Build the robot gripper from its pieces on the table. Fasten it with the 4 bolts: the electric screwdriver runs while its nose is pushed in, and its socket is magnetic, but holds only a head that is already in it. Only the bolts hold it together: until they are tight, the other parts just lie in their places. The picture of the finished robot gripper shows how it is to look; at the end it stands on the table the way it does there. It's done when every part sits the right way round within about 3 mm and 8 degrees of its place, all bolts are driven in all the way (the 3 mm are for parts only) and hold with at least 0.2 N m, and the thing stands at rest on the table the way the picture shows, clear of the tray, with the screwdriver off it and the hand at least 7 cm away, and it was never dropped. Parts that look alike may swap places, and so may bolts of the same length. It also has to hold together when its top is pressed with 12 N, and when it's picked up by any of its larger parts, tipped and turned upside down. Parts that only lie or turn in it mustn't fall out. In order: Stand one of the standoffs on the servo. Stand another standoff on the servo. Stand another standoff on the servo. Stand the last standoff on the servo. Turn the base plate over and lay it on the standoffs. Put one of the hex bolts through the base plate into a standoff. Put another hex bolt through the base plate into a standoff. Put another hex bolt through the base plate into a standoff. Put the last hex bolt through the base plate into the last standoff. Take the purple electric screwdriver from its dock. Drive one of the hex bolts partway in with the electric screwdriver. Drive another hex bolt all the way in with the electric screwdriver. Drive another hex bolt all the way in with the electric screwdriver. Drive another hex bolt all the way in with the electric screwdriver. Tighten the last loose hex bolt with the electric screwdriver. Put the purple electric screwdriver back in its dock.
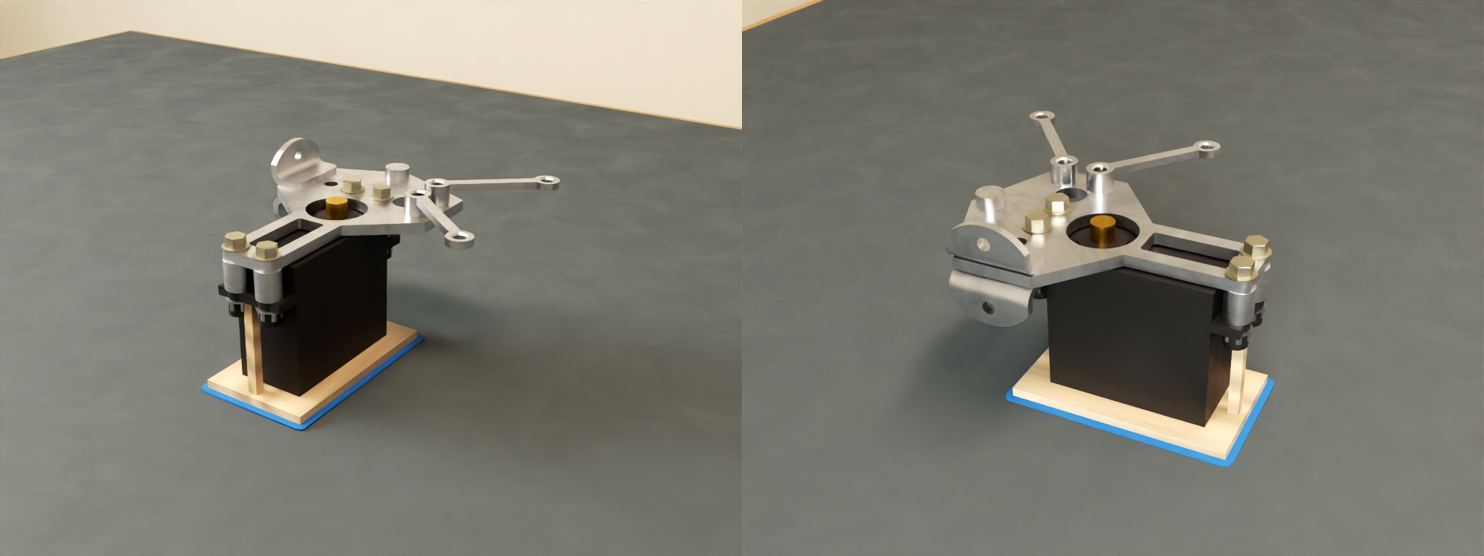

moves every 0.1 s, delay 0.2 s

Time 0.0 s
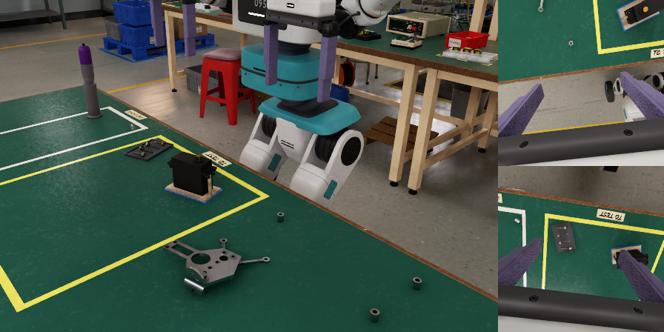C528 R452570540500600501565500424128e427529606 L520574467500600501434499575128e590512498

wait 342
R501500499 L502500500 B500500505
R503500496500499500500 L507500499500499500500 B500500514
R507500493500497500500 L513500499500497500500 B500500523
R510500491500496500500 L517500499500496500500 B500500531
R511500490500497500500 L519500500500496500500 B500500539
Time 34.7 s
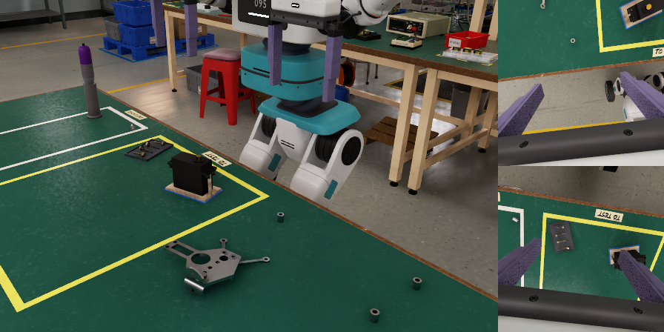C528 R454570538500600501567500425128e428529603 L524574467500600501432499573128e593513499

R511500491500497500500 L519500501500497500500 B500500547
R511500492500496501500 L518500501500497500500 B500500554
R510499493500496501500 L517500502500497500500 B500500560
R509499494499497500500 L515500503500497500500 B500500565
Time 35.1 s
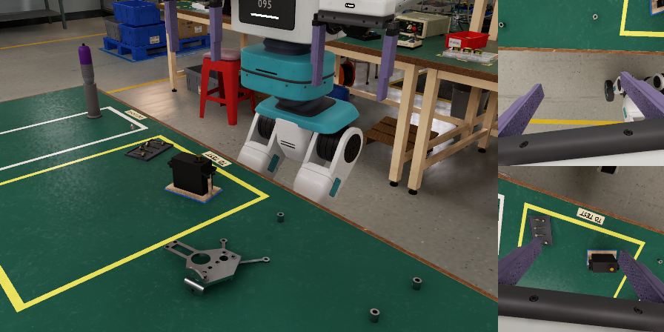C528 R469570525501600501578500438128e434528587 L549574467500600501420499560128e613517509

R509500495499498500500 L513500503500497499500 B500500570
R508500496500498500500 L511500504501498499500 B500500574
R507500497500498500500 L509500504501498500500 B500500577
R506500498 L507500504500498500500 B500500578
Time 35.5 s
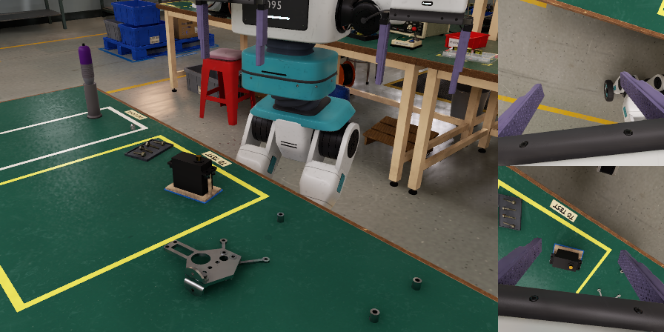C528 R492570512500600501591501459128e446528565 L585574476499600501408499539128e637522529

R504500499499499500500 L505500503 B500500579
R502500500 L503500502 B500500579
R501500500 B500500578
R500500500 L500499500e500501498 B500500576
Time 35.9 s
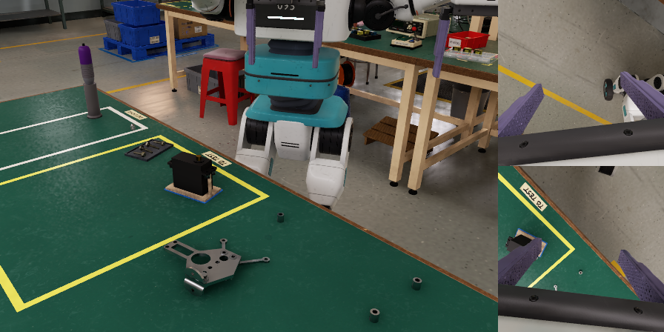C528 R521570504499600501599501485128e463527545 L620574494499600501401499513128e657525558

R498500500 L498499498 B500500573
R495500500500501500500 L496500496 B500500568
R493500499 L494500494500502499500 B500500563
R492500499500502500500 L493500492 B500500558
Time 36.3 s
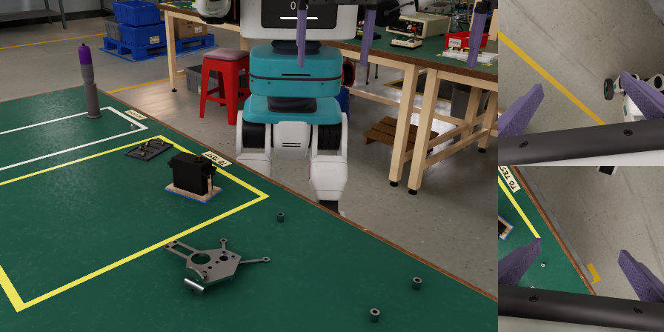C528 R547569504499600500600501509128e481527530 L646574517499600501401499489128e666526588

R492500498500503500500 L493500490500502500500 B500500551
R490500497500503500500 L493500489500503500500 B500500544
R488500497501503500500 L492500487500503500500 B500500536
R488500497501503499500 L491499486500503500500 B500500528
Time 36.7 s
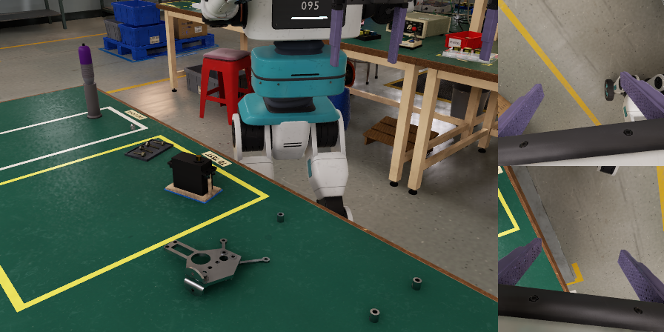C528 R563569507499600500597501524128e494527521 L659574536499600501403499474128e667522610

R487500496500503499500 L491499484500504500500 B500500519
R486500495500504500500 L490500483500504500500 B500500511
R486500496500504500500 L490500483500503500500 B503500503
R488501497500503500500 L491500485500503500500 B511500500
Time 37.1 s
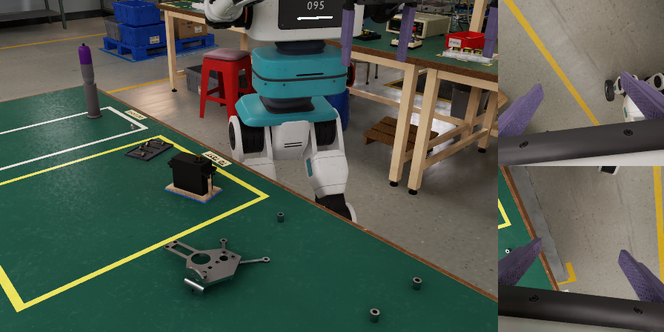C528 R568569509500600500596500528128e497528516 L662574541499600501404499471128e665516616

R491501496 L494500489500503500500 B524500499
R496501497501501501500 L498501493 B538500500
R499501498 B549500500
L500501498 B556500500
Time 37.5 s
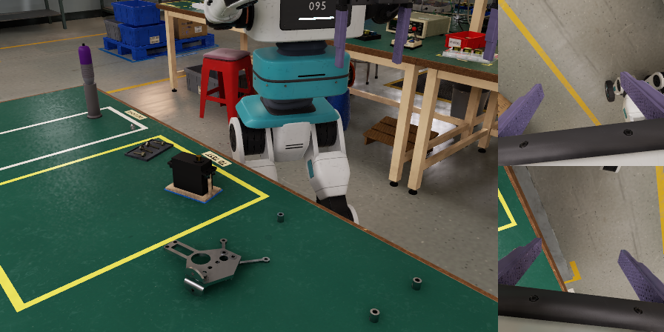C528 R564569503500600500597500524128e494529509 L659573531499600501403500475128e664513606

B559500499
B559500499
R500500500 B557500500
B551500500
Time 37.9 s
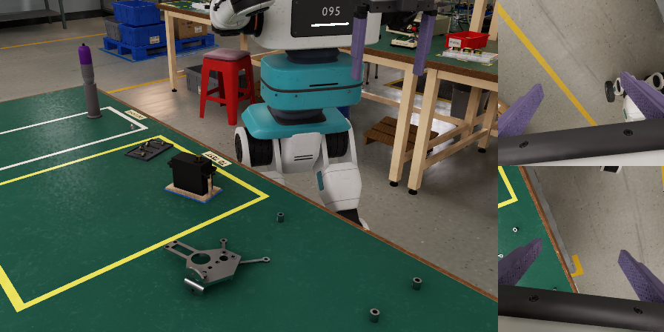C528 R569570479499600501597501523128e500529486 L665574506499600501403499475128e669512582

B543500499
B531500499
B518500500
B506500499
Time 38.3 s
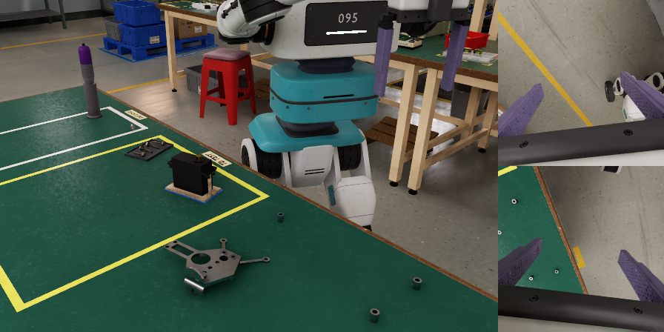C528 R575570456499600501597501523128e505529464 L671574483499600501403499475128e675512559

R498499501499501500500 L498499500 B500500494
R495500499 L496500495500501500500 B499500486
R490500497500503499500 L493500489500503500500 B500500477
R487500496501504499500 L490500485500504500500 B500500468
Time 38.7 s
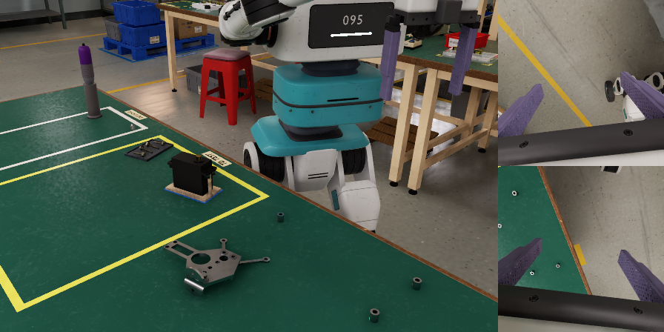C528 R575570452499600501598501522128e505529459 L671574478499600501403499476128e676512553

R485500497500504500500 L488500484500504500500 B501500460
R485500498500503501500 L488500485499504500500 B501500452
R487500498500503500500 L488500486499503500500 B500500445
R488500500500504500500 L488500488500503500500 B500500439
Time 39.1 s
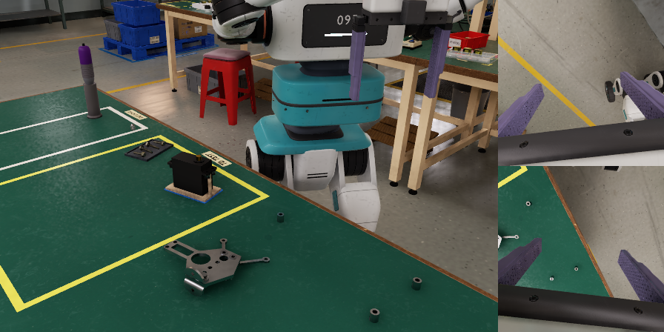C528 R559569449500600500600500508128e491529463 L658574461499600502400499491128e672510536

R488500501500503500500 L488499490500503500500 B500500434
R489500501500502500500 L490500492500503500500 B500500429
R491500501501502500500 L491500494499502500500 B500500426
R493500502501502500500 L492500495499502500500 B500500423
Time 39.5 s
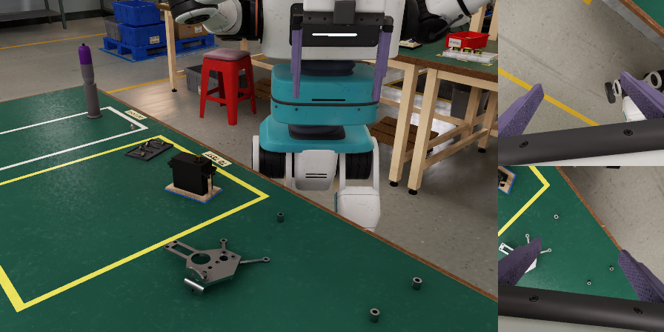C528 R533570449500600500599500484128e469530477 L632574438499600502401499514128e661508508

R495500502500502500500 L493500497 B500500421
R496500502 L495500498500501500500 B500500421
L497500499 B500500421
B500500422
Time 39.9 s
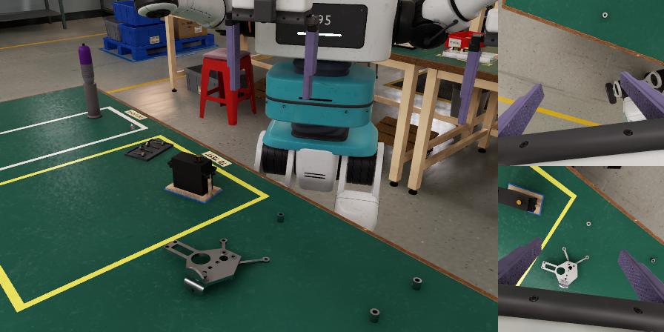C528 R505570457500600501591500458128e449530499 L597574420500600502408499540128e643507481

R501499499 L502499500 B500500425
R502499498 L504499501 B500500429
R504500497500499501500 L507500501500499501500 B500500433
R505500496500498501500 L509501500500498501500 B500500438
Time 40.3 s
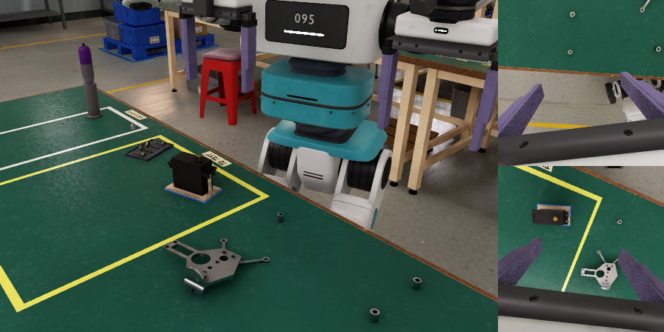C528 R481570471501600500578500437128e437530525 L561574412501600502421499561128e621507460

R506500495500498500500 L510500500500497500500 B500500444
R507500494500498500500 L512500500 B500500450
R508500493500497500500 L514500499499498500500 B500500458
R508500491500497500500 L516500498500497500500 B500500466
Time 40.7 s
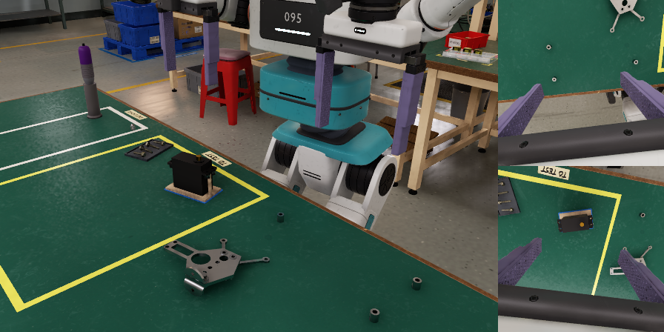C528 R467570483500600500566500425128e434530545 L536574412500600502432499574128e603507448

R509500490500497500500 L518500498500496500500 B500500475
R509500489500496500500 L519500498500496500500 B500500483
R510500489500496500500 L520500498500496500500 B500500492
R510500489500496500500 L519500498500496500500
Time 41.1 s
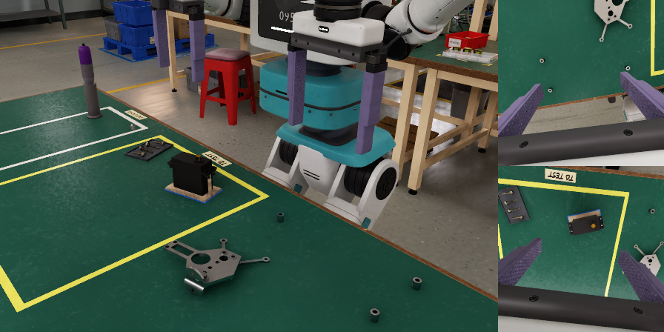C528 R463570489501600501561500421128e436530554 L527574413501600501437499578128e597509443

R508500490500497501500 L516500498500497500500
R505500494500498501500 L510500499
R502500498 L504500500500499500500
R500500499
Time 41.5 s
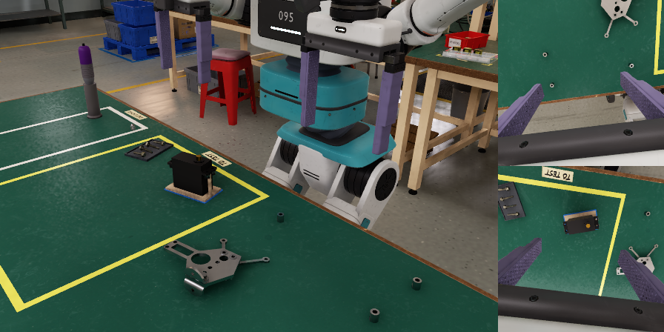C528 R466570485500600501564501423128e440529550 L533574412500600501434499575128e603512443

L501500500
hold
hold
hold
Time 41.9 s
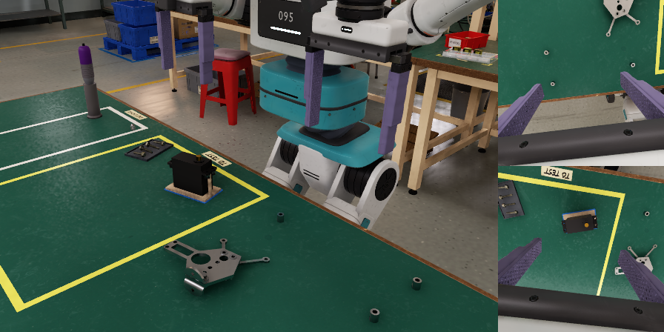C528 R466570484500600501565501424128e441529550 L535574412500600501433499575128e604512443

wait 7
L501500499
L504499497500499500500
L507498495499498501500
L510498492499497501500e509501503
L514498490499496501500
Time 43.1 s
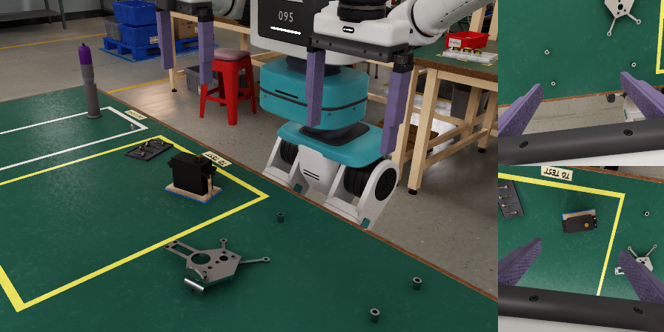C528 R466570484500600501565501424128e441529550 L535573411500600501433499574128e605513443

L517498488499496501500e512503505
L521498486499495502500
L524498486499494502500e517506506
L527501485499493502500e517505507
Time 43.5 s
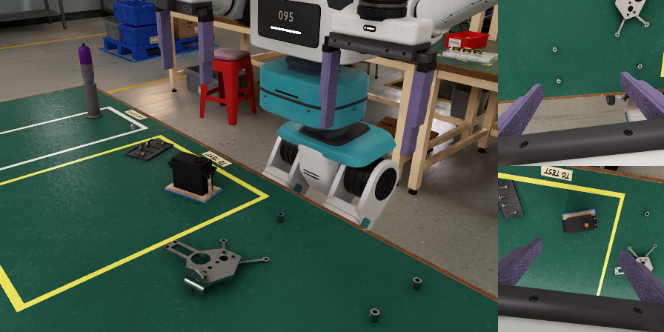C528 R466570484500600501565501424128e440529550 L541573407498600499429499571128e609514445

L528503485499493502500
L529505486500494502500e518512505
L530507487501494502500e517512506
L529510489501494502500e517515505
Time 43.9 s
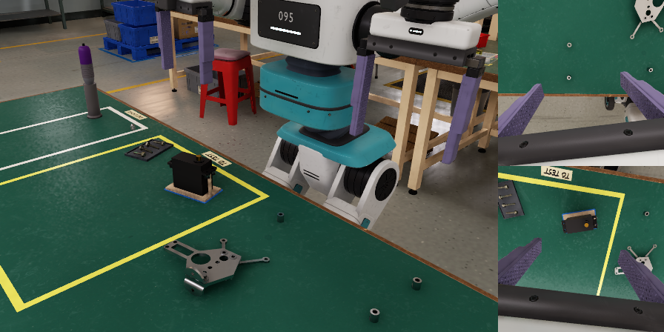C528 R466570484500600501565501424128e441529550 L553573400494600498422497563128e618518447

L527514490502494503500
L524517491502495503500e514521502
L521521493503496502500
L516522495503497502500
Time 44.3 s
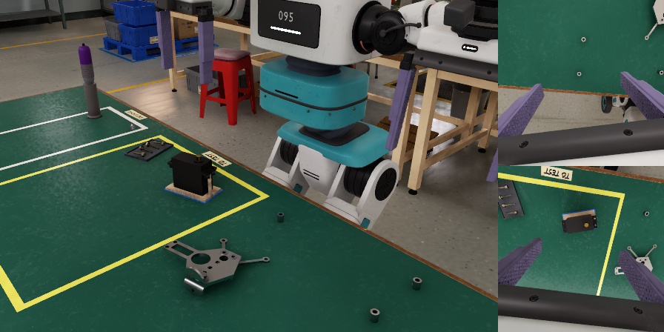C528 R466569484500600501565501424128e440529550 L566577395489599499417491556128e626526449

L511524496504499503500e506525498
L506525497504500503500e503528495
L501526498503501502500e500526494
L496525498503503501500
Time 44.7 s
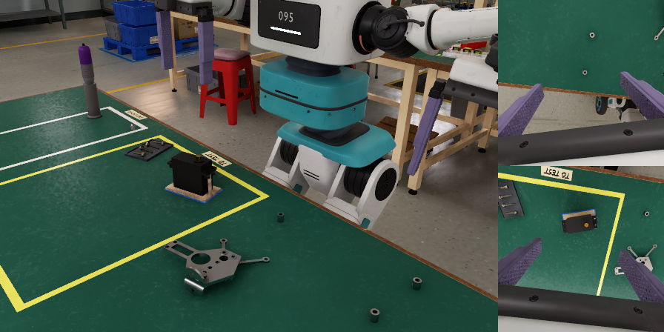C528 R466570484500600501565501424128e441529550 L573587392484599504416484551128e630536449

L491523498503504501500e492523490
L487522498502505500500
L484518498502506500500e487518488
L481514498501507499500e485511488
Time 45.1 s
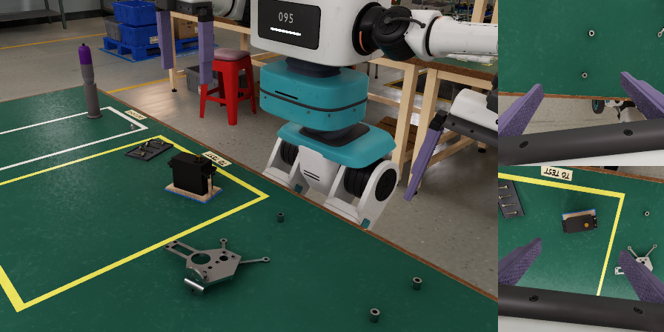C528 R466570484500600501565501424128e441529550 L572598391481598510418479554128e628547446

Re500500500 L480511498500507498500e484508488
L480509497499507498500
L477501495498509498500e480502487
L476498494497509497500e478496487
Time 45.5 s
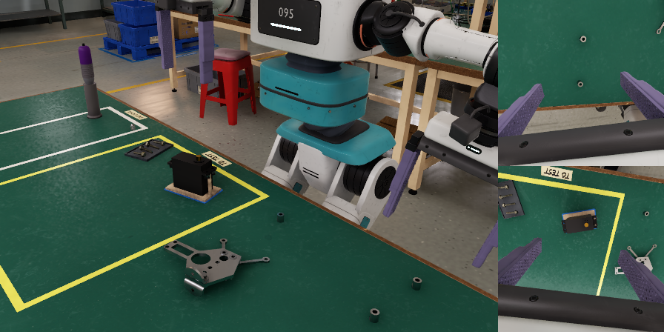C528 R466570484500600501565501424128e440528550 L564606391484598513423479561128e622554441

Re500502500 L481499494497507496500e482497489
L485498494496507496500
L485492493496507497500e484494492
Re500498500 L487492494496505497500
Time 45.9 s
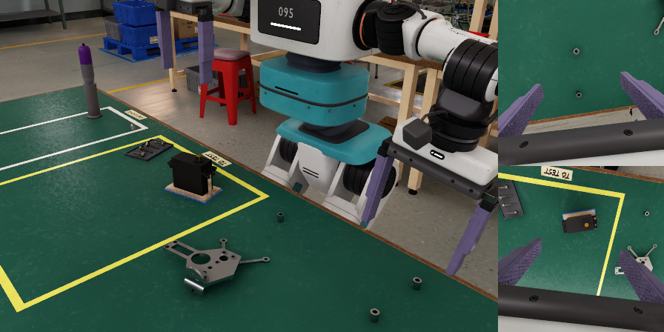C528 R466570484500600501565501424128e440528550 L555607389490599512430484570128e614554436

L490494494496504496500e489492495
Re501502500 L492493494496504496500
L493492495497504498500e492490497
Re502503499 L495494496498503498500
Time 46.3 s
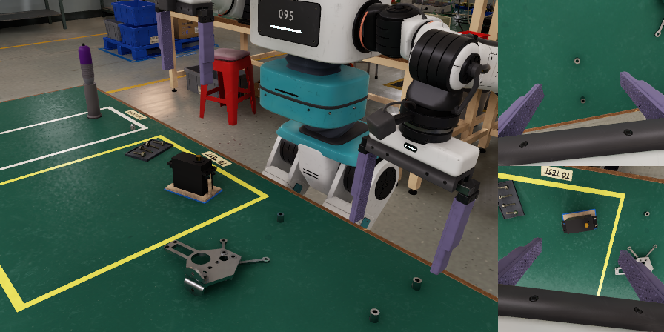C528 R466570484500600501565501424128e440528550 L549603386496600507436492577128e607552433

L496494496497502498500e496490499
Re502502500 L498498498
L498496499499501500500e499494500
Re502503499
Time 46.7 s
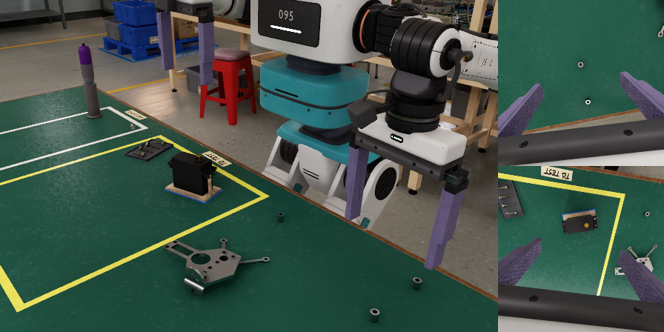C528 R466570484500600501565501424128e440528550 L547601384500600502440498580128e604550431

Le501496501
hold
hold
hold
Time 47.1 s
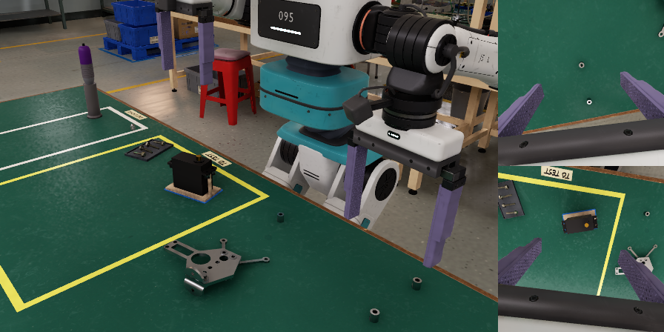C528 R466570484500600501565501424128e441529550 L546600384500600502441499580128e603549431

hold
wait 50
R500500500500500500460
R499501502500501500460
R498503504501503500460
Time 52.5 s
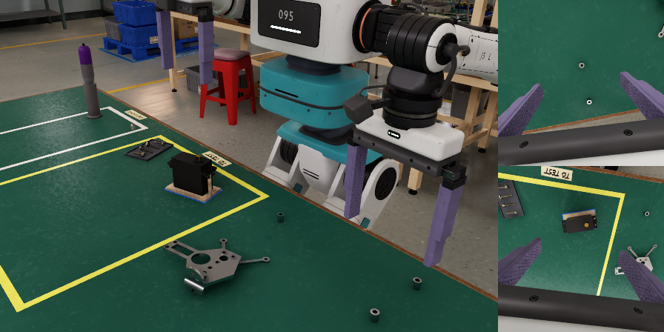C528 R466570484500600501565501424128e440528550 L546600384500600501441499580128e604548431

R495506509503506501500e497495508
R492509515504509501460e496490513
R489511519504513502460e494489517 L500500500
R486513522505515502460e494487518
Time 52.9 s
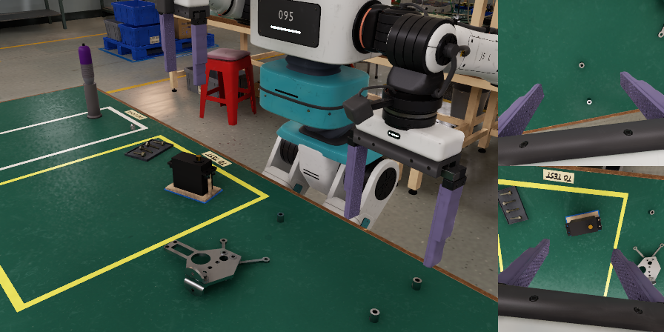C528 R465572487499600504560504420092e440528551 L546600384500600502441499580128e604548431

R485514524506516502460e495484519
R485515525506517503460e495486518
R485516525506516504469
R485516524505516504500
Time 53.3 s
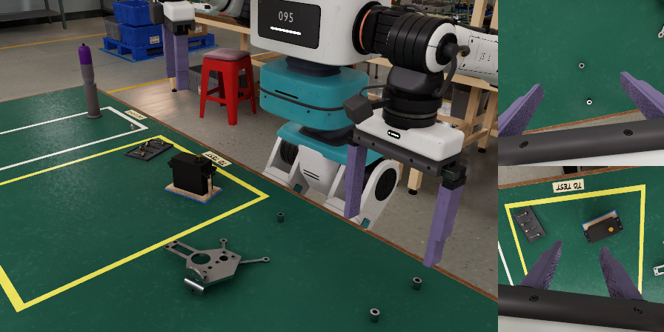C528 R459578497497599512539512409052e437522559 L546600384500600501441499580128e603549431

R484515524505516504500
R484515524506516504500
R484515524506516505500e495501511
R484516524505516506500
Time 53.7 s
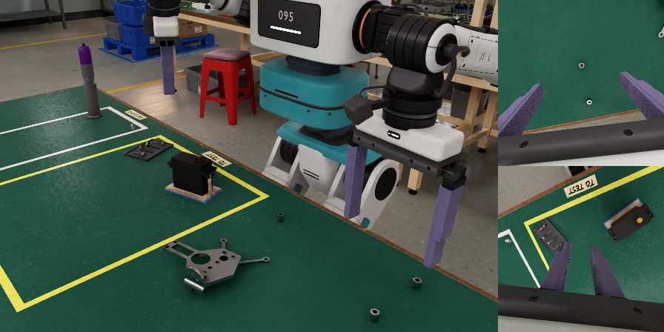C528 R452585508495598521514521403032e434522566 L546600384500600502441499580128e603548431

R484515524505516506500
R484516524505515506500
R484516524505515506500
R484515523505515507500
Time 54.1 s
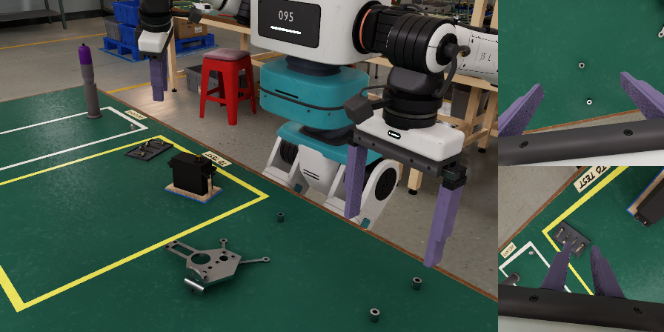C528 R445592519493595530488529405032e431523571 L546600384500600502441499580128e603549431

R485514523505515508500e499496508
R486515524505515508500e502490508
R486515525504515508500
R484515525504515508500
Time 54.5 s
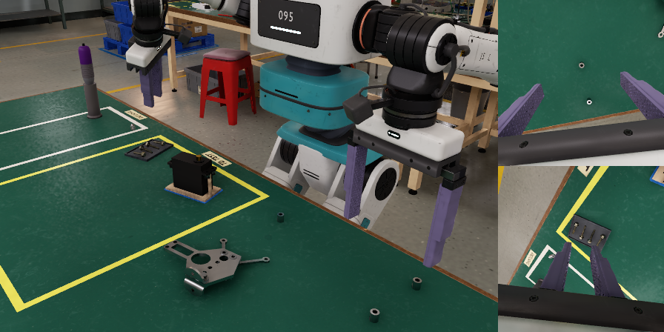C528 R438599530491592539463533413032e429524576 L546600384500600501441499580128e603549431

R484515524504515508500
R486515523505514509500
R486515523505514510500
R485515524504514510500e498503506
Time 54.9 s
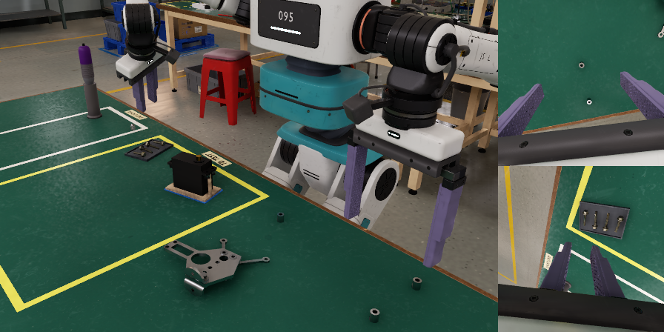C528 R431606541490588547440532427032e428524580 L546600384500600501441499580128e603549431

R485515525504513510500
R484514524504513511500e495510508
R485514523504513511500
R484514523504513511500
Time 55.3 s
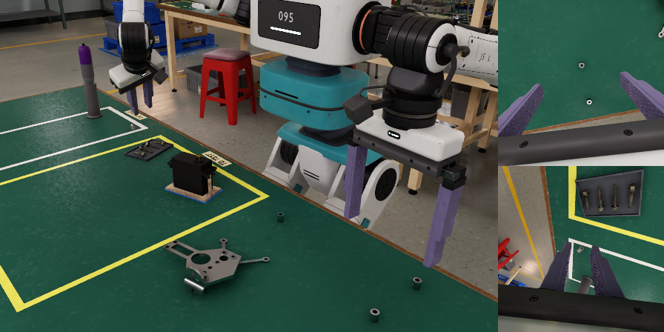C528 R424612552487583555421525444032e427526583 L546600384500600501441499580128e603549431

R484513523503513511500
R485514523503512512500
R486514522503511512500
R487513520503511511500
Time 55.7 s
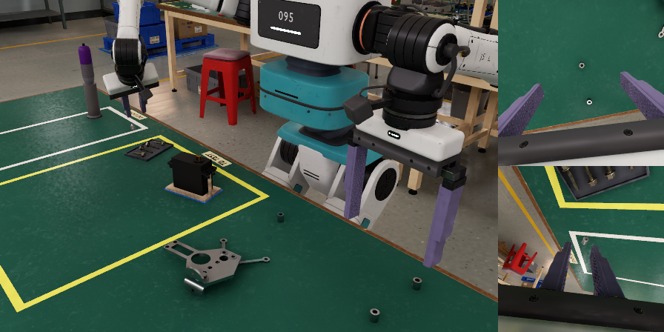C528 R417618563486577562408513463032e425530586 L546600384500600501441499580128e603549431

R489513519503508508500
R492515518502505505500
R494514515500502503500e497511510
R497512512
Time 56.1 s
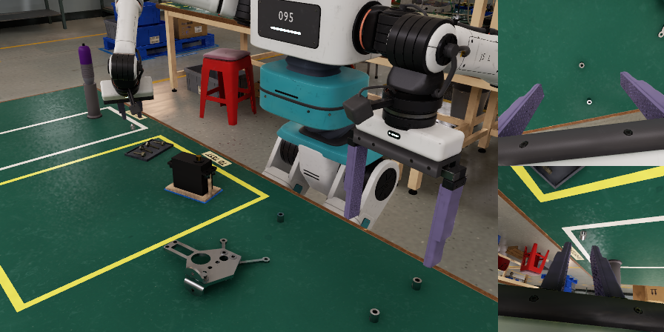C528 R412625572484572568403501476032e424534587 L546600384500600501441499580128e603549431

R499508507e498508508
hold
hold
R500500500
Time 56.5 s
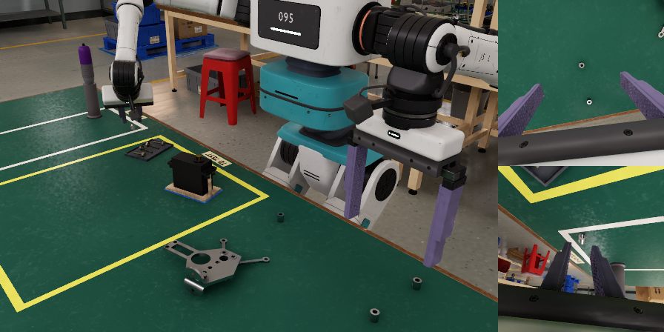C528 R411629576484572568403499477032e423538591 L546600384500600501441499580128e603549431

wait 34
R500501500
R500502501500498500500
R500505502500495500500
R499507502500493500500
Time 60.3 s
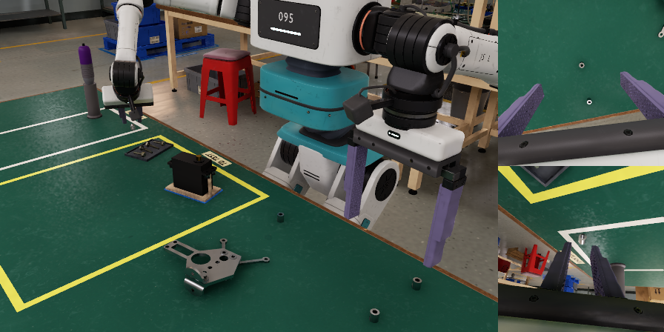C528 R411630576483572568403499477032e422539592 L546600384500600501441499580128e603549431

R499509503500493500500
R498509505500494500500e498507505
R497508506
R497508507500499500500e499509508
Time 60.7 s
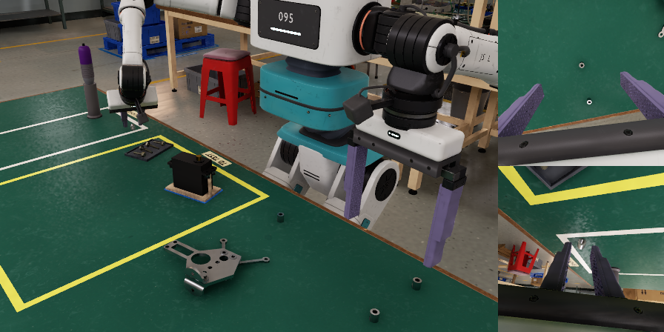C528 R410633577476571566406499467032e422539592 L546600384500600502441499580128e603549431

R498506505
hold
hold
R500500500500500500480
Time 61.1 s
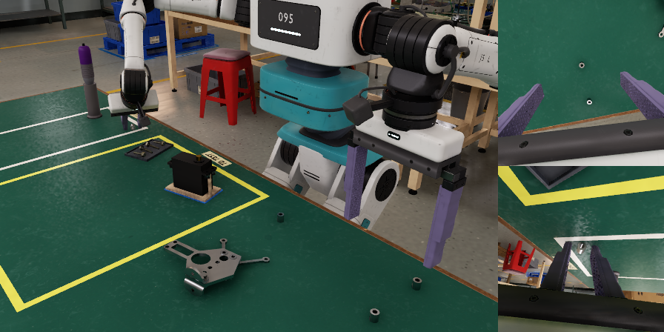C528 R409636580475571566406499466032e422543595 L546600384500600502441499580128e603549431

hold
hold
hold
hold
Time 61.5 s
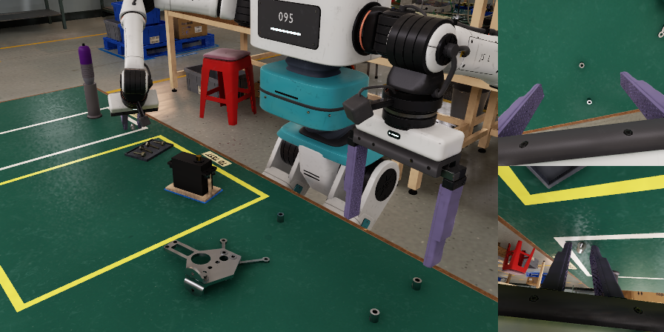C528 R409636580475571566406499466020e422543595 L546600384500600501441499580128e603549431

hold
hold
hold
hold
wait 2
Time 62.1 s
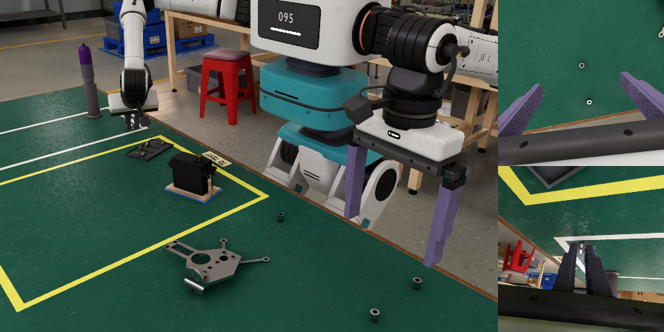C528 R409636580475571566406499466014e422543595 L546600384500600501441499580128e603549431

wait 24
R500497500
R500491500
R501485499499500499500
R503480495498500497500
R507481488496499494500
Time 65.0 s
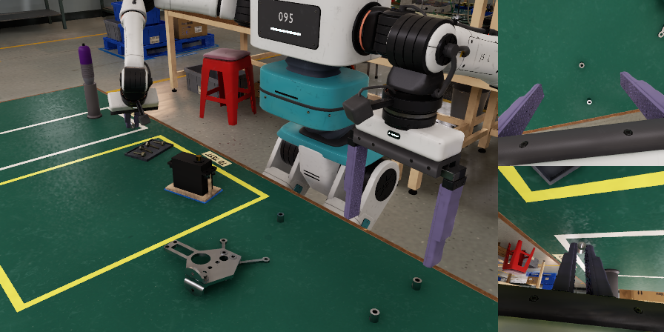C528 R409634580475571566406499465014e422542596 L546600384500600501441499580128e603549431

R511485480493497490500
R514487475490497488500
R516488473489497487500
R518487472489496486500
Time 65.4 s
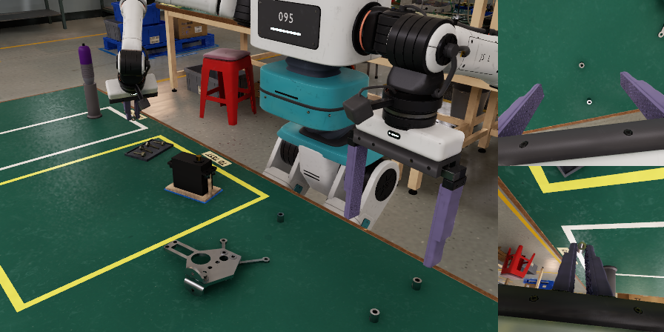C528 R412626574481578560407505463014e423538600 L546600384500600502441499580128e603549431

R518486471489496486500
R517486471488496487500
R518486470487495487500
R518486469487495487500
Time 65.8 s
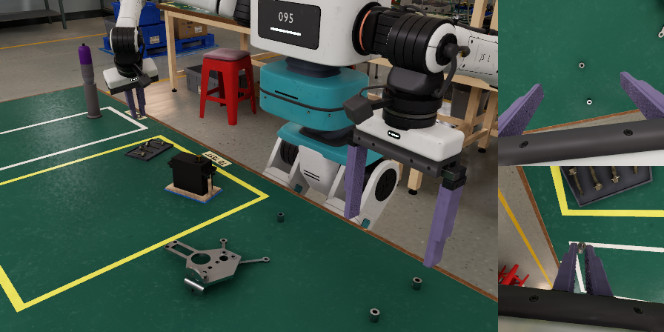C528 R420620562495589545412517456014e423536602 L546600384500600502441499580128e603549431

R517488469488496488500e500498500
R517490469487496488500
R517492469486495488500
R517494470487495488500
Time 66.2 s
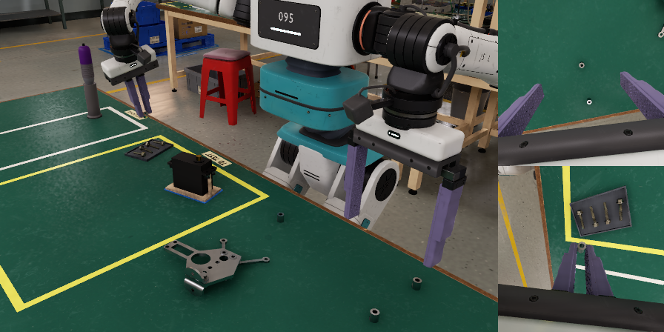C528 R429613546512596524421524444014e423535603 L546600384500600501441499580128e603549431

R518496470487496489500
R519497469486496489500
R520499468485495489500e498507499
R519501467485495490500
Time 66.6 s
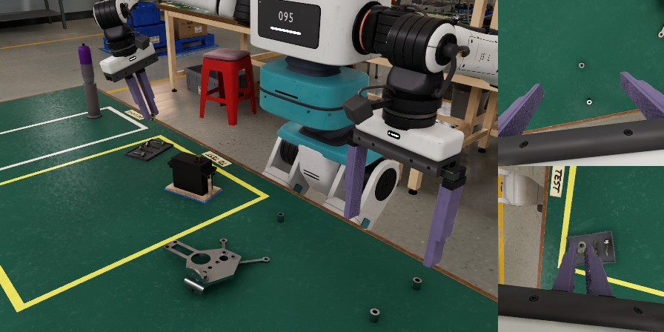C528 R436611534526596508428525435014e423538603 L546600384500600502441499580128e603549431

R518502467485496490500
R518502468484496490500
R519501468484496491500
R519501468484496491500
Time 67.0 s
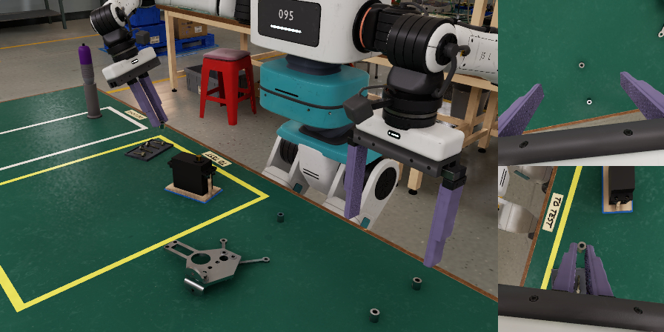C528 R444611520541590490437520425014e422542601 L546600384500600502441499580128e604548431

R518501467484496491500
R515502470485497492500
R513503475487498494500e500514495
R510505482491499495500
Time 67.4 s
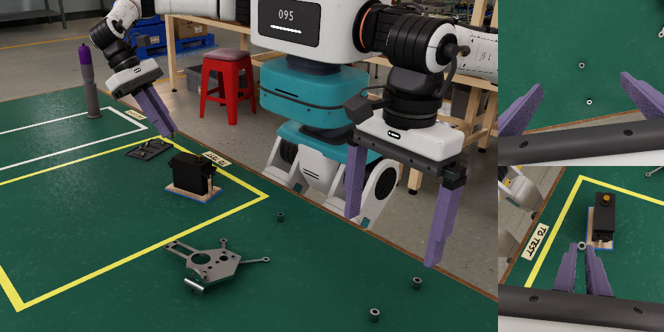C528 R453612505555579472445509417014e421550598 L546600384500600501441499580128e604548431

R505510492495500497500
R501511498
R500506500
hold
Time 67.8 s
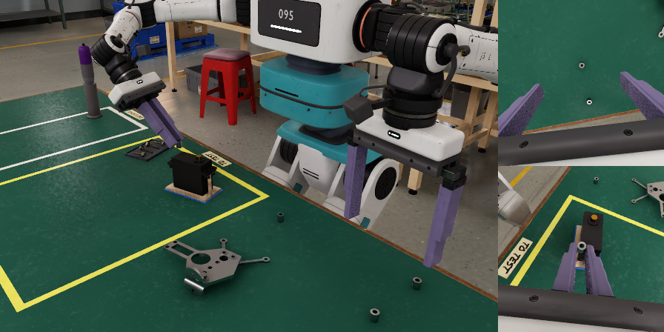C528 R457614497561570463447501415014e421556596 L546600384500600501441499580128e604548431

hold
hold
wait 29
R499502500
R499506499
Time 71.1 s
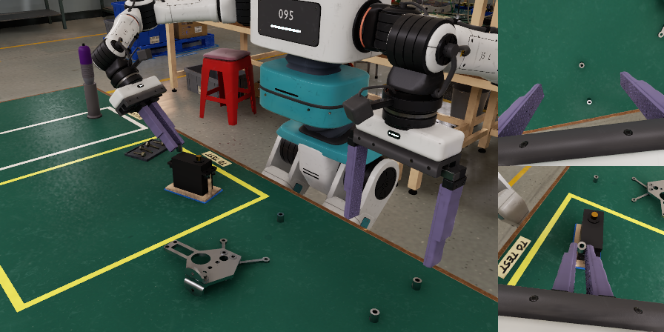C528 R457616497561570463447501415014e421556596 L546600384500600501441499580128e604548431

R499509498
R499511499
R500509500
hold
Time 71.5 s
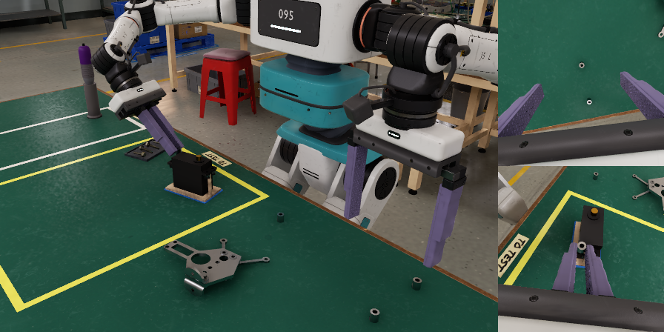C528 R456619496561570463447501415014e421558596 L546600384500600501441499580128e604548431

hold
hold
R500502501
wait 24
R499502501
hold
R499503501
hold
hold
hold
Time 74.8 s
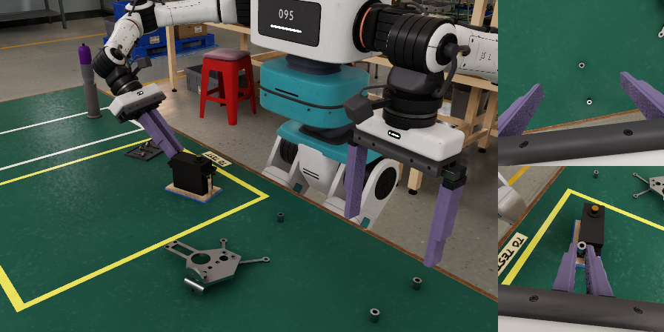C528 R456620496561570462447501415014e422559596 L546600384500600501441499580128e604548431

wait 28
R499504501
hold
hold
hold
hold
hold
hold
hold
R500502501501500501506
hold
hold
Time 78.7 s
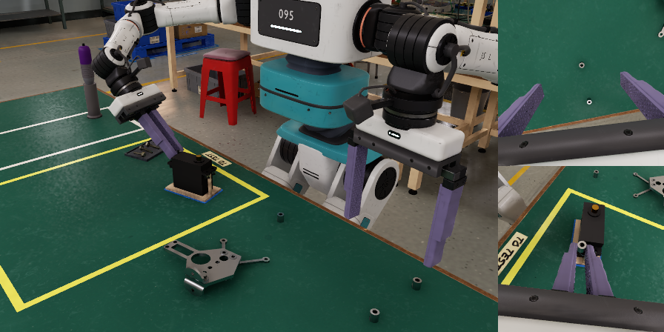C528 R456620497561570462447501415014e422559596 L546600384500600501441499580128e604548431

R500502500
hold
hold
hold
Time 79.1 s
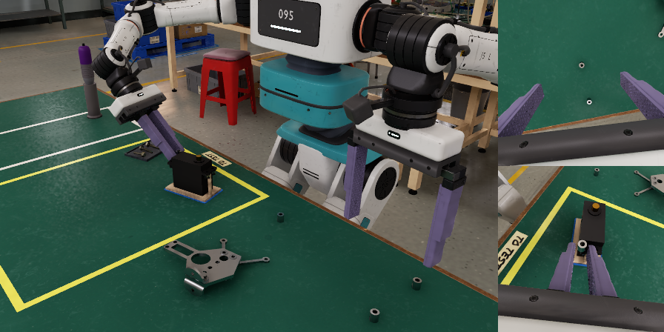C528 R456621497561570463447501415020e422559595 L546600384500600501441499580128e604548431

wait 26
R500500500500500500492
hold
hold
hold
hold
hold
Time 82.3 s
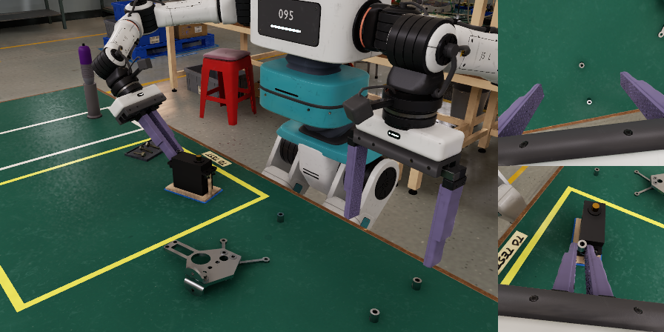C528 R456621497561570463447501415013e422559595 L546600384500600501441499580128e604548431

hold
hold
hold
hold
hold
hold
hold
hold
hold
hold
hold
hold
hold
hold
hold
hold
hold
hold
hold
hold
hold
hold
hold
hold
hold
hold
hold
hold
R499500500
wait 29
R500501501500500500506
hold
hold
R500500500
hold
hold
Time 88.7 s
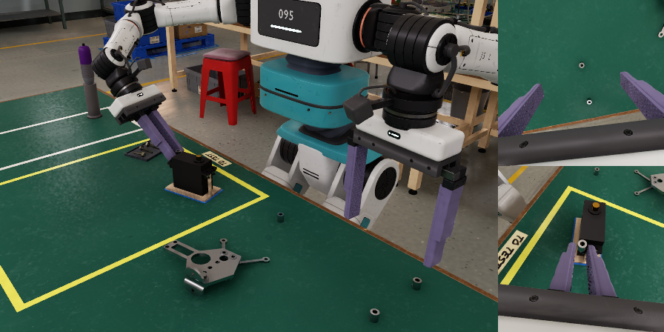C528 R456621497561570463447501415019e422559595 L546600384500600501441499580128e604548431

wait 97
L500500500500500500460
R500496500 L500503500500501500460
R500490500500500500520 L501507500500502500460
R496486505501500503500 L502514500500505500460
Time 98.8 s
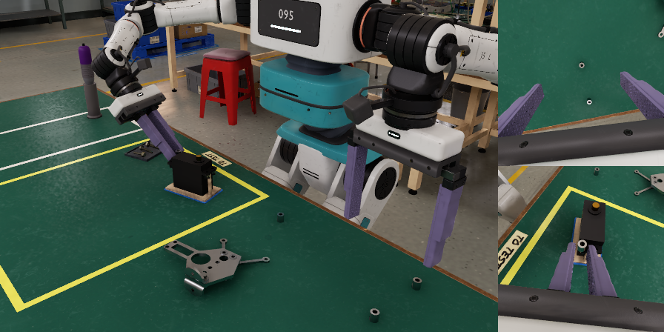C528 R456621497561570463447501415019e422559595 L546600384500600501441499581125e604548431

R491486513504500506500 L501522501500508500460
R487488523507500510500 L501529501500511500460
R483492531509501513500 L502535500500514500460
R480493534510501514500 L503535500500514500460
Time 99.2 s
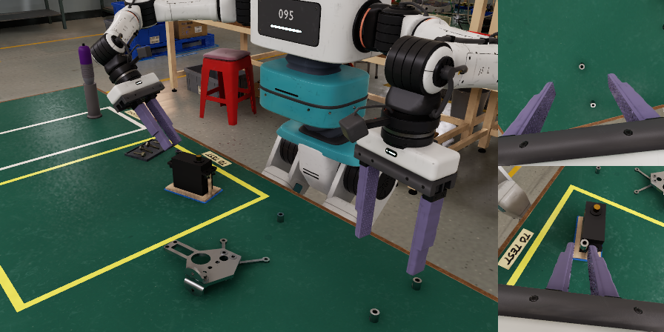C528 R453615501556576466447501415034e421555598 L547608384501600502449499586088e605550432

R479493535510501515500 L502532500499512500463
R479494535510501515500e503479515 L500528500499508500500
R479494535511501515500 L500524501500504500500
R478494535511501515500 L500520501500502500500
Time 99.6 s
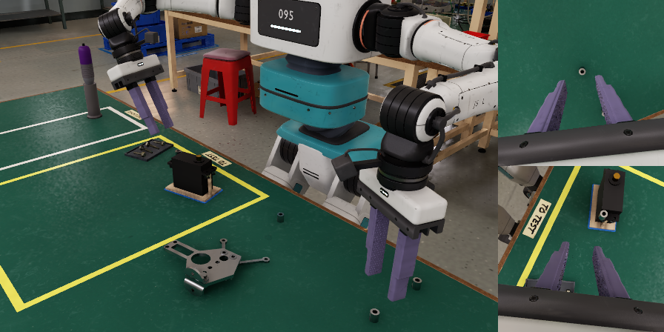C528 R444612516536590477445501417039e422546606 L548623384501600501466500594048e606553432

R479494536511501515500 L501515500
R481493533510500514500 L500508500
R484494528508500513500
R488495521506501510500
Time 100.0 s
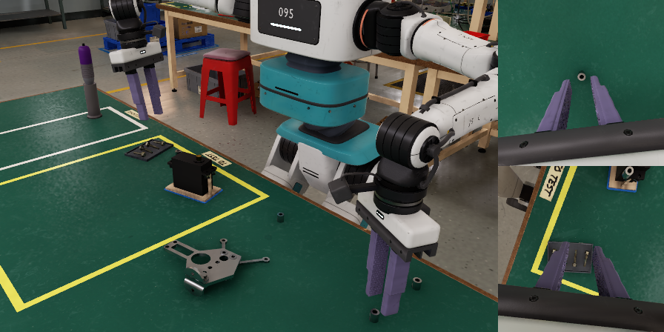C528 R435609532514599491443501418039e424539612 L548630384502600501469499595033e606554432

R491496515505501506500
R495498508503500503500
hold
hold
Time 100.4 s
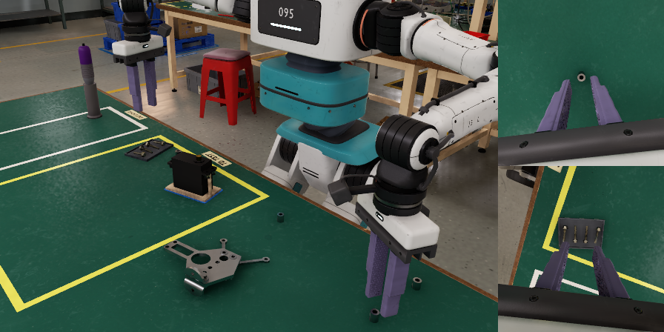C528 R430607540501600499442500419039e425537616 L548631384501600501469500595033e606555432

R500500500
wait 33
L500503500
L500506501
L500509501
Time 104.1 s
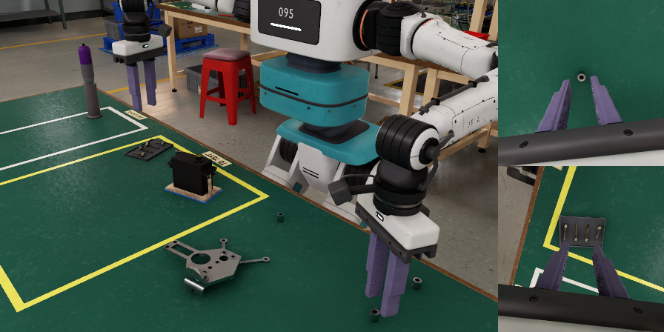C528 R430607541501600500442500418039e425537616 L548631384501600501469500595033e606555432

L499512501
L499512500
L500509500
L500505500
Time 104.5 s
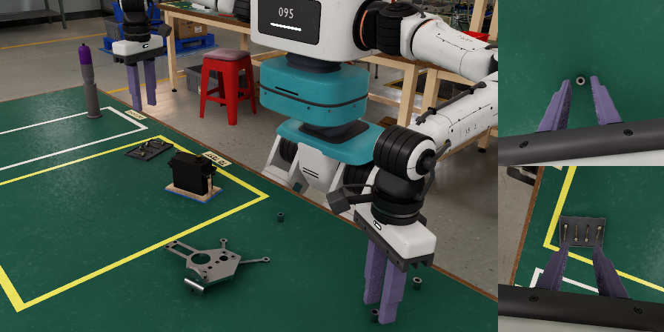C528 R430607541501600500442500418039e425537616 L547636385502600501469500595033e605556432

hold
hold
L500500500500500500480
hold
hold
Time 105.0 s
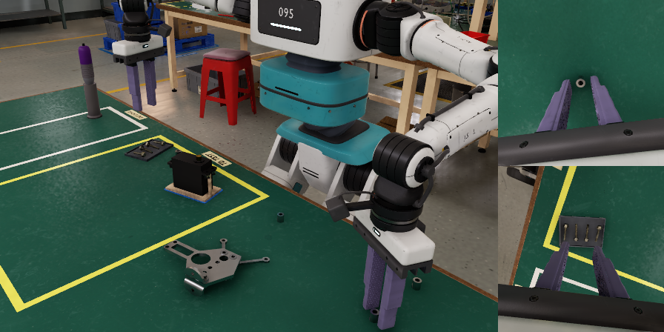C528 R430607541501600500442500418039e425537616 L547637385501600501469500595033e605556432

hold
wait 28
L500499500
L500494500
L499488501
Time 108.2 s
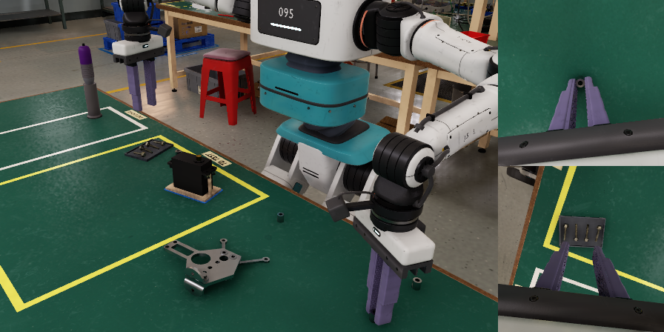C528 R430607541501600500442500418039e425537616 L547637385501600501469500595014e605556432

L495484505500501500500
L490481510500503500500
L482485522500506500500
L474490534500509500500
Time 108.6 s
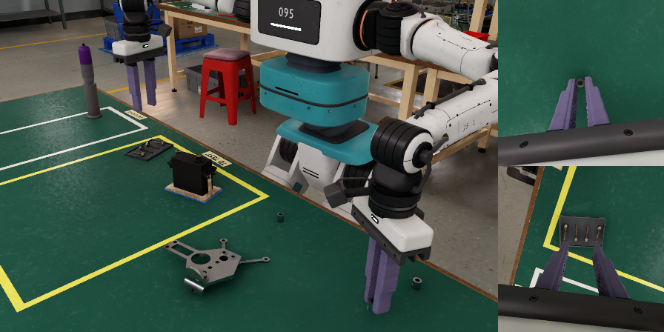C528 R430607541501600500442500418039e425537616 L546632386501600501470500595014e606555432

L468492539501511500500
L466492540501511500500
L467492540500511500500e485498495
L469492539500511500500
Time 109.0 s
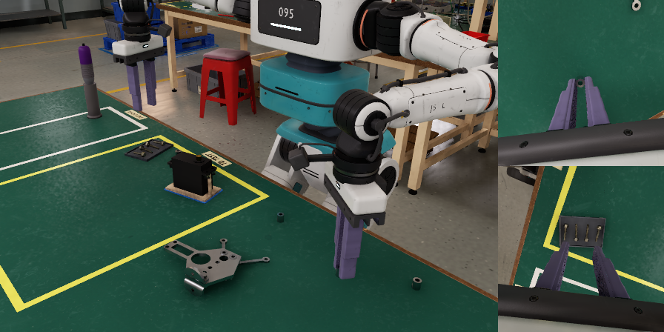C528 R430607541501600500442500418039e425537616 L534627401501600500484500599014e604555432

L469492540501511500500
L469492541501511500500
L468491541501511500500e473498494
L467492541501511500500
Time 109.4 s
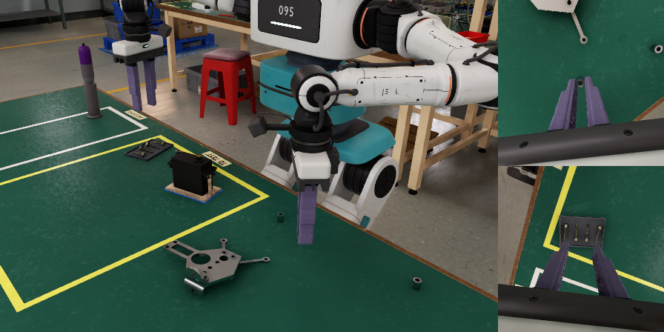C528 R430607541501600500442500418039e425536616 L520623420502600500501500600014e597555430

L467492541501511500500
L467492541501511500500
L467491540500512500500
L465491540500512501500e458496502
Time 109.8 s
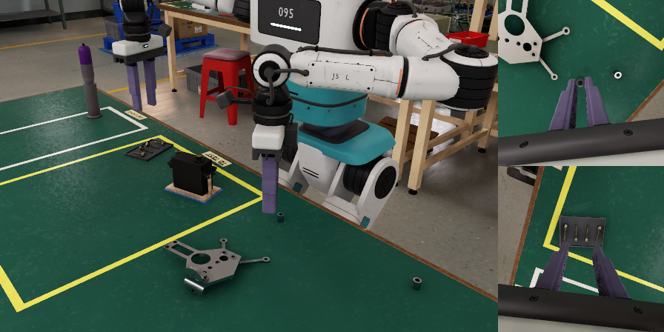C528 R430607541501600500442500418039e425537616 L503619441502600500520500598014e578555427

Re500500500 L465491541501511501500
L466490542501510500500e455496509
L466492541500511500500
L468496540500511500500
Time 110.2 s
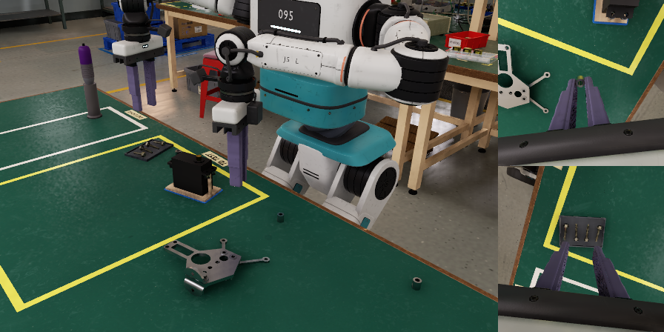C528 R430607540501600499442500418039e425538616 L490615457502600500535500594014e563553429

L471495535500510501500
L478498528500508501500
L487504515
L496510505501501500500
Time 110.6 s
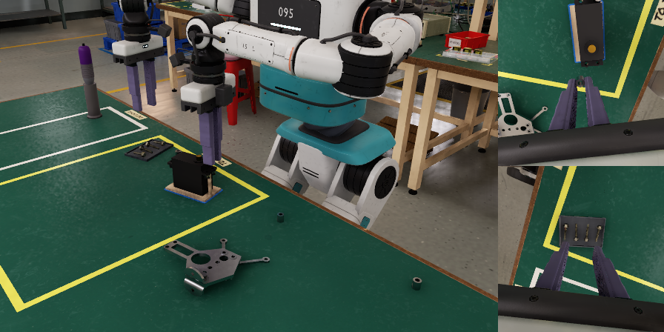C528 R430607541501600500442500418039e425537616 L477613474502600499550500587014e544552435

L500509500
L500504499500500501500
hold
hold
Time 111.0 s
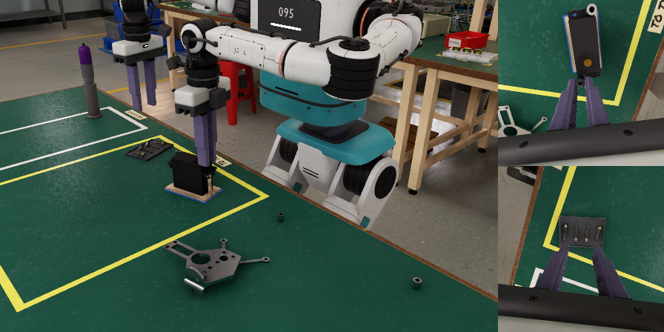C528 R430607540501600500442500418039e425537616 L475616476502600500552499586014e540554438

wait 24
L500501500
L500504500
L501508500
L501510500
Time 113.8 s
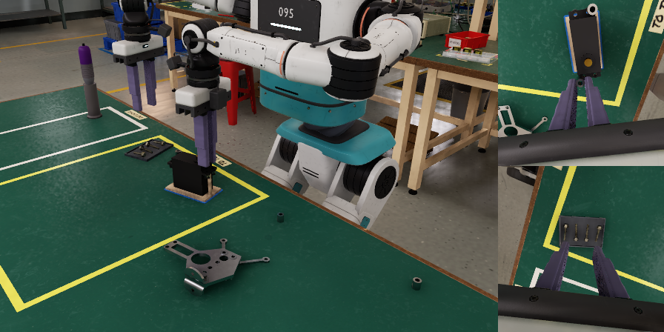C528 R430607541501600500442500418039e425537616 L475616476501600499552500586014e540554437

L501510500
hold
L500502500
hold
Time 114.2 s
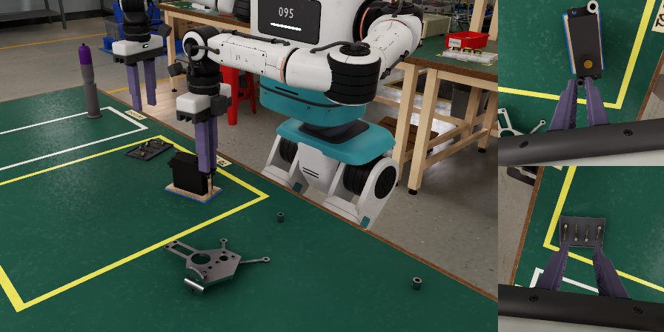C528 R430607541501600500442500418039e425537616 L475620476501600499552500586014e540556437

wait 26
L500502500
hold
hold
hold
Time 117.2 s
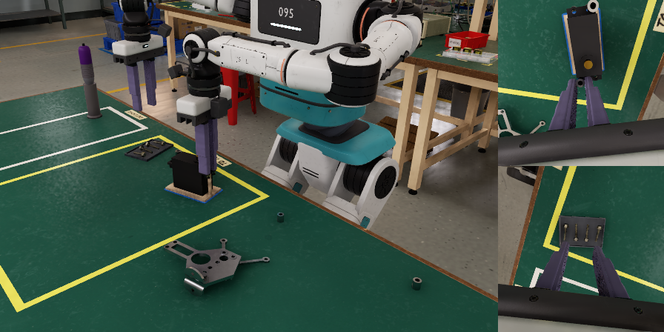C528 R430607541501600500442500418039e425537616 L475621476501600499552500586014e540557437

hold
hold
hold
hold
hold
L500501500500500500506
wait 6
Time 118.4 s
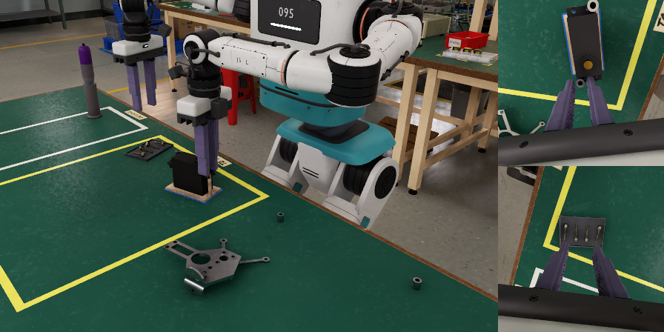C528 R430607541501600500442500418039e425537616 L475621476501600499552500586020e541557437

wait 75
L500497500
L501491500
L506487496500500500512
L514487489
L524490482
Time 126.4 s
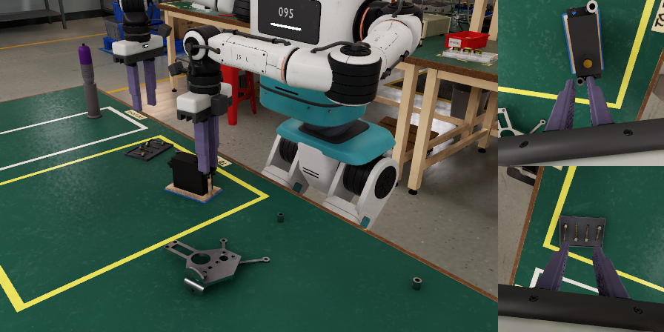C528 R430607541501600500442500418039e425537616 L475618476501600500552500586020e541556437

L533494475e537494484
Re500502499 L539495471
L541493470
L541493470
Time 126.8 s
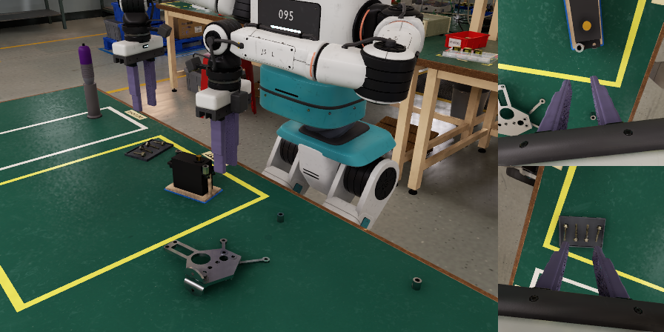C528 R430607541501600500442500418039e425538616 L487615467501600499551500586032e552553432

L541497469
L540497467
L540497467
L541498468500501499500
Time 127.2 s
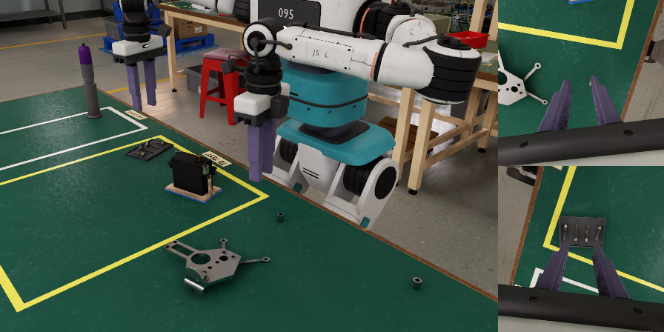C528 R430607541501600499442500418039e425537616 L505612453501600500552500586032e575552427

L542501469
L542503470500500499500
L541504471
L540506471
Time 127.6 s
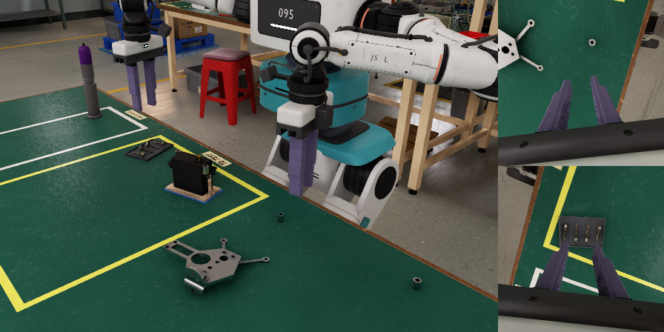C528 R430607541501600499442500418039e425537616 L524612438501600500552500585032e597552429

L539509471
L539510470
L540511469
L540511469
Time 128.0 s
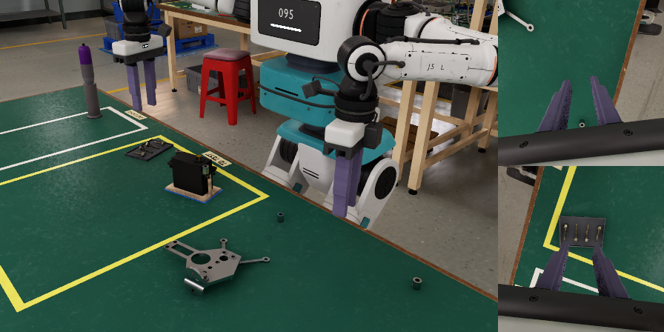C528 R430607541501600499442500418039e425537616 L542615425501600500552499585032e615552436

L540511470
L538511472
L535511473
L527513478
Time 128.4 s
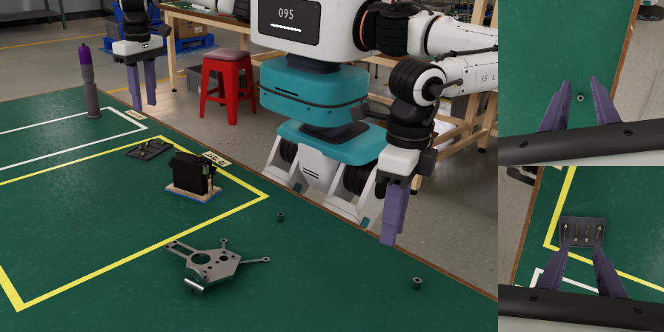C528 R430607541501600499442500418039e425537616 L560620412502600500552499585032e627550444

L517517487
L509518494
L504516498
L501510499
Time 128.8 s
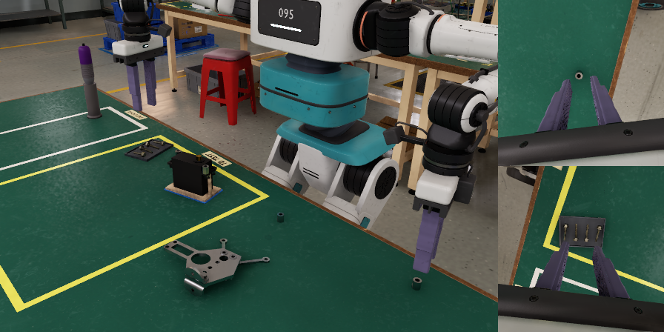C528 R430607541501600499442500418039e425537616 L570627404502600500552499585032e631549447

L499504500500500500500
L499501500
L500500500
hold
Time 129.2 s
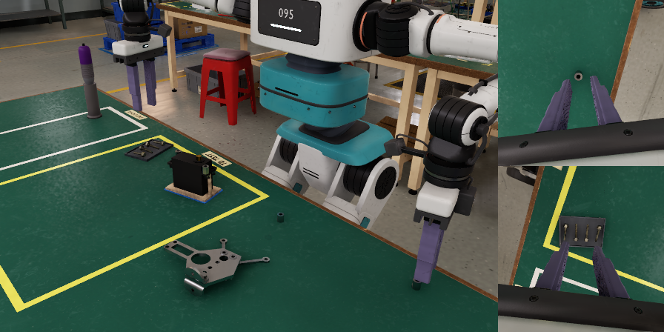C528 R430607541501600500442500418039e425537616 L570630403502600500552499585032e630549447

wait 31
L500501500
L499505499
L498509499
L497512499
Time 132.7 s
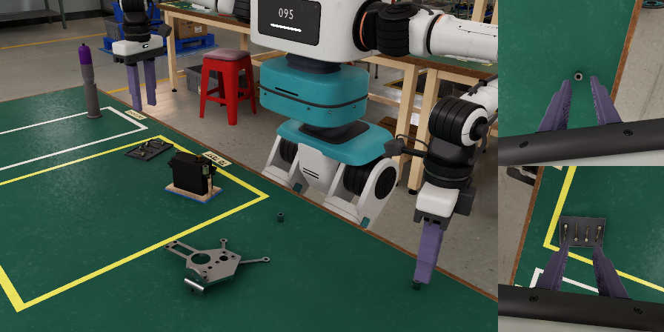C528 R430607541501600500442500418039e425537616 L570631403502600500552499585032e630549447

L498512500
L499511500
L499508500
L500504500
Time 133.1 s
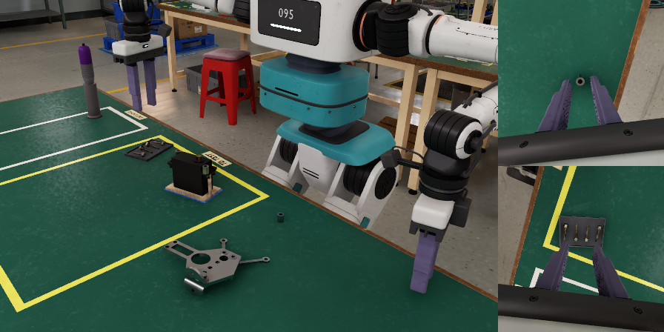C528 R430607541501600500442500418039e425537616 L569636403502600500552499585032e629550446

hold
hold
L500500500500500500480
hold
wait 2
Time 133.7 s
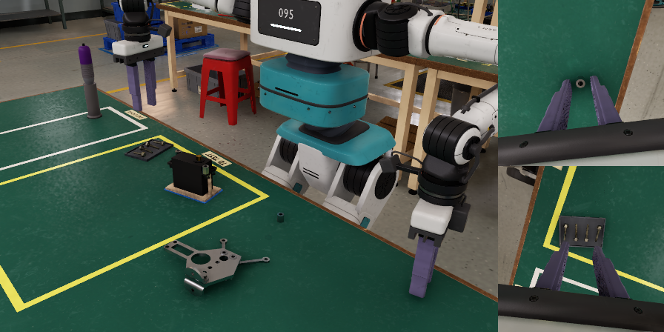C528 R430607541501600500442500418039e425537616 L569637403502600500552499585032e629550446

hold
hold
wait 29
L500498500
L500492500
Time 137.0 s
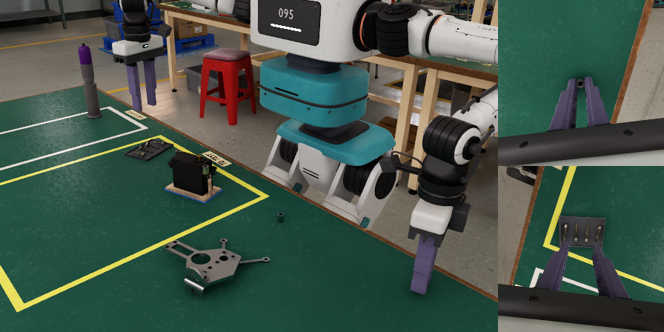C528 R430607541501600500442500418039e425537616 L569637403502600500552499585014e629550446

L499486502
L495480505
L487478510
L477480519
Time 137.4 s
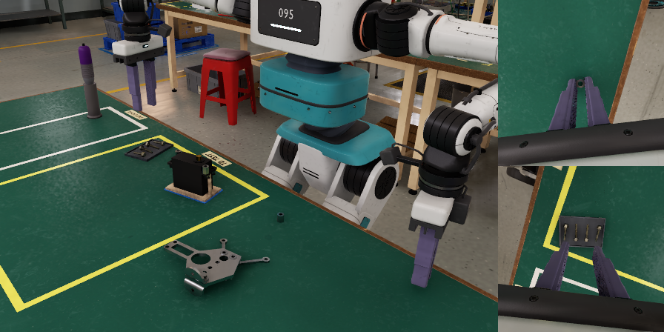C528 R430607541501600500442500418039e425537616 L569633403502600500552499585014e629550446

L468483526
L464484530
L463484532
L462484533
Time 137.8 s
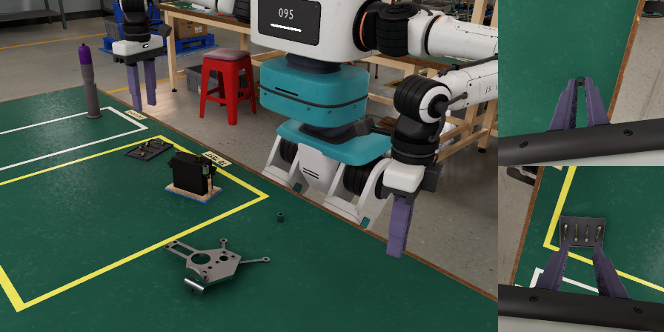C528 R430607541501600500442500418039e425537616 L558624413502600499552500585014e627550445

L462484533e475501483
L463485533
L464487533e468499483
Re500503500 L463490533
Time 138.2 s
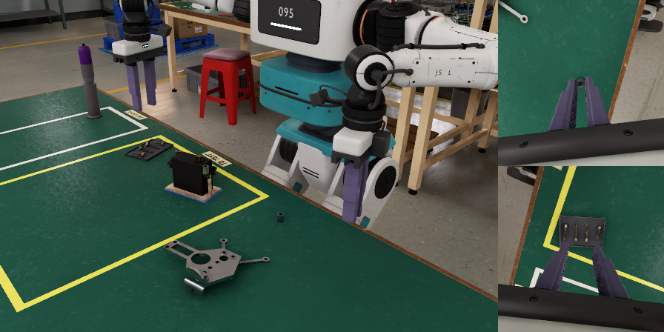C528 R430607540501600500442500418039e425537616 L541617427502600499552500585014e618552438

L462491533e460499484
L463492534
L462492533
L462495533
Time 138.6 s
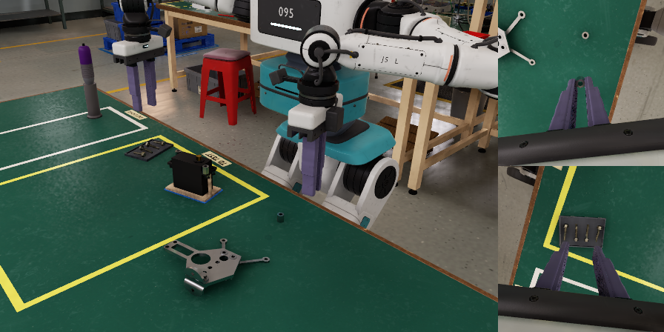C528 R430607540501600500442500418039e425537616 L524612442502600500552499585014e601552431

L462497533e451498495
L461500533
L461502533
L461502533
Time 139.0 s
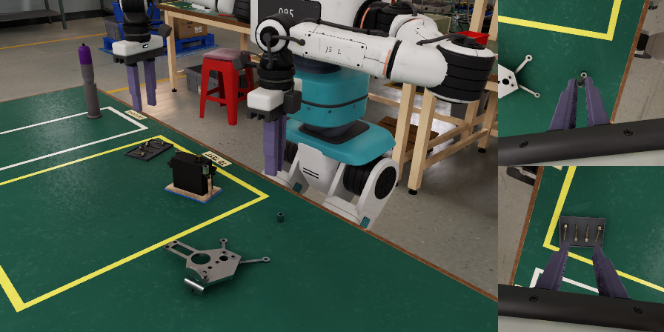C528 R430607541501600500442500418039e425538616 L505610459502600500552499585014e574551427

L462502533
L462503533e453499514
L464505531
L470506525
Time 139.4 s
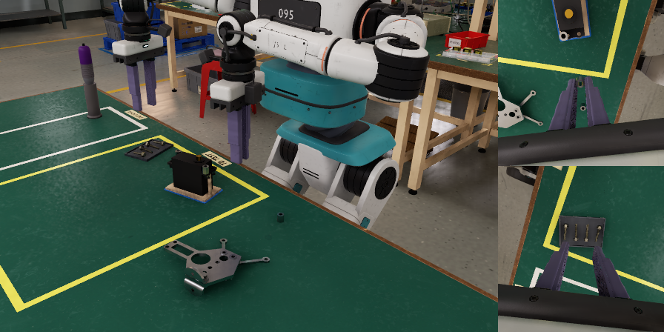C528 R430607541501600500442500418039e425538616 L490611472502600500552499585014e556552430

L480508518
L490511509
L497511503
L500506500
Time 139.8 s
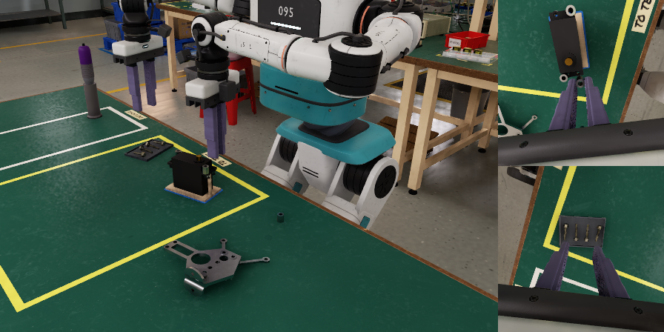C528 R430607541501600500442500418039e425537616 L479615483502600500552499585014e540553438

hold
hold
hold
hold
hold
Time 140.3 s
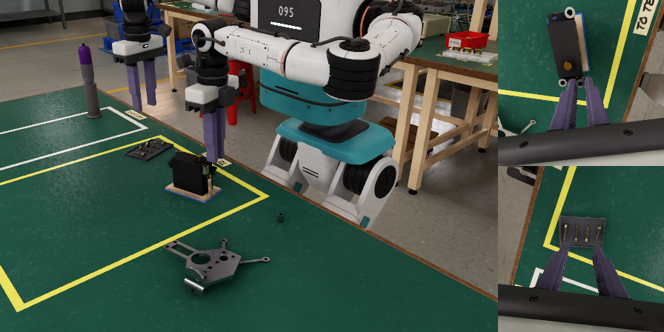C528 R430607541501600500442500418039e425537616 L479617483502600500552499585014e540554437

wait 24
L500501500
L500504500
L500508500
L501510500
L501509500
L500506500
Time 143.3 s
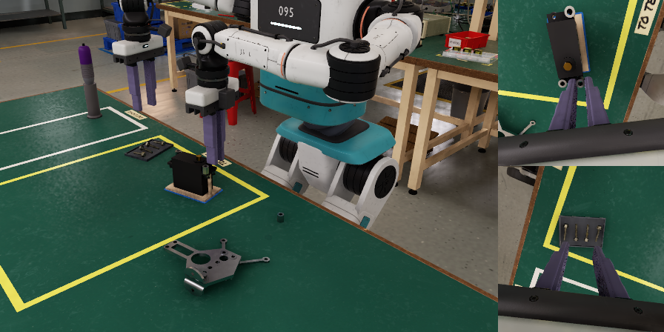C528 R430607541501600500442500418039e425537616 L479619483502600500552499585014e540555437

hold
hold
hold
hold
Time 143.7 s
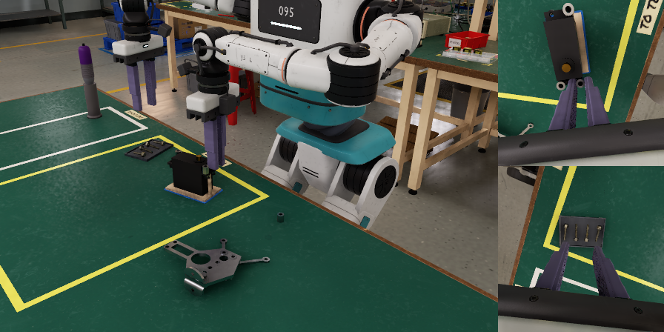C528 R430607541501600500442500418039e425537616 L479621483502600500552499585014e540557437

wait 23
L500501500500500500506
hold
hold
hold
hold
hold
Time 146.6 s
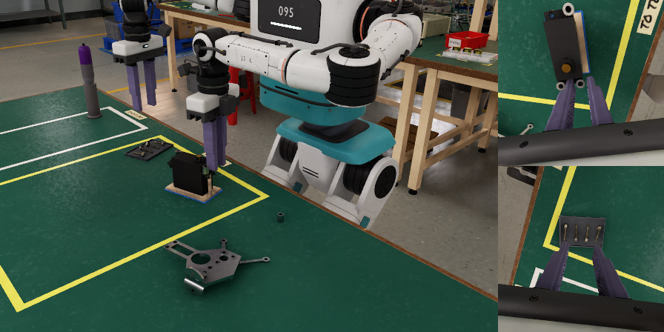C528 R430607541501600500442500418039e425537616 L479621483502600500552499585020e540557437

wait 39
L500498500
L500495500
L500491500
L498488497
L496489494
L495495493
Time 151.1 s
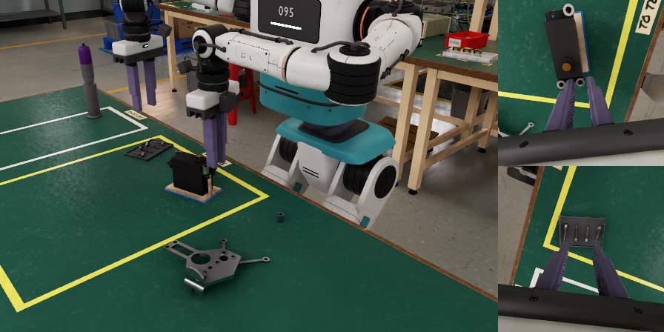C528 R430607541501600500442500418039e425537616 L479619483502600500552499585020e540556437

L496499494500500500530
L498500497
hold
hold
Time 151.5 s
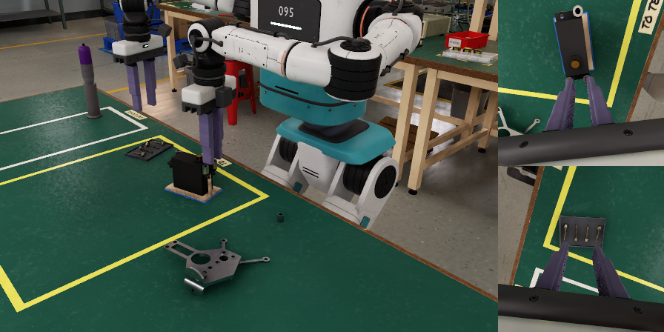C528 R430607541501600500442500418039e425537616 L477616480502600500552499585020e540554437

hold
hold
L500502500
L499507500
L499511500
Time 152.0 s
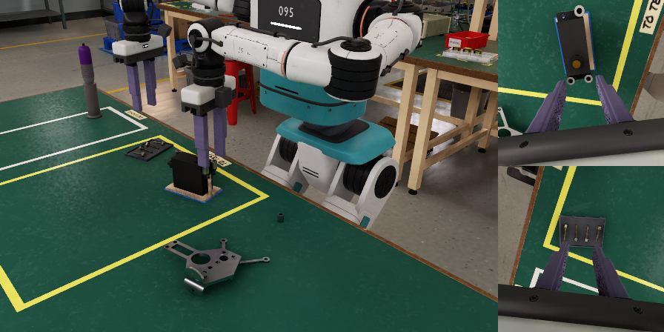C528 R430607541501600500442500418039e425537616 L477616480501600500552499585050e540554437

L500512500
L501510500
hold
hold
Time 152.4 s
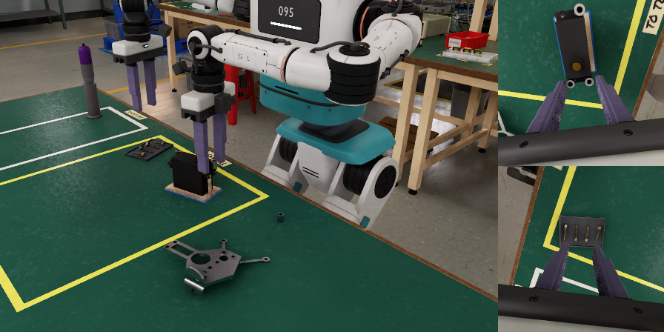C528 R430607541501600500442500418039e425537616 L477620480502600500552499585050e540556437

hold
hold
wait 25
L499500499
hold
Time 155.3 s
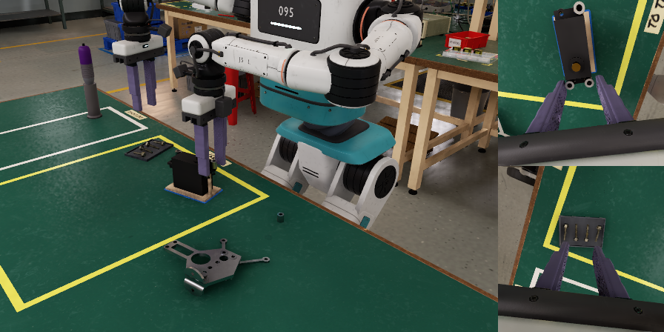C528 R430607541501600500442500418039e425537616 L477621480501600500552499585050e541557437

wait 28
L500500500500500500497
hold
hold
hold
L500500500500500500497
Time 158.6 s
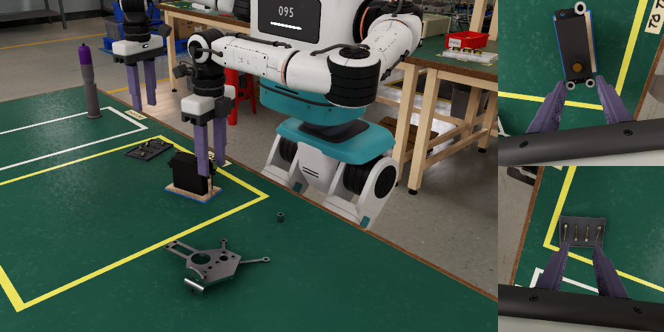C528 R430607541501600500442500418039e425537616 L477621480501600500552499585049e541557437

hold
L500500500500500500497
hold
L500500500500500500497
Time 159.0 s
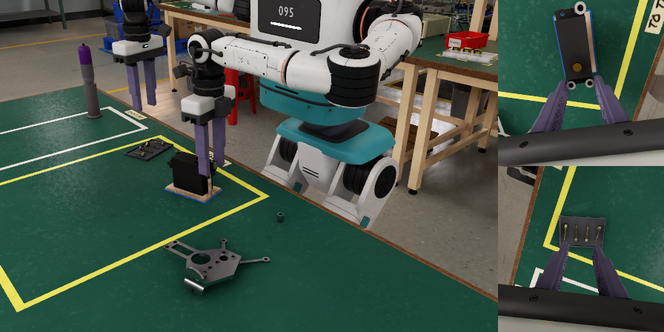C528 R430607541501600500442500418039e425537616 L477621480501600500552499585044e541557437

hold
L500500500500500500497
hold
hold
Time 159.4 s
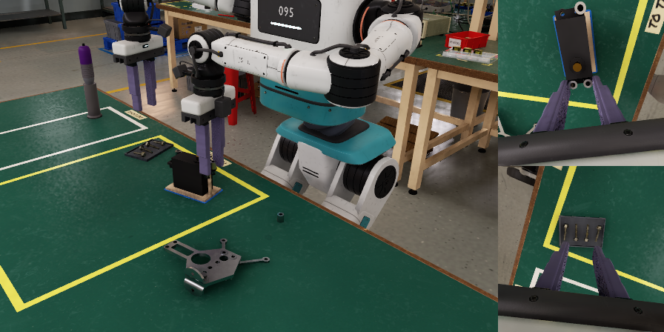C528 R430607541501600500442500418039e425537616 L477621480501600500552499585035e541557437

hold
hold
hold
hold
L500500500500500500509
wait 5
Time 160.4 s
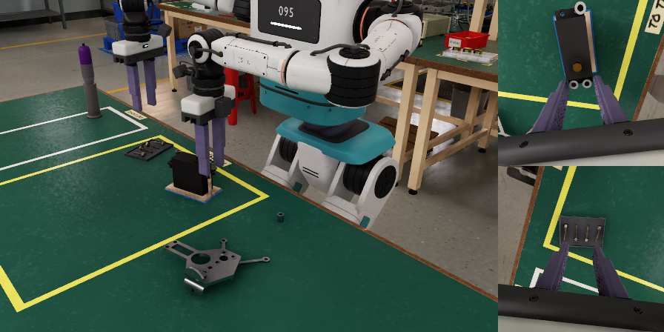C528 R430607541501600500442500418039e425537616 L477621480501600500552499585044e541557437

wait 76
L500499500
L500495500
L500489500500500500488
L506485497
L514484492
L524486485
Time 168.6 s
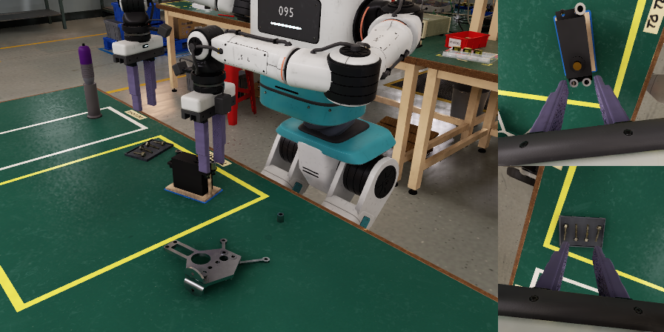C528 R430607541501600500442500418039e425537616 L477619480501600500552499585044e540556437

L532489479
L537495476e541495485
L538502474
L538511475
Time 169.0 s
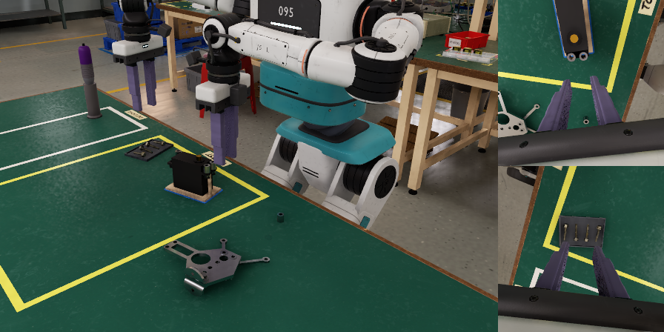C528 R430607541501600499442500418039e425537616 L487613473501600500552499585032e551553432

L537519477
L534523480
L529524484
L519523489
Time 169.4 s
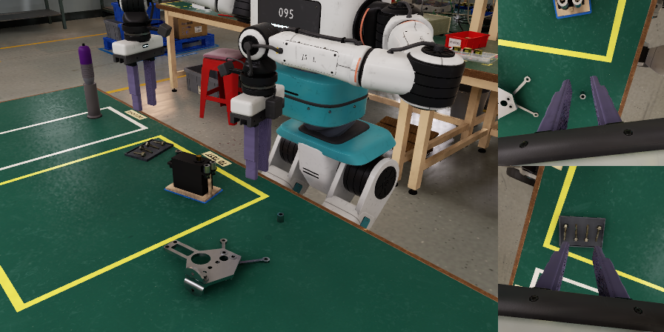C528 R430607540501600499442500418039e425538616 L503617462501600500552499585032e572555427

L510521493
L504517497e504502501
L501513500
L500507500
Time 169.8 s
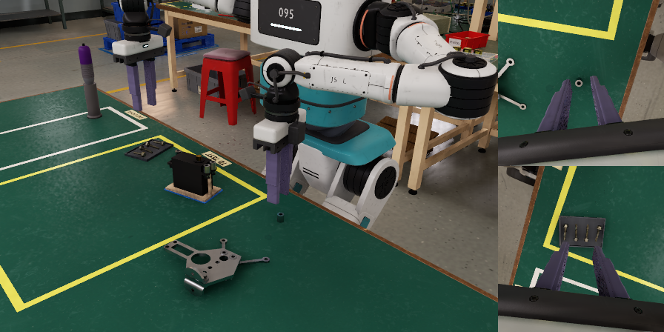C528 R430607541501600499442500418039e425538616 L513627457501600500552499585032e583559428

hold
L500500500
hold
hold
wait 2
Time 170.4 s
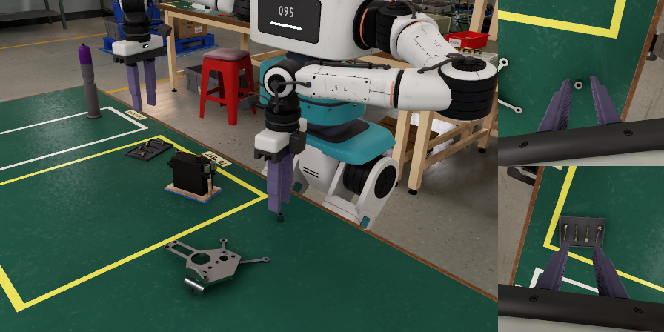C528 R430607541501600500442500418039e425537616 L513631457501600500552499585032e584559428

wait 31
L500501500
L499504499
L499508497
L499511497
L498511498500499500500
L499510499
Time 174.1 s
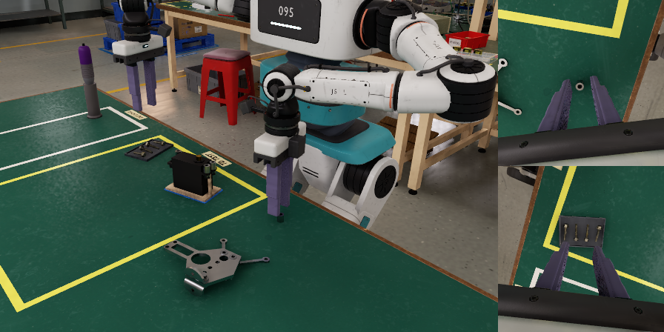C528 R430607541501600500442500418039e425537616 L513633456502600500552499585032e584560428

L500508499
L501504499
L500501500
hold
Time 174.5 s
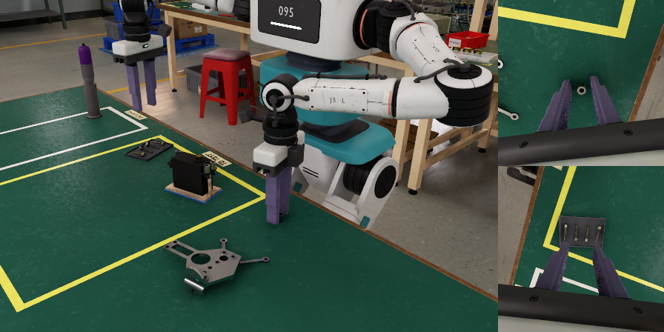C528 R430607541501600500442500418039e425537616 L512637455502600500552499586032e583561428

L500500500500500500480
hold
hold
hold
hold
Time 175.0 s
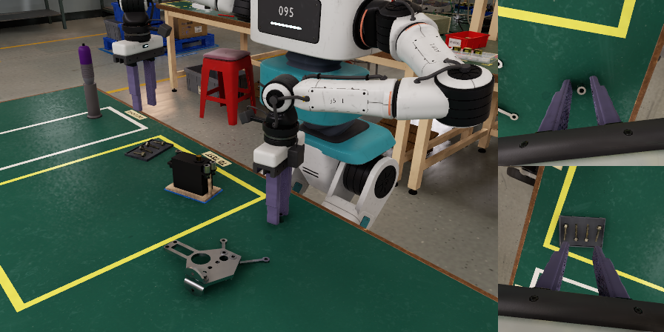C528 R430607541501600500442500418039e425537616 L512637455502600500552499586020e583562428

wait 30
L500499500
L500494500
L500488500
L498481501
L494474504
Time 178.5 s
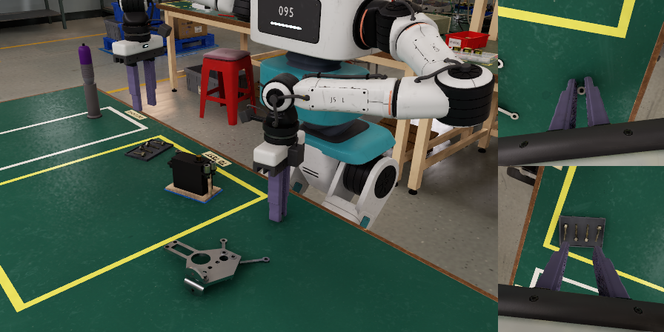C528 R430607541501600500442500418039e425537616 L512636455502600500552499586014e583561428

L485468509
L476466513
L470467518
L467469521e456485503
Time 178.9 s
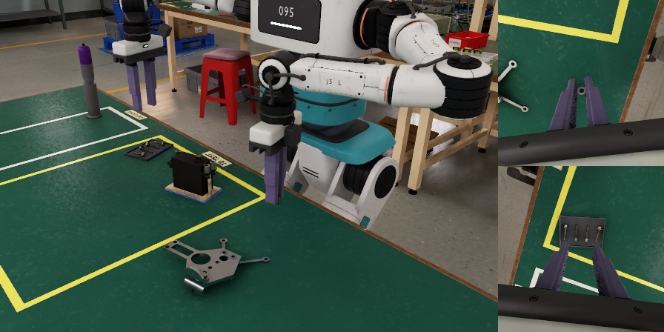C528 R430607541501600500442500418039e425537616 L509625457501600500551499586014e579558428

Re500500500 L463476522
L459483523e451491512
L456492525
L455500526
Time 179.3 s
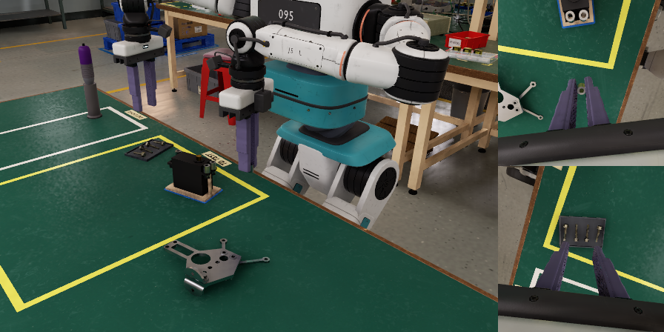C528 R430607541501600500442500418039e425538616 L494612466502600500552499586014e561551429

L454500526
L454500526
L454503525
L454506524
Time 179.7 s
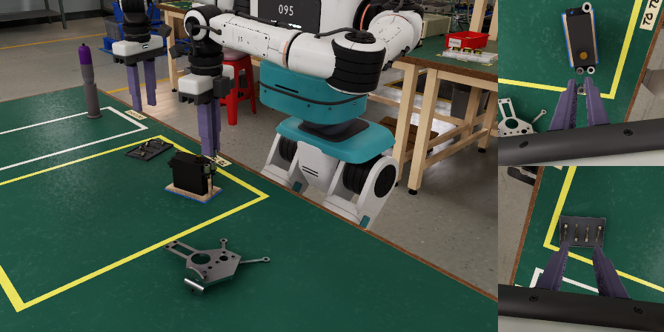C528 R430607541501600500442500418039e425536616 L475610478503600500551498586014e539551438

L460508521
L468509516e476499525
L482511509
L493512502
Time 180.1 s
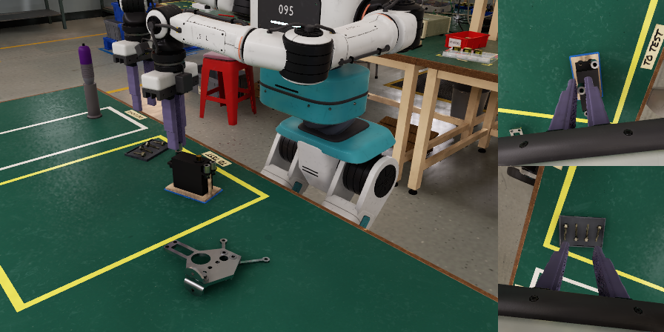C528 R430607541501600500442500418039e425536616 L455612489503600501551498586014e521551452

L499509499
hold
hold
hold
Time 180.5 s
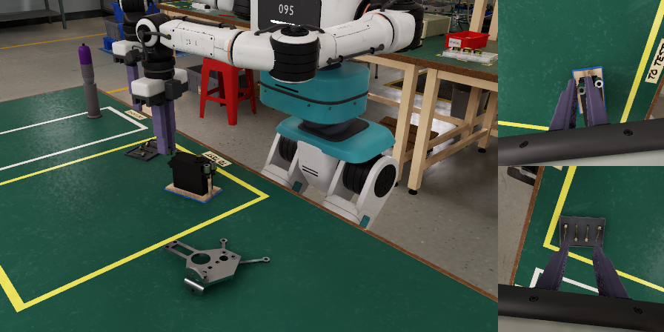C528 R430607540501600500442500418039e425536616 L451616491502600500552499586014e518552456

hold
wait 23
L500502500
L501506500
L501510500
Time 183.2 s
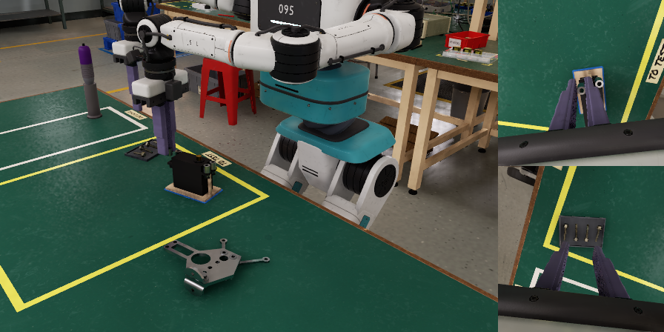C528 R430607541501600500442500418039e425536616 L451616491502600500551499586014e518552456

L500511500
L500509500
hold
hold
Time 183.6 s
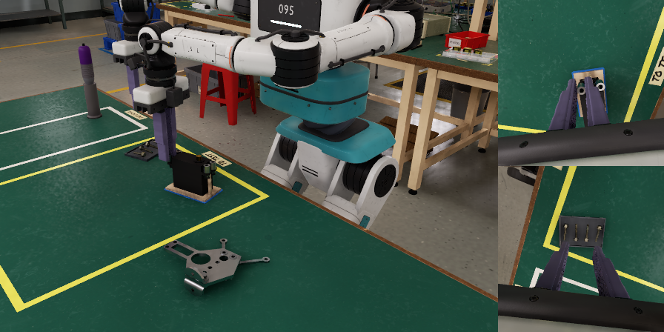C528 R430607541501600500442500418039e425536616 L451620491502600500551499586014e518554456

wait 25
L500500500500500500506
hold
hold
hold
hold
hold
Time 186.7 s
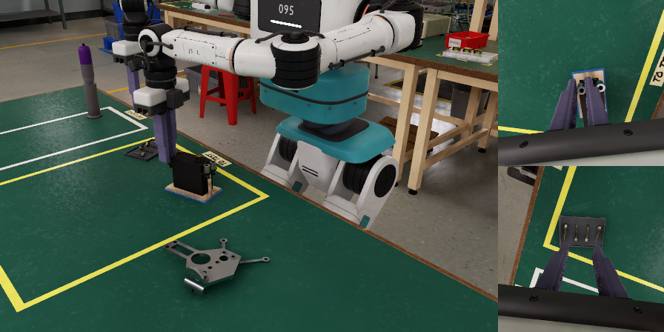C528 R430607541501600500442500418039e425536616 L451621491502600500551499586020e518555456

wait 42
L500499500
L500496500
L500491500
L502488503
L503489506
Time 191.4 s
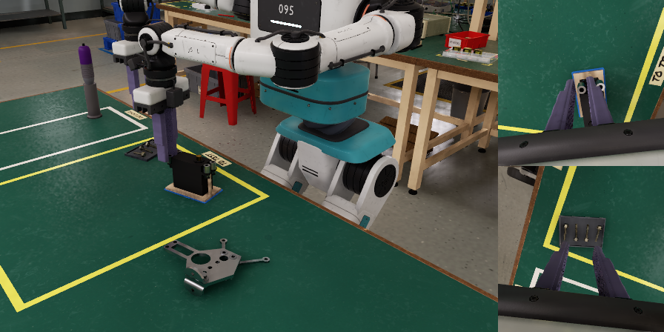C528 R430607541501600500442500418039e425536616 L451620491502600500552499586020e518555456

L504494507
L505498507500501500530
L503500504
hold
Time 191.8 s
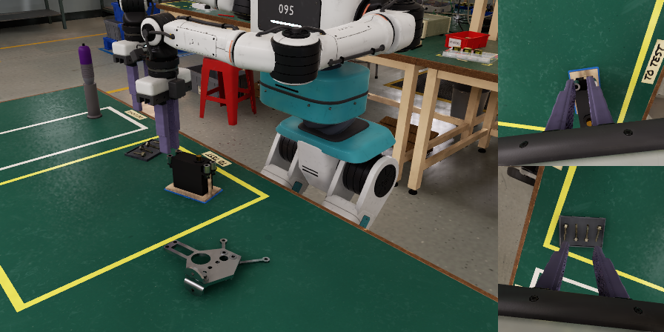C528 R430607541501600500442500418039e425536616 L452616494501600500552499586020e518553456

hold
hold
hold
L500501500
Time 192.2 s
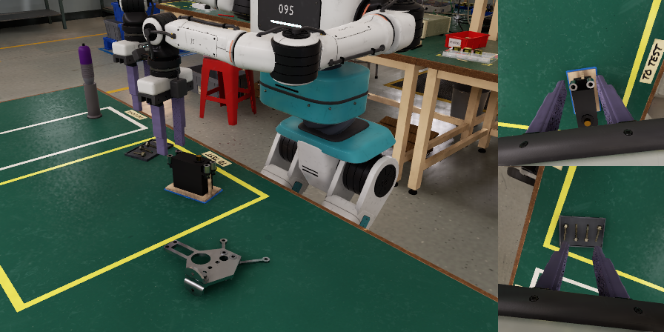C528 R430607541501600500442500418039e425536616 L453616494501600500552499585050e518553455

L500505500
L500509500
L500511500
L500510500
L500506500
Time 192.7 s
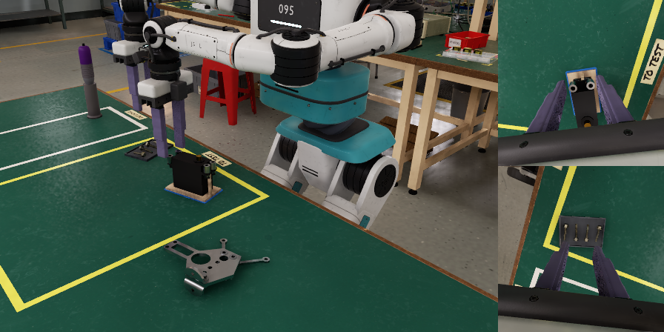C528 R430607541501600500442500418039e425536616 L453618494502600500552499585050e518554456

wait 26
L500500500500500500497
hold
hold
hold
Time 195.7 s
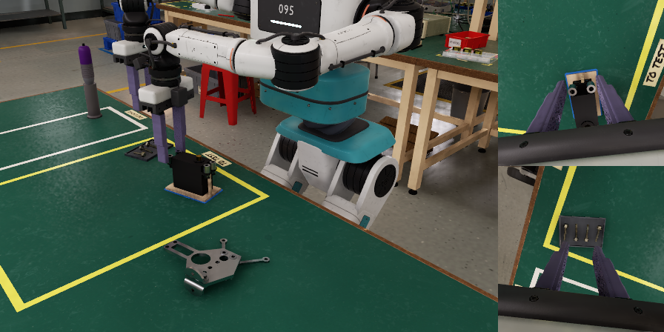C528 R430607541501600500442500418039e425536616 L453621494502600500552499585050e519556456

L500500500500500500497
hold
L500500500500500500497
hold
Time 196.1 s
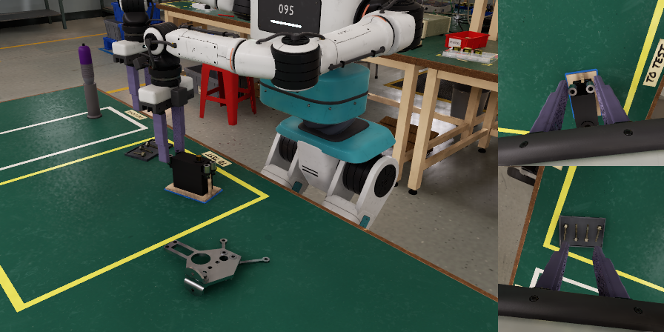C528 R430607541501600500442500418039e425536616 L453621494502600500552499585044e519556456

L500500500500500500497
hold
L500500500500500500497
hold
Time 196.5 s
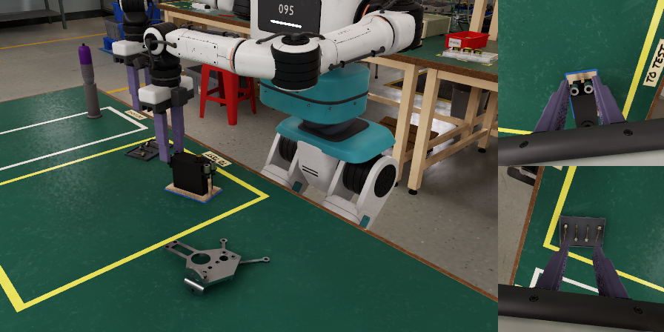C528 R430607541501600500442500418039e425536616 L453621494502600500552499585038e519556456

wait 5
L500500500500500500509
hold
hold
hold
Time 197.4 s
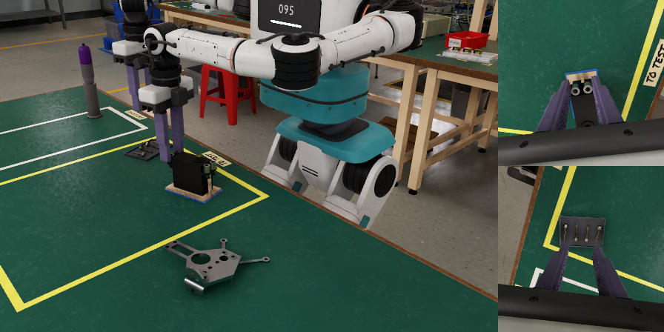C528 R430607541501600500442500418039e425536616 L453621494502600500552499585035e519556456

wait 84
L500499500
L500494500
L501488498500500500518
L503485489
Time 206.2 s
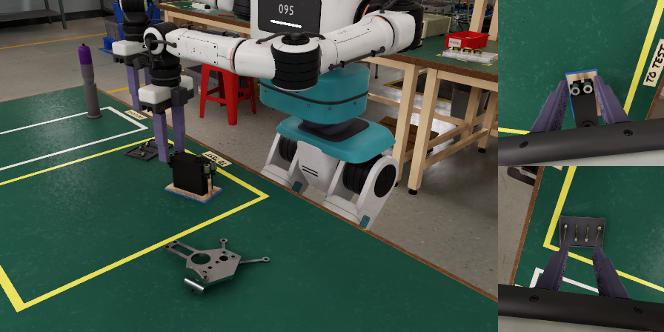C528 R430607541501600500442500418039e425536616 L453620494502600500552499585044e519556456

L505485478499500500500
L509488465499501500500e517490482
Re500500499 L512492457499501501500
L512494453499501501500e524495477
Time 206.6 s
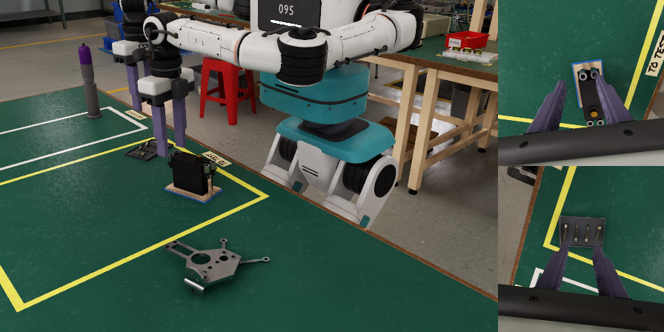C528 R430607541501600499442500418039e425536616 L454614487501600499553500585060e521553453

Re500502500 L512495451499502500500
L511495450498502500500e524496482
Re500497499 L512501449498501501500
L512505450499501501500
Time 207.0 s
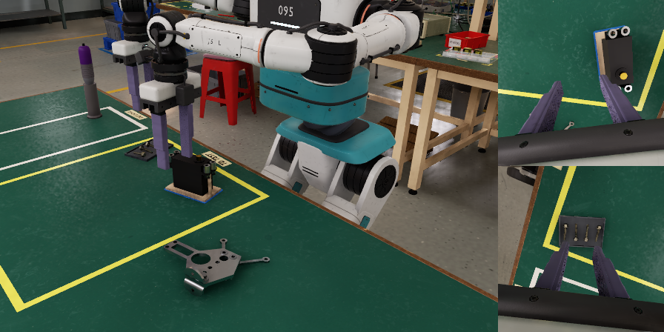C528 R430606540501600499442500418039e425537616 L460611466500600498555502584062e531549443

L512505451498501501500
L513509452498501500500
L511510452498502500500
L510510454
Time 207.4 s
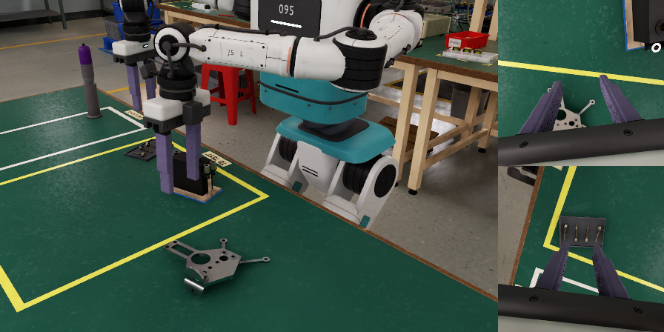C528 R430607541501600500442500418039e425536616 L465613444498600496556505583062e541550436

L509511460499501501500
L507515473
L504518485499500501500
L501517493
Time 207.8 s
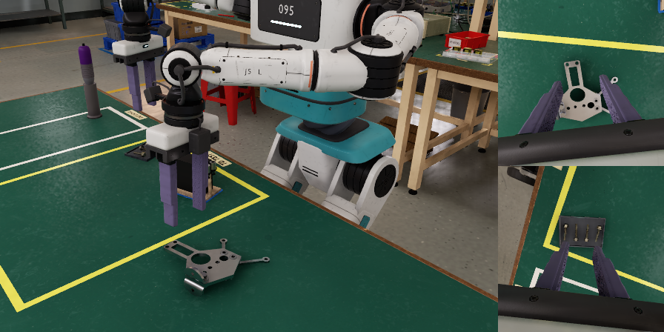C528 R430607541501600499442500418039e425536616 L469618425498600495558506581062e547552434

L500514498499500500500
L499507500
hold
hold
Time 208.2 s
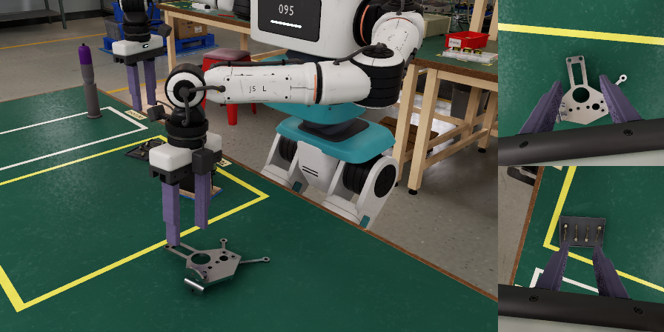C528 R430607541501600500442500418039e425536616 L470625422497600494558507581062e549556433

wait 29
L500503499500500500490
L499509497
L498515496500500499500
L499518496
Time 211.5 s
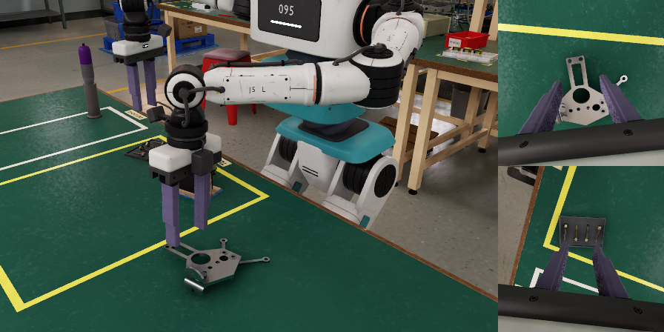C528 R430607541501600500442500418039e425536616 L470625422497600494558507581062e548556433

L499518497
L500517498
L499512499
hold
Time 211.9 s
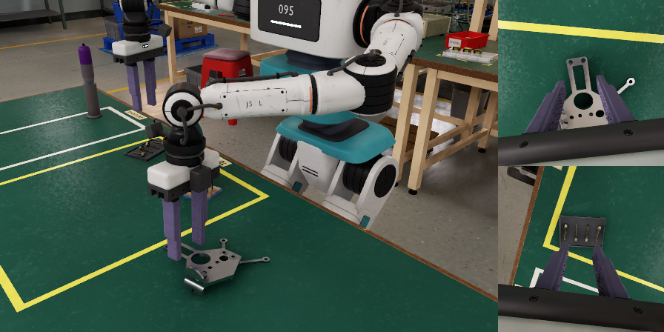C528 R430607541501600500442500418039e425536616 L469633420498600494558506581052e547559435

L500501500
L500500500500500500472
hold
hold
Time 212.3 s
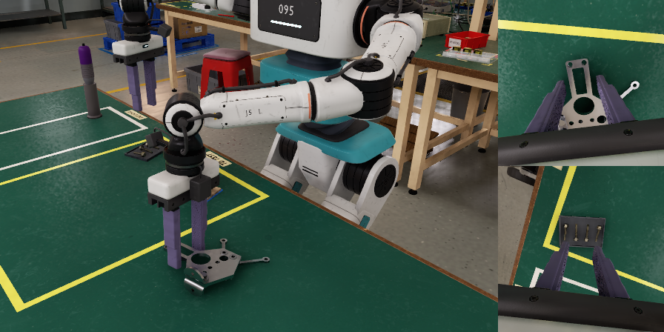C528 R430607541501600500442500418039e425536616 L469636420498600494558506581052e546561435

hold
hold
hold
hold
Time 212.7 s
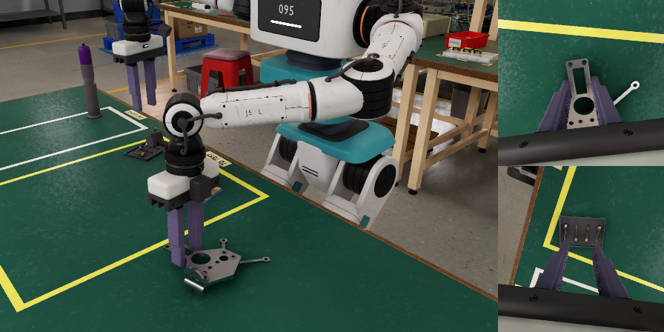C528 R430607541501600500442500418039e425536616 L469636420498600494558506581033e546561435

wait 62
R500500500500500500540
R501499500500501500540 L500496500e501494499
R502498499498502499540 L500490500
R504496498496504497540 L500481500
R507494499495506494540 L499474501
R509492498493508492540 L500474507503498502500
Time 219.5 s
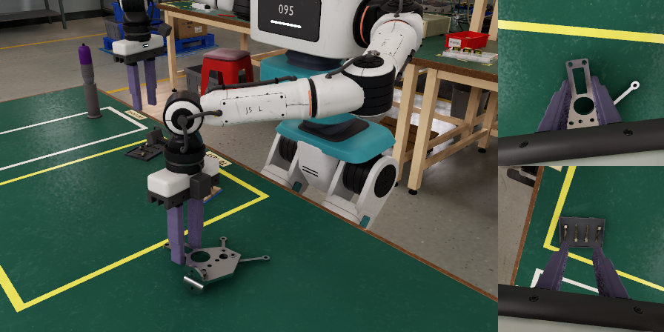C528 R430607540501600498441499419045e425536616 L469634420498600494558506581033e546559435

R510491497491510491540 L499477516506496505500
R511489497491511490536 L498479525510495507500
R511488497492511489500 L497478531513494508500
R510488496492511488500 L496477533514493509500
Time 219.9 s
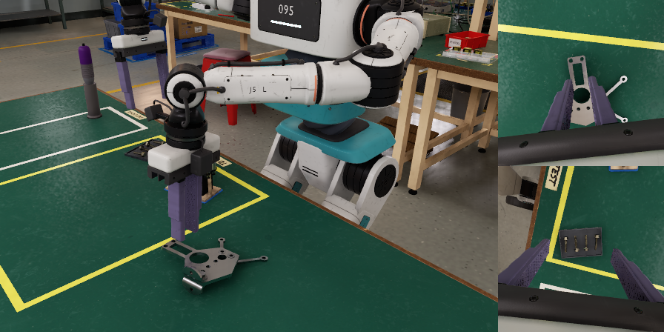C528 R434603539511598487431498427113e427538623 L469623424494600498555505583024e549556433

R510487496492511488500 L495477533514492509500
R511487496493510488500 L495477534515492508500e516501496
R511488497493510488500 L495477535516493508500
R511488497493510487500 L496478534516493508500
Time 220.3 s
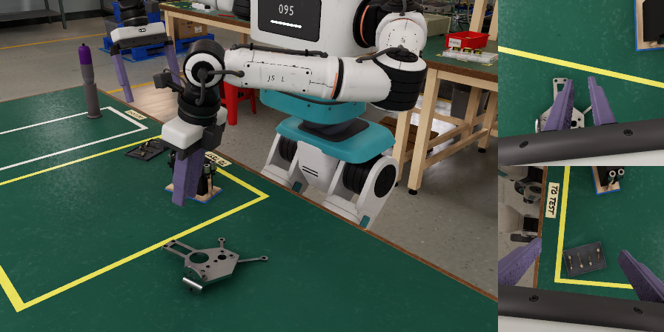C528 R439598538525593471420503440128e430541631 L467613438480597516546495589024e557556431

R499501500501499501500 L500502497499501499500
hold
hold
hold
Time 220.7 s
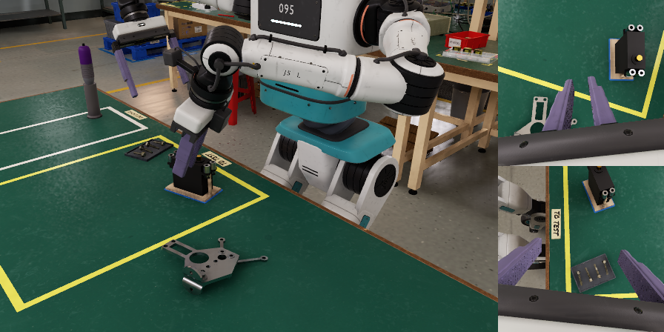C528 R442594537531588463416508447128e432542635 L466606447472592527540486590024e561557430

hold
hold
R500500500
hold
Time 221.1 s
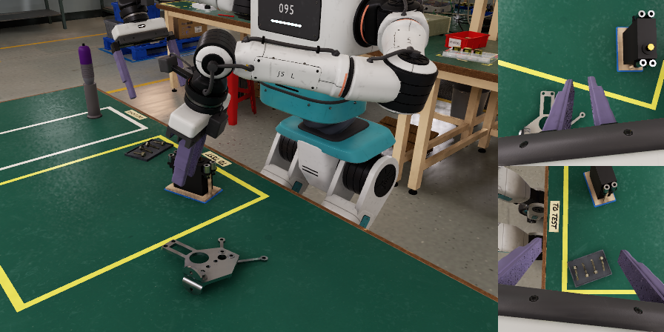C528 R441595537530589466416507446128e432542634 L466608445474593525542488590024e560557430

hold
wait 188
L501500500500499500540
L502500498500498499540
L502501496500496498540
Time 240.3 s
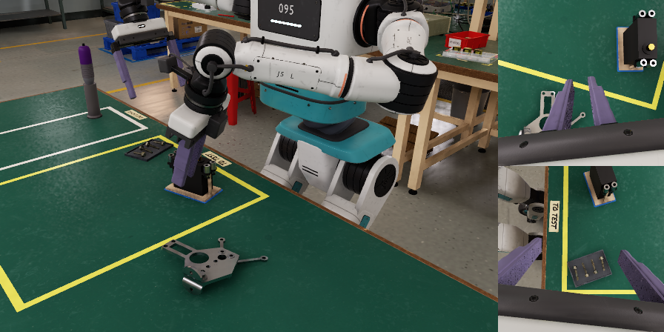C528 R441595537530589466416507446128e432542634 L466608445474593525542488590024e560557430

L503502493500492497536
L505504490500489496500
L507504487500487494500
L509504486500485493500
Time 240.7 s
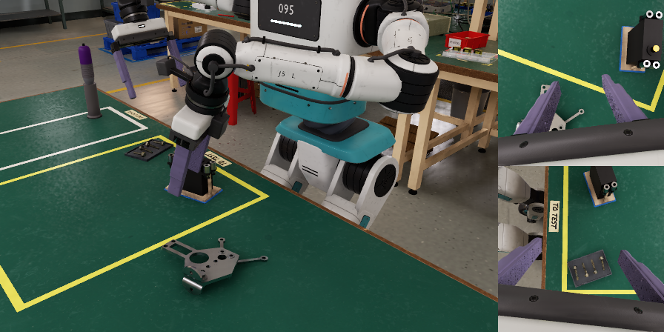C528 R441595537530589466416507446128e432542634 L467608442475594523533486594072e560556430

L509505486500483494500
L509505484500483494500
L509505485500484494500e502494499
L508504486499484494500
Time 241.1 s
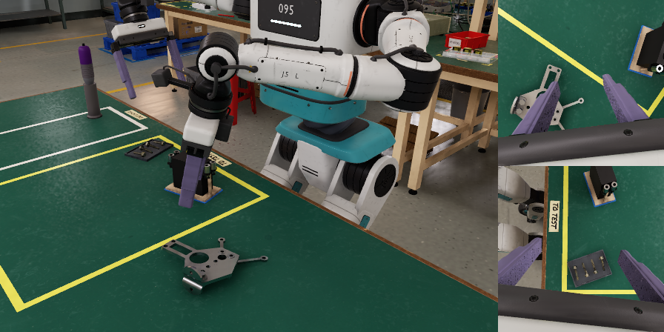C528 R441595537530589466416507446128e432542634 L471611436479596517508484598072e561556429

L508503486499483495500
L508504486499483495500
L508505485499483495500
L508505486498484496500
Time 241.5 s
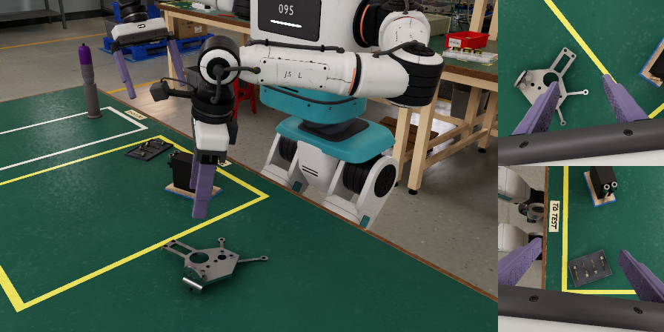C528 R441595537530589466416507446128e432542634 L475613428484598511477486596072e562554429

L509505485498484496500
L509504485498483496500
L508504485498483496500
L508504486498483496500
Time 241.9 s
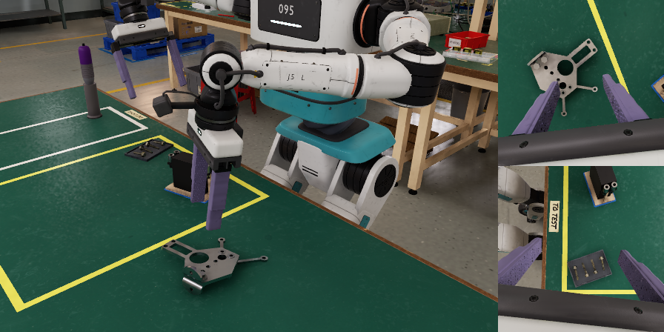C528 R441595537530589466416507446128e432542634 L478615422488599506456489589072e562554429

L508504486498483497500
L508504485497483497500
L509504486497484497500
L507505488497486498500
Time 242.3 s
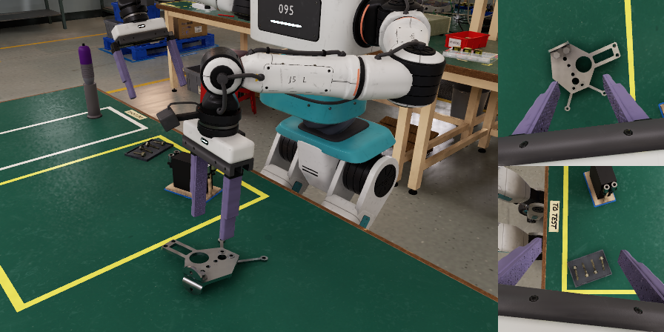C528 R441595537530589466416507446128e432542634 L483617414493600499431496572072e562554429

L505511491498490499500e501500500
L502516494499494499500
L501517497
L500515499
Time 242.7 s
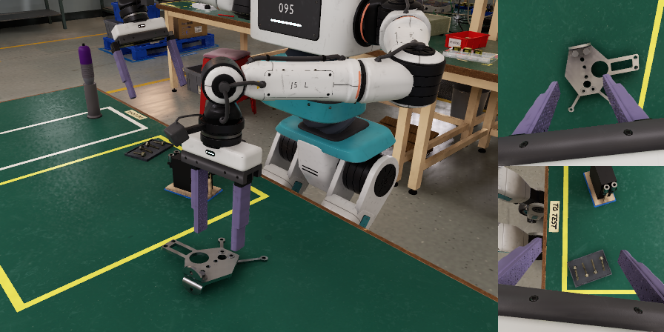C528 R441595537530589465416507446128e432541634 L485620410496600495420499560072e562554429

L500507500
hold
L500500500
hold
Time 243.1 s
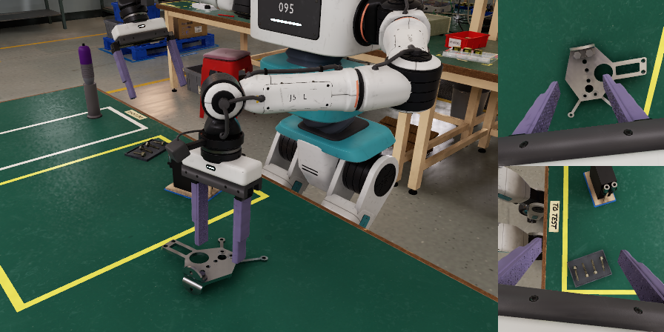C528 R441595537530589466416507446128e432541634 L485625410496600495420500560072e562556429

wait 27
L499502500
L499508498500499500500
L498514497500498500500
L498518497500498500500
L498519498
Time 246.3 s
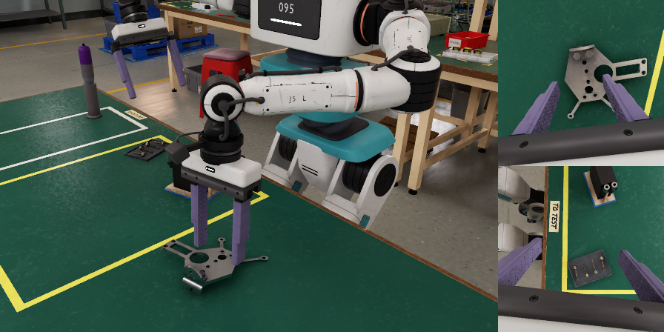C528 R441595537530589466416507446128e432541634 L485627409496600495419500559072e562557429

L499518498500499500500
L499513498
L499507499
L500502500
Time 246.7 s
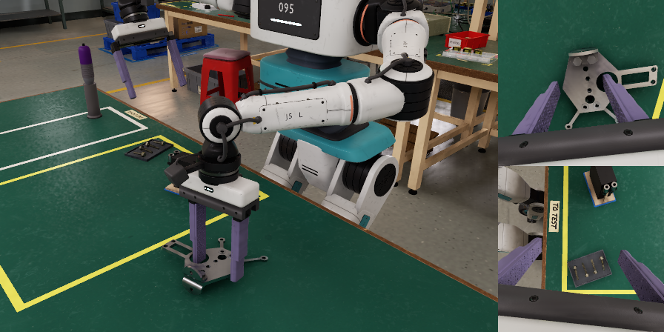C528 R441595537530589466416507446128e432541634 L484635408497600495418500557072e560560430

hold
L500499500500500500474
hold
hold
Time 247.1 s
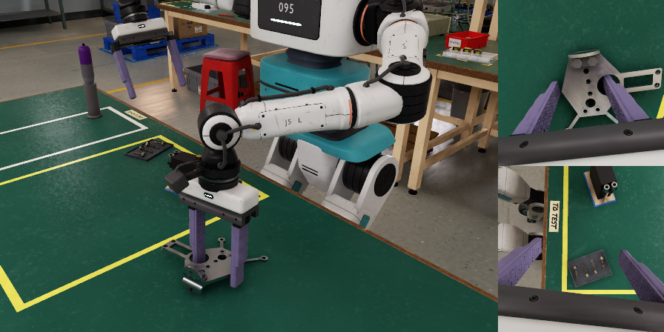C528 R441595537530589466416507446128e432541634 L484637408497600495418500557072e560561431

L500500500
hold
hold
hold
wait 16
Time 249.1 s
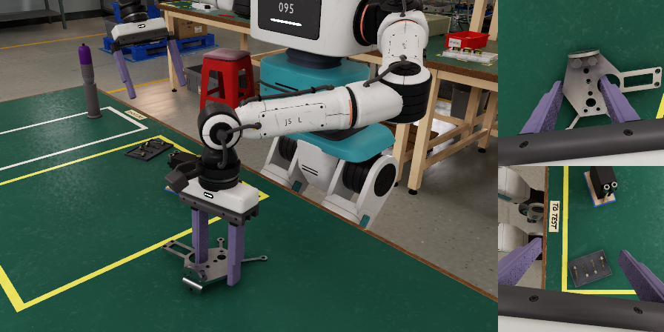C528 R441595537530589466416507446128e432541634 L484636408496600495418500557060e560561431

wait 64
R499500499499502499500 L500494500
R499500497499503497500 L500487500
R497500495499506495500 L499479500
R495500492499509493500 L499475501501500501500
R494500489499511490500 L495477505503497503500
R494499487499512488500 L491484511505493504500e500493499
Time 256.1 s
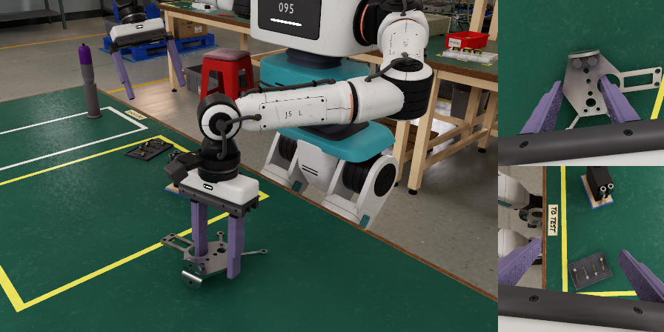C528 R440595536532587463414510450128e432542634 L484631408497600495418500557060e560559430

R494499486499513488500 L487489516508489505500
R493499485499513488500 L485491519510488507500
R493499485500513487500 L484492520511488507500
R493499486500512487500 L484491520511487506500
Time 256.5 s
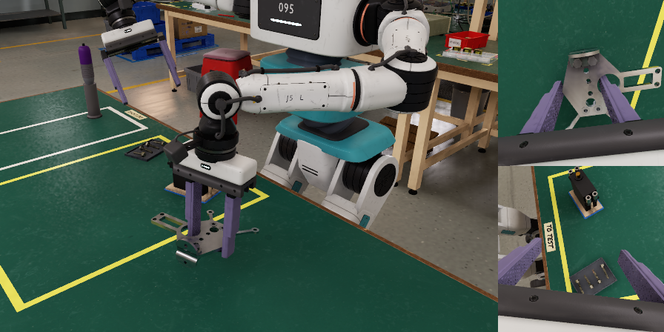C528 R438595530539581455409525466128e431543633 L480624412491600502413491548060e560556430

R493499487500511487500 L483491520512487506500
R494499487500511486500 L483492520512488506500
R493499486500511486500 L484492519512488505500
R493499487501511486500 L484491520513488504500
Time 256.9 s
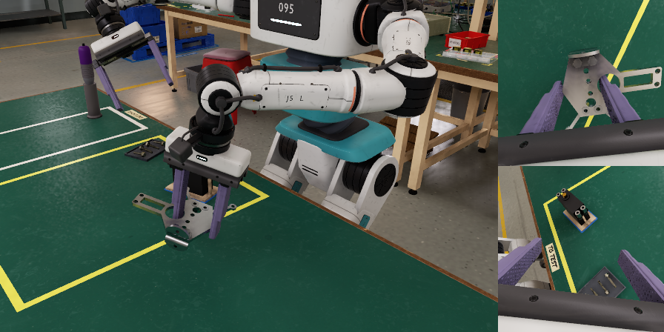C528 R434594524545572448411543483128e429544629 L473620421479597516407476527060e560558430

R494499487501511486500 L484491520513488504500e499503500
R493499487501510485500e496503492 L484491520513488504500
R493499487502509485500 L484491519513489504500
R493499487502509485500 L484491519514489503500
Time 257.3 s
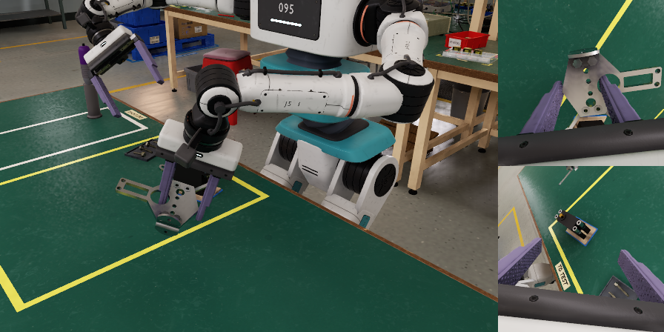C528 R431594518551562440422562498128e428546626 L466617430469590530406467504060e559561431

R493500487502508485500 L485492519515489502500
R492499487502508485500 L484490519514490502500
R493498487502508484500 L485490519514490502500
R493498487502507484500 L484490519515490502500
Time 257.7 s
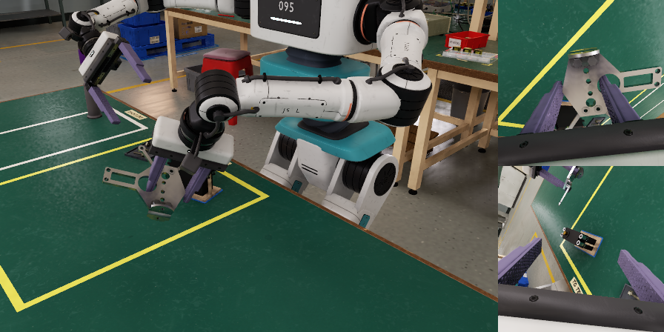C528 R428594512556551435439579510128e425548621 L459613439459581542409464480060e559563431

R492498487502507484500 L485490519516491501500
R493498487503506484500 L485491518516491501500
R493498488503505483500 L485490519515491500500
R493498488503505483500 L485490519516492500500
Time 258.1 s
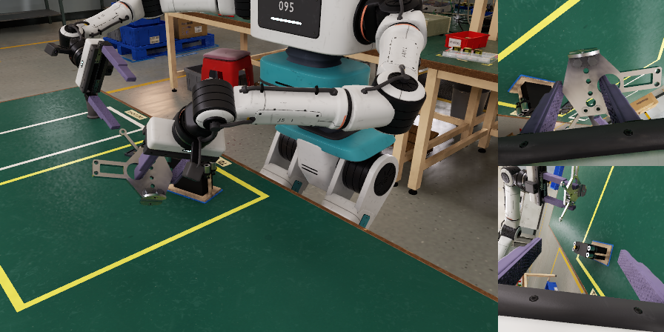C528 R425593506560538430463591518128e424551615 L452609448451569553414470459060e557567433

R492498488503505483500 L484490519516493500500
R492498487503504483500 L484490519516493500500
R492498487503504484500 L484490519517493499500
R493498487504503484500 L485490518517494499500
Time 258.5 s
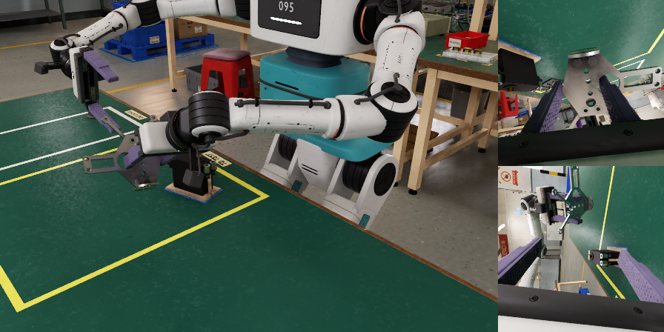C528 R422592501563526427490596525128e423556608 L445605457444556561420483442060e555571435

R493498487504502483500e499508477 L485489519517495499500
R492499487503502483500 L485489518517495499500e494510504
R492499489503502485500 L485489518517495498500
R494498491503501487500 L486488518517496498500
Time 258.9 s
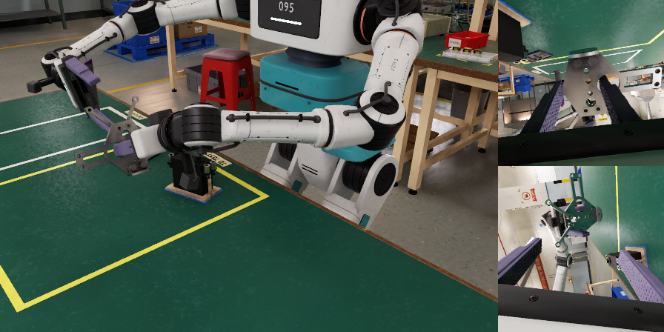C528 R418591495565513425516594530128e422560598 L438601465439540568426501433060e552576438

R496498494502501490500 L486489519517497498500
R498500496501500494500 L486490518517497498500
R499500498500500497500 L486490518518497498500
L486489517518498498500
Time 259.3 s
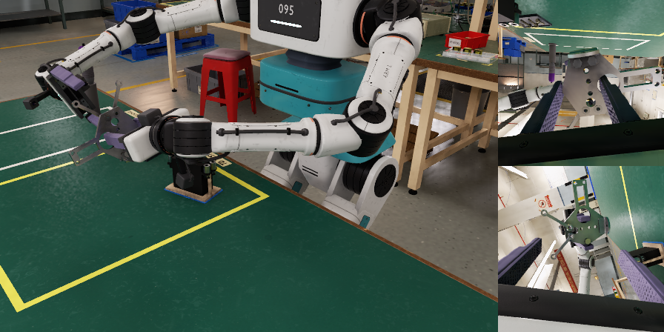C528 R416591491565503424535587533128e423564590 L432596474436523573431522432060e548581441

L487490515515499498500
L489491514513499498500
L492494510510499499500
L495496506506500500500
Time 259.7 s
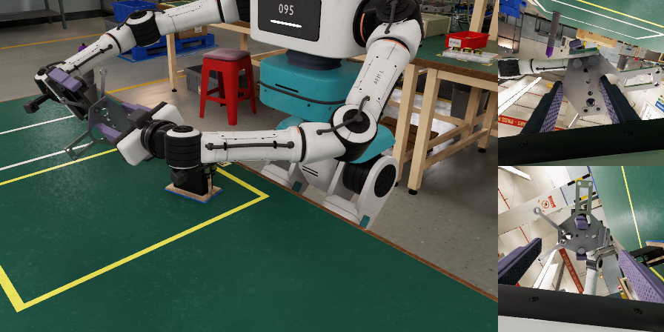C528 R415591490565501424538586534128e423565589 L425591483434505575434544439060e542587448

L498498503503500500500
hold
hold
hold
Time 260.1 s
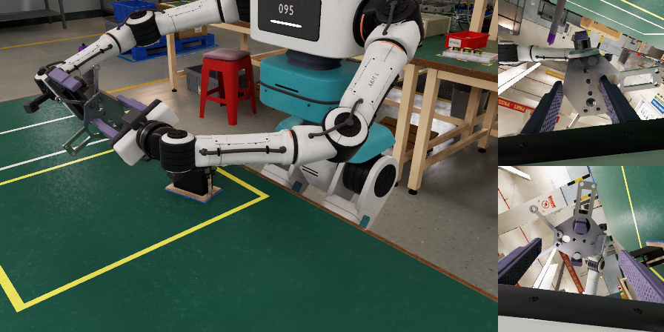C528 R415591490565501424538586533128e423565589 L423589485433499575435550443060e541588450

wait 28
R500500500500500500490
R502500498
R505499494
R509499489
R512499485500500499500
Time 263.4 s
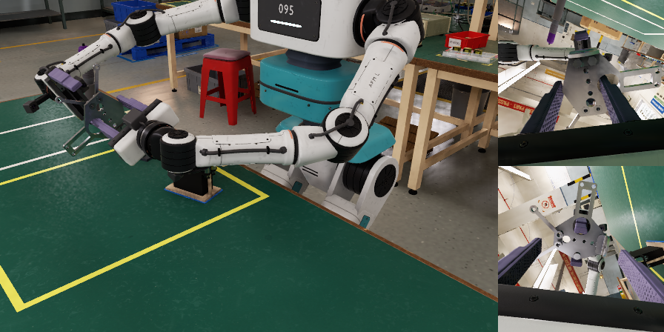C528 R416591490565501424538586533128e423565589 L423589485433499575435550443060e541588449

R514499484
R513499485 L500500500
R511500488
R508500491
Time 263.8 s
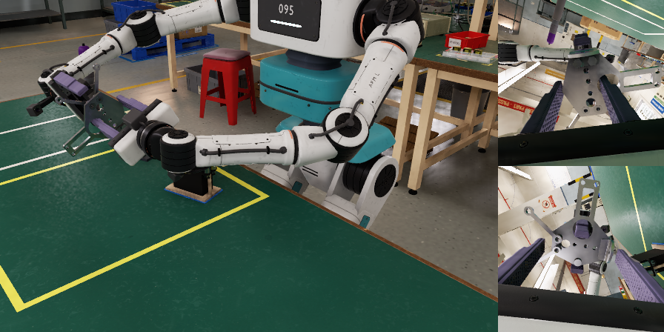C528 R420590484565500424539586533118e423565588 L423589485433499575435550443060e541588449

R504500494
R502500498
hold
R500500500500500500479
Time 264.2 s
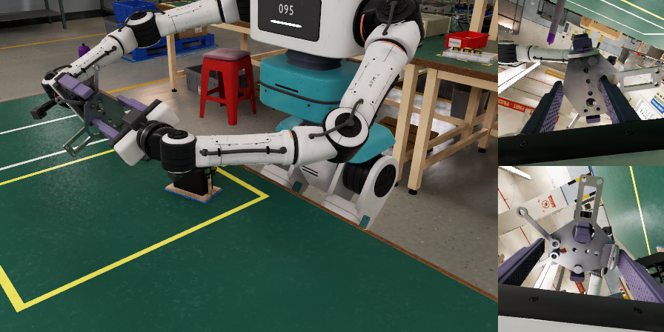C528 R424590480565500424539586533118e424566586 L423589485433499575435550443060e541588450

R500500500
hold
hold
hold
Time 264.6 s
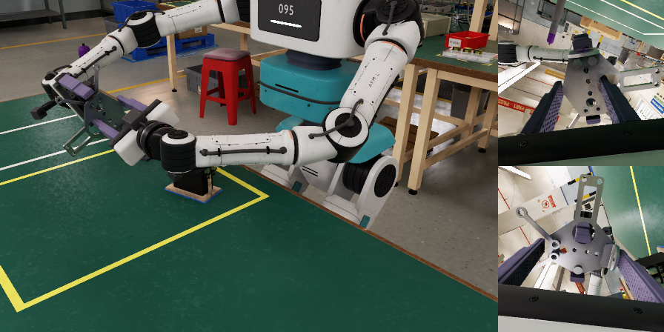C528 R424590480565500424539586533118e424566586 L423589485433499575435550443060e541588450

hold
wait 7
L500500500500501500514
L500500500500501500511
hold
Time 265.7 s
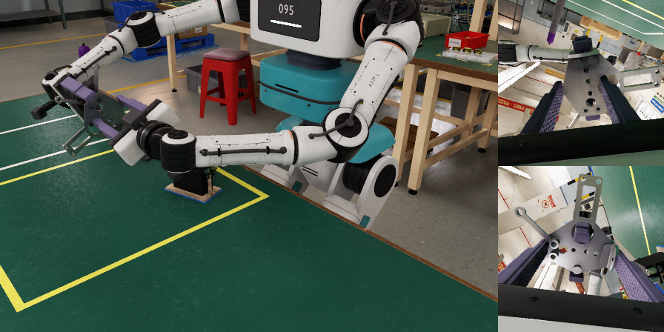C528 R424590480565501424538586534106e424566586 L423589485433499575435550443060e541588450

hold
hold
L500500500
hold
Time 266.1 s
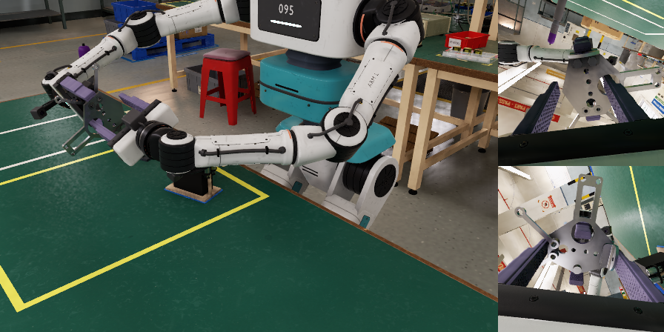C528 R424590480565501424539586534106e424565586 L423589485434499575434550443071e540588450

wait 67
L502500498
L506500494
L511500488
L517500482
L521501480498500500469
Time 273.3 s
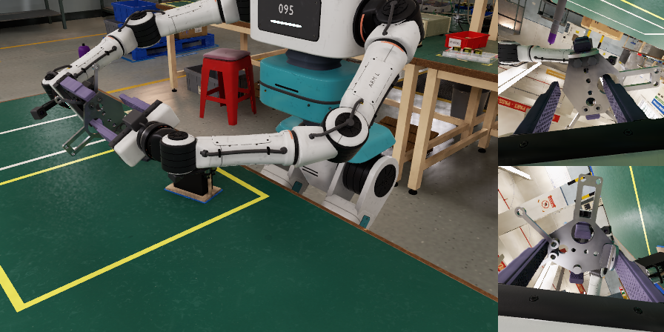C528 R424590480565501424539586534106e424565586 L424589484434499575434550443071e541588449

L524503483493499501500e525496485
R501500500 L526506490489499501500
R504501500502500501500 L525508496486500501500
R508502500506501502500 L524509500484501502500
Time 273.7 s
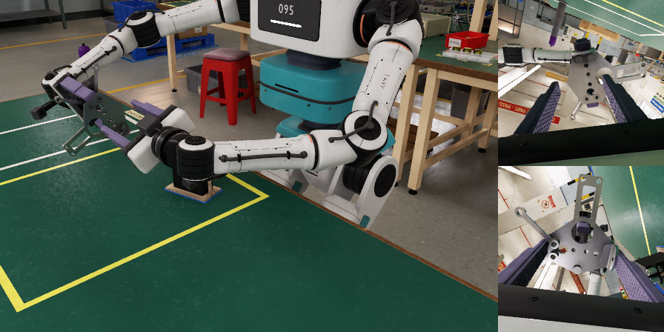C528 R424590480565501424539586534106e424565586 L433590476433502574435546440071e550587444

R512502500510501503500 L524509501483501502500
R517503500513500504500e495476512 L524508501482501502500
R520504499515500505500 L524508499482502502500
R520505500517501505500 L524509499483502501500
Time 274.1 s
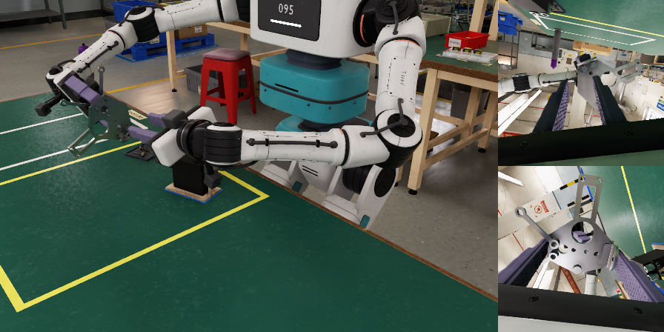C528 R427591479564509424537584541106e423562590 L444594475433518572434529431040e563585438

R521506500517502505500 L524509499483503501500
R521505500517503505500 L524508499483503501500
R521504499517503505500 L524509499483504501500
R521504499517503506500 L524509499483504500500
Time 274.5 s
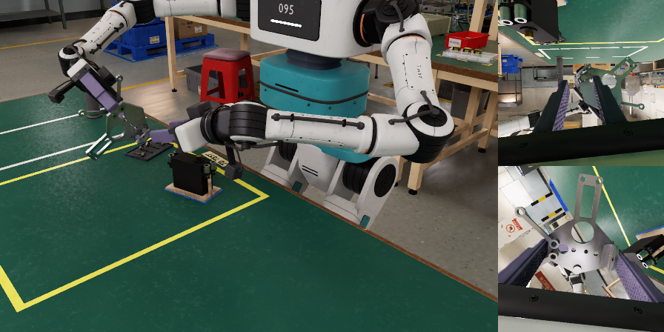C528 R437594479561533428532573560106e421549594 L455598474434535566432508427040e574579434

R520505499517503506500 L524509499483504500500
R520504500516504506500 L524509499484505500500
R520503500516504506500 L523509499484506500500
R520502501516505506500 L524509499484506499500
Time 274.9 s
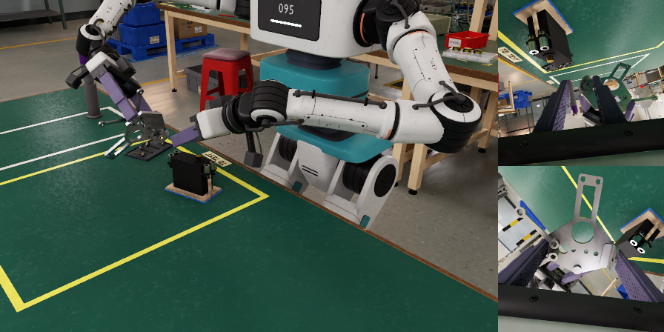C528 R446596479554556436530558576106e422535591 L466602473436551558428488432040e583574432

R520502501516505506500e517463477 L525508498484506499500
R520503501516506507500e518469476 L525508498483506499500
R519503500516506508500e521472474 L524509498484506499500
R519503500515506508500e523474472 L524508498484507498500e511487499
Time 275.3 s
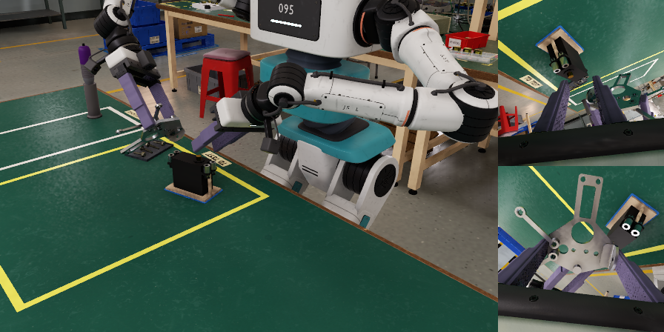C528 R454597479543574449531541586106e428518583 L476606472441565549422472443040e589569431

R519505501515507507500 L525507498484507497500
R518507502515507508500e525481470 L525507499485507497500
R517509502514507508500 L526507499485508497500
R516511501514508509500 L524506499486508497500
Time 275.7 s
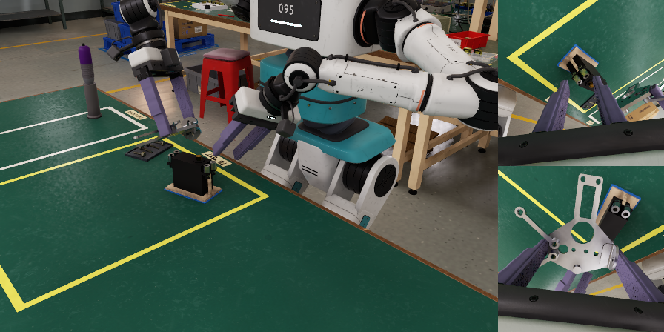C528 R463599479529589465537523590106e439506570 L487609471447577536417461460040e595563431

R516512502514508509500e532492467 L520506499488507497500
R516512501513507509500e528499470 L516505499490505498500
R516513501512507509500e529502470 L510503499493504498500
R514514501510506509500e524506473 L506502500
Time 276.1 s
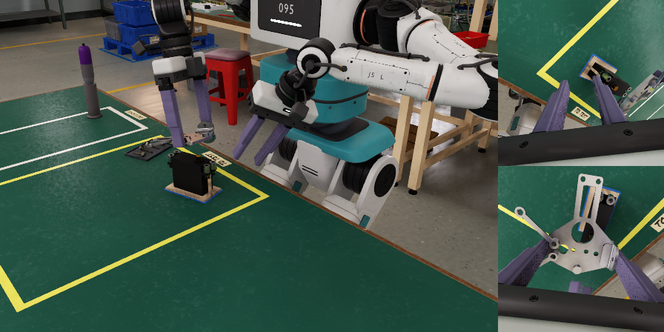C528 R470604480513598484545509589106e452500556 L498612470454585524412458478040e599560431

R511515501508505506500e514511480 L503501500499501499500
R506516501505503504500e503514486
R502515501e494514493
R500512501
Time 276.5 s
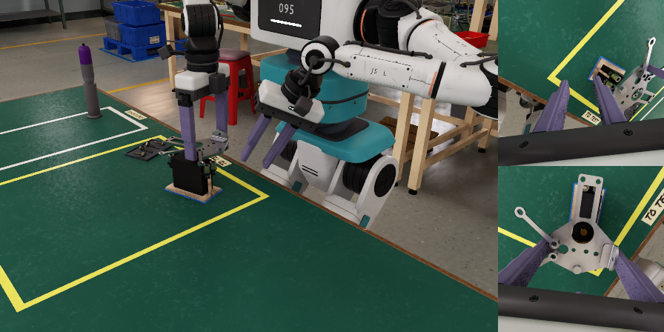C528 R476610480500600499553501585106e462503544 L501613470456587520410458485040e600560431

hold
hold
hold
hold
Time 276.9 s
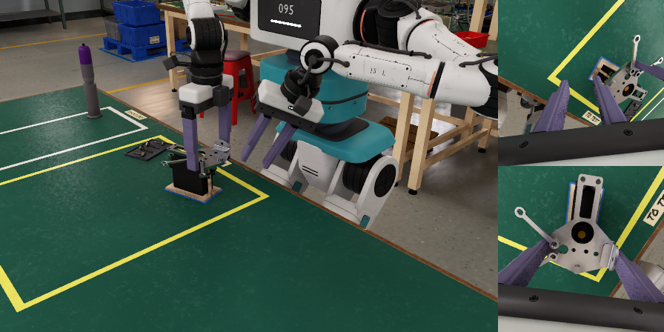C528 R476616481498600501553500584106e460507541 L501613470456588520410459485040e600560431

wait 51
R501502499
R502505499
R502504499
hold
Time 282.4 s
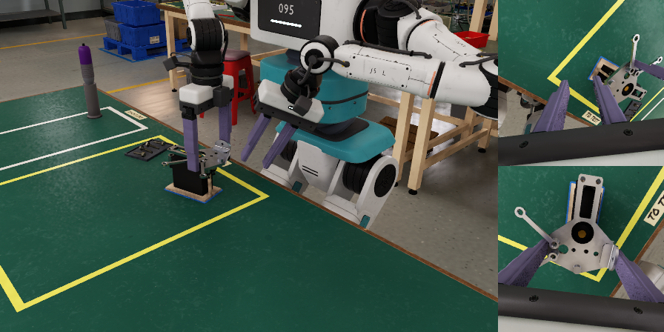C528 R477616480498600501553500585106e460508541 L501613470456588520410459485040e600560431

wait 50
R500500500
R500501500e496504501
R500503500
R500502500
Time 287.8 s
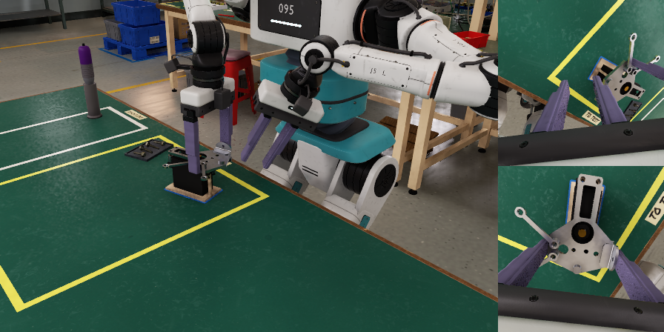C528 R477617480498600501553500585106e461508541 L501613470456588520410459485040e600560431

hold
hold
hold
hold
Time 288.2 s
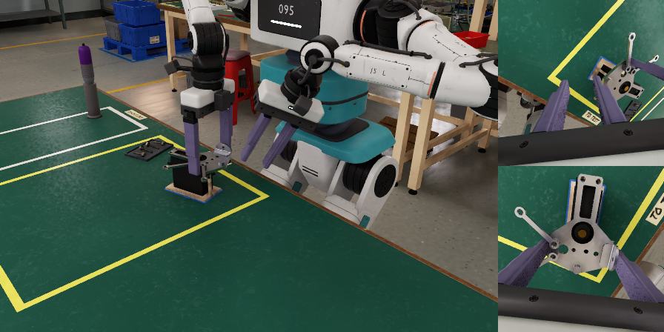C528 R477618480498600501553500585106e460509541 L501613470456588520410459485040e600560431

hold
hold
R500500500500500500514
R500500500500500500512
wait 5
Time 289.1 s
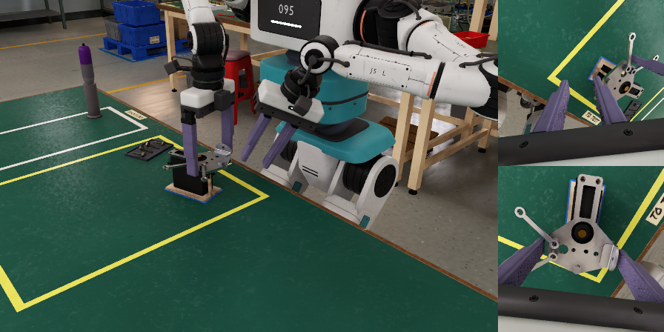C528 R477618480498600501553500585118e460509541 L501613470456588520410459485040e600560431

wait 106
R500495500
R499488500
R499480500
R499476502500500500460
R493481511500500500460
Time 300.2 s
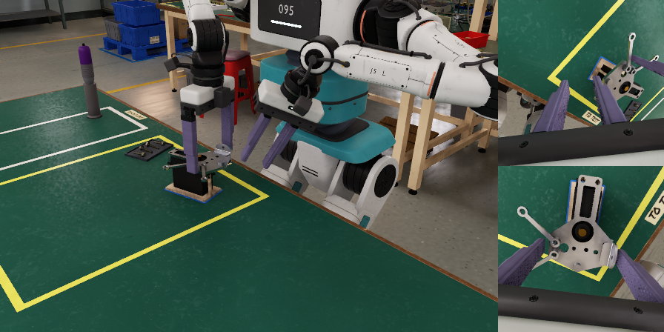C528 R477615480498600501553501585118e460508542 L501613470456588520410459485040e600560431

R485489522500499500460
R478497531500499500460
R474502538501499499460
R472504542501498499460
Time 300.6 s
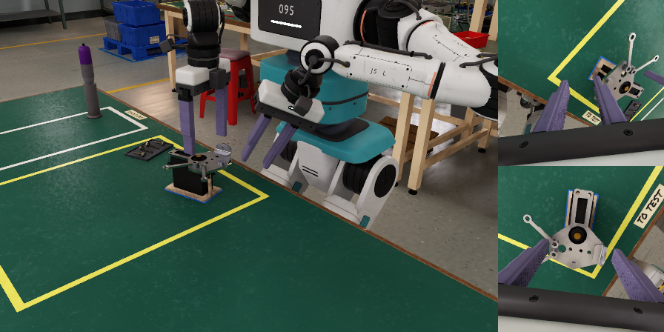C528 R474607485498600500553501585095e457503548 L501613470456588520410459485040e600560431

R471505544501498500460e477497539
R471507544500499500463e470508543
R471509543501499500500e464518547
R471510543501499500500e464526548
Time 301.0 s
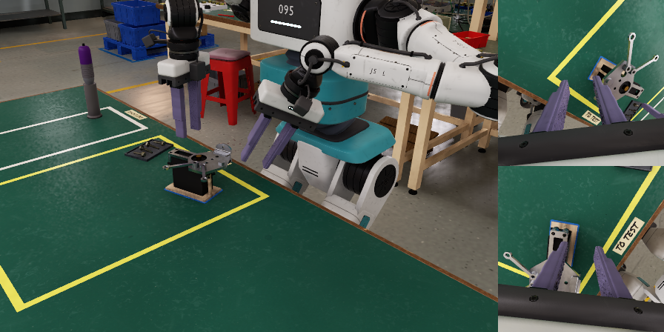C528 R462609503499600500551500586036e447499564 L501613470456588520410459485040e600560431

R471511542501498501500e468531551
R472512541e474535552
R474512540501499500500e480538552
R475512538501499500500e486539551
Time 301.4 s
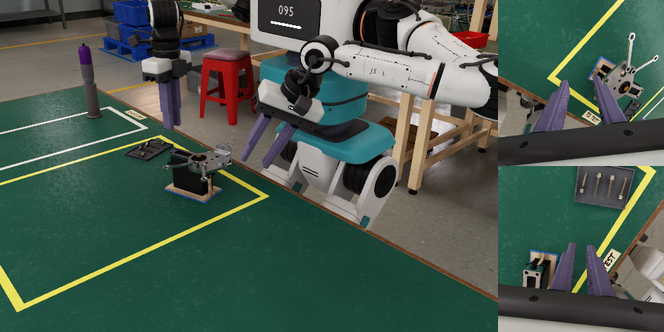C528 R449613523499600500549501587018e432510587 L501613470456587520410458485040e600561431

R476513535500499500500e493534545
R483515526e497526531
R490518515501499501500e498521515
R496518506
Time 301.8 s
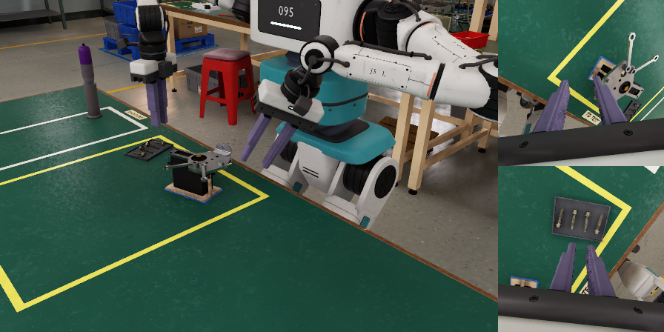C528 R438618540499600500547500588018e426527610 L501613470456587520410459485040e600560431

R499514501 L500500500
R500508499
hold
hold
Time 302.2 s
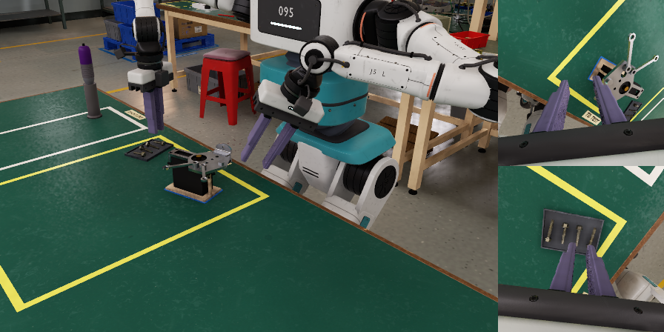C528 R435626544499600501547500589018e425533614 L501613470456588520410459485040e600561431

hold
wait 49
R497502501
R493505502
R488510504
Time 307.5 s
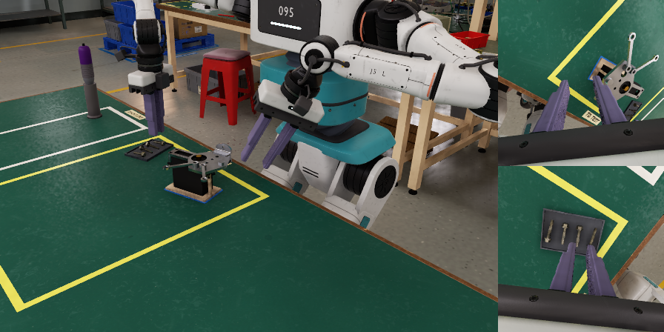C528 R435626543498600501547500588018e425534613 L501613470456588520410459485040e600561431

R483514506
R485515506e499515508
R490514503
R494513502
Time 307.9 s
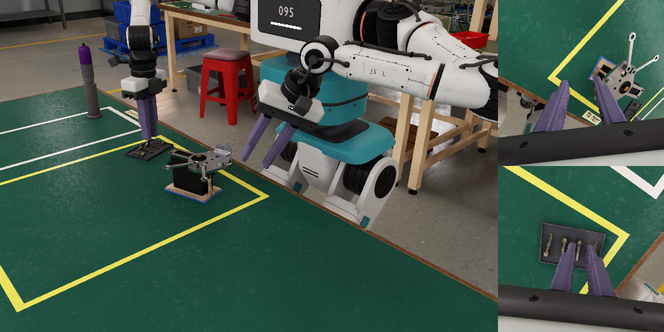C528 R429631546499600501547500588018e425536615 L501613470456588520410459485040e600561431

R498512501500499500500
R500507500
hold
hold
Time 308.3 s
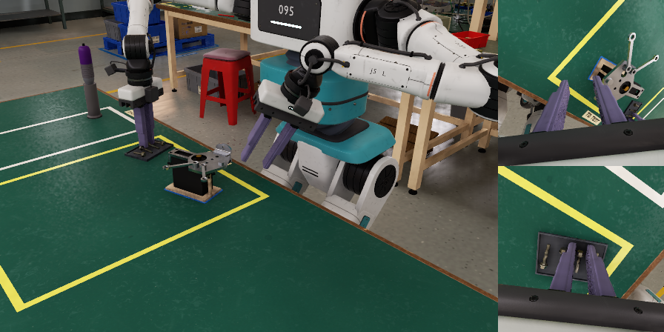C528 R427637546499600501546500589018e424540615 L501613470456588520410459485040e600560431

R500500500500500500491
hold
hold
hold
hold
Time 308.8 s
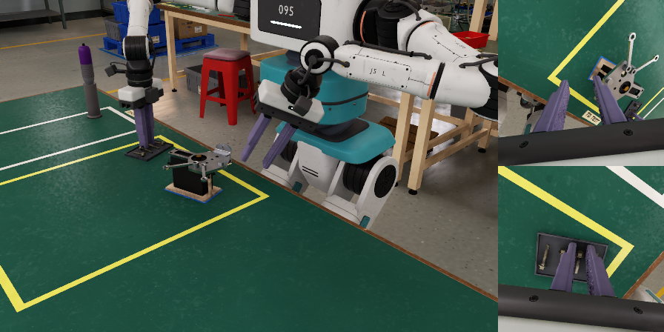C528 R427637546499600501546500589014e424541615 L501613470456588520410459485040e600560431

hold
R500500500500500500495
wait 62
R500495500
R501489500
R501484499499498500500
R501480497498496499500
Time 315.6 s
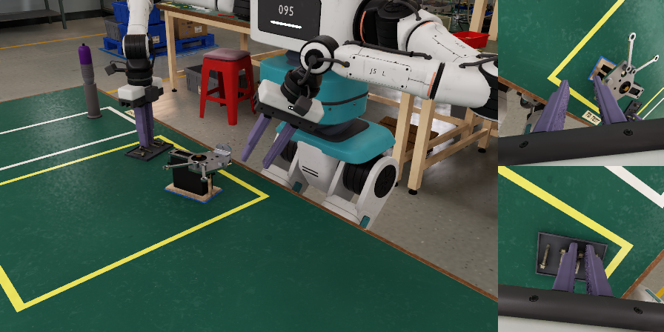C528 R427635546499600501546500589013e424540615 L501613470456588520410459485040e600560431

R503481494496492497500
R505486491494488496500
R505489490493485496500
R505490490492484496500
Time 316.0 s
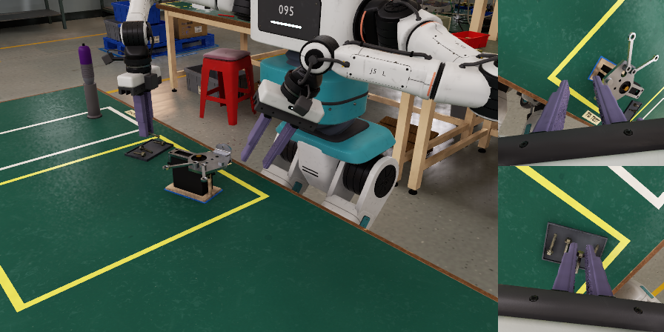C528 R428628544502600496537503593013e425539619 L501613470456588520410459485040e600560431

R505490490492484497500
R505489490491485497500
R506489490491485497500
R506489490490484498500
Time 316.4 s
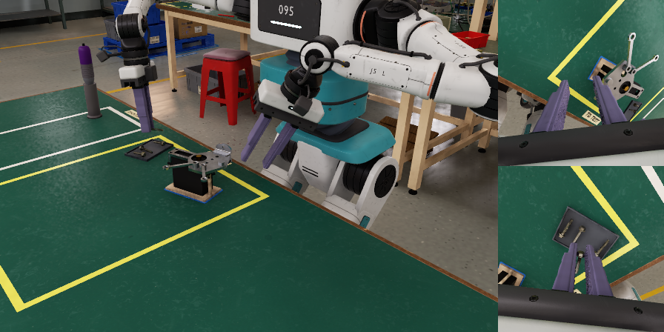C528 R431623540509599486514513598013e426539622 L501613470456588520410459485040e600560431

R505489489490485499500
R506489489490485499500
R506489489490485499500
R505489489489485499500
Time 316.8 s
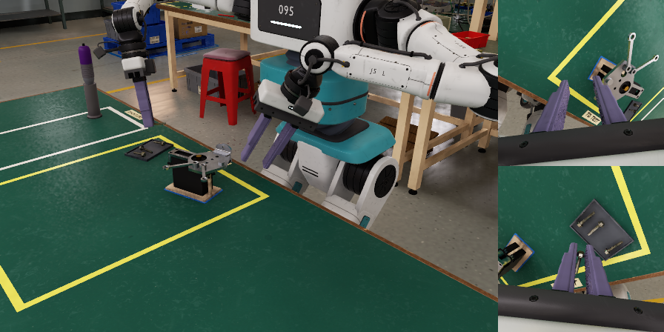C528 R433618535516595474491527596013e428541626 L501613470456588520410459485040e600560431

R505489489489485500500
R506488489489486501500
R505488489489486501500
R505488490488486501500
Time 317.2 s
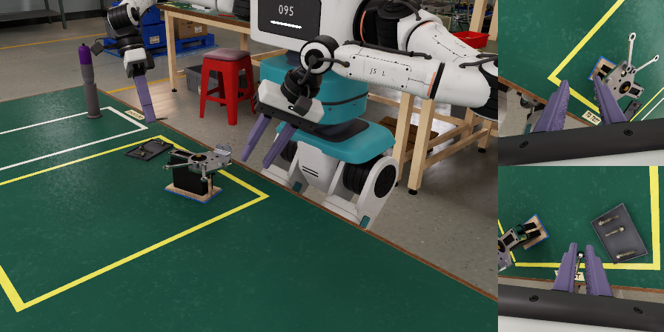C528 R436613530524590464470542585013e428542628 L501613470456588520410459485040e600560431

R505488490488487501500
R505488489488487502500
R505488489488487503500
R505489490487487503500
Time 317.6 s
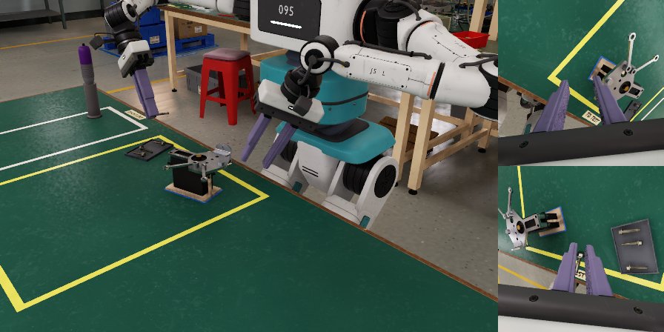C528 R438607525531583454452555568013e429544630 L501613470456588520410459485040e600560431

R505489490487487503500e501500502
R505489490487488503500
R505489489487488504500
R505490489486489504500
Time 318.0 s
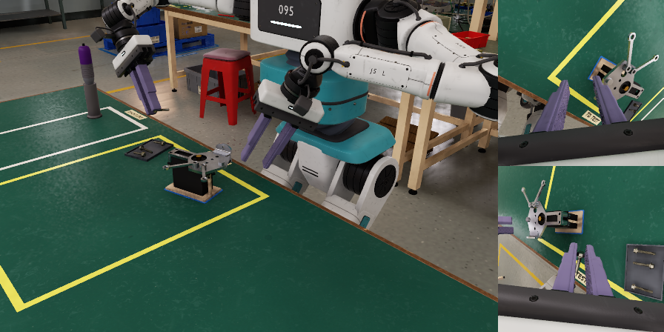C528 R440602521537575445438564545013e429545630 L501613470456588520410459485040e600560431

R506493489486489504500
R506493488486490505500
R506495488486490505500
R506497487485490505500
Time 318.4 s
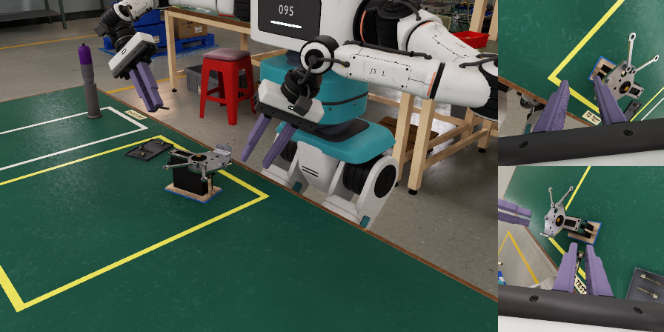C528 R443599515543565438428566520013e429546630 L501613470456588520410459485040e600560431

R506498487485491505500
R506499487485491506500
R506500487485491506500
R507500487485492506500
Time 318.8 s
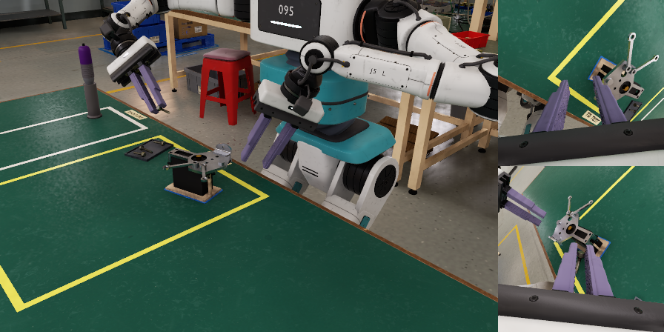C528 R445597510547554431421561494013e429550629 L501613470456588520410459485040e600560431

R507500487485493507500
R506500487484493507500
R506501486484493507500
R506501486484494507500
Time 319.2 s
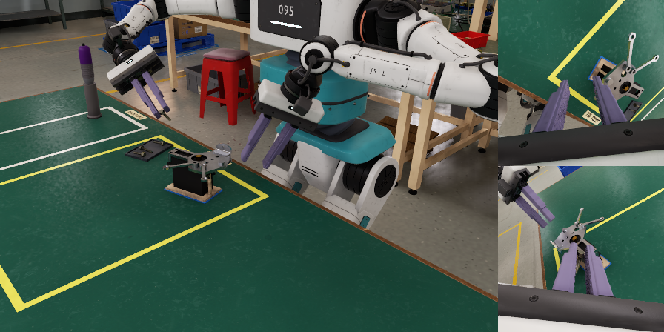C528 R448597504552543426418549471013e428554627 L501613470456588520410459485040e600560431

R506501487484495507500
R506501488484495507500
R506501487484496508500e500514492
R506501487484496508500
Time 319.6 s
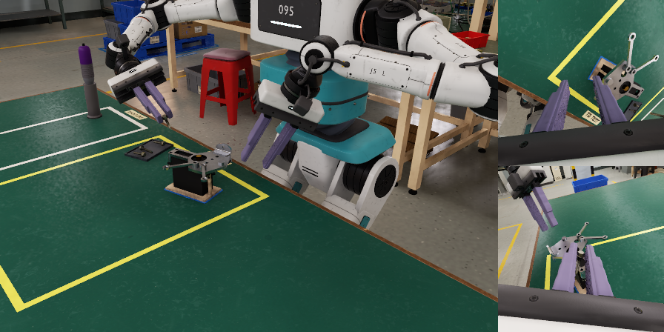C528 R451597498555530422417530453013e427561623 L501613470456588520410459485040e600560431

R506500488484497508500
R505501489485498507500
R505505491488498506500
R504511493491499504500
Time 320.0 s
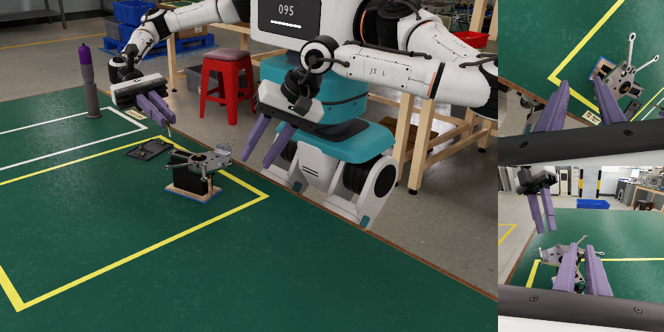C528 R454598492557517419418507444013e428568619 L501613470456588520410459485040e600560431

R503514497495499502500
R501514499
R500510500
hold
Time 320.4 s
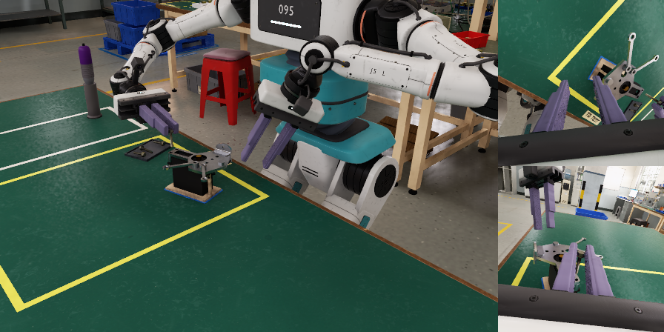C528 R455602490558511419419496442013e429576617 L501613470456588520410459485040e600560431

hold
hold
hold
hold
hold
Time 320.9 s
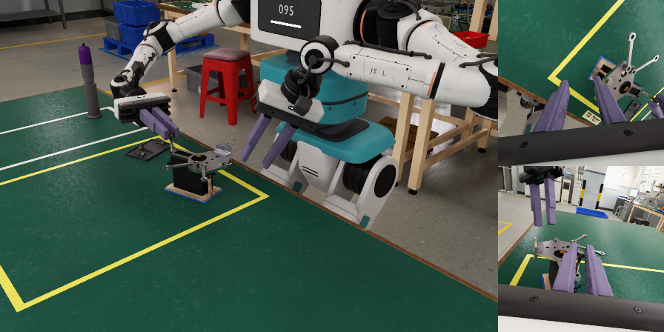C528 R455604490558511419419496442013e430577616 L501613470456588520410459485040e600560431

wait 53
R499501499
R498502499
R498501499
hold
hold
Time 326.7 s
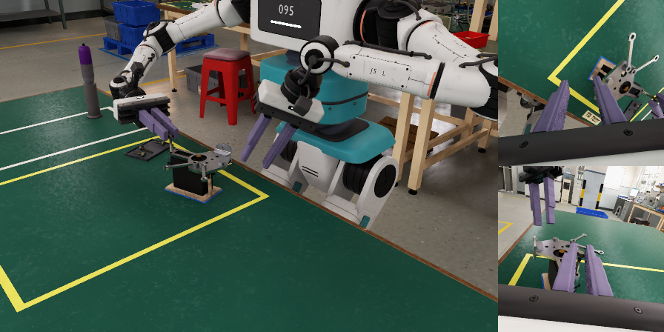C528 R455605489558511419419496442013e430577616 L501613470456588520410459485040e600560431

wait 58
R500501500
R500503500
R500505500 Le499505499
R500507500
R500508500 L500499500e499507499
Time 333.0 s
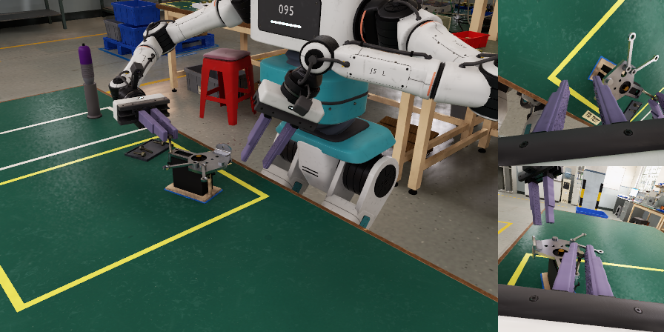C528 R455605489558511419419496442013e430578615 L501613470456588520410459485040e600560431

R500508500
R500508500 Le499507499
R500505500
R500503500 L500501500
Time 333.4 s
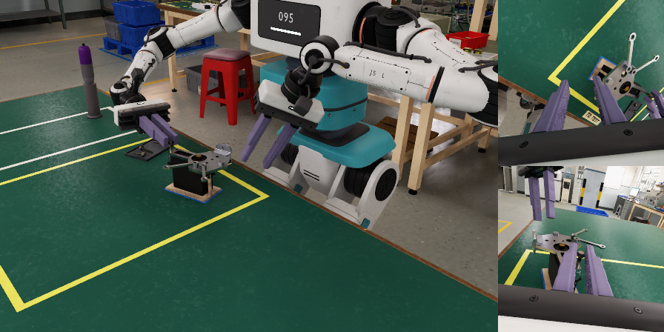C528 R455609489558511419419497442013e430582616 L501613470456588520410459485040e599563431

hold
hold
hold
L500500500
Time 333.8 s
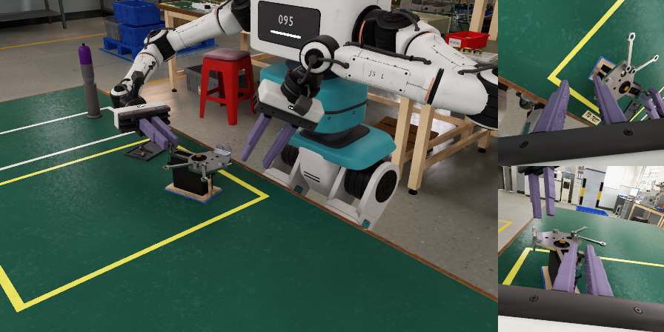C528 R455610489558511419419496442013e430583616 L501613470456588520410459485040e599564431

hold
hold
R500500500500500500514
R500500500500500500506
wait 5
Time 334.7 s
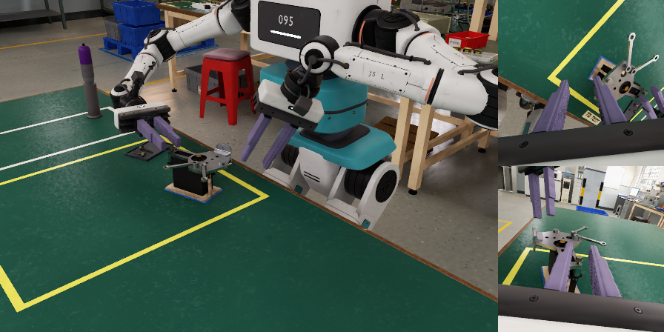C528 R455610489558511419419497442019e430583616 L501613470456588520410459485040e599564431

hold
hold
hold
hold
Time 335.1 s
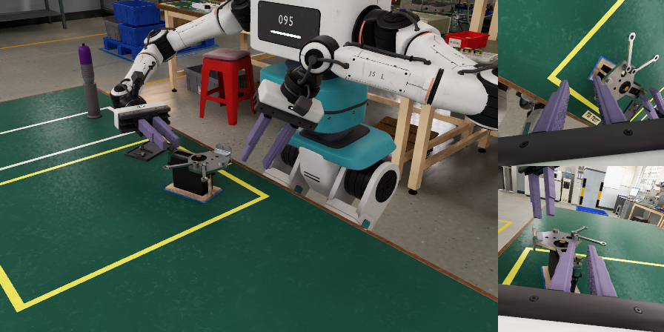C528 R455610489558511419419496442019e430583616 L501613470456588520410459485040e599564431

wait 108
R500499500
R500494501500500501500
R500490502501500502503
R497491507505500504500
R495495513508500507500
R494497519510499510495
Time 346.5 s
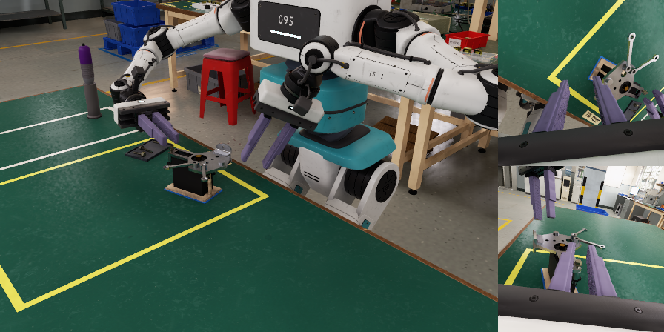C528 R455607490557514419419496442020e429582616 L501613470456588520410459485040e599564431

R493499522512498511500
R492501524513498512500
R492501524513498512505
R491501524513497512500e500476508
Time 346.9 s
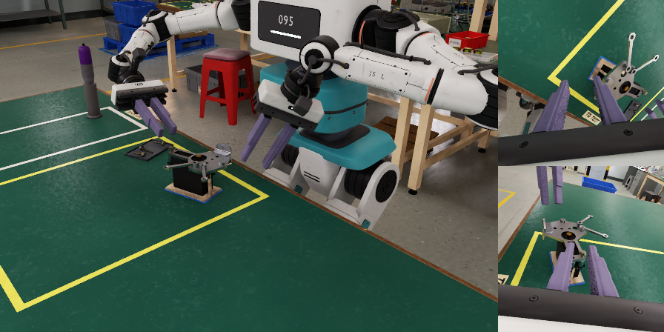C528 R451606499554535424420493440022e428570622 L501613470456588520410459485040e599564431

R491502524513497512500
R491503524513497512500
R492504524514497511500
R491504524514497511500
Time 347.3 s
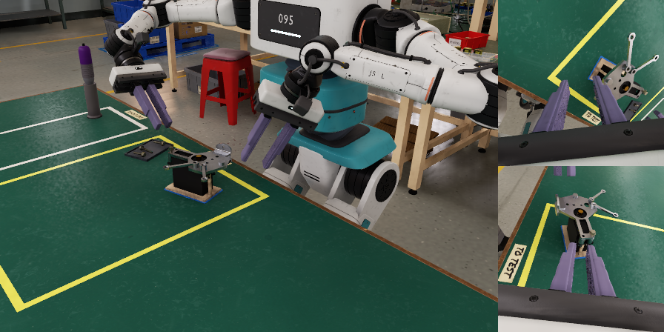C528 R447607510548559435424491436017e428560627 L501613470456588520410459485040e599564431

R491505525513497511500
R490506525513497511500
R490507525514497511500
R491508524514496511500
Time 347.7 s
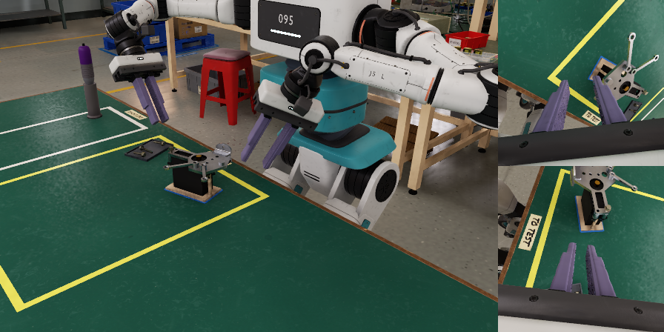C528 R443609521538578451428492431017e428555628 L501613470456588520410459485040e599564431

R490509524514496511500
R490509525514496511500e497491493
R490509525514496510500 Le500503500
R490509525514497510500e497494491
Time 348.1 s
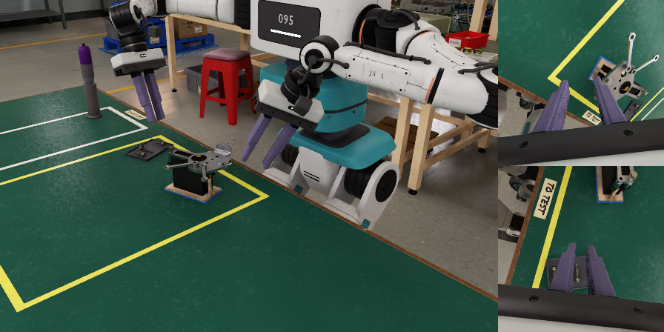C528 R439613532526592471433495426017e428552627 L501613470456588520410459485040e599564431

R490509525515497510500
R491507524514496510500
R492508522512497508500
R493512516509498506500
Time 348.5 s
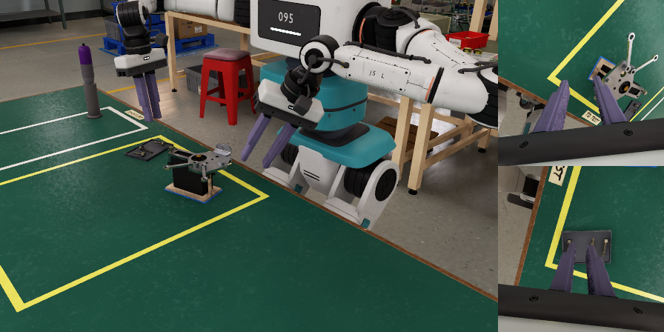C528 R434617543512599493437502422017e426549623 L501613470456588520410459485040e599563431

R497516510506498503500
R499517505503499501500
R500513502
R501507500
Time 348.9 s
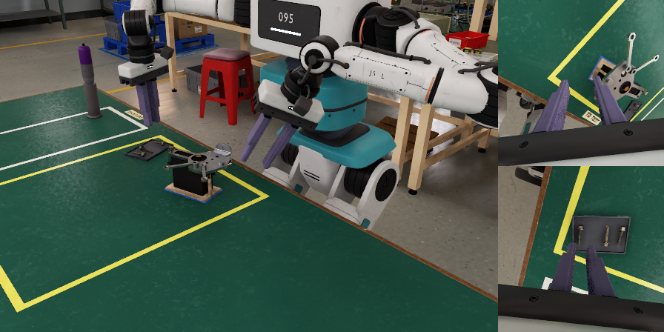C528 R432622549505600505440507421017e425550621 L501613470456588520410459485040e599563431

R501503500
hold
hold
hold
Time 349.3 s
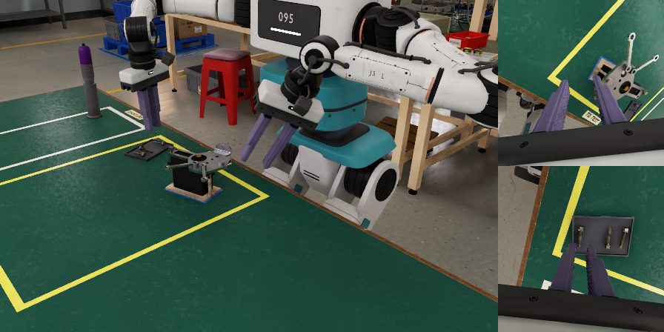C528 R432625549505600505439507421017e425551621 L501613470456588520410459485040e599563431

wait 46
R501501499
R504504498
R508508496500499500500
R513513493
R515516492500499500500
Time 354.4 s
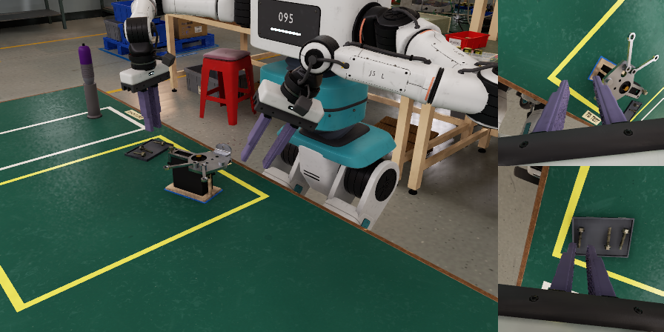C528 R433627549505600505440507421017e425552619 L501613470456588520410459485040e599563431

R512515494
R508513497
R504512500
R501509501
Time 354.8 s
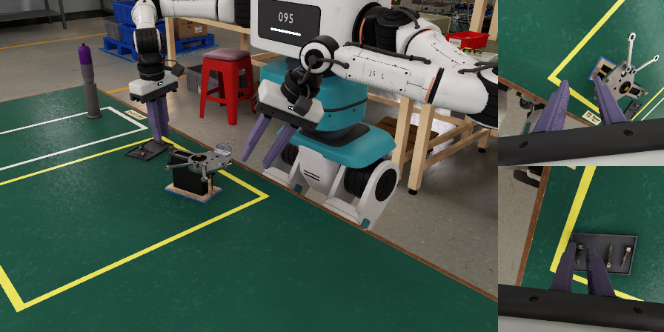C528 R438632546504600505441507420017e424554616 L501613470456588520410459485040e599563431

hold
hold
R500500500499500500491
hold
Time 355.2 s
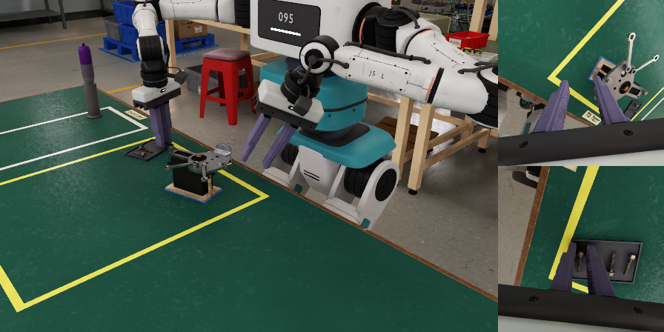C528 R439636546505600505441507420017e424555615 L501613470456588520410459485040e599563431

hold
hold
hold
R499500500501500500495
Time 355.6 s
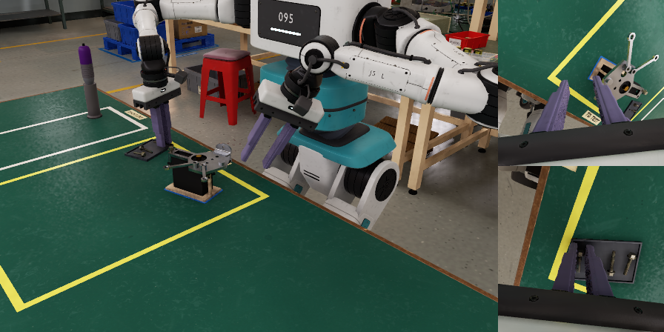C528 R440636546505600504441506420013e424555616 L501613470456588520410459485040e599563431

hold
hold
hold
hold
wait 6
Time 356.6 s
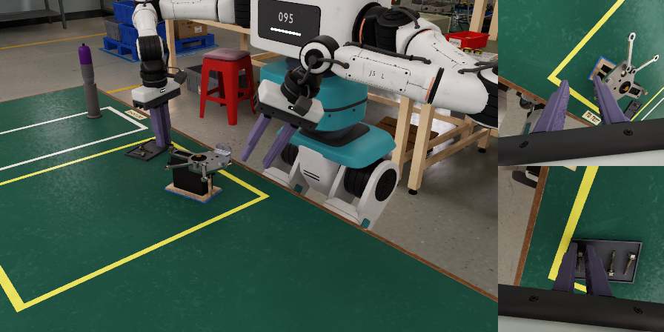C528 R439636546505600505441507420013e424555615 L501613470456588520410459485040e599563431

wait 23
R500497500
R500492499
R501486498499500500500
R502481496497501499500
R503480493494503498500
R505483488490505496500
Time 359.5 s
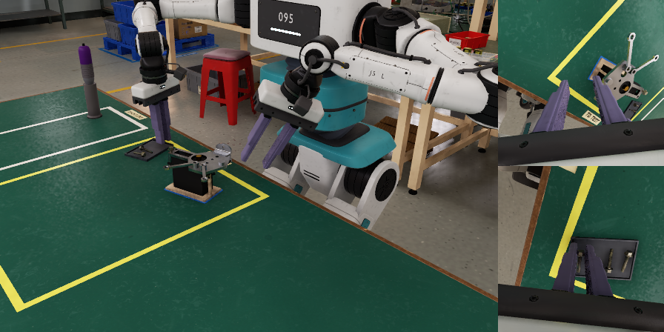C528 R439633546505600504441506420013e424554616 L501613470456588520410459485040e599563431

R506486483487506495500
R506487481486507494500
R507487480485507493500
R507486480485507493500
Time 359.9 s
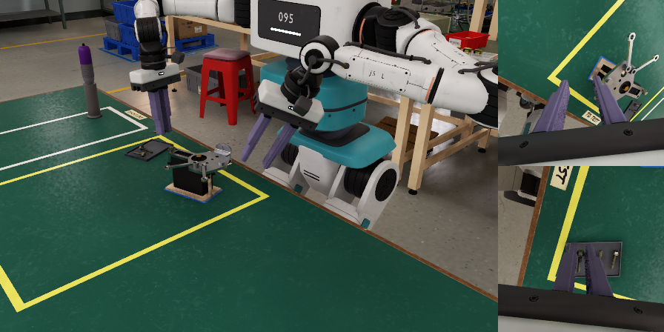C528 R441625540509599490435498424013e426553622 L501613470456588520410459485040e599563431

R506485481485507492500
R506484481485506492500
R506485481485506492500
R506485481486506491500
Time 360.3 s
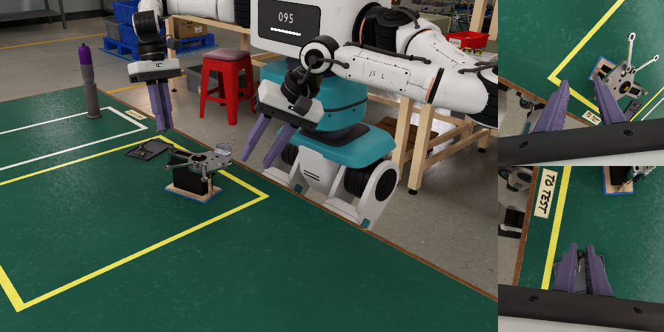C528 R444618532517593466427489433013e429554629 L501613470456588520410459485040e599563431

R507486481486506491500
R507486480485506491500
R508487480486506490500
R507488480486505490500
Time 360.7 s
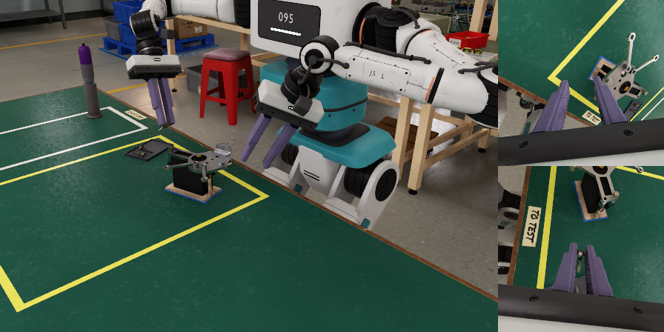C528 R447612523525580445419486443013e432555635 L501613470456588520410459485040e599563431

R506489480486505490500
R506489479486505489500
R507490479486504489500
R507491478486504489500e498506495
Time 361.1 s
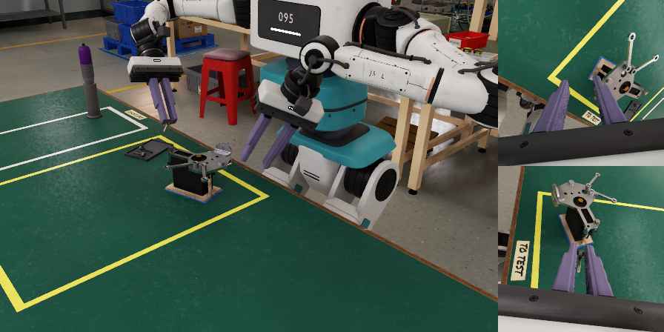C528 R450606514530562428413487453013e434557638 L501613470456588520410459485040e599563431

R507492478486504489500
R506493479487503489500
R507493479487503489500
R507493480487503489500
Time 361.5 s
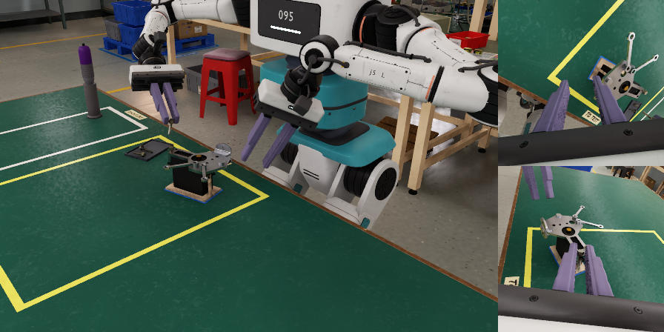C528 R453602504534540415408493460013e433560636 L501613470456588520410459485040e599563431

R506496484489502490500
R503503489492501493500
R502510493495501496500
R501512497
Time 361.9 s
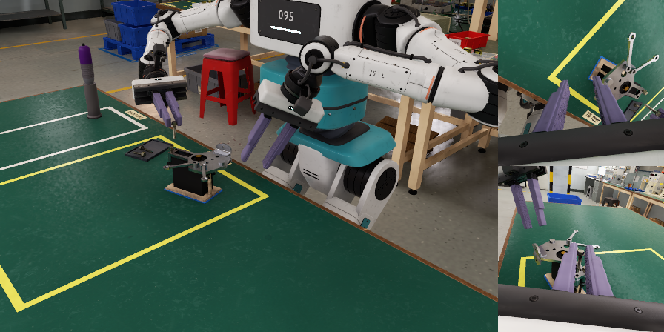C528 R456600496536517408407502464013e433573632 L501613470456588520410459485040e599563431

R501511499499500500500
R501506500
hold
hold
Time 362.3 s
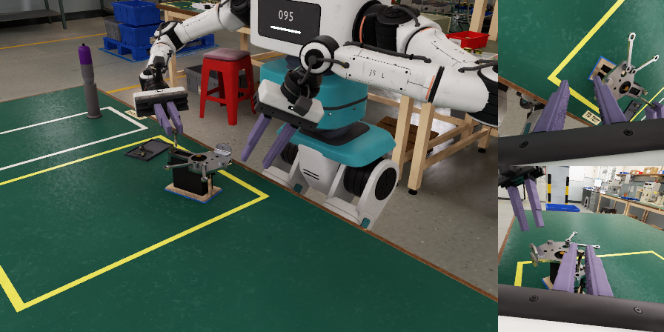C528 R457604494535511407406503465013e436581630 L501613470456588520410459485040e599563431

hold
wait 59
R500501500
R500504500
R500506500 L500499500e499505499
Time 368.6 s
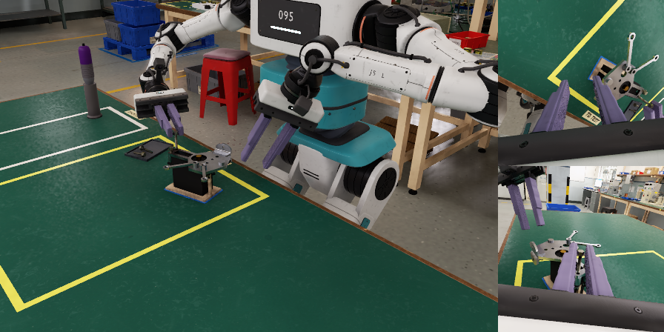C528 R457605494536511407407503465013e436581630 L501613470456588520410459485040e599563431

R500508500
R500500500 L500500500e500498500
hold
hold
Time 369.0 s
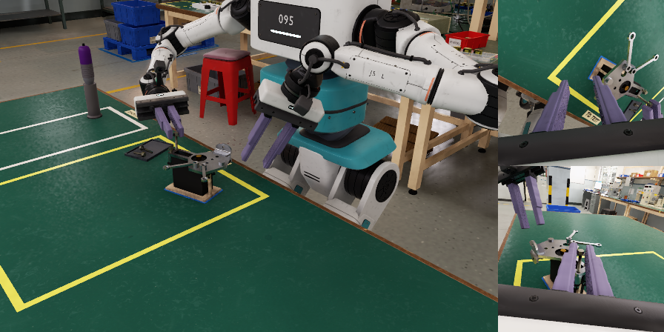C528 R457606494536510407407503464014e436583630 L501612470456588520410459485040e599564431

hold
hold
hold
hold
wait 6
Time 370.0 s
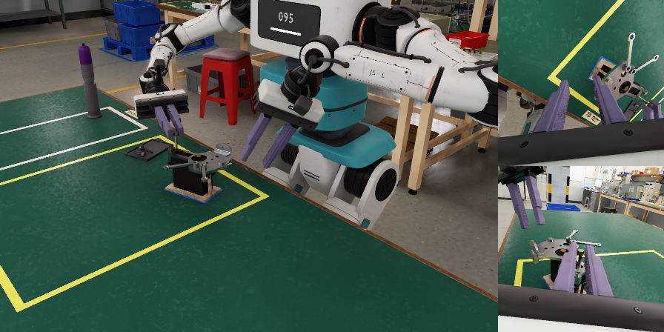C528 R457605494536511407407503465013e436582630 L501613470456588520410459485040e599563431

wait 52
R500500500500500501500
R500500500501500502500
R499499500502499503500
R500499500503499503500
R500500500
hold
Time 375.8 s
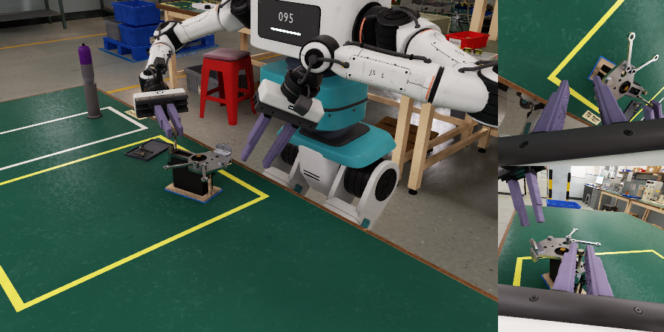C528 R456605494536515408407500464013e435580630 L501613470456588520410459485040e599563431

hold
hold
hold
hold
hold
hold
hold
hold
hold
hold
hold
hold
hold
hold
hold
hold
hold
hold
hold
hold
hold
hold
hold
hold
hold
hold
hold
hold
hold
hold
hold
hold
hold
hold
hold
hold
hold
hold
hold
hold
hold
hold
hold
hold
hold
hold
hold
hold
hold
hold
hold
hold
hold
hold
hold
hold
hold
hold
hold
hold
hold
hold
hold
R501500500
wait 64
R500501500
R500503500
R500506500 Le499504500
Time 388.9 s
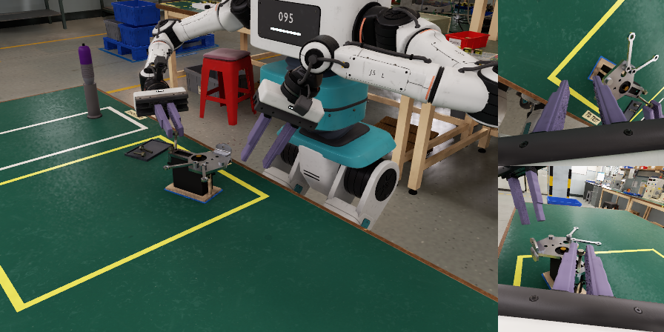C528 R457605494536516408407500464013e434578630 L501613470456588520410459485040e599563431

R500509500
R500500500
hold
hold
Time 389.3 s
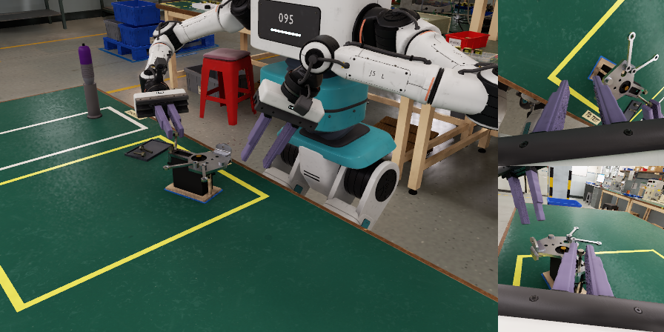C528 R457606494536515408407500464014e435580630 L501613470456588520410459485040e599564431

hold
hold
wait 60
R500500500499500499500
R500500500499500497500
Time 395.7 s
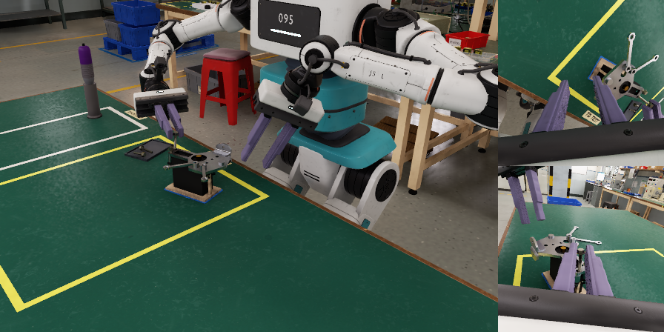C528 R457606494536516408407500464013e434579630 L501613470456588520410459485040e599564431

R500500500500501496500
R500499500500501497500
hold
hold
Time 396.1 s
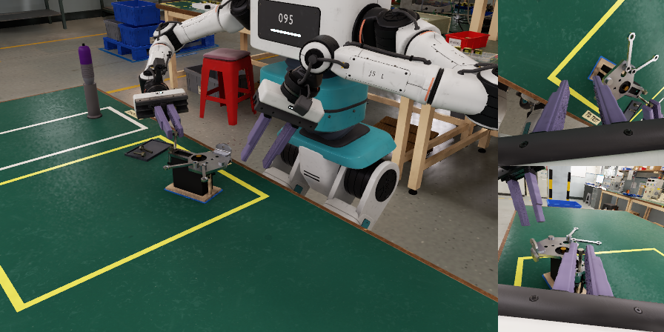C528 R457606494536514408407503464013e435580630 L501613470456588520410459485040e599564431

hold
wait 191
R500502500 L500499500
R500505500
R500507500
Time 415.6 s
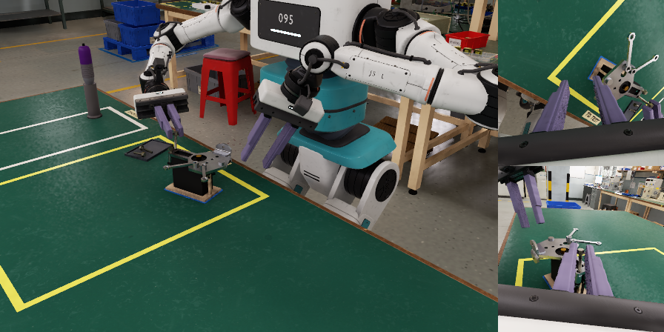C528 R457606494536514407407504465013e435581630 L501613470456588520410459485040e599564431

R500511500e499509499 Le499506499
R499500500e499498500 Le500500500
R497497500
hold
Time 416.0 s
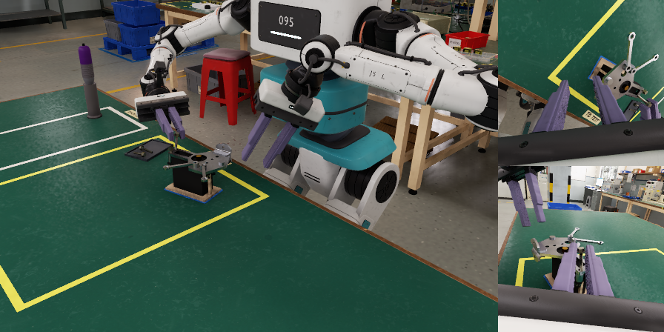C528 R457607494536513407407505465013e435583630 L501613470456588520410459485040e599565431

hold
hold
hold
hold
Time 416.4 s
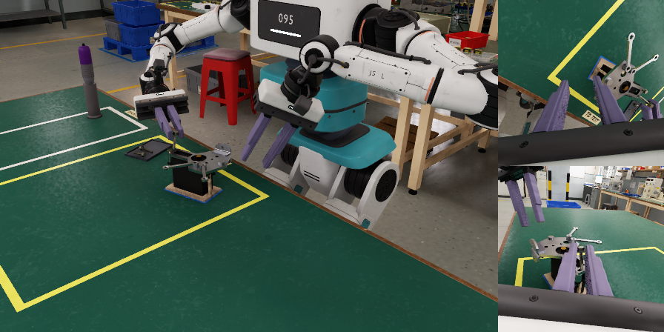C528 R457606494536514408407504465013e435581630 L501612470456588520410459485040e599564431

hold
hold
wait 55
R500501500500500499500
R499501499501500497500
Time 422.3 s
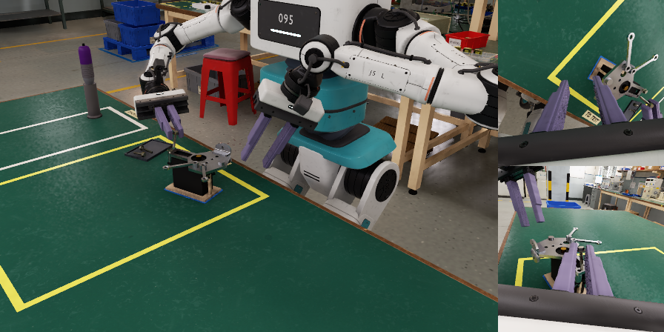C528 R457606494536514408407504465013e435581630 L501612470456588520410459485040e599564431

R499501499502500497500
R499502500502500497500
hold
hold
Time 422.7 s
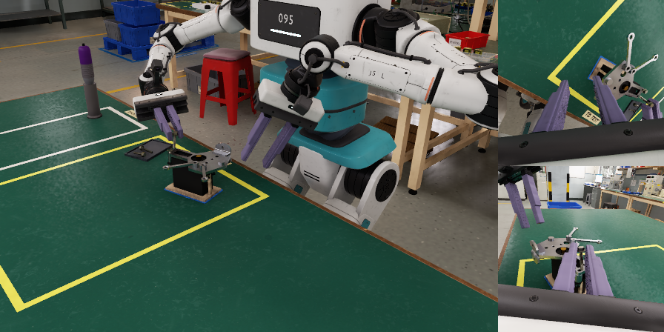C528 R456607494536514408407508465013e435581630 L501612470456588520410459485040e599564431

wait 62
R500500499
hold
hold
hold
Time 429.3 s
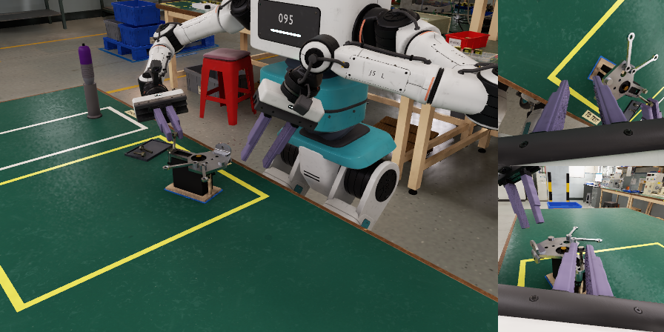C528 R456607494536514408407510465013e435581629 L501612470456588520410459485040e599564431

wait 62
R500499500
hold
hold
hold
hold
hold
hold
hold
hold
hold
hold
hold
hold
hold
hold
hold
hold
hold
hold
hold
hold
hold
hold
hold
hold
hold
hold
hold
hold
hold
hold
hold
hold
hold
hold
hold
hold
hold
hold
hold
hold
hold
hold
hold
hold
hold
hold
hold
hold
hold
hold
hold
hold
hold
hold
hold
hold
hold
hold
hold
hold
R500501500
R500502500
R500504500
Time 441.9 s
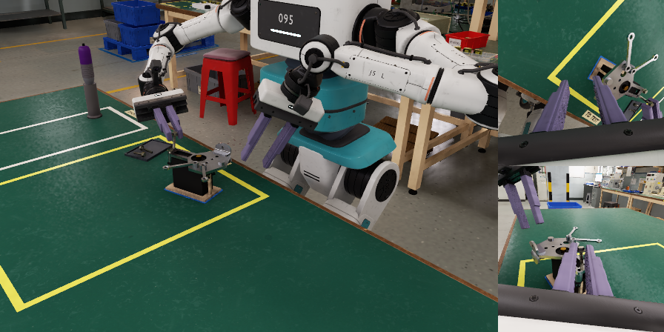C528 R456607494536514408407510465013e435581629 L501612470456588520410459485040e599564431

R500505500 Le499505500
hold
R499500500500500500500
hold
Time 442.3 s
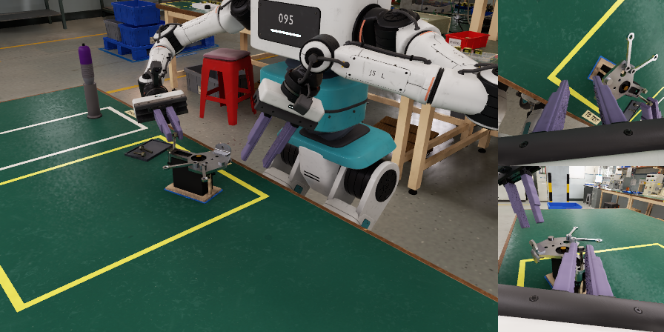C528 R456607494536513408407509465013e435582629 L501612470456588520410458485040e599565431

R499500500
hold
hold
hold
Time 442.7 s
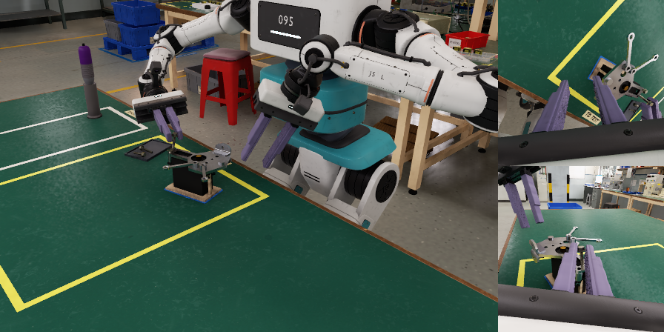C528 R456607494536513408407509465013e435582629 L501612470456588520410459485040e599565431

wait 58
R500497500
R500491501
R500489504503500502500
R498493508506499506500
R496497514509498509500
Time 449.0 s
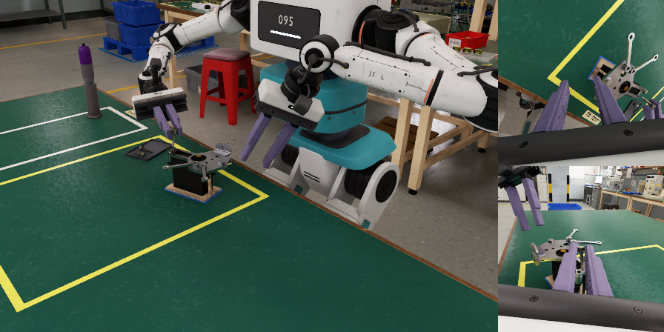C528 R456605494536514408407509465013e435581630 L501612470456588520410459485040e599565431

R494501518511497510500
R493503520512497511500
R494504521513497512500
R494504521513496512500
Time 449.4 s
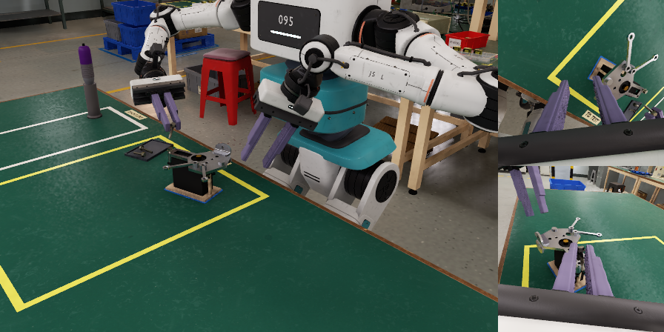C528 R454604500536532412407501463013e432568633 L501612470456588520410459485040e599565431

R493504521513496511500
R493505521514496511500e501486503
R492507521514495511500
R492508520513495511500
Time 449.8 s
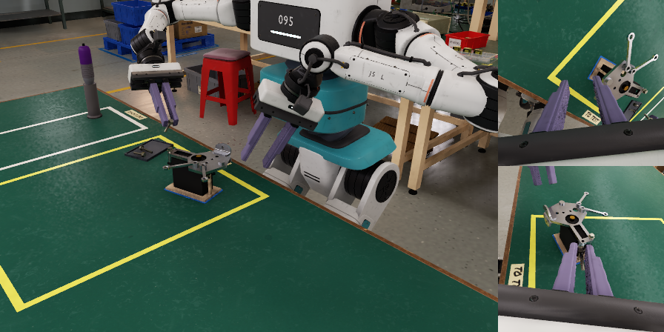C528 R451606510532555423410493457013e433559636 L501612470456588520410459485040e599565431

R493510520513495510500
R494510520513494510500
R494510520514493510500
R494511519514494509500
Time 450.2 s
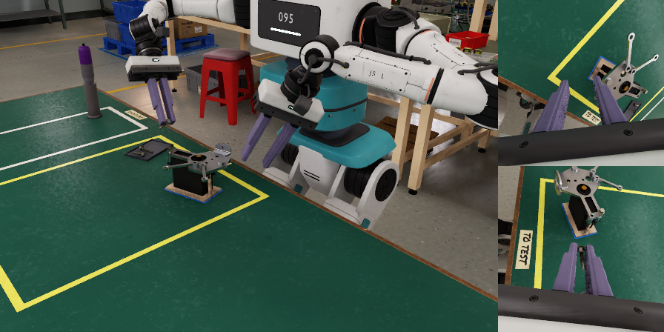C528 R448610519527574438415488449013e433556636 L501612470456588520410459485040e599564431

R494513519514494509500
R494514519514493509500
R494513519514493508500e493494486
R494514520514493508500 Le500501500
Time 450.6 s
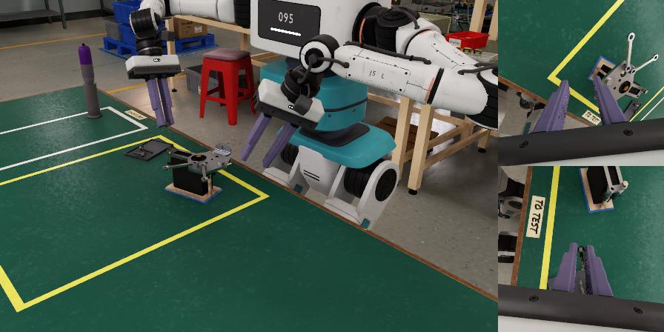C528 R445615528521588458422489438013e430554632 L501612470456588520410459485040e599564431

R494515520514492508500e493496484
R494514519515492507500 Le499502499
R493512519515493507500e493496481
R494513520514493506500 Le500502500
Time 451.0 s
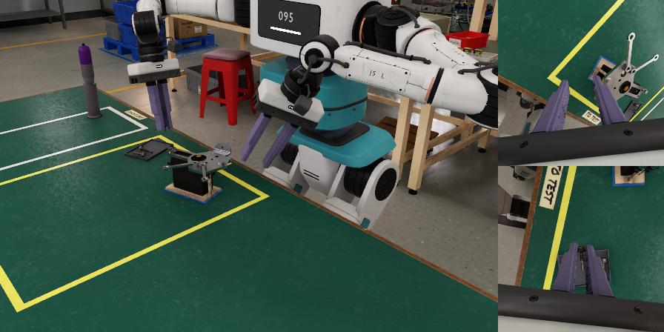C528 R442621537513597480431494428013e427553626 L501612470456588520410459485040e599564431

R494513518513493505500
R496519514511495504500e495501485
R498522507506497502500
R500521502 L500500500
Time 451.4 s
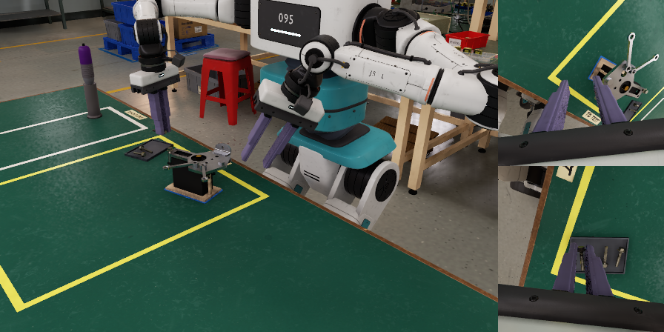C528 R440628545506600502439505421013e425553619 L501612470456588520410459485040e599564431

R500515500
R500508500
hold
hold
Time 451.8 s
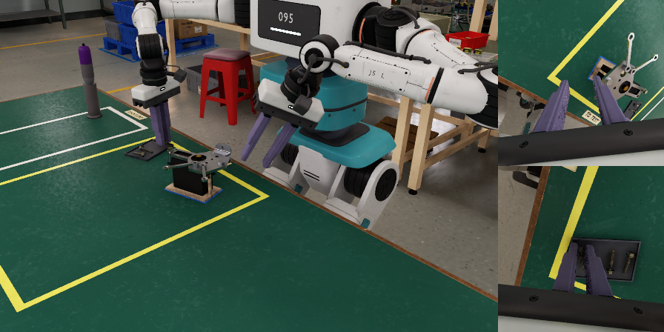C528 R439635546505600505441507420013e424555615 L501612470456588520410459485040e599564431

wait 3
R500500499500500500514
R500500499500500500509
R500500500
hold
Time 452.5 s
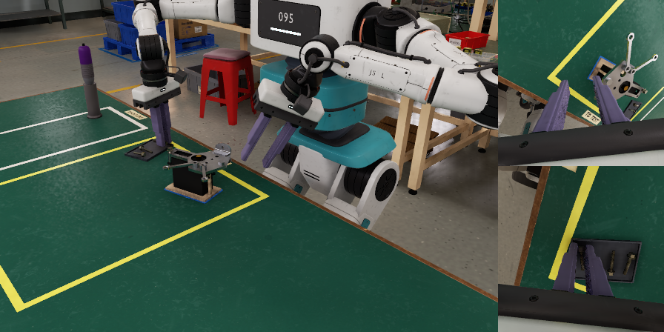C528 R439636546505600505441507420013e424555615 L501612470456588520410459485040e599564431

hold
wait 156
R500500500500499500496
R500500500500498500500
R500500500500496500500
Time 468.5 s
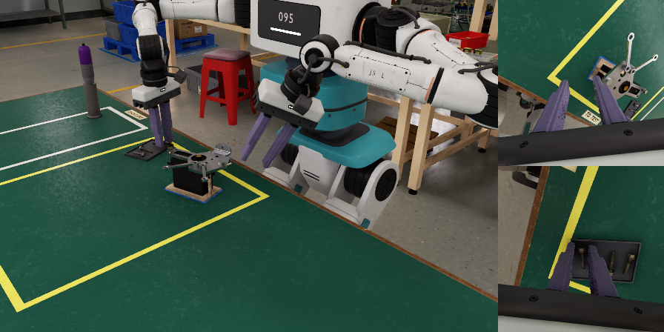C528 R439636546505600505441507420022e424555615 L501612470456588520410459485040e599564431

R500499500500493500506
R500499500500491500500
R500498499500490500500
R500498499500490500500
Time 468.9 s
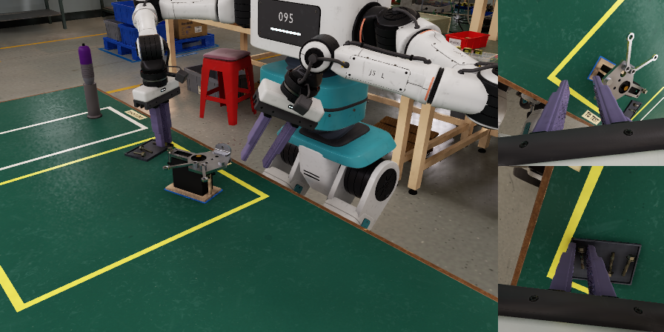C528 R439636546505600505446507416018e424555615 L501612470456588520410459485040e599564431

R500499499500491500500
R500500500500493500500
R500504500500496500500
R500506500
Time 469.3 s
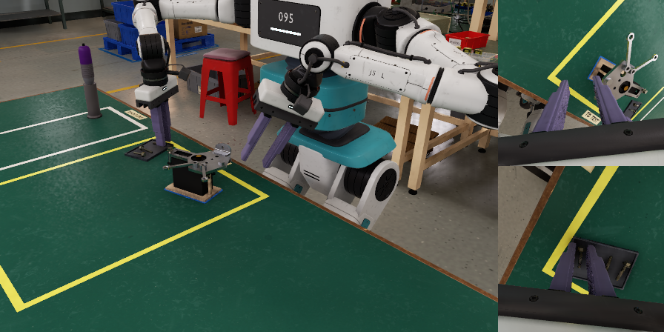C528 R440635546504600506459507409018e424555615 L501612470456588520410459485040e599564431

hold
hold
R500500500500500500490
hold
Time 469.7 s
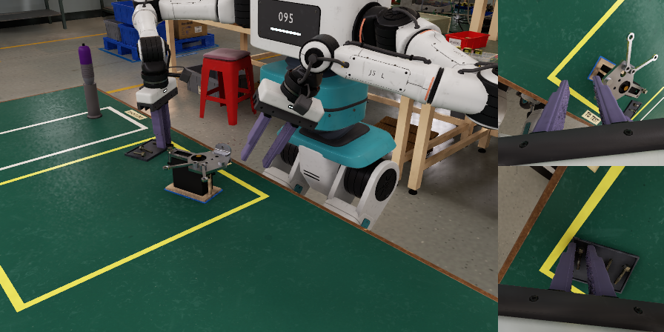C528 R440636546504600506462507408018e423555614 L501612470456588520410459485040e599564431

hold
hold
hold
hold
R500500500500500500495
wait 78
R500499500
R500495500
R500488500
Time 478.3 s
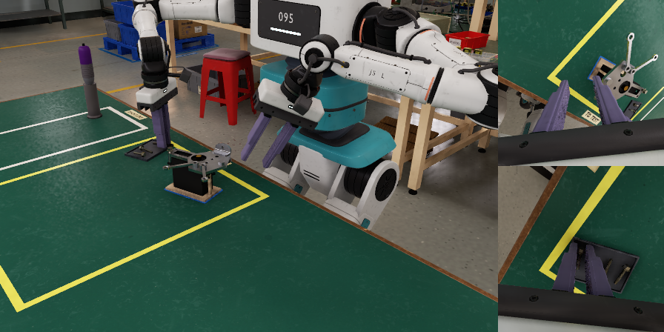C528 R439637546504600506463507408013e423555614 L501612470456588520410459485040e599564431

R500482499498501500500
R501479497497502499500
R503481491493504497500
R505485486490507496500
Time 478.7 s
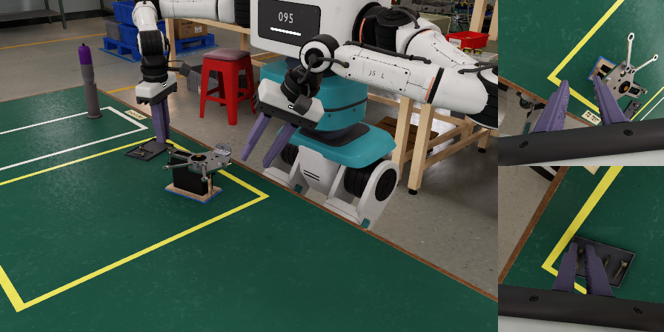C528 R439632546504600505462506408013e424554616 L501612470456588520410459485040e599564431

R506488484487508495500
R506488483486508494500
R506487483486508493500
R506487482486509492500
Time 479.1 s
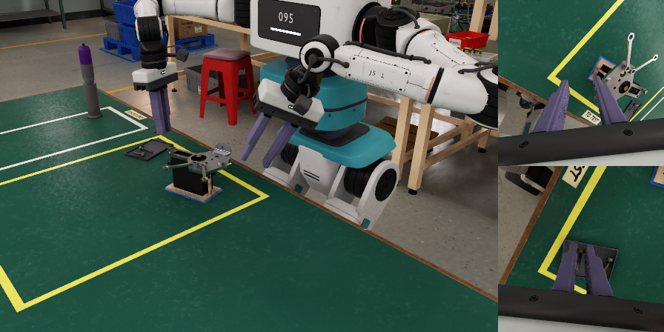C528 R441624540509599490454495412013e426553621 L501612470456588520410459485040e599564431

R506487482487509492500
R506487482487508492500
R507486482486507492500
R506485482486508491500
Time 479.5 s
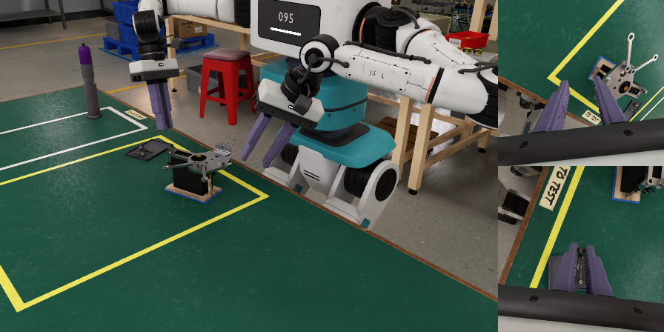C528 R444618531517592465440482422013e429554630 L501612470456588520410459485040e599564431

R506486482487508490500
R505487482487507490500
R505488482487506490500
R505488481487506490500
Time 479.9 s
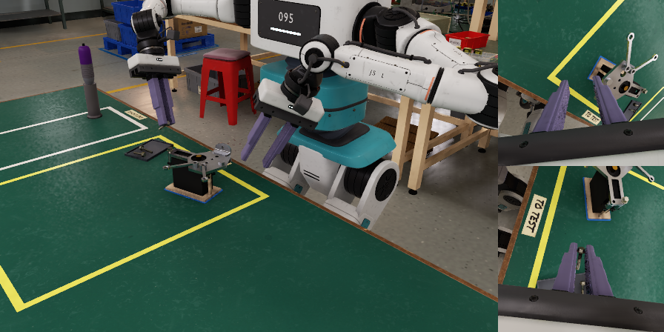C528 R447612524523582447430477433013e432555635 L501612470456588520410459485040e599564431

R506490481488506489500
R506491482488506489500
R506491482488506489500
R507491481488505488500e499503499
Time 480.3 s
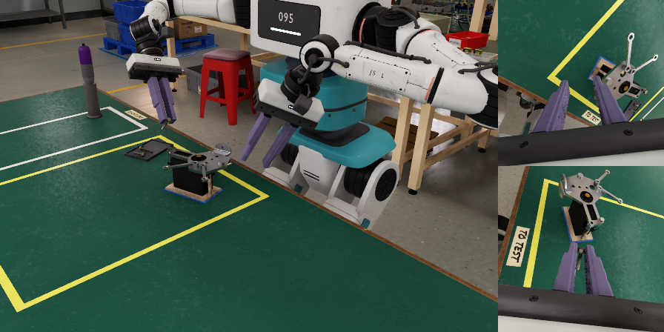C528 R449607516529566431420477445013e433556637 L501612470456588520410459485040e599564431

R508492480487504488500
R507492480487504488500
R506494480488504488500
R506495480489503488500
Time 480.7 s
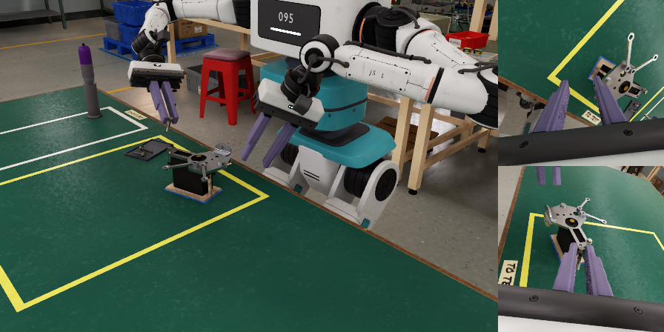C528 R452603507534545417412483455013e433559637 L501612470456588520410459485040e599564431

R506495481489503488500
R506494483489503488500
R504500487491502491500
R502509491494501494500
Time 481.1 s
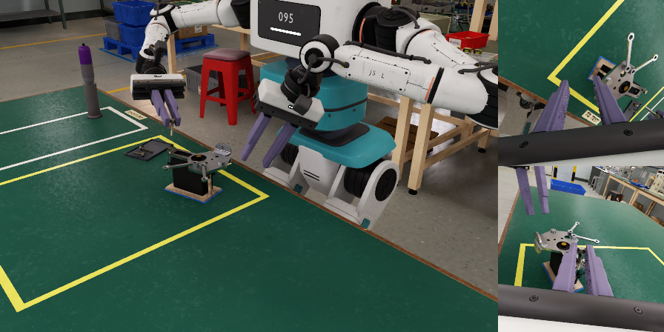C528 R455600497536521409408494462013e433571632 L501612470456588520410459485040e599564431

R501513496
R501513499499500499500
R501508500
hold
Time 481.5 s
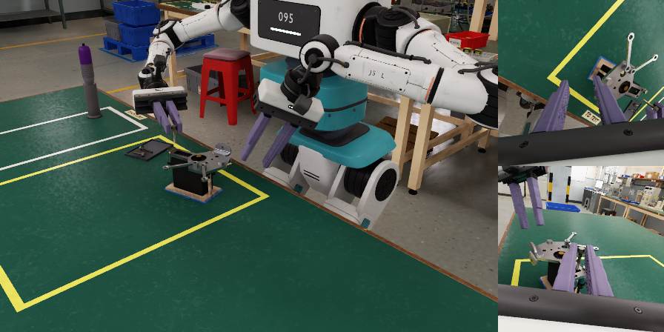C528 R456604494536511407407498464014e435580630 L501612470456588520410459485040e599564431

hold
hold
hold
hold
hold
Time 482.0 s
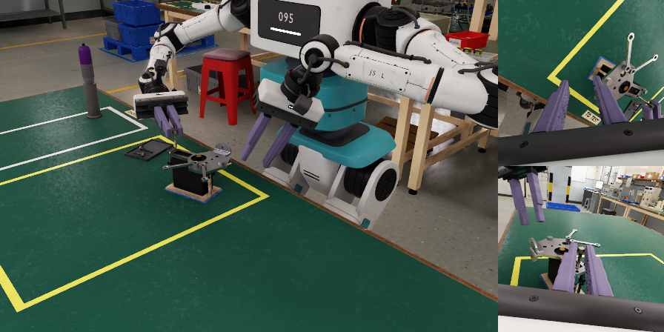C528 R456605494536511407407498464014e435581630 L501612470456588520410459485040e599564431

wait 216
R500501500
R501502500
R501502500
hold
hold
hold
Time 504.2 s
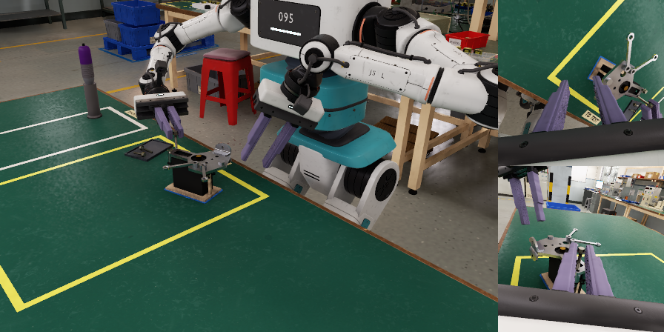C528 R457606494536511407407498464014e435581630 L501612470456588520410459485040e599564431

hold
hold
hold
hold
hold
hold
hold
hold
hold
hold
hold
hold
hold
hold
hold
hold
hold
hold
hold
hold
hold
hold
hold
hold
hold
hold
hold
hold
hold
hold
hold
hold
hold
hold
hold
hold
hold
hold
hold
hold
hold
hold
hold
hold
hold
hold
hold
hold
hold
hold
hold
hold
hold
hold
hold
hold
hold
hold
hold
hold
hold
R500500499
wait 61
R499500501
hold
hold
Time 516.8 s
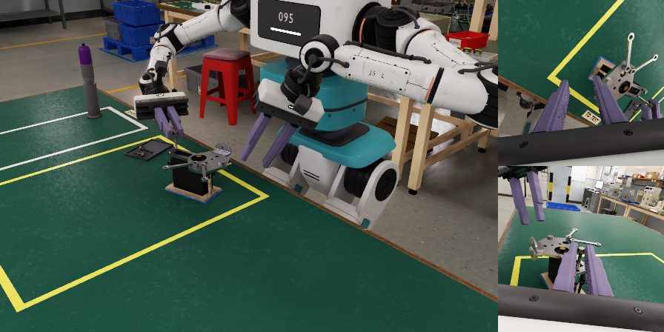C528 R457606494536511407407498464014e435581630 L501612470456588520410459485040e599564431

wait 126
R501500499
hold
hold
hold
hold
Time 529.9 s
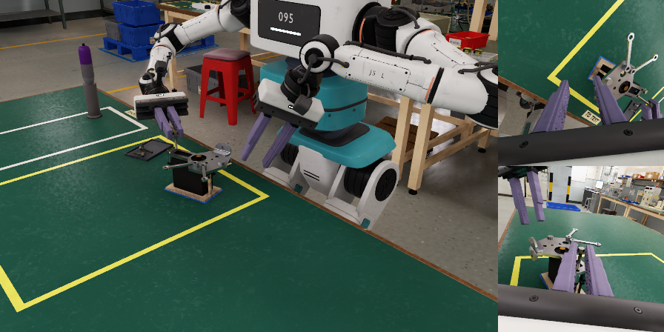C528 R457606494536511407407498464014e435581630 L501612470456588520410459485040e599564431

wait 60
R500502500
R500504500
R500504500 Le499504500
hold
R500500500500500500500
hold
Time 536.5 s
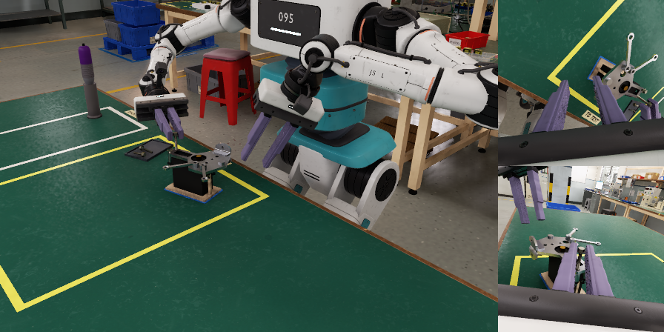C528 R457607494536510407407498464014e436582630 L501612470456588520410459485040e599564431

hold
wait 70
R500499501
hold
hold
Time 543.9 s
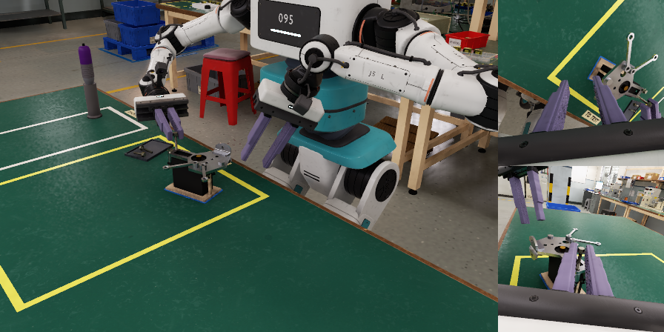C528 R457607494536510407407498464014e436582630 L501612470456588520410459485040e599565431

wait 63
R499499500
hold
R500499500
hold
hold
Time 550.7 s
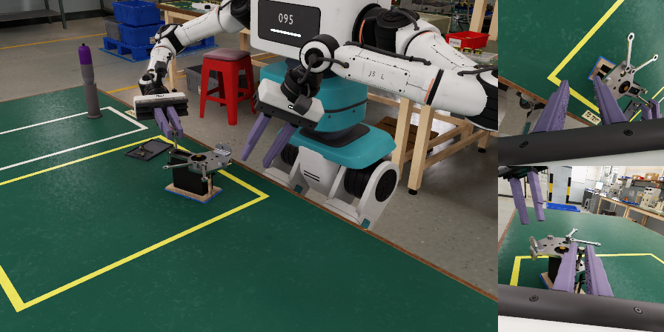C528 R456606494536510407407498464014e436582630 L501612470456588520410459485040e599565431

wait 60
R500501500
R500503500
R500504500
R500504500
R500502500
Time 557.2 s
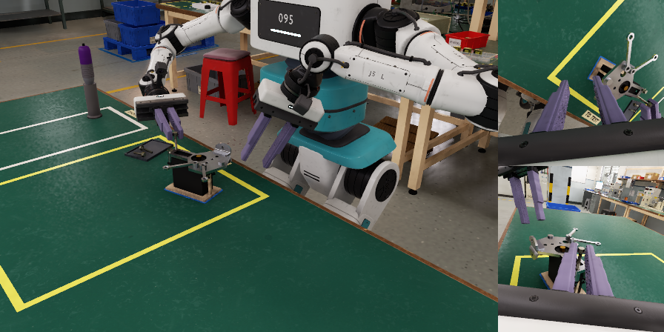C528 R456607494536510407407498464014e436582630 L501612470456588520410459485040e599565431

hold
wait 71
R501500501
hold
hold
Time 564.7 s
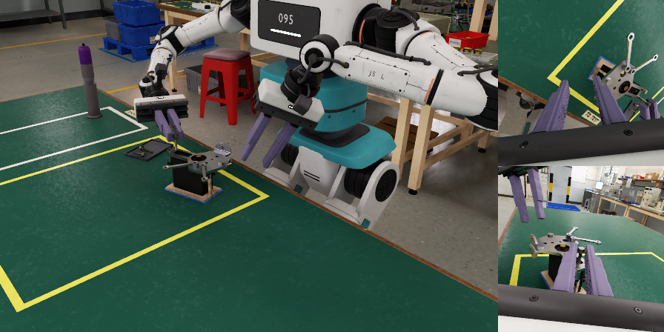C528 R456608494536510407407498464014e436583630 L501612470456588520410459485040e599565431

hold
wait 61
R500501500 L500499500
R500504500
R500507500 Le499505499
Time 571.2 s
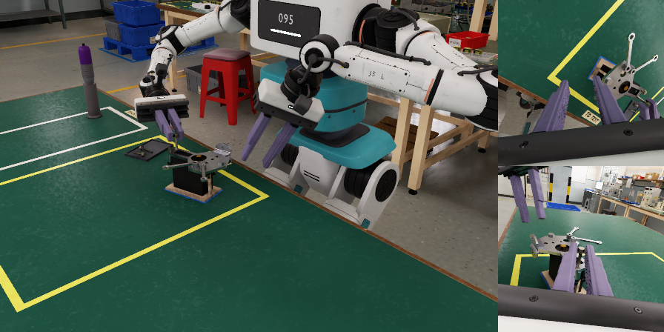C528 R457608494536510407407498464014e436583630 L501612470456588520410459485040e599565431

R500508500
R500507500 L500500500e498507499
R500504500 L500500500
R500502500
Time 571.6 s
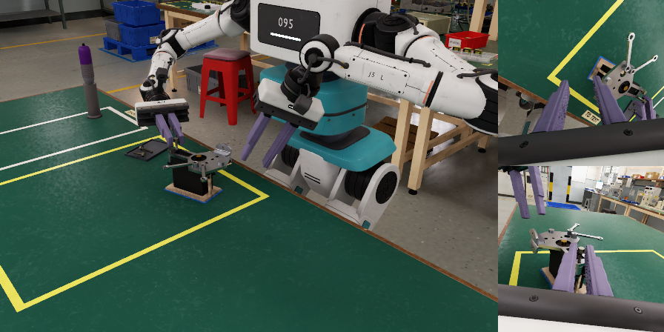C528 R457611494536510407407498464014e436586630 L501612470456587520410458485040e599566431

hold
R500501500
hold
hold
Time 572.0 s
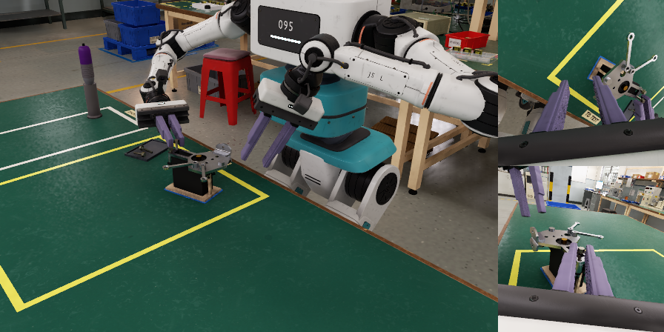C528 R457612494536510407407498464014e436587630 L501612470456588520410459485040e598567430

hold
hold
R500500500500500500514
R500500500500500500506
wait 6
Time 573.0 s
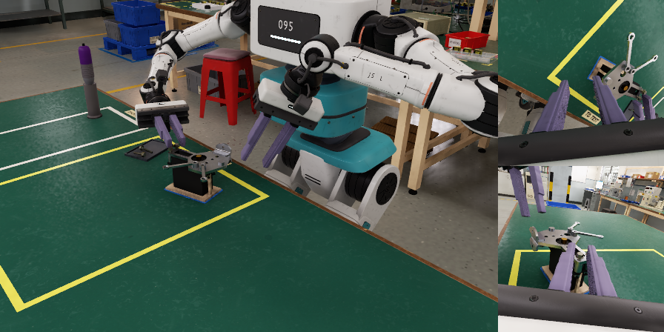C528 R457612494536510407407498464020e436587630 L501612470456588520410459485040e598567430

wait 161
R500500500500500500503
R500496500
R499490500501500501500
R497491503504500503500
R494496507507500506503
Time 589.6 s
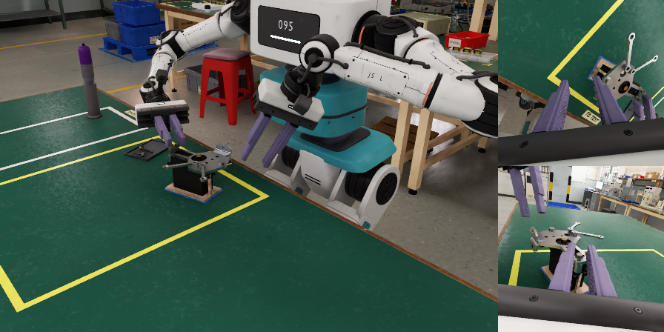C528 R457611494536510407407498464020e436587630 L501612470456588520410459485040e598567430

R491501510510499509495
R489504513512498511500
R488506514513498512500
R488507514513498512500
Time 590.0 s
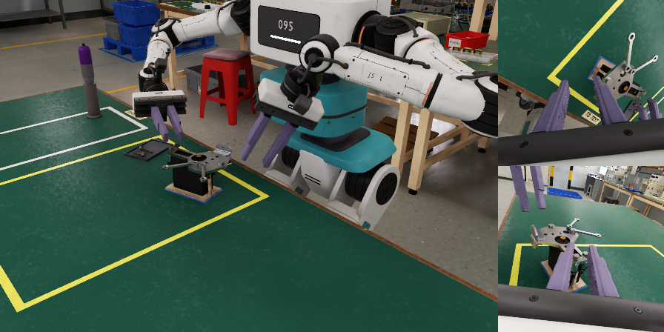C528 R454609497535523409407494463023e433576632 L501612470456588520410459485040e598567430

R488506514514498511500
R486506515514498511500
R485505515514497512500
R486505515514497512500
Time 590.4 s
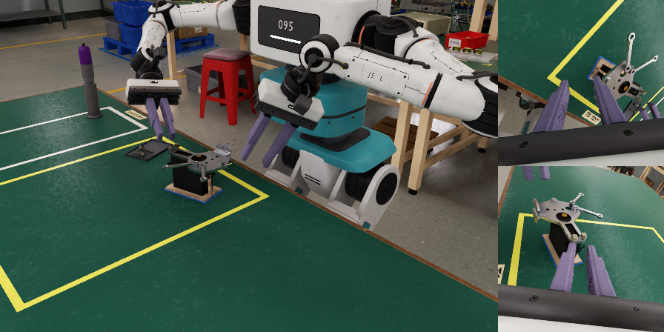C528 R449612503531546417410485458017e431563633 L501612470456588520410459485040e598567430

R486505516514497511500
R487505517514496510500
R487504517514496510500e496488491
R487504516515496511500 Le500501500
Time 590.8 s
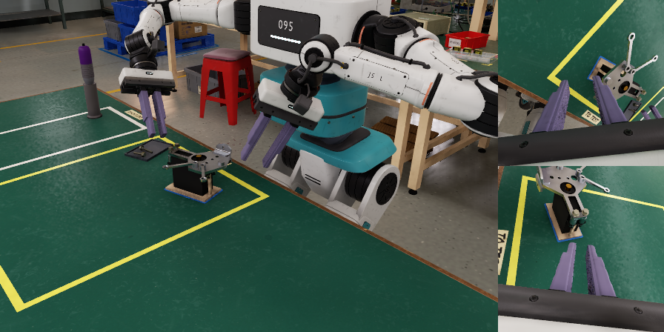C528 R442614511524568430416479451017e430558632 L501612470456588520410459485040e598567430

R486505516515495511500e494490487
R486504517514495510500
R486503517514495509500
R486504517515495509500
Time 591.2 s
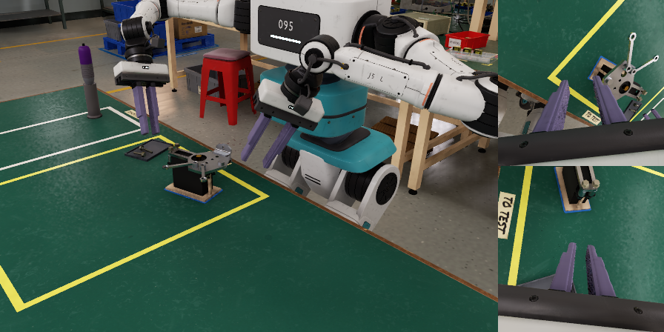C528 R435616519515586451424479439017e428553626 L501612470456588520410459485040e598567430

R486504517515495509500
R486504517515495508500
R486503516515495508500
R487502515515495508500e496489481
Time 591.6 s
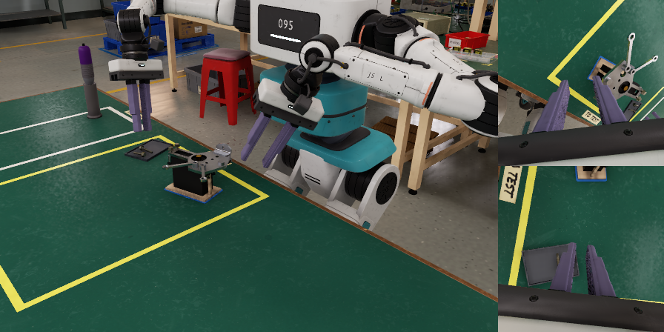C528 R429618527506596472431484429017e425550619 L501612470456588520410459485040e598567430

R490506513512496506500
R493512508508498504500
R496516504504499502500
R498515501
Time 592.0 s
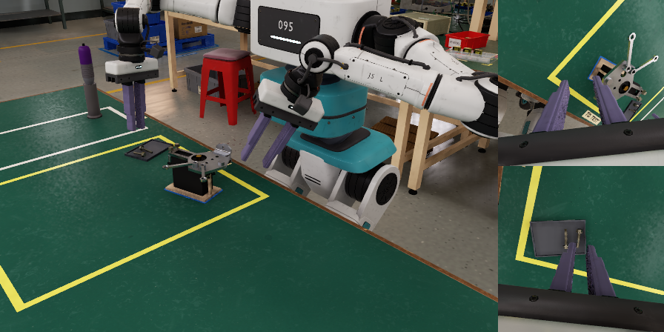C528 R424619533498600490437491423017e424547614 L501612470456588520410459485040e598568430

R499510500
hold
hold
R500500499
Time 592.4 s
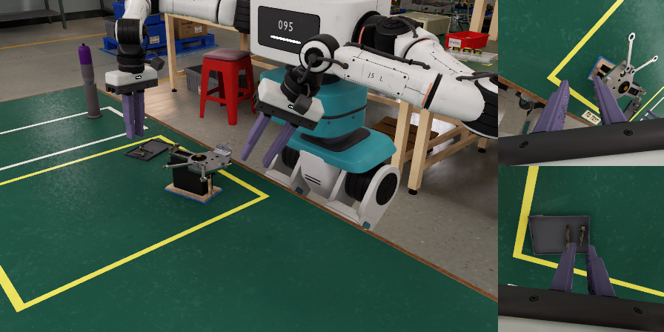C528 R423625534496600494438493422017e423548612 L501612470456588520410459485040e598567430

hold
R500500500
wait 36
R502502499
R505505496
R509509493
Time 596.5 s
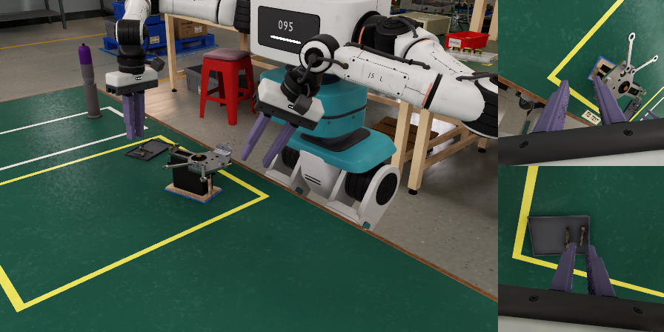C528 R423626534496600494438493422017e423549612 L501612470456588520410459485040e598567430

R512514489500499500500
R512516489
R508515492
R504513496
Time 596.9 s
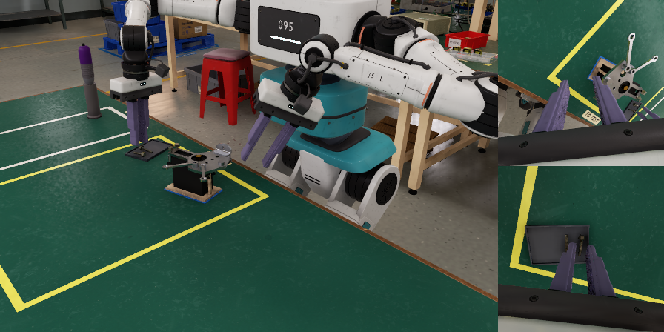C528 R427630530496600494438493422017e423550608 L501612470456588520410459485040e598567430

R502511498
R500507499e500499498
hold
R500500500
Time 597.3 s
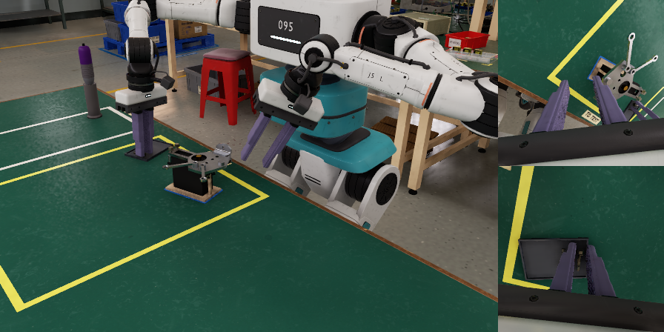C528 R429636528496600494439493421017e422552604 L501612470456588520410459485040e598568430

R500500500
R500500500500500500491
hold
hold
hold
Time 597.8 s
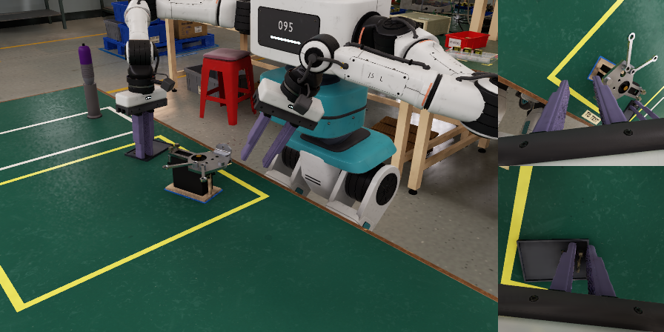C528 R429636528496600494438493421017e422551604 L501612470456588520410459485040e598568430

hold
hold
R500500500500500500495
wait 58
R500495500
R500489500
R502482497499500498500
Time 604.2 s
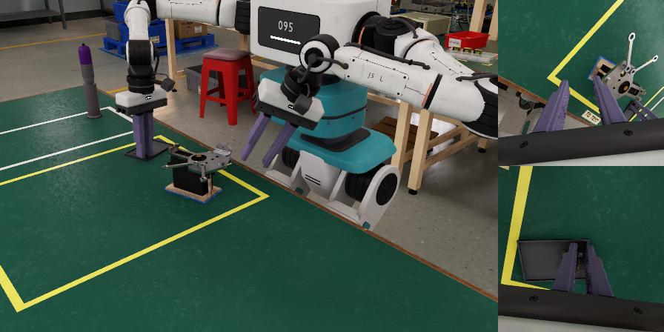C528 R429636528496600494438493421014e422551604 L501612470456588520410459485040e598568430

R504477495498500496500
R508476489495500493500
R514478484492500489500
R518479481490500487500
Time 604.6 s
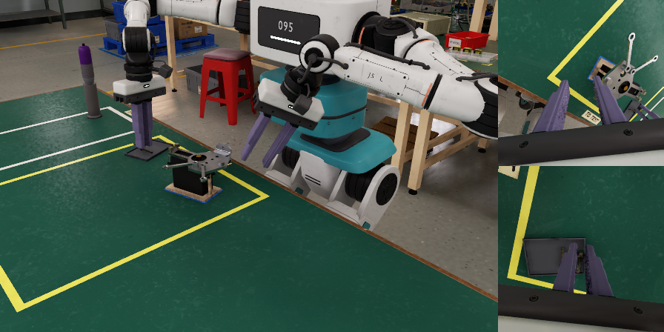C528 R430627526500600491438493422014e422549606 L501612470456588520410459485040e598568430

R519479480489500486500
R519478480489500486500
R518477481489500485500
R518476481489500485500
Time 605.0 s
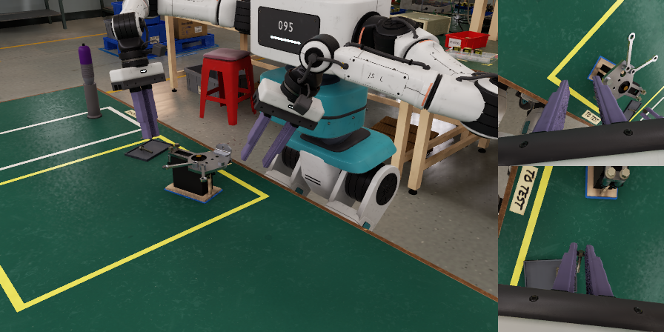C528 R438618518520595476437494423014e423550608 L501612470456588520410459485040e598568430

R518476481489500485500e501503505
R519478480489501486500 Le500499500
R519479480489501486500
R520483480489500485500
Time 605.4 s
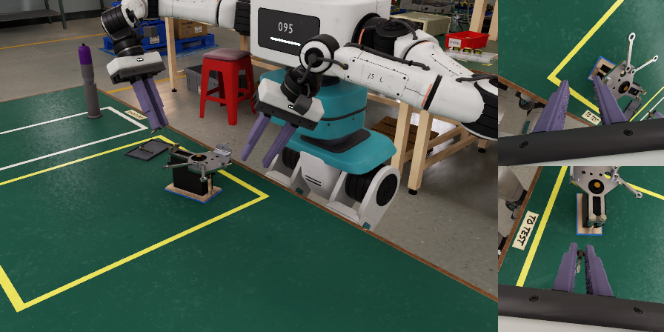C528 R448606508542581459435495424014e423552610 L501612470456588520410459485040e598568430

R520487478489500485500
R521489476489500486500
R522491476489500486500
R522494477489500485500
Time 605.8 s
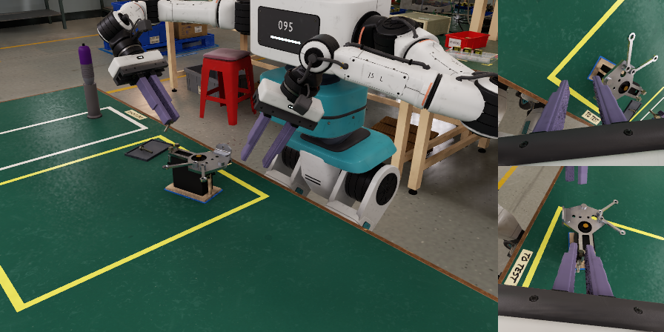C528 R455600499556565448434497425014e422555610 L501612470456588520410459485040e598567430

R522497477489500485500
R522499476489500485500
R521500476489500486500
R520500477490500486500
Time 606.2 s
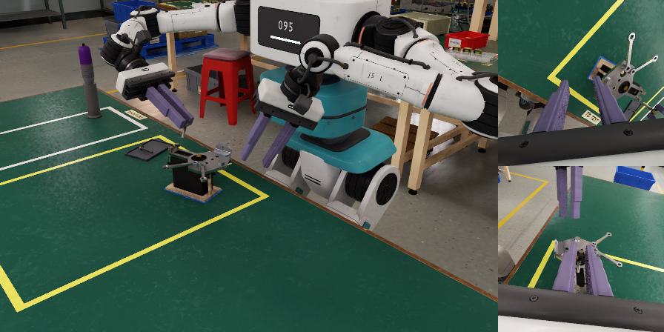C528 R465598489568541440434499425014e422565605 L501612470456588520410459485040e598567430

R519501478490501487500
R515506483492501490500
R510512490495500493500
R505515495498500496500
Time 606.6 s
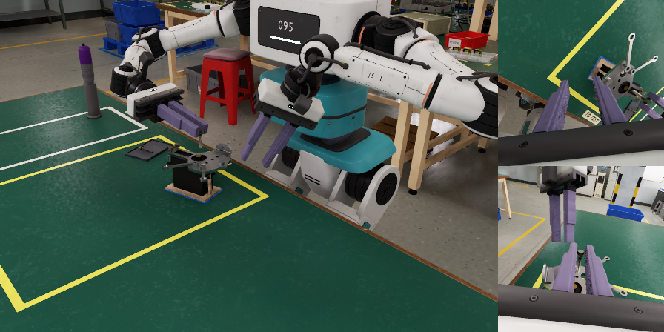C528 R475599478575515435434501425014e425582597 L501612470456588520410459485040e598567430

R502514498
R500509500500500500500
hold
R500501500
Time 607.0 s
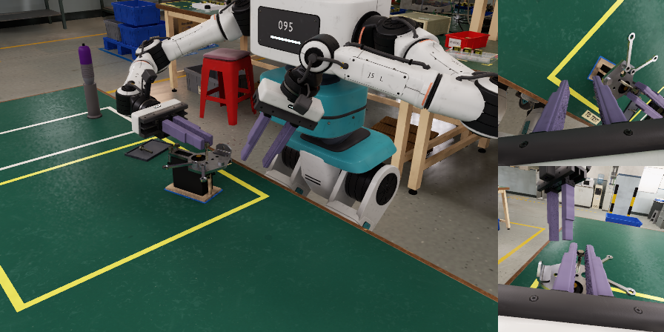C528 R476604477575511435434502425014e427587595 L501612470456588520410459485040e598567430

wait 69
R500500501
hold
R499501501
hold
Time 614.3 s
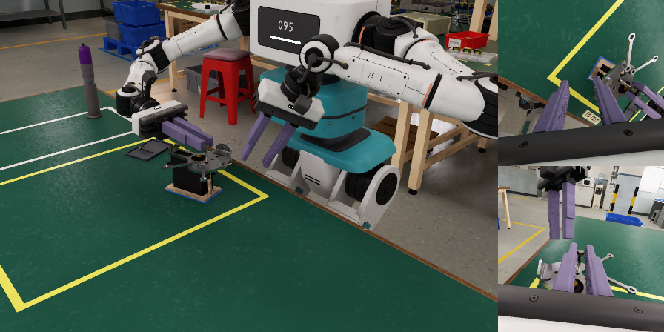C528 R476605477575511435434502425014e427588595 L501612470456588520410459485040e598567430

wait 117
R501500500
R501499500
hold
R500499500
hold
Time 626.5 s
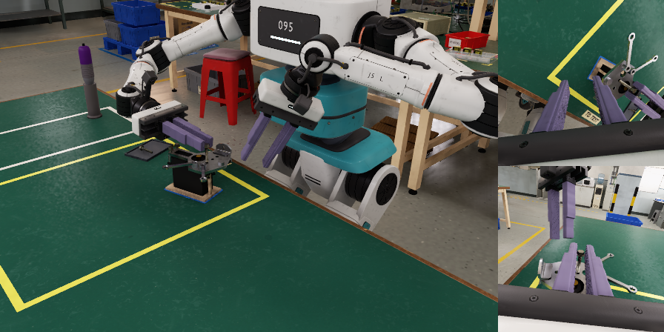C528 R476605477575511435434502425014e427588596 L501612470456588520410459485040e598567430

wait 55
R500500501
hold
hold
hold
hold
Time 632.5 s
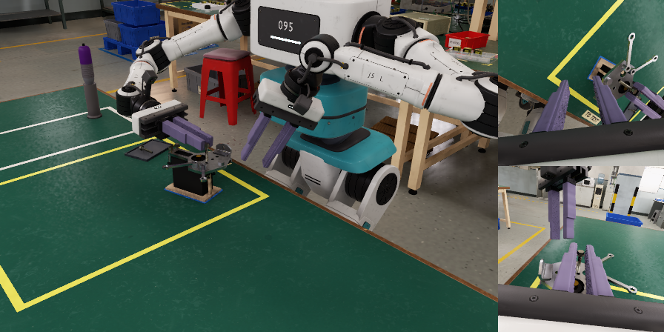C528 R476604477575511435434502425014e427587596 L501612470456588520410459485040e598567430

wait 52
R500501500
R499502499
hold
hold
hold
hold
hold
hold
hold
hold
hold
hold
hold
hold
hold
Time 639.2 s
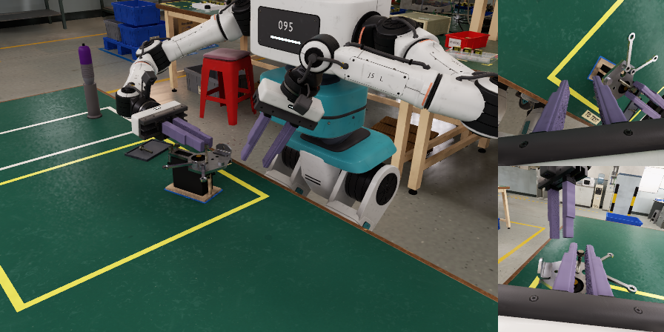C528 R476605477575511435434502425014e427588596 L501612470456588520410459485040e598567430

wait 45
R500501500
R500503500
R500506500 Le499505499
R500508500
R500508500 Le498507499
R500506500
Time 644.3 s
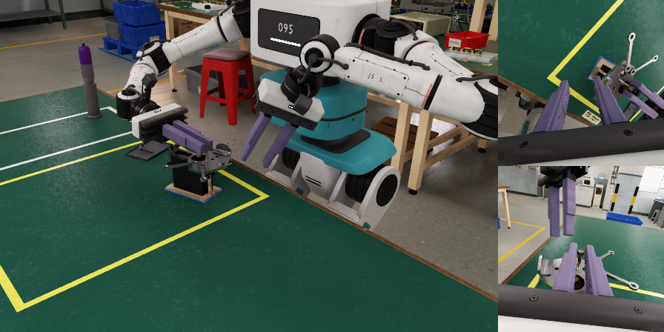C528 R476607477575512435434502425014e427589596 L501613470456588520410459485040e598568430

R500504500
R500501500
hold
hold
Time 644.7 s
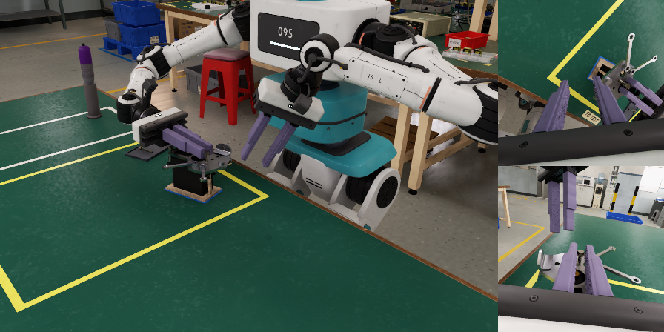C528 R476609477575511435434502425014e427592596 L501612470456588520410459485040e597570430

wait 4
R500500500500500500515
R500500500500500500506
hold
hold
hold
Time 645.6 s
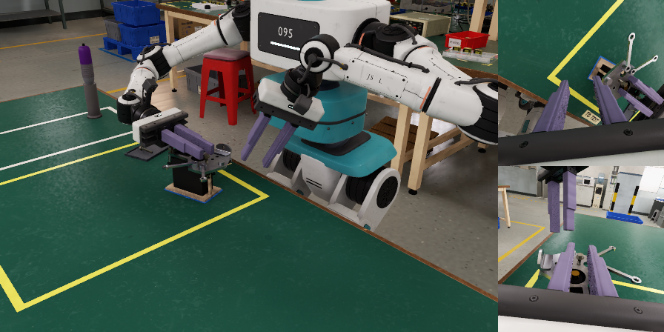C528 R476609477575511435434502425029e427592596 L501612470456588520410459485040e597570430

hold
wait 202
R500498500500500500503
R500493500
R500488501502500500500
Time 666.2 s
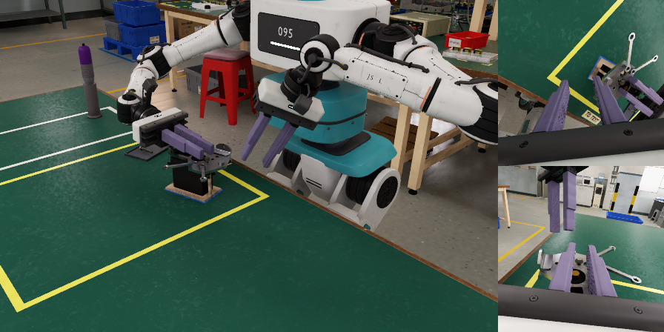C528 R476609477575511435434502425020e427592596 L501612470456588520410459485040e597570430

R498489505507501498495
R495493508512502497500
R492496509515502496500
R491496510516503495505
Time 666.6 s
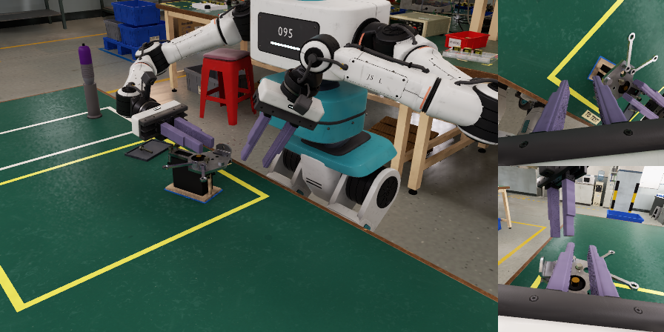C528 R476605478575514435434506425023e426588597 L501612470456588520410459485040e597570430

R491496511517504495500
R492497511517504495500
R492497511517504496500e495476506
R492497512517504496500
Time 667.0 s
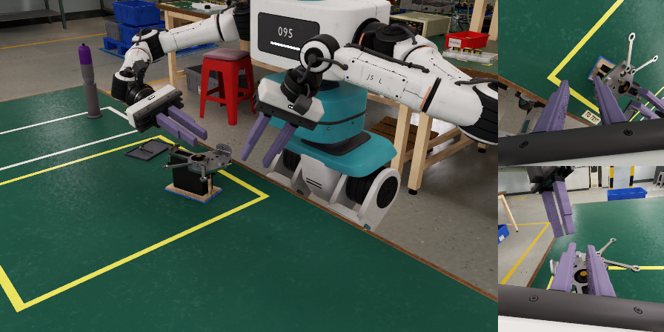C528 R472604482573524436431529433018e423579600 L501612470456588520410459485040e597570430

R492497512517505496500
R492497512517506496500
R491498511517506496500
R491498511516507496500
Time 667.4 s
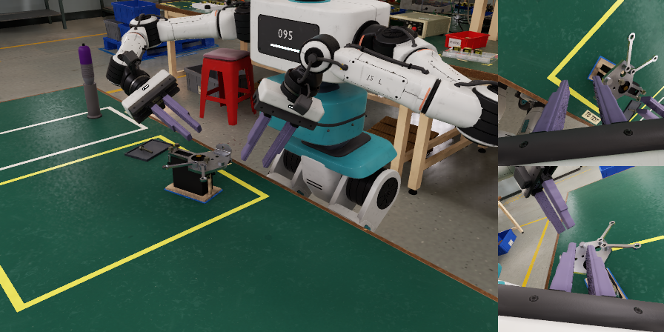C528 R468602487570536438430549449018e422569604 L501612470456588520410459485040e597571430

R491497511516507496500
R492496511516507497500
R491496511516508497500
R491496511516509497500
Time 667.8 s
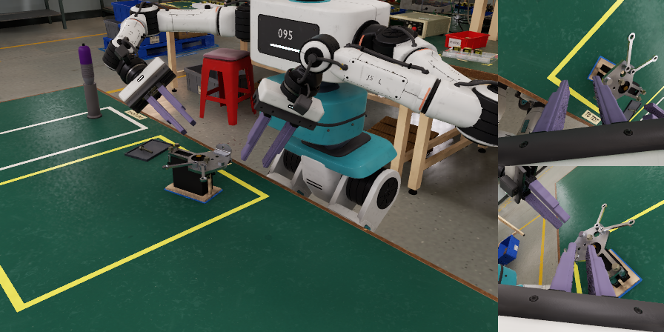C528 R464601493566547442429564471018e422562606 L501612470456588520410459485040e597571430

R491497512516509497500e502480504
R491497511516509497500
R491497511515510497500
R491497511515510498500
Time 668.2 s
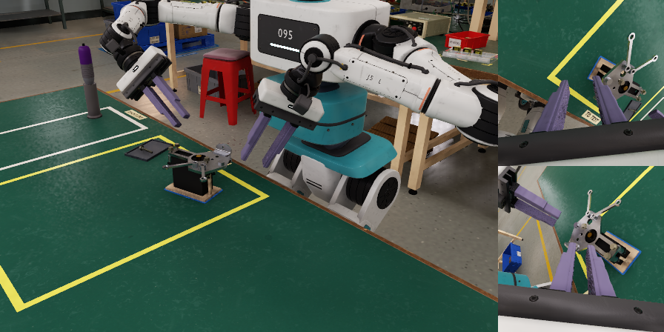C528 R460600498561557446430572497018e423554609 L501612470456588520410459485040e597570430

R491498512515510498500
R491500511514511498500
R491502511514511498500
R491503512514511498500
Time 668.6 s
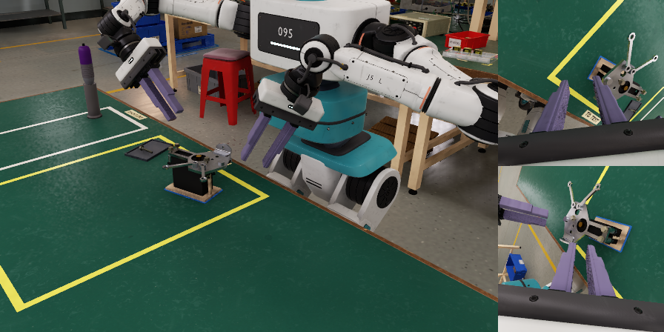C528 R456598503555567451435572525018e424547610 L501612470456588520410459485040e597570430

R492504512514512499500
R492505512513513499500
R491506511513513499500
R490507511513513500500
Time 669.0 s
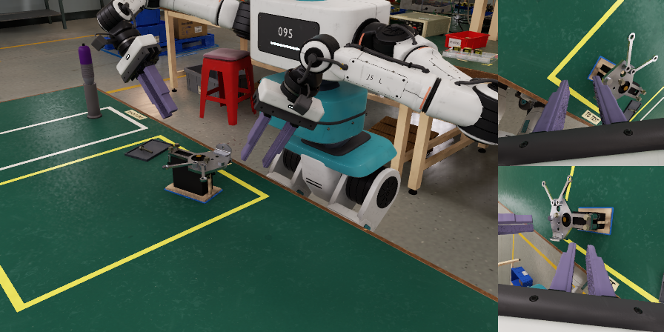C528 R452600508549575456444566551018e425543612 L501612470456588520410459485040e597570430

R490508511513513500500
R491509512512513500500e504489499
R491509511512513500500
R492508511512514500500
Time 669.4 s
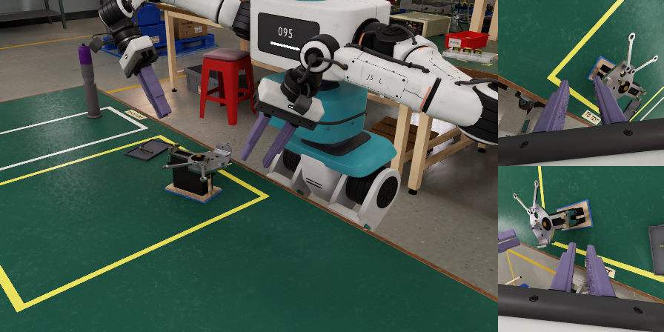C528 R448603513542583463458554573018e426539613 L501612470456588520410459485040e597570430

R491508512511514501500
R491508512511514502500e502497501
R490507512511515502500
R490507512510515501500e500499500
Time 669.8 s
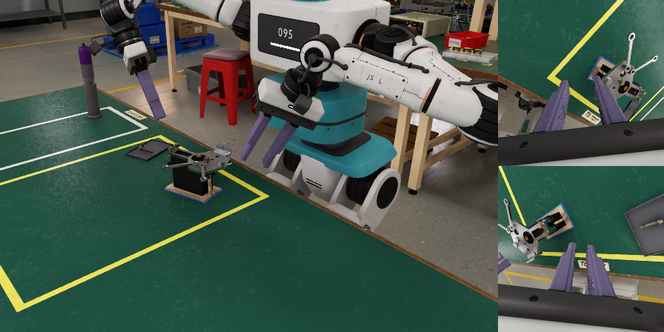C528 R444607519534589470476539589018e428535613 L501612470456588520410459485040e597570430

R491508512510515502500e498503501
R491509512510515502500
R492509511509515502500
R492508510509516503500e500501499
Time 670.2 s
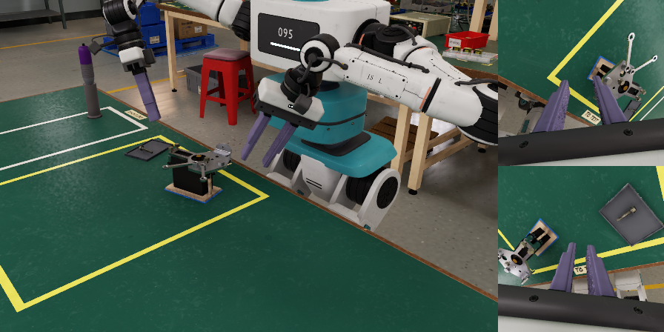C528 R439610524525594477497524597018e428535613 L501612470456588520410459485040e597570430

R491508511509516504500
R490508512508516504500
R490507512508516504500e499501500
R491507511508516504500e497507499
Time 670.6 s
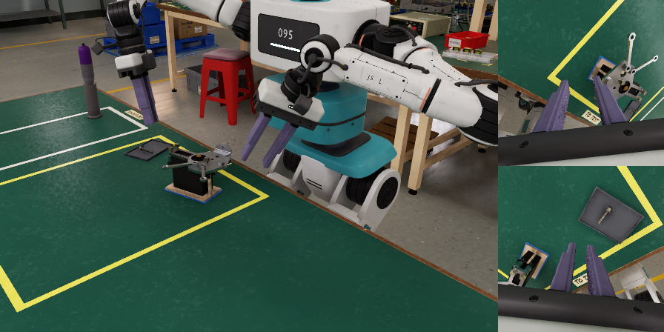C528 R436614529517597486520511597018e428535613 L501612470456588520410459485040e597571430

R491508511507515504500
R492508510506513504500
R495512507504510503500
R498516505502506502500e497508499
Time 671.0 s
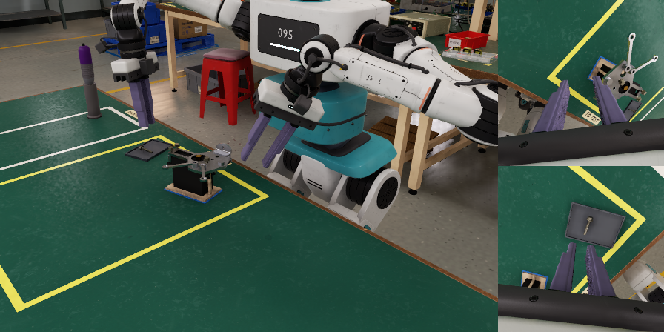C528 R431617535508599494543502590018e428536613 L501612470456588520410459485040e597571430

R499517502501503501500
R500514500e496510498
hold
R500502500
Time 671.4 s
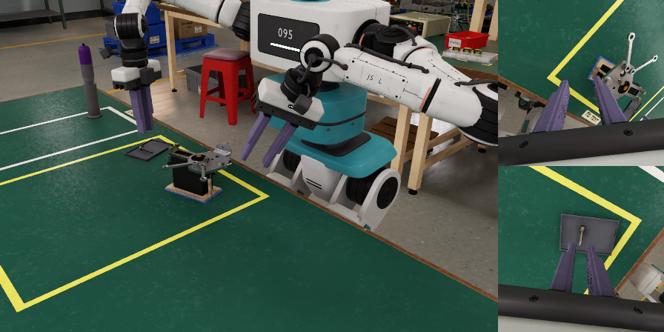C528 R430623537505600497553500585018e427538612 L501612470456588520410459485040e597570430

hold
hold
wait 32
R498502501
R495506502
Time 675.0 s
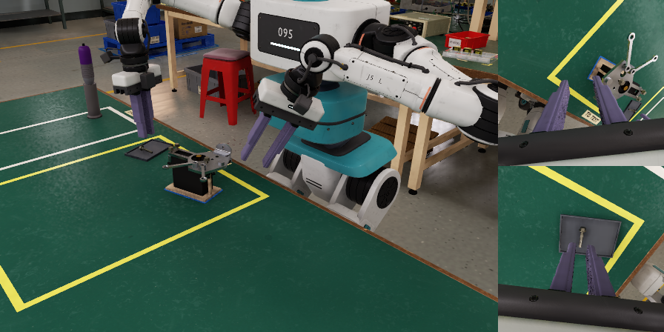C528 R430625537505600497553500585018e426540612 L501612470456588520410459485040e597570430

R491511505
R487515507
R488517507500499500500
R492517505
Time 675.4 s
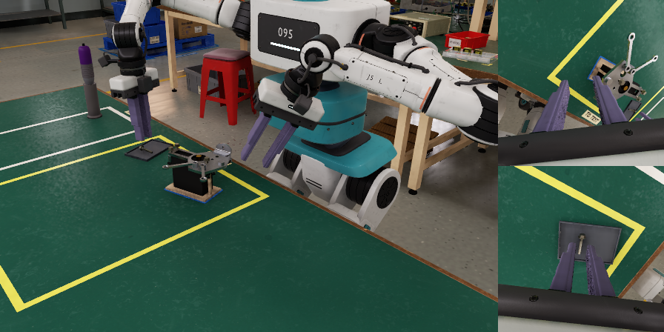C528 R427629538505600497553500585018e426542613 L501612470456588520410459485040e597570430

R495514502e498510502
R499511501
R500507500
hold
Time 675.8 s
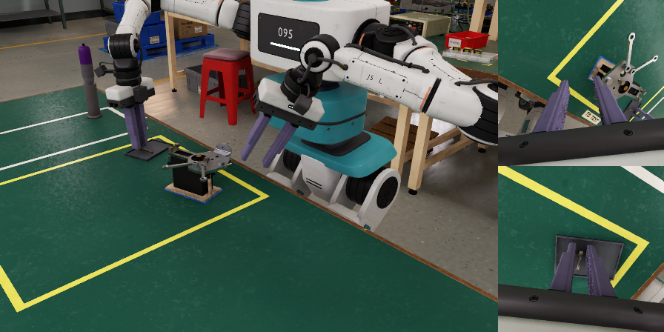C528 R424636540505600497552500586018e425546614 L501612470456588520410459485040e597570430

hold
R500500500500500500491
hold
hold
hold
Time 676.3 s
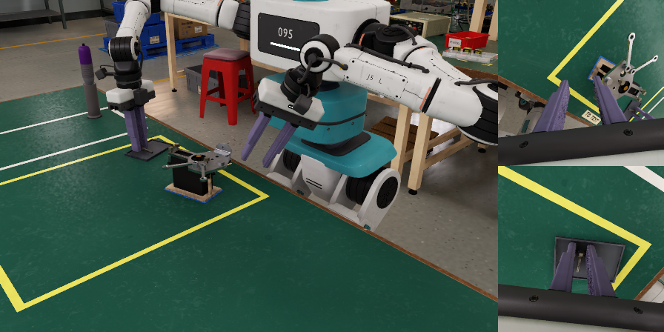C528 R424637540505600497552500586017e425547613 L501612470456588520410459485040e597570430

hold
R500500500500500500495
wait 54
R500497500
R500491500
R502484499499499500500
R503480497498497499500
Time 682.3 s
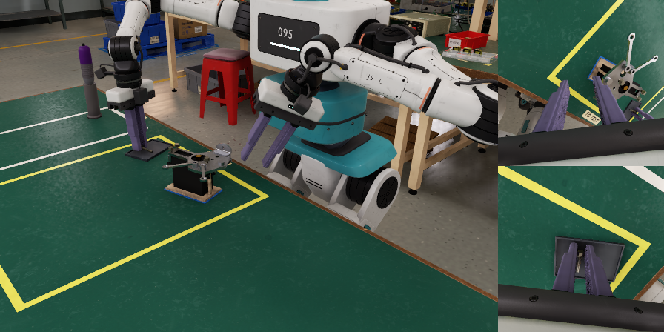C528 R424636540505600497552500585013e425547614 L501612470456588520410459485040e597570430

R505481495497493498500
R507485491495488498500
R509488490493486498500
R510489489492485497500
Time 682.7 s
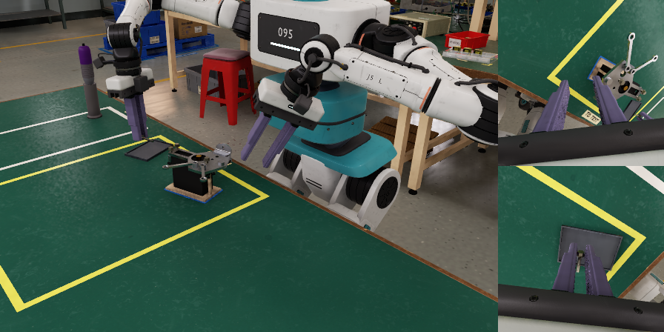C528 R426628538507600494545503589013e426545616 L501612470456588520410459485040e597570430

R510489489491484497500
R511489488491484498500
R511488488491485498500
R510488488491485498500
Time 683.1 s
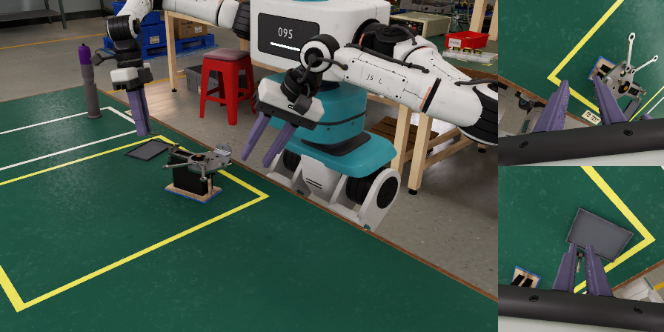C528 R430623533513598484522513597013e426546618 L501612470456588520410459485040e597570430

R510489488490485499500
R511489489490485500500
R512488489490485500500
R511488488489486500500
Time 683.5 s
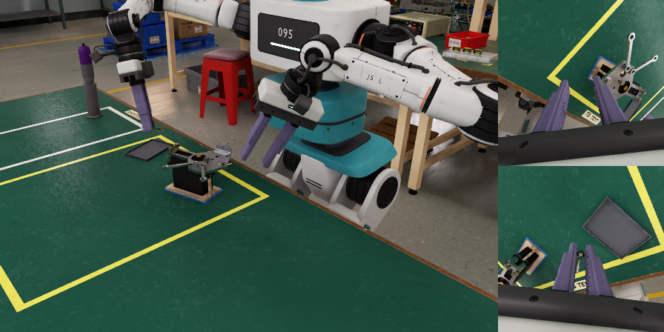C528 R435618528520594474500527596013e426547620 L501612470456588520410459485040e597570430

R510488489489486500500
R510488489489486501500
R511488489489486501500
R511488490489486502500
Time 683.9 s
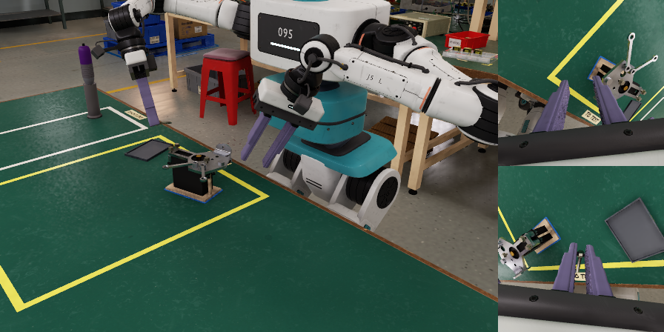C528 R440612523526590464478542588013e427549621 L501612470456588520410459485040e597570430

R510488490488487502500
R510488489488487502500
R510488488488487503500
R511488488488487503500
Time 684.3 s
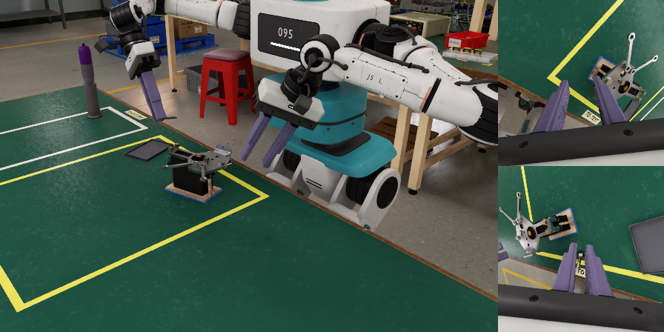C528 R444607518532583455460555573013e427551623 L501612470456588520410459485040e597570430

R511488489487488503500
R511490489487488503500
R511491489487488504500
R511492488487489504500
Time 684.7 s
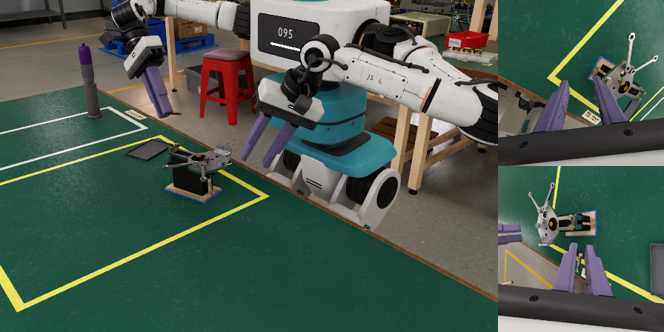C528 R449601512537576446444565552013e427552623 L501612470456588520410459485040e597570430

R512494488486489505500
R512496487486489505500e499503498
R511497487486490505500
R512497487486490505500
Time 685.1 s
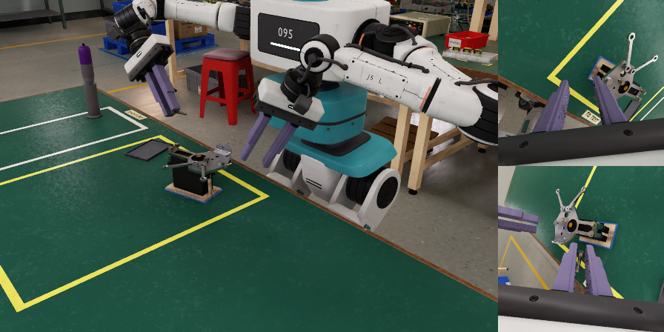C528 R454598507542567439431568527013e426555623 L501612470456588520410459485040e597570430

R512498487486490506500
R512499487486491506500
R512500487486492506500
R512500487486492506500
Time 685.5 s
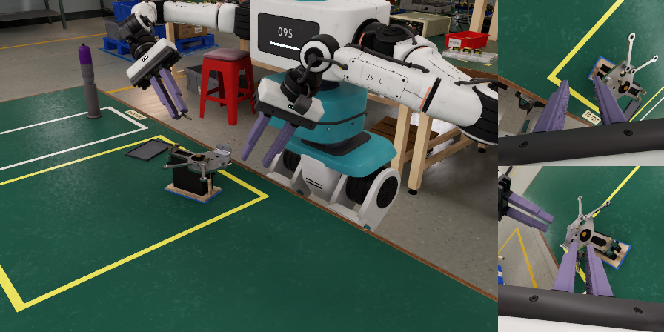C528 R460597501547557433423564501013e426558621 L501612470456588520410459485040e597570430

R513500487485492507500
R513501487485492507500
R512500487485493507500
R512500487485494507500
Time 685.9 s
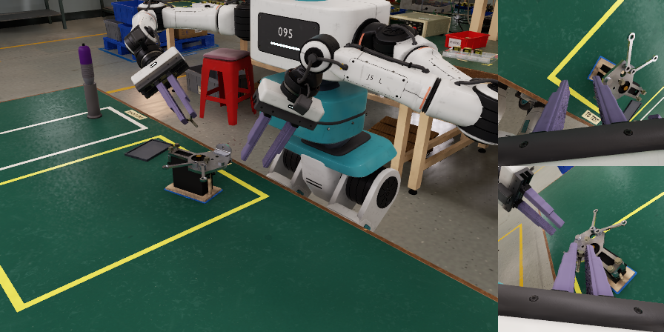C528 R465597495551547427419553477013e425562619 L501612470456588520410459485040e597570430

R513500487485494507500
R512500487485494507500
R512501487484495508500
R512501487484495508500
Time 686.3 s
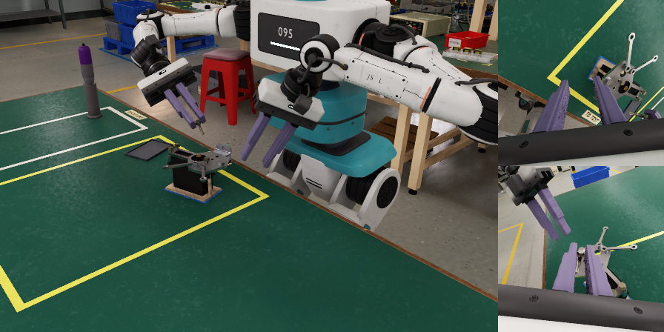C528 R472597488554534423417534456013e424571614 L501612470456588520410459485040e597570430

R512500488485496508500
R511501489486497508500
R510504491488497506500
R506509493491498504500
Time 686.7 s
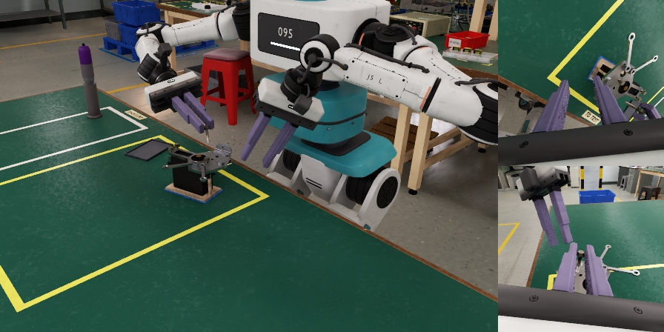C528 R476598483556524420417515446013e425578612 L501612470456588520410459485040e597570430

R503513496494499503500
R501514499
R501511500
R500505500
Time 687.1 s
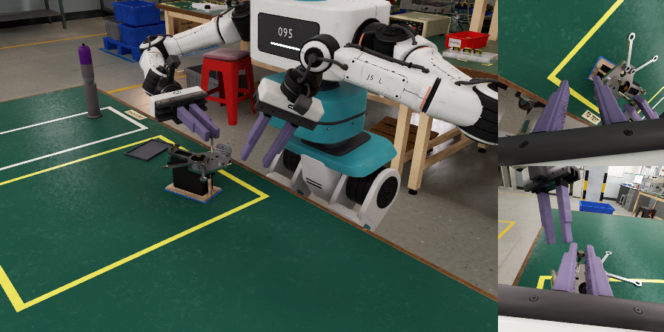C528 R479602481557517420418503443013e427587609 L501612470456588520410459485040e597570430

hold
hold
hold
hold
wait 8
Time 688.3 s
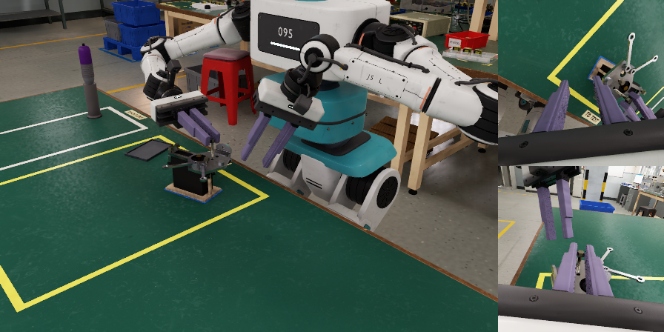C528 R479604481557518419418503443013e428589609 L501612470456588520410459485040e597570430

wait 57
R500501500
R500503500
R499503499
hold
R500500500
hold
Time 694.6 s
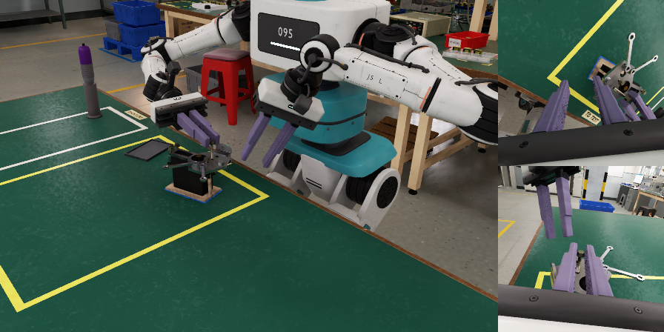C528 R479605481557518419418503443013e428590609 L501612470456588520410459485040e597570430

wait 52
R500502500
R500504500 Le499505499
R500504500e497501499
hold
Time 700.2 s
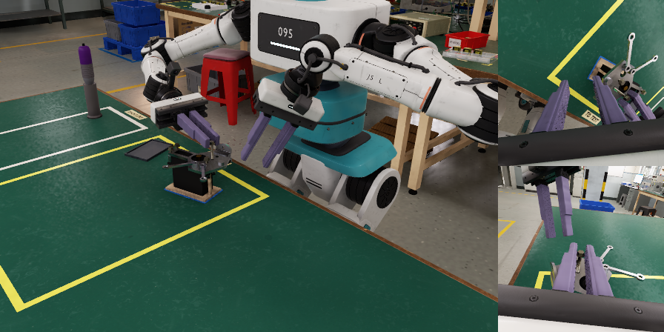C528 R479605481557518419418503443013e428590609 L501612470456588520410459485040e597570430

hold
hold
R500501500
hold
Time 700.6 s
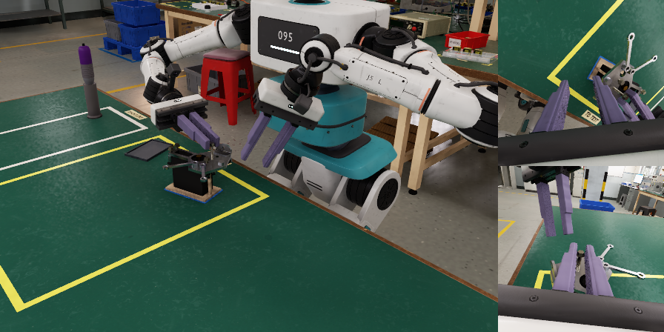C528 R479606481557518419418503443013e427590609 L501612470456588520410459485040e597571430

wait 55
R501500499
hold
hold
hold
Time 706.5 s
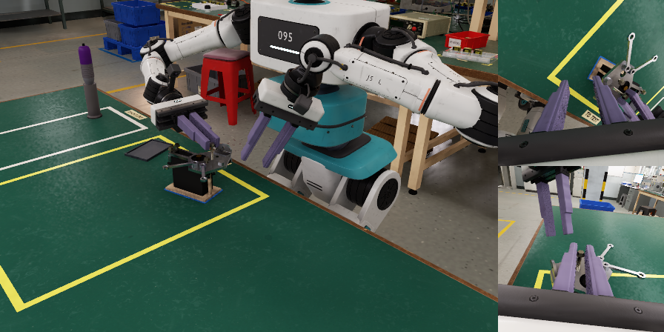C528 R479606481557518419418503443013e427590609 L501612470456588520410459485040e597571430

hold
hold
hold
hold
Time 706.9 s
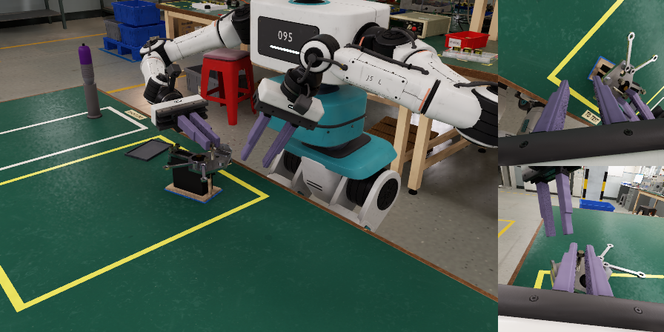C528 R479606480557518419418503443013e427590609 L501612470456588520410459485040e597571430

hold
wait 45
R500502500
R500505500 Le498505500
R500507500
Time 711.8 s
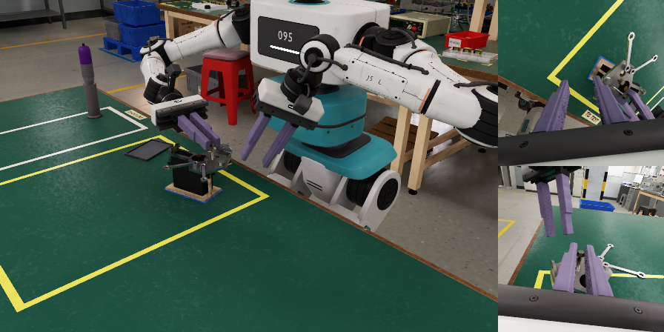C528 R479606480557518419418503443013e427590609 L501612470456588520410459485040e597571430

R500506500e499507500 Le498505499
R500503500 L500500500
hold
hold
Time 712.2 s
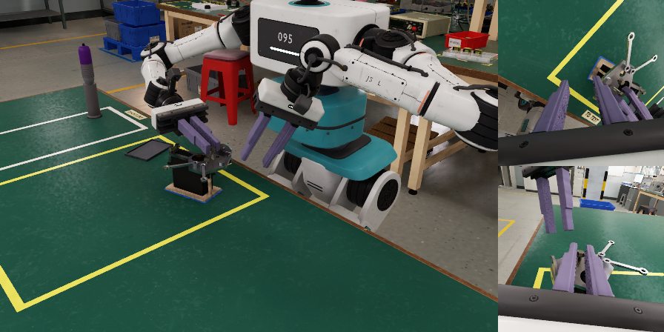C528 R479609481557518419418503443013e427592609 L501612470456588520410459485040e596573430

hold
hold
hold
hold
R500500500500500500514
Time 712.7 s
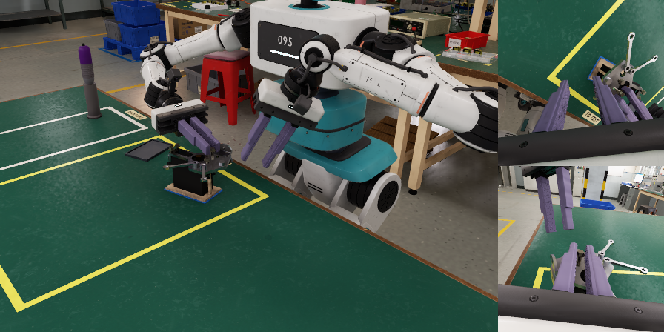C528 R479609480557518419418503443013e427593609 L501612470456588520410459485040e596573430

R500500500500500500506
hold
hold
hold
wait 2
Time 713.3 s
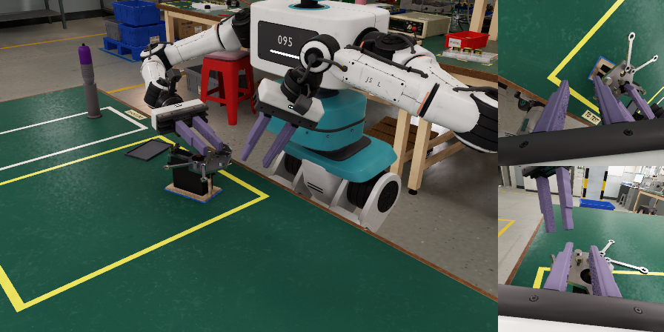C528 R479609480557518419418503443019e427593609 L501612470456588520410459485040e596573430

hold
hold
hold
hold
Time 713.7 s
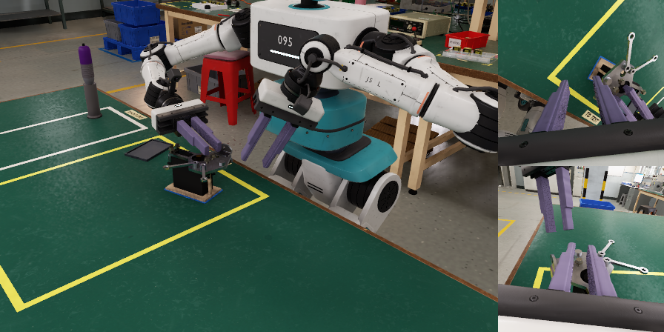C528 R479609480557518419418503443019e427593609 L501612470456588520410459485040e596573430

hold
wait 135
R500498500 L500498500
R500493500 L500493500e500494500
R500487500 L500487500e500487500
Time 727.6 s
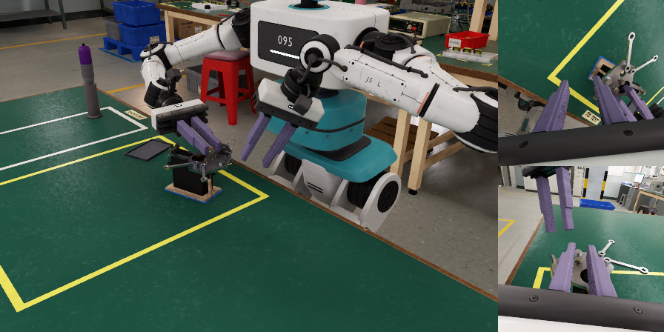C528 R479609480557518419418503443019e427593609 L501612470456588520410459485040e596573430

R500481500 L500481500e500480500
R500477500e500477500 L500477500e500476500
R500473500e501473500 L500473500e500472500
R500470500e501469500 L500470500e500469500
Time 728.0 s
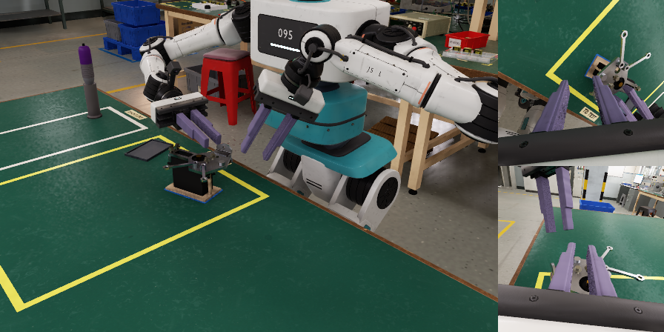C528 R479603480557518419418503443019e427587609 L501606470456588520410459485040e596568430

R500467500e502466500 L500467500e500467501
R500466500e503465500 L500466500e501466501
R500467500e505465500 L500467500e501466501
R500468500e506466501 L500468500e500468501
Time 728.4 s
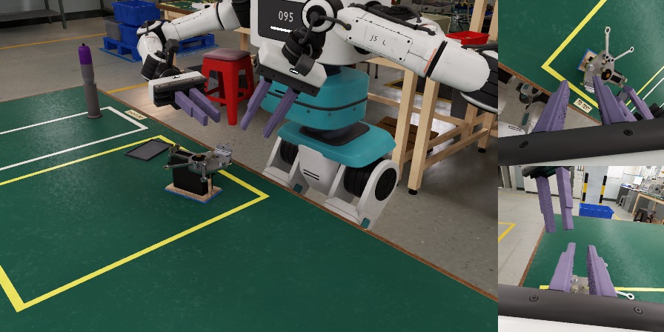C528 R479590480557518419418503443019e426574609 L501593470456588520410459485040e596554429

R500471500e508469501 L500471500e500471502
R500475500e509472501 L500475500e500475502
R500480499e509477501 L500480500e500480502
R500485499e510483501 L500485500e500486502
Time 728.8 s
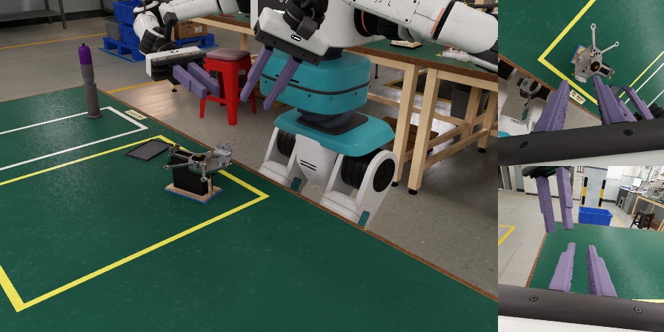C528 R479576481556518419418503443019e425560609 L501579470456588520410459485040e596540429

R500491500e509489501 L500491500
Re508494501 Le500497502
hold
hold
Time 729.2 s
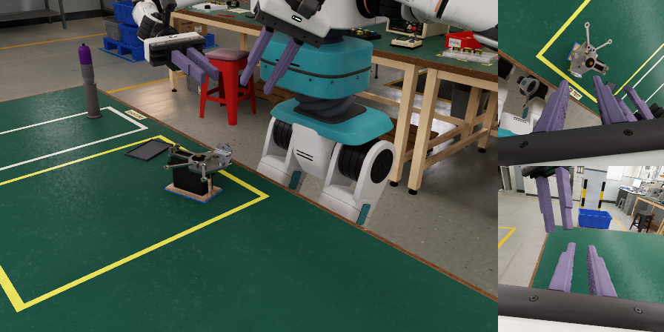C528 R479569481557518419418503443019e426553609 L501572470456588520410459485040e596532429

hold
hold
hold
hold
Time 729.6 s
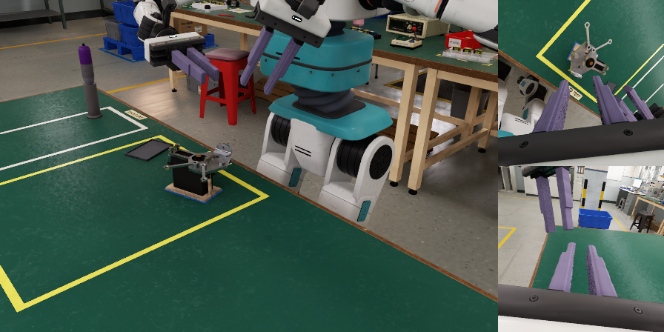C528 R479569481557518419418503443019e426553609 L501572470456588520410459485040e596533429

hold
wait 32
R498500502501500501540 L500502498499501500500
R494499506502500501500 L501507496498503499500
R488498514504500502500 L503514492497505498500
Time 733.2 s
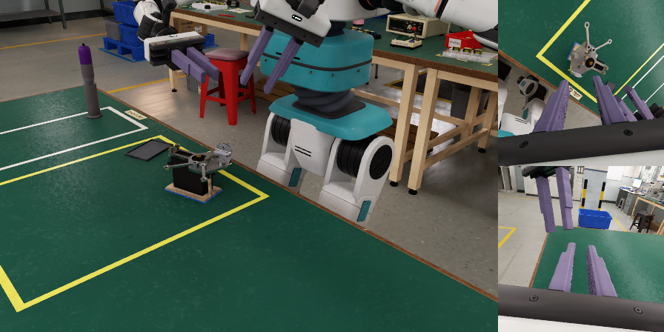C528 R479569481557518420418503443019e426552609 L501572470456588520410458485040e596533429

R480499523506500504500 L504520488496509497500
R473501531508500506500 L506527484495512497500
R467503537510499507500 L508533481493514496500
R465502539511499508500 L510536479493515495500
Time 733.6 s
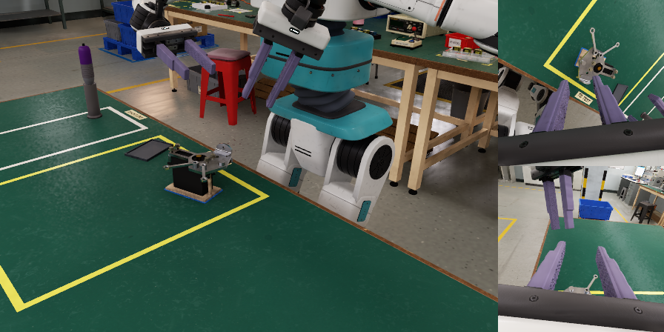C528 R472568489555527421418503443059e426547615 L502579465461590520408461497040e597535430

R465501540511500508500 L510536479493516495500
R466500541512500508500 L509534480494515496500
R465500542512500508500 L507531483495514496500
R465500542511499508500 L505525487496511497500
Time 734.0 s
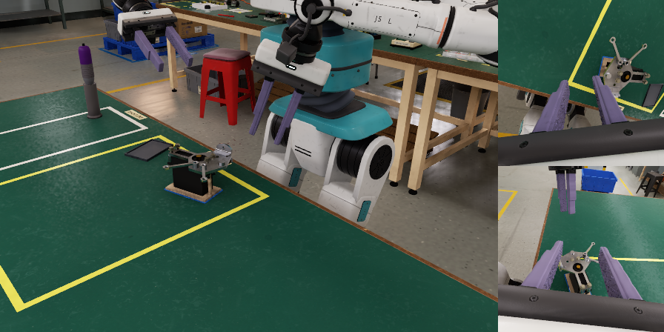C528 R456569506551545427417503444059e429537629 L506595456472594519408468523040e598539430

R466501543511499508500 L503516491497507498500
R466502543512500508500 L502508495498504499500
R465502542512500508500 L501503498
R464502542512499508500
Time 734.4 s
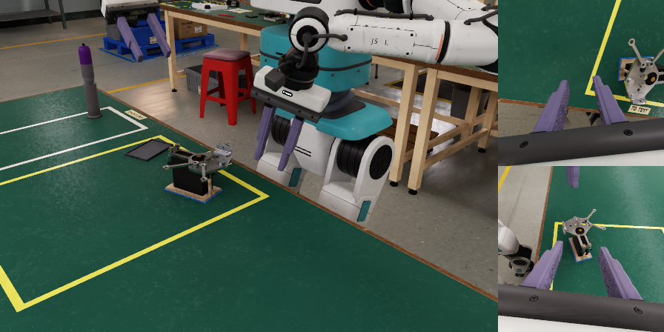C528 R441569525544563436417502445059e434532639 L508604451479596518411473538040e597541431

R462501543512499508500
R462502543512500508500
R463502542511500508500 L500500500
R464502542511499508500
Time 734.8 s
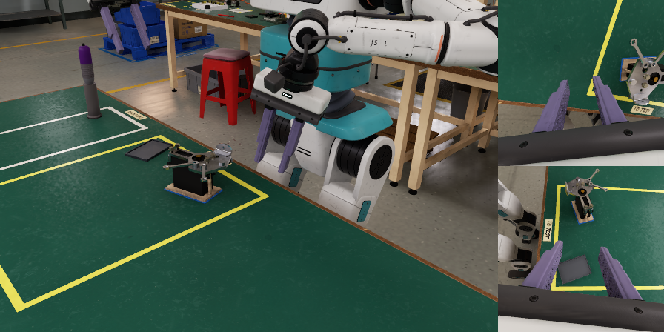C528 R425570545536578449417502445059e437529643 L508605451479596518411474538040e597542431

R464501543512499508500
R463500543512500508500
R461500543512500509500e498495497
R461499543512500509500
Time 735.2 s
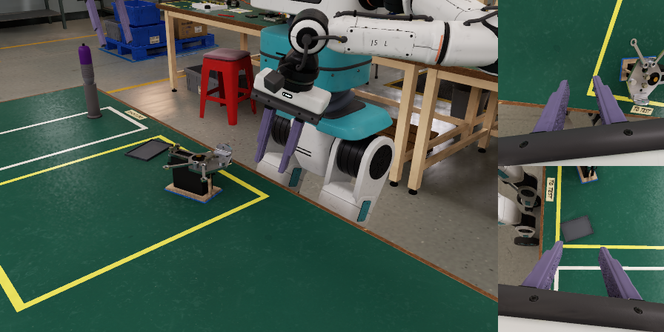C528 R409570564526589463417502445059e439528644 L508605451479596517411474538040e597542431

R463500542512500508500
R463501543512500508500
R462501543512499509500
R463500542512499509500
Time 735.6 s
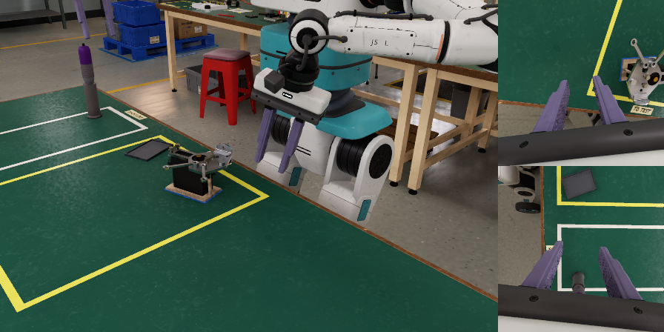C528 R393570583515597479416501446059e438526644 L508605451479596518411474538040e597541431

R465499541511500508500
R472502534509500506500
R481509522507500505500
R489515511
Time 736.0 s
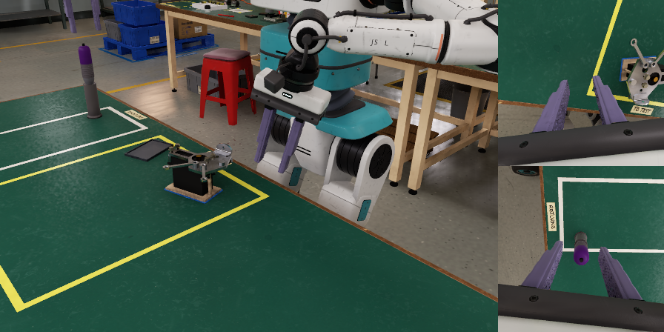C528 R377570602504600495416500446059e436526642 L508605451479596517411474538040e597541431

R495516504502499502500
R499512501
R500505500
hold
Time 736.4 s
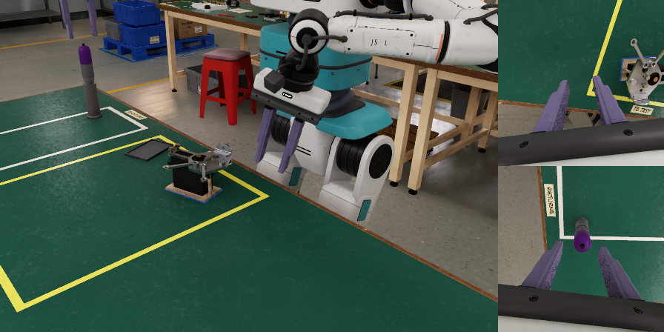C528 R374575607500600500416500445059e437527642 L508605451479596517411474538040e597541431

hold
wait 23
R500502500
R500506499
R499512499
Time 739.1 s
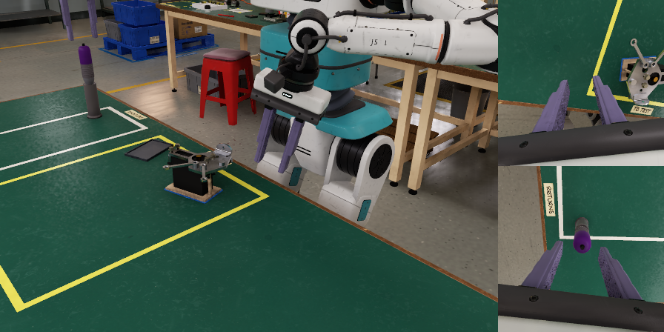C528 R373576606500600500416500445059e437527642 L508605451479596517411474538040e597541431

R498519498
R498526498
R499532500
R500534501
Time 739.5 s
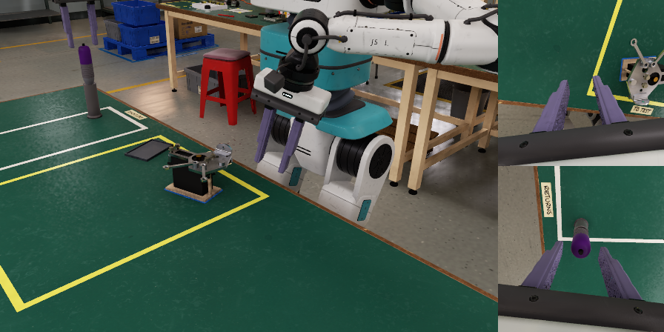C528 R373583606500600500416500445059e437528643 L508605451479596517411474538040e597541431

R500530501
R501523500
R501516500
R500510499
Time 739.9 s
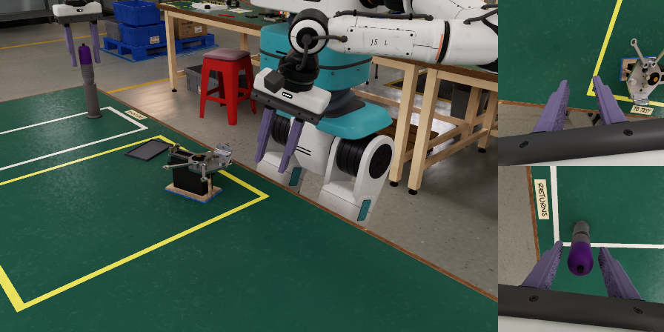C528 R373597606500600500416500445059e438530643 L508605451479596517411474538040e597541431

R500505499
R500501500
hold
R500499500500500500460
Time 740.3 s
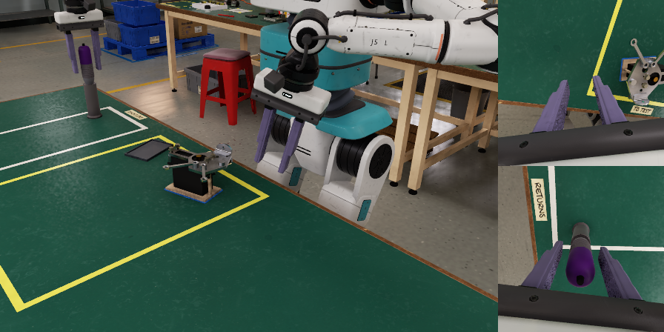C528 R373601606500600500417500445059e438530644 L508605451479596517411474538040e597541431

R500500500500500500460
R500500500500500500460
R500500500500500500460
R500500500500500500463
hold
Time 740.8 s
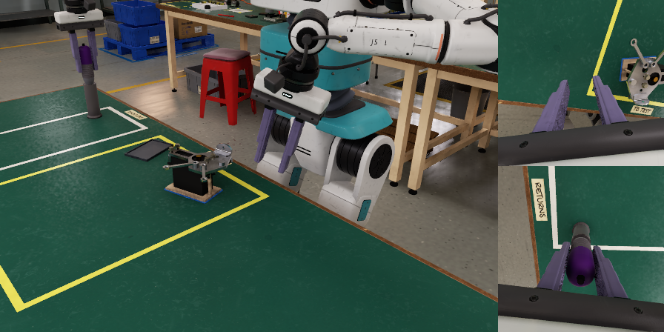C528 R373600606500600500416500445036e438530644 L508605451479596517411474538040e597541431

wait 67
R500497500
R500491500
R499480500
R499467500
R500459500
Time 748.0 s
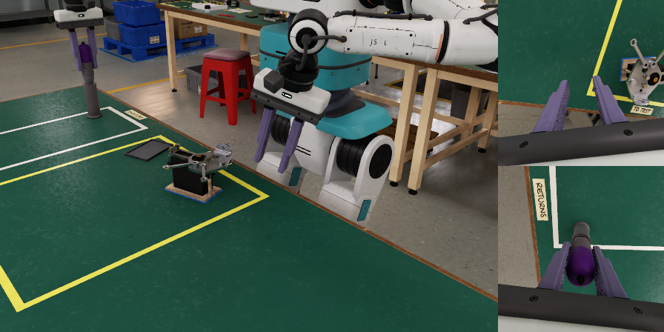C528 R373598606500600500417500445036e438530644 L508605451479596517411474538040e597541431

R501456499
R501456499
R500456499
R506464491
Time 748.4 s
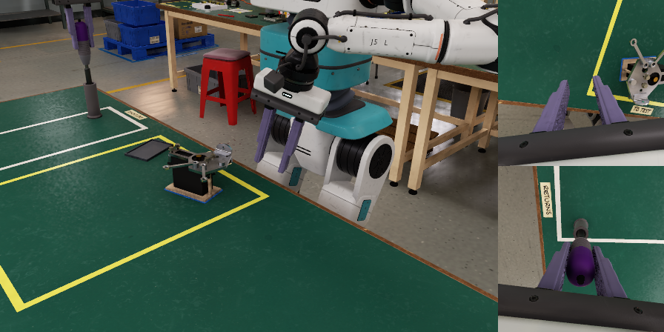C528 R373580606500600500416500445036e437528643 L508605451479596517411474538040e597541431

R517478477
R526489467
R531495463
R533499460
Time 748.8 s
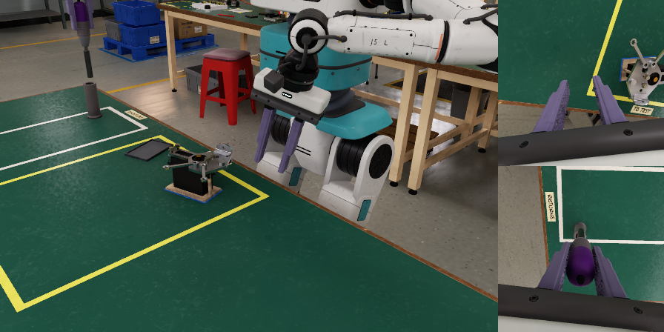C528 R378567599500600500416500445036e435527640 L508605451479596517411474538040e597541431

R533501457e494499492
R532502456
R532502457
R532501458
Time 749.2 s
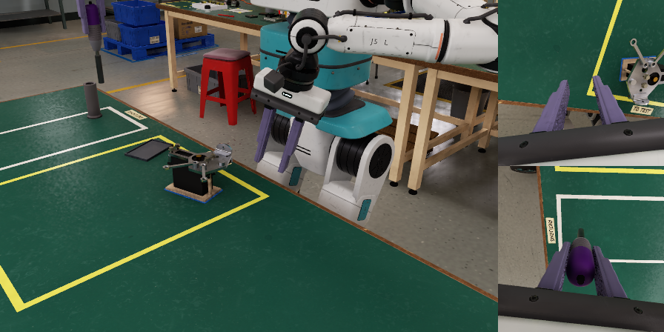C528 R392567581499600500416499445036e434527638 L508605451479596517411474538040e597541431

R532499459
R532498459e488499476
R532498459e489492475
R531498458e490487473 Le500502500
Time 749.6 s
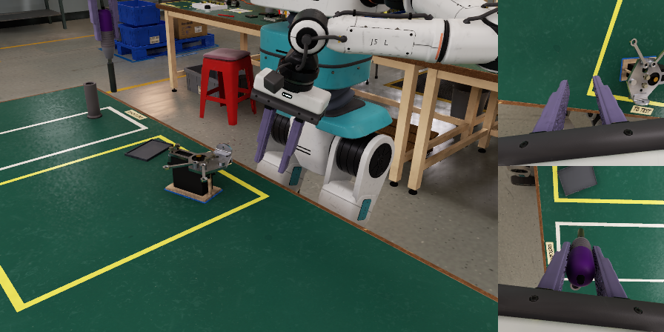C528 R406568562499600500416500445036e429528630 L508605451479596517411474538040e597540431

R531499458e490485470
R530499459e492487467 Le500502500
R531500459
R532501460e495491462
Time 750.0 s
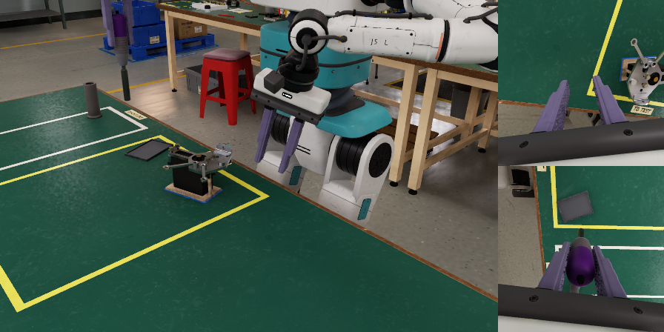C528 R420567543500600500416500445036e424524617 L508604451479596517411474538040e597540431

R532500459e497485461
R532500459
R532500458
R532500458
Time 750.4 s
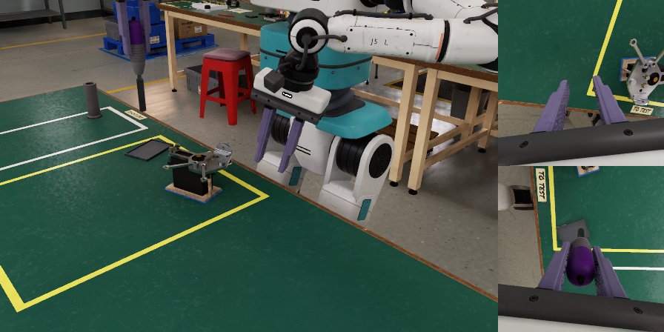C528 R434568525500600500416500445036e422518600 L508605451479596517411474538040e597541431

R532499459e509493455
R530499461
R528498464
R522502471
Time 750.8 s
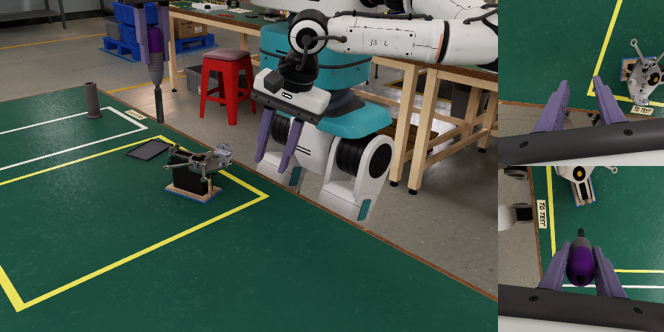C528 R448569507500600500416500445036e424516579 L508605451479596517411474538040e597541431

R513511482
R506516491
R501515496
R500510499
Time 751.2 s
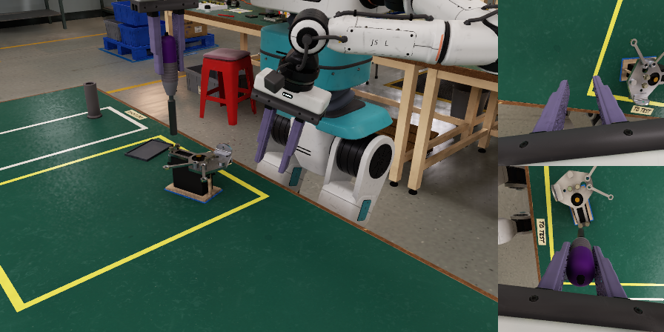C528 R456572496500600500416499445036e428516565 L508605451479596517411474538040e597541431

hold
hold
R499499501
hold
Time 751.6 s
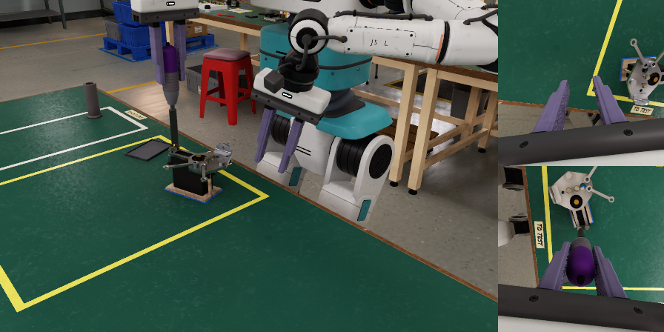C528 R456576495500600499416499445036e428518564 L508605451479596517411474538040e597541431

R500499500
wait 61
R501499500
R503499500
R504498500
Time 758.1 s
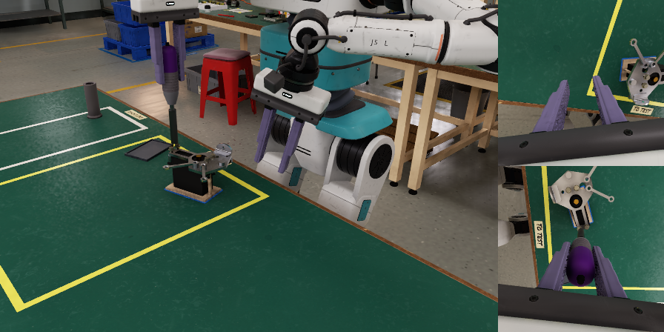C528 R456576495500600499416499445036e428518564 L508605451479596517411474538040e597541431

hold
hold
R500499500
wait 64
R500500500
R500504500
R500509501
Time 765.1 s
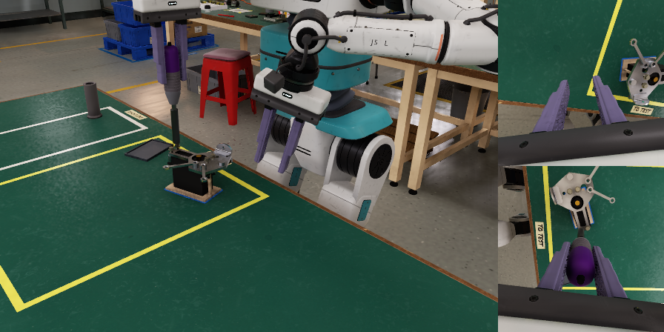C528 R457576495500600499416499445036e428518564 L508605451479596517411474538040e597541431

R500507501
R500505500
hold
hold
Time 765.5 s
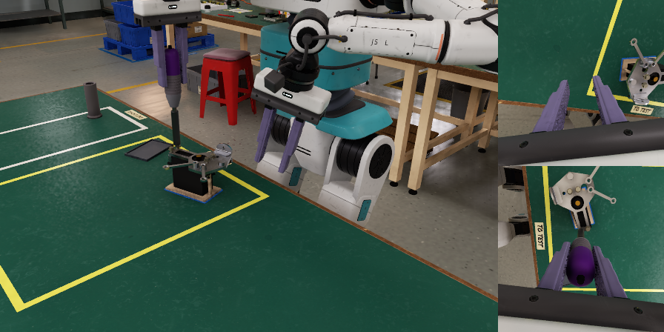C528 R457577495500600499416499445036e428519564 L508605451479596517411474538040e597541431

hold
hold
hold
hold
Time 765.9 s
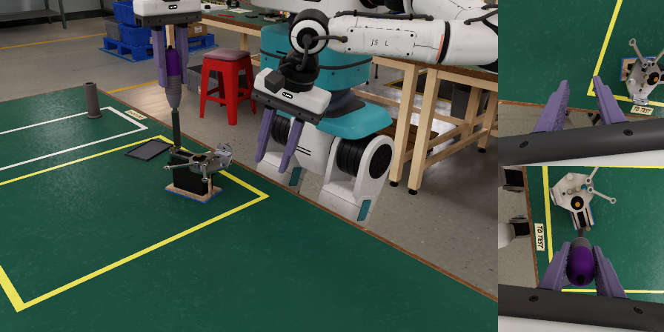C528 R457577494500600498416499445036e428519564 L508605451479596517411474538040e597541431

R500503500
R500504501
hold
hold
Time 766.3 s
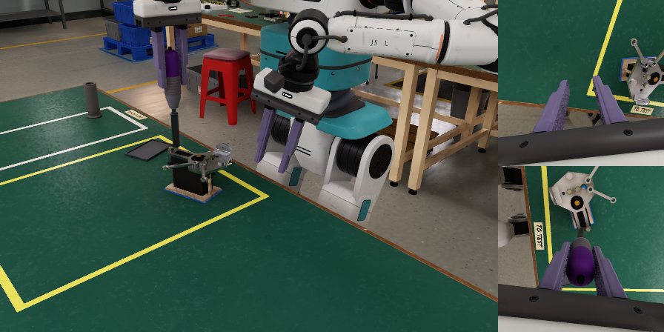C528 R457578495499600499416499445036e428519564 L508605451479596517411474538040e597541431

R501503500
hold
hold
R500503501
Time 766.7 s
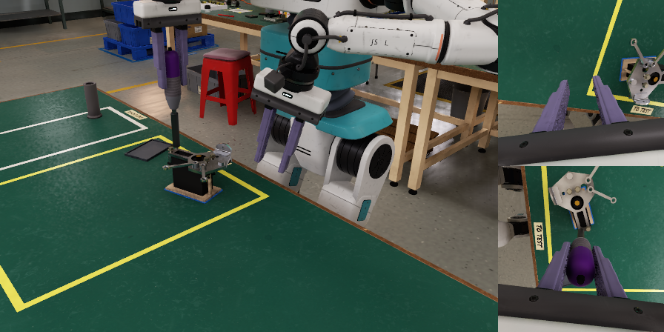C528 R457578495499600499416499445036e428520564 L508605451479596517411474538040e597541431

hold
hold
hold
hold
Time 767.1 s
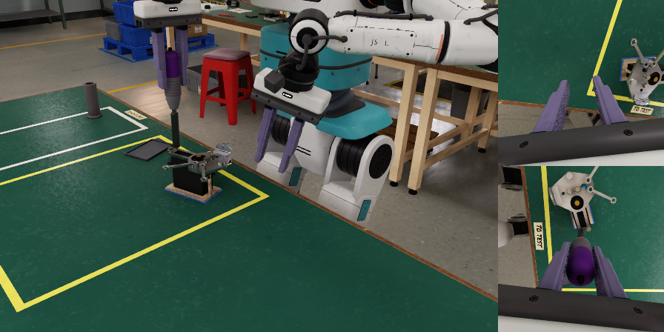C528 R457579495499600499416499445036e428520564 L508605451479596517411474538040e597541431

R500504500
hold
hold
R501504501
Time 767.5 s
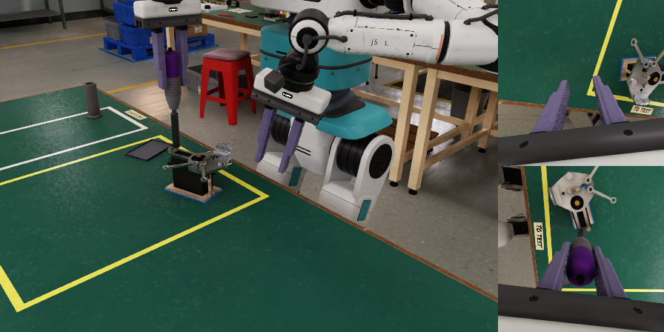C528 R457579495499600499416499445036e428520564 L508605451479596517411474538040e597541431

hold
hold
hold
hold
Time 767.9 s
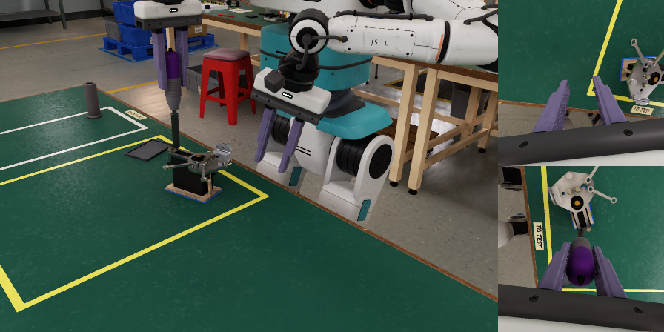C528 R457579495499600499416499445036e428520564 L508605451479596517411474538040e597541431

R500503500e500507500
Le499500500
R500502500
R500497501
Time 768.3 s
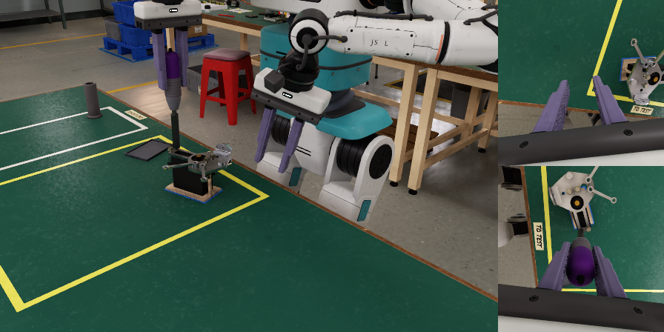C528 R457579495499600499416499445036e428521564 L508605451479596517411474538040e597542431

R502492501
R507489495
R515487487
R524493478
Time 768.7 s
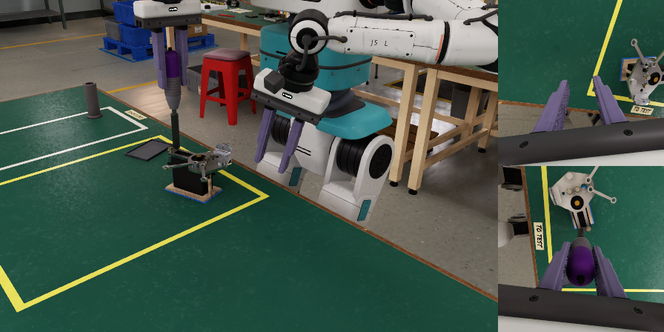C528 R457578495499600499416499445036e428520564 L508605451479596518411474538040e597541431

R530498472
R531499471
R527498474
R518499482
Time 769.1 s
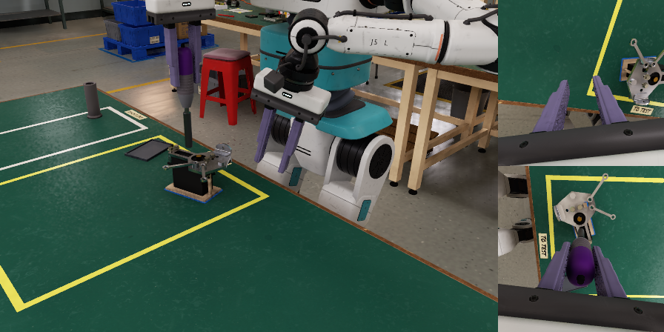C528 R467575486500600500416500445036e434518553 L508605451479596517411474538040e597541431

R510500489
R504499495
hold
hold
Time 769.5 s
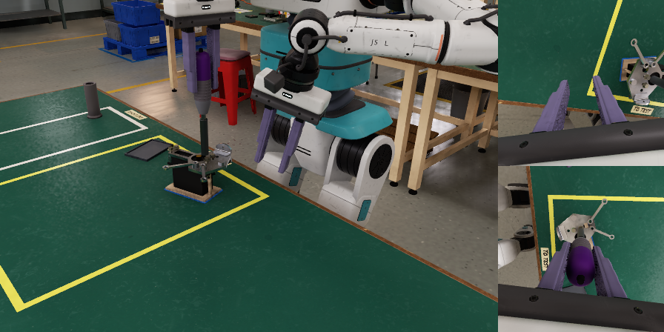C528 R475575478500600499416499445036e442517544 L508605451479596517411474538040e597541431

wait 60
R501499500
hold
R501503500
R500510500
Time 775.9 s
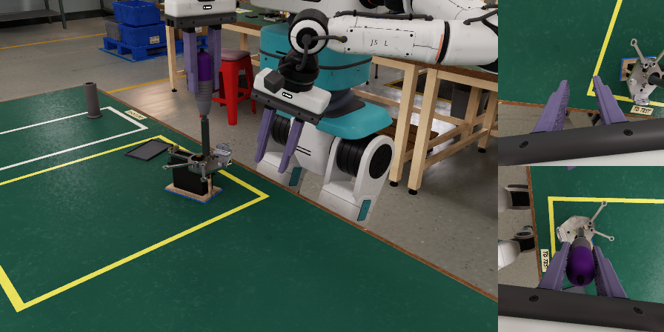C528 R476575477500600499416499445036e442517544 L508605451479596517411474538040e597541431

R500512500
hold
hold
hold
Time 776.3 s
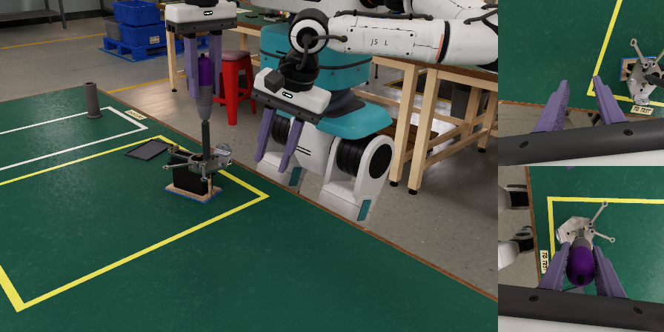C528 R476578477499600499416499445036e442518544 L508605451479596517411474538040e597541431

hold
hold
hold
hold
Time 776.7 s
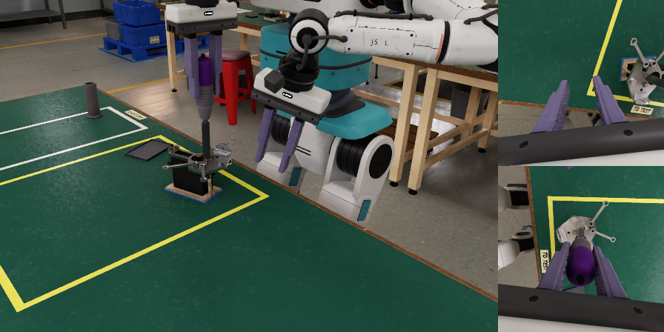C528 R476578477499600499416499445036e442518543 L508605451479596517411474538040e597541431

R500502500
R500503500
R499504500
hold
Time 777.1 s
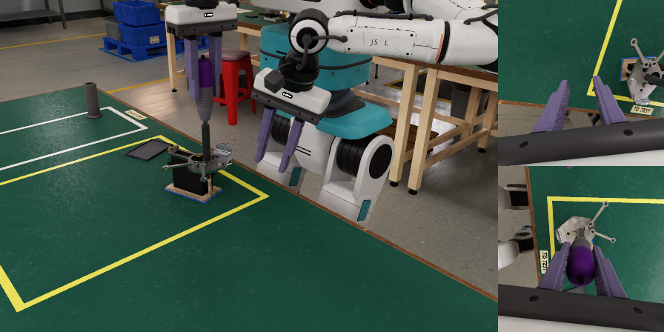C528 R476578477499600499416499445036e442519543 L508605451479596517411474538040e597541431

hold
R500504500
hold
hold
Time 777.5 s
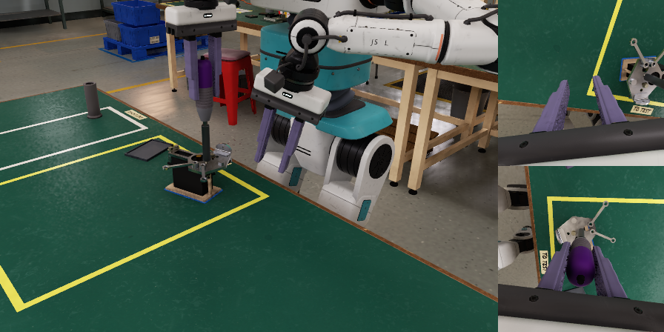C528 R476579477500600499416499445036e441519544 L508605451479596517411474538040e597541431

hold
R500504500
hold
hold
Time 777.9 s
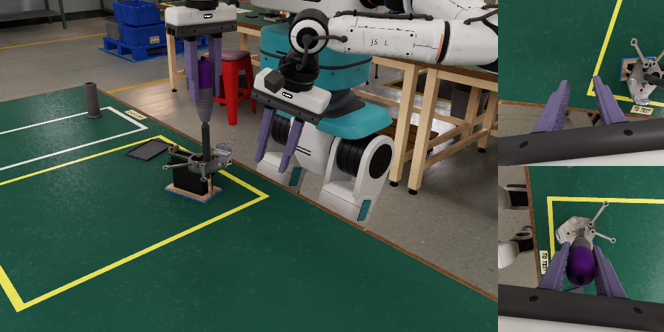C528 R476579477500600499416499445036e441519544 L508605451479596517411474538040e597541431

hold
hold
hold
hold
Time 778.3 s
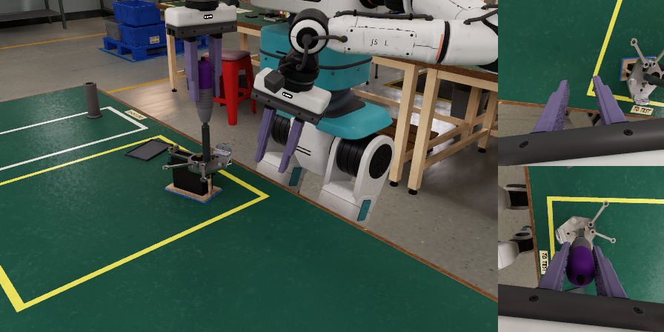C528 R476579477500600499416499445036e441519544 L508605451479596517411474538040e597541431

hold
R500504500
hold
hold
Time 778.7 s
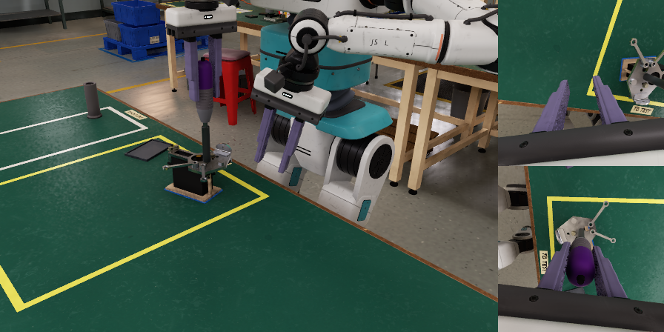C528 R476579477500600499416499445036e441519544 L508605451479596517411474538040e597541431

R500504500
hold
R500504500
hold
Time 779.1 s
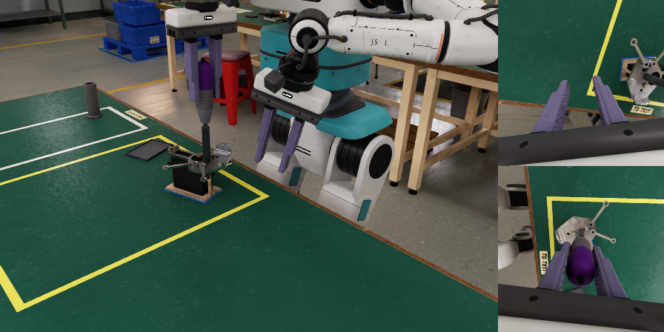C528 R476580477500600499416499445036e441519544 L508605451479596517411474538040e597541431

R500504500
hold
R500504500
hold
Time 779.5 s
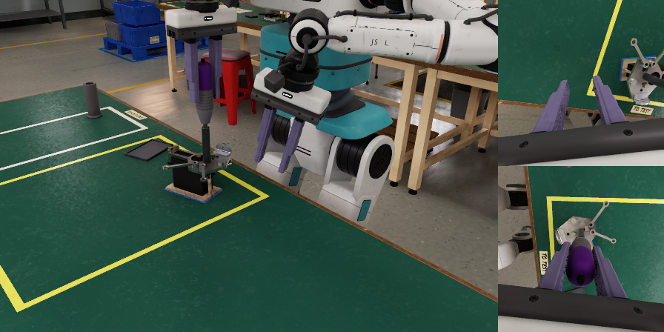C528 R476580477500600499416499445036e441519544 L508605451479596517411474538040e597541431

R500504500
hold
hold
R500504500
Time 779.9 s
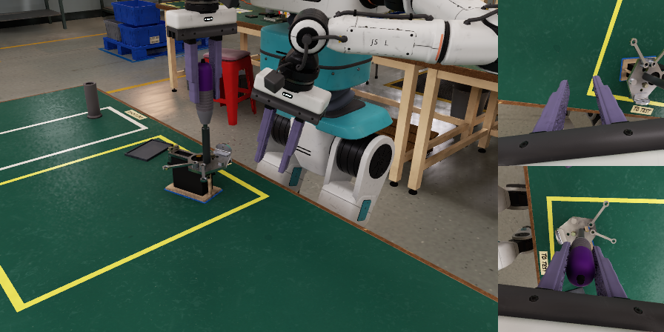C528 R476580477500600499416499445036e441520544 L508605451479596517411474538040e597541431

hold
hold
hold
R500504500
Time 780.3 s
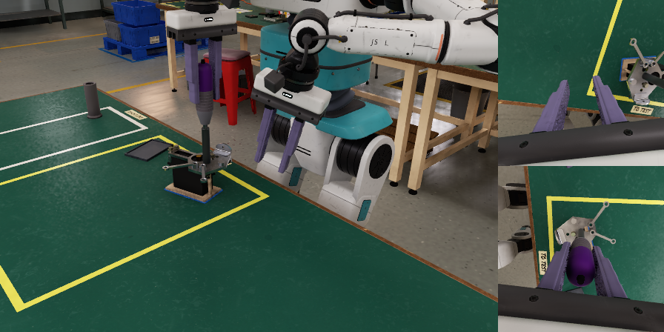C528 R476580477499600499417499444036e441520544 L508605451479596517411474538040e597541431

hold
hold
R500505501
hold
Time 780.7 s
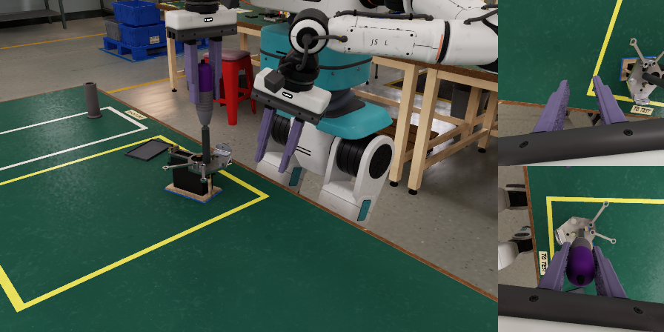C528 R476580477499600499416499445036e441520543 L508605451479596517411474538040e597541431

R500504500
hold
hold
hold
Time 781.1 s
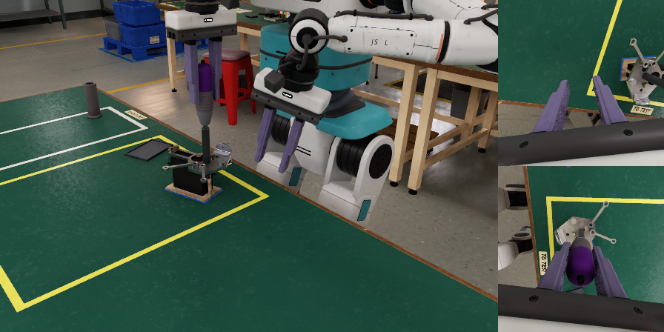C528 R476581477499600499416499445036e441520544 L508605451479596517411474538040e597541431

hold
hold
hold
hold
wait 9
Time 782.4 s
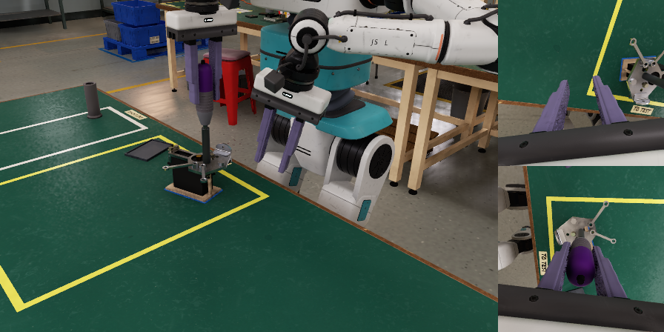C528 R476581477499600499416499445036e441520543 L508605451479596517411474538040e597541431

hold
hold
hold
hold
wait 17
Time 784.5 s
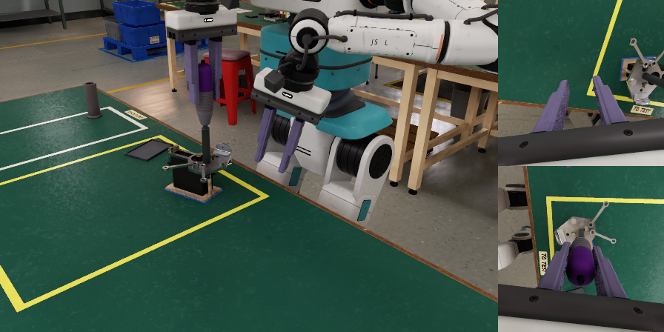C528 R476581477499600499416499445036e441520543 L508605451479596517411474538040e597541431

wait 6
R500503500
R500497500
R500491501
R502486504
R504482508
R506490510
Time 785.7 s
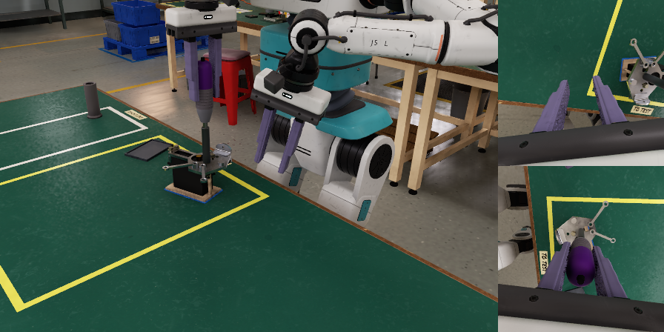C528 R476578477500600499416499445036e441519544 L508605451479596518411474538040e597541431

R505498509
hold
R501499501
hold
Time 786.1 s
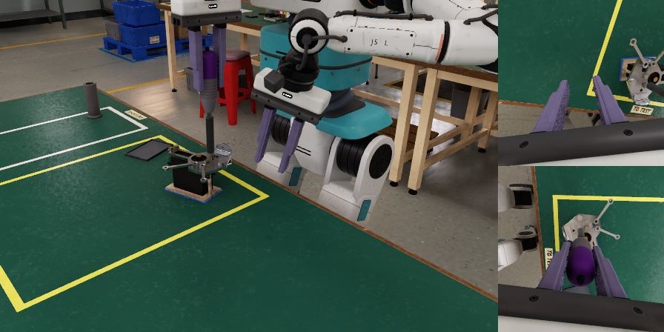C528 R478575481500600499416499445036e440517545 L508605451479596518411474538040e597541431

hold
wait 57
R501499501
R502500502
R502505501
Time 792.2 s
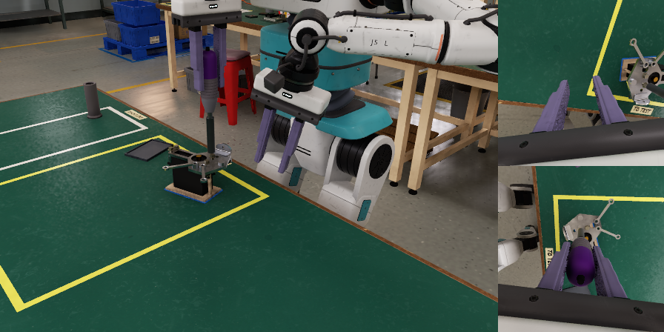C528 R478575481500600499416499445036e440517545 L508605451479596517411474538040e597541431

R500511500
R500510500
hold
hold
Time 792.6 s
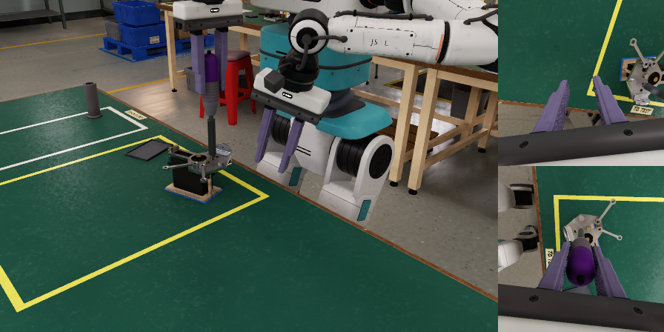C528 R478577482500600499416499445036e440518545 L508605451479596517411474538040e597541431

hold
hold
hold
hold
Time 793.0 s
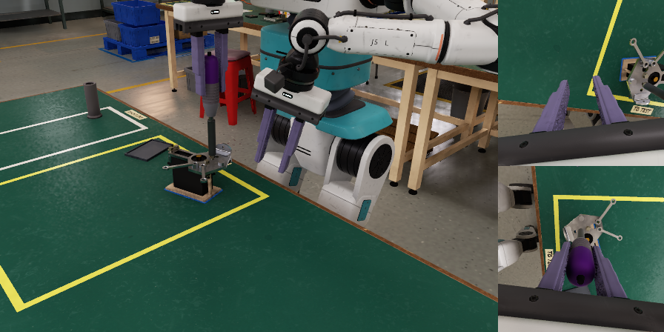C528 R479578482499600499416499445036e440518545 L508605451479596517411474538040e597541431

R500503500
hold
R500504500
hold
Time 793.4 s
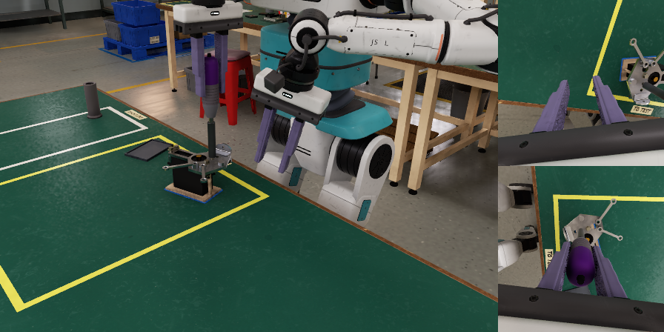C528 R478578482499600499416499445036e440519545 L508605451479596517411474538040e597541431

R500504500
R500504500
R500504500
hold
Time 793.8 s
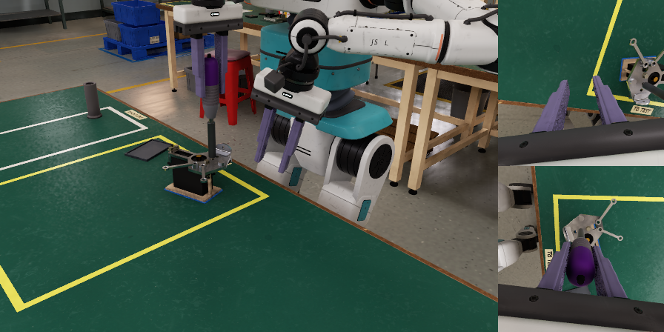C528 R478579482499600499416499445036e440519545 L508605451479596517411474538040e597541431

R500505501
hold
R500504500
hold
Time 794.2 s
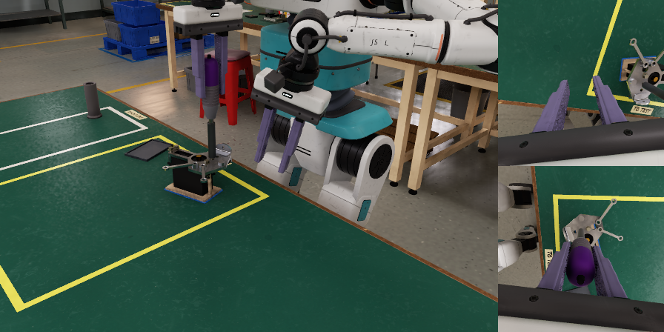C528 R478579482499600499416499445036e440519545 L508605451479596517411474538040e597541431

hold
hold
hold
hold
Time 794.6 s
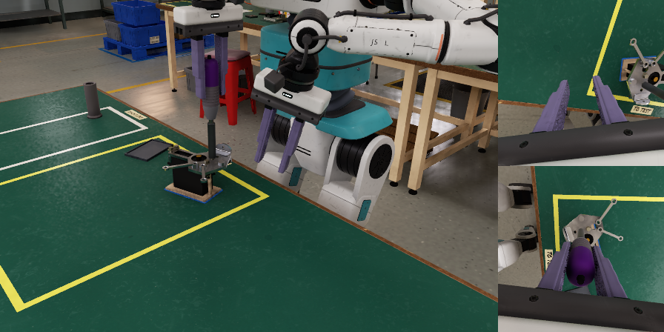C528 R478579482499600499416499445035e440519545 L508605451479596517411474538040e597541431

hold
hold
R500504500
R500504500
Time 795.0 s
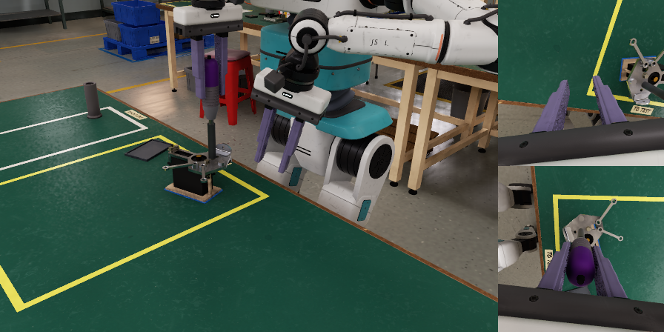C528 R478579482499600499416499445035e440519545 L508605451479596517411474538040e597541431

R500504500
R500505500
hold
hold
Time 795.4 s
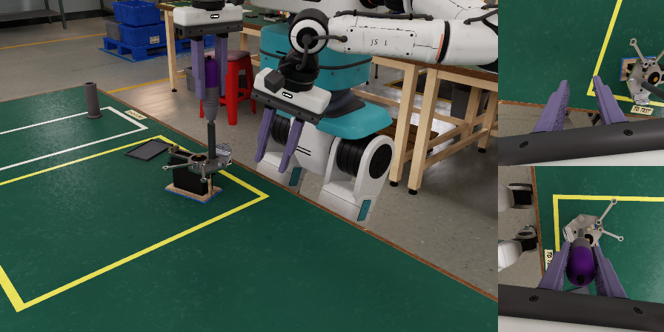C528 R478580482499600499416499445035e440519545 L508605451479596517411474538040e597541431

hold
hold
R500504500
hold
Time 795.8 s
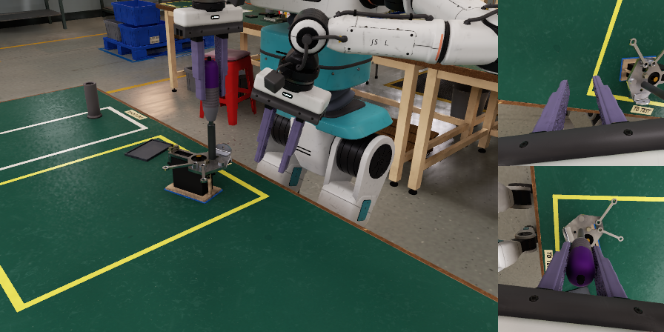C528 R478580482499600499416499445035e440520545 L508605451479596517411474538040e597541431

R500504500
R500504500
hold
R501504501
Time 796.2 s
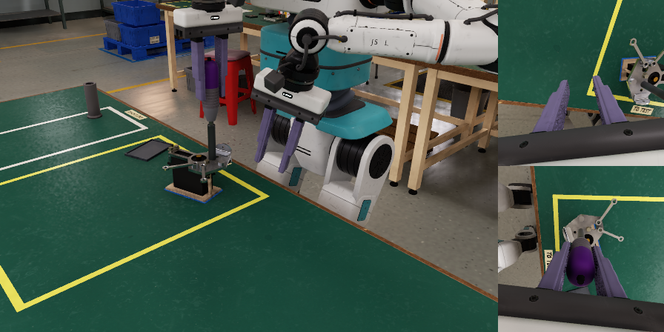C528 R478580482499600499416499445035e440520545 L508605451479596517411474538040e597541431

R501504501500502500500
R500504500
hold
hold
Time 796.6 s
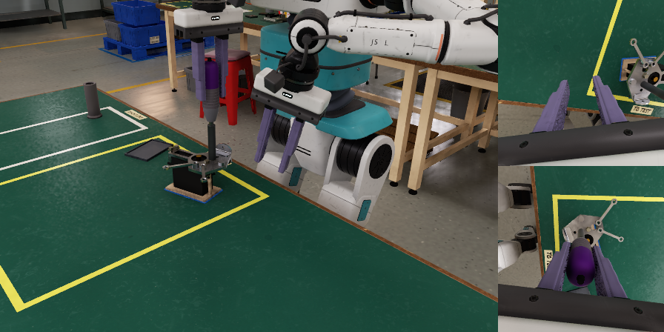C528 R479580482499600499416499445036e440520545 L508605451479596517411474538040e597541431

hold
R500505501
hold
R500504500
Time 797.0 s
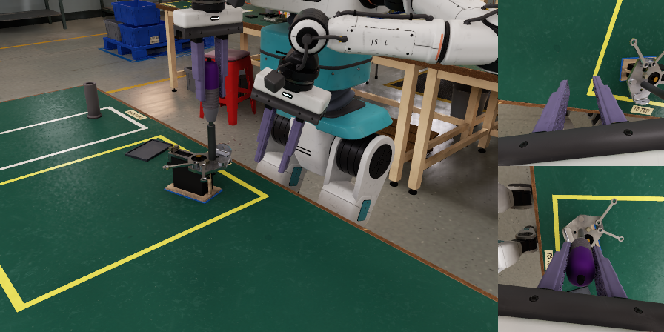C528 R478581482499600499416499446036e440520545 L508605451479596517411474538040e597541431

hold
hold
hold
hold
hold
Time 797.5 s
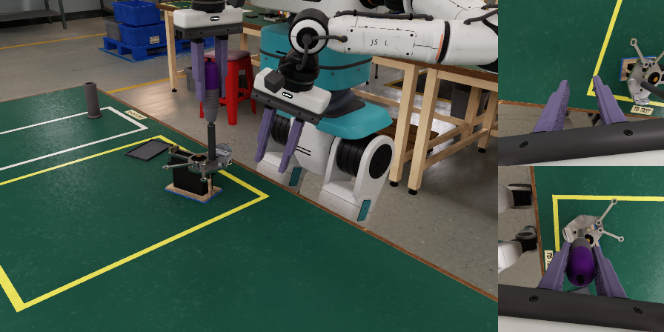C528 R478581481499600499416499446036e440520545 L508605451479596517411474538040e597541431

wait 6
R500501501
R500496501
R499490501
R497485502
R489484505
R479491507
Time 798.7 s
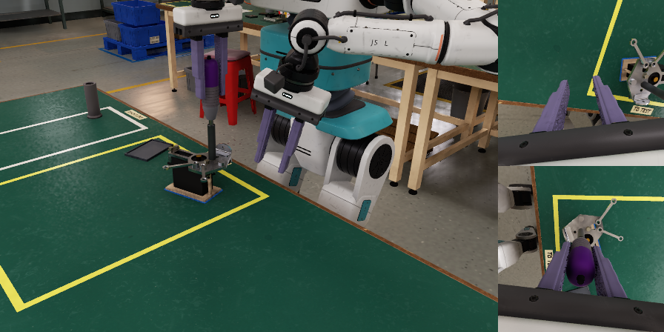C528 R478579482500600499416499445036e440519546 L508605451479596518411474538040e597541431

R469497510
R463499512
R465499512
R470499510
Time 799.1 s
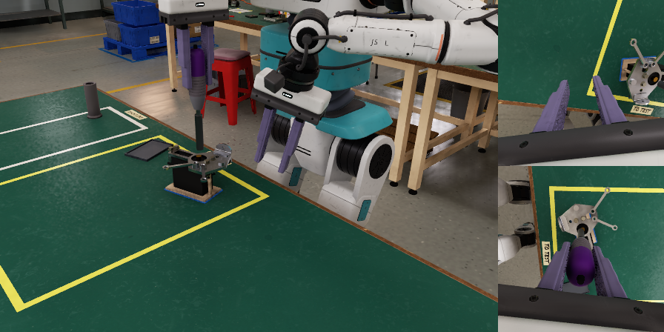C528 R469575485500600499416499446036e436517551 L508605451479596518411474538040e597541431

R478500507
R486500504
R493500502
R497500501
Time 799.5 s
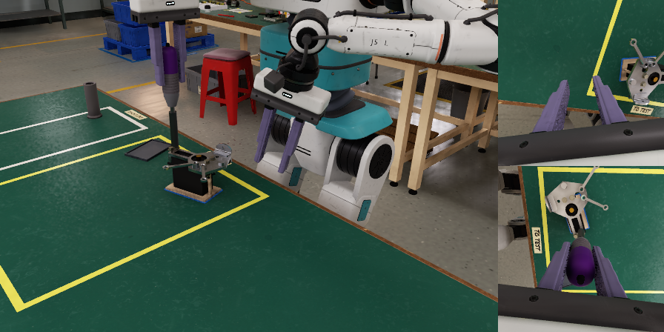C528 R456575489500600499416500445036e431518559 L508605451479596518411474538040e597541431

hold
hold
hold
hold
hold
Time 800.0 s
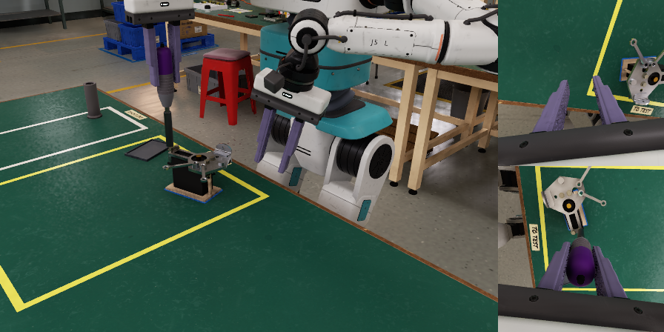C528 R454575490500600499416499446036e430519560 L508605451479596517411474538040e597541431

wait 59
R500499501
R500499502
R500501502
R500507501
R500510500
R500506500
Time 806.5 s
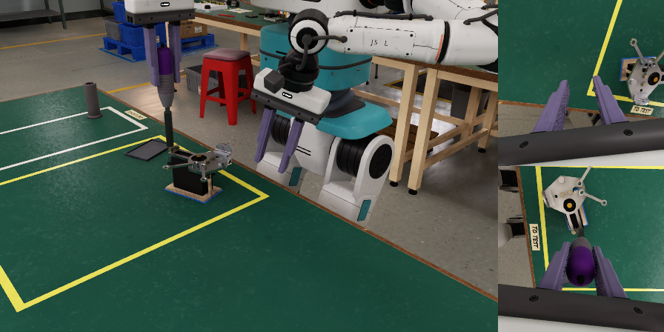C528 R454576490500600499416499446036e430519561 L508605451479596517411474538040e597541431

R500505500
hold
hold
hold
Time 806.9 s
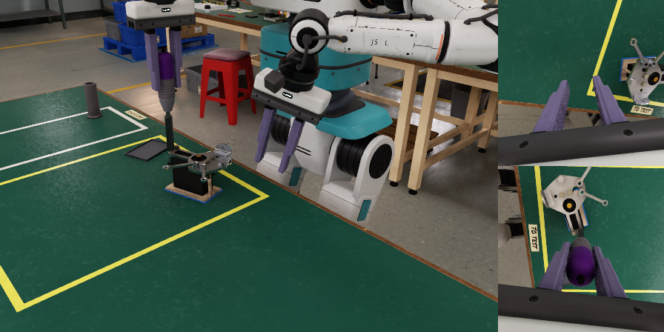C528 R454578490500600499416499445036e430520561 L508605451479596517411474538040e597541431

hold
R500502500
R500503500
R500504500
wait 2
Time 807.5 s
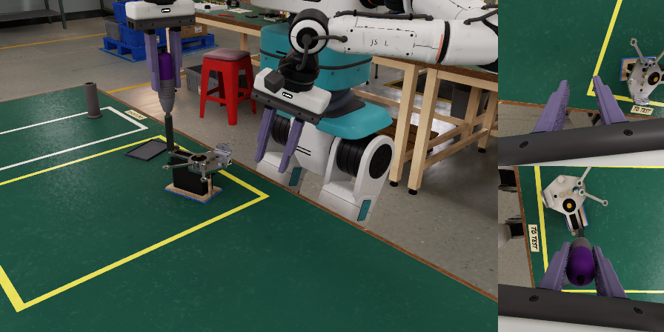C528 R454578490500600499416499446036e430520561 L508605451479596517411474538040e597541431

R500504500
hold
hold
R500504500
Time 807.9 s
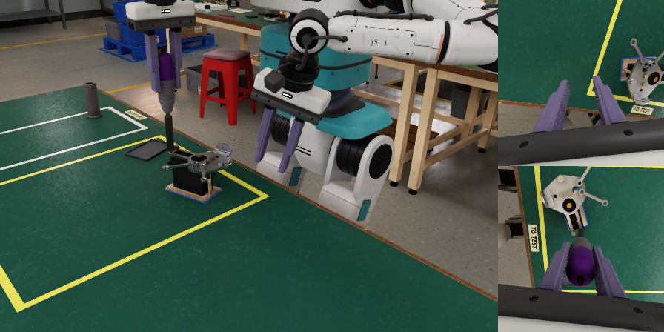C528 R454579490499600499416499446036e430520561 L508605451479596517411474538040e597541431

hold
hold
hold
hold
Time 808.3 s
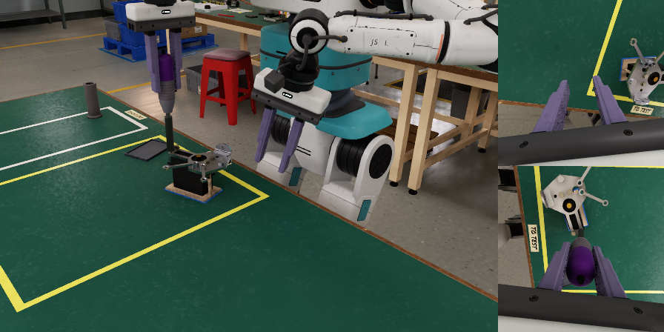C528 R454579490499600499416499446036e430520561 L508605451479596517411474538040e597541431

hold
hold
Re499506501
hold
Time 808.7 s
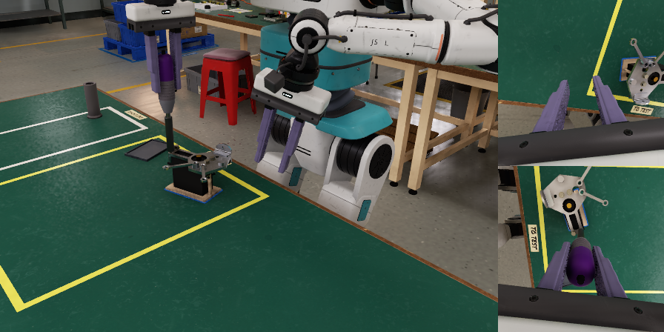C528 R454579490499600499416499446036e430520561 L508605451479596517411474538040e597541431

hold
R500504500
hold
hold
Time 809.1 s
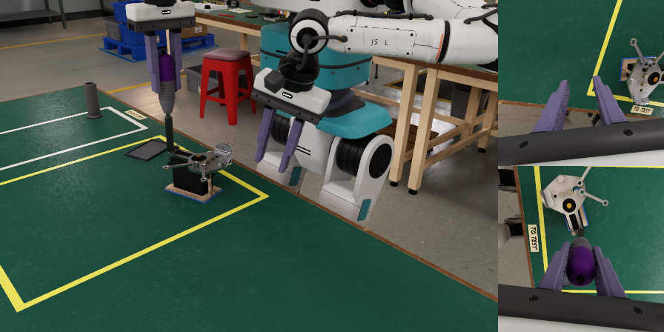C528 R454579490499600499416499446036e430522561 L508605451479596517411474538040e597541431

hold
R500504500
hold
hold
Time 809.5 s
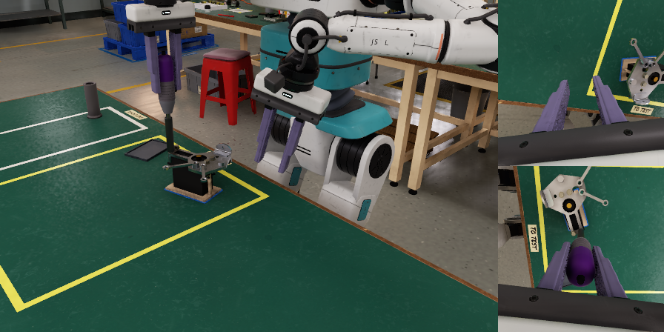C528 R454579490499600499416499446036e430522561 L508605451479596517411474538040e597541431

hold
R500504500
hold
hold
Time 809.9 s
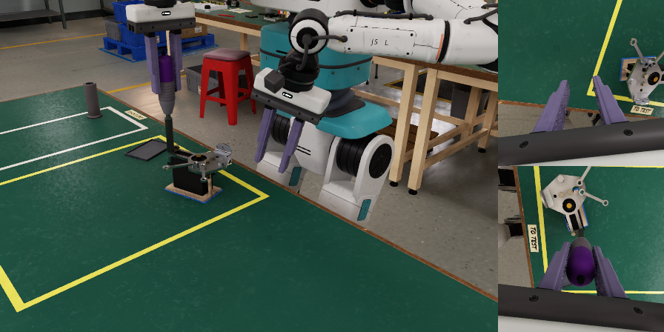C528 R454580490499600499416499446036e430522560 L508605451479596517411474538040e597541431

hold
R500504500
hold
hold
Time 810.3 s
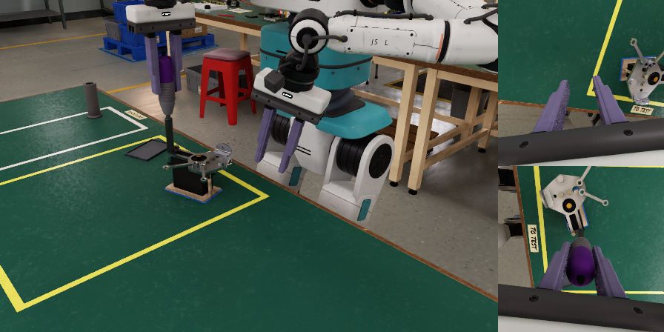C528 R454580490499600499416499446036e430522561 L508605451479596517411474538040e597541431

hold
R500504500
hold
R500504500
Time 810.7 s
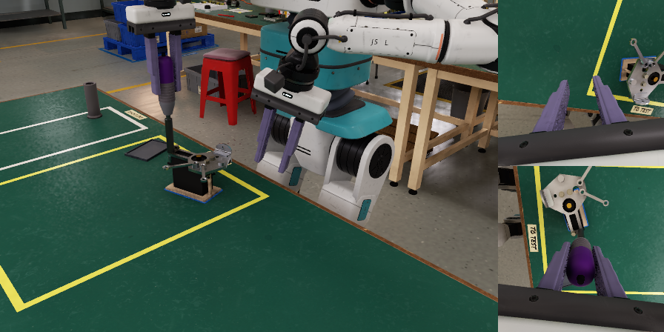C528 R454580490500600499417499445036e430522561 L508605451479596517411474538040e597541431

hold
hold
R500505500
hold
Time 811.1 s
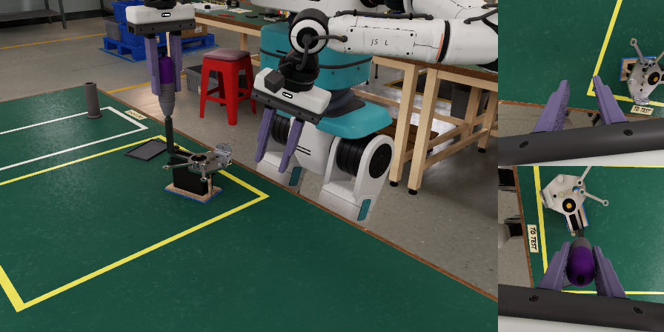C528 R454580490500600499416499446036e430522561 L508605451479596517411474538040e597541431

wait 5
R500505500
hold
hold
hold
hold
Re500511500
Le499501500
R500504500
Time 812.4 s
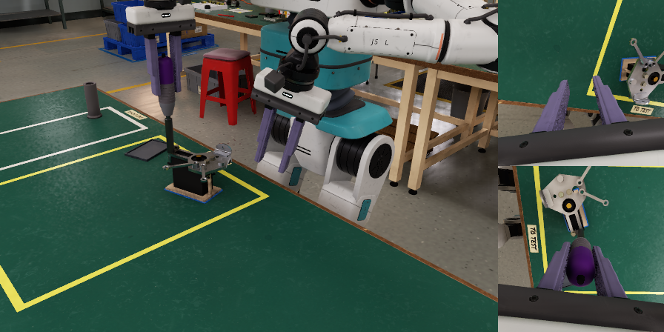C528 R454581490500600499416499446036e430522561 L508605451479596517411474538040e597541431

R500500500
R500494501
R502488504
R505484508
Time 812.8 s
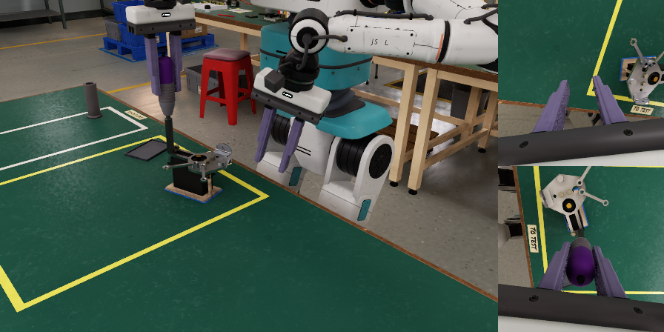C528 R454580490500600499416499446036e430523560 L508605451479596517411474538040e597541431

R507488510
R506498509
R503502506
hold
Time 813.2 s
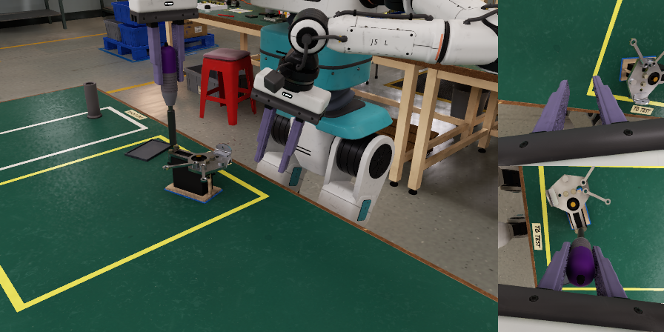C528 R456575493500600499416499445036e429521562 L508605451479596517411474538040e597541431

hold
hold
hold
hold
hold
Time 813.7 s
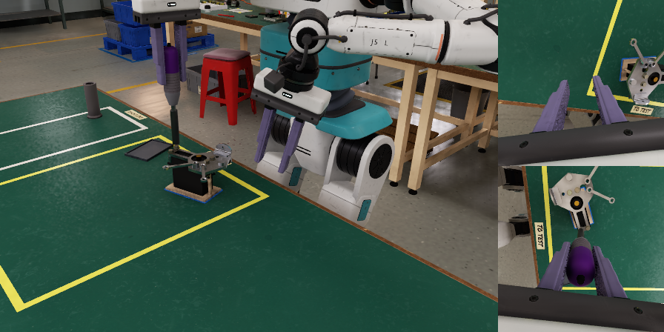C528 R457576495500600499416499446036e428521563 L508605451479596517411474538040e597541431

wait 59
R501499500
R501503500
R500509501
R500509501
hold
hold
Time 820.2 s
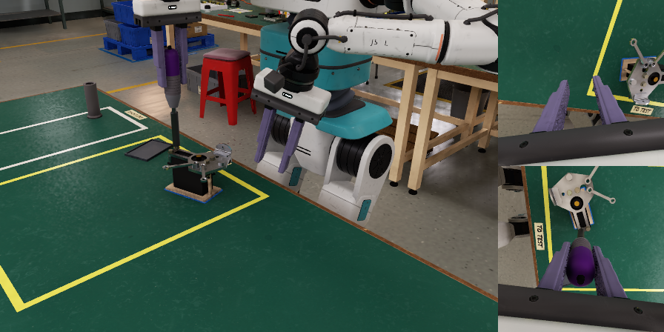C528 R457578495500600499416499446036e428522563 L508605451479596517411474538040e597541431

hold
hold
hold
hold
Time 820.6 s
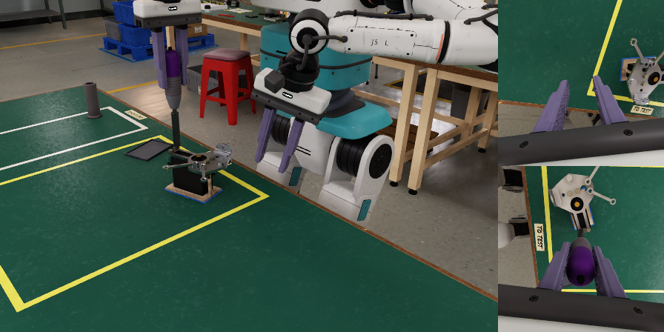C528 R457578494500600498416499446036e428522563 L508605451479596517411474538040e597541431

hold
hold
R501504500
hold
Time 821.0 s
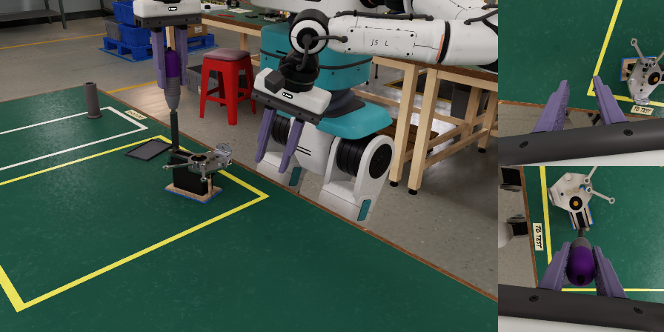C528 R457578495499600499416499446036e428522563 L508605451479596517411474538040e597541431

hold
R502504499
hold
hold
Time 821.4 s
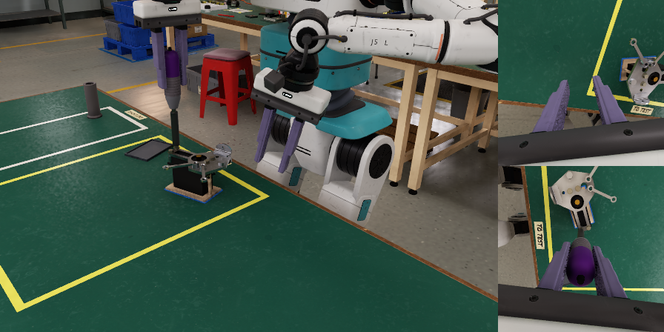C528 R457578495500600500416500445036e428522563 L508605451479596517411474538040e597541431

hold
hold
hold
hold
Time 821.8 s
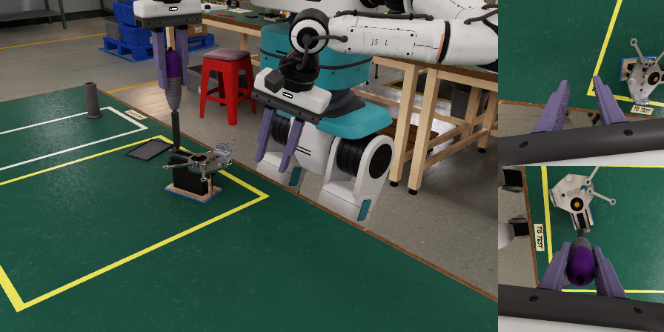C528 R457578494499600498416499446036e428523563 L508605451479596517411474538040e597541431

hold
hold
hold
Re499509501
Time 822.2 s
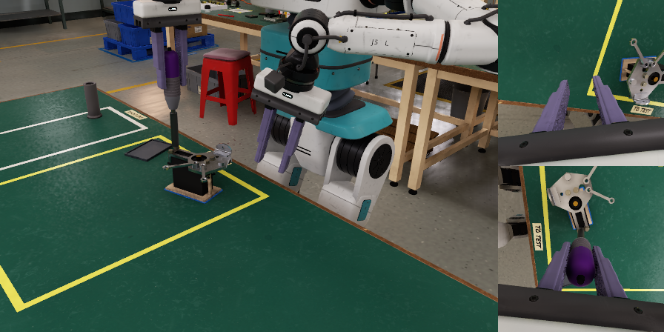C528 R457578495499600499416498446036e428522563 L508605451479596517411474538040e597541431

hold
R502502501
R500498499
R499496501
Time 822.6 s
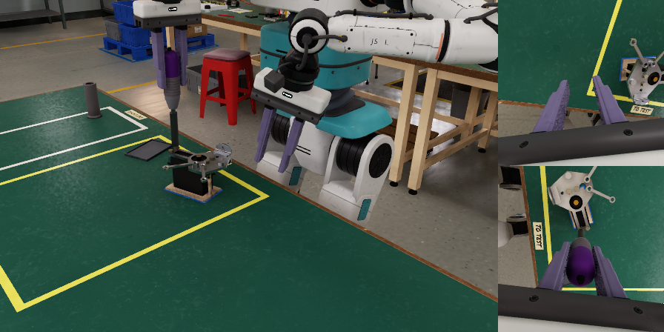C528 R457578495499600500416499446036e428524562 L508605451479596517411474538040e597541431

R501494501
R500493500
hold
R500498500
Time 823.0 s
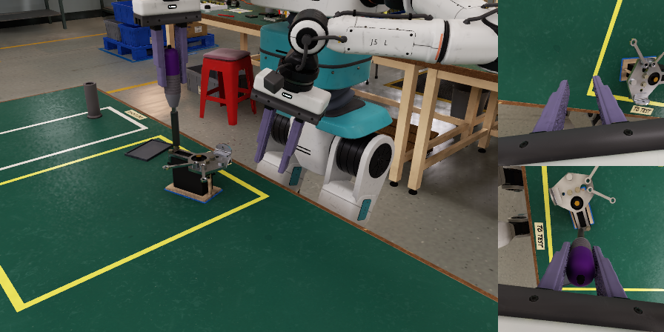C528 R457577495500600500416500446036e428523563 L508605451479596518411474538040e597541431

hold
hold
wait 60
R500503500
R500510501
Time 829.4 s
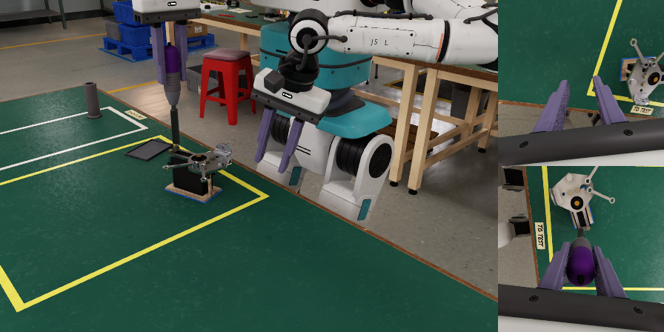C528 R457576495500600499416499446036e428523563 L508605451479596517411474538040e597541431

R500510501
hold
hold
hold
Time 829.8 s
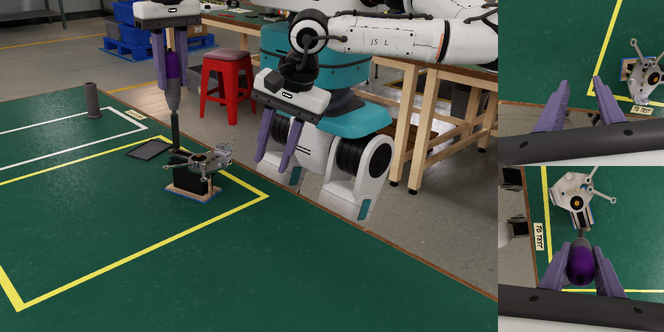C528 R457579495500600499416499446035e428524563 L508605451479596517411474538040e597541431

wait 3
R500502500
R500503500
R500503500
R500503500
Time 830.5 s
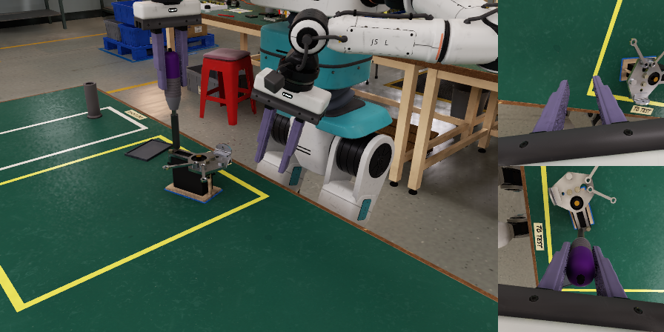C528 R457579495500600499416499446035e428524563 L508605451479596517411474538040e597541431

R500503500
R500504500
hold
hold
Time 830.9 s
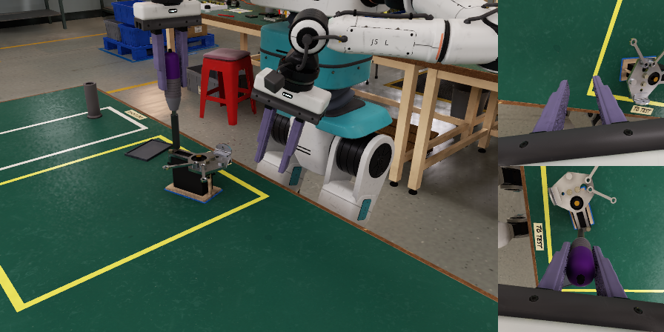C528 R457579495500600499416499446035e428525563 L508605451479596517411474538040e597541431

hold
R500503500
hold
R500503500
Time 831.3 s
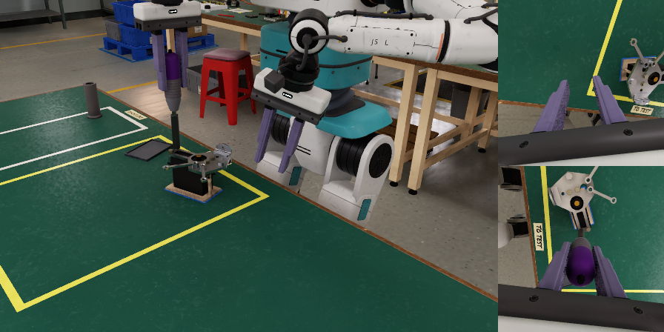C528 R457579495500600499416499446035e428525563 L508605451479596517411474538040e597541431

hold
hold
hold
hold
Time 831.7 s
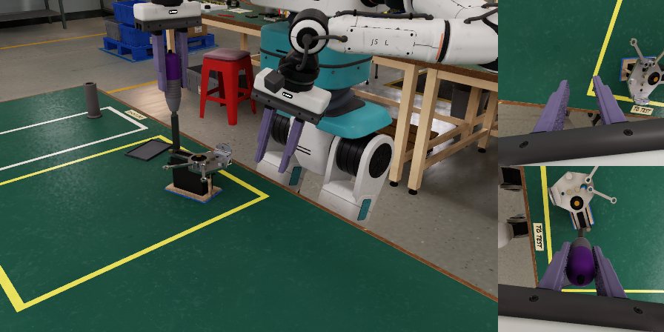C528 R457580495499600499416499445035e428525563 L508605451479596517411474538040e597541431

hold
hold
R500503500
R500504500
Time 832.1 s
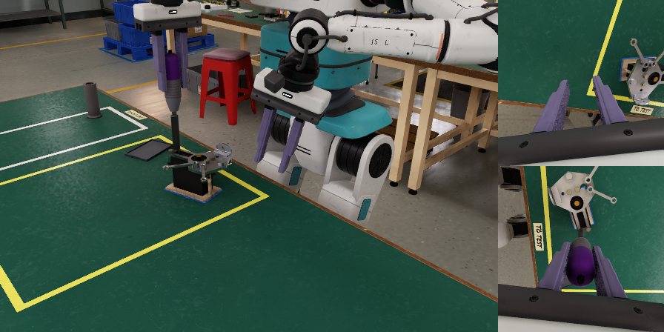C528 R457580495500600499416499446035e428525563 L508605451479596517411474538040e597541431

hold
hold
hold
R500504500
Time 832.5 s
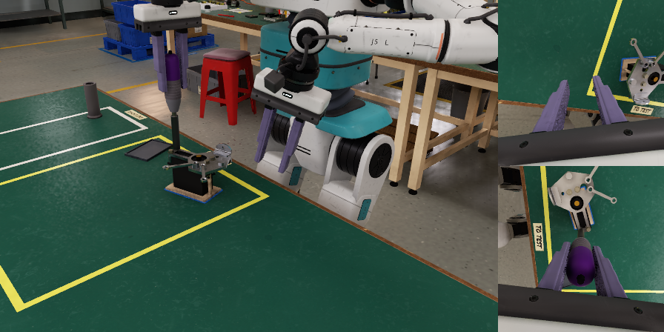C528 R457580495500600499416499445035e428525563 L508605451479596517411474538040e597541431

hold
hold
hold
hold
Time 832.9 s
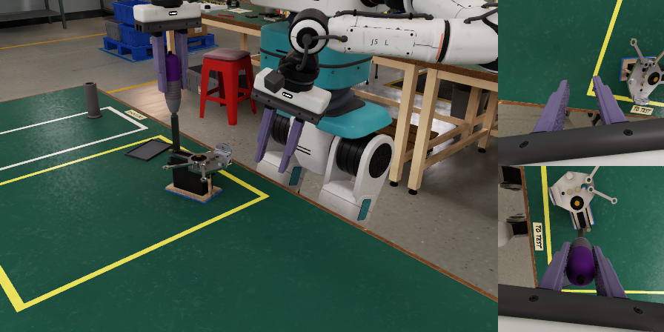C528 R457580495500600499416499445035e428525563 L508605451479596517411474538040e597541431

R500504500
hold
hold
hold
hold
R500504500
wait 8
Re500507500
hold
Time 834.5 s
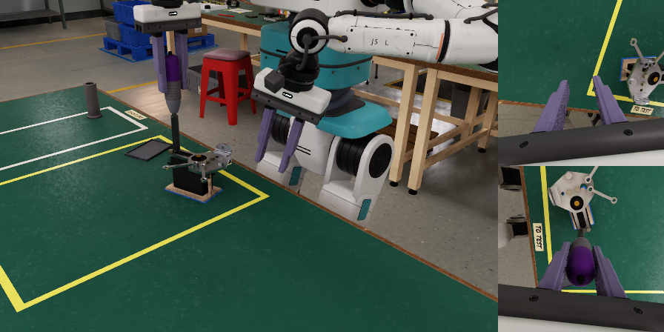C528 R457580495500600499416499446035e428525563 L508605451479596517411474538040e597541431

hold
hold
hold
hold
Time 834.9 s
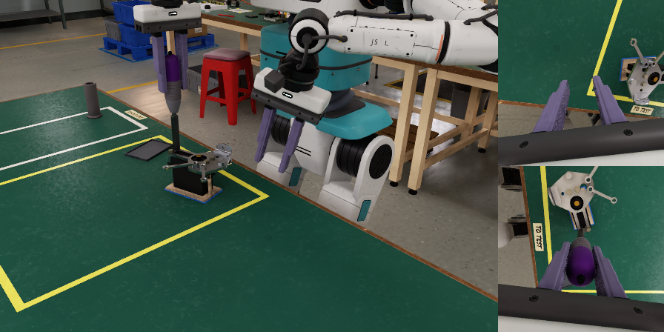C528 R457580495500600499416499446035e428527563 L508605451479596517411474538040e597541431

hold
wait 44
R500500500
R500495500
R497489505e498491505
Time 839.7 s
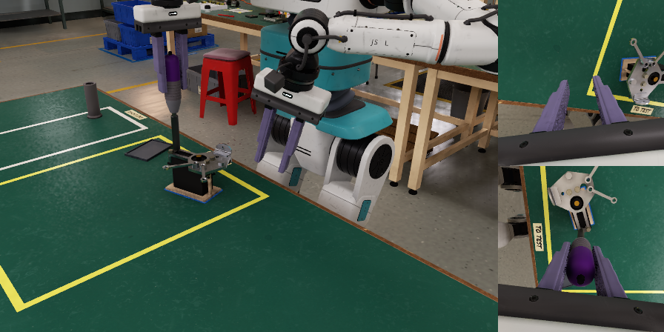C528 R457580495500600499416499446035e428527563 L508605451479596517411474538040e597541431

R493483511e495482513
R484482523
R477489533
R472494539e487498544
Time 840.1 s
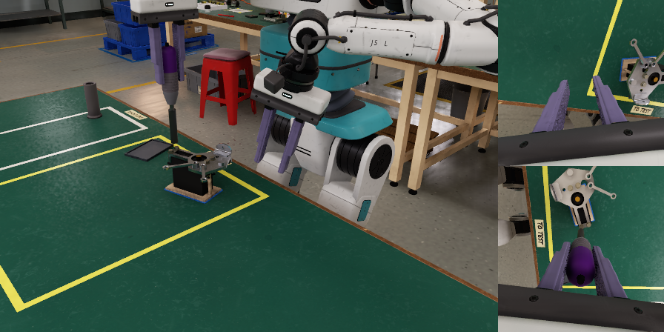C528 R453575500500600499416499445035e426521569 L508605451479596518411474538040e597541431

R470496540
R470497539
R469498539
R468496540
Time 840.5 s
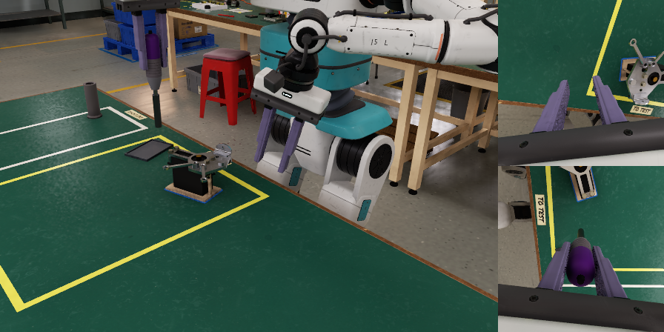C528 R442573515500600499416499445035e422521584 L508605451479596518411474538040e597541431

R468495542
R468495542
R468495541
R468496540
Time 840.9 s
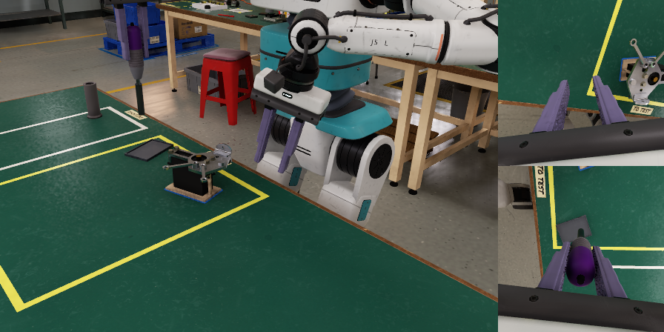C528 R428572534500600499416499445035e422523604 L508605451479596518411474538040e597541431

R468496540
R469496540
R470495539
R469495540
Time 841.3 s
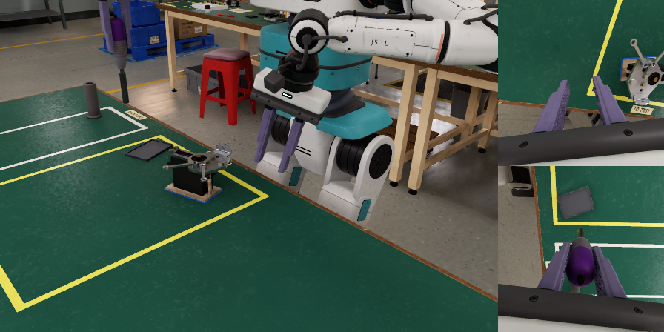C528 R414570552500600499416500445035e426524621 L508605451479596518411474538040e597541431

R468496541
R468496541
R468496541
R468495541
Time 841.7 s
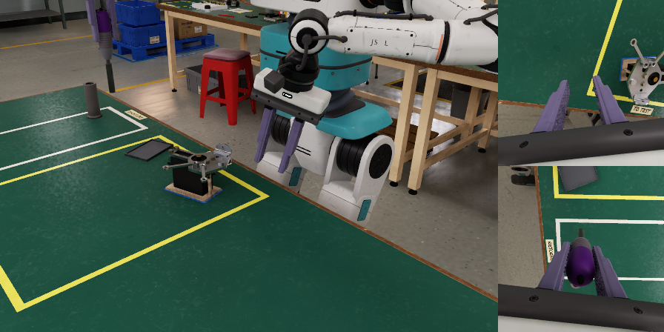C528 R400569570500600499416500446035e431525633 L508605451479596518411474538040e597541431

R468495542
R469495541
R468495540e503496504
R470496536
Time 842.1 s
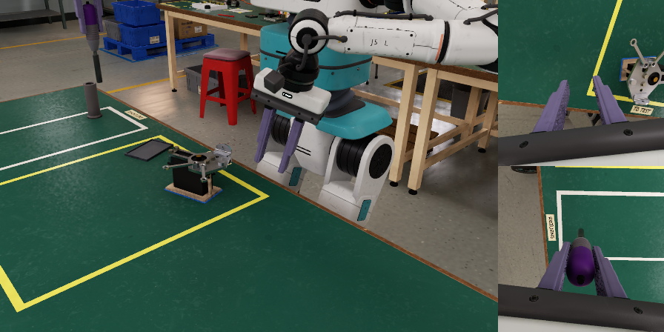C528 R386567589501600500416500446035e435525639 L508605451479596517411474538040e597541431

R476499531
R484503521
R492508509
R498508501
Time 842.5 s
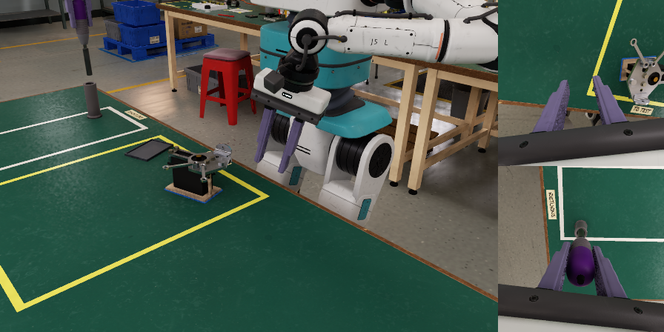C528 R374567605501600500416500446035e435524640 L508605451479596518411474538040e597540431

R500503499500500500500
hold
hold
hold
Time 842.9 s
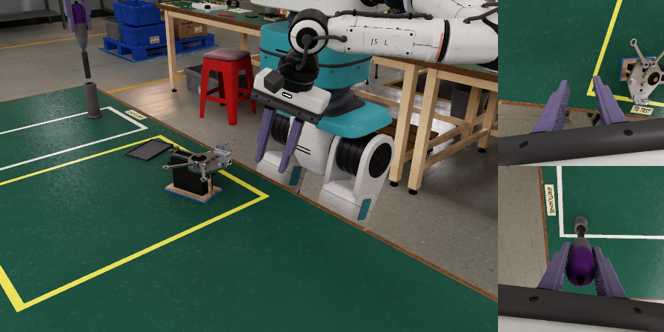C528 R373570606501600500416500446035e436524641 L508605451479596517411474538040e597540431

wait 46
R501500500
R501505500
R501513501
R501522500
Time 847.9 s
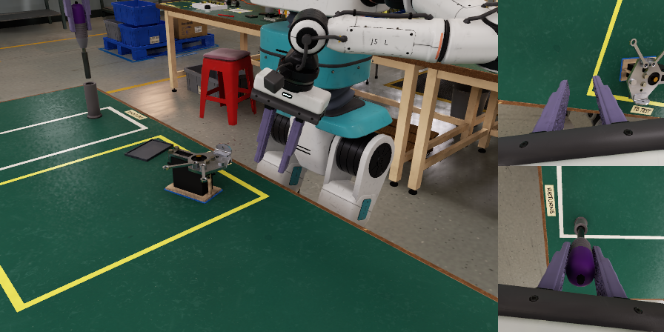C528 R373570606500600500416500446035e436524641 L508605451479596517411474538040e597540431

R501529500
R500532501
R499532501
R500531500
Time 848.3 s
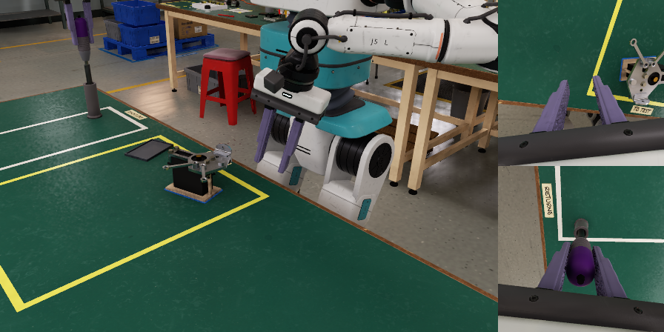C528 R373582606501600500416500446035e437526643 L508605451479596517411474538040e597540431

R501527500
R500520500
R500515500
R500511499
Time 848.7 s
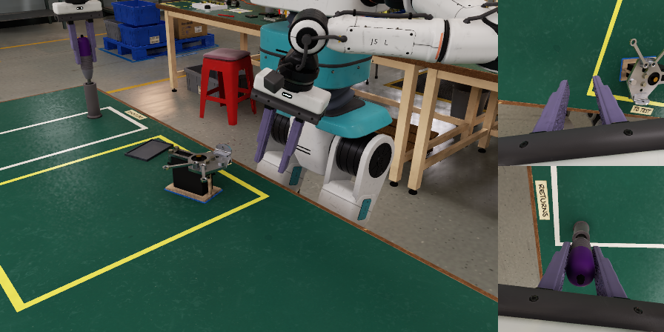C528 R373595606501600500416500445035e438528644 L508605451479596517411474538040e597540431

R500508499
R500504499
hold
hold
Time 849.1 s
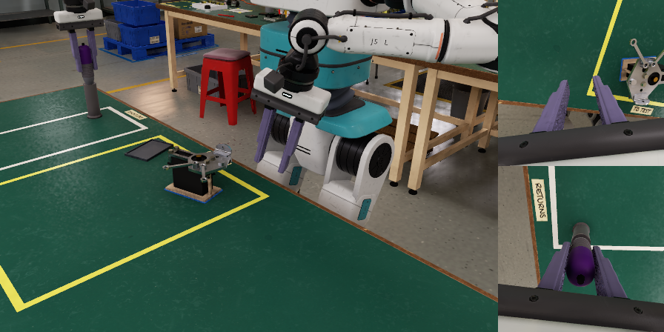C528 R373600606501600500416500445035e438528643 L508605451479596517411474538040e597540431

hold
hold
hold
R500500500500500500524
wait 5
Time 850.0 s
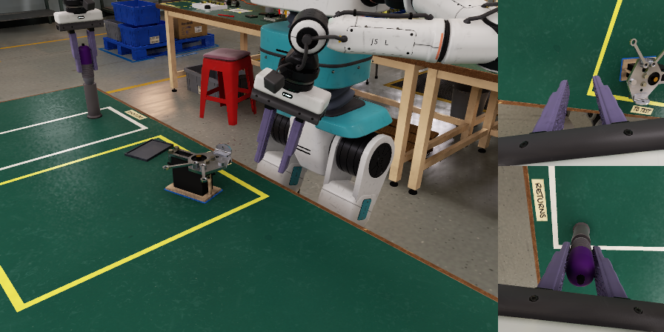C528 R373600606501600500416501445046e438529643 L508605451479596517411474538040e597540431

R500498500
R500494500
R500487500
R501478500
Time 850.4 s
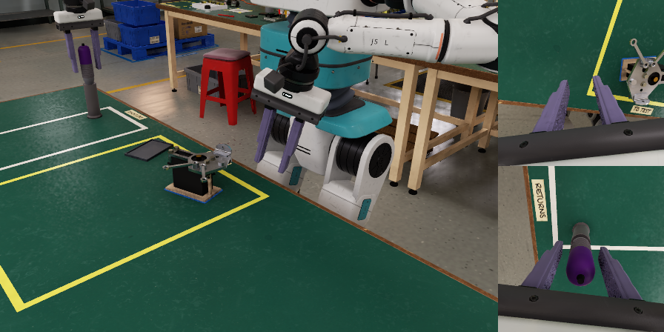C528 R373600606501600500416501445059e438529643 L508605451479596517411474538040e597540431

R501470500
R501463501
R501460501
R501464500
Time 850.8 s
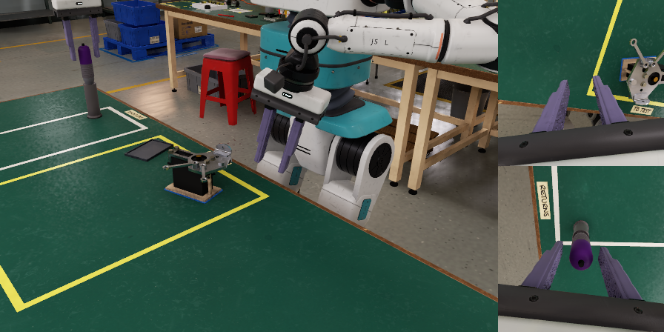C528 R373589606500600500416500445059e438527644 L508605451479596517411474538040e597540431

R500473499
R500482499
R500489500
R500496500
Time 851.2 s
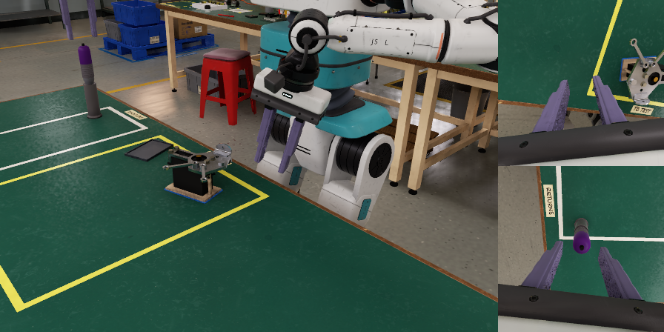C528 R373574606500600500416500446059e437526642 L508605451479596517411474538040e597540431

hold
hold
hold
hold
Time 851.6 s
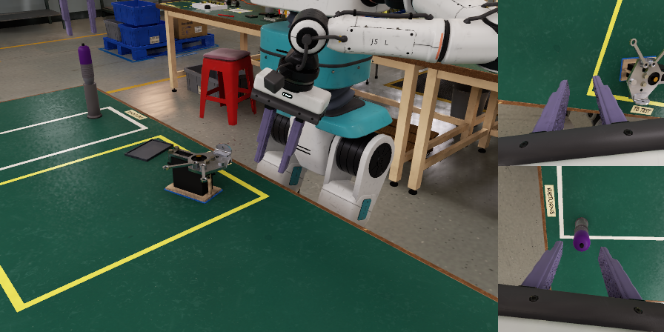C528 R374572606501600500416501446059e436525641 L508605451479596517411474538040e597540431

hold
hold
hold
hold
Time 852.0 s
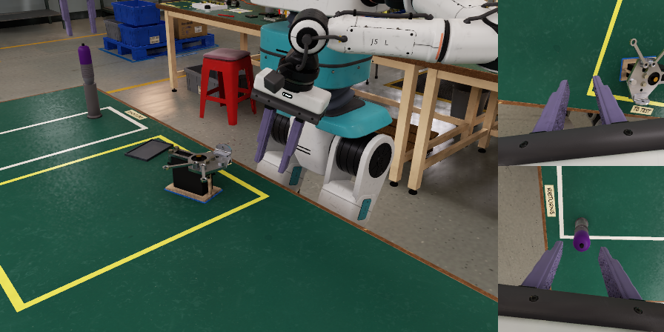C528 R374573606501600500416501446059e436525641 L508605451479596517411474538040e597540431

hold
hold
hold
hold
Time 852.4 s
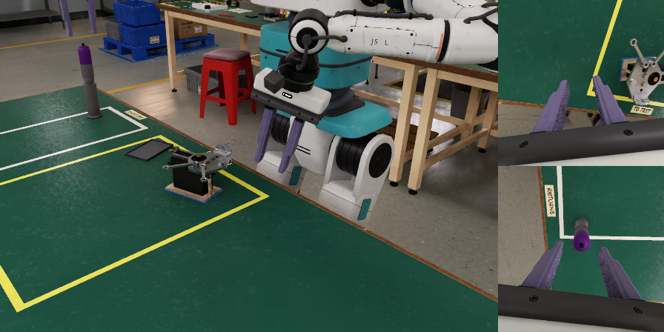C528 R374573606501600500416501446059e436525641 L508605451479596517411474538040e597540431

done
